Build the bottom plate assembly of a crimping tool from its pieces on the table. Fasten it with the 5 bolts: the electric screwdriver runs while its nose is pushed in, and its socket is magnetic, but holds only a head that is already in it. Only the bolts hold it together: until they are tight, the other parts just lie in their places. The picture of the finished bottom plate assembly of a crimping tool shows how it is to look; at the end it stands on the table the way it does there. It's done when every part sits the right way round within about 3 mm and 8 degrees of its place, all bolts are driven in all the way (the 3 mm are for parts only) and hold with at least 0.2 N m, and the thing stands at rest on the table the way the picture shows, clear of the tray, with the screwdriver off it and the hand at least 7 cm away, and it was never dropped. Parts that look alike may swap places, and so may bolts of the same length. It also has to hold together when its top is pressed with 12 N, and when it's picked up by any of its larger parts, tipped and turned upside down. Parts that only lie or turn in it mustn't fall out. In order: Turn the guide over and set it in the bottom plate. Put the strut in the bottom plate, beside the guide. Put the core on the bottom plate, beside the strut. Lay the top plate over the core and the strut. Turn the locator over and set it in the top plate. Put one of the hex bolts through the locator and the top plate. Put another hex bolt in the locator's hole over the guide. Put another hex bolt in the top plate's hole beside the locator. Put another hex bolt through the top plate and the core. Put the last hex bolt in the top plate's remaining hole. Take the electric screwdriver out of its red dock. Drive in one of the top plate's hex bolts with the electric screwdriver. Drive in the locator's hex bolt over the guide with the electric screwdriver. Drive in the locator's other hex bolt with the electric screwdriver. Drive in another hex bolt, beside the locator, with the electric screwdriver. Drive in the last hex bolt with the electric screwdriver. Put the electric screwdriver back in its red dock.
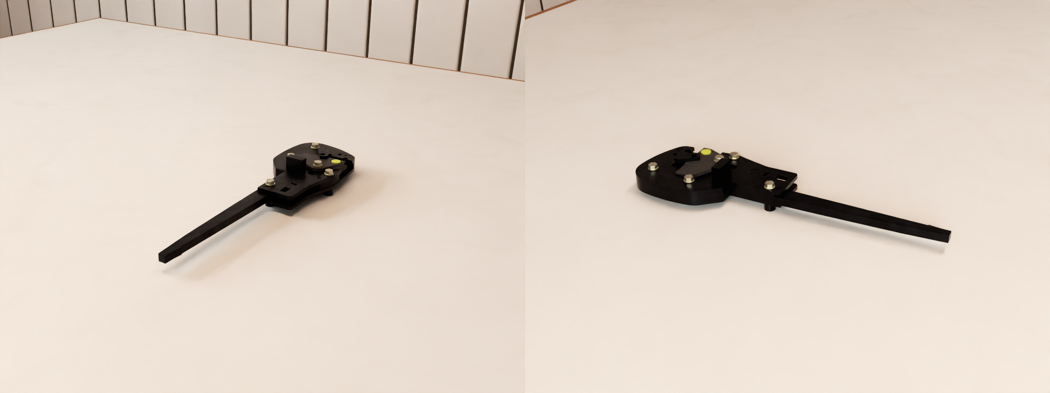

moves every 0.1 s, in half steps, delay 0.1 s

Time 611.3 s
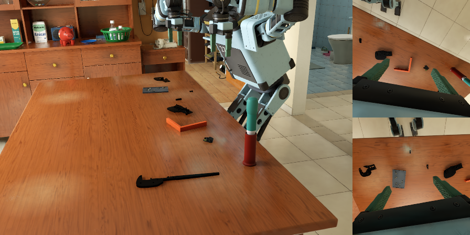C521 R499586733500600500540500408110e478565799 L546580626500600500540500408110e623536630

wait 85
R500502500 L500502500
hold
R500502500e501492506 L500502500e502486498
Le502476498
R500502500e503484510 Le501474496
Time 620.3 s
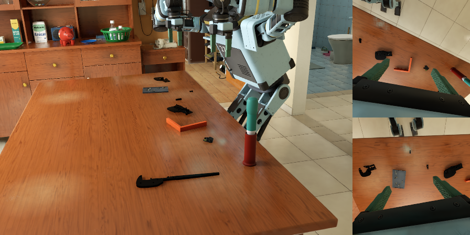C521 R499586733500600500540500408110e478564799 L546580626500600500540500408110e623535630

Re503486510 L500506500e501476496
Re503480512 Le502470498
Re505480511 Le500468498
Re505478511 Le500466498
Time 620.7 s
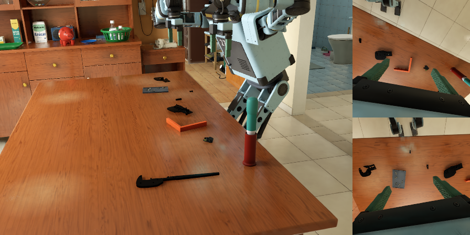C521 R499586733500600500540500408110e479560802 L546580626500600500540500408110e623529629

Re507478511 Le500466500
R500500500e507480509 L500500500e500468500
Re507482507 L500498500e500472500
R500498500 Le500478500
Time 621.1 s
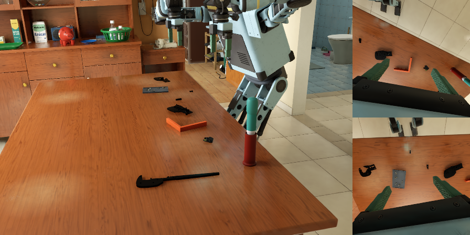C521 R499586733500600500540500408110e481555804 L546580626500600500540500408110e623521629

L500498500
hold
hold
L500496500
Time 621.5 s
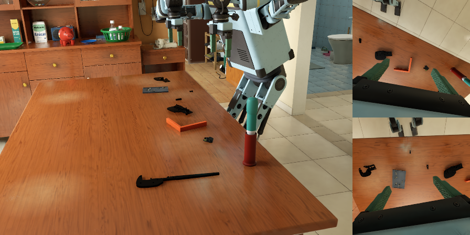C521 R499586733501600500540500408110e481554805 L546580626500600500540500408110e623519629

hold
R500498500
hold
R500500498500502500500
R500502496500506500500e502490500
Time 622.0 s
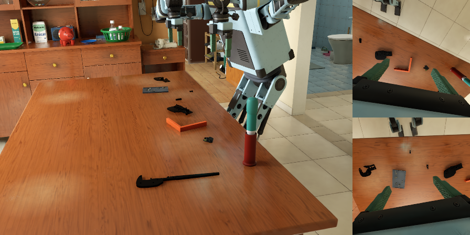C521 R499586733500600500540500408110e481553805 L546580626500600500540500408110e623519629

R501508492500514500460e502484498
R502518486500524500460e501480496
R504532479500536500460e503488488
R503536471500548500460
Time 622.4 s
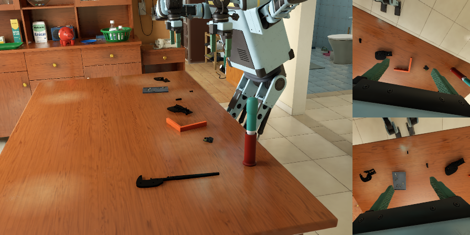C521 R499589730501600500526500404087e482551804 L546580626500600500540500408110e623518629

R502544468500556500466
R506556465500560500500
R508562463498562500500
R507566461498562500500
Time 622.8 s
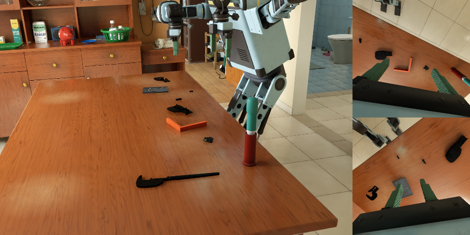C521 R500600723501600501484501401046e483554799 L546580626500600500540500408110e623518629

R507568461500562500500
R506570463500564500500
R504572465500564502500
R504576463498564502500
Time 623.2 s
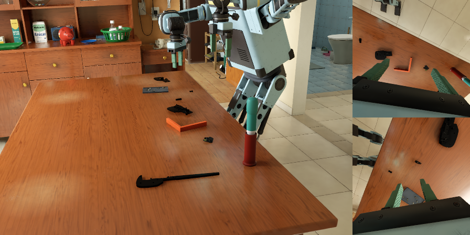C521 R501615715501600501440501420046e486562791 L546580626500600500540500408110e623518629

R503578459498562500500
R503582459500560500500
R501582462500554502500
R502576469498544502500
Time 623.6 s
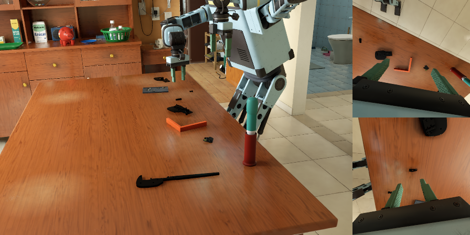C521 R502633706501600501411501455046e492571784 L546580626500600500540500408110e623518629

R501564478498534500500
R499548488498522500500
R497532494498512500500
R498520498
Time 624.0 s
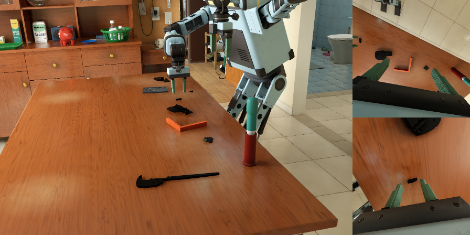C521 R502645702501600500403501476046e497579779 L546580626500600500540500408110e623518629

R500510500
R500504502
hold
hold
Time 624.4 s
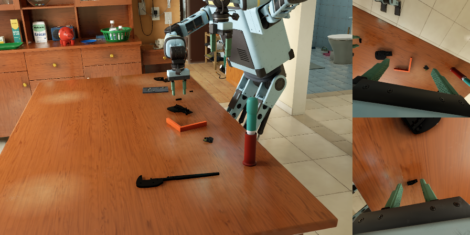C521 R502647702501600500403501477046e498580779 L546580626500600500540500408110e623518629

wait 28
R498506502500498500500
R497512506500494500500
R497520508502492500500
R497524508500490500500
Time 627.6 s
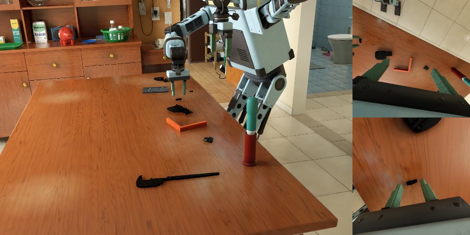C521 R502649703501600500403501475046e497581779 L546580626500600500540500408110e623518629

R499526506500492500500
R500522504
R502514502
R500508502
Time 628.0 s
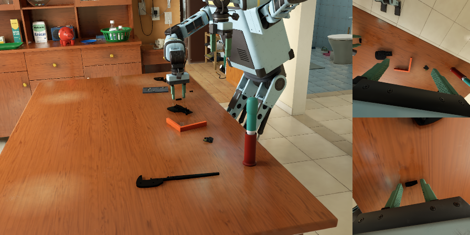C521 R501654704501600500405501470046e498583780 L546580626500600500540500408110e623518629

hold
hold
R500500500500500500460
R500500500500500500460
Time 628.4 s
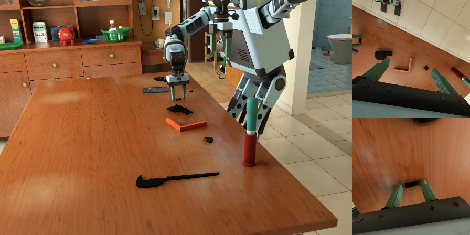C521 R501655705501600500405501470046e498584780 L546580626500600500540500408110e623518629

R500500500500500500460
R500500500500500500469
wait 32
R500496500 L499502504502498502500
R500492500 L497502508505494505460
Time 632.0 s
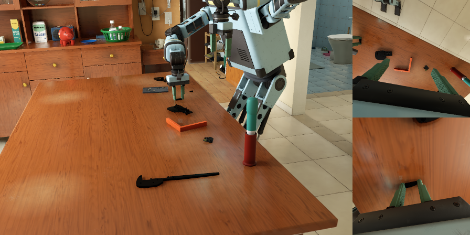C521 R501655705501600500405501470031e498584780 L546580626500600500540500408110e623518629

R502484500498500498500 L496504519509488509460
R502474500495502495500 L497510529516480514460
R506464497491504489500 L493516541523472519460
R511456493486508482500 L488518552529466523461
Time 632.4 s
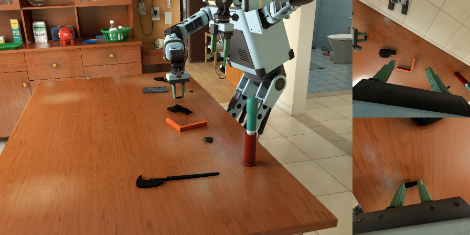C521 R502651705502600499404502471031e497582781 L546581629493599507548510413075e626522628

R515452492481510474500 L485520558535464524500
R519450490476512469500 L485522560539462523500
R523452489473514463500 L487524562543462521500
R523456489473514459500 L485526562545464519500
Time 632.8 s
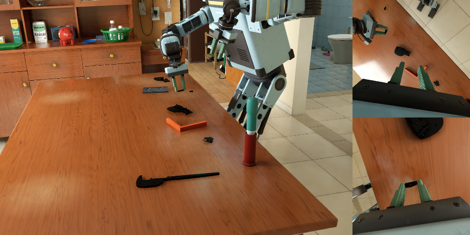C521 R505641703519597484404515476031e493583789 L543586642472592526565539435036e635536626

R523460491473514459500 L485530560547466518500
R525460493475514457500 L487530560548466516500
R523460493475512457500 L489530560550470514500
R521460491475512457500 L489534560552472512500
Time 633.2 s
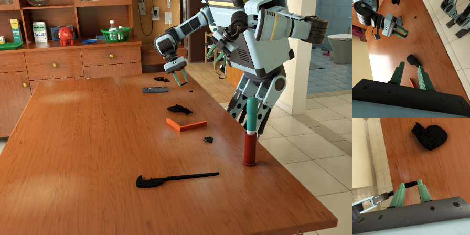C521 R510632701544582462410540481031e492589799 L540592655451574545571565472036e643563628

R521462491476512455500 L487534558554474512500
R521462493476510455500 L489532556556478511500
R522464495476508455500 L491532556556480509500
R522466497478508454500 L491538558557484507500
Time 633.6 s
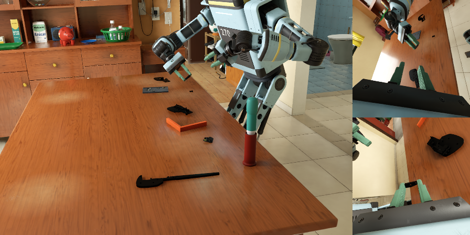C521 R514623699563555445426564479031e496598805 L537599668435548559566573514036e649585637

R520470498480506454500 L491540560557488507500
R518472496480504454500 L491538556555490505500
R516476496481502460500 L490534550547492504500
R512482499484502468500 L485528544539496503500
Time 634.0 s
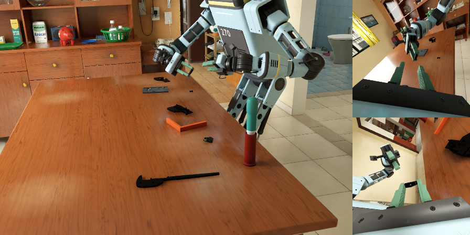C521 R519616699573522436450581470031e504608807 L535607680427517566560562550036e652604653

R508486499489502475500 L483522540529498503500
R508492499492500483500 L478516535518498502500
R506496499497500490500 L477510527
L478504521502500500500
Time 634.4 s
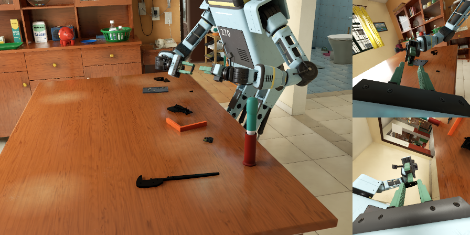C521 R521613698575501434466586463031e509613806 L531612689425500566557551565036e649615664

R500500500500500500500 L484500514
L489502509
L495502505
hold
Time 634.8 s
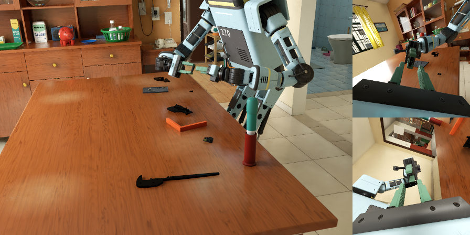C521 R521613698575500434467587463031e510613806 L528612693425500566557550565036e646617664

L500500500
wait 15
L500500500500500500492
L498500502
L495500505
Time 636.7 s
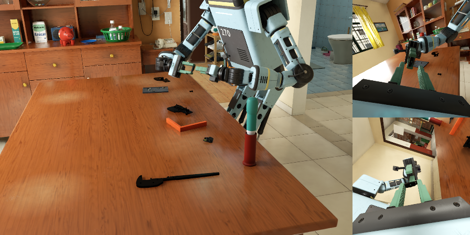C521 R521613698575500434467587463031e510613806 L527612693425500566557550565029e645617664

L491500509
L486500514
L484500514
L484500514
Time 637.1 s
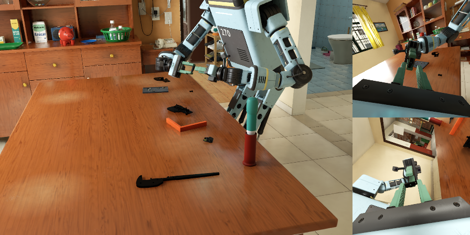C521 R521613698575500434467587463031e510613806 L525613695425500566557550565028e643618664

L489502511
L493498507
hold
L498500500
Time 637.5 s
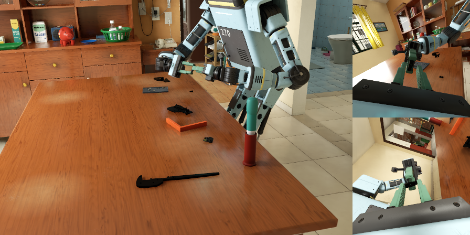C521 R521613698575500434467587463031e510613806 L523612697425500566557550565028e641619664

hold
L500500500
hold
L498500502
L496500502
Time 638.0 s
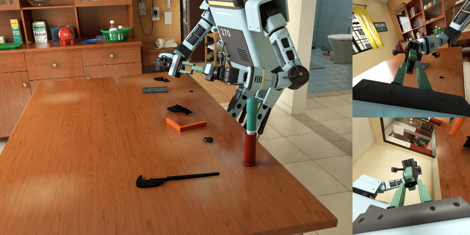C521 R521613698575500434467587463031e510613806 L523612697425500566557550565028e641619663

L494500503
L494500503
L495500505
L495500505502500500500
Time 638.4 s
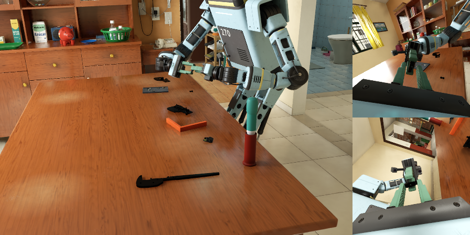C521 R521613698575500434467587463031e510613806 L521612698425500566557550565028e640619663

L497502504
L498502502
hold
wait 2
L500500500500500500472
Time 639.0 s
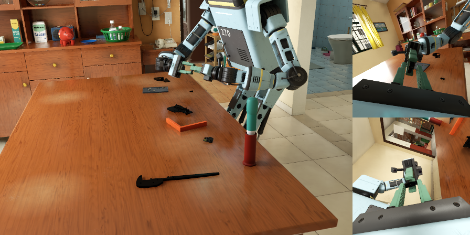C521 R521613698575500434467587463031e510613806 L521613699425500566557550565028e639620664

hold
hold
hold
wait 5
R500500500500500500514
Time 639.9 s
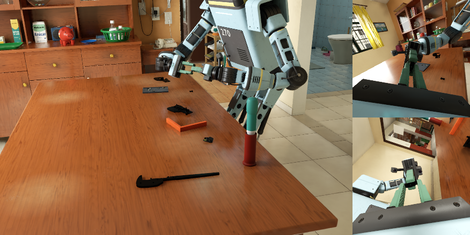C521 R521613698575500434467587463031e510613806 L521613699425499566557550565010e639620664

R500500500500500500511
hold
hold
hold
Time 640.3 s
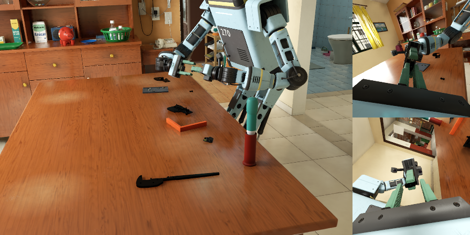C521 R521613698575500434467587463045e510613806 L521613699425500566557549565010e639620664

hold
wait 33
R498500500
R494500503
R489498507
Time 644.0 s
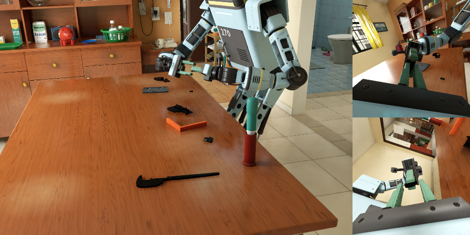C521 R521613698575500434467587463042e510613806 L521613699425500566557550565010e639620664

R482498516
R475500523
R470500534502500504500
R467500542505500507500
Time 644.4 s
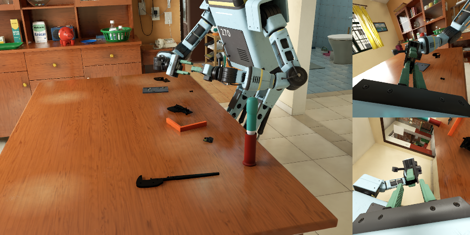C521 R517613702575500434467587463042e508613808 L521613699425500566557550565010e639620664

R466500555510500513500
R468500566516500518500
R467500577523500525500 L498502496498500496500
R466498583528500531500 L495504493493500491500
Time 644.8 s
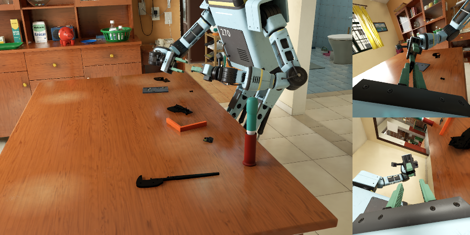C521 R510613713574512434459586469042e503609819 L521613699425499566557550565010e639620664

R467496589530498535500 L494508487488500481500
R469498594533498536500 L492510483485500474500
R466502599533500536500 L491514477479498464500
R460504600533500536500 L488518471475498459500
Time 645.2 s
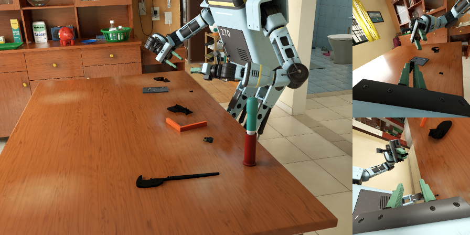C521 R503612732567544440438578488042e496598836 L519614696426514566564547561010e637613653

R460506600535500538500 L488522465472496455500
R462510601535498538500 L489526461472496453500
R464512601533498536500 L491530459470494453500
R464512601533500536500 L491532459470492453500
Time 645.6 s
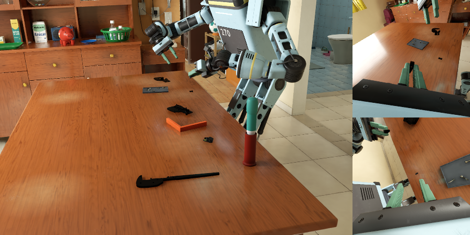C521 R495614754550574455419558505042e493585851 L517619689435550558576536555010e627601639

R460512602535500538500 L493534459470492453500
R458512600535498538500 L495534456468492454500
R463516595533498536500 L495536456468492454500
R469518588530500535500 L493538459468490456500
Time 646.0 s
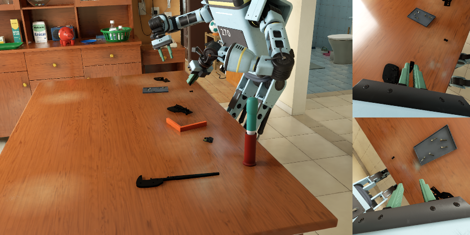C521 R486616776526594477406530516042e495576862 L515626680455580540583520553010e612598636

R471516576526500529500 L493540459467490458500
R473510562521500522500 L495542460467492460500
R481508545514500514500 L496542466472492465500
R489506528509500509500 L497540474476492471500
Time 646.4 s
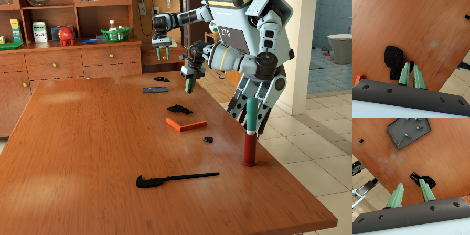C521 R480620793505600496402505520042e499572869 L514635671482597516583506555010e595597638

R496502513 L500534482481496478500
R498500502502500502500 L501528490488498487500
L501520496495498495500
L502512498498498498500
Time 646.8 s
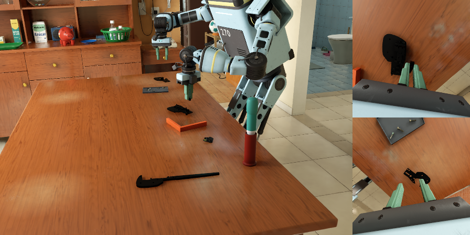C521 R478620797500600500402500520042e500571871 L513643667499600501581500558010e587598641

hold
hold
hold
hold
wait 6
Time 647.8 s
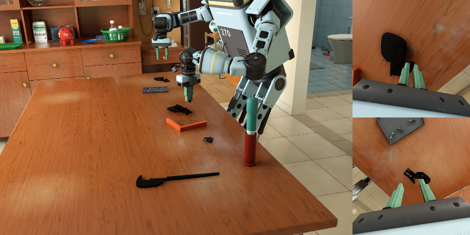C521 R478620797500600500402500520042e499571871 L514644666499600500581500559010e587598642

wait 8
L496502499
L491504495
L487506492
L482510488500498500500
L482514488
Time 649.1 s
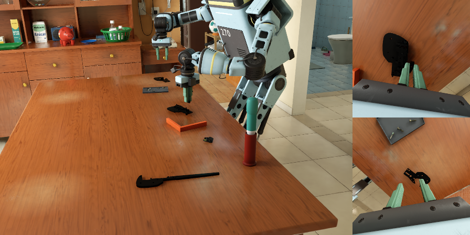C521 R478620797500600500402500520042e499571871 L512645665500600500581500559010e586598642

L485516490
L489514493
L494508497
L496504499
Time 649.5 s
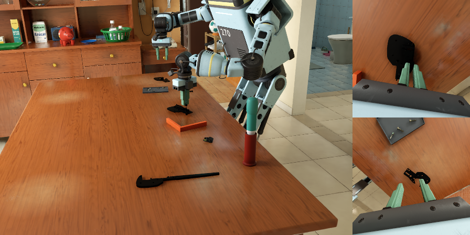C521 R478620797500600500402500520042e499571871 L509648663500600501580500559010e583599644

hold
hold
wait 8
L502502500
L502504500
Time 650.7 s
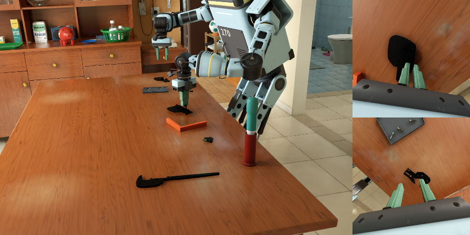C521 R478620797500600500402500520042e499571871 L508649663499600500580500559010e583599644

L502504500
L502504500
hold
L500504500
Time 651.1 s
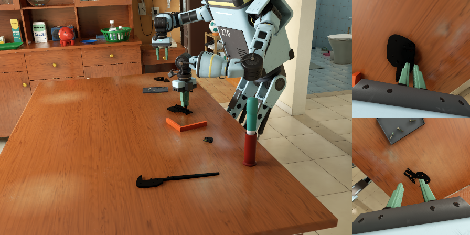C521 R478620797500600500402500520042e499571871 L509650663499600500580500559010e584599644

L500504500
L500506500500498498500
L500506500500494498500
L500504500500492500500e500498496
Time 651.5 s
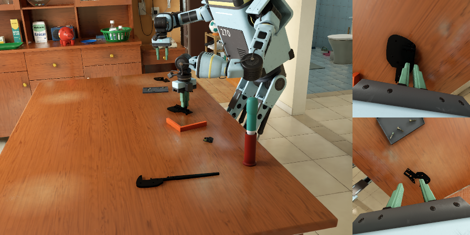C521 R478620797500600500402500520042e499571871 L509650663500600500580500560010e583599644

L500504500
hold
L500504500
hold
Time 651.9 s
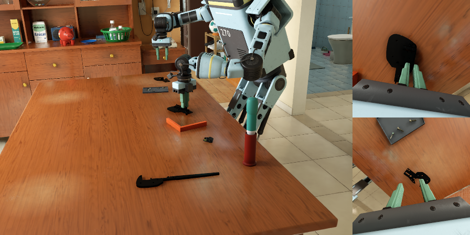C521 R479620797500600500402500520042e499571871 L509651663500600500578500563010e583599644

hold
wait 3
L500504500500500500514
L500502500500500500505
hold
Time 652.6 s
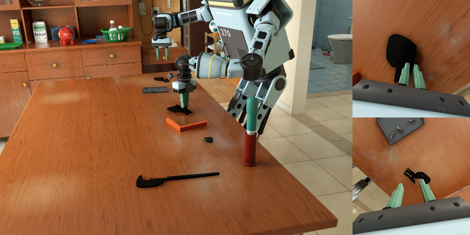C521 R479620797500600500402500520042e499571871 L509651663500600500578500563016e583599644

L500500500
L500496500
L500488500
L500478502500500500521
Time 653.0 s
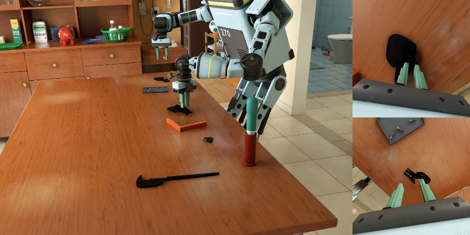C521 R478620797500600500402500520042e499571871 L509651663500600500578500563015e583599644

L500470502
L498464498
L498466498
L500470498
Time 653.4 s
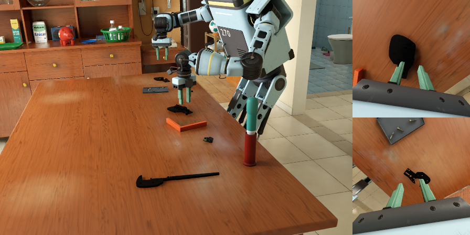C521 R478620797500600500402500520042e499571871 L508645663500600500578500563036e583598643

L502480498
L500486500
L500494500
L500498500
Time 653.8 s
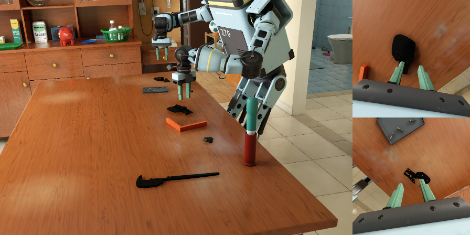C521 R478620797500600500402500520042e499571871 L509640663500600500578500563036e582596642

hold
hold
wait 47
L500498504500504500500
L501498508500512500500
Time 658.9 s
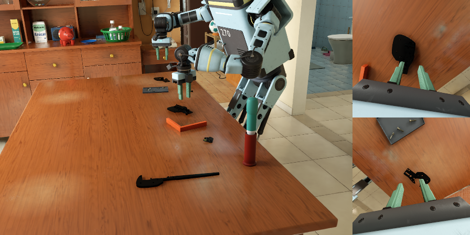C521 R478620797500600500402500520042e499571871 L509640663500600500578500562036e582596642

L502496516500522500500
L505494524500532500504
L506492534500544500500
L505492542500554500500e490490499
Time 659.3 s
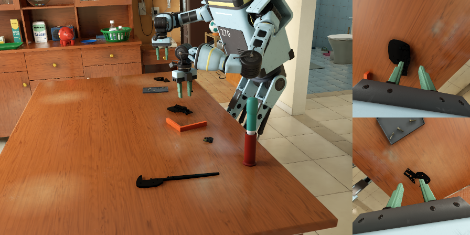C521 R478620797500600500402500520042e499571871 L509639667500600500589500546040e582596642

L506492546500560500500
L508492547500562500500
L510494547502562498500
L508496545500562498500
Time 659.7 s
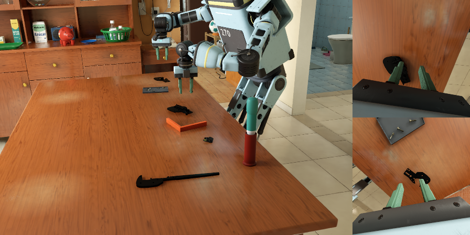C521 R478620797500600500402500520042e499571871 L511637677500600500600500503040e579594642

L506498546500562500500
L506496548500564500500
L506498548502564500500e481492506
L506500550502564500500
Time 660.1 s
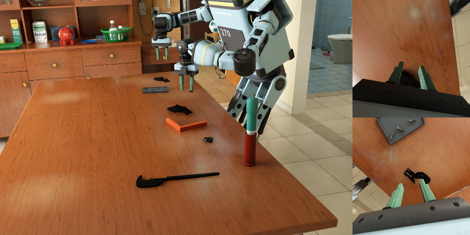C521 R478620797500600500402500520042e499571871 L512636687500600500590500456040e576594644

L508500547500562500500
L508500547500562500500
L506500550500562500500
L506502550500562500500
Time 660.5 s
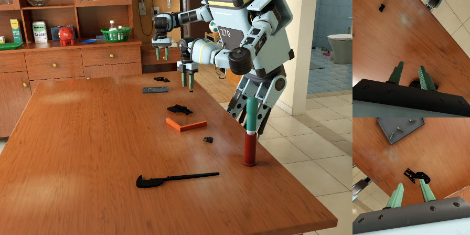C521 R478620797500600500402500520042e499571871 L514636698500600500560500420040e571593646

L506502550500564500500
L508500547500564500500e473490513
Re500492502 L508500547500562500500
L510504545500562500500
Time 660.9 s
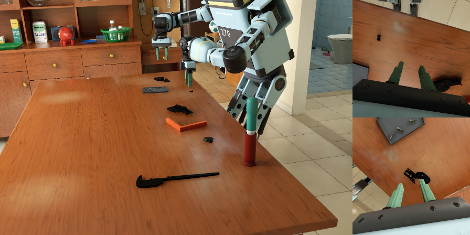C521 R479620797500600500402500520042e499571871 L516637708500600500516500401040e566592650

L510504545502564500500
L510508545502564498500
L508506545500562500500
L508506547500562500500
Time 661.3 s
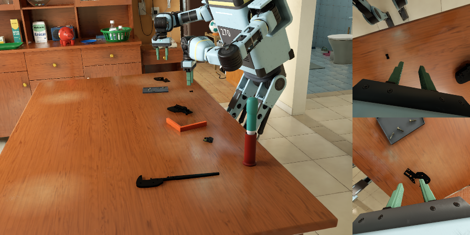C521 R478620797500600500402500520042e499570871 L517638718500600500468500405040e561590654

L508508547500562500500
L506512546500562500500
L506514546500562500500
L505514544500558500500
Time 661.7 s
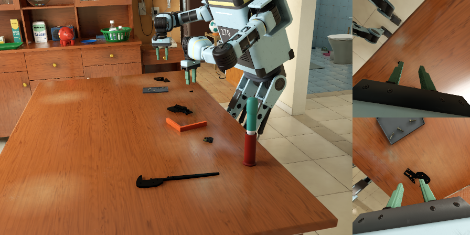C521 R478620797500600500402500520042e499570871 L519640728500600500429500430040e556590659

L503518538500550500500
L501522528500540500500e484498518
L502524518500526500500
L503522512500516500500
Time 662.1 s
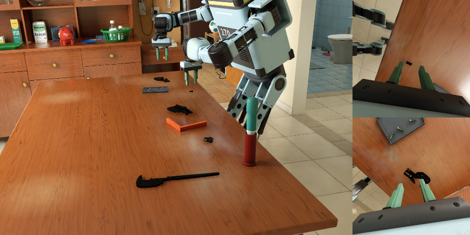C521 R478621797500600500402500520042e499570871 L520644736500600500409500459040e551589665

L503518506
L500514502502502500500
hold
L500502500
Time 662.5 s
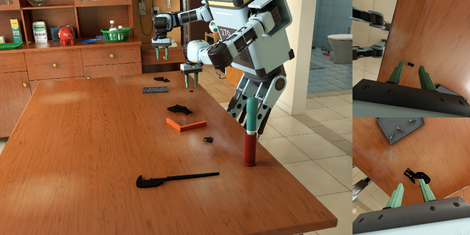C521 R478620797500600500402500520042e499570871 L520648737500600500407500463040e551591666

hold
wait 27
L500502500500502500492
L500506498500510500500
L500512498500518500492
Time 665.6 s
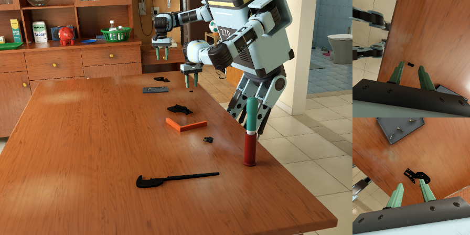C521 R478620797500600500402500520042e499570871 L520648737500600500406500465033e551591666

L498520498500524500500
L496526500500524500500
L498524500500516500500
L500518500
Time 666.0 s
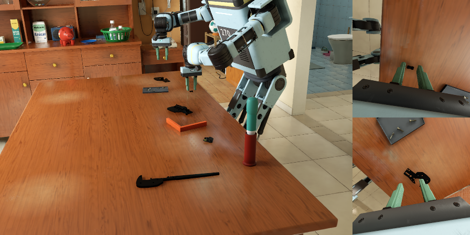C521 R478620797500600500402500520042e499570871 L519653736500600500402500480030e551591666

L502512498500502502500
L502508498
L500504500
hold
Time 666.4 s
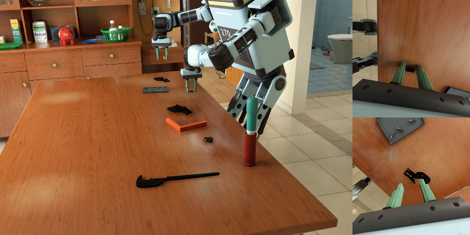C521 R478620797500600500402500520042e499570871 L520655736500600500402500482030e552592666

L500500502
L500500500500500500492
L500500500
L500500500500500500492
hold
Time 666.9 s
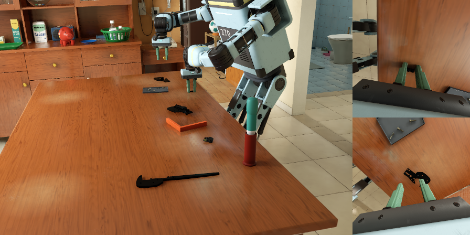C521 R478620797500600500402500520042e499570871 L520655736499600500402500482022e552592666

L500500500500500500492
hold
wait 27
L500496500500498498500
L500492500500496498500
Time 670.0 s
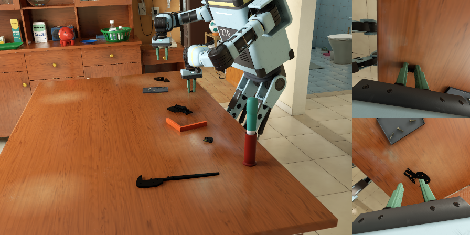C521 R478620797500600500402500520042e499570871 L520655736499600500402500482018e552592666

L500488496504488498500
L499484494507480495500
L499482492511470489500
L499482490512460484500
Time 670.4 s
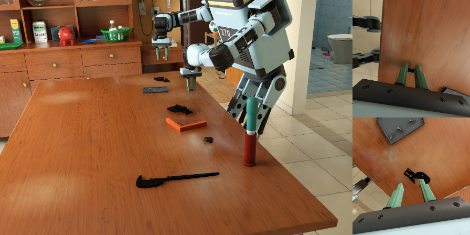C521 R478620797500600500402500520042e499570871 L520653736502600503404503473018e553592665

L499484488514452482500e516504480
L497488488514448480500
L499490488513446478500
L501490488513444474500
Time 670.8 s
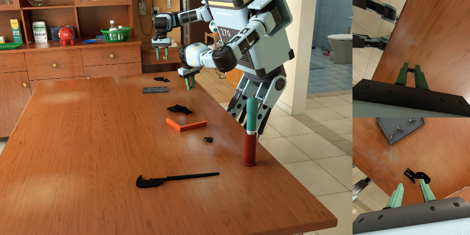C521 R479620797500600500402500520042e499571871 L519649733512598515419518444018e556594661

L498492486511444472500
L499494488508448471500
L499496488508448469500
L496496486508448467500
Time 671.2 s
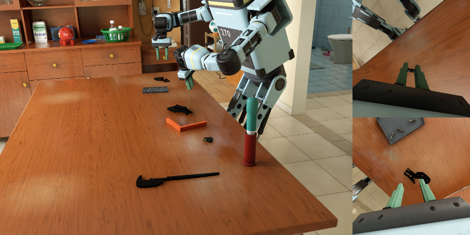C521 R478620797500600500402500520042e499571871 L519647731522593530454537419018e561597659

L496496486506450465500
L496496486503452461500
L496498486503454459500e504502500
L496500486501456460500
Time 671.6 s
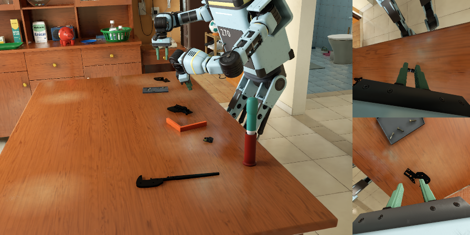C521 R478620797500600500402500520042e499571871 L518646728532584544499547412018e563599658

L496502484499456458500
L498502486499458456500
L496504486498460454500
L497506488498462452500
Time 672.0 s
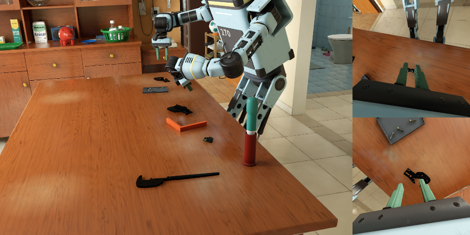C521 R478620797500600500402500520042e499570871 L517646725540572557542540419018e564600659

L499508488496464452500
L498510486494468454500
L501514488495474460500
L501514492496480468500
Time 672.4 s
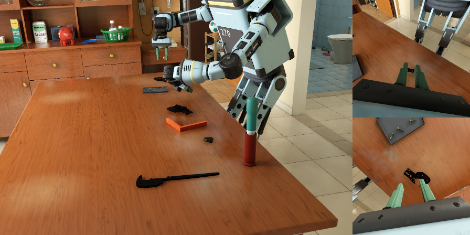C521 R478620797500600500402500520042e499570871 L517648722547558567573517434018e563602662

L499512494497486476500
L497510494498492486500
L500508498499496494500
L500506500
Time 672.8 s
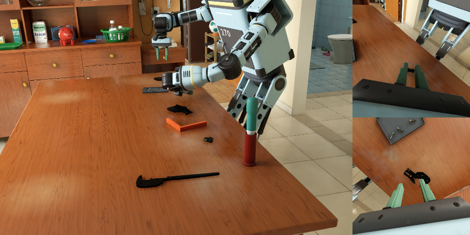C521 R478620797500600500402500520042e499570871 L517651720549550571582501443018e562603664

L500504500
L500502500500500500500
hold
hold
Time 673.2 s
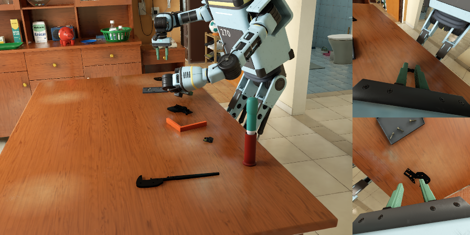C521 R478620797500600500402500520042e499570871 L517652720549550572582500443018e562603664

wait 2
L500502500
hold
L498504500
hold
L500502500
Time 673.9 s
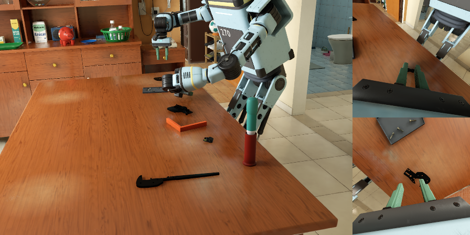C521 R478620797500600500402500520042e499570871 L517652720549550572582500443018e562603665

L500502500
L500504500
hold
L500500500
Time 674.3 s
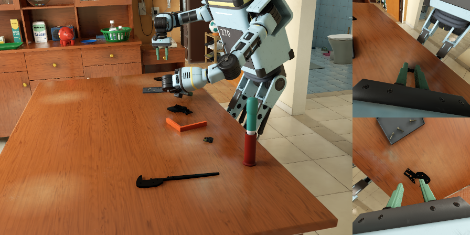C521 R478620797500600500402500520042e499570871 L517653720549550572582500443018e562603665

hold
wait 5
L500500500500500500514
L500500500500500500512
hold
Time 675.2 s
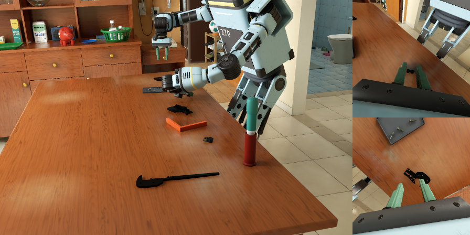C521 R478620797500600500402500520042e499570871 L517653720549550572582500443031e562603665

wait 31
L500494500
L500486500498500500500
L500480500494500503500
L502476500489500507510
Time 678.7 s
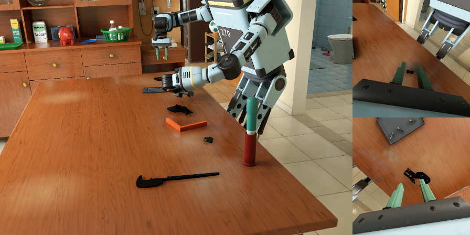C521 R478620797500600500402500520042e499570871 L517651720549550571582500443030e562603664

L502472500481500512500
L502470498472500520500
L500474496463500527500
L498480496456500532500
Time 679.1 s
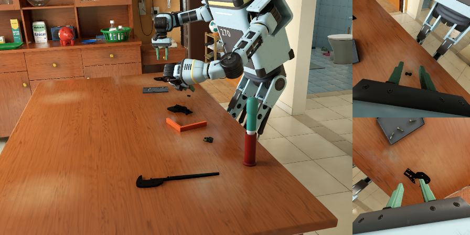C521 R478620797500600500402500520042e499570871 L517646720544564563582500443040e564600658

L496486497450500534500
L493490495448500535500
L493494491452500532500
L495498491456500532500
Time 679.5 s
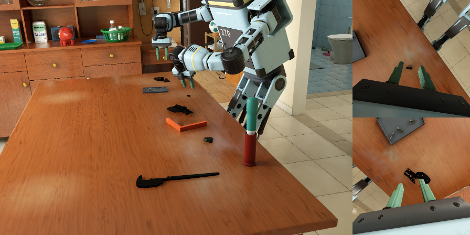C521 R478620797500600500402500520042e499570871 L516642719524591534582500443040e564593653

L495506495461500527500
L496512497468500522500
L498516496480500515500e487494508
L498518498489500507500
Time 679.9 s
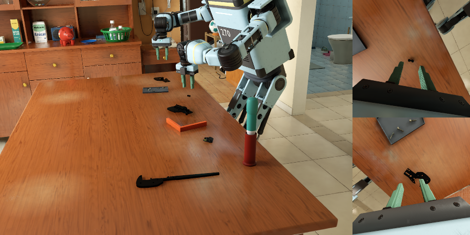C521 R478620797500600500402500520042e499570871 L515643718504600506582500443040e560590654

L500516498494500503500
L500512500
hold
L500502500
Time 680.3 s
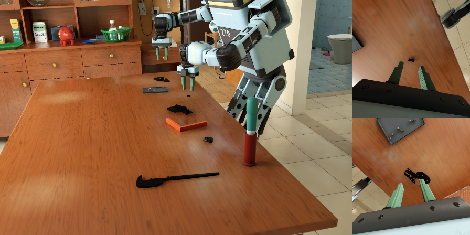C521 R478620797500600500402500520042e499571871 L515647717500600500582500443040e560590654

hold
hold
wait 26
L500504500500500500492
L500510500500498500500
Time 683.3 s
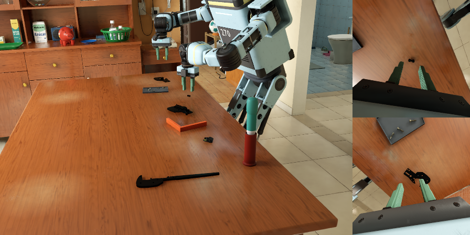C521 R478620797500600500402500520042e499571871 L515647717500600501582500443040e560590654

L498518500500498500493
L498524500500496500500
L500526500
L500522502500498500500
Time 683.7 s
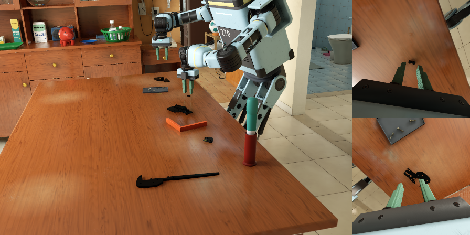C521 R478620797500600500402500520042e499571871 L514651717500600500584500445030e560592655

L500518500
L500512500
L502508500
hold
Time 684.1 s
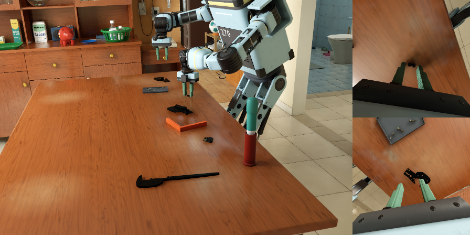C521 R478620797500600500402500520042e499571871 L514654717500600500584500446030e561594656

hold
L500498500500500500492
hold
L500500500500498500492
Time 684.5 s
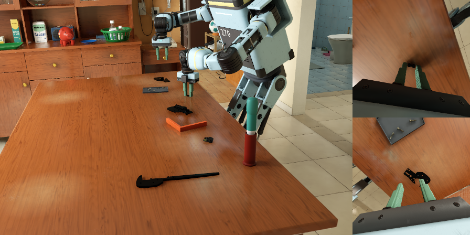C521 R478620797500600500402500520042e499571871 L515655717500600500584500446022e561594656

hold
L500500500500500500492
hold
L500500500500500500492
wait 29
L500498500
L498492500
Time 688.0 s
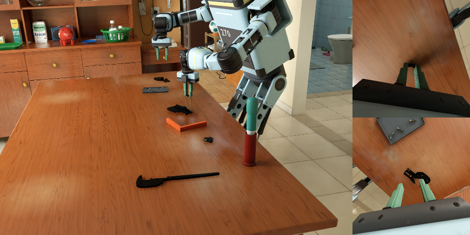C521 R478620797500600500402500520042e499571871 L515655717500600500584500446018e561594656

L497484494500502500500
L500474486500506500500
L499468474502512500500
L495464460504518500500
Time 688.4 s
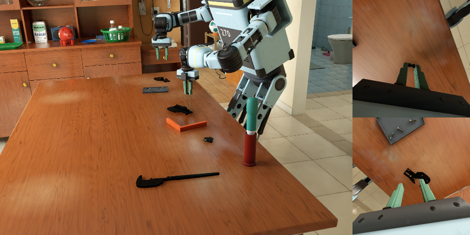C521 R478620797500600500402500520042e499571871 L515650715500600501582500443018e561592654

L491464445504524501500e519462459
L487470429504532501500
L484476415506536501500
L485480407508538501500
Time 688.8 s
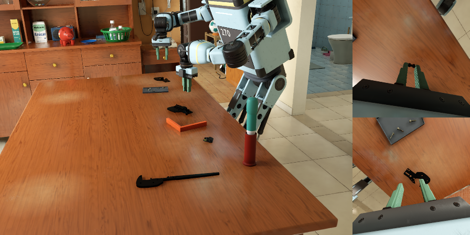C521 R478620797500600500402500520042e499570871 L512643702500600504569503428018e565585646

L486482403506540501500
L486486403506542501500
L486492403506542503500
L486498401507540505500
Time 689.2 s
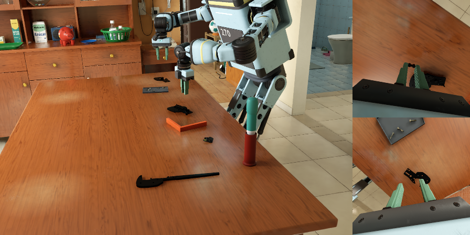C521 R478620797500600500402500520042e499570871 L509640681501600510544508411018e574579637

L488502401507540505500e526480479
L486504403507540505500
L487506411505538505500
L491512425505534505500
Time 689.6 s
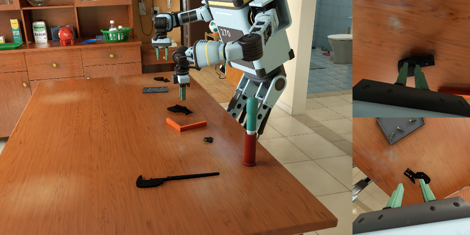C521 R479620797500600500402500520042e499571871 L506640660500599515516515402018e579575633

L493516440502526504500
L495518458502518502500
L497516474500512502500
L499514488500506502500
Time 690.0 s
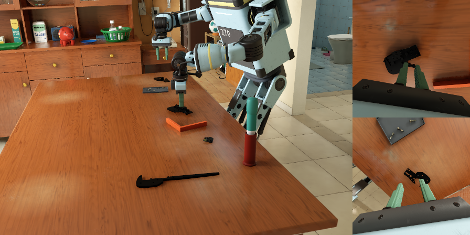C521 R478620797500600500402500520042e499570871 L504644648501598517498517402018e580576633

L501510496
hold
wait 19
L500500502
L501500508
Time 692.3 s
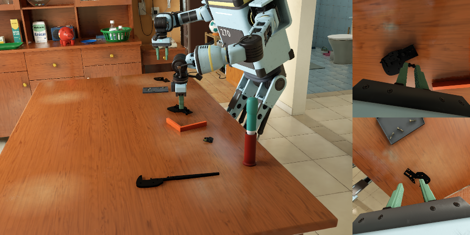C521 R478620797500600500402500520042e499570871 L505645647500598517497517402018e580577633

L502502514
L503506522
L503508528
L503512528500502500500
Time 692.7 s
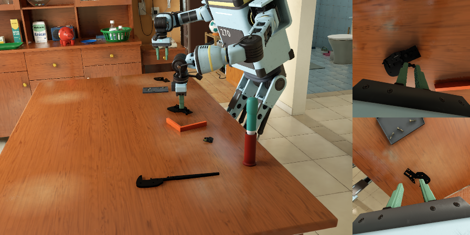C521 R478620797500600500402500520042e499570871 L505646650500598517497517402018e580577633

L505512526
L504512520
L503510512
L501510508
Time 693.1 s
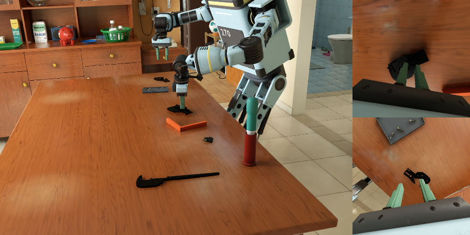C521 R478620797500600500402500520042e499570871 L506648656500599517496517402018e580579634

hold
L498502502
hold
hold
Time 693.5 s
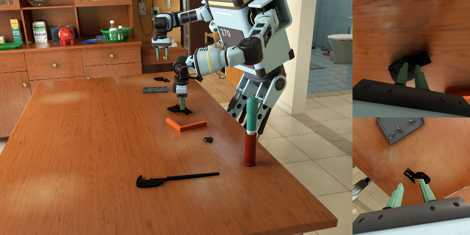C521 R478620797500600500402500520042e499570871 L506650657501598517496517402018e580579634

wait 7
L500502500
L500504500
L500506502
hold
L502502500
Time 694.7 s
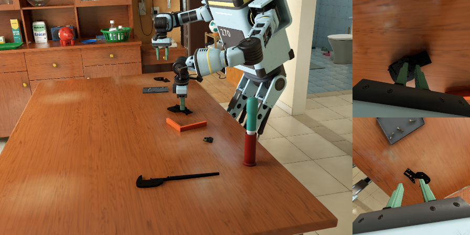C521 R478620797500600500402500520042e499570871 L506650657501598517496517402018e580580634

L502504500
hold
L500502500
hold
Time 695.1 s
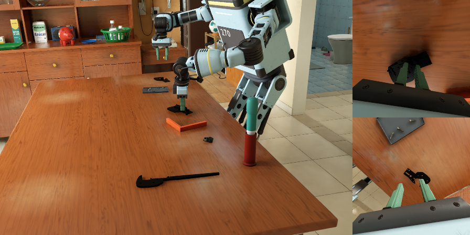C521 R478620797500600500402500520042e499571871 L506651657501598517496517402018e580580634

L500502502
hold
L500502500
hold
hold
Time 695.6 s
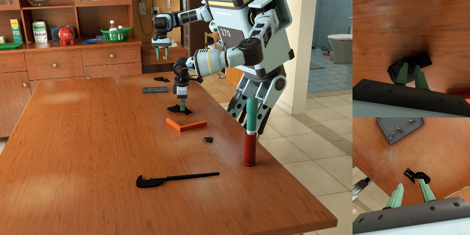C521 R478620797500600500402500520042e499570871 L506651657501598517496517402018e580580634

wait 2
L500500500500500500514
L500500500500500500505
L500498500
hold
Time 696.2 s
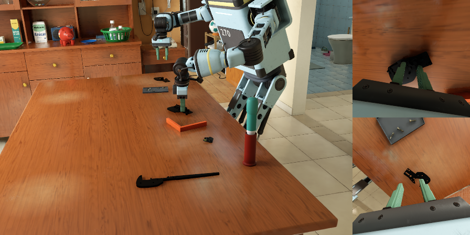C521 R478620797500600500402500520042e499570871 L506651657501598517496517402023e580580634

hold
L500498502
hold
L498498502
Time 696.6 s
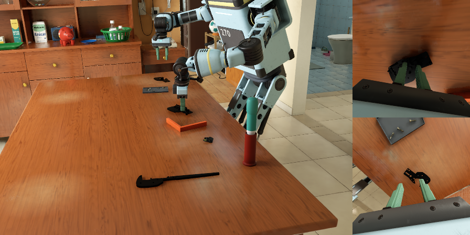C521 R478620797500600500402500520042e499571871 L506651657501598517496517402023e580580634

L500500504
hold
L500502504
hold
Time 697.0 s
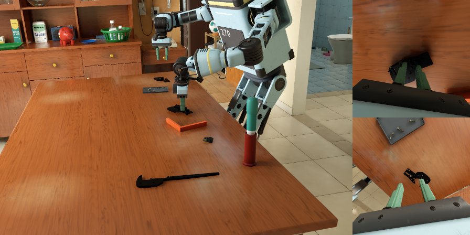C521 R478620797500600500402500520042e499570871 L506651658500599517496517402023e580580634

hold
hold
hold
hold
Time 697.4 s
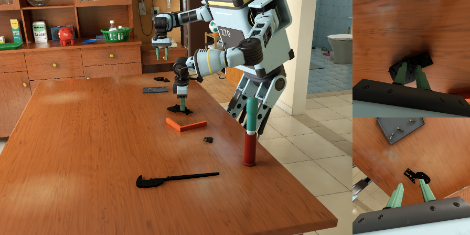C521 R478620797500600500402500520042e499570871 L506651658501599517496517402024e580580634

L500500500
L500496498500500500516
L500484496e500486496
L500474496
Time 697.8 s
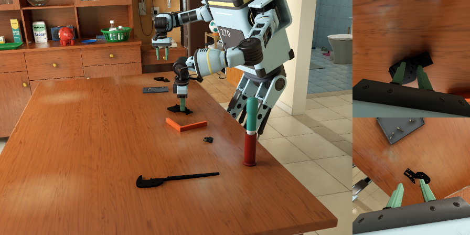C521 R478620797500600500402500520042e499571871 L506650658501599517496517402037e580580634

L500470496
L502474498
L501482496
L502494498
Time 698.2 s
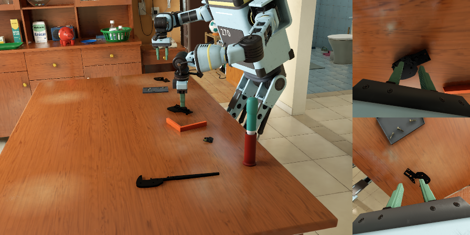C521 R478620797500600500402500520042e499570871 L506644657500599517496517402040e580577633

hold
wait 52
L498492500
L498484500
L498472500
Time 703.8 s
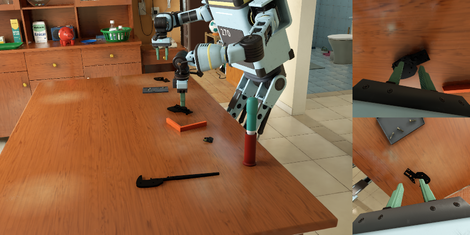C521 R478620797500600500402500520042e499570871 L506644657501599517496517402040e581576633

L500464500
L500460500
L500462500
L500470500
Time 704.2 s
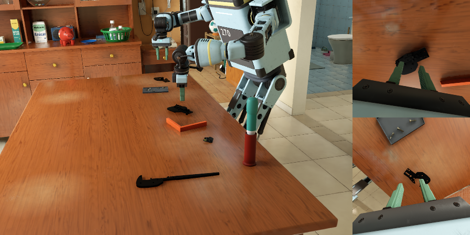C521 R478620797500600500402500520042e499570871 L506636657500599517496517402040e581574632

L500478498
hold
L500496500
hold
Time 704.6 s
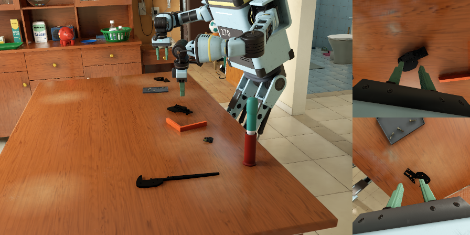C521 R478620797500600500402500520042e499570871 L506632657500599517496517402040e581572631

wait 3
B501502500
B501505499
B502508498
B503510498
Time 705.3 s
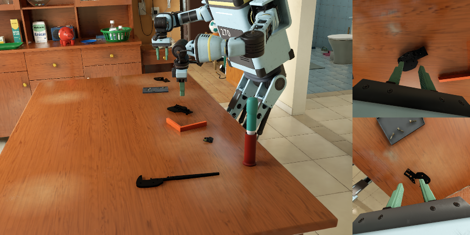C521 R479620796500600500402500520042e500570870 L506631656501599517496517402040e581572630

B504512498
B504514498
B504516497
B505518497
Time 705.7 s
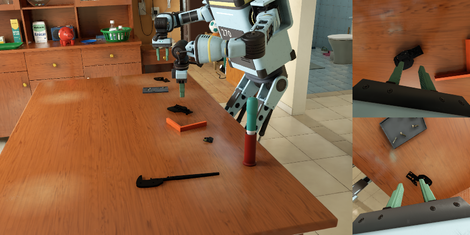C521 R479620792500600500402500521042e501570865 L506631652501599517495517402040e581572625

B506521496
B507523496
B507524495
B507526495
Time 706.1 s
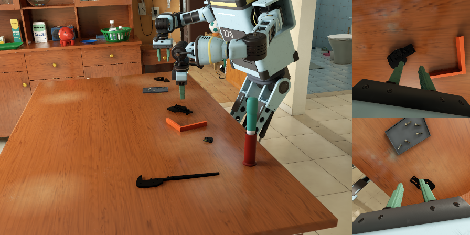C521 R481620784500600500402500522042e503570857 L506631644501599517494517402040e580572616

B508528495
B509530495
B509532494
B509533494
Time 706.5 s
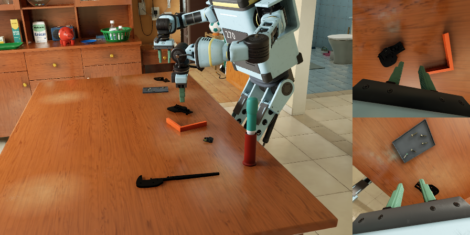C521 R483620773500600500403500523042e506570846 L506631633501599517493517402040e580572604

B510534494
B510535494
B510536493
B511537493
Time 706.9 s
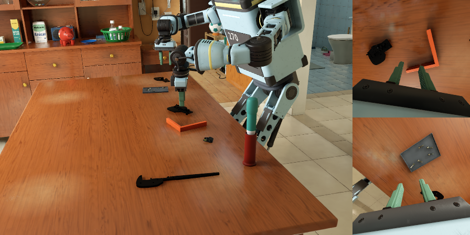C521 R485620760500600500403500525042e510570833 L505631619501599517491517402040e579572589

B511538493
B511539493
B511540493
B512540493
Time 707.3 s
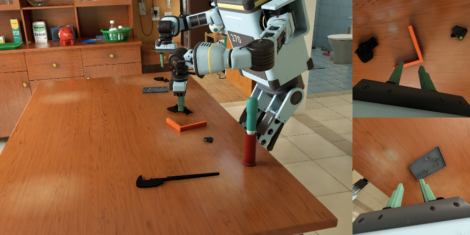C521 R487620746500600500404500527042e513570818 L504631604502599517489517402040e577572573

B512540493
B512540493
B511541492
B511540492
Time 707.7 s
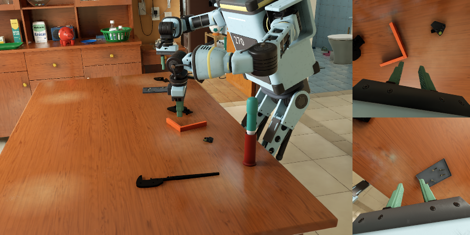C521 R489620730500600500404500529042e516570802 L503631588502599517487517402040e575572555

B512540493
B512539493
B511539493
B511538493
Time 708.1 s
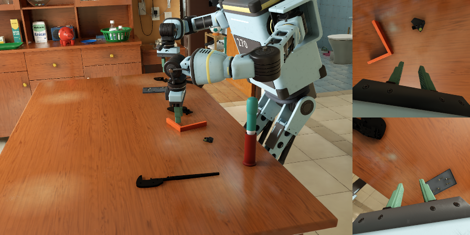C521 R490620714500600500405500531042e519570785 L501631572503599517484517403040e572572538

B511537493
B510537493
B510536494
B510534494
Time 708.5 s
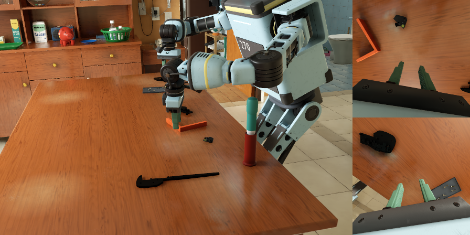C521 R491620700500600500406500533042e522570770 L499631558503599517482517403040e570572522

B509532494
B509531494
B509530495
B508528495
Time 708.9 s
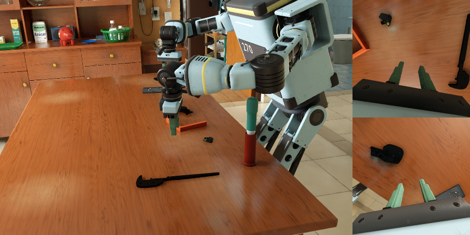C521 R492620687500600500406500535042e524570757 L497631545503599517481517403040e567572508

B507526495
B507525495
B506523496
B506521497
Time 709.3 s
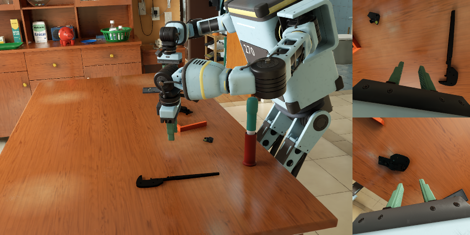C521 R492620677500600500407500537042e525570746 L495631534503599517479517404040e565572496

B505518497
B505516497
B504514497
B503512498
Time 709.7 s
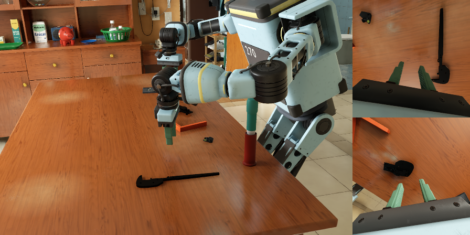C521 R492620669500600500407500537042e526570738 L494632527504599517478517404040e563572488

B503509498
B502507499
B501505499
hold
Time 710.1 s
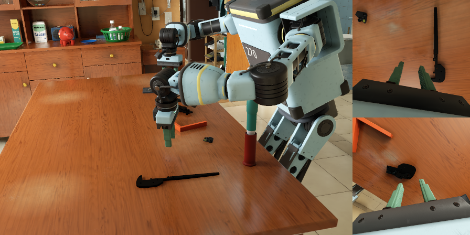C521 R492620665500600500407500538042e527570734 L493632523504599517478517404040e562572484

hold
hold
hold
hold
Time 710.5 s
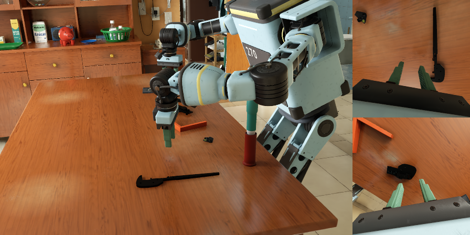C521 R493620665500600500408500538042e527570734 L493631523504599517478517404040e562572483

hold
hold
hold
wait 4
L496500502
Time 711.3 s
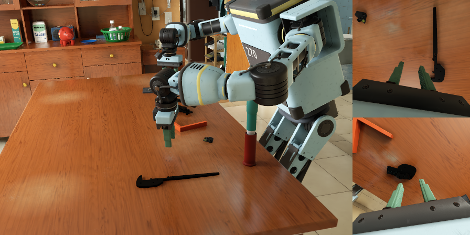C521 R493620665500600500408500538042e527570734 L493631523504599517478517404040e562572483

L495498505500504500500
L490498503498512502500
L487498496499520504540
L482496486497532506540
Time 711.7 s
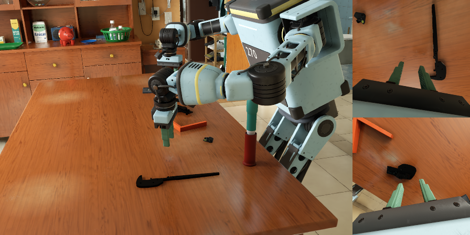C521 R493620665500600500408500538042e527570734 L492631523504599516472516406042e561572484

L477496475495544507540
L475502459493554509536
L473508447493560509500
L475516441493564509500
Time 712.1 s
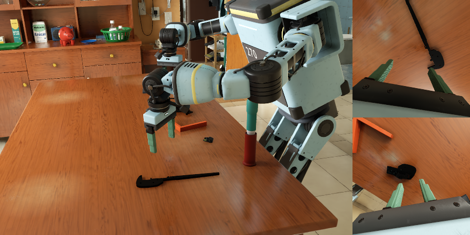C521 R493620665500600500408500538042e527570734 L487631516503599511440510421099e559571486

L475522441493566507500
L473530441491564507500e485498512
L471534445491560507500
L476538455493552505500
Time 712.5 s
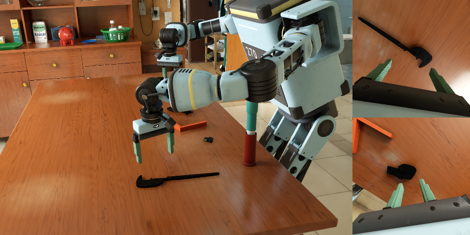C521 R493620665500600500408500538042e527570734 L481637503501600504410503457100e556571488

L481544464494542503500
L487538475496528502500
L494532485496516502500
L497522492498508502500
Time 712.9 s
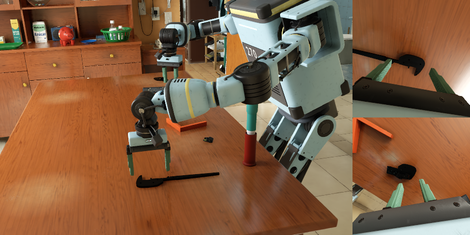C521 R493620665500600500408500538042e527570734 L477645496500600501401500483100e553573491

L498514496
hold
hold
L500500500
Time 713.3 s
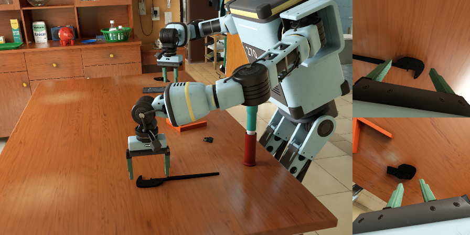C521 R493620665500600500408500538042e527570734 L477648496499600501401499485100e553575493

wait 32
L500502500
L500506502
L499512504
L499520504500502500500
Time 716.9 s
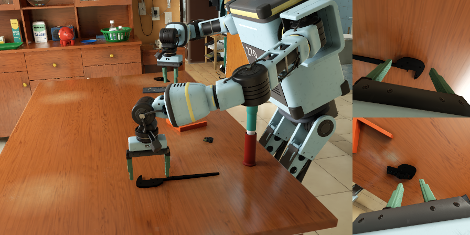C521 R493620665500600500408500538042e527570734 L477648496499600501401499485100e553575493

L500524504
L500524502
L500522500
L500516500
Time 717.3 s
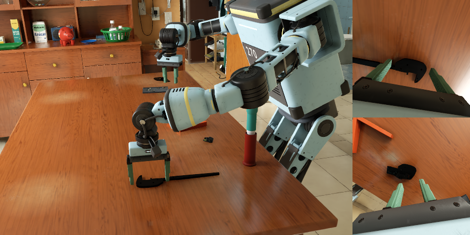C521 R493620665500600500408500538042e527570734 L477653497499600501401499486100e552578494

L500508500
hold
hold
L498500500500500500460
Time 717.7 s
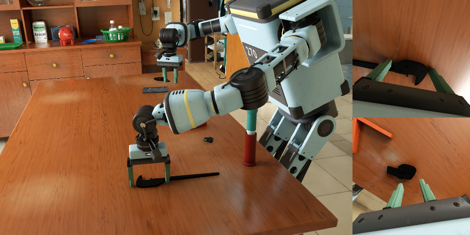C521 R493620665500600500408500538042e527570734 L477655496499600501401499486100e552579495

L500500500500500500460
L500500500500500500460
L500498500500500500490
L500498500500500500490
L500498500500500500490
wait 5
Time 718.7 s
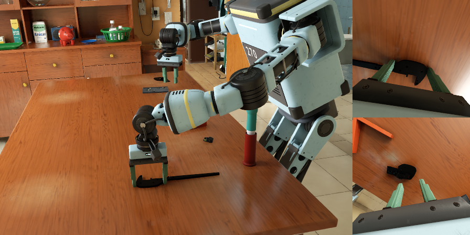C521 R493620665500600500408500538042e527570734 L477655496499600500401499486085e551579495

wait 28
L500496502
L500488502
L500476502
L500460500
L502448500500500498500e502470484
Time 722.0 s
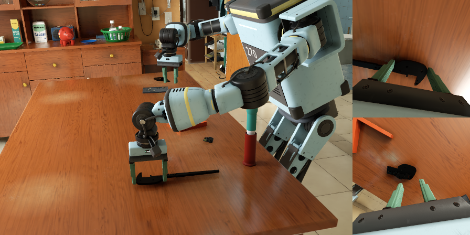C521 R492620665500600500408500538042e527570734 L477652497499600500401499486085e552578494

L504434498
L504430498
L502436498
L500448502
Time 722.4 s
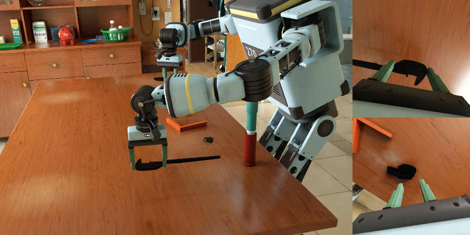C521 R493620665500600500408500538042e527570734 L477638496500600500401500486085e553571490

L500464502
L500478500
L500490500
hold
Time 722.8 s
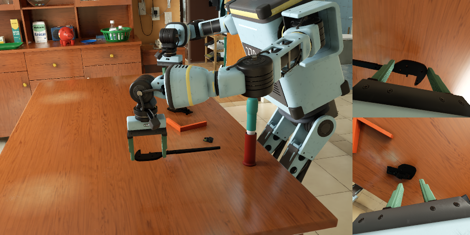C521 R493620665500600500408500538042e527570734 L477632496500600500401500486085e554568489

hold
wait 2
B500497500
B500492500
B500486500
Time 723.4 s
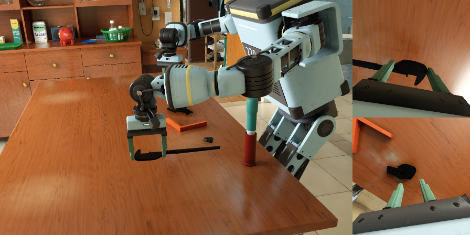C521 R492620665500600500408500538042e527570734 L477632497500600500401500486085e554568489

B500481500
B499476500
B499473500
B500469501
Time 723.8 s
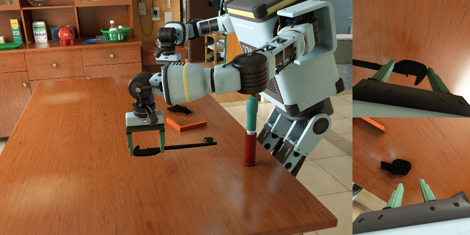C521 R491620674500600500408500538042e525570742 L475632506500600500401500486085e552568497

B500467501
B499465500
B499464500
B500463500
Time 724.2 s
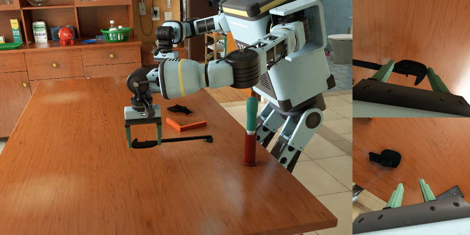C521 R487620689500600500407500538042e522570756 L472632520500600500401500486085e549568511

B500464500
B499466500
B499468501
B500471501
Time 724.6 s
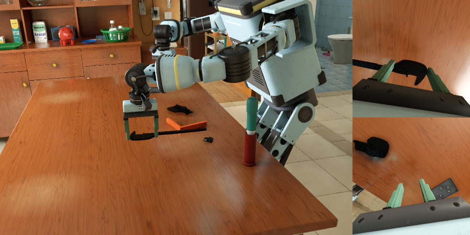C521 R484621704500600500407500538042e519570771 L469632535500600500401500486085e546568526

B500474500
B500479500
B500484500
B500489500
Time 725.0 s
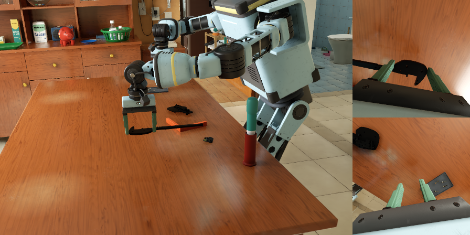C521 R482621714500600500407500538042e516570782 L467632546500600500401500486085e544568537

B500494500
hold
hold
hold
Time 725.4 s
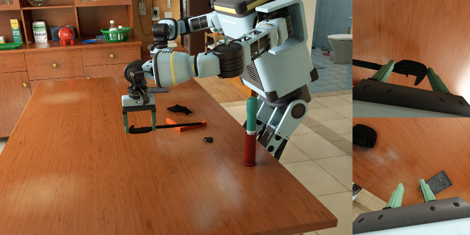C521 R481620716500600500407500538042e516570785 L466632548500600500401500486085e543568540

hold
hold
hold
hold
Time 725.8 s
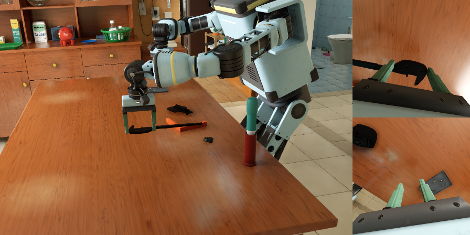C521 R481620716500600500407500538042e516570785 L467632547500600500401500486085e543568540

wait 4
L503498506
L504496516500504500500
L508494531500508500500
L512492545500510498500
L516494563500514498500
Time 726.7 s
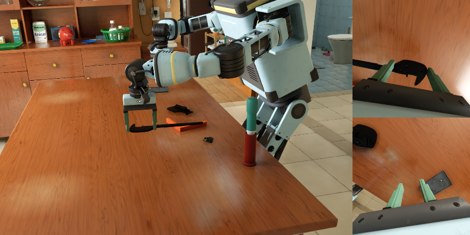C521 R481620716500600500407500538042e516570785 L467631551499600500401499489085e544568540

L517498576502520500500
L523498588502522500500
L526492594500522500500
L528492597500524498500e487498512
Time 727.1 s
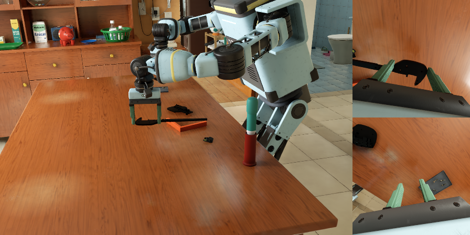C521 R481620716500600500407500538042e516570785 L471631567500600500400500502085e544569540

L528496599502524498500
L528498597502524498500
L528502595500524500500
L530504593500524500500
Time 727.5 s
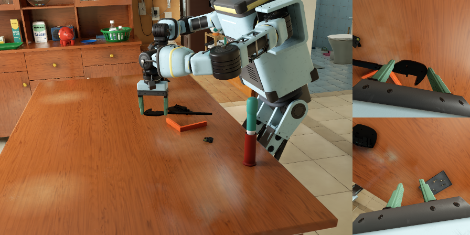C521 R481620716500600500407500538042e516570785 L477630588500600500402500520085e541570543

L532506593500524498500e474506531
L532506593500524498500
L528504593500524500500
L528508595502524500500
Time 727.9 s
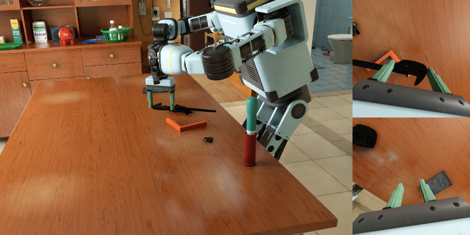C521 R481620716500600500407500538042e516570785 L484631608500600500407500537085e535572550

L526510594502522500500
L526510594500522498500
L526508594500524498500
L526510594500524500500e470506564
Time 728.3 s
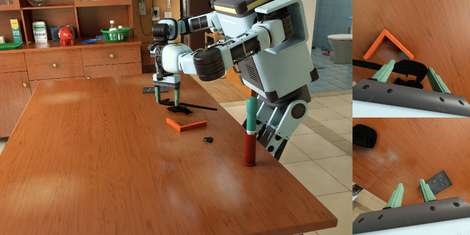C521 R481620716500600500407500538042e516570785 L490634629500600500415500553085e528576562

L525512592500524500500
L525516592500522500500
L525518592500522500500
L524522580500520500500
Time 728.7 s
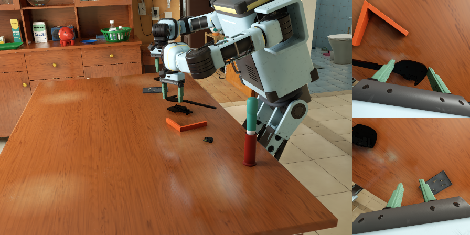C521 R481620716500600500407500538042e516570785 L495637649500600500426500567085e522578577

L520524566500516500500
L514526549502512500500
L510522533502508500500
L506514515500504500500
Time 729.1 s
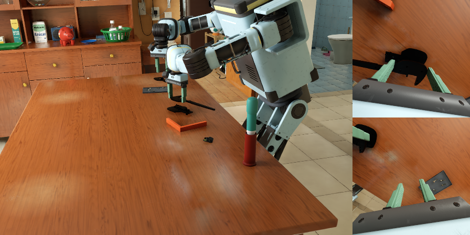C521 R481620716500600500407500538042e516570785 L500642664500600500435500576085e521582589

L502508504
hold
hold
hold
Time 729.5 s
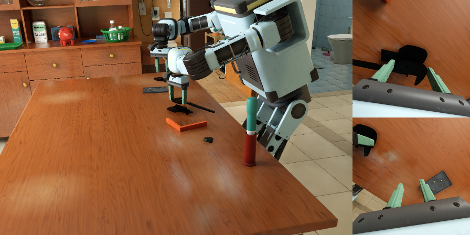C521 R481620716500600500407500538042e516570785 L500645666500600500436499577085e521583591

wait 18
L498498498
L493500495
L489502489
L484504486
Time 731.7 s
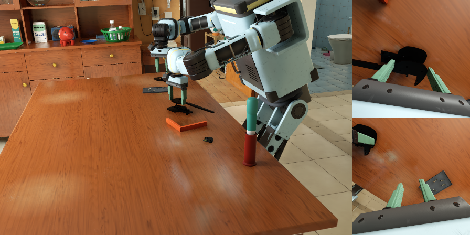C521 R481620716500600500407500538042e516570785 L499645665500600500436499577085e521583591

L482506484500498498500
L484508484
L488510487
L493508491
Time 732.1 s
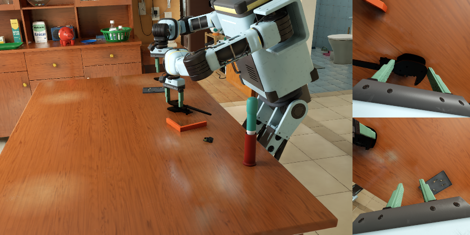C521 R481620716500600500407500538042e516570785 L496647661500600500436500576085e521583589

L495506495
L498504496
hold
L500500500
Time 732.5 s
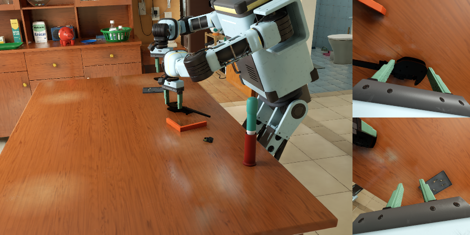C521 R481620716500600500407500538042e516570785 L495648660500600500436500577085e522584589

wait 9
L500500500
L500504500
L500504500
L500502500
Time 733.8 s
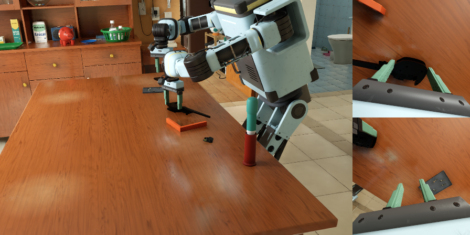C521 R481620716500600500407500538042e516570785 L495649660500600500436500577085e522584589

L500502500
L500504500
L500502498
L500502498500500500500
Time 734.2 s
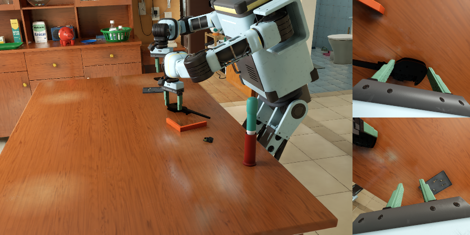C521 R481620716500600500407500538042e516570785 L495650660500600501436500577085e522584589

L500502498
L500504498
L500504498
L500504498
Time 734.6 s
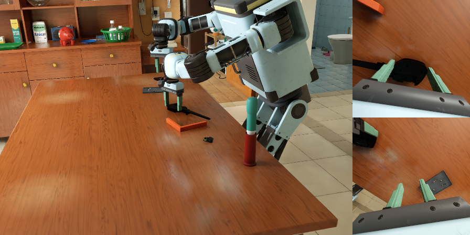C521 R481620716500600500407500538042e516570785 L495651660500600501436499577085e522585588

hold
L500502500
hold
L500502500
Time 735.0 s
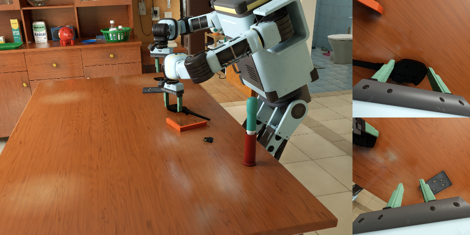C521 R481620716500600500407500538042e516570785 L495652660500600501436499576085e522585589

hold
L500500500
L500500500
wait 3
L500500500500500500514
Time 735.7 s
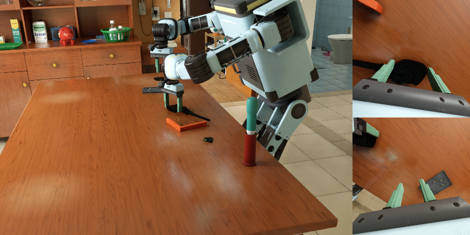C521 R481620716500600500407500538042e516570785 L494652660500600501436500577085e522586589

L500500500500500500510
hold
L502498500
L502494500
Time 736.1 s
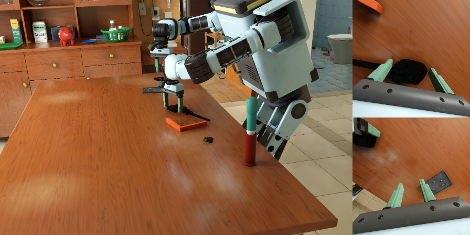C521 R481620716500600500407500538042e516570785 L494652660500600501436499577095e522586589

L502488500
L502482500e494484497
L500472500
L498464500
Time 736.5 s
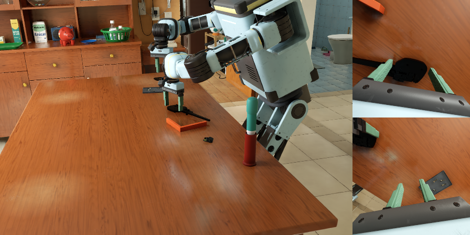C521 R481620716500600500407500538042e516570785 L495650660500600501436499577095e522584588

L500466500
L500472500
L498480500
L498486500
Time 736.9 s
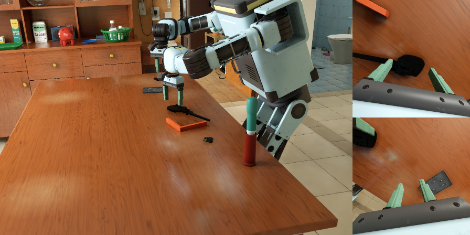C521 R481620716500600500407500538042e516570785 L495643660500600501436499577095e521580587

L500492502
hold
hold
hold
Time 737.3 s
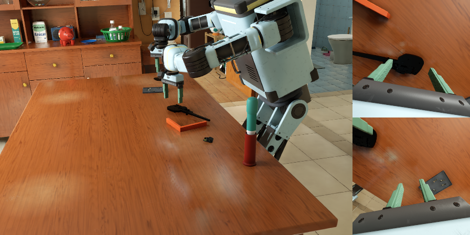C521 R481620716500600500407500538042e516570785 L495641660500600501436500577095e520580588

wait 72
R500500502 L500498498
R499500510500502500500 L501496490
R497500523500506500503 L504492479
R497502541500510500500 L508484465
R497504557500512500497 L510476450
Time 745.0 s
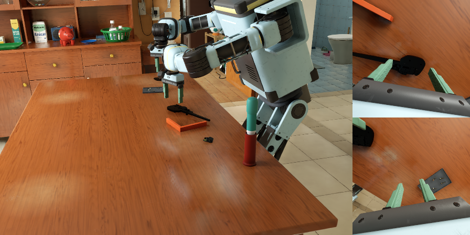C521 R481620719500600500409500541045e517570786 L495640657500600501436499577095e521579585

R495508573500516500500 L514468432
R494512585500520500500 L518464415
R494514595500522500500 L521466407
R492514602500522500500 L522470403
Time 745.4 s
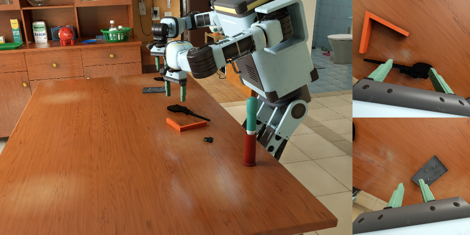C521 R480623736500600500415500552040e527565795 L498633641500600501436499576095e524576571

R493516606500522500500 L522472403e544472412
R495518603500524500500 L525476404
R494520599500524500500 L526478404
R494520597500522500500 L526480402
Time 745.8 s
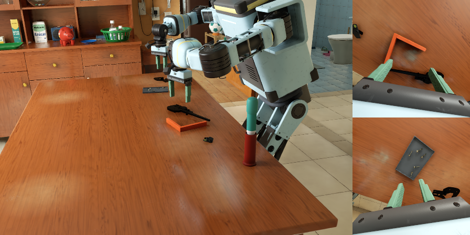C521 R479626759501600500425501566040e539557802 L504627620500600501436499577095e533571551

R494520599502522500500 L526480402
R494524601502522500500 L526482402
R492530598500522502500 L526484402
R490534596500522502500 L524488400
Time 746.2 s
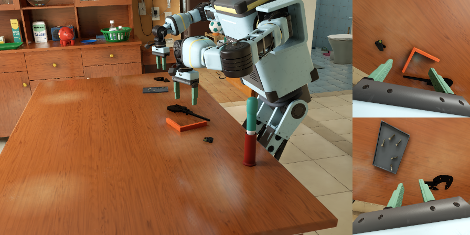C521 R477631780501600500437501578040e545552804 L509623599500600501436499577095e549567535

R491540592500520500500 L523490405e579474452
R492542584500518500500 L517494411
R494542567502516500500 L511494424
R494538551502512500500 L509496438
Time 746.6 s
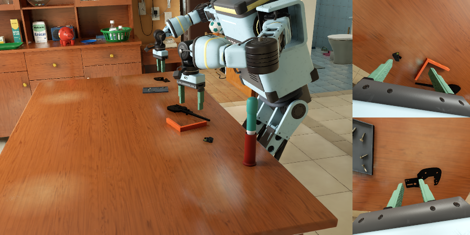C521 R475640799500600499449501586040e546553804 L514621579500600501436499577095e566562524

R496532535500508500500 L507498457
R499526522500506502500 L505500475
R499518510 L503500488
R500512502 L501500496
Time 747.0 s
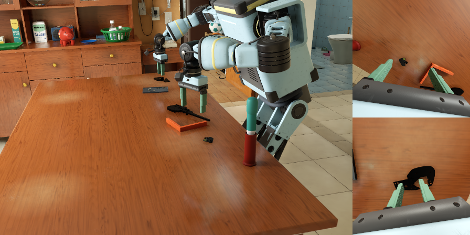C521 R475646806500600500455500589040e543556803 L515620571500600501436499577095e574560521

hold
hold
hold
hold
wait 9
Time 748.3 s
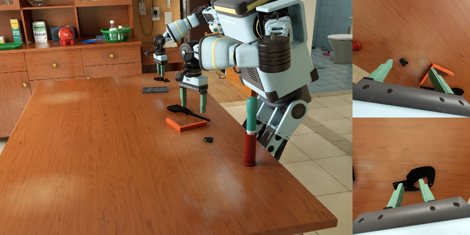C521 R475647806500600500455500589040e543557803 L515620570500600501436500577095e575560521

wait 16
R502502500500500500484
R502506500
R504512501
R504518501
R504520500
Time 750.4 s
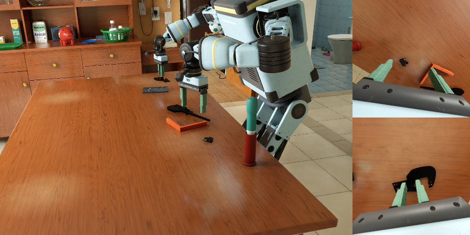C521 R475649806500600500455500589024e543557803 L515620570500600501436500577095e575560521

R502520498
R500516498
R500510500
R500506500
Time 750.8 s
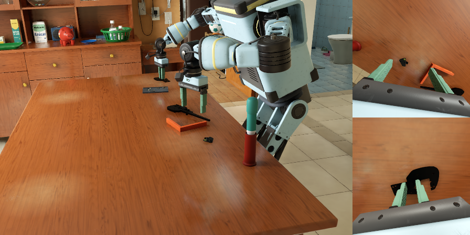C521 R476653806500600500455500589024e542559803 L515620570500600501436500577095e575560521

hold
hold
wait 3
R500502500
hold
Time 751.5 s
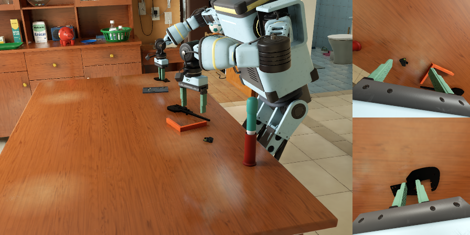C521 R476654806500600500455500589024e542559802 L515620570500600501436500577095e575560521

R500504500
R498504500
R498504498
R500504498
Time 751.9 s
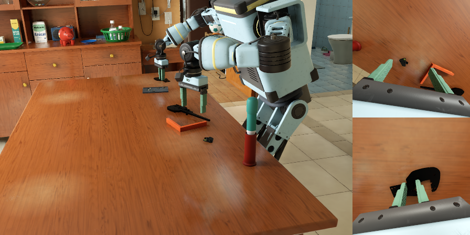C521 R475654806500600500455500589024e542560802 L515620570500600501436500577095e575560521

R500504500
R500500500
hold
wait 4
R500500500500500500476
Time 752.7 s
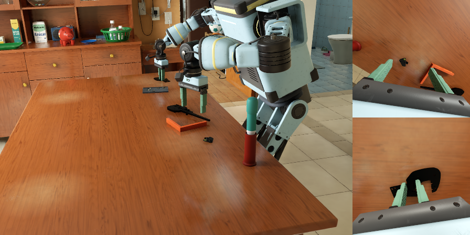C521 R475655806500600500455500589024e542560802 L515620570500600501436500577095e575560521

hold
hold
hold
hold
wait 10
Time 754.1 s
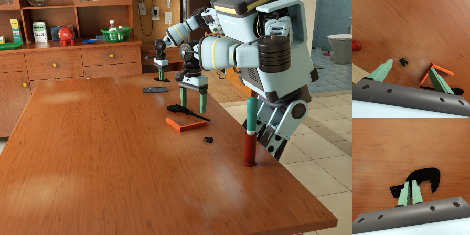C521 R475655806500600500455500589007e542560802 L515620570500600501436500577095e575560521

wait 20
R500496500
R500488500
R501480494
R504474483
R506470467
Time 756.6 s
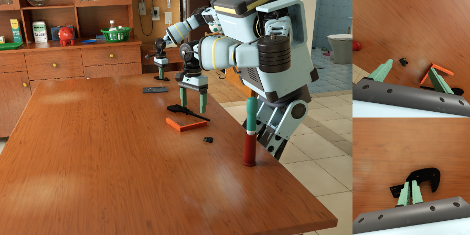C521 R476652805500600500455500589007e542559803 L515620571500600501436500577095e575560521

R508468453500498498500
R514472434500496498500
R518478419500496500500
R519484409500496500500
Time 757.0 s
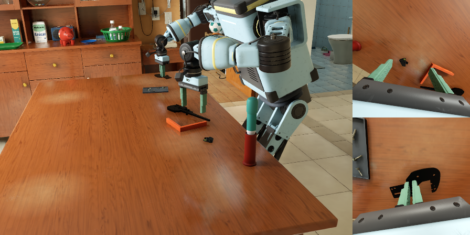C521 R478646793500600500453500588007e545555804 L515620571500600501436500577095e575560521

R517486409500496500500
R517488411500496500500
R520488413498496500500
R521490411498496498500
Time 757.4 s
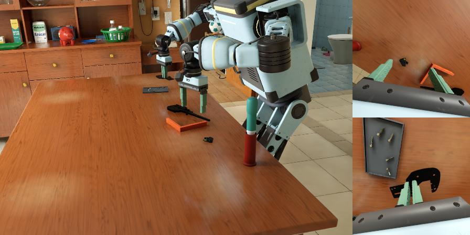C521 R482643774500600500450500587007e545554804 L515620570500600501436500577095e575560521

R521490407500496498500
R521490407500496500500
R519490405500494500500
R519492405
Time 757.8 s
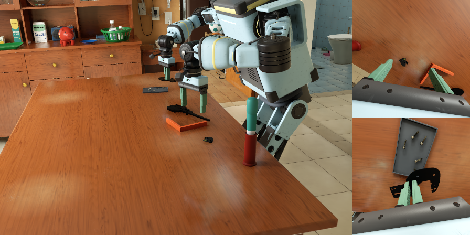C521 R487641754500600500448500585007e541559802 L515620570500600501436500577095e575560521

R517494405500496500500
R519494405498496500500e454540471
R519494405500494500500
R517494407500494500500
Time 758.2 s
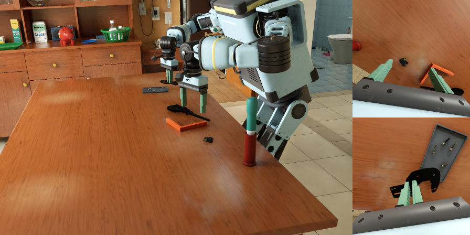C521 R490640733501600500445500583007e533568797 L515620571500600501436500577095e575561521

R517496407
R517498405500496500500
R518496401500496500500
R518496401500496500500
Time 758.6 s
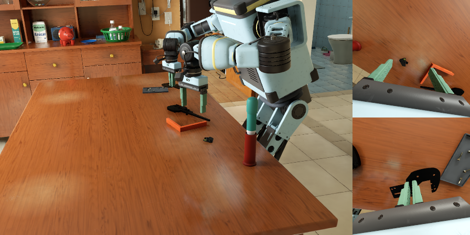C521 R494639712500600500442500581007e521579787 L515620571500600501436500577095e575561521

R518498403500496500500e450540422
R519500405500494500500
R519502405
R521506405498496498500
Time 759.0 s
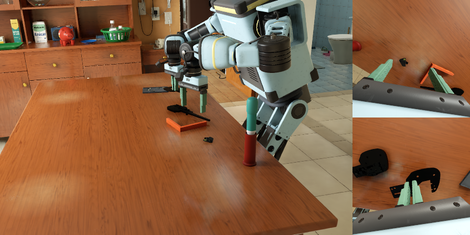C521 R498639691501600501439500579007e510588769 L515620570500600501436500577095e575560521

R519506405498496500500
R518510415500496500500
R515512428500496500500
R510514448
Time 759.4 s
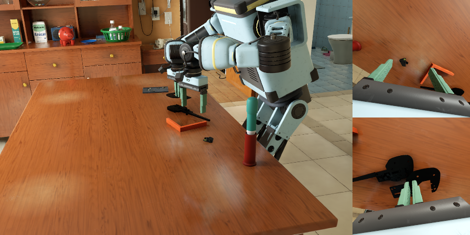C521 R502641672501600501437500578007e504596750 L515620570500600501436500577095e575560521

R508514467
R506512485
R501510496
hold
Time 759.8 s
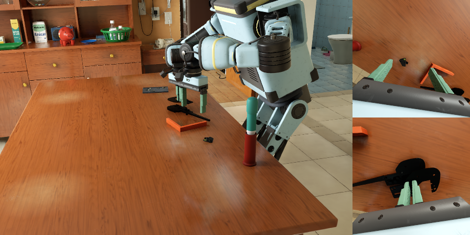C521 R503644666501600500437500577007e503599742 L515620570500600501436500577095e575560521

hold
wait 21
R500500498
R501500494
R501500488
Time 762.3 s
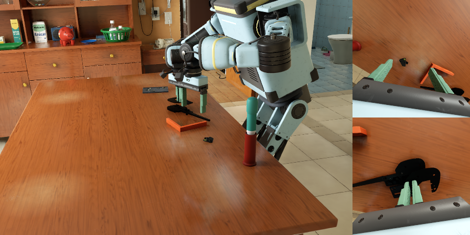C521 R503644666501600500437501577007e503599742 L515620570500600501436500577095e575560521

R497502478
R497504472500498502500
R499508472
R501510474
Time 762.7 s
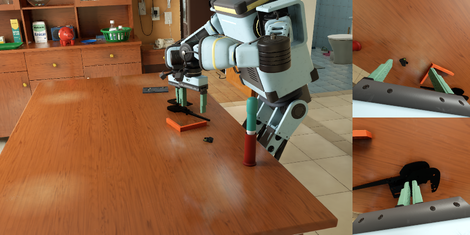C521 R503645662501600500436500577007e503600738 L515620570500600501436500577095e575560521

R500512480
R498510486
R499508494
R500506496
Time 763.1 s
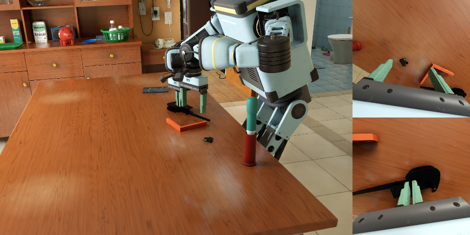C521 R503647657500600500436500577007e503601734 L515620570500600501436500577095e575560521

R500502498
hold
hold
hold
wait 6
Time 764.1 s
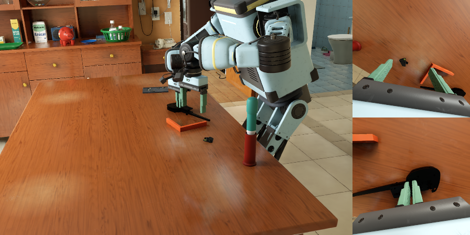C521 R503648657500600500436500577007e503601733 L515620570500600501436500577095e575560521

R500500500
R502502500
R502504500
R500504500
R500504500
R500504500
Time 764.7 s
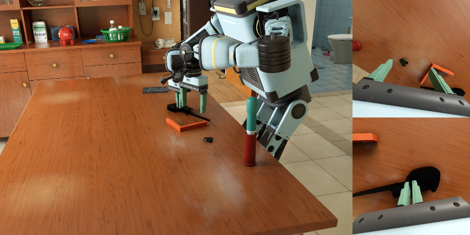C521 R503649657500600500436500577007e503601733 L515620570500600501436500577095e575560521

hold
R500502500
R500504500
R500504500
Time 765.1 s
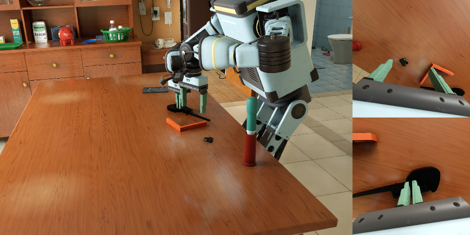C521 R503650657500600500436500577007e503602733 L515620570500600501436500577095e575560521

hold
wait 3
R500502500500502500514
R500502500500502500511
R498500500
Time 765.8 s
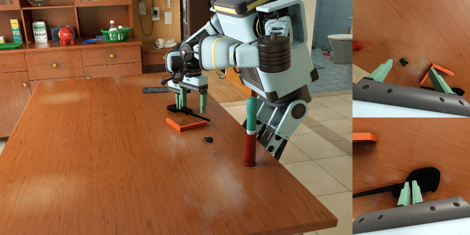C521 R503650657500600500436500577009e503602733 L515620570500600501436500577095e575560521

R498498500
hold
R502492498
R502484500500498500518
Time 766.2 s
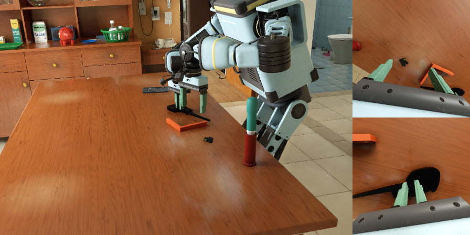C521 R503650657500600500437500577018e503602733 L515620570500600501436500577095e575560521

R500474500
R498468502
R498466502e484476498
R502468502e478466499
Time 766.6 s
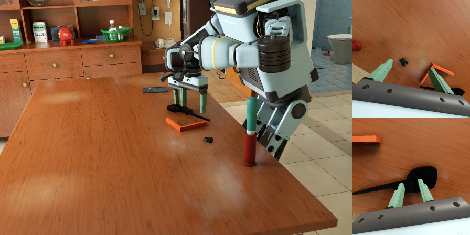C521 R503645657500600500436500577036e502600733 L515620570500600501436500577095e575560521

R502474500
R500484500
R500492500e494490497
hold
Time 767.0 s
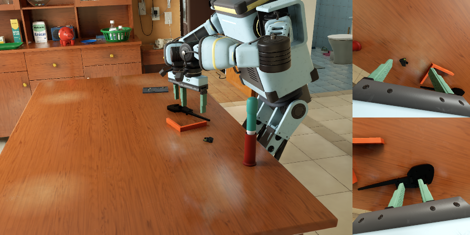C521 R503640657500600500436500577036e499595733 L515620570500600501436500577095e575560521

hold
R500500500
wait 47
B498500500
B488500500
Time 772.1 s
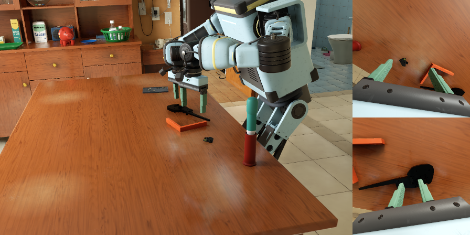C521 R503639657500600500436500577036e498594733 L515620570500600501436500577095e575560521

B473500500
B458501501
B449501501
B448501501
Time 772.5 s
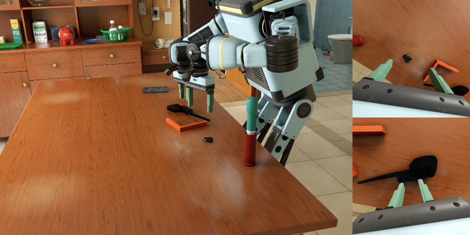C521 R512639659501600500436500577036e508594735 L524621572500600501436500576095e585560523

B454501501
B466500500
B482500500
hold
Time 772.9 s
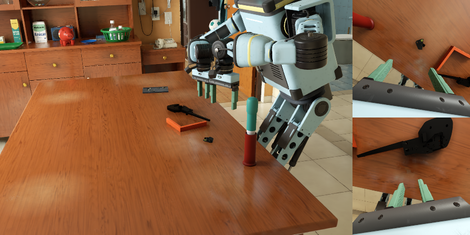C521 R533639663500600500436500577036e527594739 L546620577500600501435499576095e605560528

hold
hold
hold
hold
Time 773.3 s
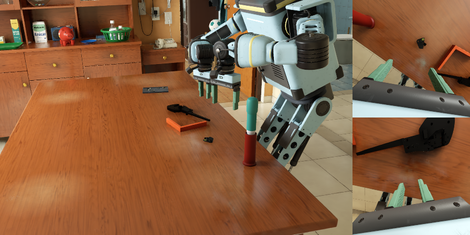C521 R533639663500600500436500577036e528594739 L545620577500600501435500576095e606560528

hold
hold
hold
hold
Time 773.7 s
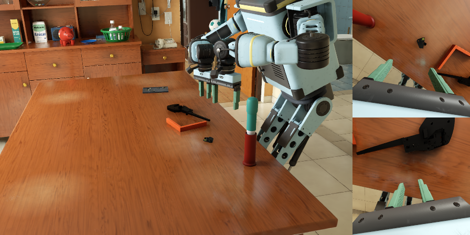C521 R533639663500600500436500577036e528594739 L546620577500600501435500576095e606560528

hold
hold
L498500500500494500500
L494500501500488500467
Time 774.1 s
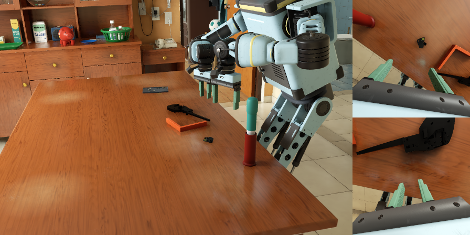C521 R533639663500600500436500577036e528594739 L546620577500600501435500576095e606560528

L490502501500478500500
L488504501500468500500
L484506498500456500500
L481508496500448500500
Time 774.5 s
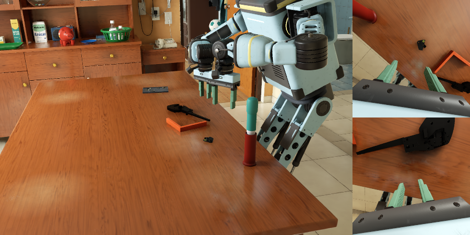C521 R533639663500600500436500577036e528594739 L544621577500600501424499565064e604561528

L482514498500442500500
L480518498500438500500
L478522499500436500500
L476526499500436500500e483508508
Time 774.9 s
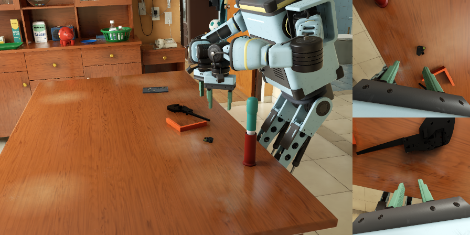C521 R533639663500600500436500577036e528594739 L540624576500600501404500528062e601563530

L478528499500436500500
L477528497500436500500
L478532499500436500500
L478534499500438502500
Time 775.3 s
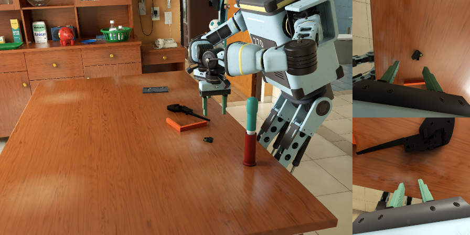C521 R533639663500600500436500576036e529594739 L535629576500600501402500479062e598566531

L480540500500440500500
L480542500500444500500
L480544500500452500500e483516510
L484542498498462500500
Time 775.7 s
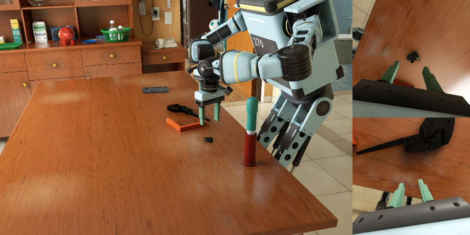C521 R533639663500600500436500577036e529594739 L530638576500600501421500439062e594571534

L492536497498474500500
L498530498500484502500
L502520498
L502512500
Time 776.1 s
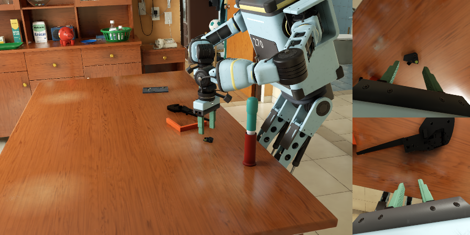C521 R533639663500600500436500577036e528594739 L528646576499600500436500423062e592574536

hold
L500502500
hold
hold
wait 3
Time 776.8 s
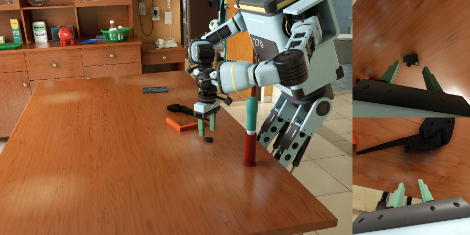C521 R533639663500600500436500577036e528594739 L528648576499600500436500423062e593575536

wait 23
L500502500
L502506502
L504512501
L504516501
L502518500
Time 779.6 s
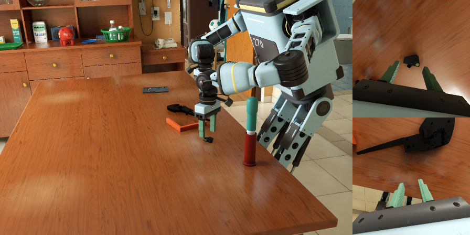C521 R533639663500600500436500577036e528594739 L529649576499600500436500423062e593575536

L500518500
L500518500
L500516500
L502512500
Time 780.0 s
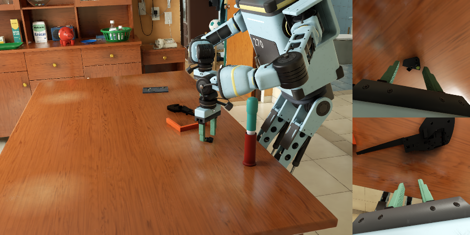C521 R533639663500600500436500577036e528594739 L529653576499600500436500423062e593577536

L502510500
L502506500
hold
L500500500500502498460
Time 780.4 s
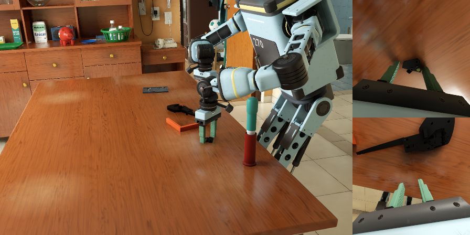C521 R533639663500600500436500577036e528594739 L529655576499600500436500423062e593578537

L500500500500500498460
L500500500500500500460
L500500500500500502490
L500500500500500500490
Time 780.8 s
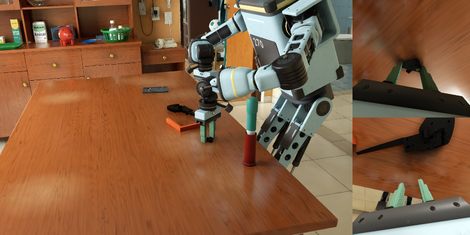C521 R533639663500600500436500577036e528594739 L529655576499600500436500423047e593578537

L500500500500500500490
hold
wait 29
L500496500
L500492502
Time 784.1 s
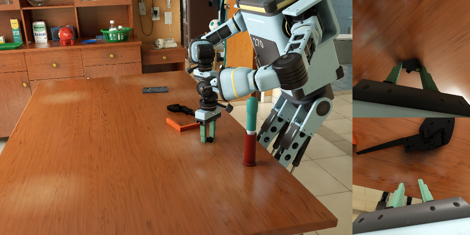C521 R533639663500600500436500577036e528594739 L529655576499600500436500423047e593578537

L499482504502502502500
L497470508504506503500
R498496498498500498500 L494458515509510509500
R495488495494500497500 L493448525516516514500
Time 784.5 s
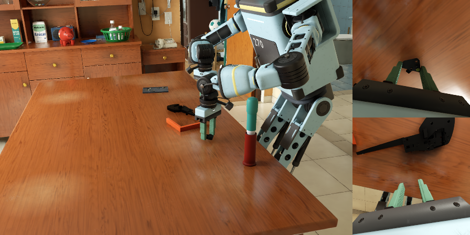C521 R533639663500600500436500577036e528594739 L529651577498600502435500424047e594577536

R491476491487500492500 L490440535521522520500
R484464486480502486500 L484438546525528525500
R477448481472502481500 L480438551526532531500e528480484
R471434477461502475500 L480440551526532535500
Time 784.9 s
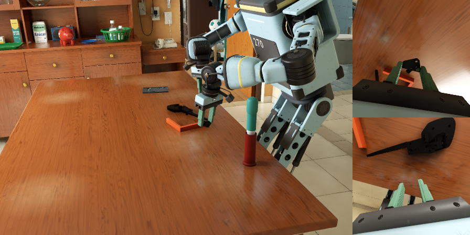C521 R531634661506599491436511576036e528593742 L527639584485597518423500436047e599573533

R465424476454502471500 L482440551527532537500
R460422473452504468500 L485444554525532539500
R458418467449504466500 L484438552523530543500
R458420467449502466500 L484438550521528544500
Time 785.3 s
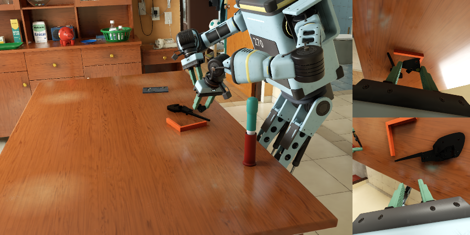C521 R524618655526588460444547568036e529592749 L523626595467585541412487455047e605571530

R458424471449502466500 L484438550520526544500
R458428473449502466500 L484444550520524546500
R458434473451502466500 L482446551518522548500
R462438470454502467500 L484446550516518550500
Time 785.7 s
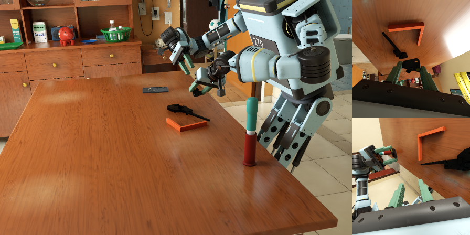C521 R515601649544558431462581544036e531595748 L519612606452563560412463469047e609572529

R470450471458502471500 L484444550516516550500e500514504
R478462472467502476500 L486444546516516550500
R490474471476500483500 L487446544515514553500
R502486468485500490500 L489454544512510551500
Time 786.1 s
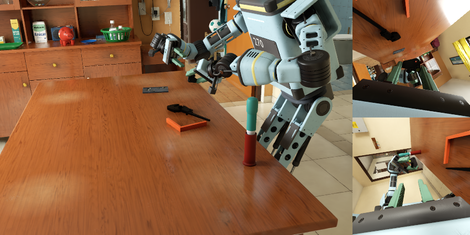C521 R508590643552524418482597517036e532599740 L516600617442535574428436474047e609575530

R510496471491500495500 L491460539512506547500
R513500476 L492468533509504539500
R514502482 L493480525506502530500
R510502487 L496488517505500522500
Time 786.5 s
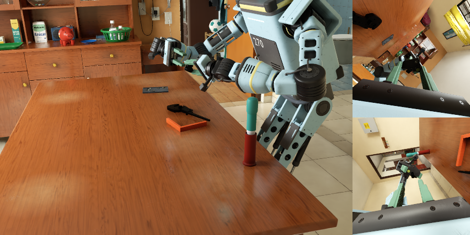C521 R509588637553515416487599509036e533601735 L514592625439508579452417471047e609589536

R505504491 L499494508503500512500
hold
hold
L500500502
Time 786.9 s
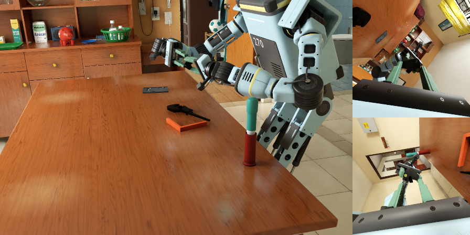C521 R511588635553515416487599509036e534602734 L513590627438500579460414469047e610597540

hold
hold
hold
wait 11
R500500500500500500482
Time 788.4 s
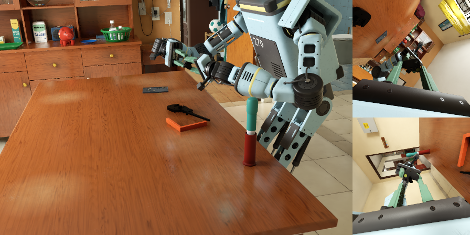C521 R510588635553515416487599509036e534602734 L513590628439500579460414469047e610597540

R502500498
R505500493
R508500487
R512500484
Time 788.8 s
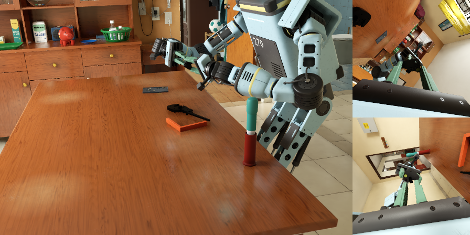C521 R511588634553515416487599509018e534602733 L513590628439500579460414469047e610597540

R512500482
R512502484
R508502487
R505502491500500498500
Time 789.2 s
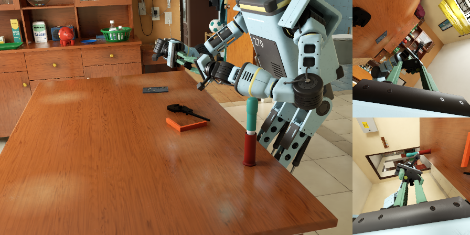C521 R513589631553515416487599509018e534602732 L513590628439500579460414469047e610597540

hold
hold
hold
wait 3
R502500498
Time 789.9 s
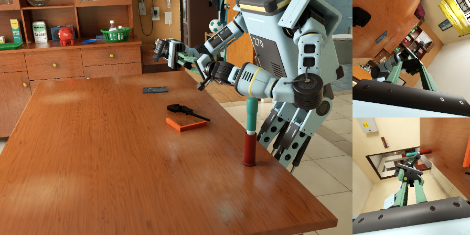C521 R514589630553514416487599509018e534603731 L513590628439500579460414469047e610597540

R503500496
R503500494
R503500494
R501502496
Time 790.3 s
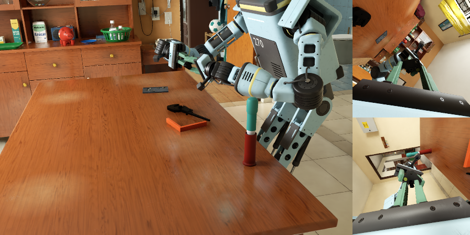C521 R515589629553514416487599509018e534603731 L513590628439500579460414469047e610597540

R501502496
R502502498
R502502498
R502502498
R503500496
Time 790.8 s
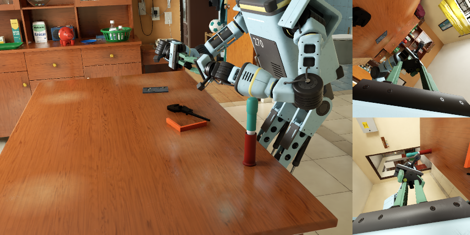C521 R515589628553514416487599509018e534603730 L513590628438500579460414469047e610597540

L498500500500500502500
R500500500 L500500500500500500500
hold
hold
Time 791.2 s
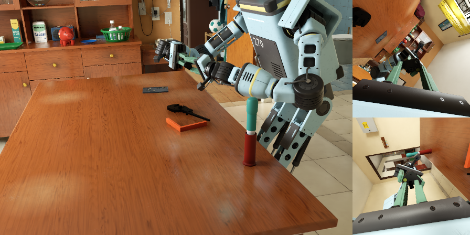C521 R515589628553514416487599509018e535603730 L513590627438500579460414469047e610597540

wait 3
R500498500500500500482
hold
hold
R500500500
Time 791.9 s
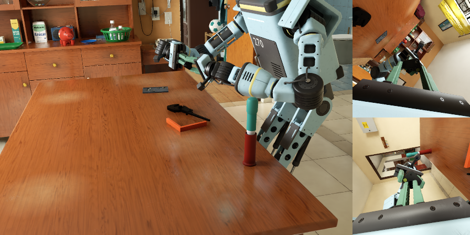C521 R515589628553514416487599509010e534603730 L513590628438500579460414469047e610596540

hold
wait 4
L500500500500500500514
L500500500500500500511
hold
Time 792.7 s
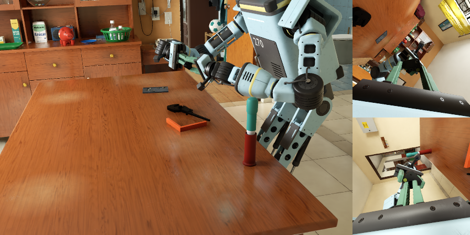C521 R515589628553514416487599509010e534603730 L513590628438500579460414469055e610597540

hold
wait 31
L503502496
L509502489
L516502480
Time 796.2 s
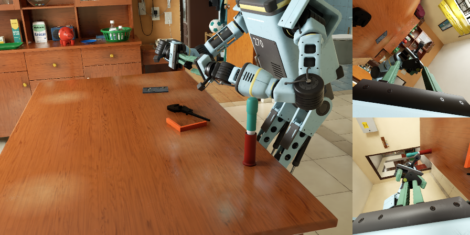C521 R515589628553514416487599509010e534603730 L514590627438500579460414469058e611597540

L521500473
L526502467496500497500
L531506460489500491500
L533510454482500486500
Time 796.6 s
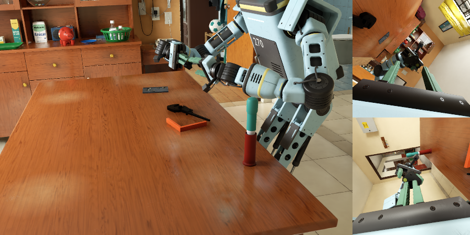C521 R515589628553514416487599509010e534603730 L519591620438503579458414471058e617596538

R500500500500500502500 L532516452473502479500
R498502502501500506500 L532520452464502472500
R495506505499498512500 L534524449458500467500
R491510507500496520500 L534532445451500462500
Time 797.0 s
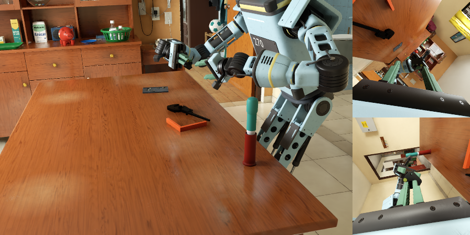C521 R515589628553516417484598509010e534603730 L526594610442531575444418490058e623578529

R489514509502494530500 L533538442449500460500
R485522512501490540500 L535542439448500458500
R484526514500488546500 L535544439448500458500e474484499
R482530516502486550500 L535546441447500460500
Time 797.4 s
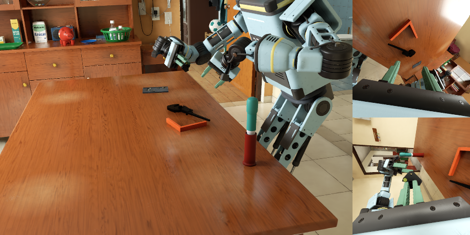C521 R512593631552529420460591508010e532600731 L534603597457572555422440518058e623568526

R482530518502482552500 L535546443449500460500
R482532518504480550500 L537548443451500460500
R480528515504478548500 L536548445453502461500
R478532515504476548500 L531544454460502467500
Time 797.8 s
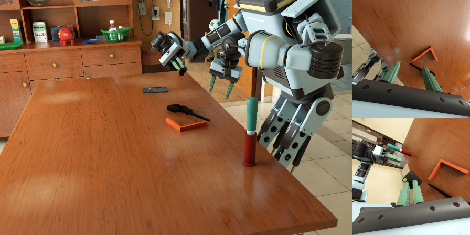C521 R508600634547550427428570501010e529595732 L541613584482596523409475533058e615567527

R478532517504474548500 L522538465469500474500
R478534519506472548500 L515528476477502481500
R476534517508470545500 L510516487484502488500
R476536519507466541500 L505508493
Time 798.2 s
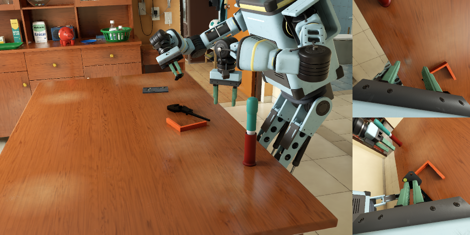C521 R503607638540568438410540486010e526590732 L546620577499600502407498537058e608570529

R478536519507466541500
R478536521509464539500
R478536521511462539500
R476536519513462537500
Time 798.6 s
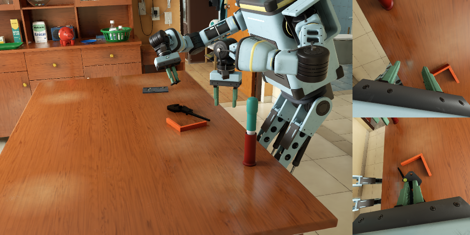C521 R498615642532582452408514463010e524586731 L546620576500600500407500537058e607571529

R476538519512460535500
R478538519514458533500
R478540521516458530500
R476538521516458528500
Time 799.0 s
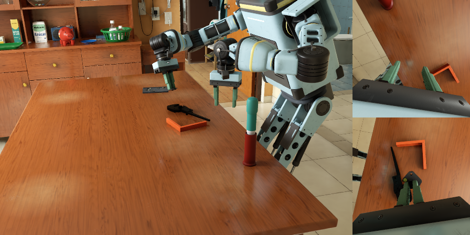C521 R494624646521593469423497437010e523583728 L546620576500600500407500537058e607571529

R474540521517456526500
R476544521519456524500
R478546521519458522500
R480546521518464518500
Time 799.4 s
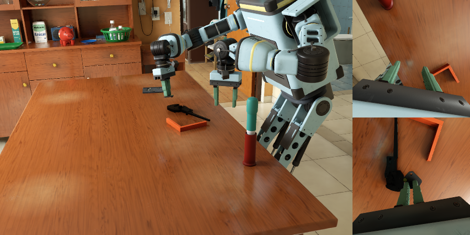C521 R488633651510599487448494415010e522580725 L546620576500600500407500537058e607571529

R486542516516470514500
R489536509511476511500
R493528507507484507500
R497520504
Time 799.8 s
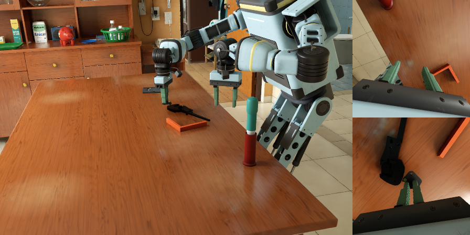C521 R485642654502600499468499405010e522580722 L546620576500600500407500537058e607571529

R500512500500498502500
hold
hold
R500500500
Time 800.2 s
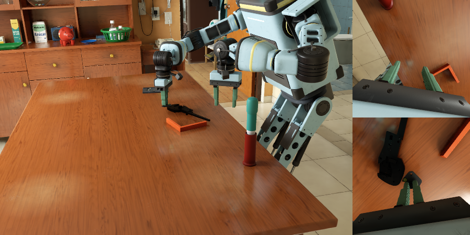C521 R485644654500600500470500405010e523581721 L546620576500600500407500537058e607571529

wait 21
R504500503
R509500509
R516500518
R523500523
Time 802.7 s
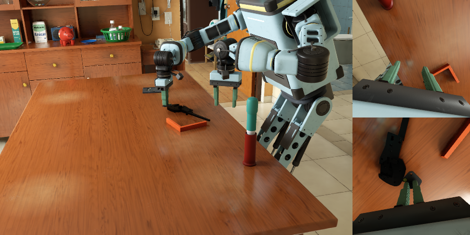C521 R486644655500600499470500405010e523582723 L546620576500600500407500537058e607571529

R529502525
R531502526e505516538
R529504525
R527508523
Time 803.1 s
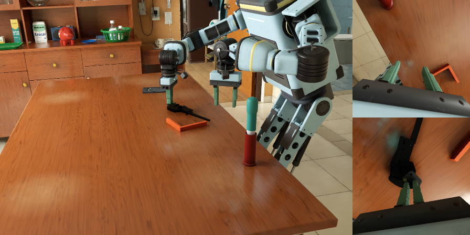C521 R492644660500600499470499405010e523584731 L546620576500600500407500537058e607571529

R523508519
R518510516
R513510510
R509510507
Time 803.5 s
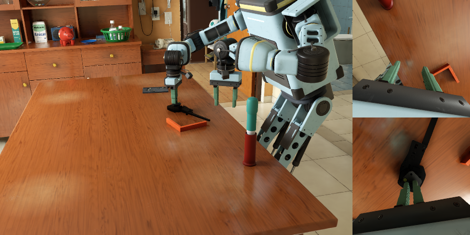C521 R497646665500600500470500405010e524586737 L546620576500600500407500537058e607571529

R507508505
R504506503
hold
hold
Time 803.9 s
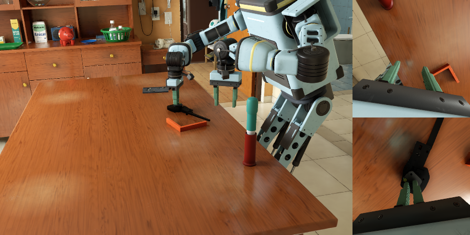C521 R498648666500600500470500405010e525587738 L546620576500600500407500537058e607571529

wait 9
R500502500500502500500
R500504500
R500506500
R500506500
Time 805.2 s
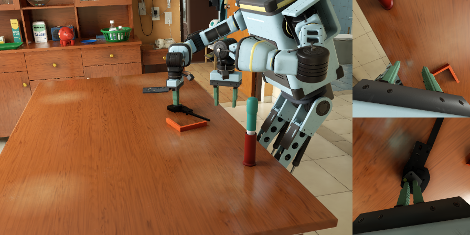C521 R498648666500600500469500405010e525587738 L546620576500600500407500537058e607571529

R500504500
R500504500
R502506498
hold
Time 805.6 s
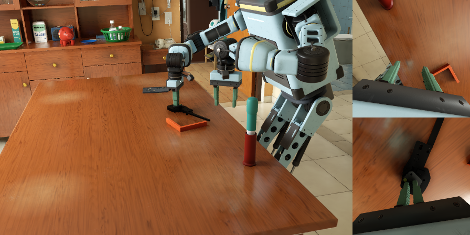C521 R498649666500600500469500405010e525587738 L546620576500600500407500537058e607571529

R502508500
hold
hold
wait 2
R500504502502500500514
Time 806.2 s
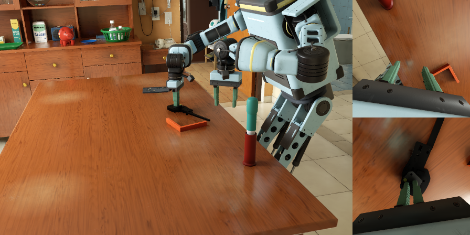C521 R499649666500600499469499405010e525588738 L546620576500600500407500537058e607571529

R500502500502500500508
R500500500
R500498500
R500496498
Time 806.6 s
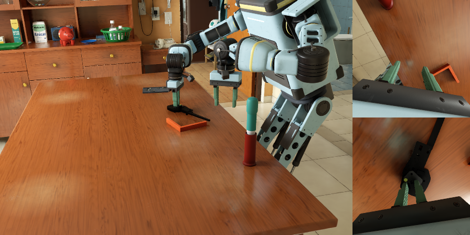C521 R499649666500600500469500405018e525588738 L546620576500600500407500537058e607571529

R498490500
R498482500500500500518
R500474500
R502468500
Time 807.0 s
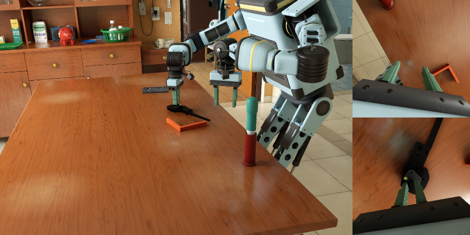C521 R498647666500600500469500405018e525587738 L546620576500600500407500537058e607571529

R502468500
R500470500
R498478500
R500484502
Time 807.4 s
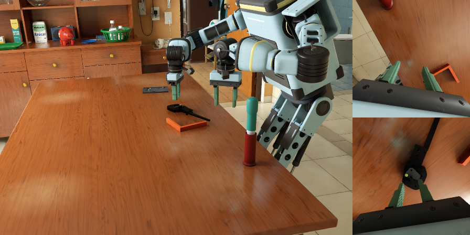C521 R499640666500600500469500405036e524584739 L546620576500600500407500537058e607571529

R500490502
hold
hold
hold
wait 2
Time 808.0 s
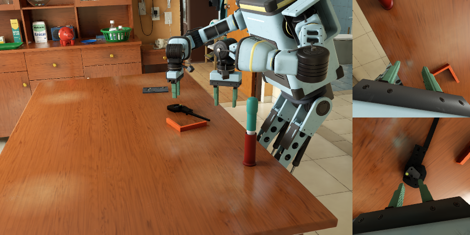C521 R499638666500600500469500405036e523583739 L546620576500600500407500537058e607571529

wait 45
R500496498
R500488498
R500482498
R498480500
R498480500
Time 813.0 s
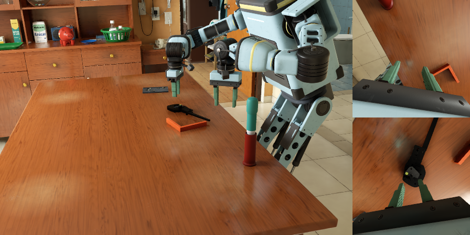C521 R499636666500600500469500405036e523582739 L546620576500600500407500537058e607571529

R500480500
R502484500
hold
hold
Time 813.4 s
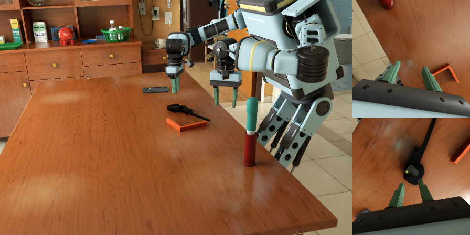C521 R498632666500600500469500405036e522580739 L546620576500600500407500537058e607571529

hold
hold
R500500500 B501499500
B503496500
B506490500
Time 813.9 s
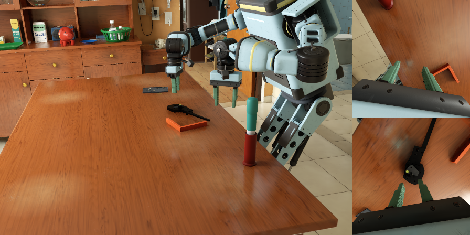C521 R498632666500600500469500405036e522580739 L546620577500600500407500537058e607571530

L498500502 B511484500
B515478500
B518474500
B520470500
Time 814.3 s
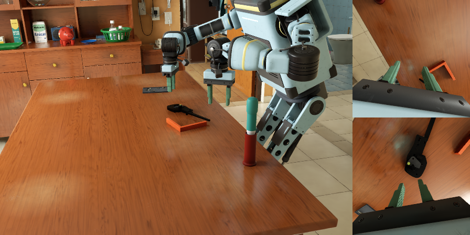C521 R492632672500600500469500405036e516580744 L539620583500600500407500537058e601571535

B522468500
B523466500
B524464500
B524464500
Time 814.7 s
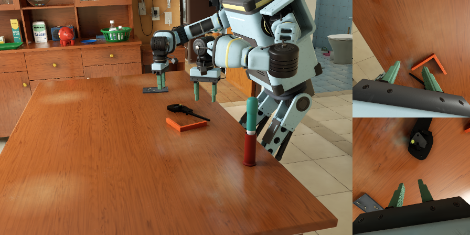C521 R479632684500600500469500405036e504580755 L526620595500600500407500537058e589571546

B523466500
B522468500
B520471500
B517475501
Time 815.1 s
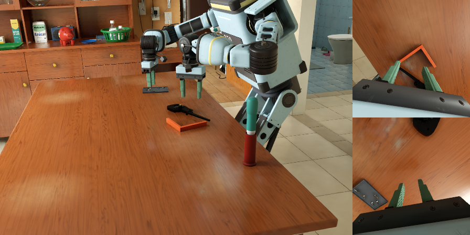C521 R466632696500600500469500405036e491580768 L513620607500600500407500537058e576571558

B514480500
B510485500
B506491500
hold
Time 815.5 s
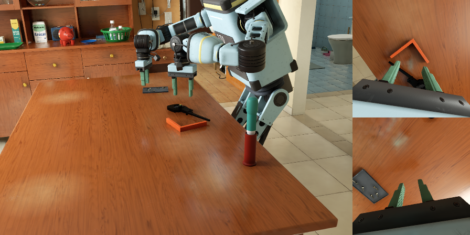C521 R458632703501600500469500405036e483580775 L506620614500600500407500537058e567571566

hold
hold
hold
hold
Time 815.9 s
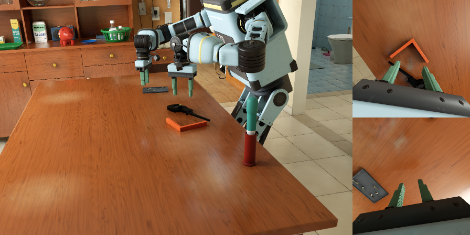C521 R459632702500600500469500405036e482580776 L506620613500600500407500537058e567571567

hold
hold
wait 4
R500498504500502500500
R499496510500504500500
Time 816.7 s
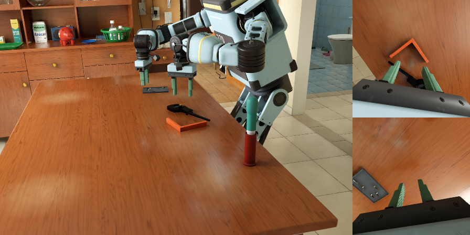C521 R458632703500600500469500405036e482580776 L506620614500600500407500537058e567571567

R501492522500508500503
R504488536500516500500
R508484549500524500495
R512478561500532500500
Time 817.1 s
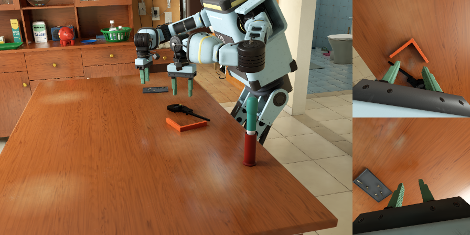C521 R459630707500600500463500407039e482580780 L506620613500600500407500537058e567571567

R515478571500538500500
R518480580500540498500
R518484584500542498500
R519488586500544500500
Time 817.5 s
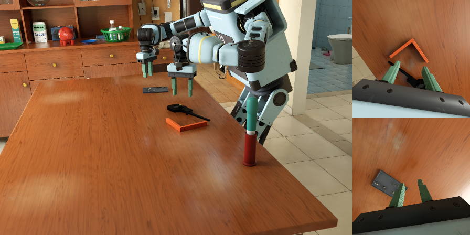C521 R462625722500600500439500420034e486579795 L506620614500600500407500537058e567571567

R518494582502542500500
R515500577502540498500
R513506569500536498500
R511510559500530500500
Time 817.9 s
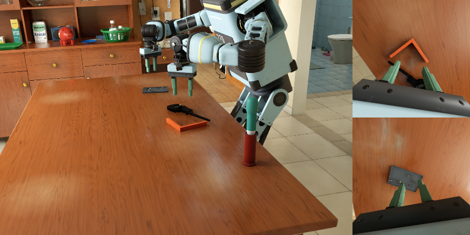C521 R466624740500600500417501444034e494577811 L506620614500600500407500537058e567571567

R510512545500522500500
R506510532500516500500
R502506518
hold
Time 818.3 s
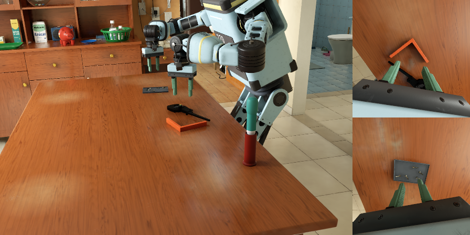C521 R468626750500600500409500460034e500576820 L506620614500600500407500537058e567571567

hold
R500500500500502500500
hold
hold
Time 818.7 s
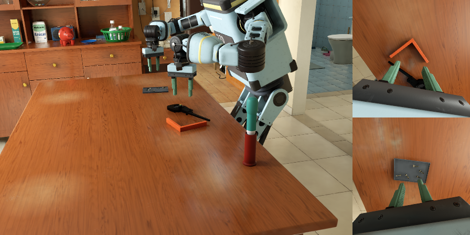C521 R468626751500600500408500461034e501576821 L506620614500600500407500537058e567571567

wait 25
B500498500
B500494500
B500490500
B500485500
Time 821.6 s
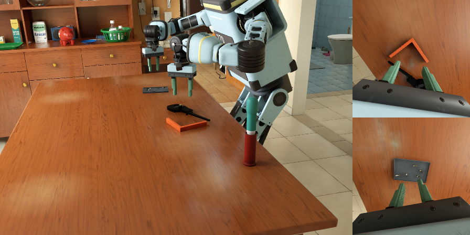C521 R468626752500600500408500461034e500576822 L506620614500600500407500537058e567571568

B499480500
B499476500
B500473500
B500470500
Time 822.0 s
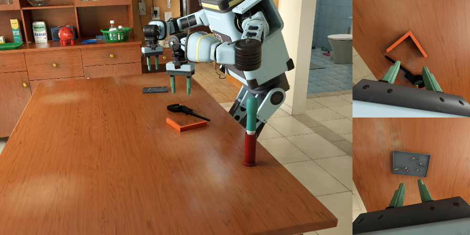C521 R466626760500600500408500461034e499576830 L504620622500600500407500537058e565571576

B499467500
B499465500
B499464500
B499463500
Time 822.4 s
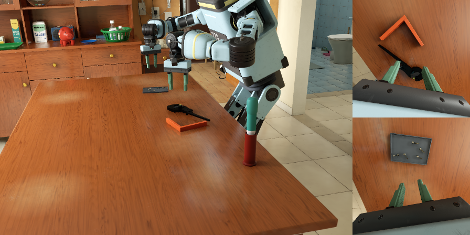C521 R463626774500600500408500461034e496576844 L501620636500600500407500537058e562571589

B500463500
B500463500
B499464501
B499466501
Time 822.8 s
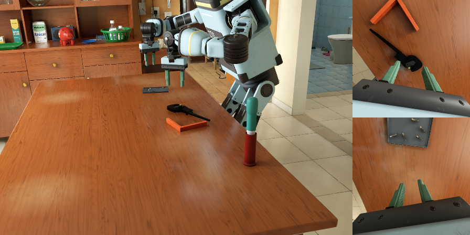C521 R459626790500600500408500461034e492576859 L498620652500600500407500537058e559571605

B499468500
B500471500
B500474500
B500478500
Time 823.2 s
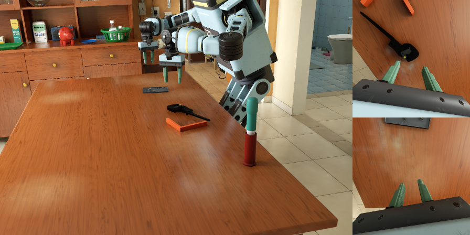C521 R457626804500600500408500461034e489576873 L495620666500600500407500537058e556571619

B499482500
B499486500
B500491500
B500496500
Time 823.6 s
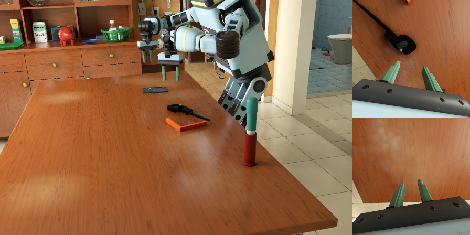C521 R455626812500600500408500461034e488576881 L493620674500600500407500537058e554571627

hold
hold
hold
hold
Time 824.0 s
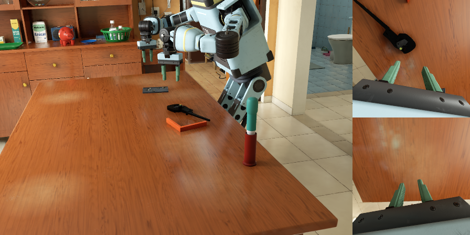C521 R455626812500600500408500461034e487576882 L493620675500600500407500537058e554571628

hold
hold
hold
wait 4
L498500502500502502500
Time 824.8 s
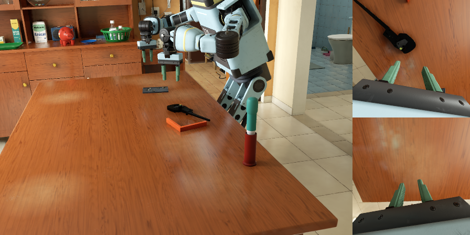C521 R455626813500600500408500461034e487576882 L493620675500600500407500537058e554571628

L497500506500506504500
L492500519503516508500
L484502534503524512476
L476506549504534518500
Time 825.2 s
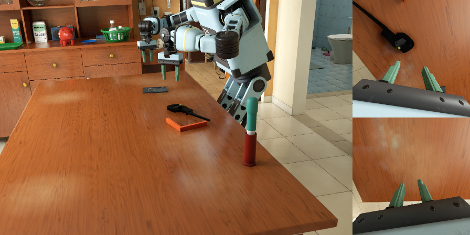C521 R455626813500600500408500461034e487576882 L492620677497600501409497542058e554571628

L472510564505542522500
L467512575505546526500
L464512581503550528500
L460516584500552530500
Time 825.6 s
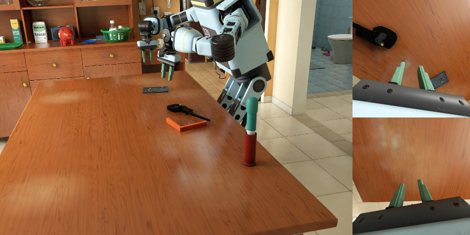C521 R455626813500600500408500461034e487576882 L486622690483598507427482566034e549575631

L456520584498552532500
L456522586496550533500
L458522586494548535500
L458528588492546535500
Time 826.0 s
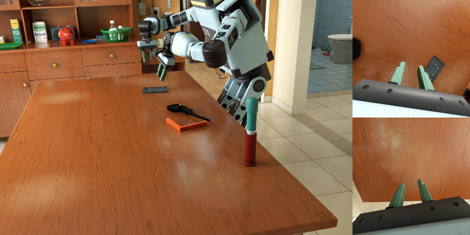C521 R455626813500600500408500461034e487576882 L477626708465592516463471588034e541582637

L458532588490544535500
L460534586489544538500
L462536583487542538500
L462534581485540538500
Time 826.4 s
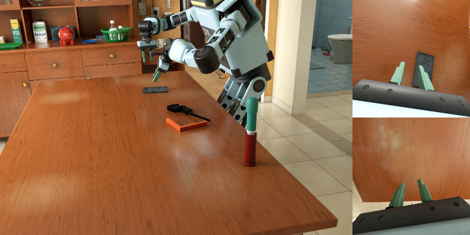C521 R455626813500600500408500461034e487576882 L468633727449582525503473596034e533591646

L463532575484536536500
L470534564484530534500
L476536553487524528500
L483534538491518521500
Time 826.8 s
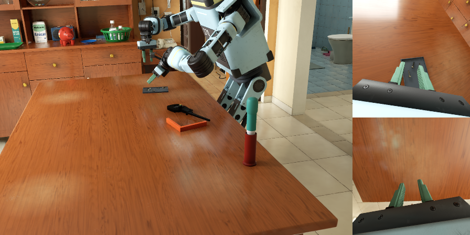C521 R455626813500600500408500461034e487576882 L461640744436570531535490593034e527598656

L489528524494510515500
L495522511497506506500
L497512504498502502500
L498506500
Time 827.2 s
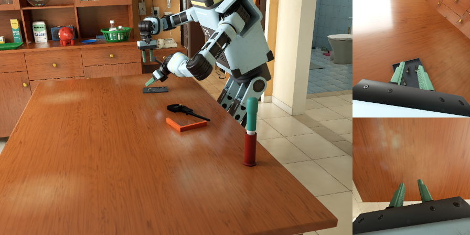C521 R455626813500600500408500461034e487576882 L458646750431564534544499590034e527602661

hold
hold
hold
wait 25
L500502498500500500480
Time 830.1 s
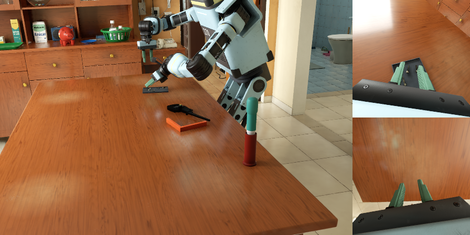C521 R455626813500600500408500461034e487576882 L458647750431564534544500590034e527602661

L500506496
L500510496
L500510498
L498512498
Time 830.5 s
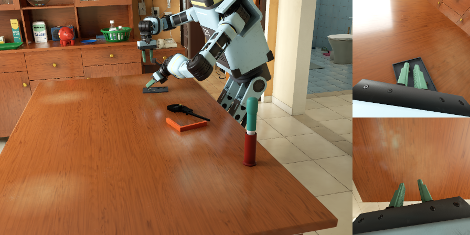C521 R455626813500600500408500461034e487576882 L458648749431564534544500590014e527602661

L498512498500502500500
L498512500
L500510500
L500508500
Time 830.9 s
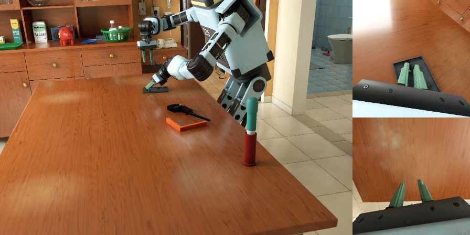C521 R455626813500600500408500461034e487576882 L457650749432564535545500589014e528603661

L500506500
L500506500
L500506500
hold
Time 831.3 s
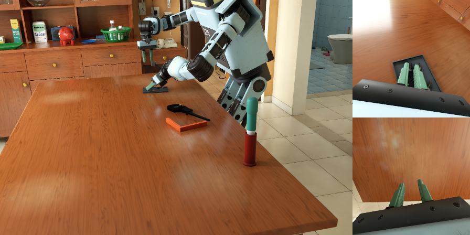C521 R455626813500600500408500461034e487576882 L457652749432564535545500589014e528603662

L500502500
L500504500
L498504500
hold
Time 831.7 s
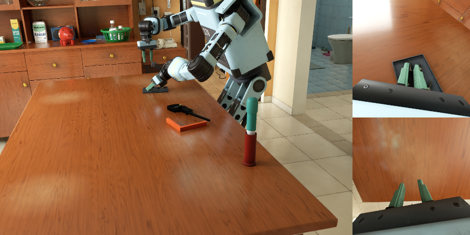C521 R455626813500600500408500461034e487576882 L457653749432564535545500589014e528604662

L500502500
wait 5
L500502500500500500494
hold
L500502500500500498495
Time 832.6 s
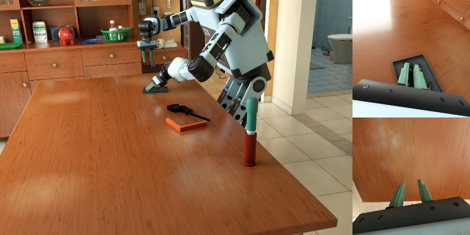C521 R455626813500600500408500461034e487576882 L457653749431564535545500589009e528604662

L500504500500500498497
hold
L500502500500500500497
L500502500500500500497
L500502500500500500497
L500502500500500500497
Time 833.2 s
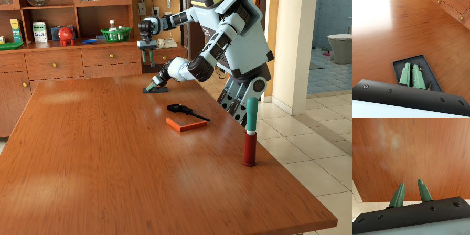C521 R455626813500600500408500461034e487576882 L457653749431564535545500589008e528604662

L500502500500500498497
L500502500500500498497
L500502500500500500497
L500502500500500500497
hold
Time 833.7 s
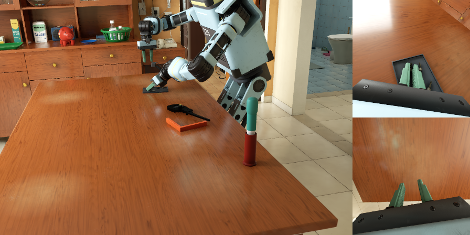C521 R455626813500600500408500461034e487576882 L457653749432564535545500589008e528604662

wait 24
L500498500
L500492498
L503482492504498498497
L508476483507494493497
L514472470514490484497
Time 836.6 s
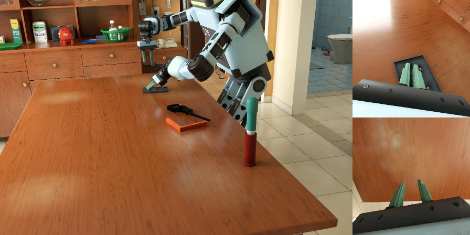C521 R455626813500600500408500461034e487576882 L458650748432565535544497590008e528603661

L521468455519486477497
L531470438527480471497
L543476426532476464500
L546480418533472460500
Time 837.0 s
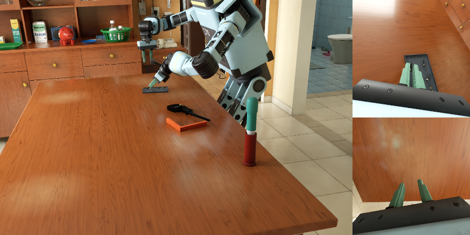C521 R455626813500600500408500461034e487576882 L464644737440571538530475592008e533597651

L544482416533468456500
L542486416531468454500
L542488416529468454500
L546488416526466452500
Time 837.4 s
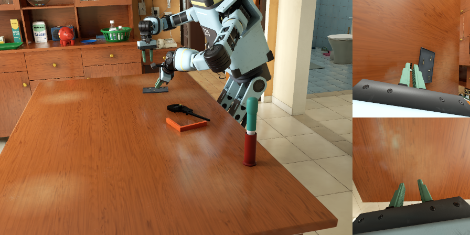C521 R455626813500600500408500461034e487576882 L473640719455578544496449586008e545587637

L550490413524464451500
L552492413522464451500
L550492411520464451500
L546492412516462450500
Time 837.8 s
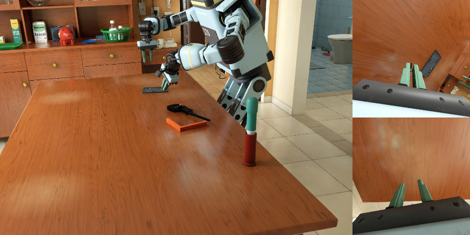C521 R455626813500600500408500461034e487576882 L484638700472583548454444569008e558576629

L544496412514462450500
L544500414512462448497
L544502416508464449500
L544504416506464451500
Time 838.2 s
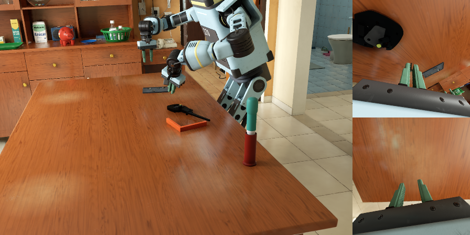C521 R455626813500600500408500461034e487576882 L494637681490585551419463546008e567569625

L542508418502466453500e514482496
L536514431501472460500
L527518444500476468500
L522522463499484476500
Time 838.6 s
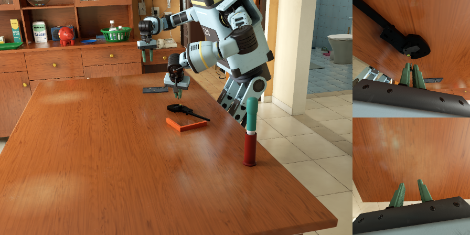C521 R455626813500600500408500461034e487576882 L502639665505585553403491524008e571566624

L513518478498490486500
L507516491499496494500
L502510498
L500504500500500500500
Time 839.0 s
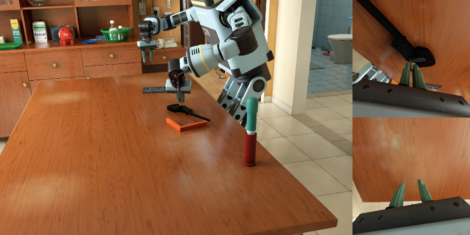C521 R455626813500600500408500461034e487576882 L504643661509584553402500518008e570567624

L500502500
hold
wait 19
L500502500500500502500
L498504500501500510500
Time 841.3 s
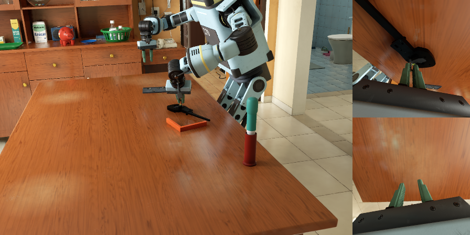C521 R455626813500600500408500461034e487576882 L504643661509584553402500517008e570567624

L498508502502500516500
L500508502503500512500
L500506502
L500504500
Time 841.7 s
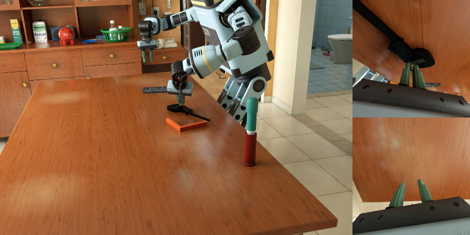C521 R455626813500600500408500461034e487576882 L504645661502584554402491517008e573566624

hold
L500504500
hold
L500504500
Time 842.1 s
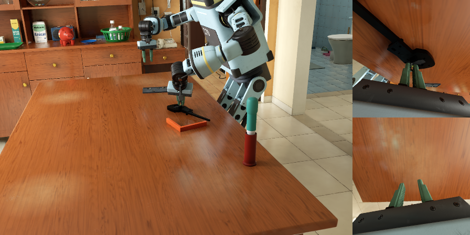C521 R455626813500600500408500461034e487576882 L504646661502584554402492517008e573567624

L500506500
hold
L500506500498500500497
hold
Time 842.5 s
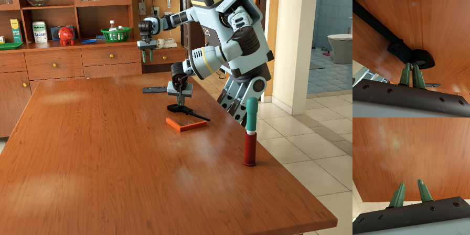C521 R455626813500600500408500461034e487576882 L504646661502584555402491517008e572567624

hold
L502508500500500500500
L502508500500500500497
L500500500
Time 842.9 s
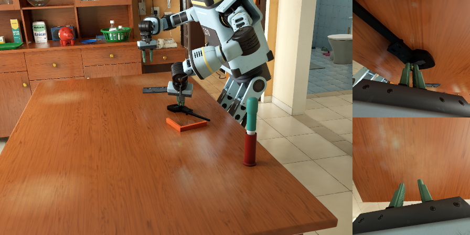C521 R455626813500600500408500461034e487576882 L504646661502584555402491517008e573567624

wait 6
L500502500
hold
L500504500
hold
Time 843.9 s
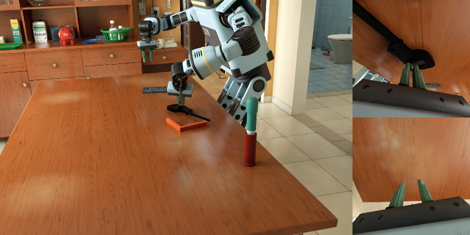C521 R455626813500600500408500461034e487576882 L504646661502584554402491517008e573567624

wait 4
L498502500
L498502502
L500504502
L502504502
L504502501
hold
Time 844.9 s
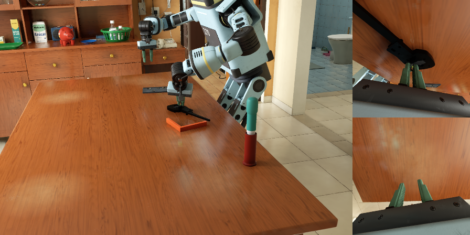C521 R455626813500600500408500461034e487576882 L504646661502584554402491517008e573567624

L502504498
L501504496
L500502496
L498500500
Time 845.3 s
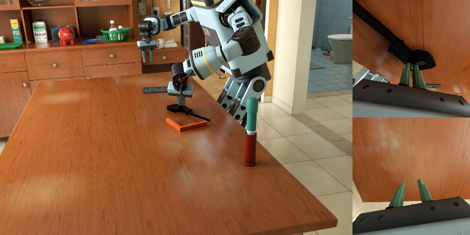C521 R455626813500600500408500461034e487576882 L505646661502584554402491517008e573567624

hold
L500502500
L500504500
hold
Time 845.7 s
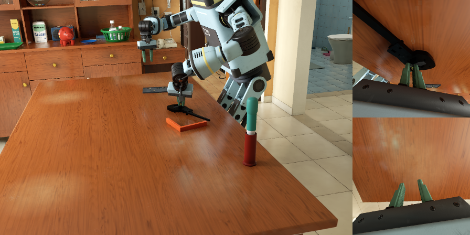C521 R455626813500600500408500461034e487576882 L504647661502584554402491518008e573567624

L500504500
hold
L498504500
hold
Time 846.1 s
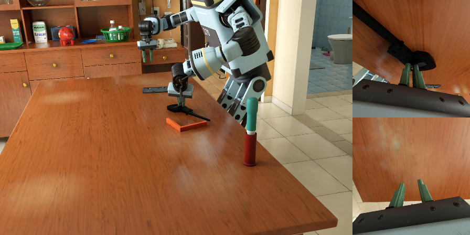C521 R455626813500600500408500461034e487576882 L505647661502584554402491517008e573567624

L498504498
L500504498
L500506500
L500504500500500500500
hold
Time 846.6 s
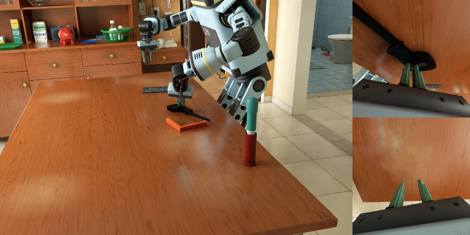C521 R455626813500600500408500461034e487576882 L505648661502584555402491517008e572568625

hold
hold
L500500500
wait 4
L500500500500500500514
L500500500500500500506
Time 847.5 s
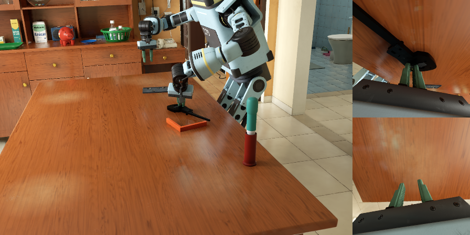C521 R455626813500600500408500461034e487576882 L505648661502584554402492518008e572568625

hold
hold
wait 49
L500494500
L500488502
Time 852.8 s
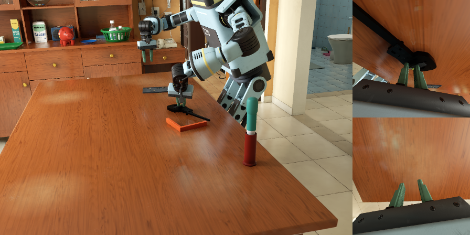C521 R455626813500600500408500461034e487576882 L505648661502584554402492518014e572568625

L497482508500496496500
L496476517499490490500
L494472531498484482500
L491472545495478474520
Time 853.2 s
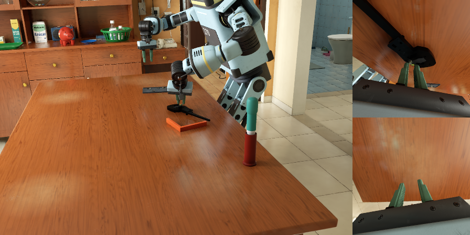C521 R455626813500600500408500461034e487576882 L504644663503584554401495514014e572567624

L487478562492470467500
L483486573491464461500
L480492581489460459500
L478494583487458457500
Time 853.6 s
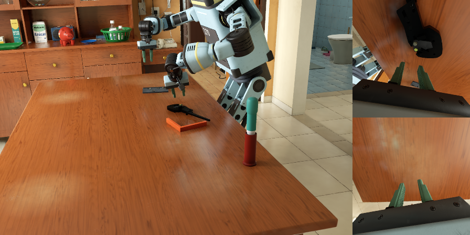C521 R455626813500600500408500461034e487576882 L502639676512585551402518492034e565569625

L478496583485458458500e422520524
L478498583483458458500
L476498586481458460500
L476500586479458460500
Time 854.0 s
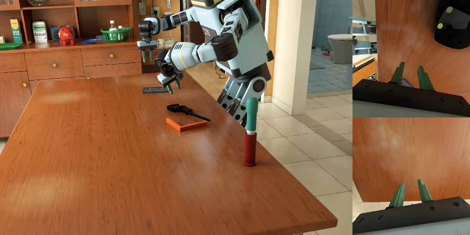C521 R455626813500600500408500461034e487576882 L497638694524585547419544461034e549574630

L478500581477458461500
L478498579477458461500
L476498582475458463500e420508558
L476502582473460463500
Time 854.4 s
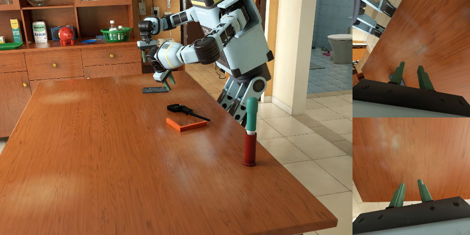C521 R455626813500600500408500461034e487576882 L492638712535584542452555432034e532579641

L476504582472460465500
L478508581470460465500
L482508581468460466500
L483508579468462468500e442502584
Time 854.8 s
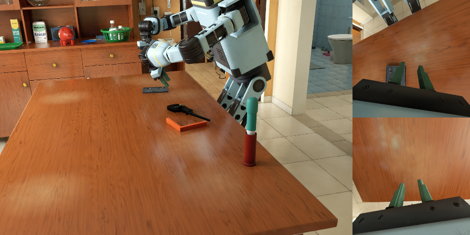C521 R455626813500600500408500461034e487576882 L487639730546581536490546412034e516581656

L481512579466462470500
L479516579466464470500
L481518571469468474500
L483518557473474481500
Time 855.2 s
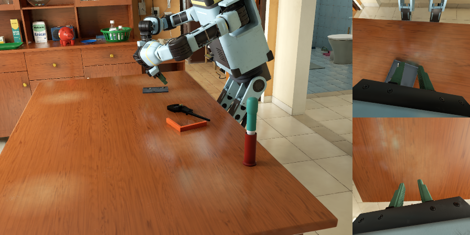C521 R455626813500600500408500461034e487576882 L483642747556577530524520405034e504582676

L489520542480482486500
L495520529489488489500
L498514514494494497500
L499512504498498500500
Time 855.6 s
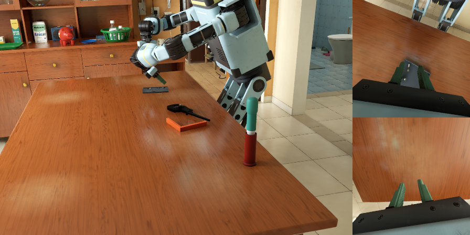C521 R455626813500600500408500461034e487576882 L480646757561574527539501408034e501584691

hold
hold
hold
hold
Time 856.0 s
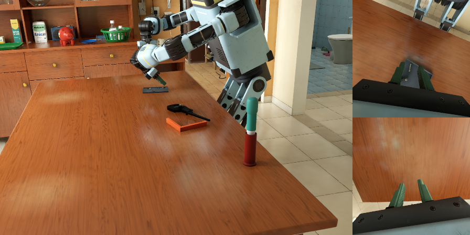C521 R455626813500600500408500461034e487576882 L480647757561575527540500408034e501585692

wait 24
L500500500500500500492
L500504500
L500508500500502500492
L500510500
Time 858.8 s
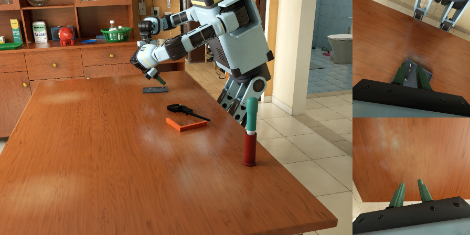C521 R455626813500600500408500461034e487576882 L480647757561575527540501408026e501585692

L500510500500502500495
L502510500500502500500
L502510502
L500512502500502500500
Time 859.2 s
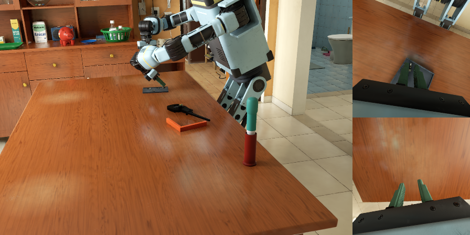C521 R455626813500600500408500461034e487576882 L480650757561574526539501408014e501586693

L500510500
L500508500
L500506500
L500506500
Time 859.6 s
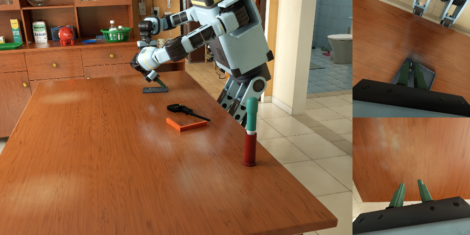C521 R455626813500600500408500461034e487576882 L480652757562574526538501407014e501587695

L500506500
L502504500
L502504500
L500504498
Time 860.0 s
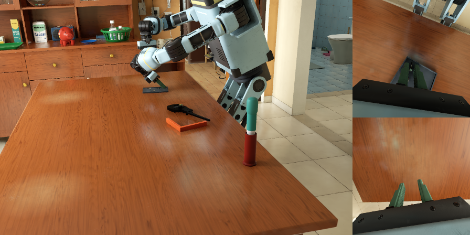C521 R455626813500600500408500461034e487576882 L481653758562574526538501407014e501587695

hold
L500500500
hold
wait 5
L500500500500500500494
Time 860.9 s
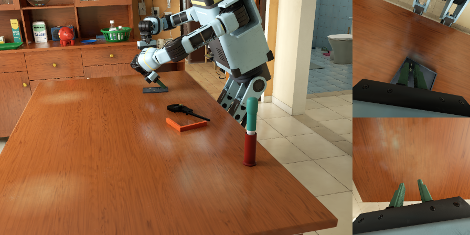C521 R455626813500600500408500461034e487576882 L481653758562574526538501407014e501587695

hold
L500500500500500500497
hold
L500500500500500500497
L500500500500500500497
L500500500500500500497
L500500500500500500497
L500500500500500500497
L500500500500500500497
L500500500500500500497
L500500500500500500497
L500500500500500500497
L500500500500500500497
L500500500500500500497
hold
L500500500500500500497
L500500500500500500497
L500500500500500500497
L500500500500500500497
L500500500500500500497
L500500500500500500497
L500500500500500500497
L500500500500500500497
L500500500500500500497
L500500500500500500497
L500500500500500500497
L500500500500500500497
L500500500500500500497
L500500500500500500497
L500500500500500500497
L500500500500500500497
L500500500500500500497
L500500500500500500497
L498496498500500500497
L500492498500500500497
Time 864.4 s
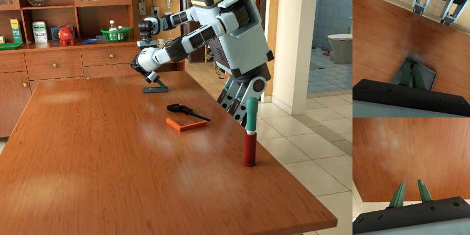C521 R455626813500600500408500461034e487576882 L481653757562574526538501407008e501587695

L501484494500500504500
L504476485503502508500
L508470469504504514500
L512468454506504519500
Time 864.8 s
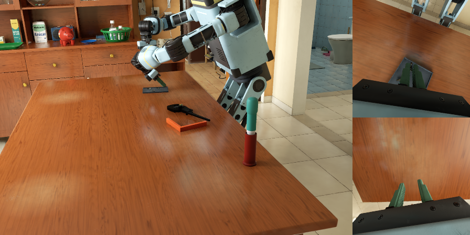C521 R455626813500600500408500461034e488576882 L481649755559577526537503407008e502586690

L518470437509506527497
L527476426510510535497
L528482418509512539500e554470383
L525486412509512541500
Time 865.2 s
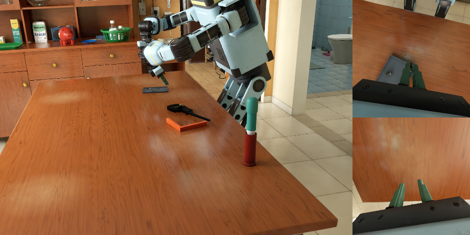C521 R455626813500600500408500461034e488576882 L486643741541587528529517406008e508581668

L527490408507514541500
L531492408505514542500
L533494407503514542500
L535492409501514542500
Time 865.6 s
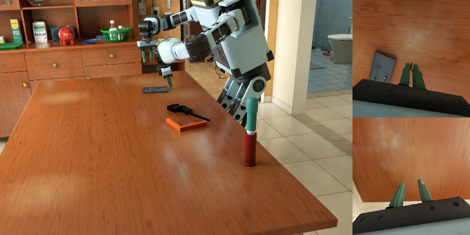C521 R455626813500600500408500461034e488576882 L492641721514594530512528405008e525576645

L533492409499516542500e616466427
L531492410497516543500
L529490410497514543500
L531492410495514541500
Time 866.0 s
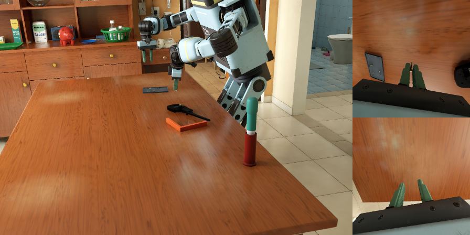C521 R455627813500600500408500461034e488576882 L499639701487595529491528405008e550569629

L531498408491514541497
L528504404491512543497
L525506406489512542497
L524506412489510540497
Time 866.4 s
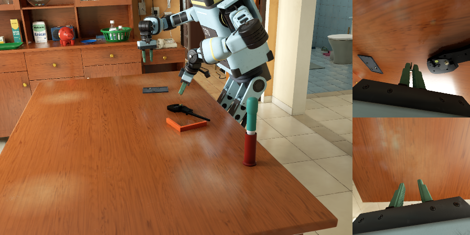C521 R455626813500600500408500461034e488576882 L505639680460588527475517405008e580560623

L519508425490508533500
L515512438491506527500
L509514457492504519497
L507516471496502513497
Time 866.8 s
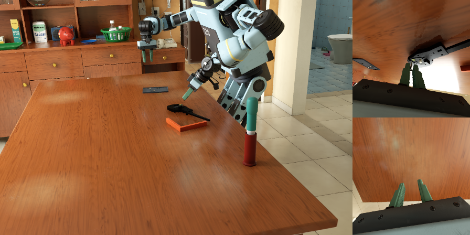C521 R455626813500600500408500461034e488576882 L509641665442578523466503406008e595552625

L503514488499502506497
L500512496
L498508500
hold
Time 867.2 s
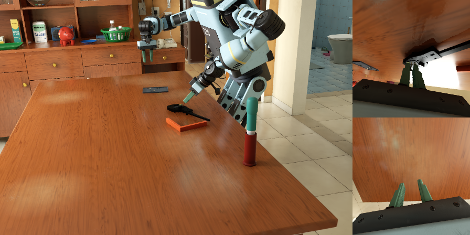C521 R455626813500600500408500461034e487576882 L509644663439576523465500406008e596552625

hold
hold
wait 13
L500502500498500500500
L500508502494500501500
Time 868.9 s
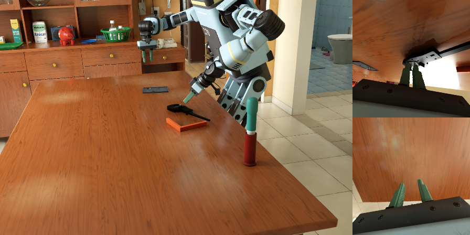C521 R455626813500600500408500461034e487576882 L509644663439576523465500406008e596552625

L498510502492500503500
L500508500
L500504500
L500504500500500500497
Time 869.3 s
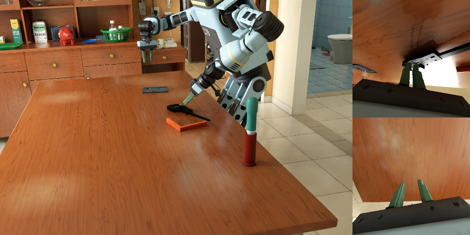C521 R455626813500600500408500461034e487576882 L509646663438576520465496406008e595553625

L500504500
L500504500
L500504500
L500504500
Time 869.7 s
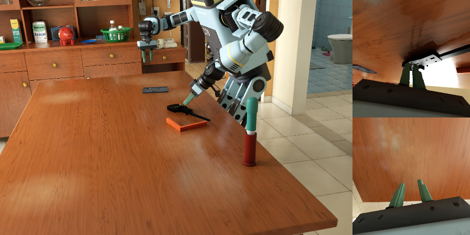C521 R455626813500600500408500461034e487576882 L509647663438576520465496406008e594554625

hold
L500502502
L500504502
L500504502
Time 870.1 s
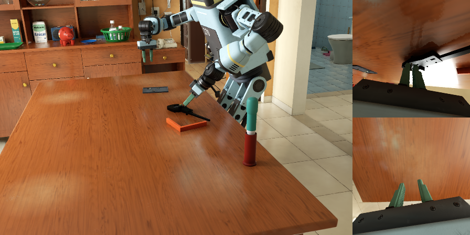C521 R455626813500600500408500461034e487576882 L509647663438576520465496406008e594554625

L500504500
hold
hold
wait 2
L500502500500500500515
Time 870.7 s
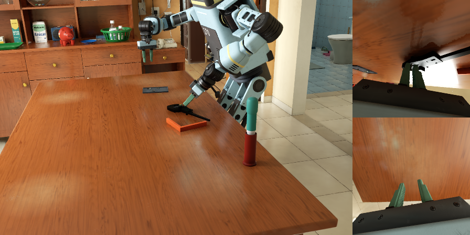C521 R455626813500600500408500461034e487576882 L509648663438576520465496406008e594554625

L500502500500500500506
L500502500
hold
hold
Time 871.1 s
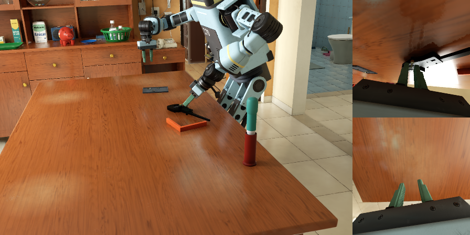C521 R455626813500600500408500461034e487576882 L509648663438576520465496406014e593554625

hold
hold
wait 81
L500496500
L500490498
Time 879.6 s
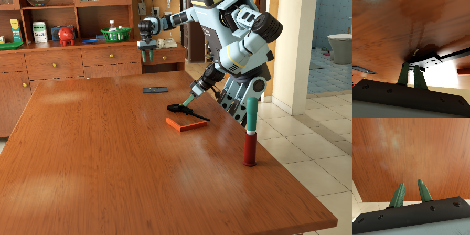C521 R455626813500600500408500461034e487576882 L509648663438576520465496406014e594554625

L501484496498502496500
L504482498497502492508
L505480495492504485500
L509480493489506477500
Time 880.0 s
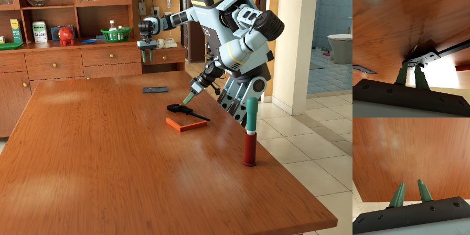C521 R455626813500600500408500461034e487576882 L510644663441578519464496407022e595553625

L515486494486508469500
L519492494483510462500
L521498493481512458500
L523504489480512456500
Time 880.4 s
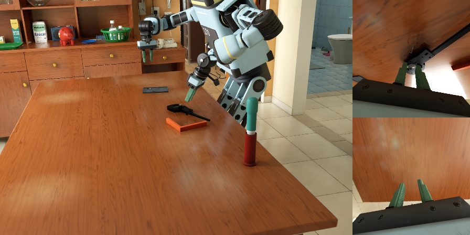C521 R455626813500600500408500461034e487576882 L513642661463592513457495410022e594552625

L521510489483512458500
L517512490485510464500
L513514492490508471500
L511514495493506479500
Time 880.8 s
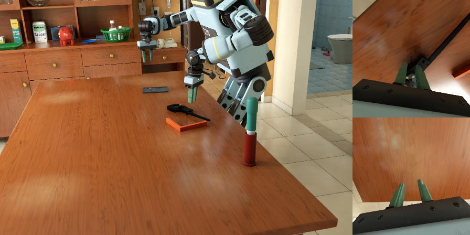C521 R455626813500600500408500461034e487576882 L517644659492600503448498414022e585557624

L507512495495504489500e476506499
L502510498497502494500
L498506498
L502504500
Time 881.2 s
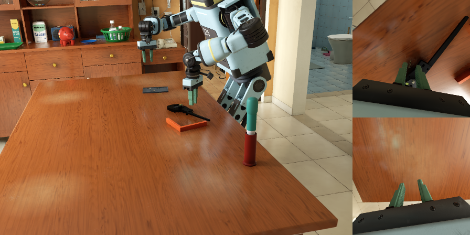C521 R455626813500600500408500461034e487576882 L519646658500600501446500416022e580559623

hold
hold
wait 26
L500500500500500500492
L500502500
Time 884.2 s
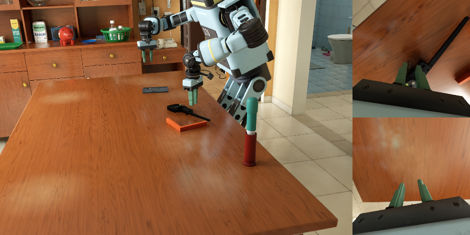C521 R455626813500600500408500461034e487576882 L519646658500600501446500416022e580559623

L500504500500500500492
L502506502500500500495
L502508502
L500508500
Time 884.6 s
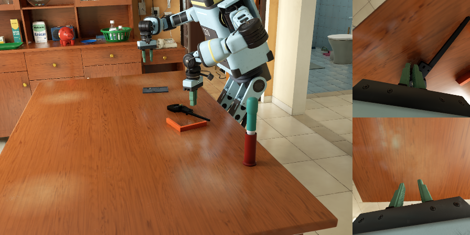C521 R455626813500600500408500461034e487576882 L519647658500600500446500416009e580559623

L498508500
L498510502
L500512502
L500512500
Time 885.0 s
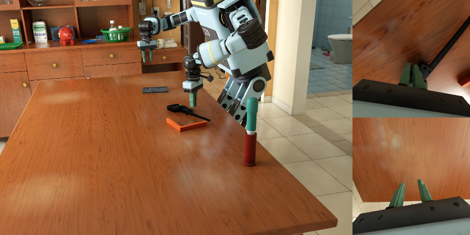C521 R455626813500600500408500461034e487576882 L519649659500600501446500416009e579560623

L502512500
L502512500
L502512500
L500510500
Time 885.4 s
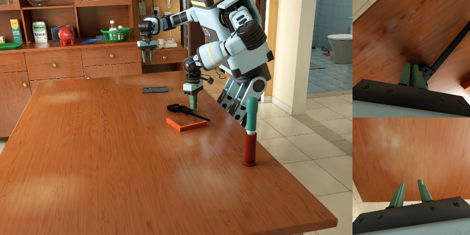C521 R455626813500600500408500461034e487576882 L519652659500600501446500416009e578561623

L500510500
L500510500
L500508500
L500506500
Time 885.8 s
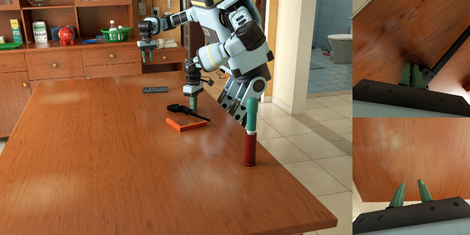C521 R455626813500600500408500461034e487576882 L519654659500600501446500416009e577562623

L500504500
hold
L500502500
hold
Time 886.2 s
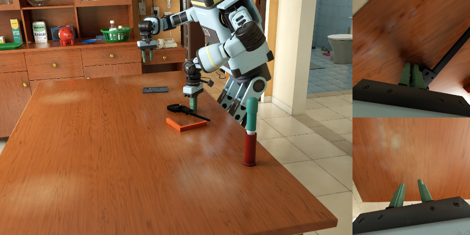C521 R455626813500600500408500461034e487576882 L519655659500600501446500416009e577562623

L500504500
hold
L500504500
L500504500
L500500500
hold
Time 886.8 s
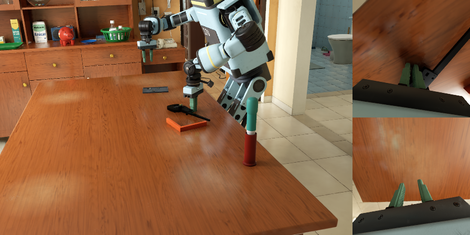C521 R455626813500600500408500461034e487576882 L519655659500600500446500416009e577562624

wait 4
L500500500500500500497
hold
L500500500500502500497
hold
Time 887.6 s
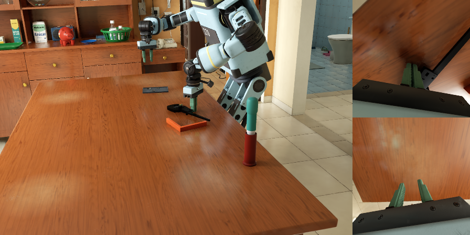C521 R455626813500600500408500461034e487576882 L519655659500600500446500416003e577562623

hold
L500500500500498500506
hold
hold
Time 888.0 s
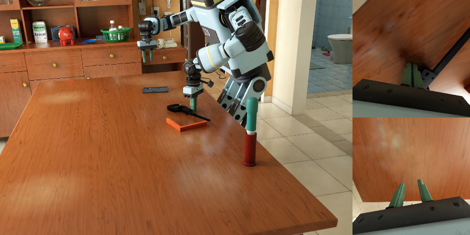C521 R455626813500600500408500461034e487576882 L519655659500600500446500416003e577562623

hold
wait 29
L500498500500498500500
L502498502500492500500
L504496503500484500500
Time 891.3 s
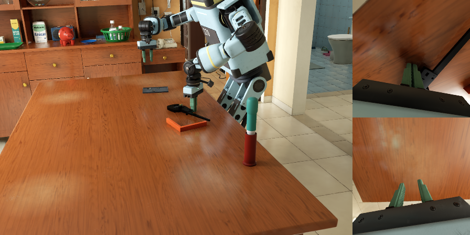C521 R455626813500600500408500461034e487576882 L519655659500600500447500415003e577562623

L509496505500478500500
L511496507500472500500
L513498506500466500500
L515500506500462500500
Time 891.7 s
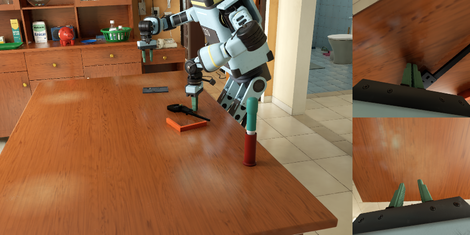C521 R455626813500600500408500461034e487576882 L521654660500600500464500407003e578562623

L515500508500462500500
L515500508500462500500
L513502508500464500500
L513502508500468500500
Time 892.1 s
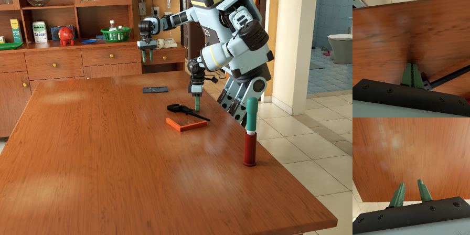C521 R455626813500600500408500461034e487576882 L524654661500600500492500400003e580562623

L511502507500472500500
L508500503500480500500
L506500501500488500500
L502500502500494500500
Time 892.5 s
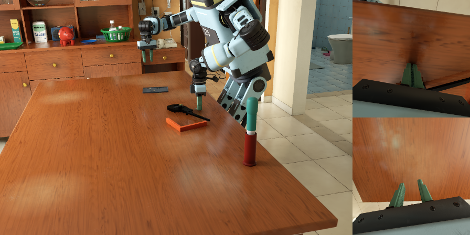C521 R455626813500600500408500461034e487576882 L526655662500600500510500401003e581561624

hold
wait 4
L500502500500498500500
L500504500
hold
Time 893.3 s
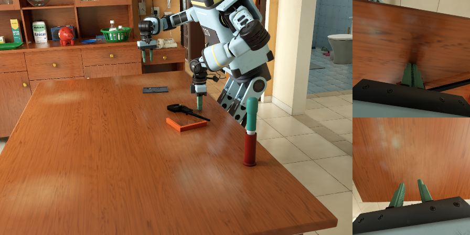C521 R455626813500600500408500461034e487576882 L527655663500600500512500401003e581561624

L500504500
hold
L500504500
L500500500
hold
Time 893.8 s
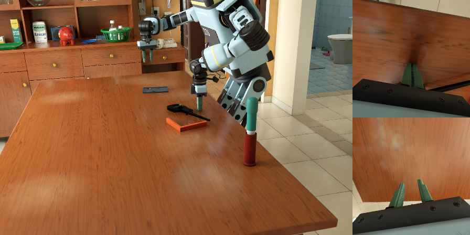C521 R455627813500600500408500461034e487576882 L527655663500600500513500401003e581562624

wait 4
L500500500500500500514
L500500500500500500509
hold
hold
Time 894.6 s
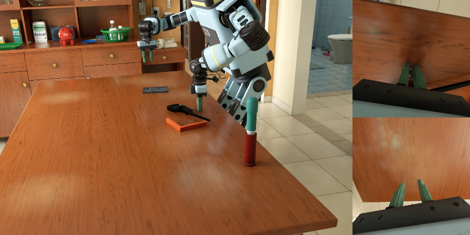C521 R455626813500600500408500461034e487576882 L527655663500600500513500401012e581562624

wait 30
L500498500
L498494500
L498488500500500498500
L496480500499502492500
L496474500500504486522
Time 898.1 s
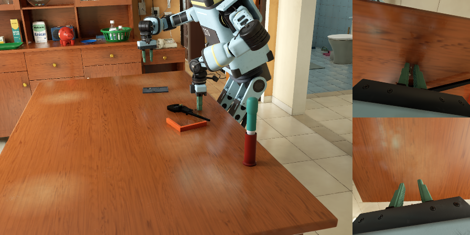C521 R455626813500600500408500461034e487576882 L526654663500600500513500401012e581561624

L494470501501506476500
L492472501502508466500
L490476501503510455500
L490484503502510451500
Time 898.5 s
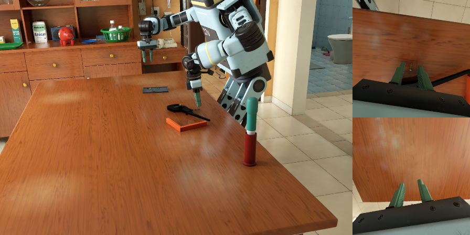C521 R455626813500600500408500461034e487576882 L525648663517598500508499400034e575563624

L490492503502510453500
L492502501503508461500
L494510499503506471500
L496512499500504482500
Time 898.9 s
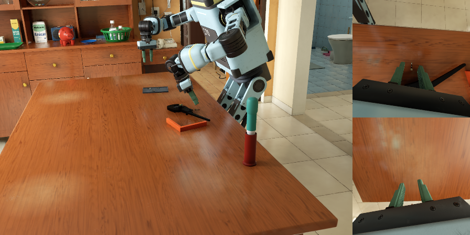C521 R455626813500600500408500461034e487576882 L523646663549587500501500400034e558570627

L498510498
L500508496500500498500
hold
hold
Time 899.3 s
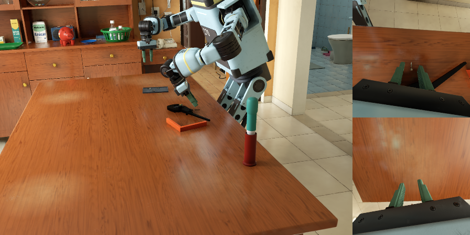C521 R455626813500600500408500461034e487576882 L523648663556583499499500400034e554572628

hold
hold
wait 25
L500500500500500500497
L500504500500494500497
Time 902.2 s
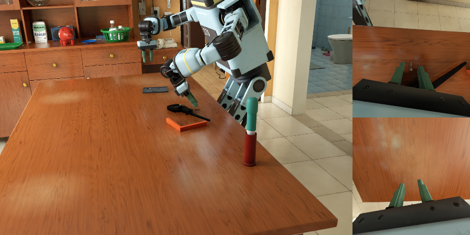C521 R455626813500600500408500461034e487576882 L523648663556583499499500400034e554572628

L500508498500488500497
L502510498500488500500
L502510498500488500497
L502510500500488500500
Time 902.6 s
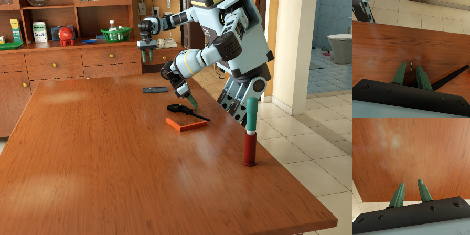C521 R455626813500600500408500461034e487576882 L523650662556583504506500400025e555573628

L502510500500490500497
L502510500
L500508500500498500497
L500508500
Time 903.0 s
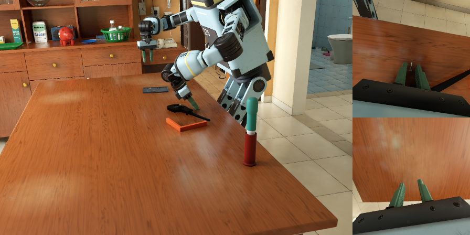C521 R455626813500600500408500461034e487576882 L523652662556583507512500401019e555573628

L500506498500500500497e496496500
L500506498
hold
L502504500
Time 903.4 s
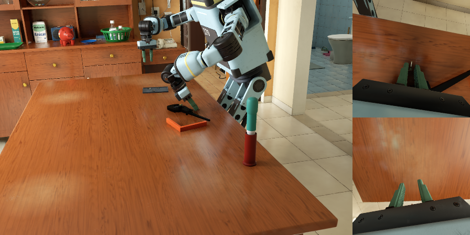C521 R455626813500600500408500461034e487576882 L523653662556583507513500401016e555573628

L502504500
hold
L500502502500500500503
L500504502
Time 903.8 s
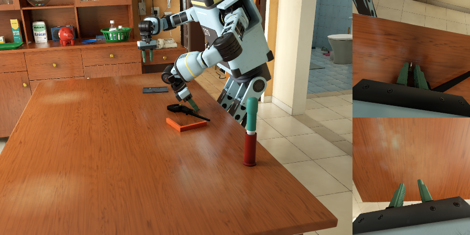C521 R455626813500600500408500461034e487576882 L523654662556583507513500401016e555573629

L500500500500500500496
L500500502
hold
hold
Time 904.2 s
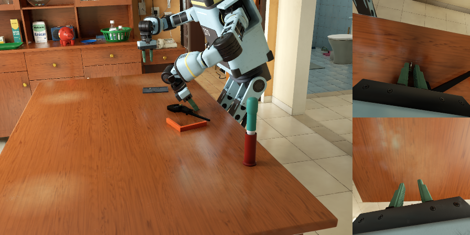C521 R455627813500600500408500461034e487576882 L523654662556583507513500401014e555573629

hold
hold
L500500500500500500486
hold
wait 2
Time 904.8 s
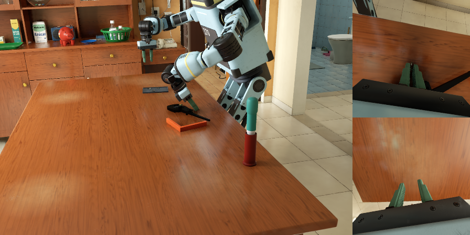C521 R455626813500600500408500461034e487576882 L523654662556583507513500401008e555573629

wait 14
L500498500
L500492500
L500486500500500504500
L498480500501502508500
L496474499502502516500
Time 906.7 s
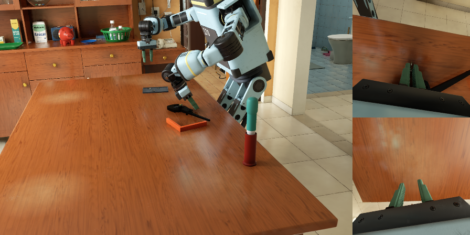C521 R455626813500600500408500461034e487576882 L523652662554584507512500401008e556573628

L490470501501502526500
L486472502500500536500
L484478502500502546500
L482484502499504555500
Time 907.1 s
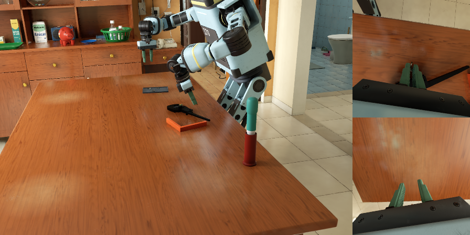C521 R455626813500600500408500461034e487576882 L521646662534594506511503401008e564567625

L480486502499504559500
L478488503499502561500
L476486501498504563500
L478486501497504561500
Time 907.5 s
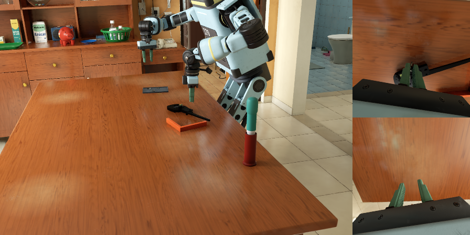C521 R455626813500600500408500461034e487576882 L516643663491599505506505400008e580560623

L482490502497504555500
L484494502496502551500
L486496500495502545500
L488498499497502539500
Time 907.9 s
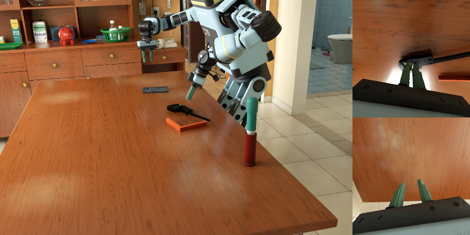C521 R455626813500600500408500461034e487576882 L512641663453588503502504400008e592553624

L488500499496502537500
L488504499496502535500
L490508501496502531500
L492512501497500523500
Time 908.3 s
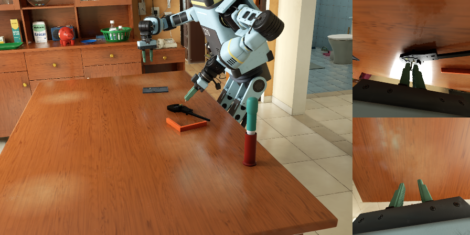C521 R455626813500600500408500461034e487576882 L510641663432573502499502400008e595552625

L496514502498500514500
L500512500
L500508500
hold
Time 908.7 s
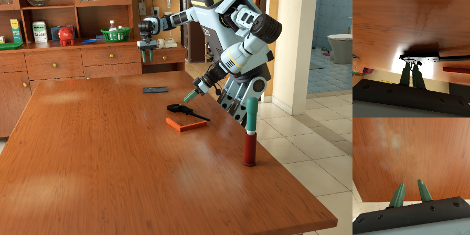C521 R455626813500600500408500461034e487576882 L509644663425566501499500400008e593555625

L500502500
hold
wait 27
L500504500498500500500
L498508500494500501500
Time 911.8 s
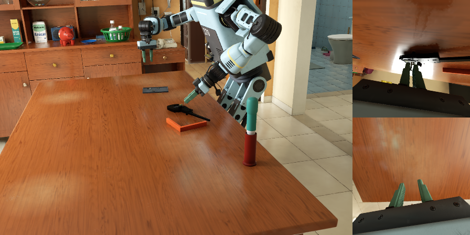C521 R455626813500600500408500461034e487576882 L509644663425567501499500400008e592556625

L498510500494500501500
L498508498
L500506500
hold
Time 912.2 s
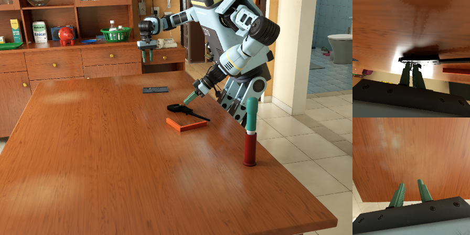C521 R455626813500600500408500461034e487576882 L509646663425566499499497400008e591557624

L500502500
hold
L498504500
hold
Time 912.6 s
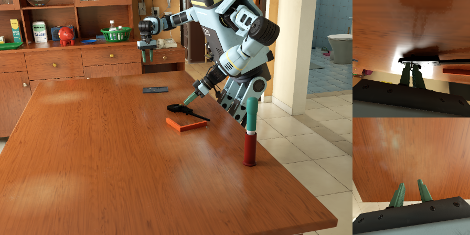C521 R455626813500600500408500461034e487576882 L509647663425566499499497400008e590558624

L500504500
L500504500
L500504500
L500504500
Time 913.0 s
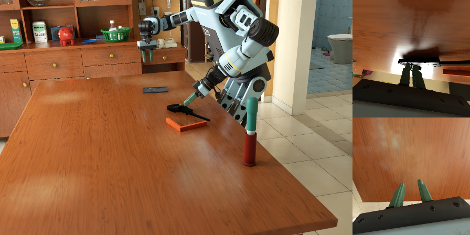C521 R455626813500600500408500461034e487576882 L509647664425566499499497400008e590558624

hold
hold
hold
hold
hold
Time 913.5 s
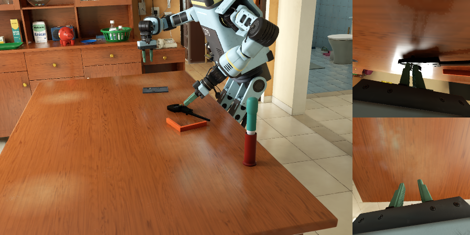C521 R455626813500600500408500461034e487576882 L509647664425566498499497400008e590559624

L502506500
hold
L500504500
L502504500
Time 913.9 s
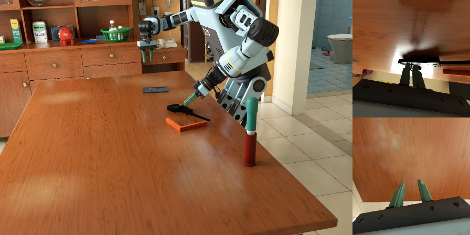C521 R455626813500600500408500461034e487576882 L509647664424566498499497400008e590559624

hold
L502504498
L500504498
L498504500
hold
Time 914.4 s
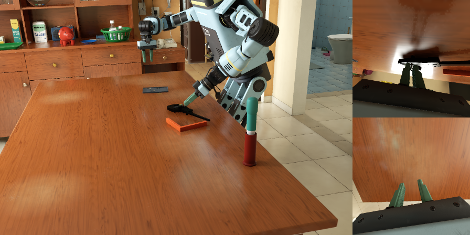C521 R455626813500600500408500461034e487576882 L509647664425566499499497400008e590559624

L500502502
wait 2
L500504504
L502504504
L504504501
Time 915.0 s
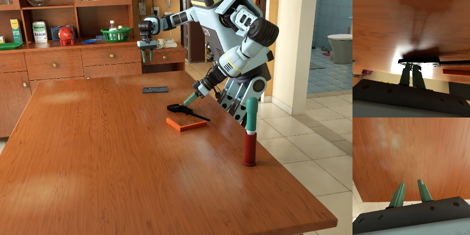C521 R455626813500600500408500461034e487576882 L509647664425566498500496400008e590559624

L504502500
hold
L500502500
hold
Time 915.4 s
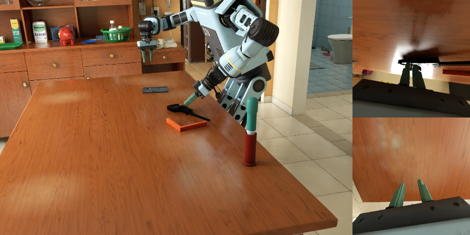C521 R455626813500600500408500461034e487576882 L509648664425566499499497400008e590559624

L500504500
hold
hold
L500502500
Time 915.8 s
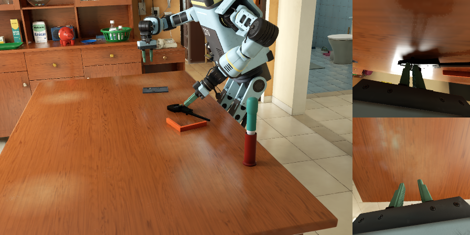C521 R455626813500600500408500461034e487576882 L509648664425566499499497400008e590559624

L500504500
hold
L502506500500500498500
hold
hold
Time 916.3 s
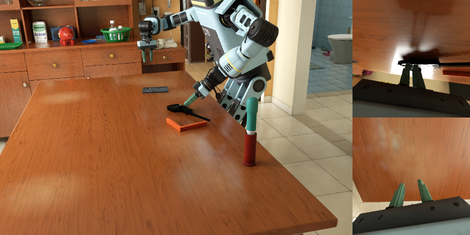C521 R455626813500600500408500461034e487576882 L509648664425566498499496400008e589559624

L500504500
hold
hold
L502502500
hold
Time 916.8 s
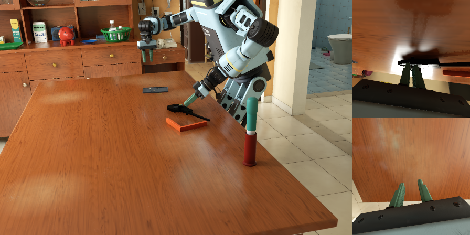C521 R455626813500600500408500461034e487576882 L509648664425566498499496400008e589559624

hold
L500504498
L498504500
hold
L500502502
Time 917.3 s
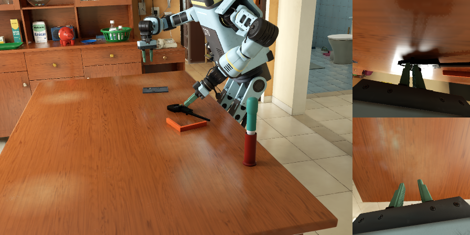C521 R455626813500600500408500461034e487576882 L509648664425566498499497400008e589559624

hold
L499502504
L500502504
L504504503
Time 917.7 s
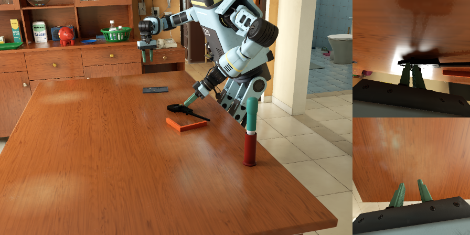C521 R455626813500600500408500461034e487576882 L509648664425566498499496400008e589559624

L504502501
hold
L506504501
L506504499
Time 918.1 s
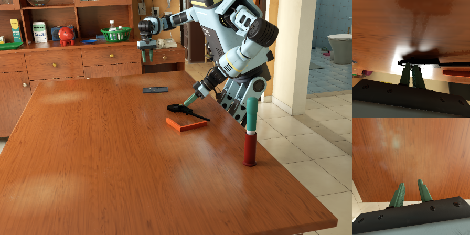C521 R455626813500600500408500461034e487576882 L509648664425566498499496400008e589559624

hold
L504504498
hold
hold
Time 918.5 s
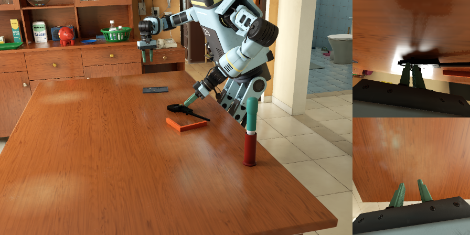C521 R455626813500600500408500461034e487576882 L509648664425566499499497400008e590559624

L501504496
L500502498
hold
L498504500
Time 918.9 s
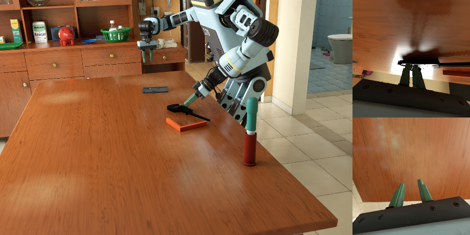C521 R455626813500600500408500461034e487576882 L509648663425566499499497400008e590559624

L498504502
L499502504
hold
L500502504
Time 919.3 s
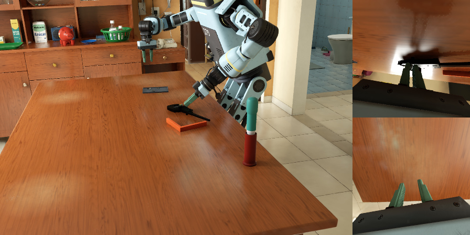C521 R455626813500600500408500461034e487576882 L509648664425567498499496400008e589559624

L502504504
L504502503
hold
L506504503
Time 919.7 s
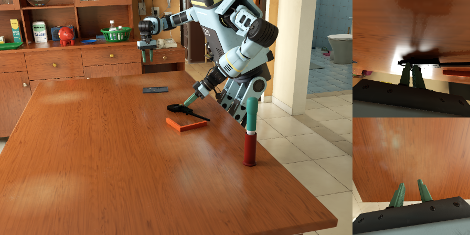C521 R455626813500600500408500461034e487576882 L509648664425566498500496400008e589559624

L506504501
hold
L506504499
hold
L504504500
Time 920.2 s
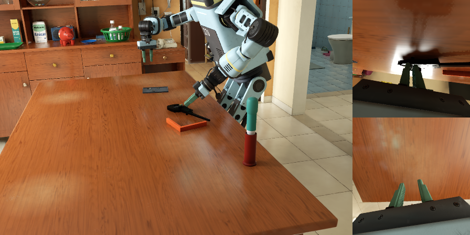C521 R455626813500600500408500461034e487576882 L509648664425566498499496400008e589559624

L502502498
L500504498
hold
L498502498
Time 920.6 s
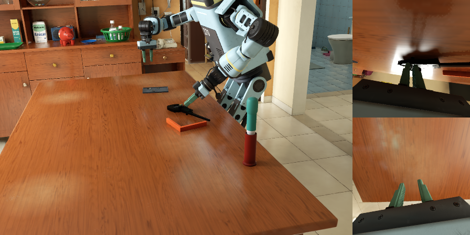C521 R455626813500600500408500461034e487576882 L509648664425566499499497400008e590559624

L494502499
L494502501
L498504502
L500502502
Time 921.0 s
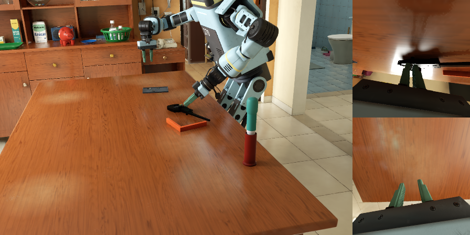C521 R455626813500600500408500461034e487576882 L509648663426567498499497400008e589559624

L500502504
hold
L500502504502504500500
hold
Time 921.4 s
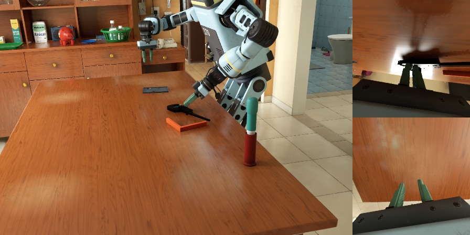C521 R455626813500600500408500461034e487576882 L509648664425566498499496400008e589559624

L500504504
L500504504500496500500
L502502504500494498500
L500502504502498498500
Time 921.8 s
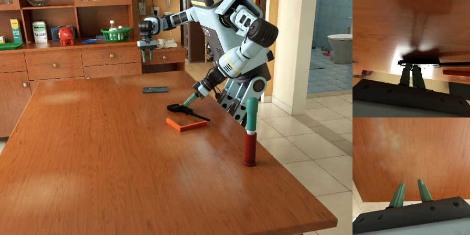C521 R455626813500600500408500461034e487576882 L509648664425566497500496400008e589559624

L500504504502504500500
L500502504502508500500
L498502502
L498502502502498498500
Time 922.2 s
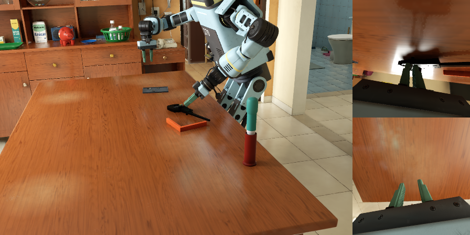C521 R455626813500600500408500461034e487576882 L509648664425566499498496400008e589559624

L498502502500492500500
hold
L499502504502504500500
L497502504502508500500
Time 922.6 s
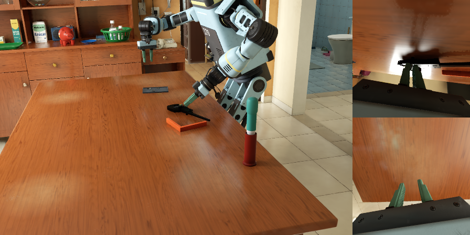C521 R455626813500600500408500461034e487576882 L509648664425567496501496400008e589560624

L498502502
L499502504500500500500
L499502504500496500500
L499502504502496500500
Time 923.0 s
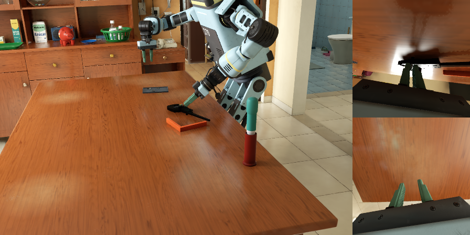C521 R455626813500600500408500461034e487576882 L509648664425567497500496400008e589559624

L499502504502502500500
L499502504502506500500
L500502504502506500500
L499502506502502500500
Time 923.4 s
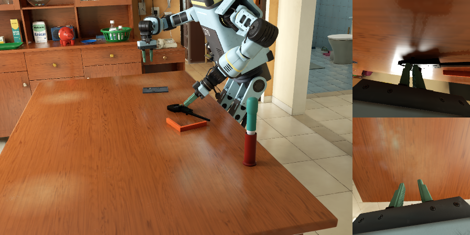C521 R455626813500600500408500461034e487576882 L509648664425567498499496400008e589559624

L499502506502496500500
L500502504502494500500
L502502504502500500500
L501502506500506500500
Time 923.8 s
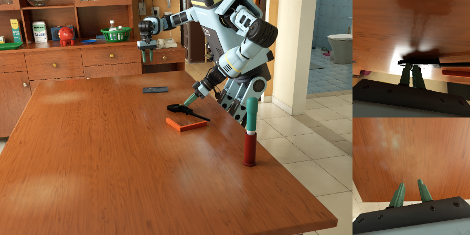C521 R455626813500600500408500461034e487576882 L509648664425566496502496400008e589560624

L498502502500508498500
L500502502502504498500
L502502500502498500500
L500502500500494500500
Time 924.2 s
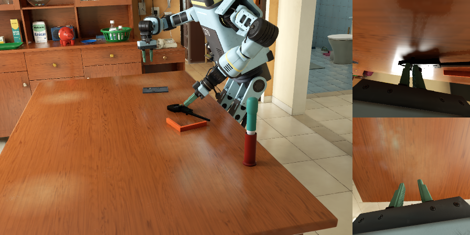C521 R455626813500600500408500461034e487576882 L509648664425567499498496400008e589559624

L498504498
L498502498502504500500
L498502502502508500500
L498502502500504500500
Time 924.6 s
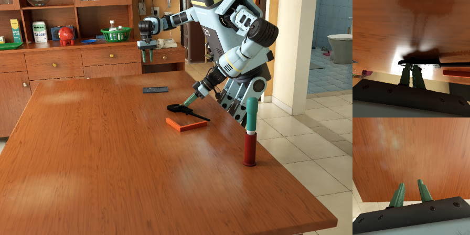C521 R455626813500600500408500461034e487576882 L509648664425567499498497400008e589559624

L498502502500496500500
L496502500500492500500
hold
L499502504502504500500
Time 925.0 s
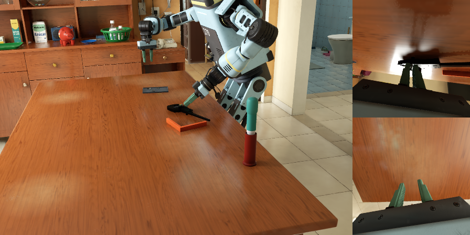C521 R455626813500600500408500461034e487576882 L509648664425567497501496400008e589560624

L502502504502508500500
L504502501
L500502504500500500500
L499504504500494500500
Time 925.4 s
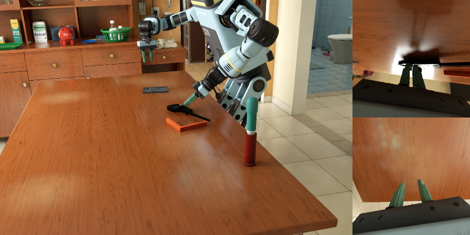C521 R455626813500600500408500461034e487576882 L509648664425566499498497400008e590559624

L502502504
hold
L500504504502506498500
L502502502502508498500
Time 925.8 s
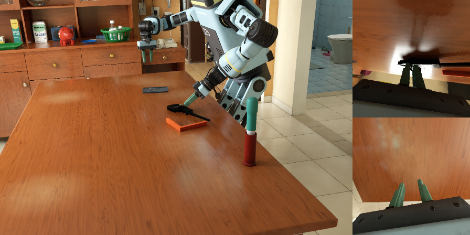C521 R455626812500600500408500461034e487576882 L509648664425566497501496400008e589560624

L502502502502504498500
L500502500500496500500
L500504500500492500500
L500502500500498500500
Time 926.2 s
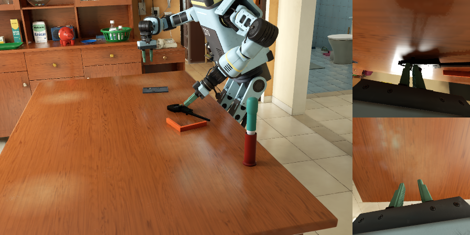C521 R455626813500600500408500461034e487576882 L509648664425566497500496400008e589559624

L500502500502506498500
L500502500502508498500
L500504500500502500500
L498502498500496500500
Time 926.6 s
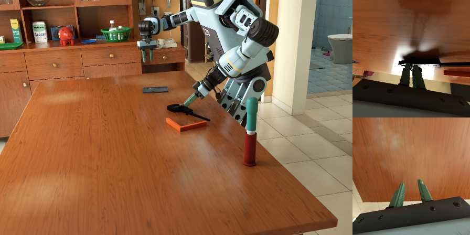C521 R455626813500600500408500461034e487576882 L509648664425567500497497400008e590559624

L498502498500492500500
L500502498500496500500
L500504500500504500500
L498502502500508498500
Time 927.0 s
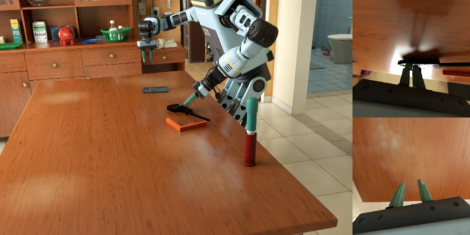C521 R455626813500600500408500461034e487576882 L509648664425566498500497400008e589560624

L500502500
L500502500500498500500
L502502500500492500500
L500504498
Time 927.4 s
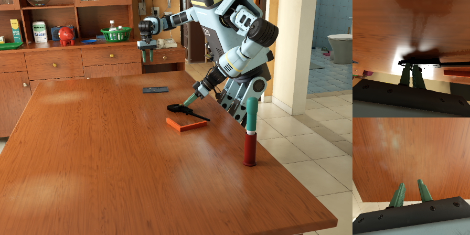C521 R455626813500600500408500461034e487576882 L509648664425567498499496400008e589559624

L500502500502500500500
L500502500500506500500
L500502498500506500500
L498502496500500500500
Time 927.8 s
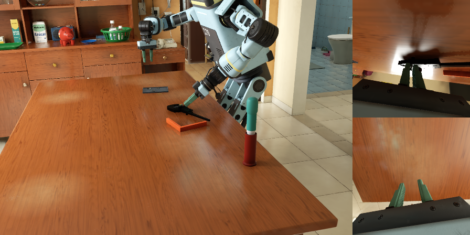C521 R455626813500600500408500461034e487576882 L509648664425566499498496400008e589559624

L498502496500494500500
L498504498500494498500
L498502500
L498502502500506500500
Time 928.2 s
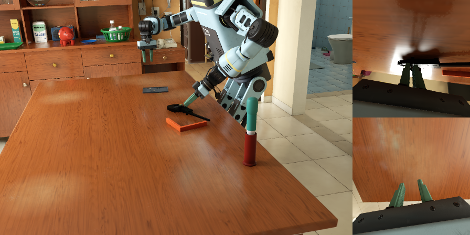C521 R455626813500600500408500461034e487576882 L509648664426567497501496400008e589559624

hold
L500502502
L500502502500496500500
L500502502500494500500
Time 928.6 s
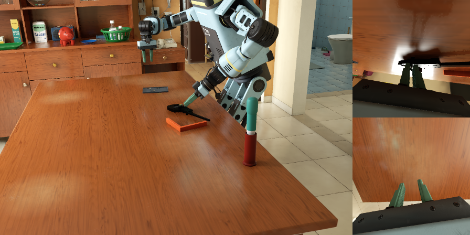C521 R455626813500600500408500461034e487576882 L509648664425566499498496400008e589559624

L502502502
L504502501502504500500
L502504502502508500500
L502502500
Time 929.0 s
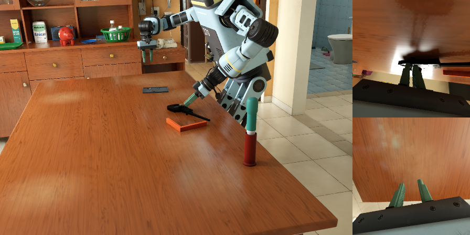C521 R455626813500600500408500461034e487576882 L509648664425566499499497400008e589559624

L502502498500496498500
L502504498500492498500
L500502498
L498502496500502500500
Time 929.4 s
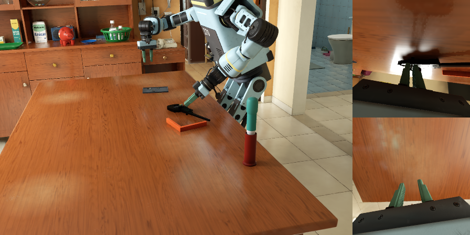C521 R455626813500600500408500461034e487576882 L509648664425566497501496400008e589559624

L498502498500508500500
L498504498
L496502499500498498500
L496502499500494498500
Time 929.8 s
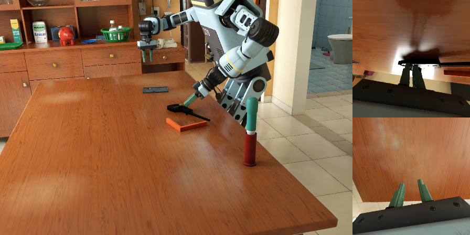C521 R455626813500600500408500461034e487576882 L509648664425566500497496400008e590559624

L496502499500496500500
hold
hold
hold
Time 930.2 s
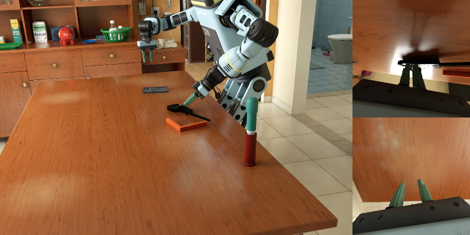C521 R455626813500600500408500461034e487576882 L509648664426567498500497400008e589559624

Le531524508
hold
hold
hold
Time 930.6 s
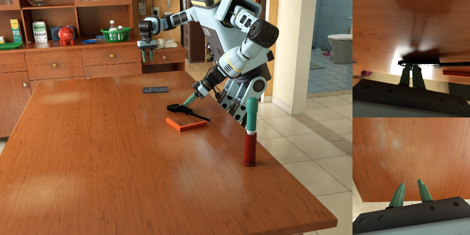C521 R455626812500600500408500461034e487576882 L509648664426567498500496400008e590560624

hold
hold
hold
hold
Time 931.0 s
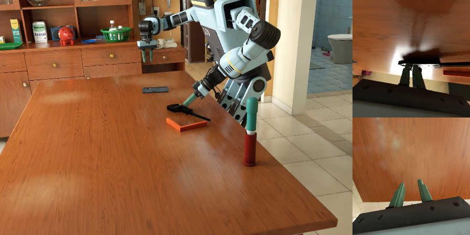C521 R455626813500600500408500461034e487576882 L508648664425567498500497400008e592561625

hold
hold
hold
hold
hold
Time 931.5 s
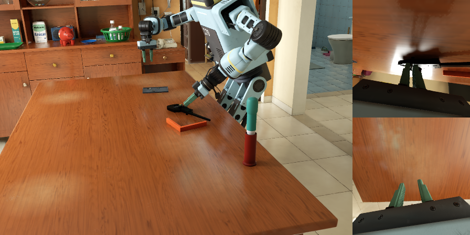C521 R455626813500600500408500461034e487576882 L508648664425567498500497400008e593562625

hold
hold
hold
hold
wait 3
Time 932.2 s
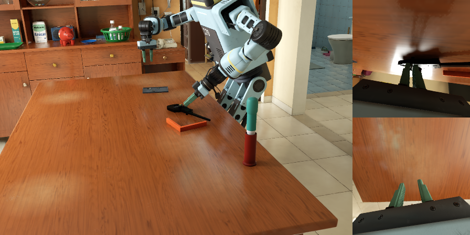C521 R455626813500600500408500461034e487576882 L508648664425567498500497400008e593562625

hold
hold
hold
hold
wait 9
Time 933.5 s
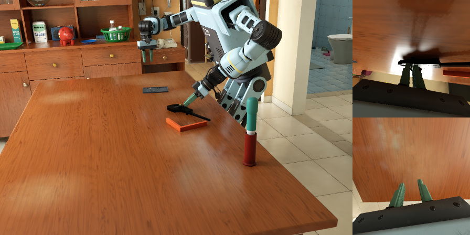C521 R455626813500600500408500461034e487576882 L508648664425567498500497400008e593562625

hold
hold
hold
hold
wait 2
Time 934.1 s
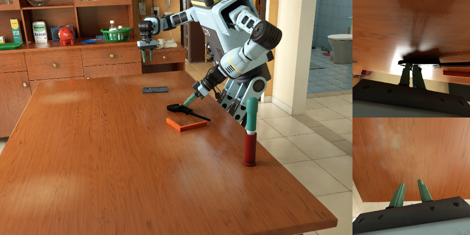C521 R455626813500600500408500461034e487576882 L508648664425567498500497400008e593562625

hold
hold
hold
hold
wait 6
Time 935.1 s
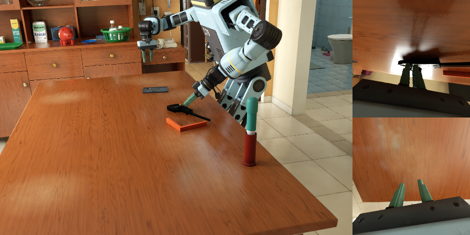C521 R455626813500600500408500461034e487576882 L508648664425567498500497400008e593562625

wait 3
L499502494500498500515
L500502496500500500506
L500500498
hold
hold
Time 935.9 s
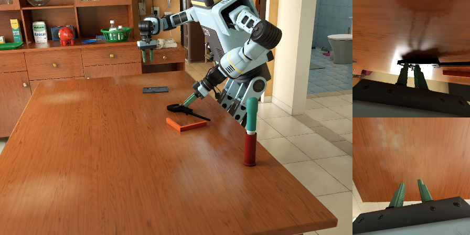C521 R455626812500600500408500461034e487576882 L508648663425567498500497400014e593561625

hold
hold
hold
hold
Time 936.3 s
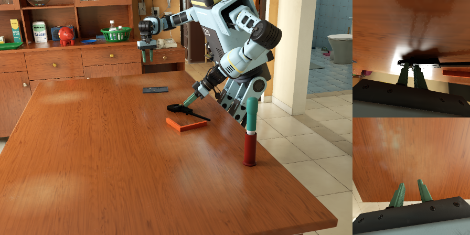C521 R455626813500600500408500461034e487576882 L508648663425567498500497400014e593562625

hold
hold
hold
hold
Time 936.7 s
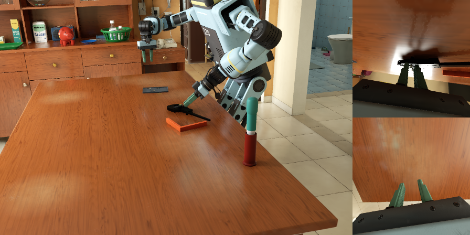C521 R455626813500600500408500461034e487576882 L508648663425567498500497400014e593562625

hold
hold
hold
hold
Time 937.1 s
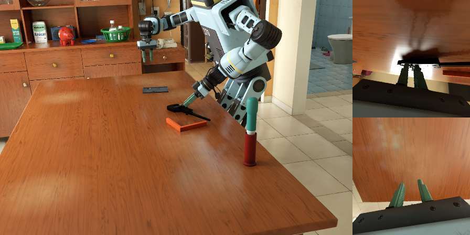C521 R455626813500600500408500461034e487576882 L508648663425567498500497400014e593562625

hold
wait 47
L500496500
L500490500500502500500
L499484504496506500500
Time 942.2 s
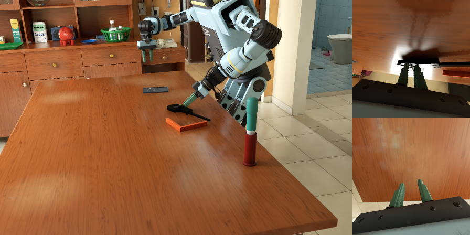C521 R455626813500600500408500461034e487576882 L508648663425567498500497400014e593561625

L495478511492510499500
L490474519486516500500
L487474528480524498520
L485478538474534499500
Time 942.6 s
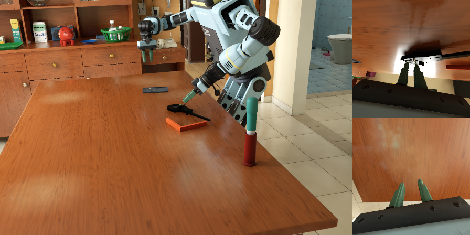C521 R455626813500600500408500461034e487576882 L507644666426567500492491401014e591558624

L480482547468542500500
L478488551464548500500
L478492551462550501500
L476494553462552503500
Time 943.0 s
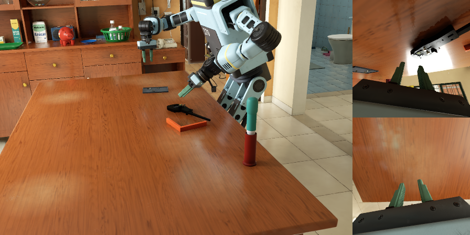C521 R455626813500600500408500461034e487576882 L503640675427568506464469412034e593565626

L475494556462552505500
L477494555463552507500
L479496555463552507500
L478498553463552507500
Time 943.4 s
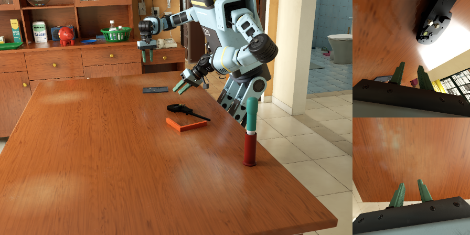C521 R455626813500600500408500461034e487576882 L498638687429568515437447443034e591577628

L476500553463552509500
L478500551463552511500
L480498553463552513500
L481498555465550514500
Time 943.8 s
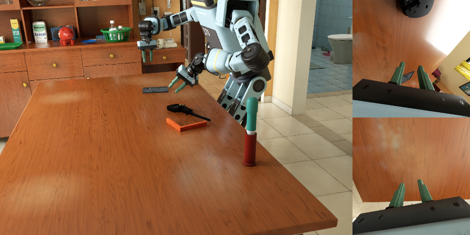C521 R455626813500600500408500461034e487576882 L493638699432569523427432487034e583586631

L481500555465550514500
L480500553465552514500
L478500551468552516500
L476500551468550518500
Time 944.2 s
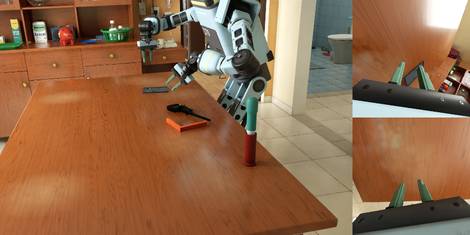C521 R455626813500600500408500461034e487576882 L489638710434569530439428533034e573593634

L477500555468550518500
L477502555468550520500
L476502553468550522500
L479504555468550522500
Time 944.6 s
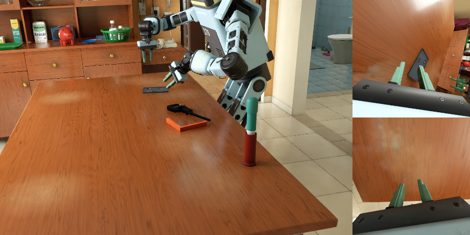C521 R455626813500600500408500461034e487576882 L484638722438568538469433568034e562596638

L481504557470550522500
L481504557471550524500
L481502557471550526500
L483504557471550528500
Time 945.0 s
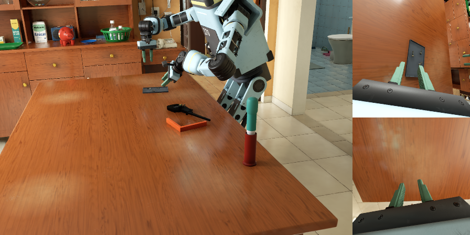C521 R455626813500600500408500461034e487576882 L479639735442567545509450586034e549597642

L483508557473550527500
L480510553473548527500
L480512551475548529500
L482516547479542527500
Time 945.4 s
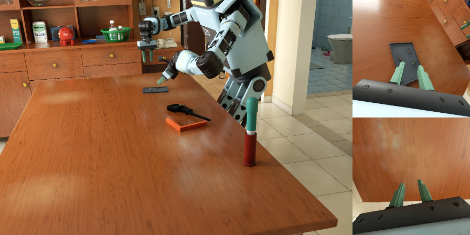C521 R455626813500600500408500461034e487576882 L475641747446566552549474583034e536596648

L485518538481536523500
L488518530486528518500
L493518521489520511500
L497516512495510507500
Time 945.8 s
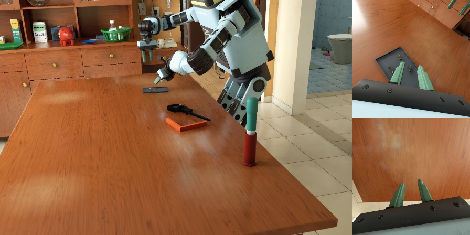C521 R455626813500600500408500461034e487576882 L472644755449564558573496568034e527593653

L499510504
L500508500500500500500
hold
hold
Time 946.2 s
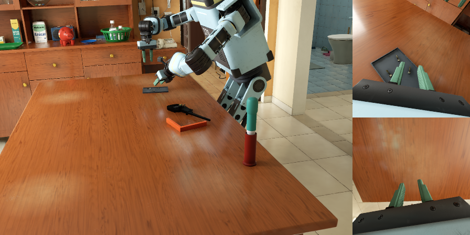C521 R455626813500600500408500461034e487576882 L471647757450564558576500565034e525594655

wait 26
L500500500500500500480
L502504500
L502510498
L500512498
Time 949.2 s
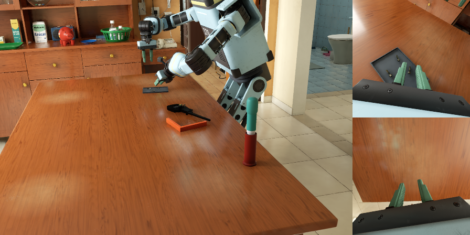C521 R455626813500600500408500461034e487576882 L472647757450564558576500565018e525594655

L500512500500498500500
L500512500
L500510500
L500508500
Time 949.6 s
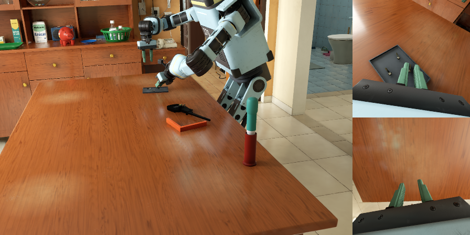C521 R455626813500600500408500461034e487576882 L472650757450564558576500566014e526595655

L502508500
L502508498
L500506498
L500504500
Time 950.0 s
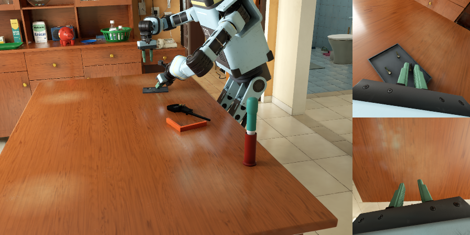C521 R455626813500600500408500461034e487576882 L472652757450564558576500565014e527596656

L500504500
hold
L500502498
L500504500
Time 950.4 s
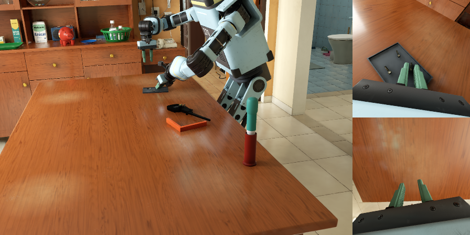C521 R455626813500600500408500461034e487576882 L472653757450564558576500565014e527597656

L500504500
L500500500
hold
hold
hold
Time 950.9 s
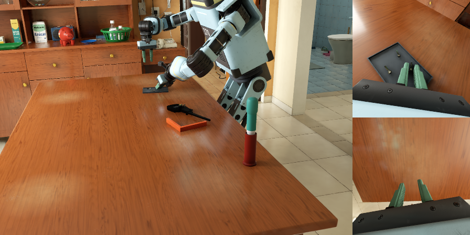C521 R455626813500600500408500461034e487576882 L472653756450564558576500566014e527597656

hold
hold
hold
L500500500500500500486
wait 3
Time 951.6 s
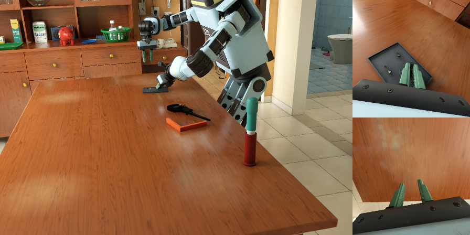C521 R455626813500600500408500461034e487576882 L472653756450564558576500566008e527597656

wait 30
L500496500
L500490500
L501482492500498496500
L502476484501498492500
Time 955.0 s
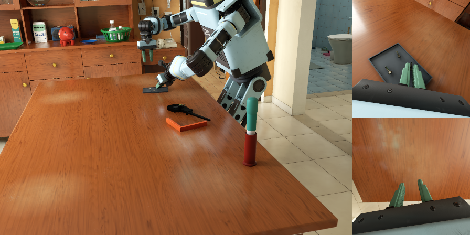C521 R455626813500600500408500461034e487576882 L472651756450564558575500566008e527596655

L506472467502496484500
L510468450503492475500
L516470434502488466500
L524474420503486457500
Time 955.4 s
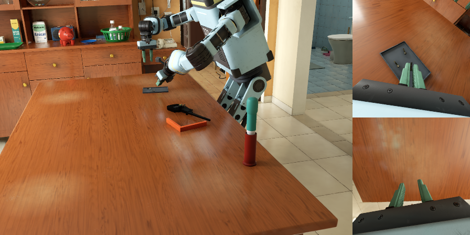C521 R455626813500600500408500461034e487576882 L474645748457570556571488569008e526587650

L525480410500484454500
L523486405498482450500
L521490405498482450500
L521490405496480450500
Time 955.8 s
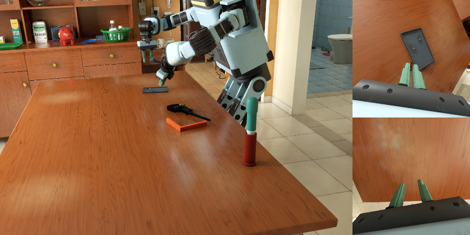C521 R455626813500600500408500461034e487576882 L478641728476582552554466577008e529570639

L522490403492478451500
L524490400490478451500
L524492400488478453500
L524494398484476454500
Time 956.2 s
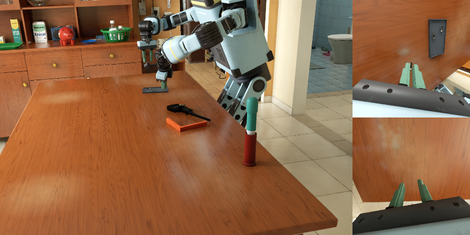C521 R455626813500600500408500461034e487576882 L483639707499589545526456586008e535562634

L522496397480476454500
L522498399478476454500e502482498
L522500401477476457500
L520502401475476459500
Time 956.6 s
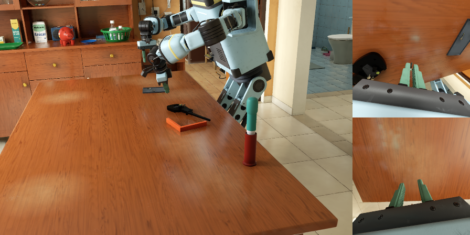C521 R455626813500600500408500461034e487576882 L488638686522591535496465594008e538558632

L520508403473476459500
L519510409473478463500e479494509
L519512423476484469500
L515512438479488476500
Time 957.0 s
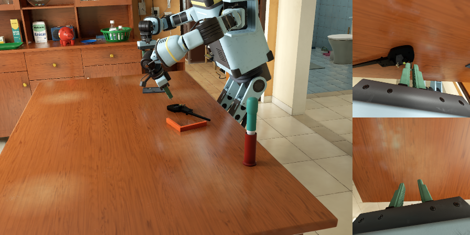C521 R455627812500600500408500461034e487576882 L492639666542587524473487595008e536557633

L509514459484490484500
L507518475491494491500
L504514487495498495500
L501510496
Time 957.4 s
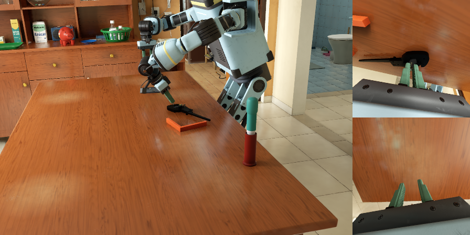C521 R455626813500600500408500461034e487576882 L494642658550585519466499594008e533559634

L500506500
hold
hold
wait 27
L502504500
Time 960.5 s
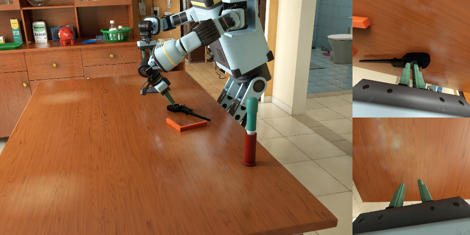C521 R455626813500600500408500461034e487576882 L494643658551584518466500594008e533559635

L504508500498500500500
L506510497496500500500
L504508498
L502506500
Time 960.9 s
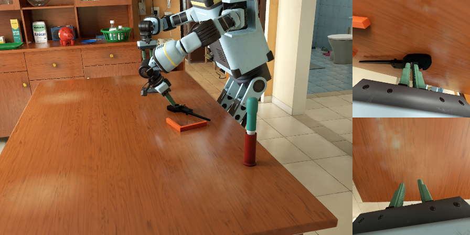C521 R455626813500600500408500461034e487576882 L495645657550585517466502594008e533560635

L500506500
L500504500
L500504500
L500504500
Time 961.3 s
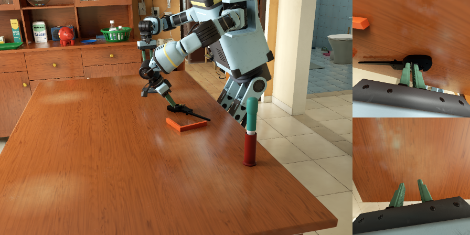C521 R455626813500600500408500461034e487576882 L495646657550585517466502594008e533560635

L500504500
L498504500
L498506500
L498508500
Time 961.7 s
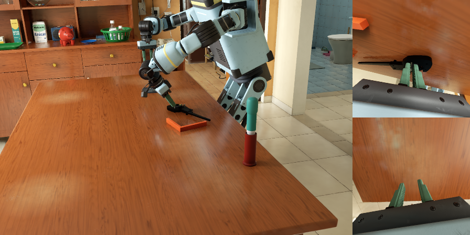C521 R455626813500600500408500461034e487576882 L495646657551584517466502594008e533561635

L500500500500500500500
hold
hold
hold
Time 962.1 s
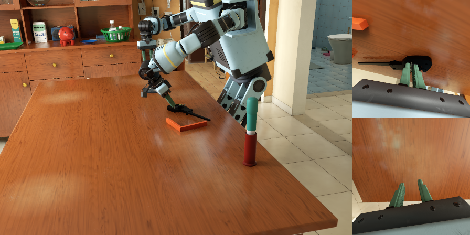C521 R455626813500600500408500461034e487576882 L495646657551584517466502594008e533561635

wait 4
L500502500
hold
L500504500
L500504500
L500504500
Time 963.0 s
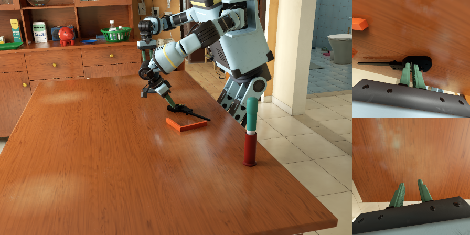C521 R455626813500600500408500461034e487576882 L495647657551584517466502594008e532561635

hold
L500502500
L500504500
hold
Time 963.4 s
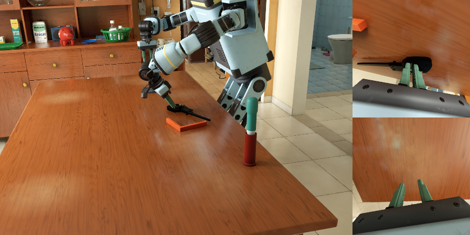C521 R455626813500600500408500461034e487576882 L495647657551584517466502594008e532561635

L500502500
L500502500
L500504500
hold
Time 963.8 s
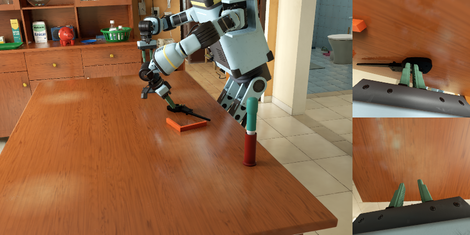C521 R455626813500600500408500461034e487576882 L495648657551584517466502594008e532562635

L500504500
hold
L500502500
L500502500
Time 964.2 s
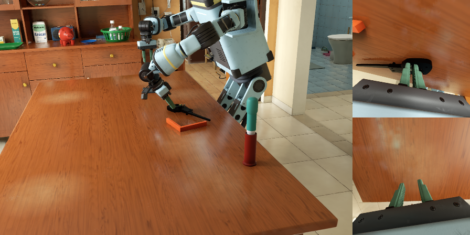C521 R455626813500600500408500461034e487576882 L495649657551584517466502594008e532562636

L500504500
L500504500
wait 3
L500504498
hold
L498502500
L498502502
L500504502
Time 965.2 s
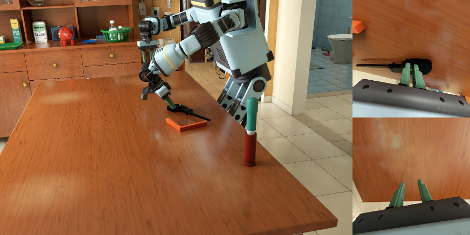C521 R455626813500600500408500461034e487576882 L495649657551584517466502594008e532562636

L504504501
hold
L504502500
L506502497
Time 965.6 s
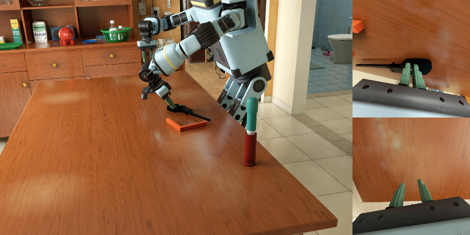C521 R455626813500600500408500461034e487576882 L495649658551585517466501594008e532562636

L503504496
L501504496
L501502494
L499502494
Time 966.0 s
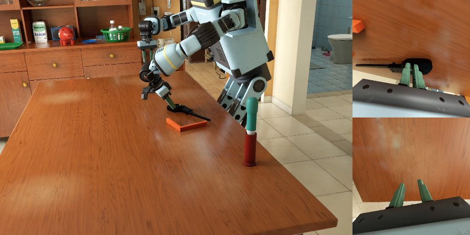C521 R455626813500600500408500461034e487576882 L495649657551584517466501594008e532562636

L497504494
hold
L496504497
L494504499
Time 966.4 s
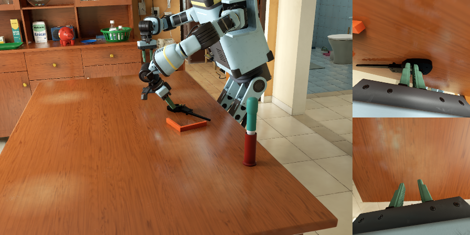C521 R455626813500600500408500461034e487576882 L495649657551584518466501594008e532563636

hold
L496502500
L498502500
L500502500
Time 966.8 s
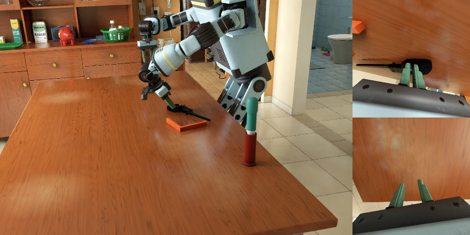C521 R455626813500600500408500461034e487576882 L495649657551584517466502594008e532563636

hold
L500502500
hold
L502504502
hold
L500502500
L502502502
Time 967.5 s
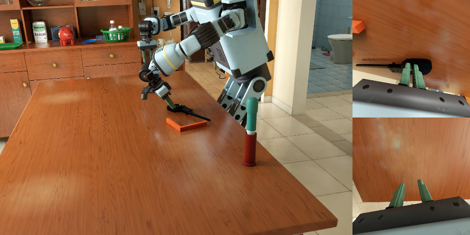C521 R455626813500600500408500461034e487576882 L495649657551585517466502594008e532563636

L504504503
hold
L504502501
L506502501
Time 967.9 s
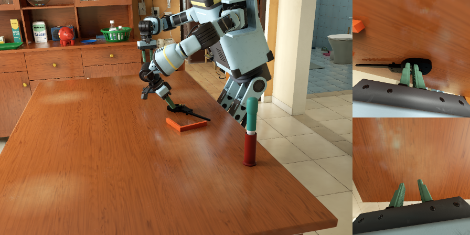C521 R455626813500600500408500461034e487576882 L495649658551585517466502594008e532563636

L508504501
hold
L508502499
L500500500500500500500
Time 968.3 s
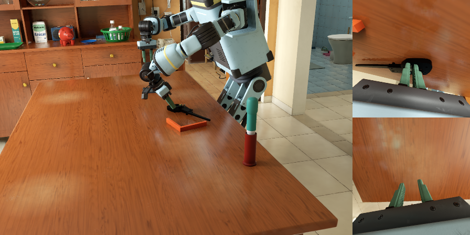C521 R455627813500600500408500461034e487576882 L495649658550585517466501594008e533562635

hold
hold
hold
hold
L500500500500500500514
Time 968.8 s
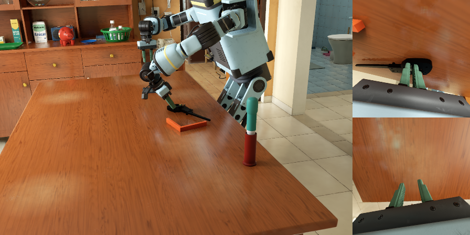C521 R455626813500600500408500461034e487576882 L495649658550585517466501594008e533562635

L500500500500500500506
hold
hold
hold
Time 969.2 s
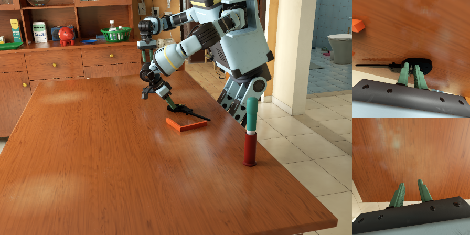C521 R455626813500600500408500461034e487576882 L495649658550585517466502594014e533562635

hold
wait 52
L500496500
L500490500
L497484504500500502500
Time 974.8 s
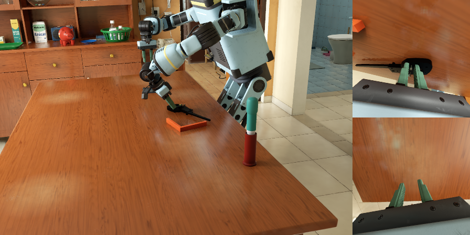C521 R455626813500600500408500461034e487576882 L495649658550585517466502594014e533562635

L494480513501500506520
L489478528500502514500
L485476544499504522500
L482480563499504528500
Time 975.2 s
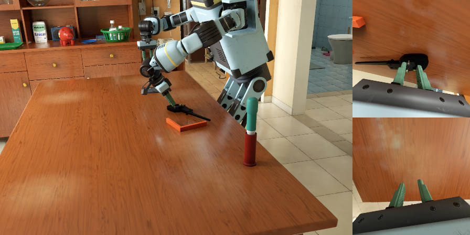C521 R455626813500600500408500461034e487576882 L494645661546587516467500594034e535560634

L477486575498504534500e511482493
L472490584497506541500
L469490588497506543500
L467492589497506545500
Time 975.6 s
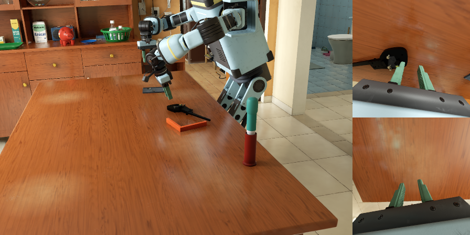C521 R455626813500600500408500461034e487576882 L489641676523596513471494596034e537557632

L465496589495508545500e475498513
L463500589493508543500
L465502591493506543500
L467502591493506543500
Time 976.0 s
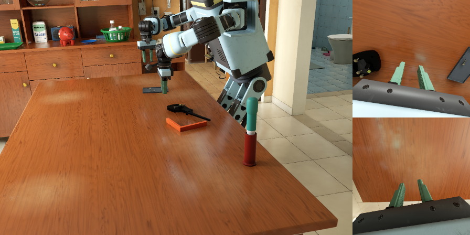C521 R455627813500600500408500461034e487576882 L482640696491599509480489597034e532557635

L465504593491508543500
L463504591489506544500
L465504591489506546500
L465504591489506544500
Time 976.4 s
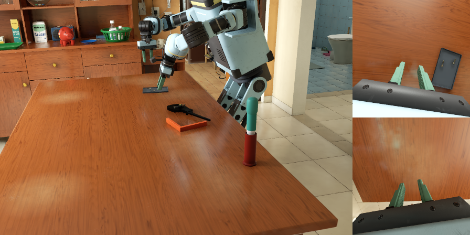C521 R455626813500600500408500461034e487576882 L474641716460592504488491599034e520564645

L469508588489504542500
L472514580489504540500e452550588
L478520569488504534500
L485520554491502525500
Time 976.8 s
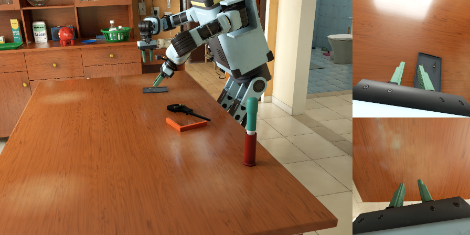C521 R455626813500600500408500461034e487576882 L468643735434575500494495600034e508575663

L491520539494502519500
L493514523497500512500
L497512508499500504500
L498508500
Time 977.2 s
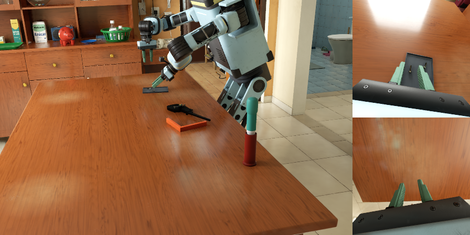C521 R455626813500600500408500461034e487576882 L465647744424565497495499600034e505582674

hold
hold
hold
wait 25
L500500500500500502478
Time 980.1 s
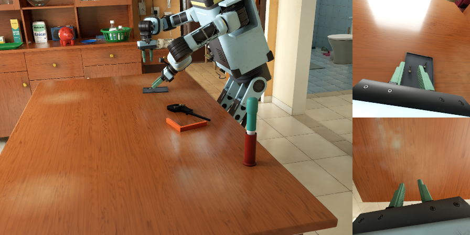C521 R455626813500600500408500461034e487576882 L465648744424565497496500600034e505583674

L500504500
L500508500500502500500
L500510500
L500510500
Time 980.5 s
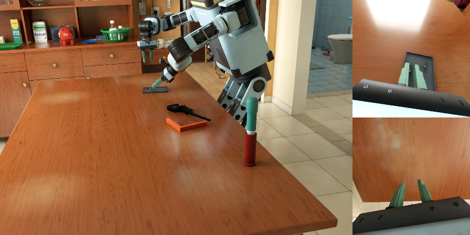C521 R455626813500600500408500461034e487576882 L465649744423564498497500600012e505583674

L500510500
L500510500
L500510500
L500508502
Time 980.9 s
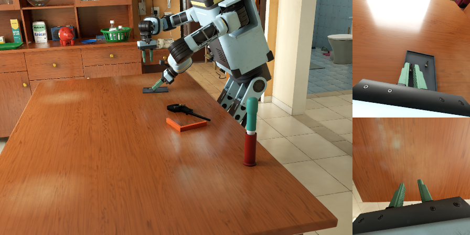C521 R455626813500600500408500461034e487576882 L465651744423564498497500600012e505585675

L500506502
hold
L500504500
L500504500
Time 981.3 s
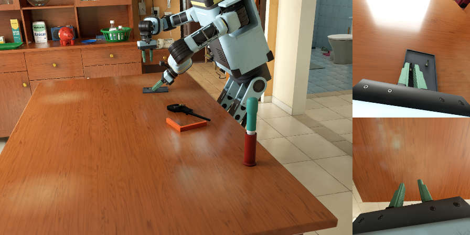C521 R455626813500600500408500461034e487576882 L465652744423564498497500600012e506585675

L500504500
L500504500
hold
L500504498
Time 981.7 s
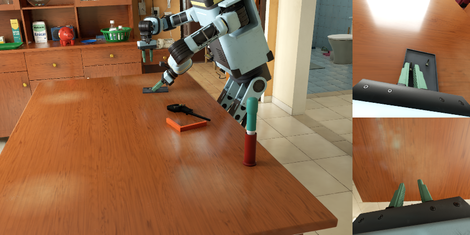C521 R455626813500600500408500461034e487576882 L465653744423564498497500600012e506586675

hold
L500500500
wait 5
L500500500500500500488
hold
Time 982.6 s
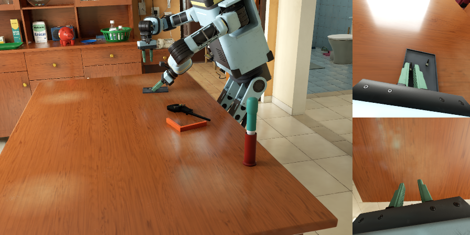C521 R455626813500600500408500461034e487576882 L465653744423564498497500600012e506586675

hold
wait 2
L500500498
hold
hold
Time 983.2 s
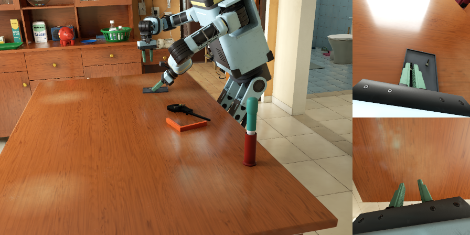C521 R455626813500600500408500461034e487576882 L465653744423564498497500600008e506586675

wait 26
L500498500
L500494500
L500488498
L503482492501500496500
L508476481505500491500
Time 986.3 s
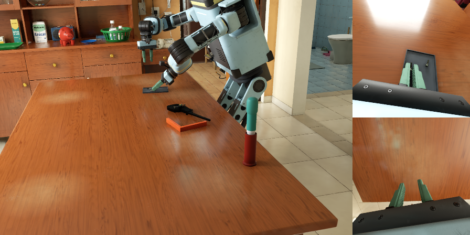C521 R455626813500600500408500461034e487576882 L465651744423564498497500600008e506585675

L514468468510498487500
L523468455514496482500
L529474438517494476500
L533482425521494471500
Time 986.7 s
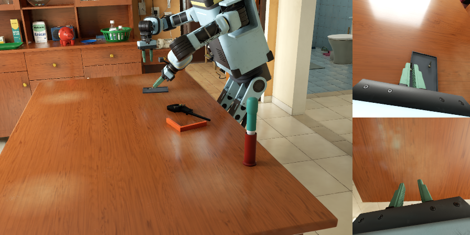C521 R455626813500600500408500461034e487576882 L468645738430571501495493600008e508579665

L537488421520492469500
L538490419520492467500
L540490414520490465500e573442423
L540490413520490463500
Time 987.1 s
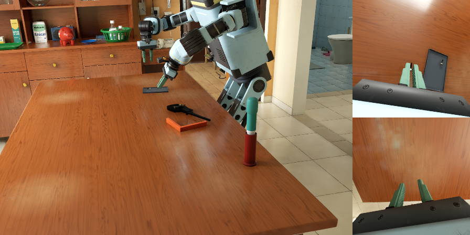C521 R455626812500600500408500461034e487576882 L476642721447584509486481597008e522570645

L540492413518490464500
L540494414516488464500
L542494414513488462500
L542496414513488462500
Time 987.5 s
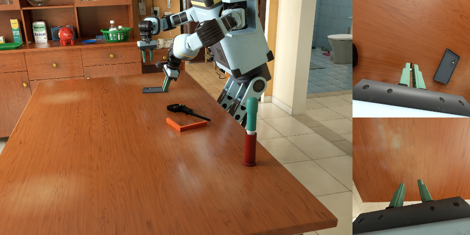C521 R455627813500600500408500461034e487576882 L484640702470594518472473592008e539558632

L541496410511488460500
L543498408511488460500
L542500412509488461500
L540502413507488461500
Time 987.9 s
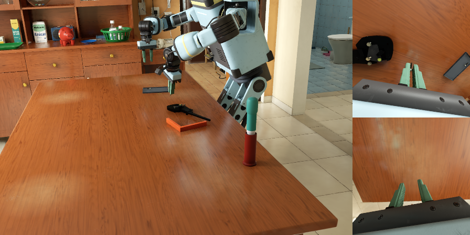C521 R455626813500600500408500461034e487576882 L493639682495597526456475586008e552554626

L540502413505488459500e514496496
L542502414505488459500
L543504420503490461500
L540508429502492466500
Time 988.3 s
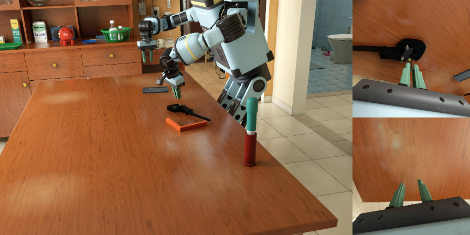C521 R455626813500600500408500461034e487576882 L502639663520593532442485580008e557554625

L529512440501492472500
L520516453499494478500e478504505
L512516470500498486500
L506514485499500492500
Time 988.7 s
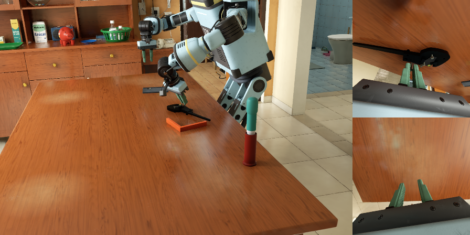C521 R455626812500600500408500461034e487576882 L509642650538586535436497576008e555556625

L503512494
L502508498
hold
L498502500
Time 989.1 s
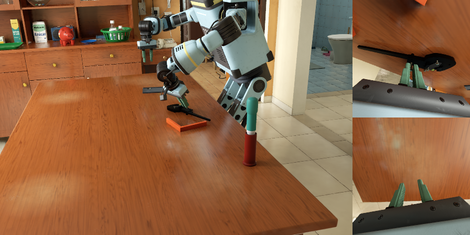C521 R455626813500600500408500461034e487576882 L510644648541584535436500576008e553557626

hold
hold
hold
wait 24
L500500500504500500500
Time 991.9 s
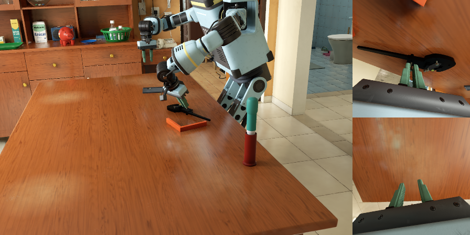C521 R455626813500600500408500461034e487576882 L510644648541584534436500576008e552557626

L500504502510500497500
L500508504516500496500
L500508502514500496500
L500506500
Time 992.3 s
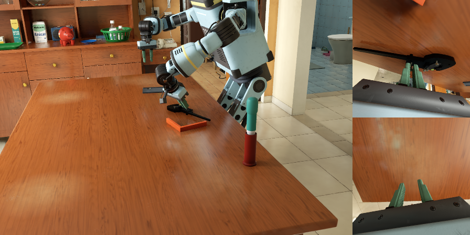C521 R455626813500600500408500461034e487576882 L510645649543581541436495576008e551558627

L500504500
L500504500
L500504500
L500504500
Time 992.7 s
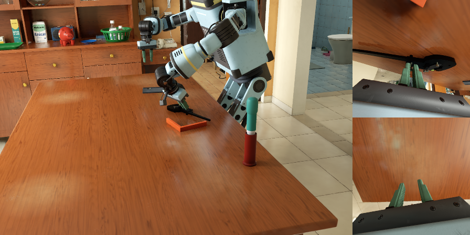C521 R455626813500600500408500461034e487576882 L510646649543580542435494576008e550559627

L500504498
L500506498
L502508498
L500500500500500500500
hold
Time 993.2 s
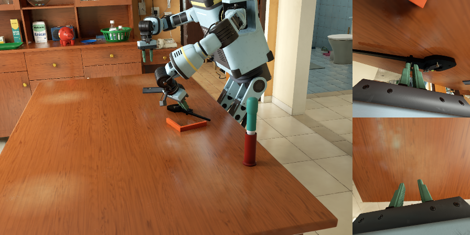C521 R455626813500600500408500461034e487576882 L510646648543579543436494576008e550560627

hold
hold
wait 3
L502502498
hold
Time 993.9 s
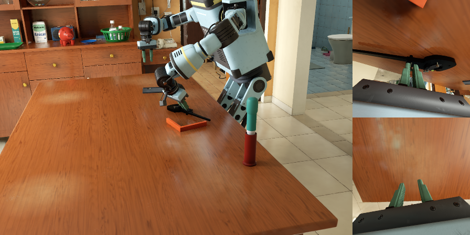C521 R455626813500600500408500461034e487576882 L510646648543579543435494576008e550560627

L500504500
L500504500
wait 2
L500502498498500500500
L500502500
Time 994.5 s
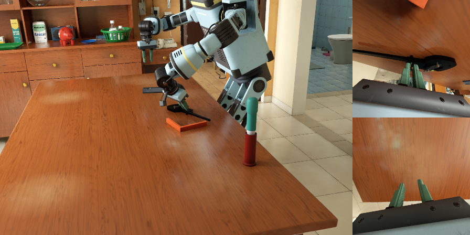C521 R455626813500600500408500461034e487576882 L510646648543579543435494576008e550560627

hold
L500504502
hold
L502502504
L504502501
hold
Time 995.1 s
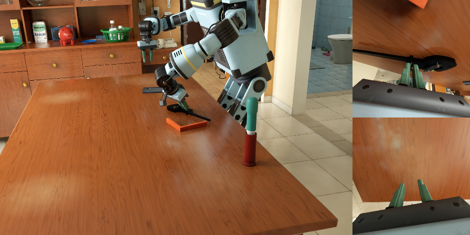C521 R455626813500600500408500461034e487576882 L510646648543580542435495576008e550560627

L502504498
L501504496
L501502494
L499502494
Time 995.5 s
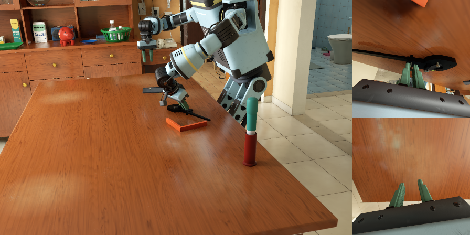C521 R455626813500600500408500461034e487576882 L510646648543579543435494576008e550560627

L498504496
L496504500
L494502503
L495502505
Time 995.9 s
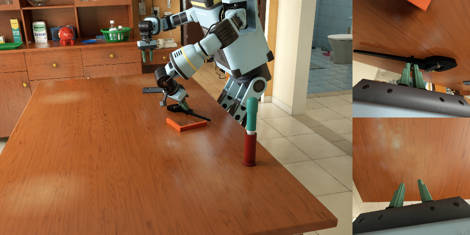C521 R455626813500600500408500461034e487576882 L510647648544579542435495576008e550560627

L500500500
L502502500
hold
L500504500500502500500
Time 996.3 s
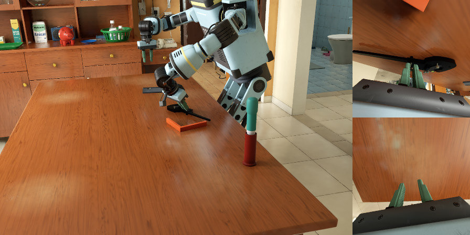C521 R455626813500600500408500461034e487576882 L509647648543580542436495576008e550560627

hold
L500502500
L500502500
L500504500
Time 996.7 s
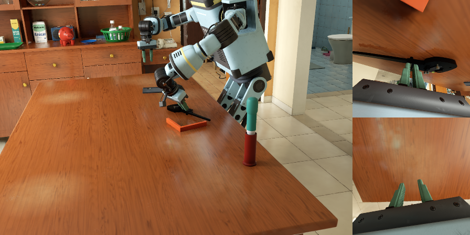C521 R455626813500600500408500461034e487576882 L509647648544580542436495577008e549560627

hold
L500504500
hold
L500502500
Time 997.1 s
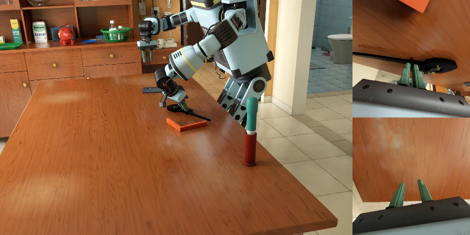C521 R455626813500600500408500461034e487576882 L510648648544580542436495577008e549561627

L500502500
L500504500
hold
L500502500
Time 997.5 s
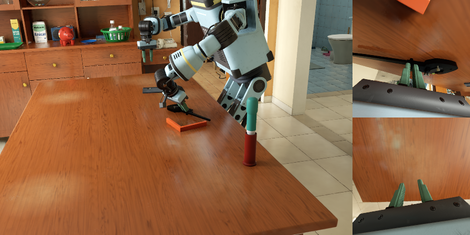C521 R455626813500600500408500461034e487576882 L510649648544580542436495577008e549561627

L500504500
hold
L500504500
hold
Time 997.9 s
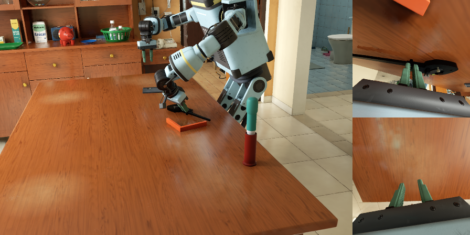C521 R455626813500600500408500461034e487576882 L509649648544580542436495577008e549561628

L500502500
L500504500
hold
L500506500
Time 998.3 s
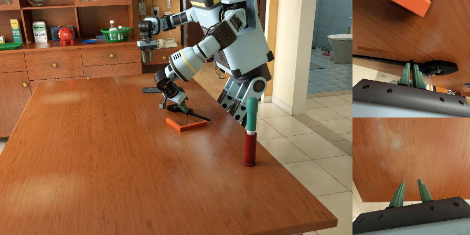C521 R455626813500600500408500461034e487576882 L509650648544580542436495577008e548562628

L500504500
L500504500500500500500
hold
L500502500
hold
L500500500
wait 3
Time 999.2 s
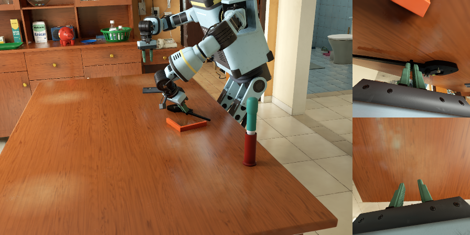C521 R455626813500600500408500461034e487576882 L509650648544580542436495577008e548562628

hold
L500500500500500500514
L500500500500500500506
hold
hold
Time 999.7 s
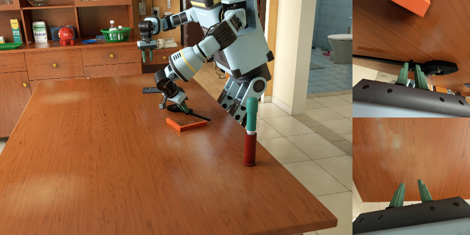C521 R455626813500600500408500461034e487576882 L509650648544580542436495577014e548562628

hold
hold
hold
hold
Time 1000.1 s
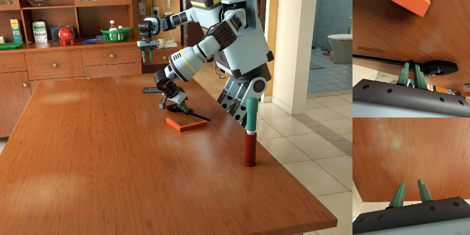C521 R455626813500600500408500461034e487576882 L509650648544580542436495577014e548562628

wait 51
L500498500
L500494500
L498486502
L493480511500502504500
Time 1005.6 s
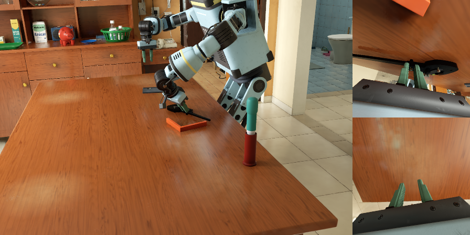C521 R455626813500600500408500461034e487576882 L509649648544580542436495577014e549561628

L487478522501504510520
L481474539504504518500
L476474553505506526500
L468480570504510532500
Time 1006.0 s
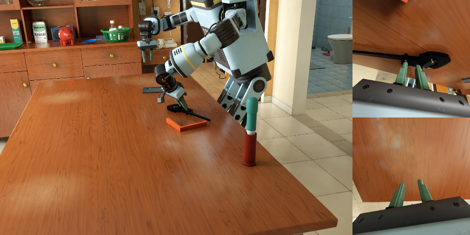C521 R455626813500600500408500461034e487576882 L507644653539582542439489578028e551559627

L460486584502512536500e506488497
L457490590503512540500
L455492592503512542500
L453492592501512542500
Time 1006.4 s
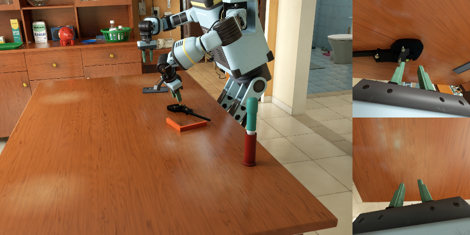C521 R455627813500600500408500461034e487577882 L499641670520589541451473583034e554557626

L453496592499514540500e475498507
L457502590495514541500
L459504590493514541500
L459502594493514541500
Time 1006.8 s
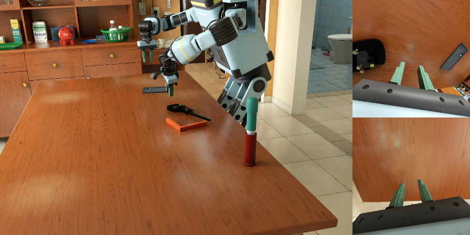C521 R455626813500600500408500461034e487576882 L489640690496592539470462587034e548557627

L455498594493514541500e441510525
L453500594491514541500
L453502592487512540500
L455502592485512540500
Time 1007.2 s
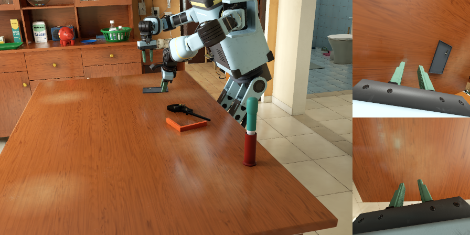C521 R455627813500600500408500461034e487577882 L480640710472589535492461592034e536560633

L459504590485512540500
L458506588483512538500
L454506588481510539500
L452506588479508539500
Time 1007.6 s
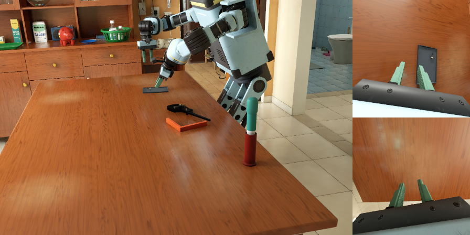C521 R455626812500600500408500461034e487577882 L471641730450582529511473596034e522571645

L456508584480508537500
L464512571482506530500
L473516558483504524500
L481518543486502518500
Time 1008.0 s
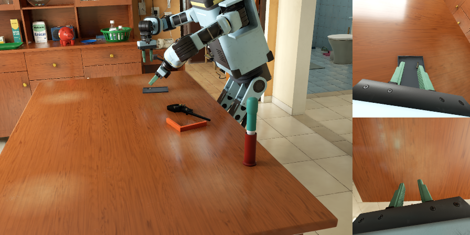C521 R455626813500600500408500461034e487577882 L462643748432570522522490597034e510581663

L488518530492502513500
L492514515
L497510504498500502500
hold
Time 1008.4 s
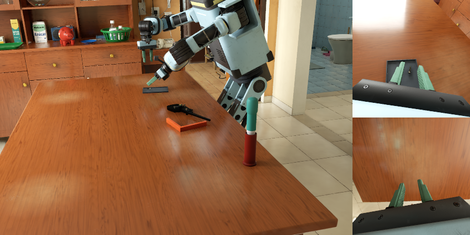C521 R455626813500600500408500461034e487577882 L459646755426564519524499597034e507586672

hold
hold
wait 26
L500504500500502500480
L500508502
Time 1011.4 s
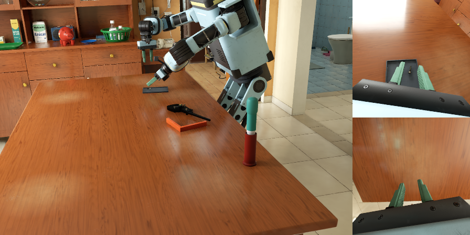C521 R455626813500600500408500461034e487577882 L458647755426564518524500597034e507586673

L500512502
L498514500500502500500
L498512498
L500512498500502500500
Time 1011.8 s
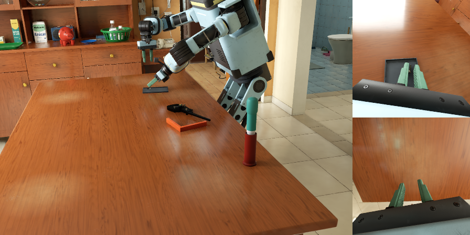C521 R455626813500600500408500461034e487577882 L458649756426564519525500597014e507587673

L500510500
L500510500
L500508502
L500506502
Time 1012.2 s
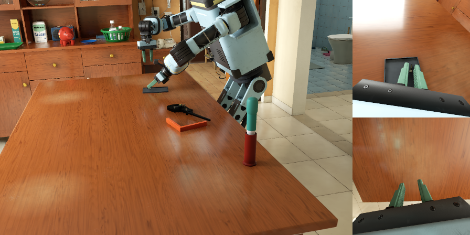C521 R455626813500600500408500461034e487577882 L458651755426564520526500597014e508588673

L500504500
L500504500
L500504500
L500504502
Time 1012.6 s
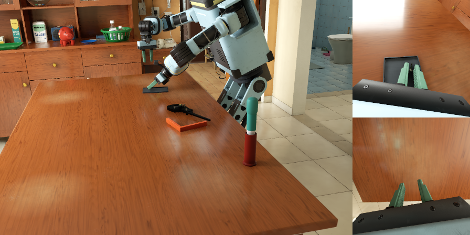C521 R455626813500600500408500461034e487577882 L458652756426564520526500597014e508589673

hold
L500504502
L500504500
L500500500
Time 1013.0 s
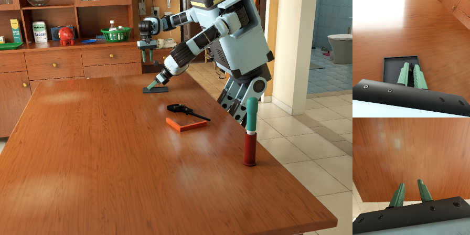C521 R455626813500600500408500461034e487577882 L458653756426564520526500597014e508589674

hold
hold
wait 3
L500500500500500500486
hold
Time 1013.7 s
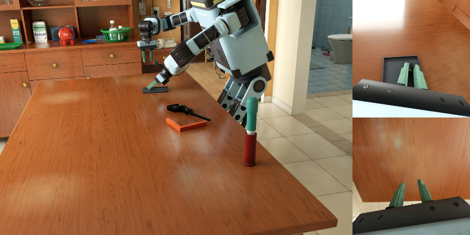C521 R455626813500600500408500461034e487577882 L458653756426564520526500597014e508589674

hold
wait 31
L500498500
L500494500
L500486496500500498500
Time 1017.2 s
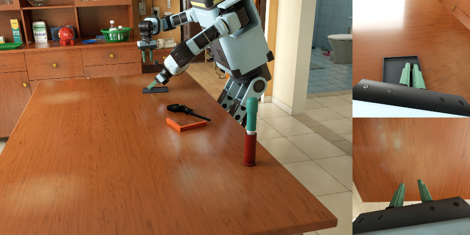C521 R455626813500600500408500461034e487577882 L458653756426564520526500597008e508589674

L504478487499500494500
L509474475501498488500
L513472460500498480500
L517472443499498472500
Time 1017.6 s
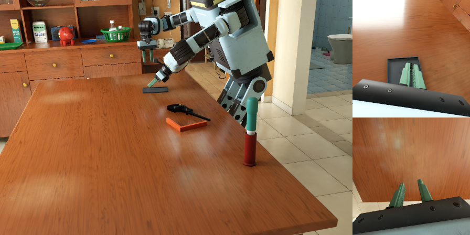C521 R455626813500600500408500461034e487577882 L459648753429568520525499597008e508585670

L523476427500498464500
L529480412499496458500
L534486403499496456500
L534490401498496454500
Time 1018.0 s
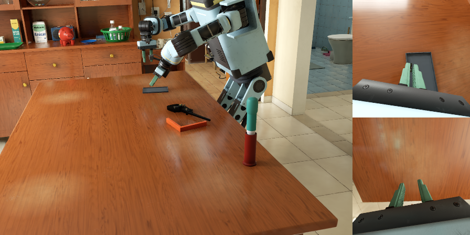C521 R455626813500600500408500461034e487577882 L464643738447583518523493597008e511572657

L532494401496494452500
L532492401494494452500
L537492405494494452500
L543492404494494452500
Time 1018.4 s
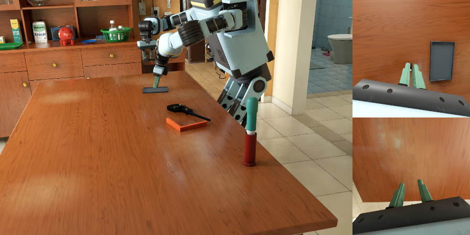C521 R455626813500600500408500461034e487577882 L471641717478596514516489598008e518560646

L544494398492494453500e527478475
L543496394492494453500
L540498396490494453500
L536500401490494453500e506496497
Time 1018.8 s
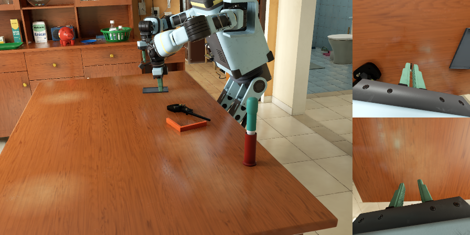C521 R455627813500600500408500461034e487577882 L480639695511599509508490599008e525555640

L535504405488494455500
L530506414489496459500
L523514429490498467500
L517516445491498475500
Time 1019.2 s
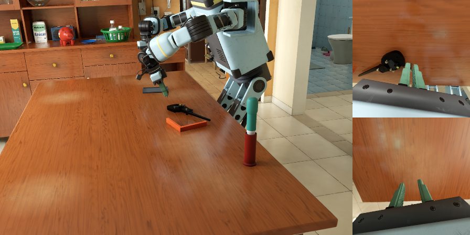C521 R455627813500600500408500461034e487576882 L488640675542591504501495600008e525556640

L512516466494498485500
L506516483497500492500
L503514492
L500510496
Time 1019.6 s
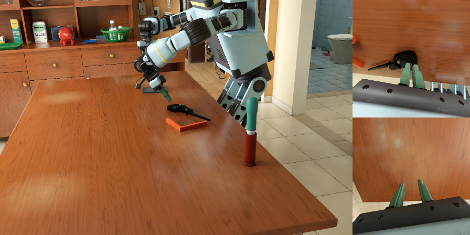C521 R455626813500600500408500461034e487576882 L490643667553585501500499600008e523559641

hold
hold
hold
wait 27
L500504498
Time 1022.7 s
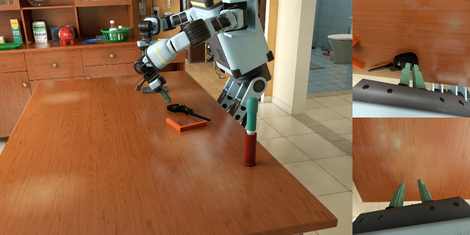C521 R455626813500600500408500461034e487576882 L490644667553585500500500600008e523560641

L500508498
L500508498
L498506500
L498504500498500500500e493496505
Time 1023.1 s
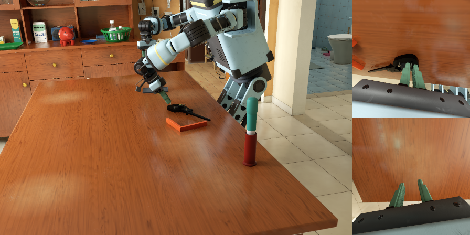C521 R455626813500600500408500461034e487576882 L490646666553585500500500600008e523561642

L500504500
hold
L500504498
L498504498
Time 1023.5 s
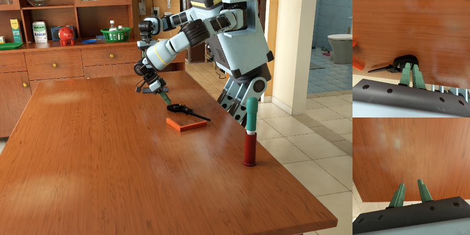C521 R455626813500600500408500461034e487576882 L490646666553585500500501600008e522560642

L498504500
L498506500
L500508500
L500506500
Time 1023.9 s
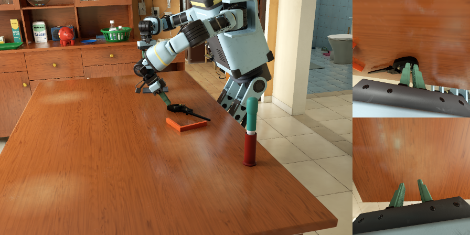C521 R455626813500600500408500461034e487576882 L490648666553585500500501600008e522561643

L498504498
hold
hold
L500500500
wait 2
L500500500500500500515
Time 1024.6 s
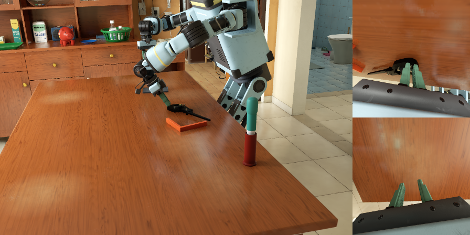C521 R455626813500600500408500461034e487576882 L489649666553585500500501600008e522562643

L500500500500500500506
hold
hold
hold
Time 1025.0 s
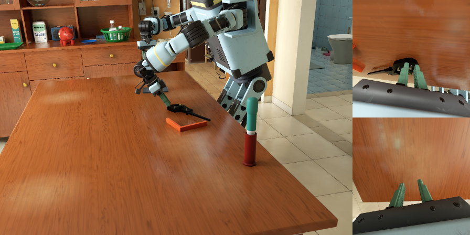C521 R455626813500600500408500461034e487576882 L489649666553585500500501600014e522562643

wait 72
L500494500
L500488500
L502476498
L504466498
L502460500
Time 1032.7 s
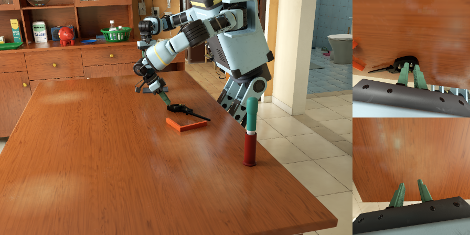C521 R455626813500600500408500461034e487576882 L490646666553585500500501600014e522560642

L498460500
L498468500
L500476500e500482498
L500486500
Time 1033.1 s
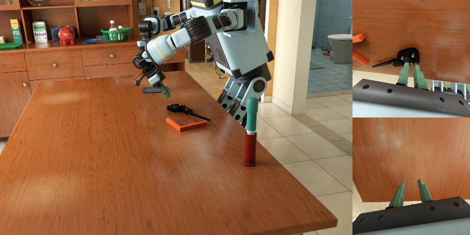C521 R455626813500600500408500461034e487576882 L490638666553585499500501600014e524556640

L500494500
hold
hold
hold
hold
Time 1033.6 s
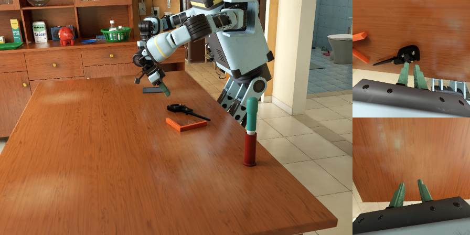C521 R455626813500600500408500461034e487577882 L490636666553585500500501600014e524555640

B500502500
B500503500
B500505500
B500507500
B499508500
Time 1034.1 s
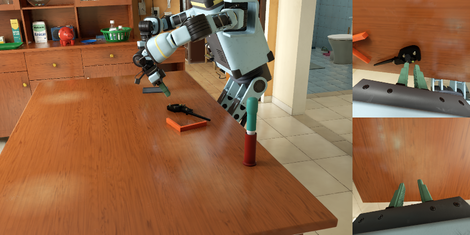C521 R455626811500600500408500461034e487577881 L490636665553585500500501600014e525555639

B499509500
B499511500
B500513500
B500515500
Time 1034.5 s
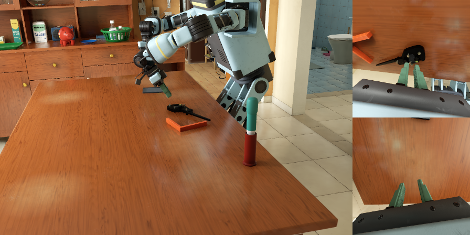C521 R456626808500600500408500461034e489577877 L491636661553585499500501600014e526555635

B499516500
B499517500
B499518500
B499520500
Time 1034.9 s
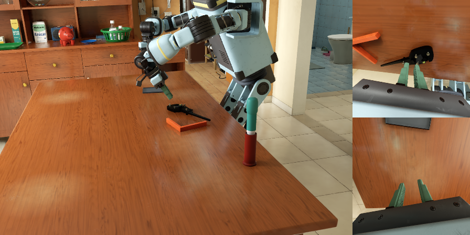C521 R458626801500600500408500461034e490577871 L493636654553585500500501600014e528555628

B499522500
B499523500
B499524500
B499525500
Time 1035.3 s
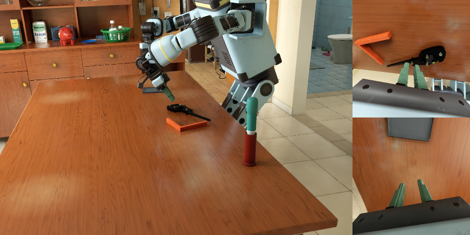C521 R460626792500600500408500461034e493577862 L495636645553585500500501600014e530555619

B499527500
B499528500
B499529500
B499530499
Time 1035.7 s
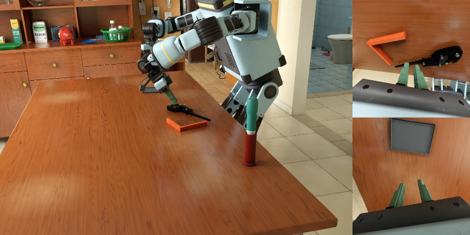C521 R464626781500600500408500461034e496577851 L499636634553585500500501600014e533555608

B498532499
B498533500
B498533500
B499534500
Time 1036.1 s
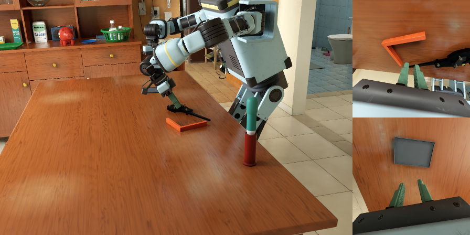C521 R467626768500600500408500461034e500577838 L502636621553585499500501600014e537555595

B499535500
B498536500
B498537500
B498538500
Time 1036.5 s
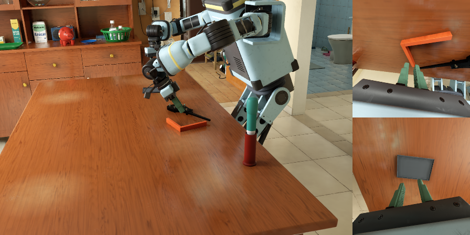C521 R471627753500600500408500461034e504577823 L506636606553585499500501600014e541555581

B498538500
B498538500
B499539500
B499540500
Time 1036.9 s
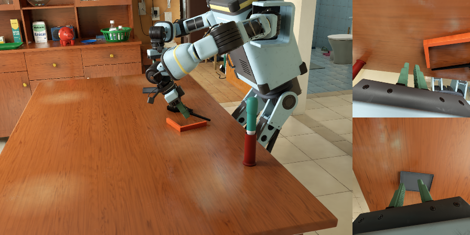C521 R476626737500600500408500461034e509577807 L511636590553585499500501600014e545555565

B498540500
B498540500
B498541500
B498541500
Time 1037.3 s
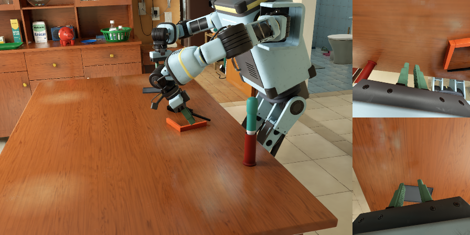C521 R481626720500600500408500461034e513577790 L516636574553585499500501600014e550555548

B498541499
B498541499
B498542500
B498541500
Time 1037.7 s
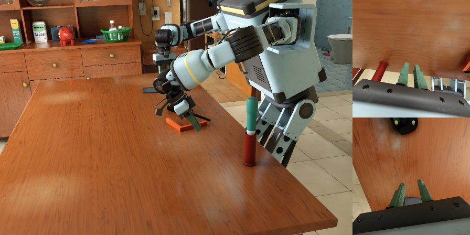C521 R486626703500600500408500461034e518577773 L520636556553585499500501600014e555555531

B498541500
B498541500
B499541500
B499540500
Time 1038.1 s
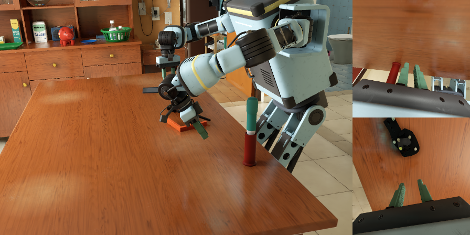C521 R491626686500600500408500461034e523577756 L525636539553585499500501600014e560555513

B498540500
B498540500
B498539500
B498539500
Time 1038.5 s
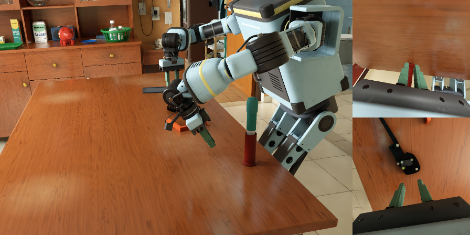C521 R495626669500600500408500461034e528577739 L530636522553585499500501600014e564555496

B498538500
B498538500
B499537500
B499536499
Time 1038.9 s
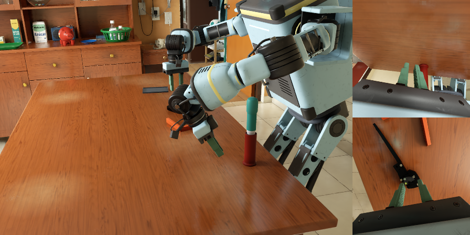C521 R500626653500600500408500461034e533577723 L534636506553585499500501600014e569555480

B498535499
B498534500
B498533500
B499533500
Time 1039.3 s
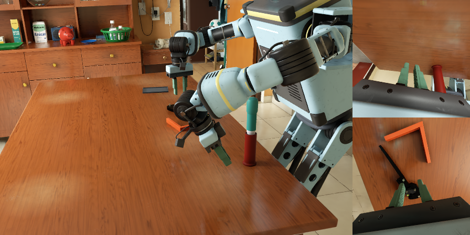C521 R504626638500600500408500461034e537577708 L538636491553585499500501600014e573555465

B499532500
B499530500
B498529500
B498528500
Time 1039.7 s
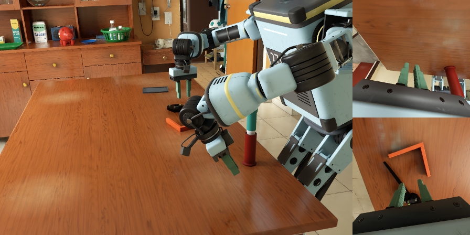C521 R508626625500600500408500461034e540577695 L542636478553585499500501600014e576555452

B499527500
B499526500
B499524500
B499523500
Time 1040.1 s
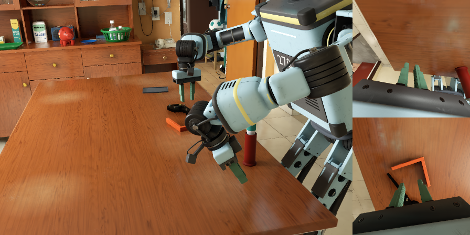C521 R511626613500600500408500461034e544577683 L545636466553585499500501600014e580555441

B499522500
B499520500
B499519500
B499517500
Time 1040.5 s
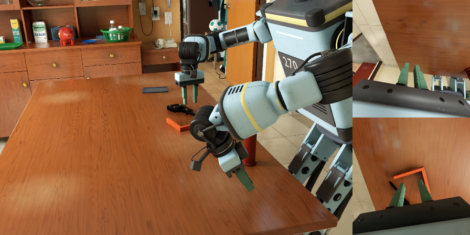C521 R513626604500600500408500461034e546577674 L548636457553585499500501600014e582555432

B500516500
B500514500
B499513500
B499512500
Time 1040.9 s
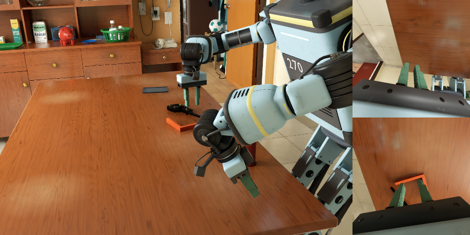C521 R515626598500600500408500461034e548577667 L550636450553585499500501600014e584555425

B500510500
B500508500
B500506500
B500505500
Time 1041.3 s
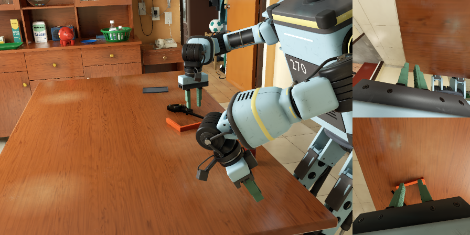C521 R516626593500600500408500461034e549577663 L551636446553585499500501600014e585555420

B499504500
hold
hold
hold
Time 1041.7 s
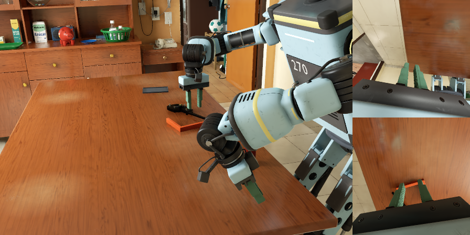C521 R517626592500600500408500461034e550577661 L551636445553585499500501600014e586555419

hold
hold
hold
hold
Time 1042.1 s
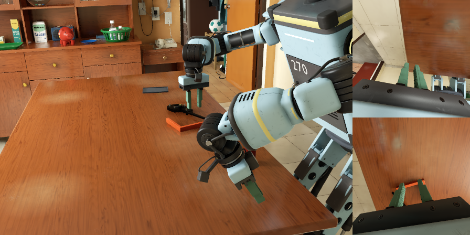C521 R517626592500600500408500461034e550577661 L551636445553585499500501600014e586555419

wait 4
R500498500
R502494500500502500500
R504486500500504500500
R507472495500508500500
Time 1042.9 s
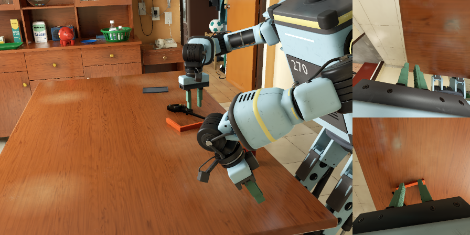C521 R517626592500600500408500462034e550576661 L551636445553585499500501600014e586555419

R511456489500512500532
R516438480500516500500
R523424471500522500500
R529420460500528500500e467456474
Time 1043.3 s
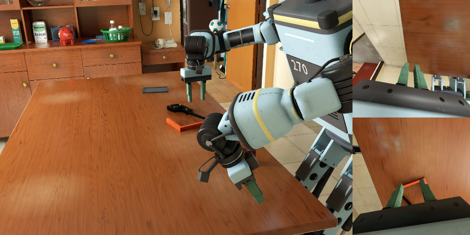C521 R520617589500600500405500470050e548574660 L551636445553585499500501600014e586555419

R533420454500532500500e460430471
R536420449500534500500e459420465
R538422445500536498500e460422457
R537424439500540498500e463420448
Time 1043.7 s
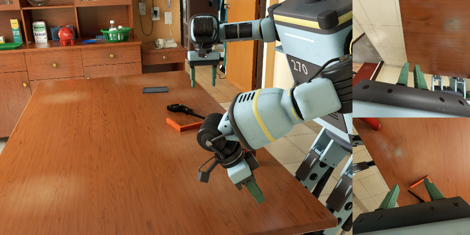C521 R527599580500600500400500493066e540562654 L551636445553585499500501600014e586555419

R539428437500544500500e469426441
R540432435500546500500e472434435
R544442432500548498500e478428434
R550454429500550498500
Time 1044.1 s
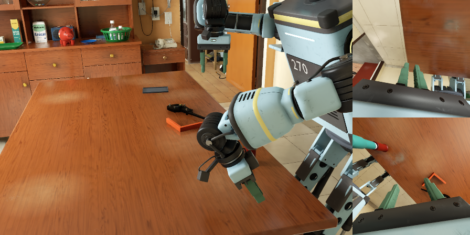C521 R535583566499600500403499524066e533545641 L551636445553585499500501600014e586554419

R553462425500552500500
R557478422500554500500
R555494421498556500500e491462414
R553512421498554500500
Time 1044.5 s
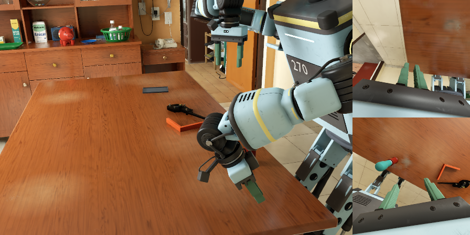C521 R546575550500600501419500559066e529534624 L551636445553585499500501600014e586555419

R549528425500552500500
R545538436500546500500
R538546449498538498500
R526542463498526498500
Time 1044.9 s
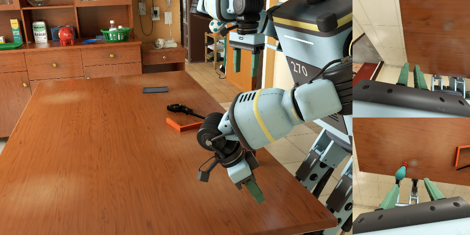C521 R557580534500600501448499585066e528529605 L551636445553585499500501600014e586555418

R515534476500516500500
R508522487500510500500
R503514494
hold
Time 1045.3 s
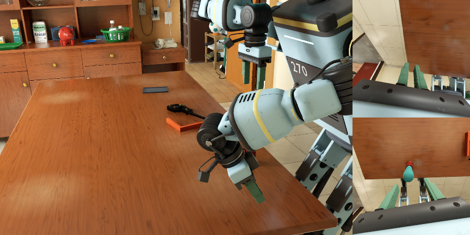C521 R561588528501600501461499592066e528532598 L551636445553585499500501600014e586555418

R500502500
hold
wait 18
R500502498
R498506496
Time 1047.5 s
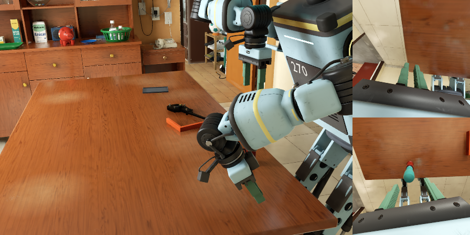C521 R561589528501600501461500592066e528532598 L551636445553585499500501600014e586555418

R497514494
R497524492
R497536492
R497546494498500500500
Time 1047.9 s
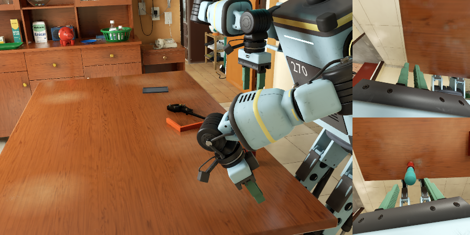C521 R561593527501600501461500592066e528534596 L551636445553585499500501600014e586555418

R500556498
R500560500
R500560500
R500554498
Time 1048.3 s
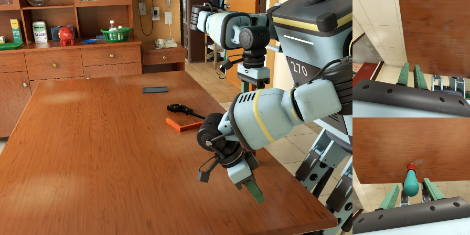C521 R560605526501600500461500592066e527541595 L551636445553585499500501600014e586555418

R500546498
R500536500
R500526502
R500518502
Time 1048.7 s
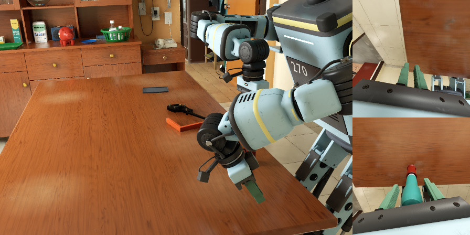C521 R560614526501600500461500592066e526547594 L551636445553585499500501600014e586555418

R500510500
hold
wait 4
R500502500
hold
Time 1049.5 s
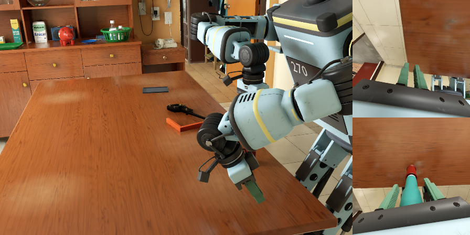C521 R560616526501600500461500592066e526548594 L551636445553585499500501600014e586555418

R500504500
R500504500
R500504500
R500504500
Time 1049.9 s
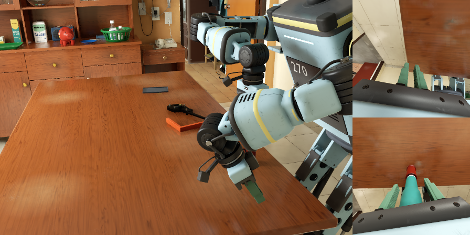C521 R560617526501600500461500592066e526549594 L551636445553585499500501600014e586555418

R500504500
R500504500
R500500500
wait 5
R500500500500500502460
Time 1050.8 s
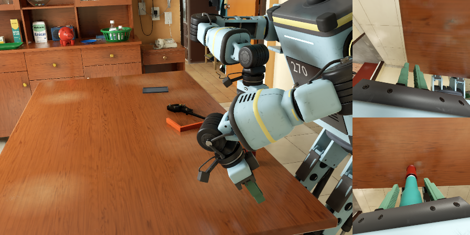C521 R560617526501600500461500592066e526549594 L551636445553585499500501600014e586555418

R500500500500500502460
R500500500500500500460
R500500500500500500460
R500500500500500500490
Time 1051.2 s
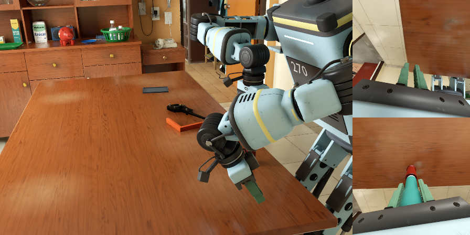C521 R560617526500600500461500592037e526549594 L551636445553585499500501600014e586555418

R500500500500500500490
R500500500500500500490
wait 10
R500496500
R500492500
R500480502
R502470504
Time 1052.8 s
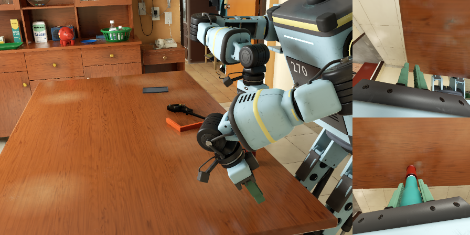C521 R560617526500600500461500592037e526548594 L551636445553585499500501600014e586555418

R500456502
R498446500
R498436498
R500428496
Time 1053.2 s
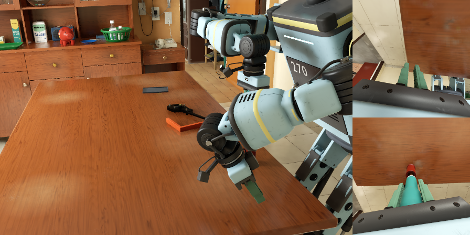C521 R560608526500600500461500592037e526544595 L551636445553585499500501600014e586555418

R502426498
R502430500
R500440498
R500452498
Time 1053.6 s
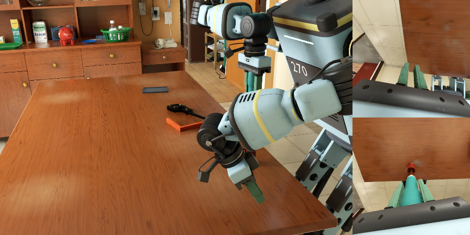C521 R561593526500600500461500592037e528536596 L551636445553585499500501600014e586555418

R500468498
R500480500
R500490500
hold
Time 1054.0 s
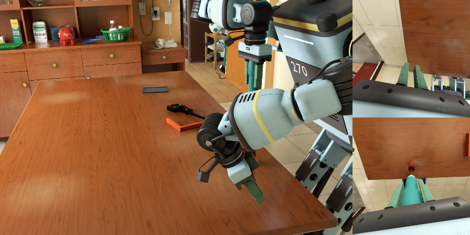C521 R561585526500600500461500592037e529532596 L551636445553585499500501600014e586555418

hold
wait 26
B500499500
B500497500
B499495500
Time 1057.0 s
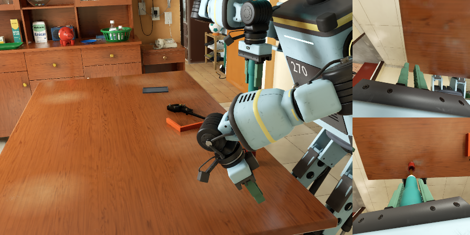C521 R560585526500600500461500592037e529532596 L551636445553585499500501600014e586555418

B499492500
B498488500
B498485500
B498483500
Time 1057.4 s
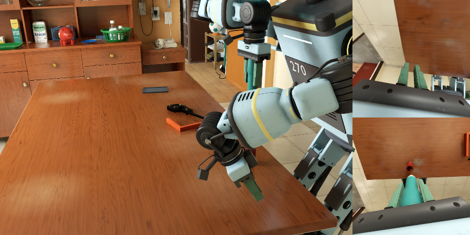C521 R560585529500600500461500592037e528532600 L551636448553585499500501600014e586555422

B497481500
B497479500
B496476500
B496474500
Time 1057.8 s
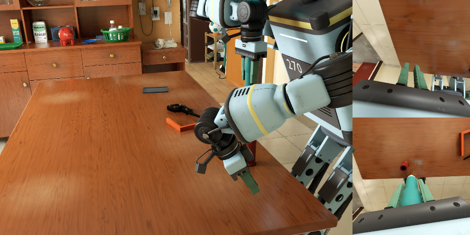C521 R559585537500600500461500592037e528532608 L550636456553585499500501600014e585555430

B496472500
B496470501
B496468501
B495466500
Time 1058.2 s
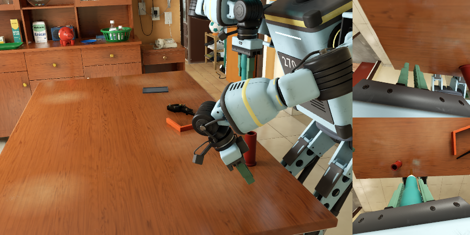C521 R559585550500600500461500592037e527532620 L549636468553585499500501600014e584555442

B495465500
B495463500
B495462500
B494462500
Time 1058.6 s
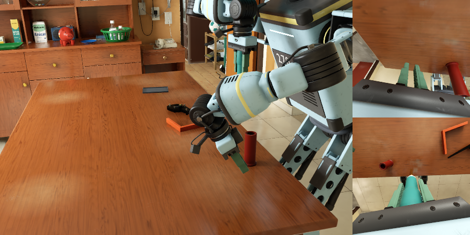C521 R557585565500600500461500592037e525532635 L548636484553585499500501600014e583555458

B494461500
B494460500
B495460500
B495461501
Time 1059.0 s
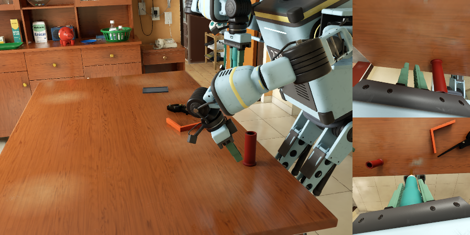C521 R556585582500600500461500592037e524532652 L547636501553585499500501600014e581555475

B494461501
B494460500
B494461500
B495462500
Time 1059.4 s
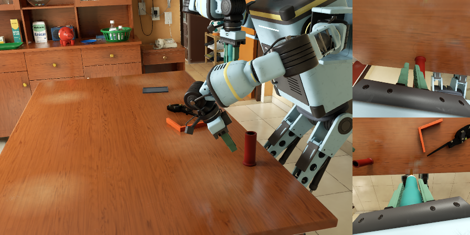C521 R554585599500600500461500592037e522532670 L545636518553585500500501600014e580555492

B495463500
B495464500
B495465500
B495467500
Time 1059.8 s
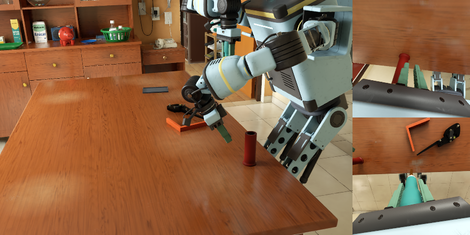C521 R553585616500600500461500592037e521532686 L544636535553585499500501600014e579555508

B495468500
B496470501
B496472501
B496474500
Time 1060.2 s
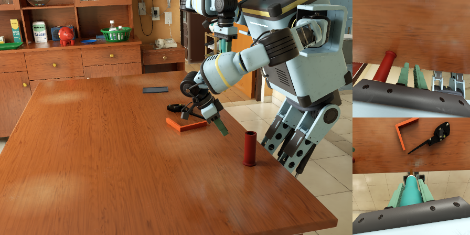C521 R552585630500600500461500592037e519532700 L543636549553585499500501600014e578555523

B497476500
B497479500
B497482500
B498484500
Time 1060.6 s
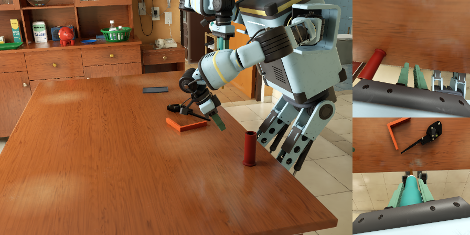C521 R551585641500600500461500592037e518532710 L542636559553585499500501600014e577555533

B498487500
B499489500
B499492500
B499495500
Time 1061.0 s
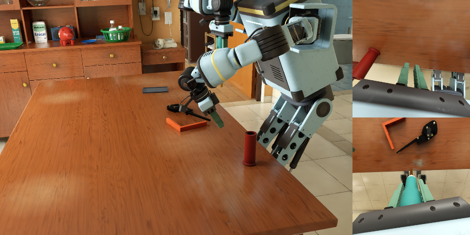C521 R550585647500600500461500592037e518532716 L541636565553585499500501600014e576555539

hold
hold
hold
hold
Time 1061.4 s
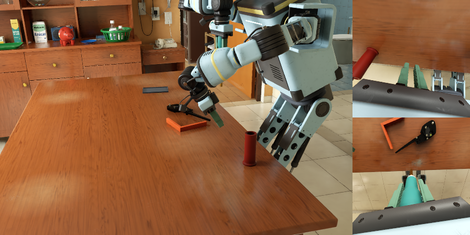C521 R550585648500600500461500592037e518532718 L541636567553585500500501600014e576555540

hold
hold
hold
hold
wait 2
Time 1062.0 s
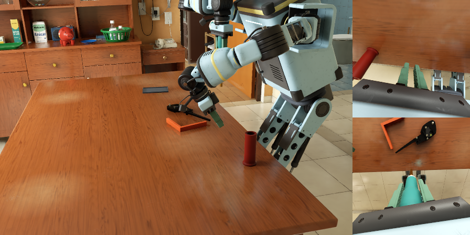C521 R550585648500600500461500592037e518532718 L541636567553585500500501600014e576555540

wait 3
L500500504
L499498512502502502500
R498496502 L497496527507506507500
R497494506 L495498541514508514522
R489494507 L489498558521512522500
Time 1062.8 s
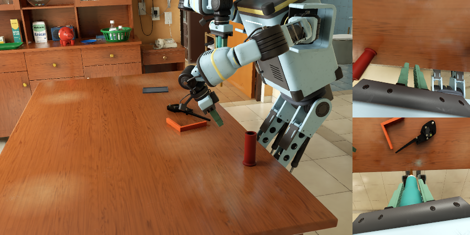C521 R550585648500600500461500592037e518532718 L541635569551586500502498600014e576555540

R479492509 L483496573526518529500e513496490
R465492508 L476496584529522537500
R450492506500502500500 L471496594531526542500
R436500504 L470498598532528546500e511508493
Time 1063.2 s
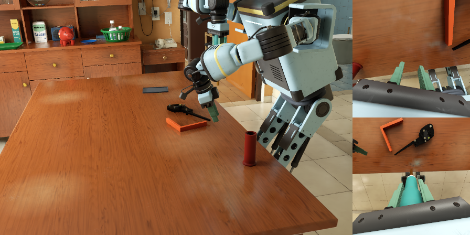C521 R545584650500600500461500592037e517532721 L537635584533594511517483597036e579555538

R424510501 L470500598530528549500
R421522500 L470506596526528551500
R423532497 L468512597523528554500
R431540496 L470518596519528554500e489528511
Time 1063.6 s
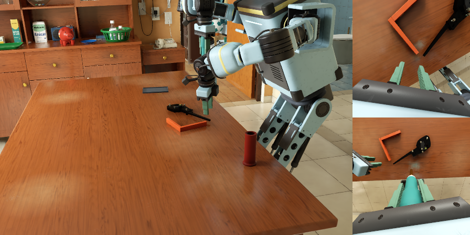C521 R530586650500600500461500592037e516536726 L531635606503596528545474585036e580558537

R439544499 L472522596517526554500
R452546502 L475524590512524551500
R464550500 L479528577510520545500
R476542499 L483524560506514535500
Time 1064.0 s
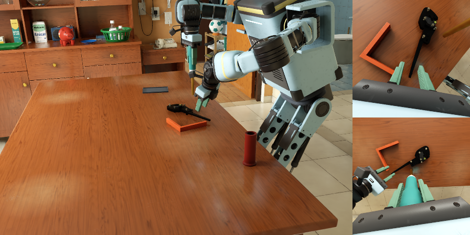C521 R517596650500600500461500592037e515542727 L525639626474587541569487572036e577566541

R488532499 L487524542505510526500
R494520499 L491520523502506516500
R498512500 L497518508501502508500
R500504500 L500512500
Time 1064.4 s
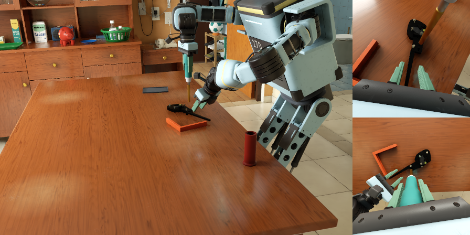C521 R513604650500600500461500592037e514547727 L522644636461579547576499565036e575575545

hold
hold
L500500500
hold
R500498500
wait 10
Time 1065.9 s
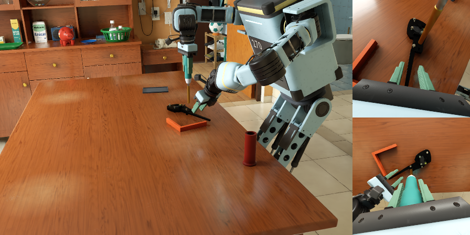C521 R513605650500600500461500592037e514547727 L522646636460578547576500565036e576576545

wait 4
L500500500500500500488
L500504500
L500508498
L501514496
L501518496
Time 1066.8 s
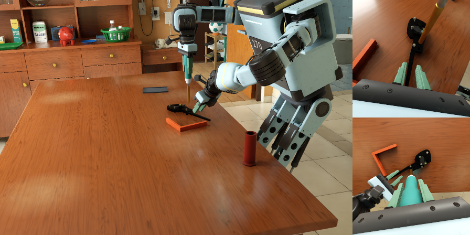C521 R513605650500600500461500592037e514547727 L522646636460578547576500565024e576577545

L501520496
L501518496
L502516498
L502516498
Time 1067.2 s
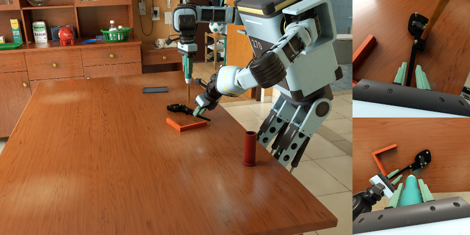C521 R513605650500600500461500592037e514547727 L522650635460579547576500565024e577579545

L500512500
L500508500
hold
hold
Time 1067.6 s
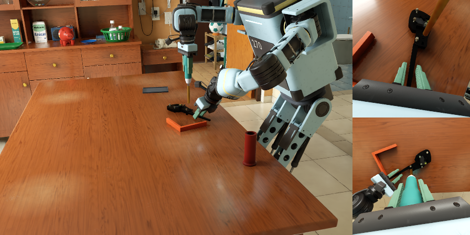C521 R513605650500600500461500592037e514547727 L522653635460578547576500565024e577580545

L500500500500500500476
hold
hold
hold
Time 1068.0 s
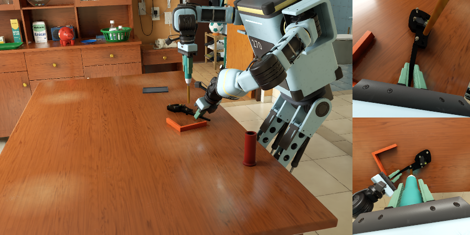C521 R513605650500600500461500592037e514547727 L522653635460578547576500565012e577580545

hold
hold
hold
hold
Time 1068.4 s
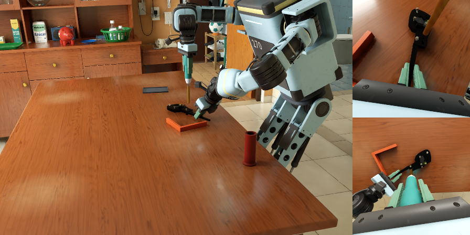C521 R513605650500600500461500592037e514547727 L522653635460579547576500565012e577580545

hold
hold
hold
hold
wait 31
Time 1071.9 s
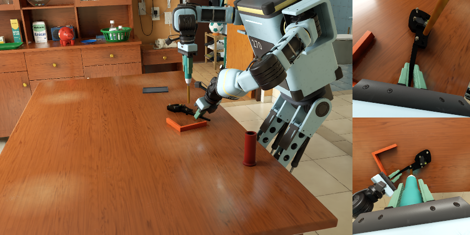C521 R513605650500600500461500592037e514547727 L522653635460579547576500565012e577580545

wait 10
R496502497
R489508495
R487516494
R489518491
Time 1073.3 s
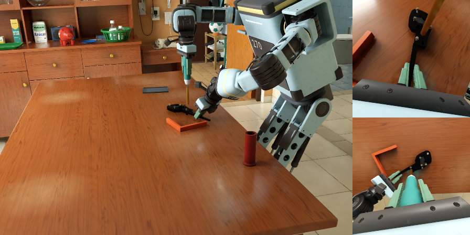C521 R511606649500600500461500592037e514548726 L522653635460579547576500565012e577580545

R493514495
R496508499
hold
hold
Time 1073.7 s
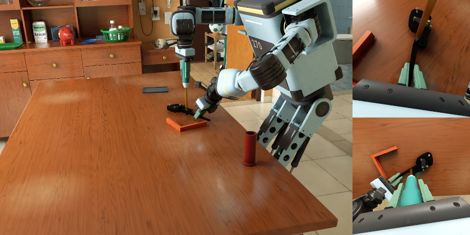C521 R510609648500600500461500592037e514550725 L522653635460579547576500565012e577580545

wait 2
R500498500
R500502500
R500506500
R500510500
R500512500
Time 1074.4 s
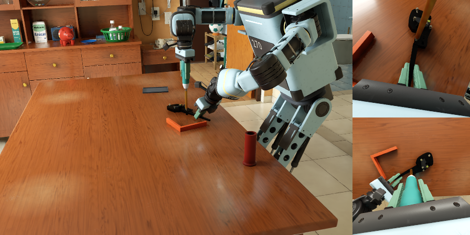C521 R510610648500600500461500592037e514550725 L522653635460579547576500565012e577580545

R500512500
R500514500
R500510500
hold
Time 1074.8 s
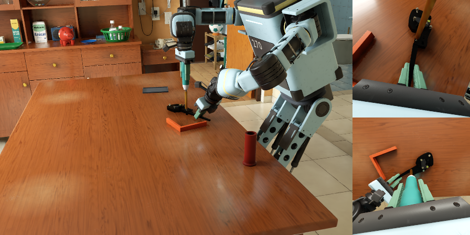C521 R510612648500600500461500592037e514551725 L522653635460579547576500565012e577580545

R500506500
R500508500
R500510500
hold
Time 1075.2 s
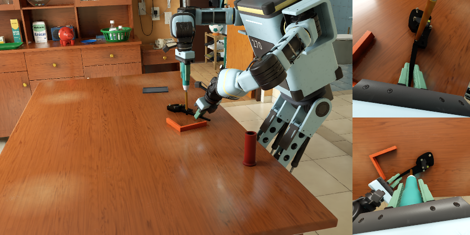C521 R510612648500600500461500592037e514551725 L522653635460579547576500565012e577580545

hold
R500510500
hold
hold
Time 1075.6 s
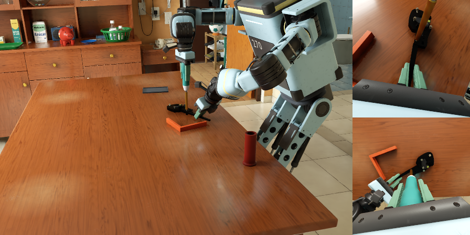C521 R510613648500600500462500592037e514552725 L522653635460579547576500565012e577580545

R500510500
R502510500
hold
hold
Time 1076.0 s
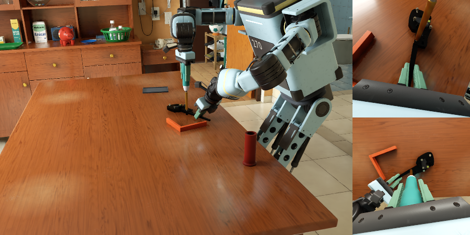C521 R510613648500600500461500592037e514552725 L522653635460579547576500565012e577580545

R500510500
hold
hold
R500510500
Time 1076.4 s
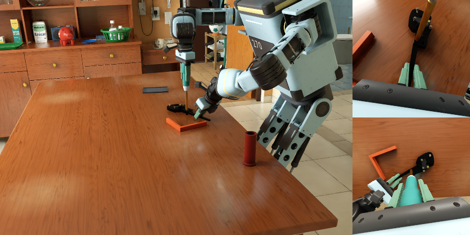C521 R510613648500600500461500592037e514552725 L522653635460579547576500565012e577580545

hold
R500510500
hold
R500512500
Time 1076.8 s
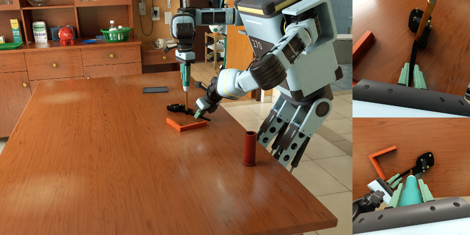C521 R510613648500600500461500592037e514552725 L522653635460579547576500565012e577580545

hold
hold
R500510500
hold
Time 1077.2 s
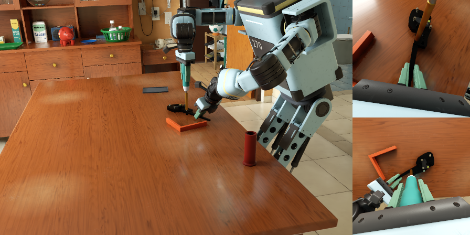C521 R510613648500600500461500592037e514552725 L522653635460578547576500565012e577580545

hold
R500510500
hold
R500510500
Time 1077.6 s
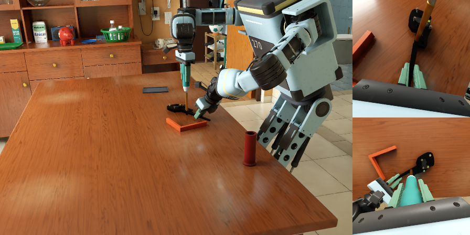C521 R510614648500600500461500592037e514552725 L522653635460578547576500565012e577580545

hold
R500512500
hold
hold
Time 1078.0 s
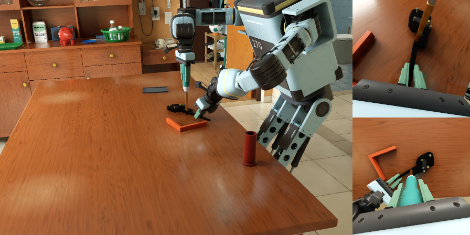C521 R510614648500600500461500592037e514552725 L522653635460579547576500565012e577580545

hold
hold
hold
hold
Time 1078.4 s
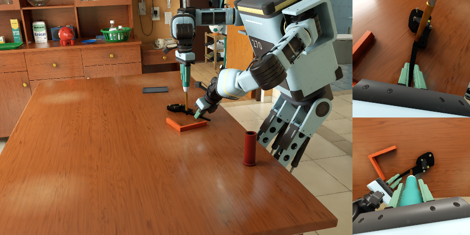C521 R510614648500600500461500592037e514552725 L522653635460579547576500565012e577580545

hold
hold
R500510500
R500512500
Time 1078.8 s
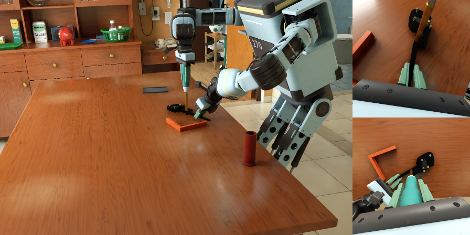C521 R510614648500600500461500592037e514552725 L522653635460579547576500565012e577580545

hold
hold
hold
hold
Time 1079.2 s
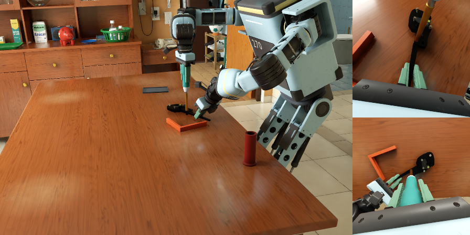C521 R510614648500600500461500592037e514552725 L522653635460579547576500565012e577580545

hold
hold
hold
hold
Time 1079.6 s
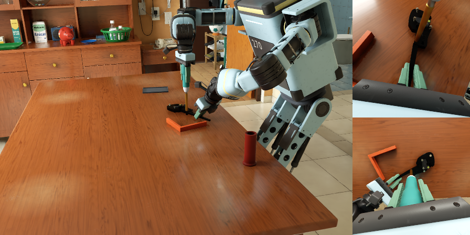C521 R510614648500600500461500592037e514552725 L522653635460578547576500565012e577580545

hold
hold
hold
hold
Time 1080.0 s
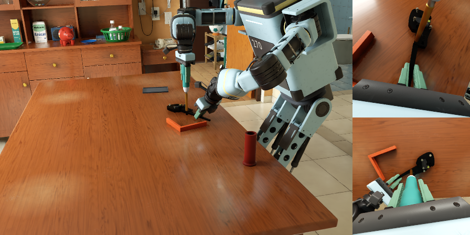C521 R510614648500600500461500592037e514553725 L522653635460579547576500565012e577580545

hold
hold
hold
hold
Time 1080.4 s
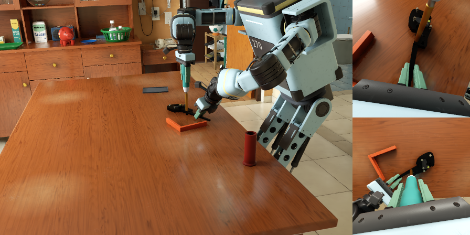C521 R510614648500600500461500592037e514553725 L522653635460579547576500565012e577580545

hold
hold
hold
hold
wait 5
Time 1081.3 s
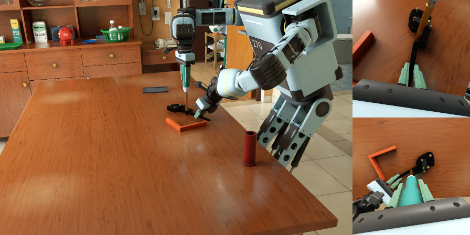C521 R510614648500600500461500592037e514553725 L522653635460579547576500565012e577580545

hold
hold
hold
hold
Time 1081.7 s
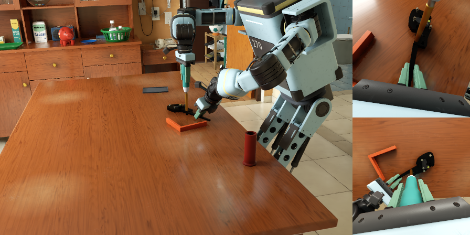C521 R510614648500600500461500592037e514553725 L522653635460579547576500565012e577580545

hold
hold
hold
hold
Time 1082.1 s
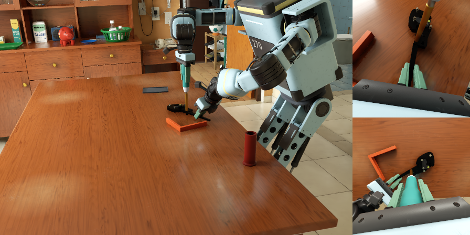C521 R510614648500600500461500592037e514553725 L522653635460579547576500565012e577580545

hold
hold
hold
hold
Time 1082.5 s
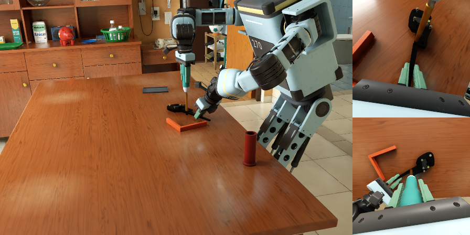C521 R510614648500600500461500592037e514553725 L522653635460579547576500565012e577580545

hold
hold
hold
hold
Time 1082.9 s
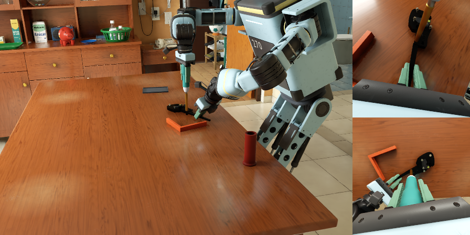C521 R510614648500600500461500592037e514553725 L522653635460579547576500565012e577580545

hold
hold
hold
hold
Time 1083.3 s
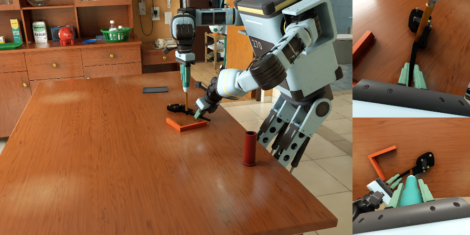C521 R510614648500600500461500592037e514553725 L522653635460579547576500565012e577580545

hold
hold
hold
R502508502
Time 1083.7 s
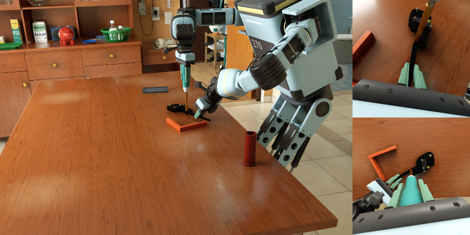C521 R510614648500600500461500592037e514553725 L522653635460579547576500565012e577580545

R502506502
R500500502
R500496502
R500490500
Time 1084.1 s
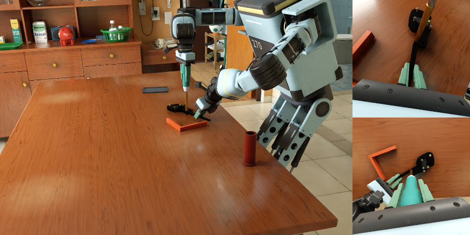C521 R510613648500600500461500592037e514552725 L522653635460579547576500565012e577580545

R500484500
R500474502
R499470510
R497480525
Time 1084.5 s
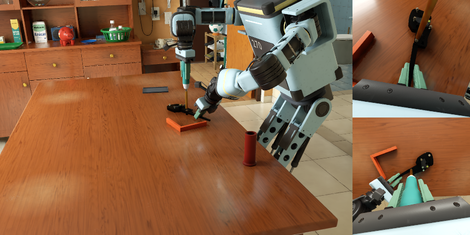C521 R510610648500600500461500592037e514551725 L522653635460579547576500565012e577580545

R495490539
R492496547
R490498550
R493502541
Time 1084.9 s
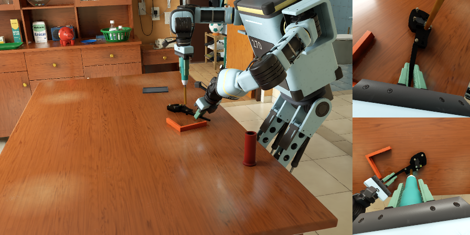C521 R508608657500600500462500592037e514549733 L522653635460579547576500565012e577580545

R496506531
R500506518
R501506508
hold
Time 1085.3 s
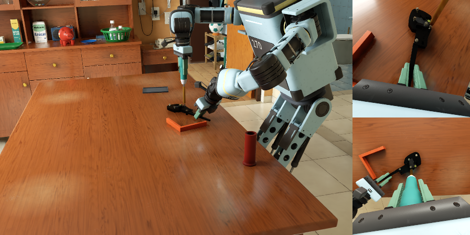C521 R508609663500600500461500592037e515550740 L522653635460579547576500565012e577580545

hold
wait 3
R500500500
R500502502
R502504502
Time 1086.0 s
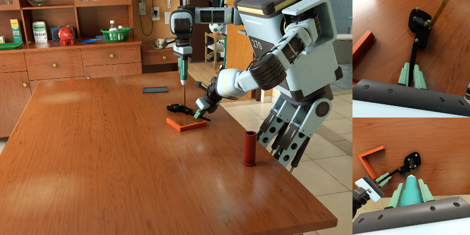C521 R508610663500600500461500592037e515550740 L522653635460579547576500565012e577580545

R502502500
hold
R500500498
R500500500
hold
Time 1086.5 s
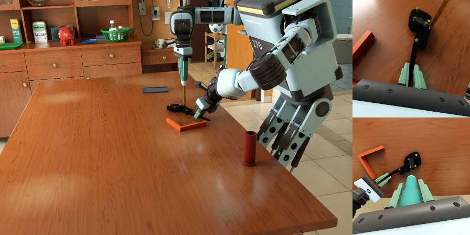C521 R508611663500600500461500592037e515551740 L522653635460579547576500565012e577580545

hold
R500498502
hold
R502498502
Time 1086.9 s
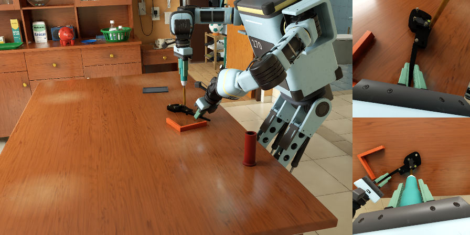C521 R508611663500600500461500592037e515551740 L522653635460579547576500565012e577580545

hold
hold
hold
hold
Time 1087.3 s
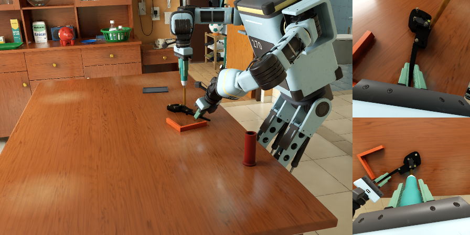C521 R508611663500600500461500592037e515551740 L522653635460579547576500565012e577580545

hold
hold
hold
R500500500
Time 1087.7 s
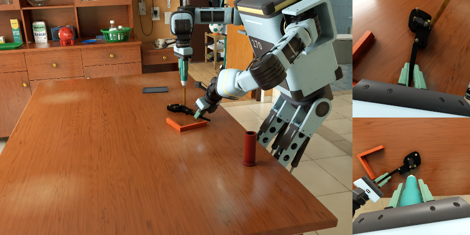C521 R508611663500600500461500592037e515551740 L522653635460579547576500565012e577580545

R500506500
R502510500
R502512500
R502510500
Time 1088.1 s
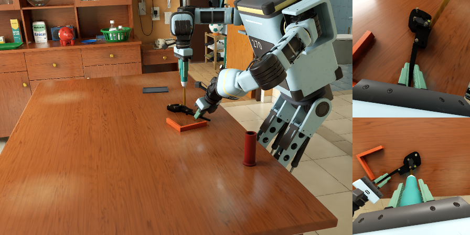C521 R508612663499600500462500592037e515552740 L522653635460579547576500565012e577580545

R500510500
hold
R502508500
R502508500
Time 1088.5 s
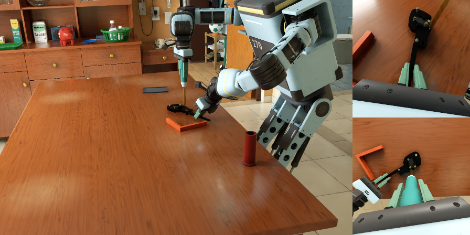C521 R508613663500600500461500592037e515552740 L522653635460579547576500565012e577580545

R502510500
hold
hold
hold
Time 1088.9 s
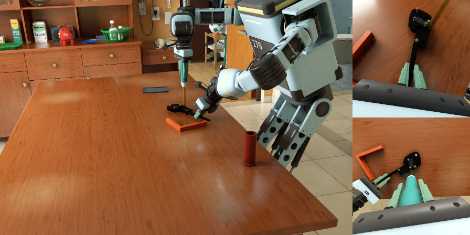C521 R508613663499600500461500592037e515552740 L522653635460579547576500565012e577580545

hold
R500510502
hold
hold
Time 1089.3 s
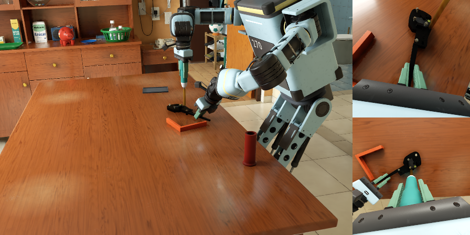C521 R508613663500600500461500592037e515552740 L522653635460579547576500565012e577580545

hold
R502510500
hold
hold
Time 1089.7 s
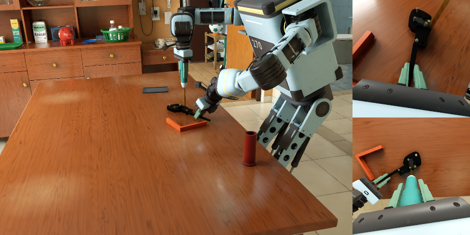C521 R508613663499600500461500592037e515552740 L522653635460579547576500565012e577580545

hold
hold
hold
R500510500
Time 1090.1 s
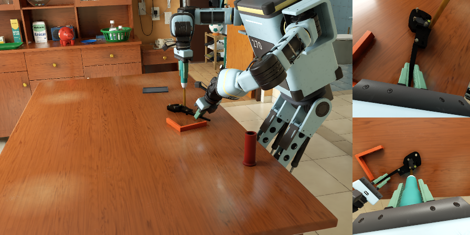C521 R508613663499600500461500592037e515552740 L522653635460579547576500565012e577580545

hold
hold
R502510500
hold
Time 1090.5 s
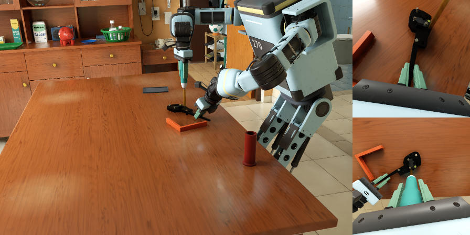C521 R508614663500600500461500592037e515553740 L522653635460579547576500565012e577580545

hold
hold
R502510502
hold
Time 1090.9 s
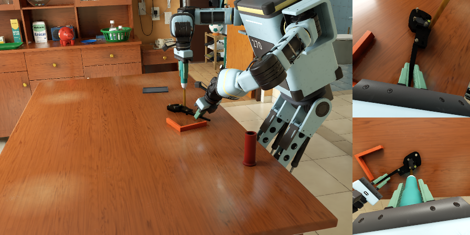C521 R508614663499600500461500592037e515553740 L522653635460579547576500565012e577580545

hold
R500510500
hold
hold
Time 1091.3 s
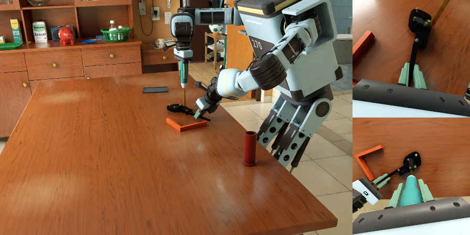C521 R508614663500600500461500592037e515553740 L522653635460579547576500565012e577580545

R502510500
hold
hold
R502510500
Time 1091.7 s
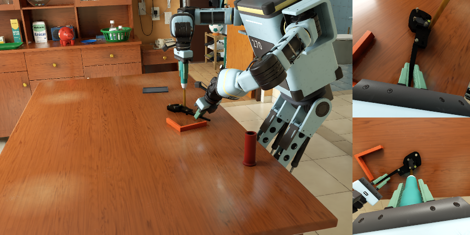C521 R508614663499600500461500592037e515553740 L522653635460579547576500565012e577580545

hold
hold
R500512502
hold
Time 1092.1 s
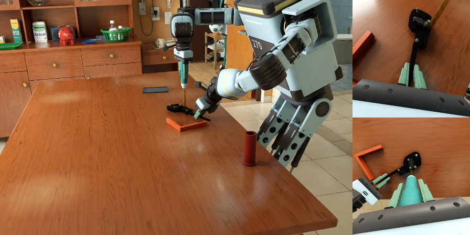C521 R508614663499600500460500592037e515553740 L522653635460579547576500565012e577580545

R502510500
R502510500
hold
hold
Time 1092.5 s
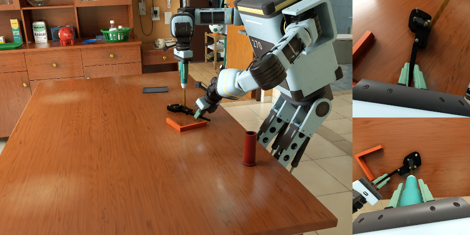C521 R508614663499600500461500592037e515553740 L522653635460579547576500565012e577580545

hold
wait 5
Re514634498
hold
hold
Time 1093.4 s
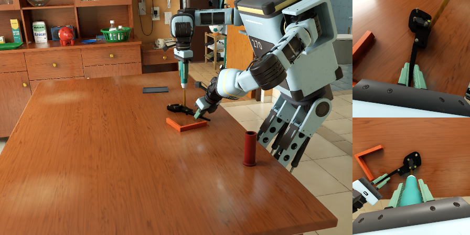C521 R508614663499600501461499592037e515559739 L522653635460579547576500565012e577580546

hold
hold
hold
hold
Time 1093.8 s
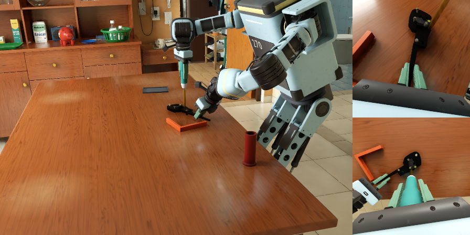C521 R508614663499600500461500592037e516569739 L522653635460579547576500565012e577580546

hold
hold
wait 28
R502510502
R502506502
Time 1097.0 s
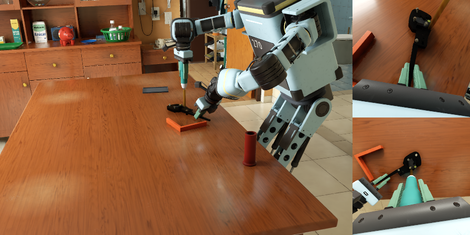C521 R508614663499600500461500592037e516569739 L522653635460579547576500565012e577580546

R502500502
R502494500
R500488500
R500482500
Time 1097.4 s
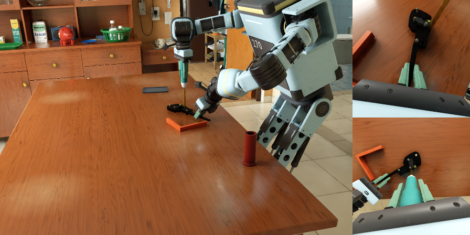C521 R508613663499600500461500592037e516568739 L522653635460579547576500565012e577580545

R496472499
R491474495
R487484490
R482494488
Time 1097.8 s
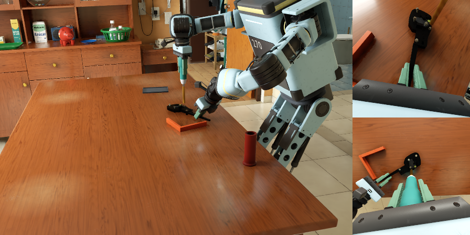C521 R507609663500600500461500592037e516566739 L522653635460579547576500565012e577580545

R487500492
R494504497
hold
hold
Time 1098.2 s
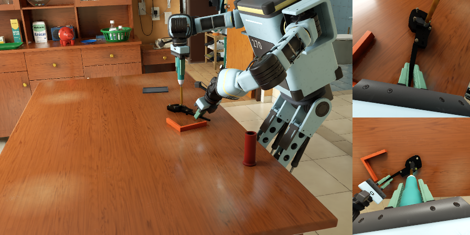C521 R504609661500600500461500592037e516566737 L522653635460579547576500565012e577580545

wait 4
R500502500
hold
R502502500
hold
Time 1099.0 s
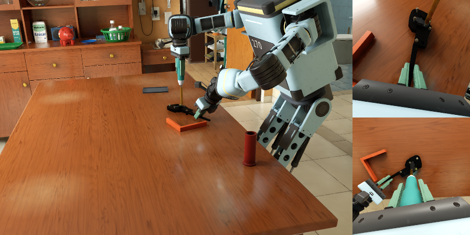C521 R504610661500600500461500592037e516566737 L522653635460579547576500565012e577580546

R500500502
hold
R498500502
hold
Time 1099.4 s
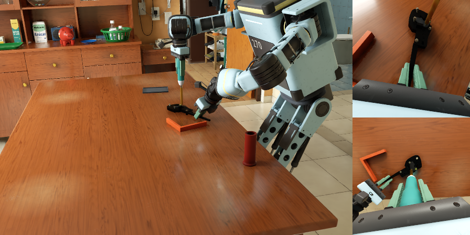C521 R504610661500600500461500592037e516566737 L522653635460579547576500565012e577580546

R498498502
R500498502
R500498502
hold
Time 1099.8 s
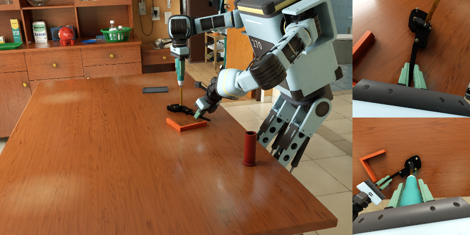C521 R504610662500600500461500592037e516566737 L522653635460579547576500565012e577580545

hold
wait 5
R500502500
R500506500
R500508500
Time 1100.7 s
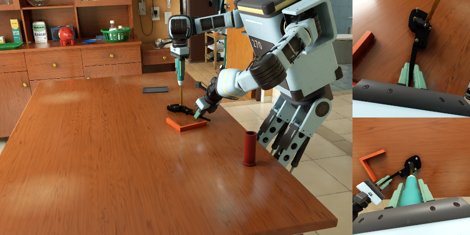C521 R504610662500600500461500592037e516567737 L522653635460579547576500565012e577580546

R500510500
R500510502
hold
hold
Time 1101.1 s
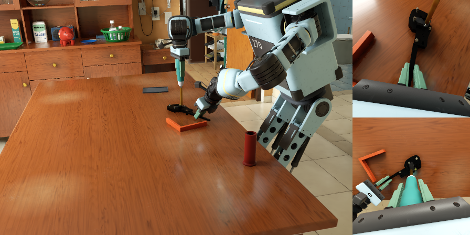C521 R504611662500600500461500592037e516567737 L522653635460579547576500565012e577580546

hold
R500508500
hold
R500508500
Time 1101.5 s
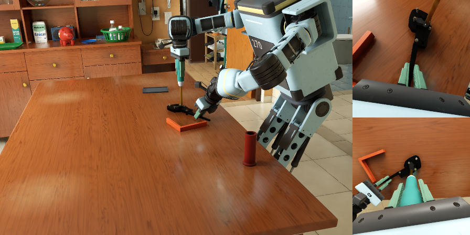C521 R504611662500600500461500592037e516567737 L522653635460579547576500565012e577580546

hold
R502508500
hold
hold
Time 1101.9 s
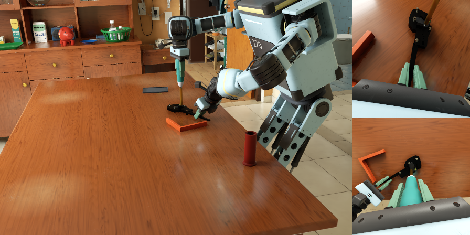C521 R504611662500600500461500592037e516567737 L522653635460579547576500565012e577580546

R500508502
hold
hold
R500508500
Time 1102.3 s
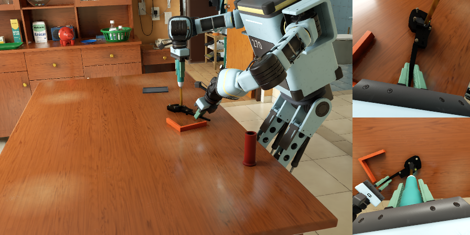C521 R504612662500600500461500592037e516567738 L522653635460579547576500565012e577580546

hold
hold
hold
hold
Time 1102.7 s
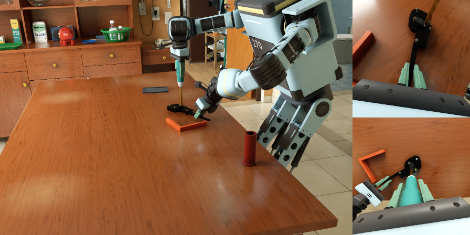C521 R504612662500600500461500592037e516567737 L522653635460579547576500565012e577580546

hold
Re504524500
R502508502
R502510502
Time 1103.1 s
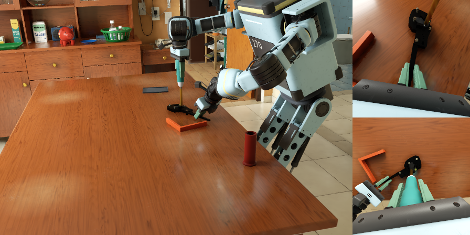C521 R504612662500600500461500592037e516569737 L522653635460579547576500565012e577580545

R500510502
hold
hold
R500510500
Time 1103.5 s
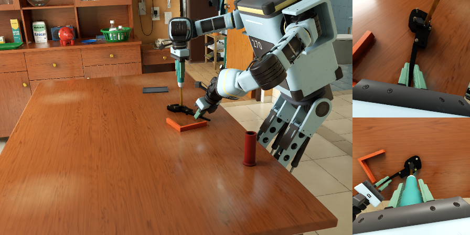C521 R504612662500600500461500592037e516570737 L522653635460579547576500565012e577580545

hold
hold
R500510502
R500512502
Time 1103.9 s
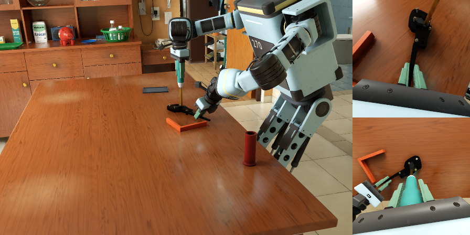C521 R504613662500600500461500592037e516570737 L522653635460579547576500565012e577580545

hold
hold
hold
hold
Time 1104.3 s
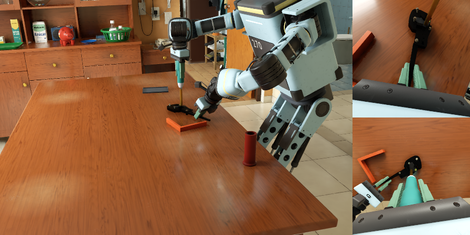C521 R504613662500600500461500592037e516570737 L522653635460579547576500565012e577580545

R502512500
hold
hold
R500510502
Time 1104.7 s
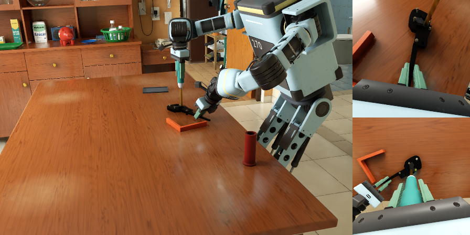C521 R504613662499600500461500592037e516570737 L522653635460579547576500565012e577580545

R500512502
hold
hold
hold
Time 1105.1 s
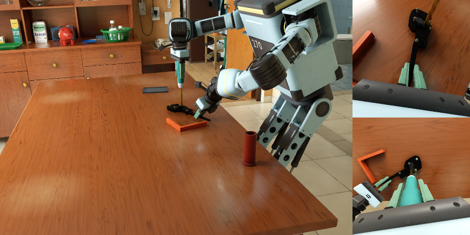C521 R504613662500600500461500592037e516571737 L522653635460579547576500565012e577580545

hold
hold
R500512502
hold
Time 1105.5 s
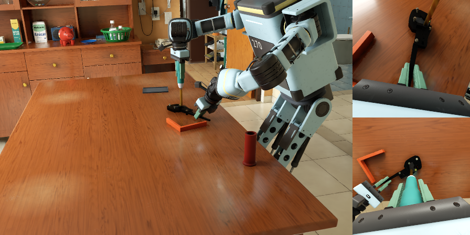C521 R504613662500600500461500592037e516571737 L522653635460579547576500565012e577580545

hold
hold
hold
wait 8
Re506526497
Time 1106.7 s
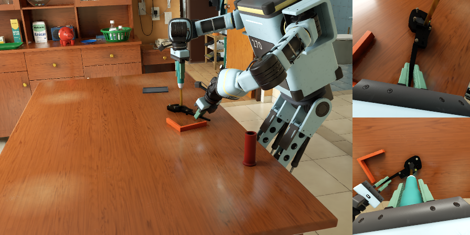C521 R504613662500600500461500592037e516571737 L522653635460579547576500565012e577580545

hold
hold
hold
hold
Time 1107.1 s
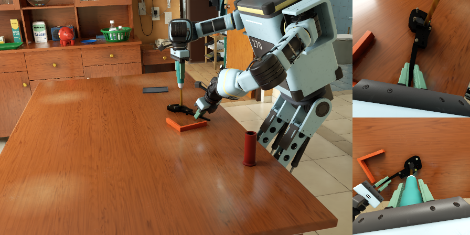C521 R504613662500600500461500592037e517573736 L522653635460579547576500565012e577580545

hold
hold
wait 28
R500510500e500498502
R502506500e499490504
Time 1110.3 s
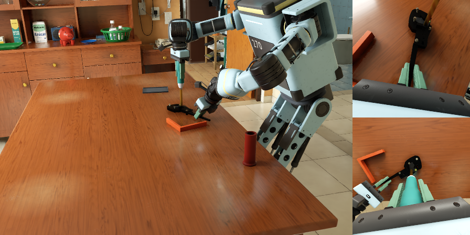C521 R504613662500600500461500592037e517573736 L522653635460579547576500565012e577580545

R502502500e497484504
R500496502
R500490502
R500486500
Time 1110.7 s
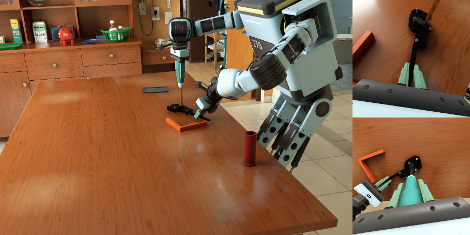C521 R504612662500600500461500592037e516570737 L522653635460579547576500565012e577580545

R496476499
R487474494
R476484487
R468492484
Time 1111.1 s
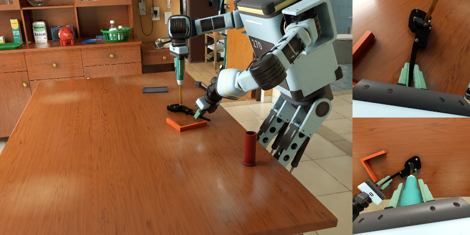C521 R503609661500600500461500592037e516568736 L522653635460579547576500565012e577580545

R470500484
R476506489
R487508496
R498506498
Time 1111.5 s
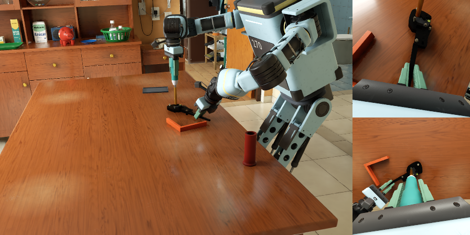C521 R497609658500600500461500592037e515567732 L522653635460579547576500565012e577580545

hold
R500500500
hold
hold
hold
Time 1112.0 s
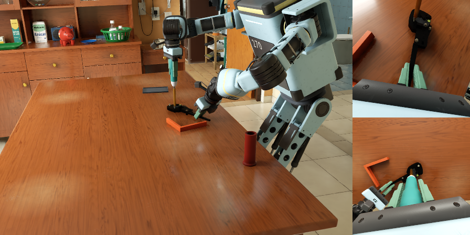C521 R496610658500600500461500592037e515567732 L522653635460579547576500565012e577580545

R500502500
R500508500
R500512500
R500512500
R500514500
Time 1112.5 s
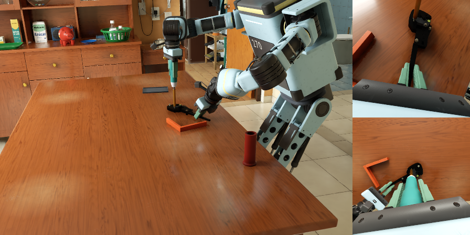C521 R496611658499600500461500592037e516568732 L522653635460579547576500565012e577580545

hold
R502510502
R502512502
hold
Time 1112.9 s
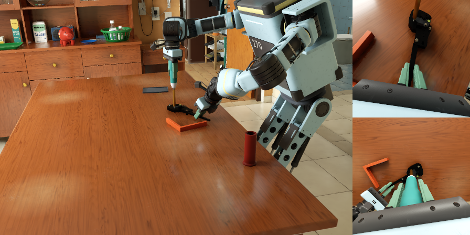C521 R496612658500600500461500592037e516568731 L522653635460579547576500565012e577580545

hold
hold
R500510500
R500512500
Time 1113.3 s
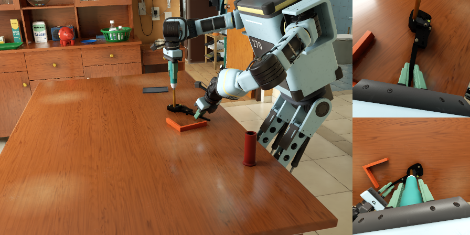C521 R496612658499600500461500592037e516569732 L522653635460579547576500565012e577580545

hold
hold
R502512502
hold
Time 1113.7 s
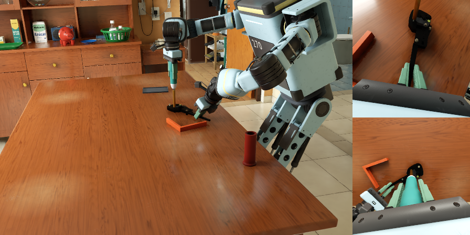C521 R496612658500600500461500592037e516569731 L522653635460579547576500565012e577580545

hold
R500510500
R500512500
hold
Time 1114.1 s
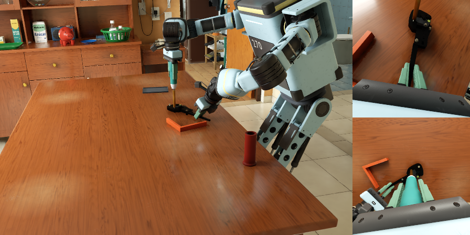C521 R496613658500600500461500592037e516569731 L522653635460579547576500565012e577580545

hold
R502512502
hold
hold
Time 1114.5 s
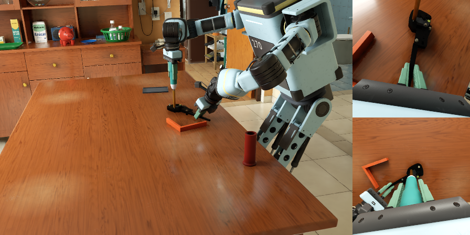C521 R496613658500600500461500592037e516569731 L522653635460579547576500565012e577580545

hold
R500512500
hold
hold
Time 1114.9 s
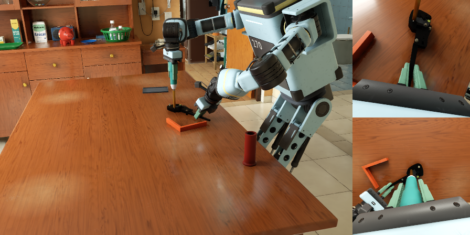C521 R496613658500600500461500592037e516569731 L522653635460579547576500565012e577580545

R502512502
hold
hold
R500512502
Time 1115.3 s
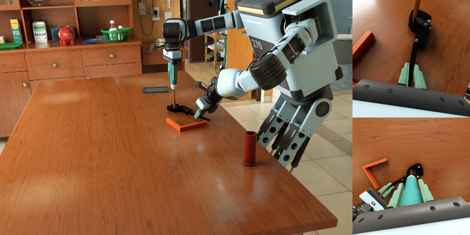C521 R496613658500600500461500592037e516569731 L522653635460579547576500565012e577580545

hold
hold
R502512500
hold
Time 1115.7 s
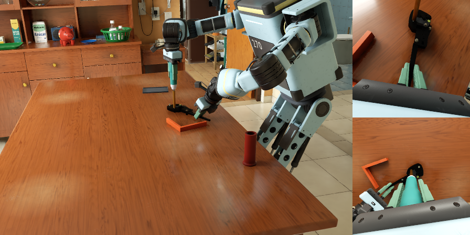C521 R495614658500600500461500592037e516569731 L522653635460579547576500565012e577580545

hold
R500512502
hold
hold
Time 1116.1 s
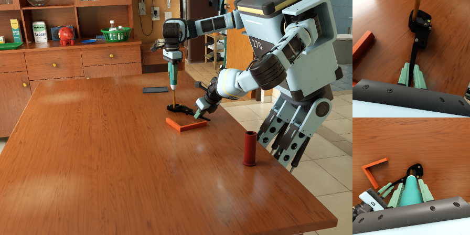C521 R496614658500600500461500592037e516569731 L522653635460579547576500565012e577580545

hold
hold
R502514502
hold
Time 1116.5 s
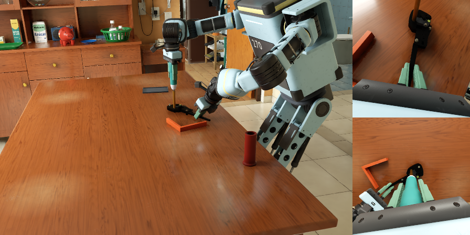C521 R495614658500600500461500592037e516569731 L522653635460579547576500565012e577580545

R502512502
hold
R500512500
hold
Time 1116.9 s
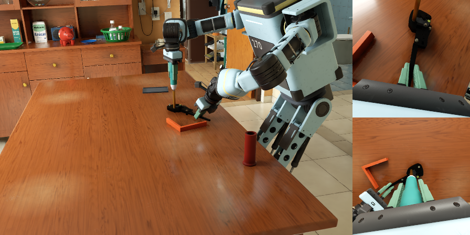C521 R496614658500600500461500592037e516569731 L522653635460579547576500565012e577580545

hold
hold
hold
hold
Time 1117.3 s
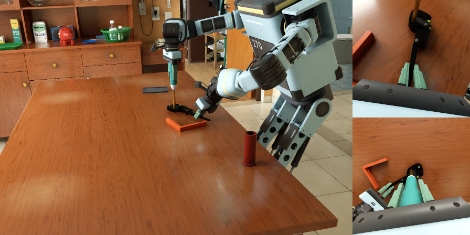C521 R495614658500600500461500592037e516569731 L522653635460579547576500565012e577580545

hold
hold
hold
hold
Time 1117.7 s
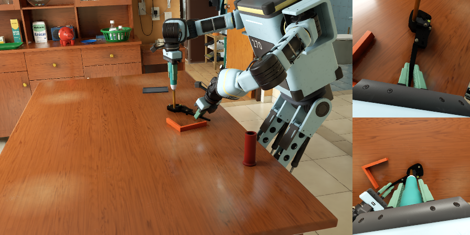C521 R495614658500600500461500592037e516569731 L522653635460579547576500565012e577580545

hold
Re504516500
hold
hold
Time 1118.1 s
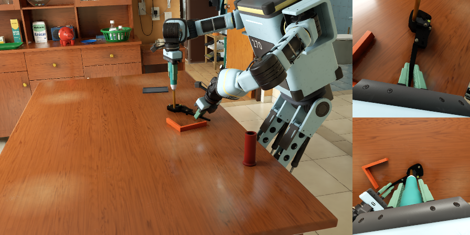C521 R495614657500600500461500592037e516570731 L522653635460579547576500565012e577580545

hold
hold
hold
hold
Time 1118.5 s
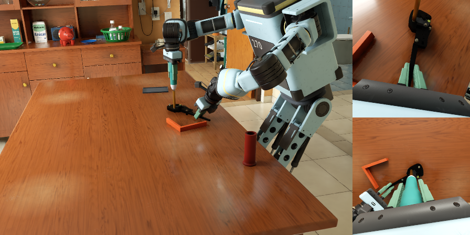C521 R495614657499600500461500592037e516570731 L522653635460579547576500565012e577580546

R502514502
hold
hold
hold
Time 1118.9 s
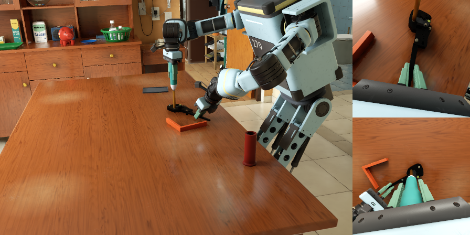C521 R495614657499600500461500592037e516570731 L522653635460579547576500565012e577580546

hold
hold
hold
R500512502
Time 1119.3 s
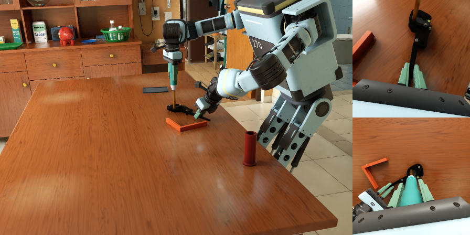C521 R496614657499600500461500592037e516571731 L522653635460579547576500565012e577580545

hold
hold
R502512502
hold
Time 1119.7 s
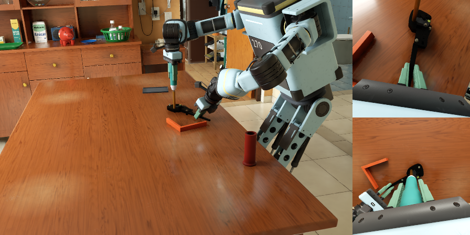C521 R495614658500600500461500592037e516571731 L522653635460579547576500565012e577580546

hold
hold
hold
hold
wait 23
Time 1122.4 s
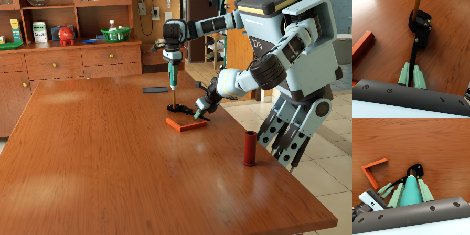C521 R496614658499600500461500592037e516571731 L522653635460579547576500565012e577580546

hold
hold
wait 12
R500510502
R500504502
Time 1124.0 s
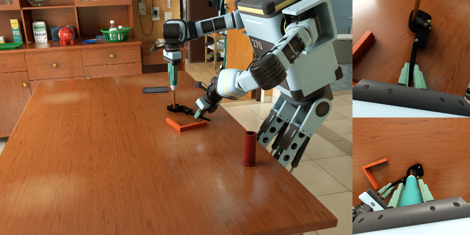C521 R496614658499600500461500592037e516571731 L522653635460579547576500565012e577580546

R500500502
R502494502
R502488502
R500480504
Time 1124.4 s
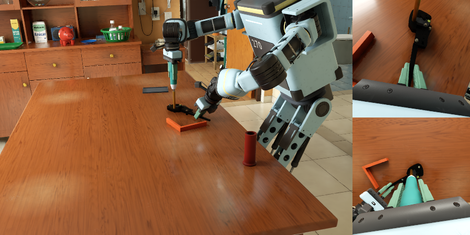C521 R496613658499600499461500592037e516570731 L522653635460579547576500565012e577580545

R495468509
R488470518e494468515
R482488530
R478500535
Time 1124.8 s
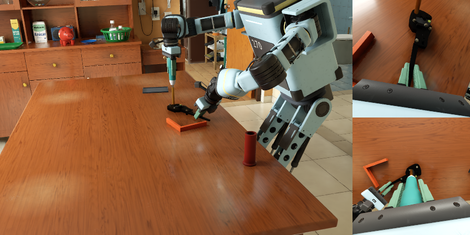C521 R494609660500600500461500592037e515567733 L522653635460578547576500565012e577580545

R481506528e503494524
R488508518
R493506507
R498506500
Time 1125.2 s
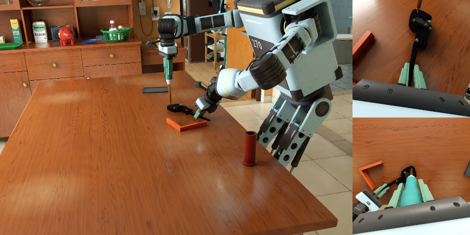C521 R490610666500600500461500592037e516565738 L522653635460579547576500565012e577580546

hold
hold
hold
hold
R500500500
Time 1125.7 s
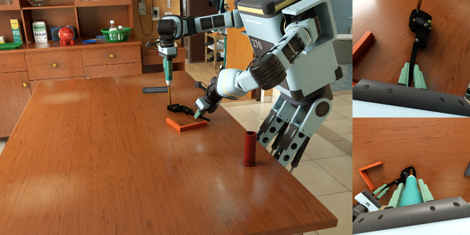C521 R490611666500600500461500592037e516566738 L522653635460579547576500565012e577580546

R500506500
R500510500
R500514500
hold
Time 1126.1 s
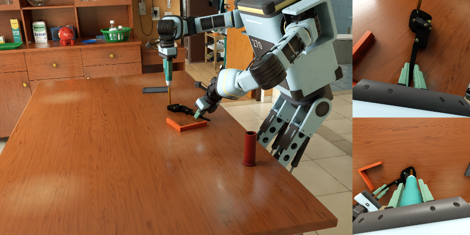C521 R490611666500600500461500592037e516566738 L522653635460579547576500565012e577580546

hold
R500510500
hold
R502508500
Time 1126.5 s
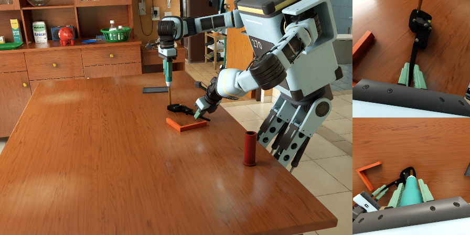C521 R490612666500600501461499592037e516566738 L522653635460578547576500565012e577580546

R502510500
hold
R502510500
hold
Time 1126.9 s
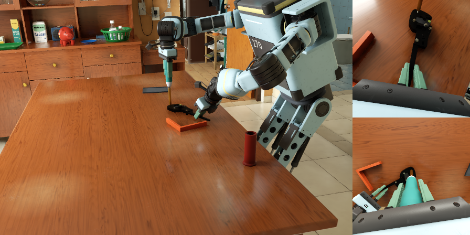C521 R490612666500600500461499592037e516566738 L522653635460578547576500565012e577580546

R502510500
R502510500
hold
R502512500
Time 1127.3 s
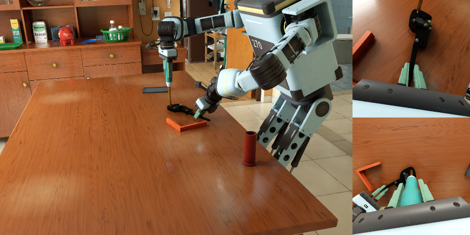C521 R490613666499600500461499592037e516567738 L522653635460578547576500565012e577580546

hold
R504510501
hold
hold
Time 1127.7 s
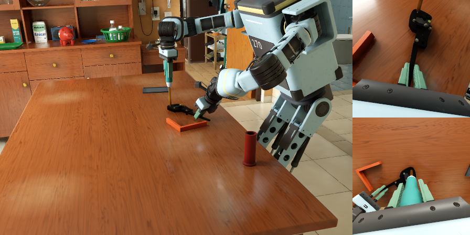C521 R490613666499600500461499592037e516567738 L522653635460578547576500565012e577580546

R502512500
hold
hold
hold
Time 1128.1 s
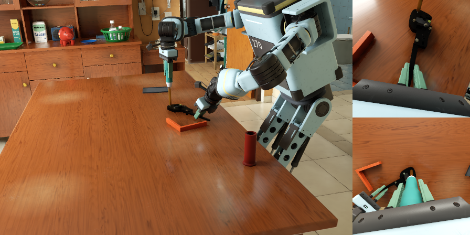C521 R490613666499600500461499592037e516567738 L522653635460578547576500565012e577580546

hold
hold
R502512500
hold
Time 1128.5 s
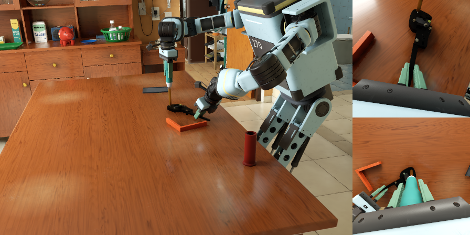C521 R490613666499600500461499592037e516567738 L522653635460578547576500565012e577580546

hold
hold
hold
R502512502
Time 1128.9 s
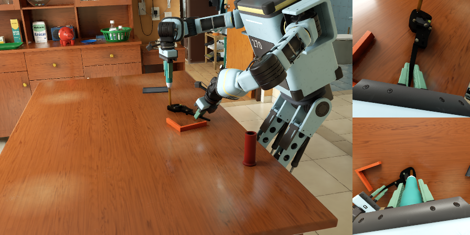C521 R490613666499600500461499592037e516567738 L522653635460578547576500565012e577580546

hold
hold
R502512500
hold
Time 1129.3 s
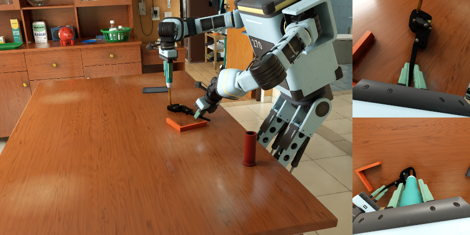C521 R490614666499600500461500592037e516567738 L522653635460578547576500565012e577580546

hold
hold
hold
R502512500
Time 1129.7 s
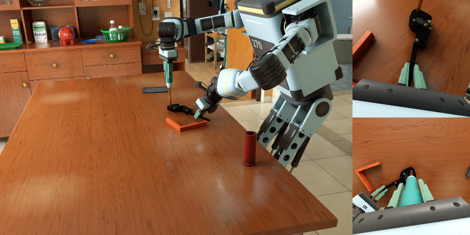C521 R490614666499600500461500592037e516567738 L522653635460578547576500565012e577580546

hold
hold
hold
R502512502
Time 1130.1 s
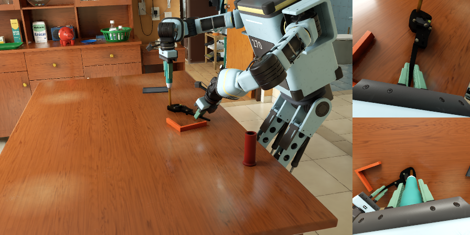C521 R490614666499600500461499592037e516567738 L522653635460578547576500565012e577580546

hold
hold
R502512500
hold
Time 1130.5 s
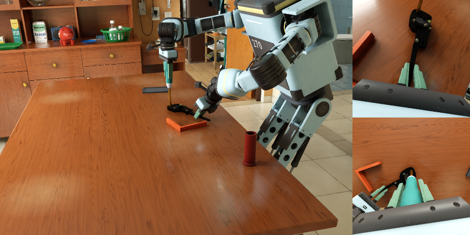C521 R490614666499600500461500592037e516567738 L522653635460578547576500565012e577580546

hold
hold
R502512500
hold
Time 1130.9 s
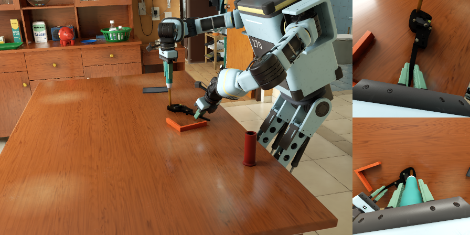C521 R490614666499600500461500592037e516567738 L522653635460578547576500565012e577580546

hold
hold
hold
hold
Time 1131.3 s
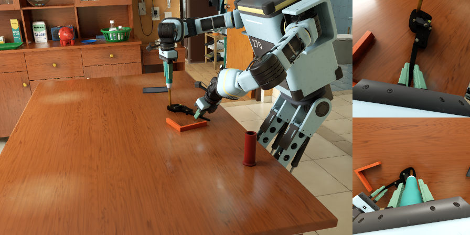C521 R490614666499600500461500592037e516567738 L522653635460578547576500565012e577580546

hold
hold
Re506536497
hold
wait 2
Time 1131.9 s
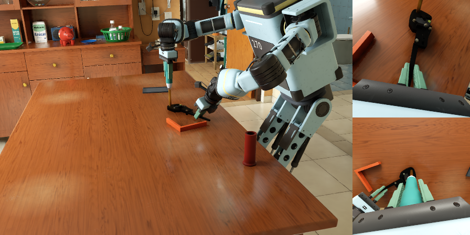C521 R490614666499600500461499592037e516571737 L522653635460578547576500565012e577580545

hold
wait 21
R502510502
R502506502
R502500502
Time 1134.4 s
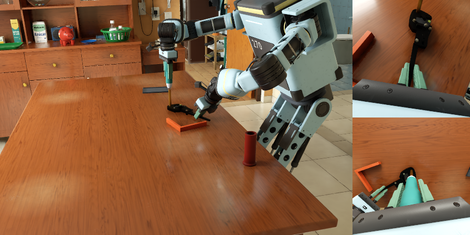C521 R490614666499600500461500592037e516571738 L522653635460578547576500565012e577580545

R502492500
R500486500
R502474500
R504460498
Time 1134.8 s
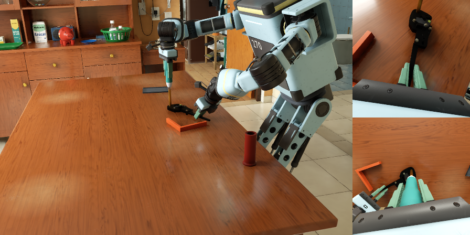C521 R490613666499600500461500592037e516571738 L522653635460578547576500565012e577580545

R504464498e496470499 L502500498500500500524
R502476498
R500486500
R500494500
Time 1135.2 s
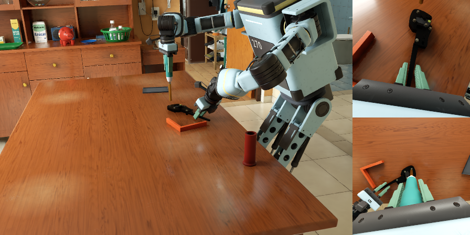C521 R490606666500600500461500592037e516566737 L522653634460578547576500565027e577580545

hold
hold
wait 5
L500500502
hold
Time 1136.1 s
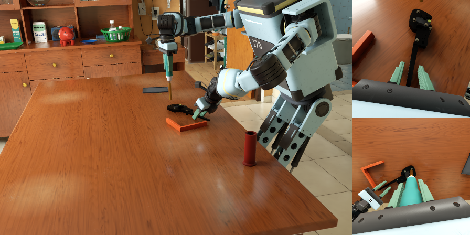C521 R490605666500600500461500592037e515565737 L522653634460579547576500565036e577580545

L500500500
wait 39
L500498500
L500494500
L500486498
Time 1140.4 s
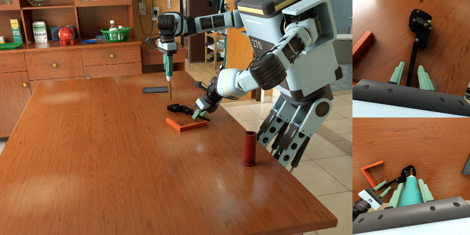C521 R490605666500600500461500592037e516565737 L522653634460579547576500565036e577580545

L501476492500496496500
L502468484499490492500
L507458471498484486500
L515452458500480480500
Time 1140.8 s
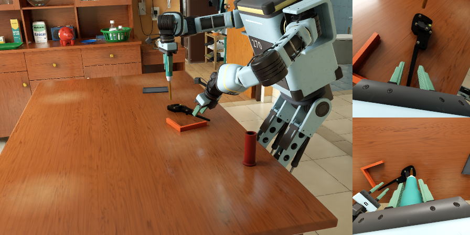C521 R490605666500600500461500592037e516565737 L523647632461580545573497569036e577576544

L521448441499472474500
L525450428496464468500
L529454424494460466500
L531456422494456466500
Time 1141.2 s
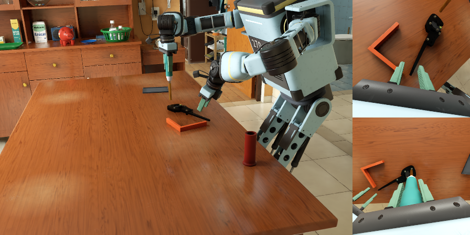C521 R490605666500600500461500592037e516565737 L527636618469588535553486584036e583566537

L532460415492454467500
L534464413490452469500
L536464413488450469500
L536466413486450471500
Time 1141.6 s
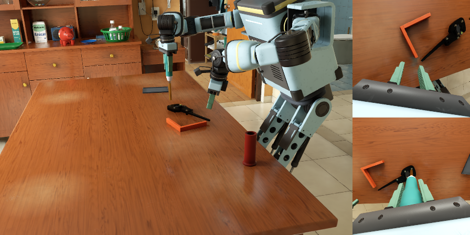C521 R490606666500600500461500592037e516565737 L534628600481596521517482597036e592559531

L532472415485450474500
L527478422485452476500e525478491
L522484433486460482500
L517490445488468485500
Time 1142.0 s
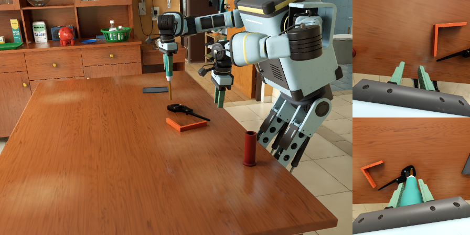C521 R490605666500600500461500592037e516565737 L541621583494600506479493598036e599554528

L515496460491478489500
L507496475493486495500
L503498490
L502500498
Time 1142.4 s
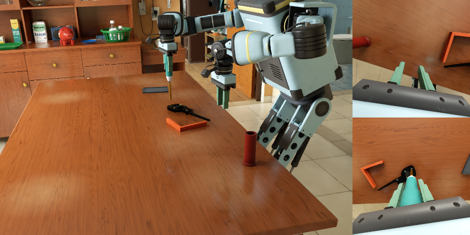C521 R490606666500600500461500592037e516565737 L543621576500600500465500594036e602553527

hold
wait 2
B500502500
B500504500
B500507500
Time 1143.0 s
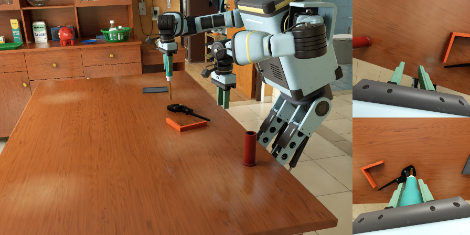C521 R490606666500600500461500592037e516565737 L543621575500600500465500594036e602553527

B500509500
B500512500
B500515500
B500517500
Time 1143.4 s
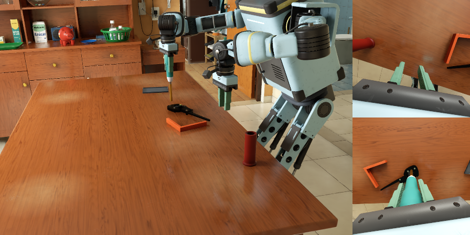C521 R491606661500600500461500592037e517565733 L545621571500600500465500594036e603553523

B501520500
B501522500
B500524500
B500526500
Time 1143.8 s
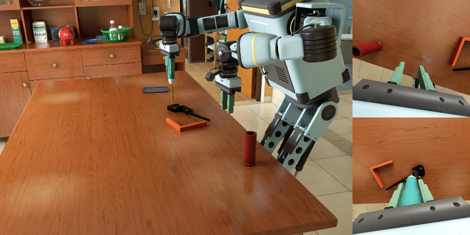C521 R493606652500600500461500592037e518565725 L546621562500600500465500594036e605553515

B500528500
B500530500
B501532500
B501534500
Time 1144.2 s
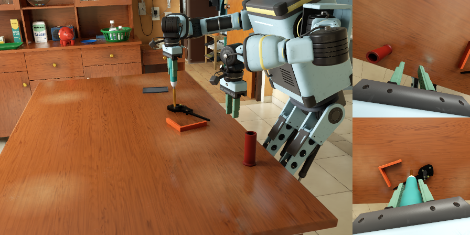C521 R496606640500600500461500592037e521565713 L549621550500600500465500594036e608553503

B500535500
B500536500
B500537500
B501538500
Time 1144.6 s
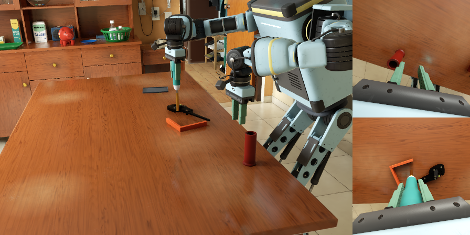C521 R499605625500600500461500592037e524565698 L553621535500600500465500594036e611553488

B501539500
B501539501
B500540501
B500540500
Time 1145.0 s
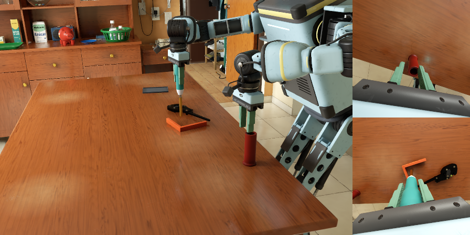C521 R503606608500600500461500592037e528565682 L556621518500600500465500594036e615553472

B500540500
B501540500
B501539500
B501539500
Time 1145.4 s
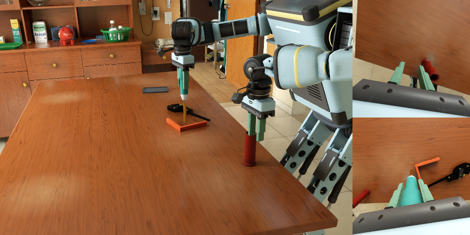C521 R507605591500600500461500592037e532565665 L560621501500600500465500594036e619553455

B500538500
B500537500
B500536500
B501535500
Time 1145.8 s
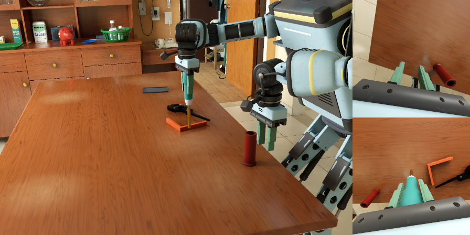C521 R511605575500600500461500592037e535565649 L564621485500600500465500594036e622553439

B501534500
B500532500
B500530500
B500528500
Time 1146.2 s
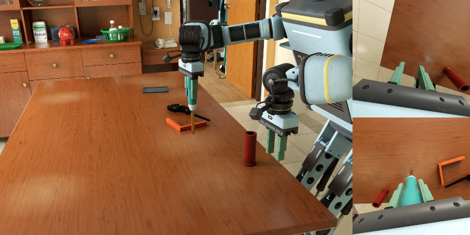C521 R514606561500600500461500592037e539565634 L567621471500600500465500594036e625553424

B500527500
B500525500
B501522500
B501520500
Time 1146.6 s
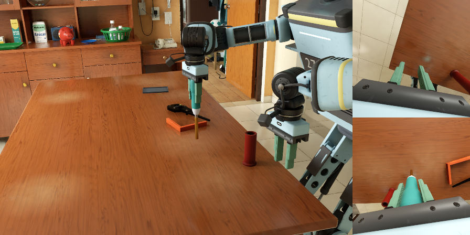C521 R516605550500600500461500592037e541565623 L569621460500600500465500594036e628553413

B500517500
B500515500
B500512500
B500510500
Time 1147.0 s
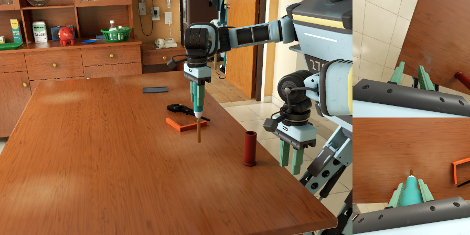C521 R518605543500600500461500592037e543565615 L571621453500600500465500594036e630553405

B500507500
B500504500
hold
hold
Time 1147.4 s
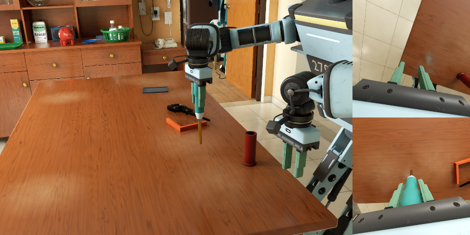C521 R518605540500600500461500592037e544565612 L572621450500600500465500594036e630553402

hold
hold
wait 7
R500496502
R499492506e499488506
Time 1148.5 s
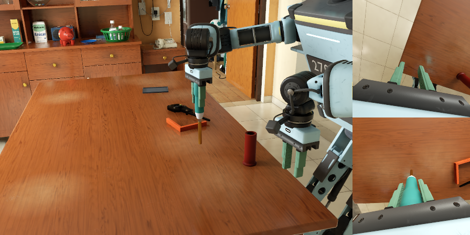C521 R518605540500600500461500592037e544565612 L571621450500600500465500594036e630553402

R499484510e497476512
R500476514500502500500
R502464516500504500500e500472516
R506450515500506500500e500456516
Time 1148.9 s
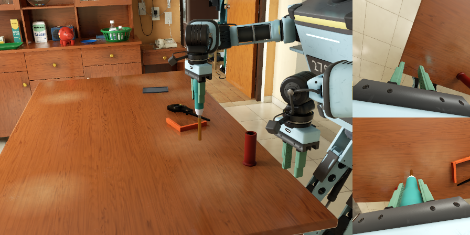C521 R518602543500600500462500593037e543562614 L572621450500600500465500594036e630553402

R513438508500510500500e499444512
R518434502500516498500e499438504
R525426491500520500500e500434496
R538420483500524500500e505426489
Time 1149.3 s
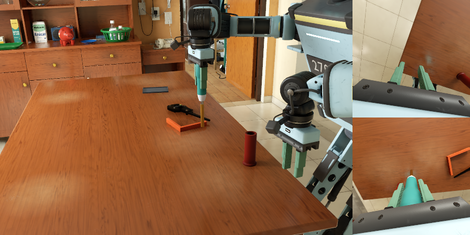C521 R521589544500600500471501596037e543551617 L572621450500600500465500594036e630553402

R546420478500528500500
R548424478500532500500e510430485
R552442480502534498500e510434487
R558444477500536500500
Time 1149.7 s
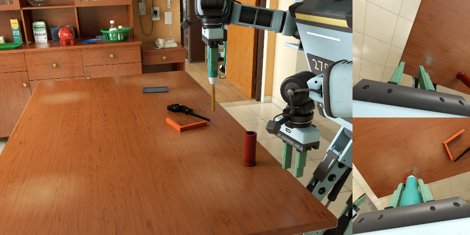C521 R531573540500600500493500600037e545536614 L571621450500600500465500594036e630552402

R564462476500540500500
R563470472500540500500
R559500471500540498500
R555514469500540500500
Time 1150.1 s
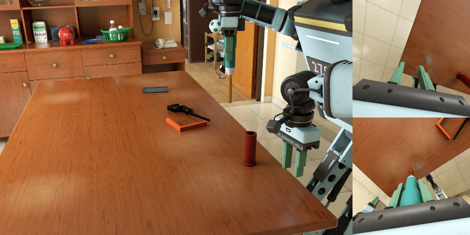C521 R544566534500600500522500598037e546527610 L572621450500600500465500594036e631553402

R553528471500538500500
R551542474500536498500
R546552478500532498500
R540554483500526500500
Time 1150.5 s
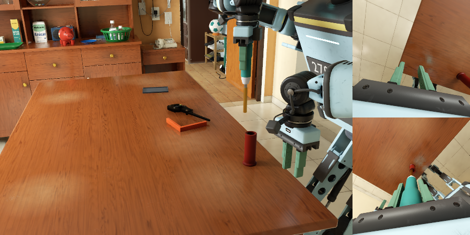C521 R556574528501600500548499588037e546526605 L572621450500600500465500594036e630553402

R531550488500520500500
R521540493500514500500
R512528497500508500500
R504514500
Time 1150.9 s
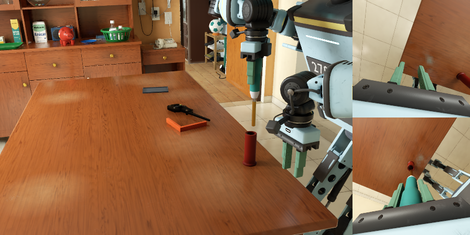C521 R562584526500600501560499580037e545530601 L572621450500600500465500594036e630553402

R502506500
hold
R500498500
hold
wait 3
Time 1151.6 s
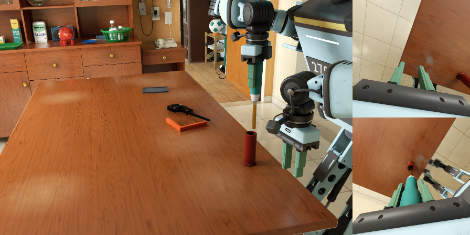C521 R562586526500600500560500580037e545531601 L572621450500600500465500594036e630553402

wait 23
R498502500
R496506500
R494514501
R494522501
R496532500
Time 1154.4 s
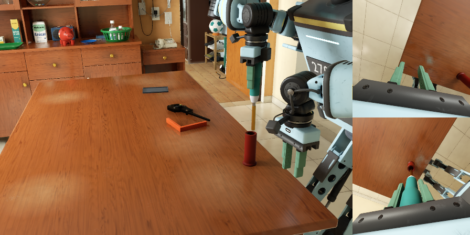C521 R561587526500600500560499580037e545532601 L572621450500600500465500594036e630553402

R498542500
R496554500
R496560502
R499558504
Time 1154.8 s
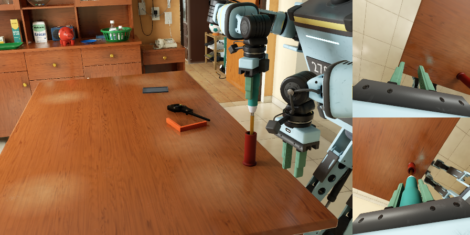C521 R560597526500600501560500580037e544537601 L572621450500600500465500594036e630553402

R500552504
R502542502
R502532500
R502520500
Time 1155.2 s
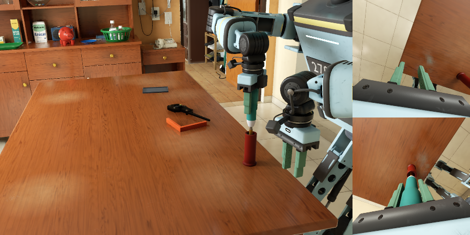C521 R560609526500600501560499580037e543544601 L571621450500600500465500594036e630553402

R502510500498500498500
R500502500
hold
R500498500
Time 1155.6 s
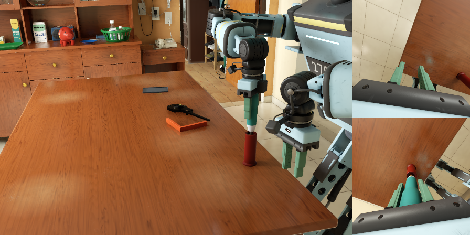C521 R560612526501600500560500580037e542546601 L572621450500600500465500594036e630553402

hold
hold
R500502500
R502506498
R502508498
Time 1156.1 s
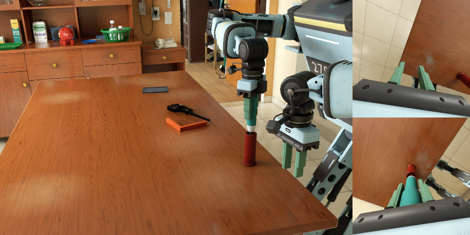C521 R560613526501600500560500580037e542546601 L572621450500600500465500594036e630553402

R500508500
R498508500
R500506500
R502506500
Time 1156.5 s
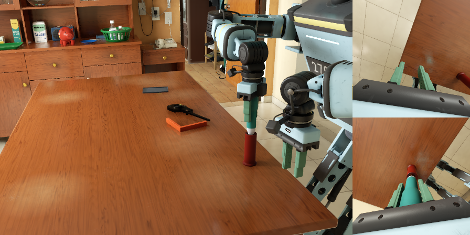C521 R560615526501600500560500580037e542547600 L572621450500600500465500594036e630553402

R502506500
R500506498500500500500
R500496500
R500494498
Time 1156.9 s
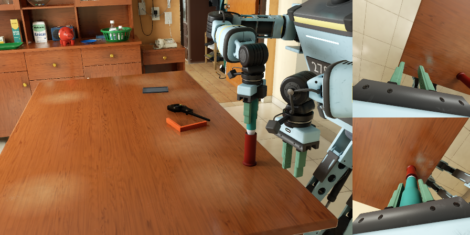C521 R560616526501600501560499580037e542548600 L572621450500600500465500594036e630553402

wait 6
R500500498
hold
R500502498
hold
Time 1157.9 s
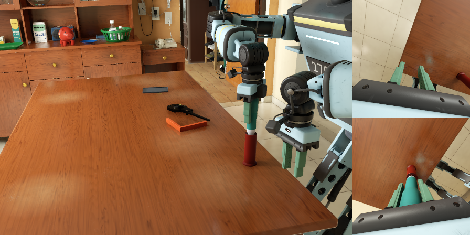C521 R560616526501600501560499580037e542548600 L572621450500600500465500594036e630553402

hold
hold
R500500500
hold
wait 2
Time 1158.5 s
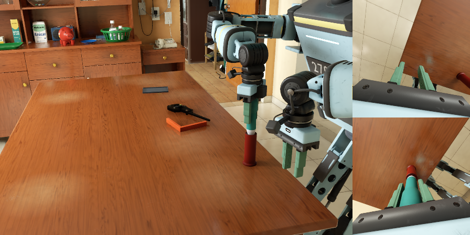C521 R560616526501600500560499580037e542548600 L572621450500600500465500594036e630553402

R500500500
R500502500
hold
R500502498
hold
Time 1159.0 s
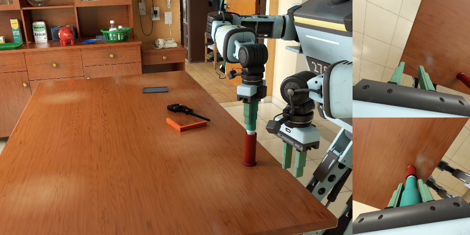C521 R560617527501600500560499580037e542548600 L572621450500600500465500594036e630553402

R500502500
hold
hold
hold
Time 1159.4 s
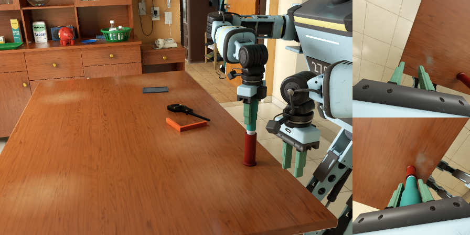C521 R560617527501600500560499580037e542549600 L572621450500600500465500594036e630553402

hold
hold
R500498500
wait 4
R500500500500500500529
hold
hold
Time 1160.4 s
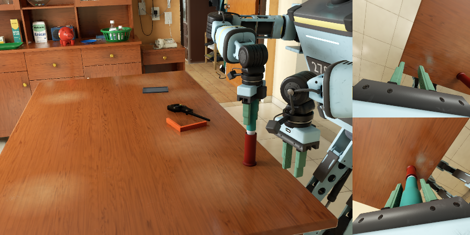C521 R560617527501600500560500580054e542549601 L572621450500600500465500594036e630553402

hold
R500500500
R500494500
R500486500
R500472500
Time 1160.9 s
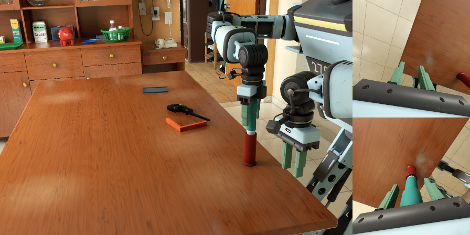C521 R560617527501600500560499580066e542548601 L572621450500600500465500594036e630553402

R500460500
R500448500
R500440498
R500436498
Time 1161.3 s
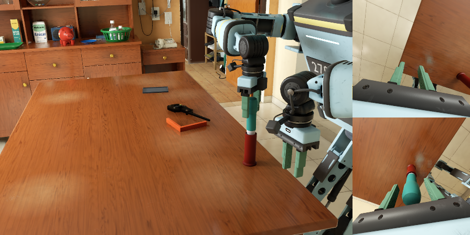C521 R560608527501600500560500580066e542544601 L572621450500600500465500594036e630553402

R500436500
R500442500
R498452500
R498468500
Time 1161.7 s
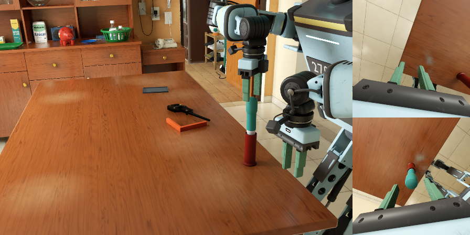C521 R560595527501600500560500580066e544537602 L572621450500600500465500594036e630553402

R498480500
hold
hold
R500500500
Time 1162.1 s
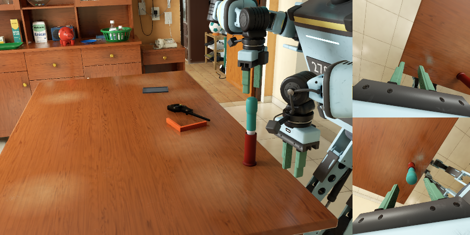C521 R560590527501600500560500580066e544535602 L572621450500600500465500594036e630553402

hold
hold
hold
hold
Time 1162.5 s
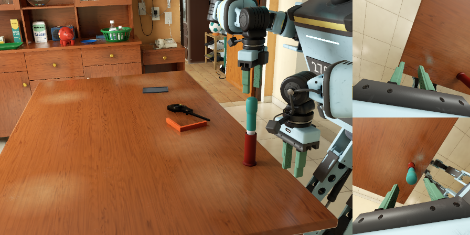C521 R560590527501600500560499580066e544535602 L572621450500600500465500594036e630553402

hold
hold
hold
hold
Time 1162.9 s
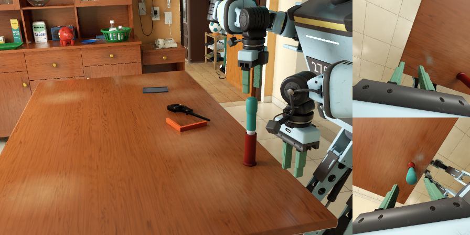C521 R560590527501600500560500580066e544535602 L572621450500600500465500594036e630553402

done
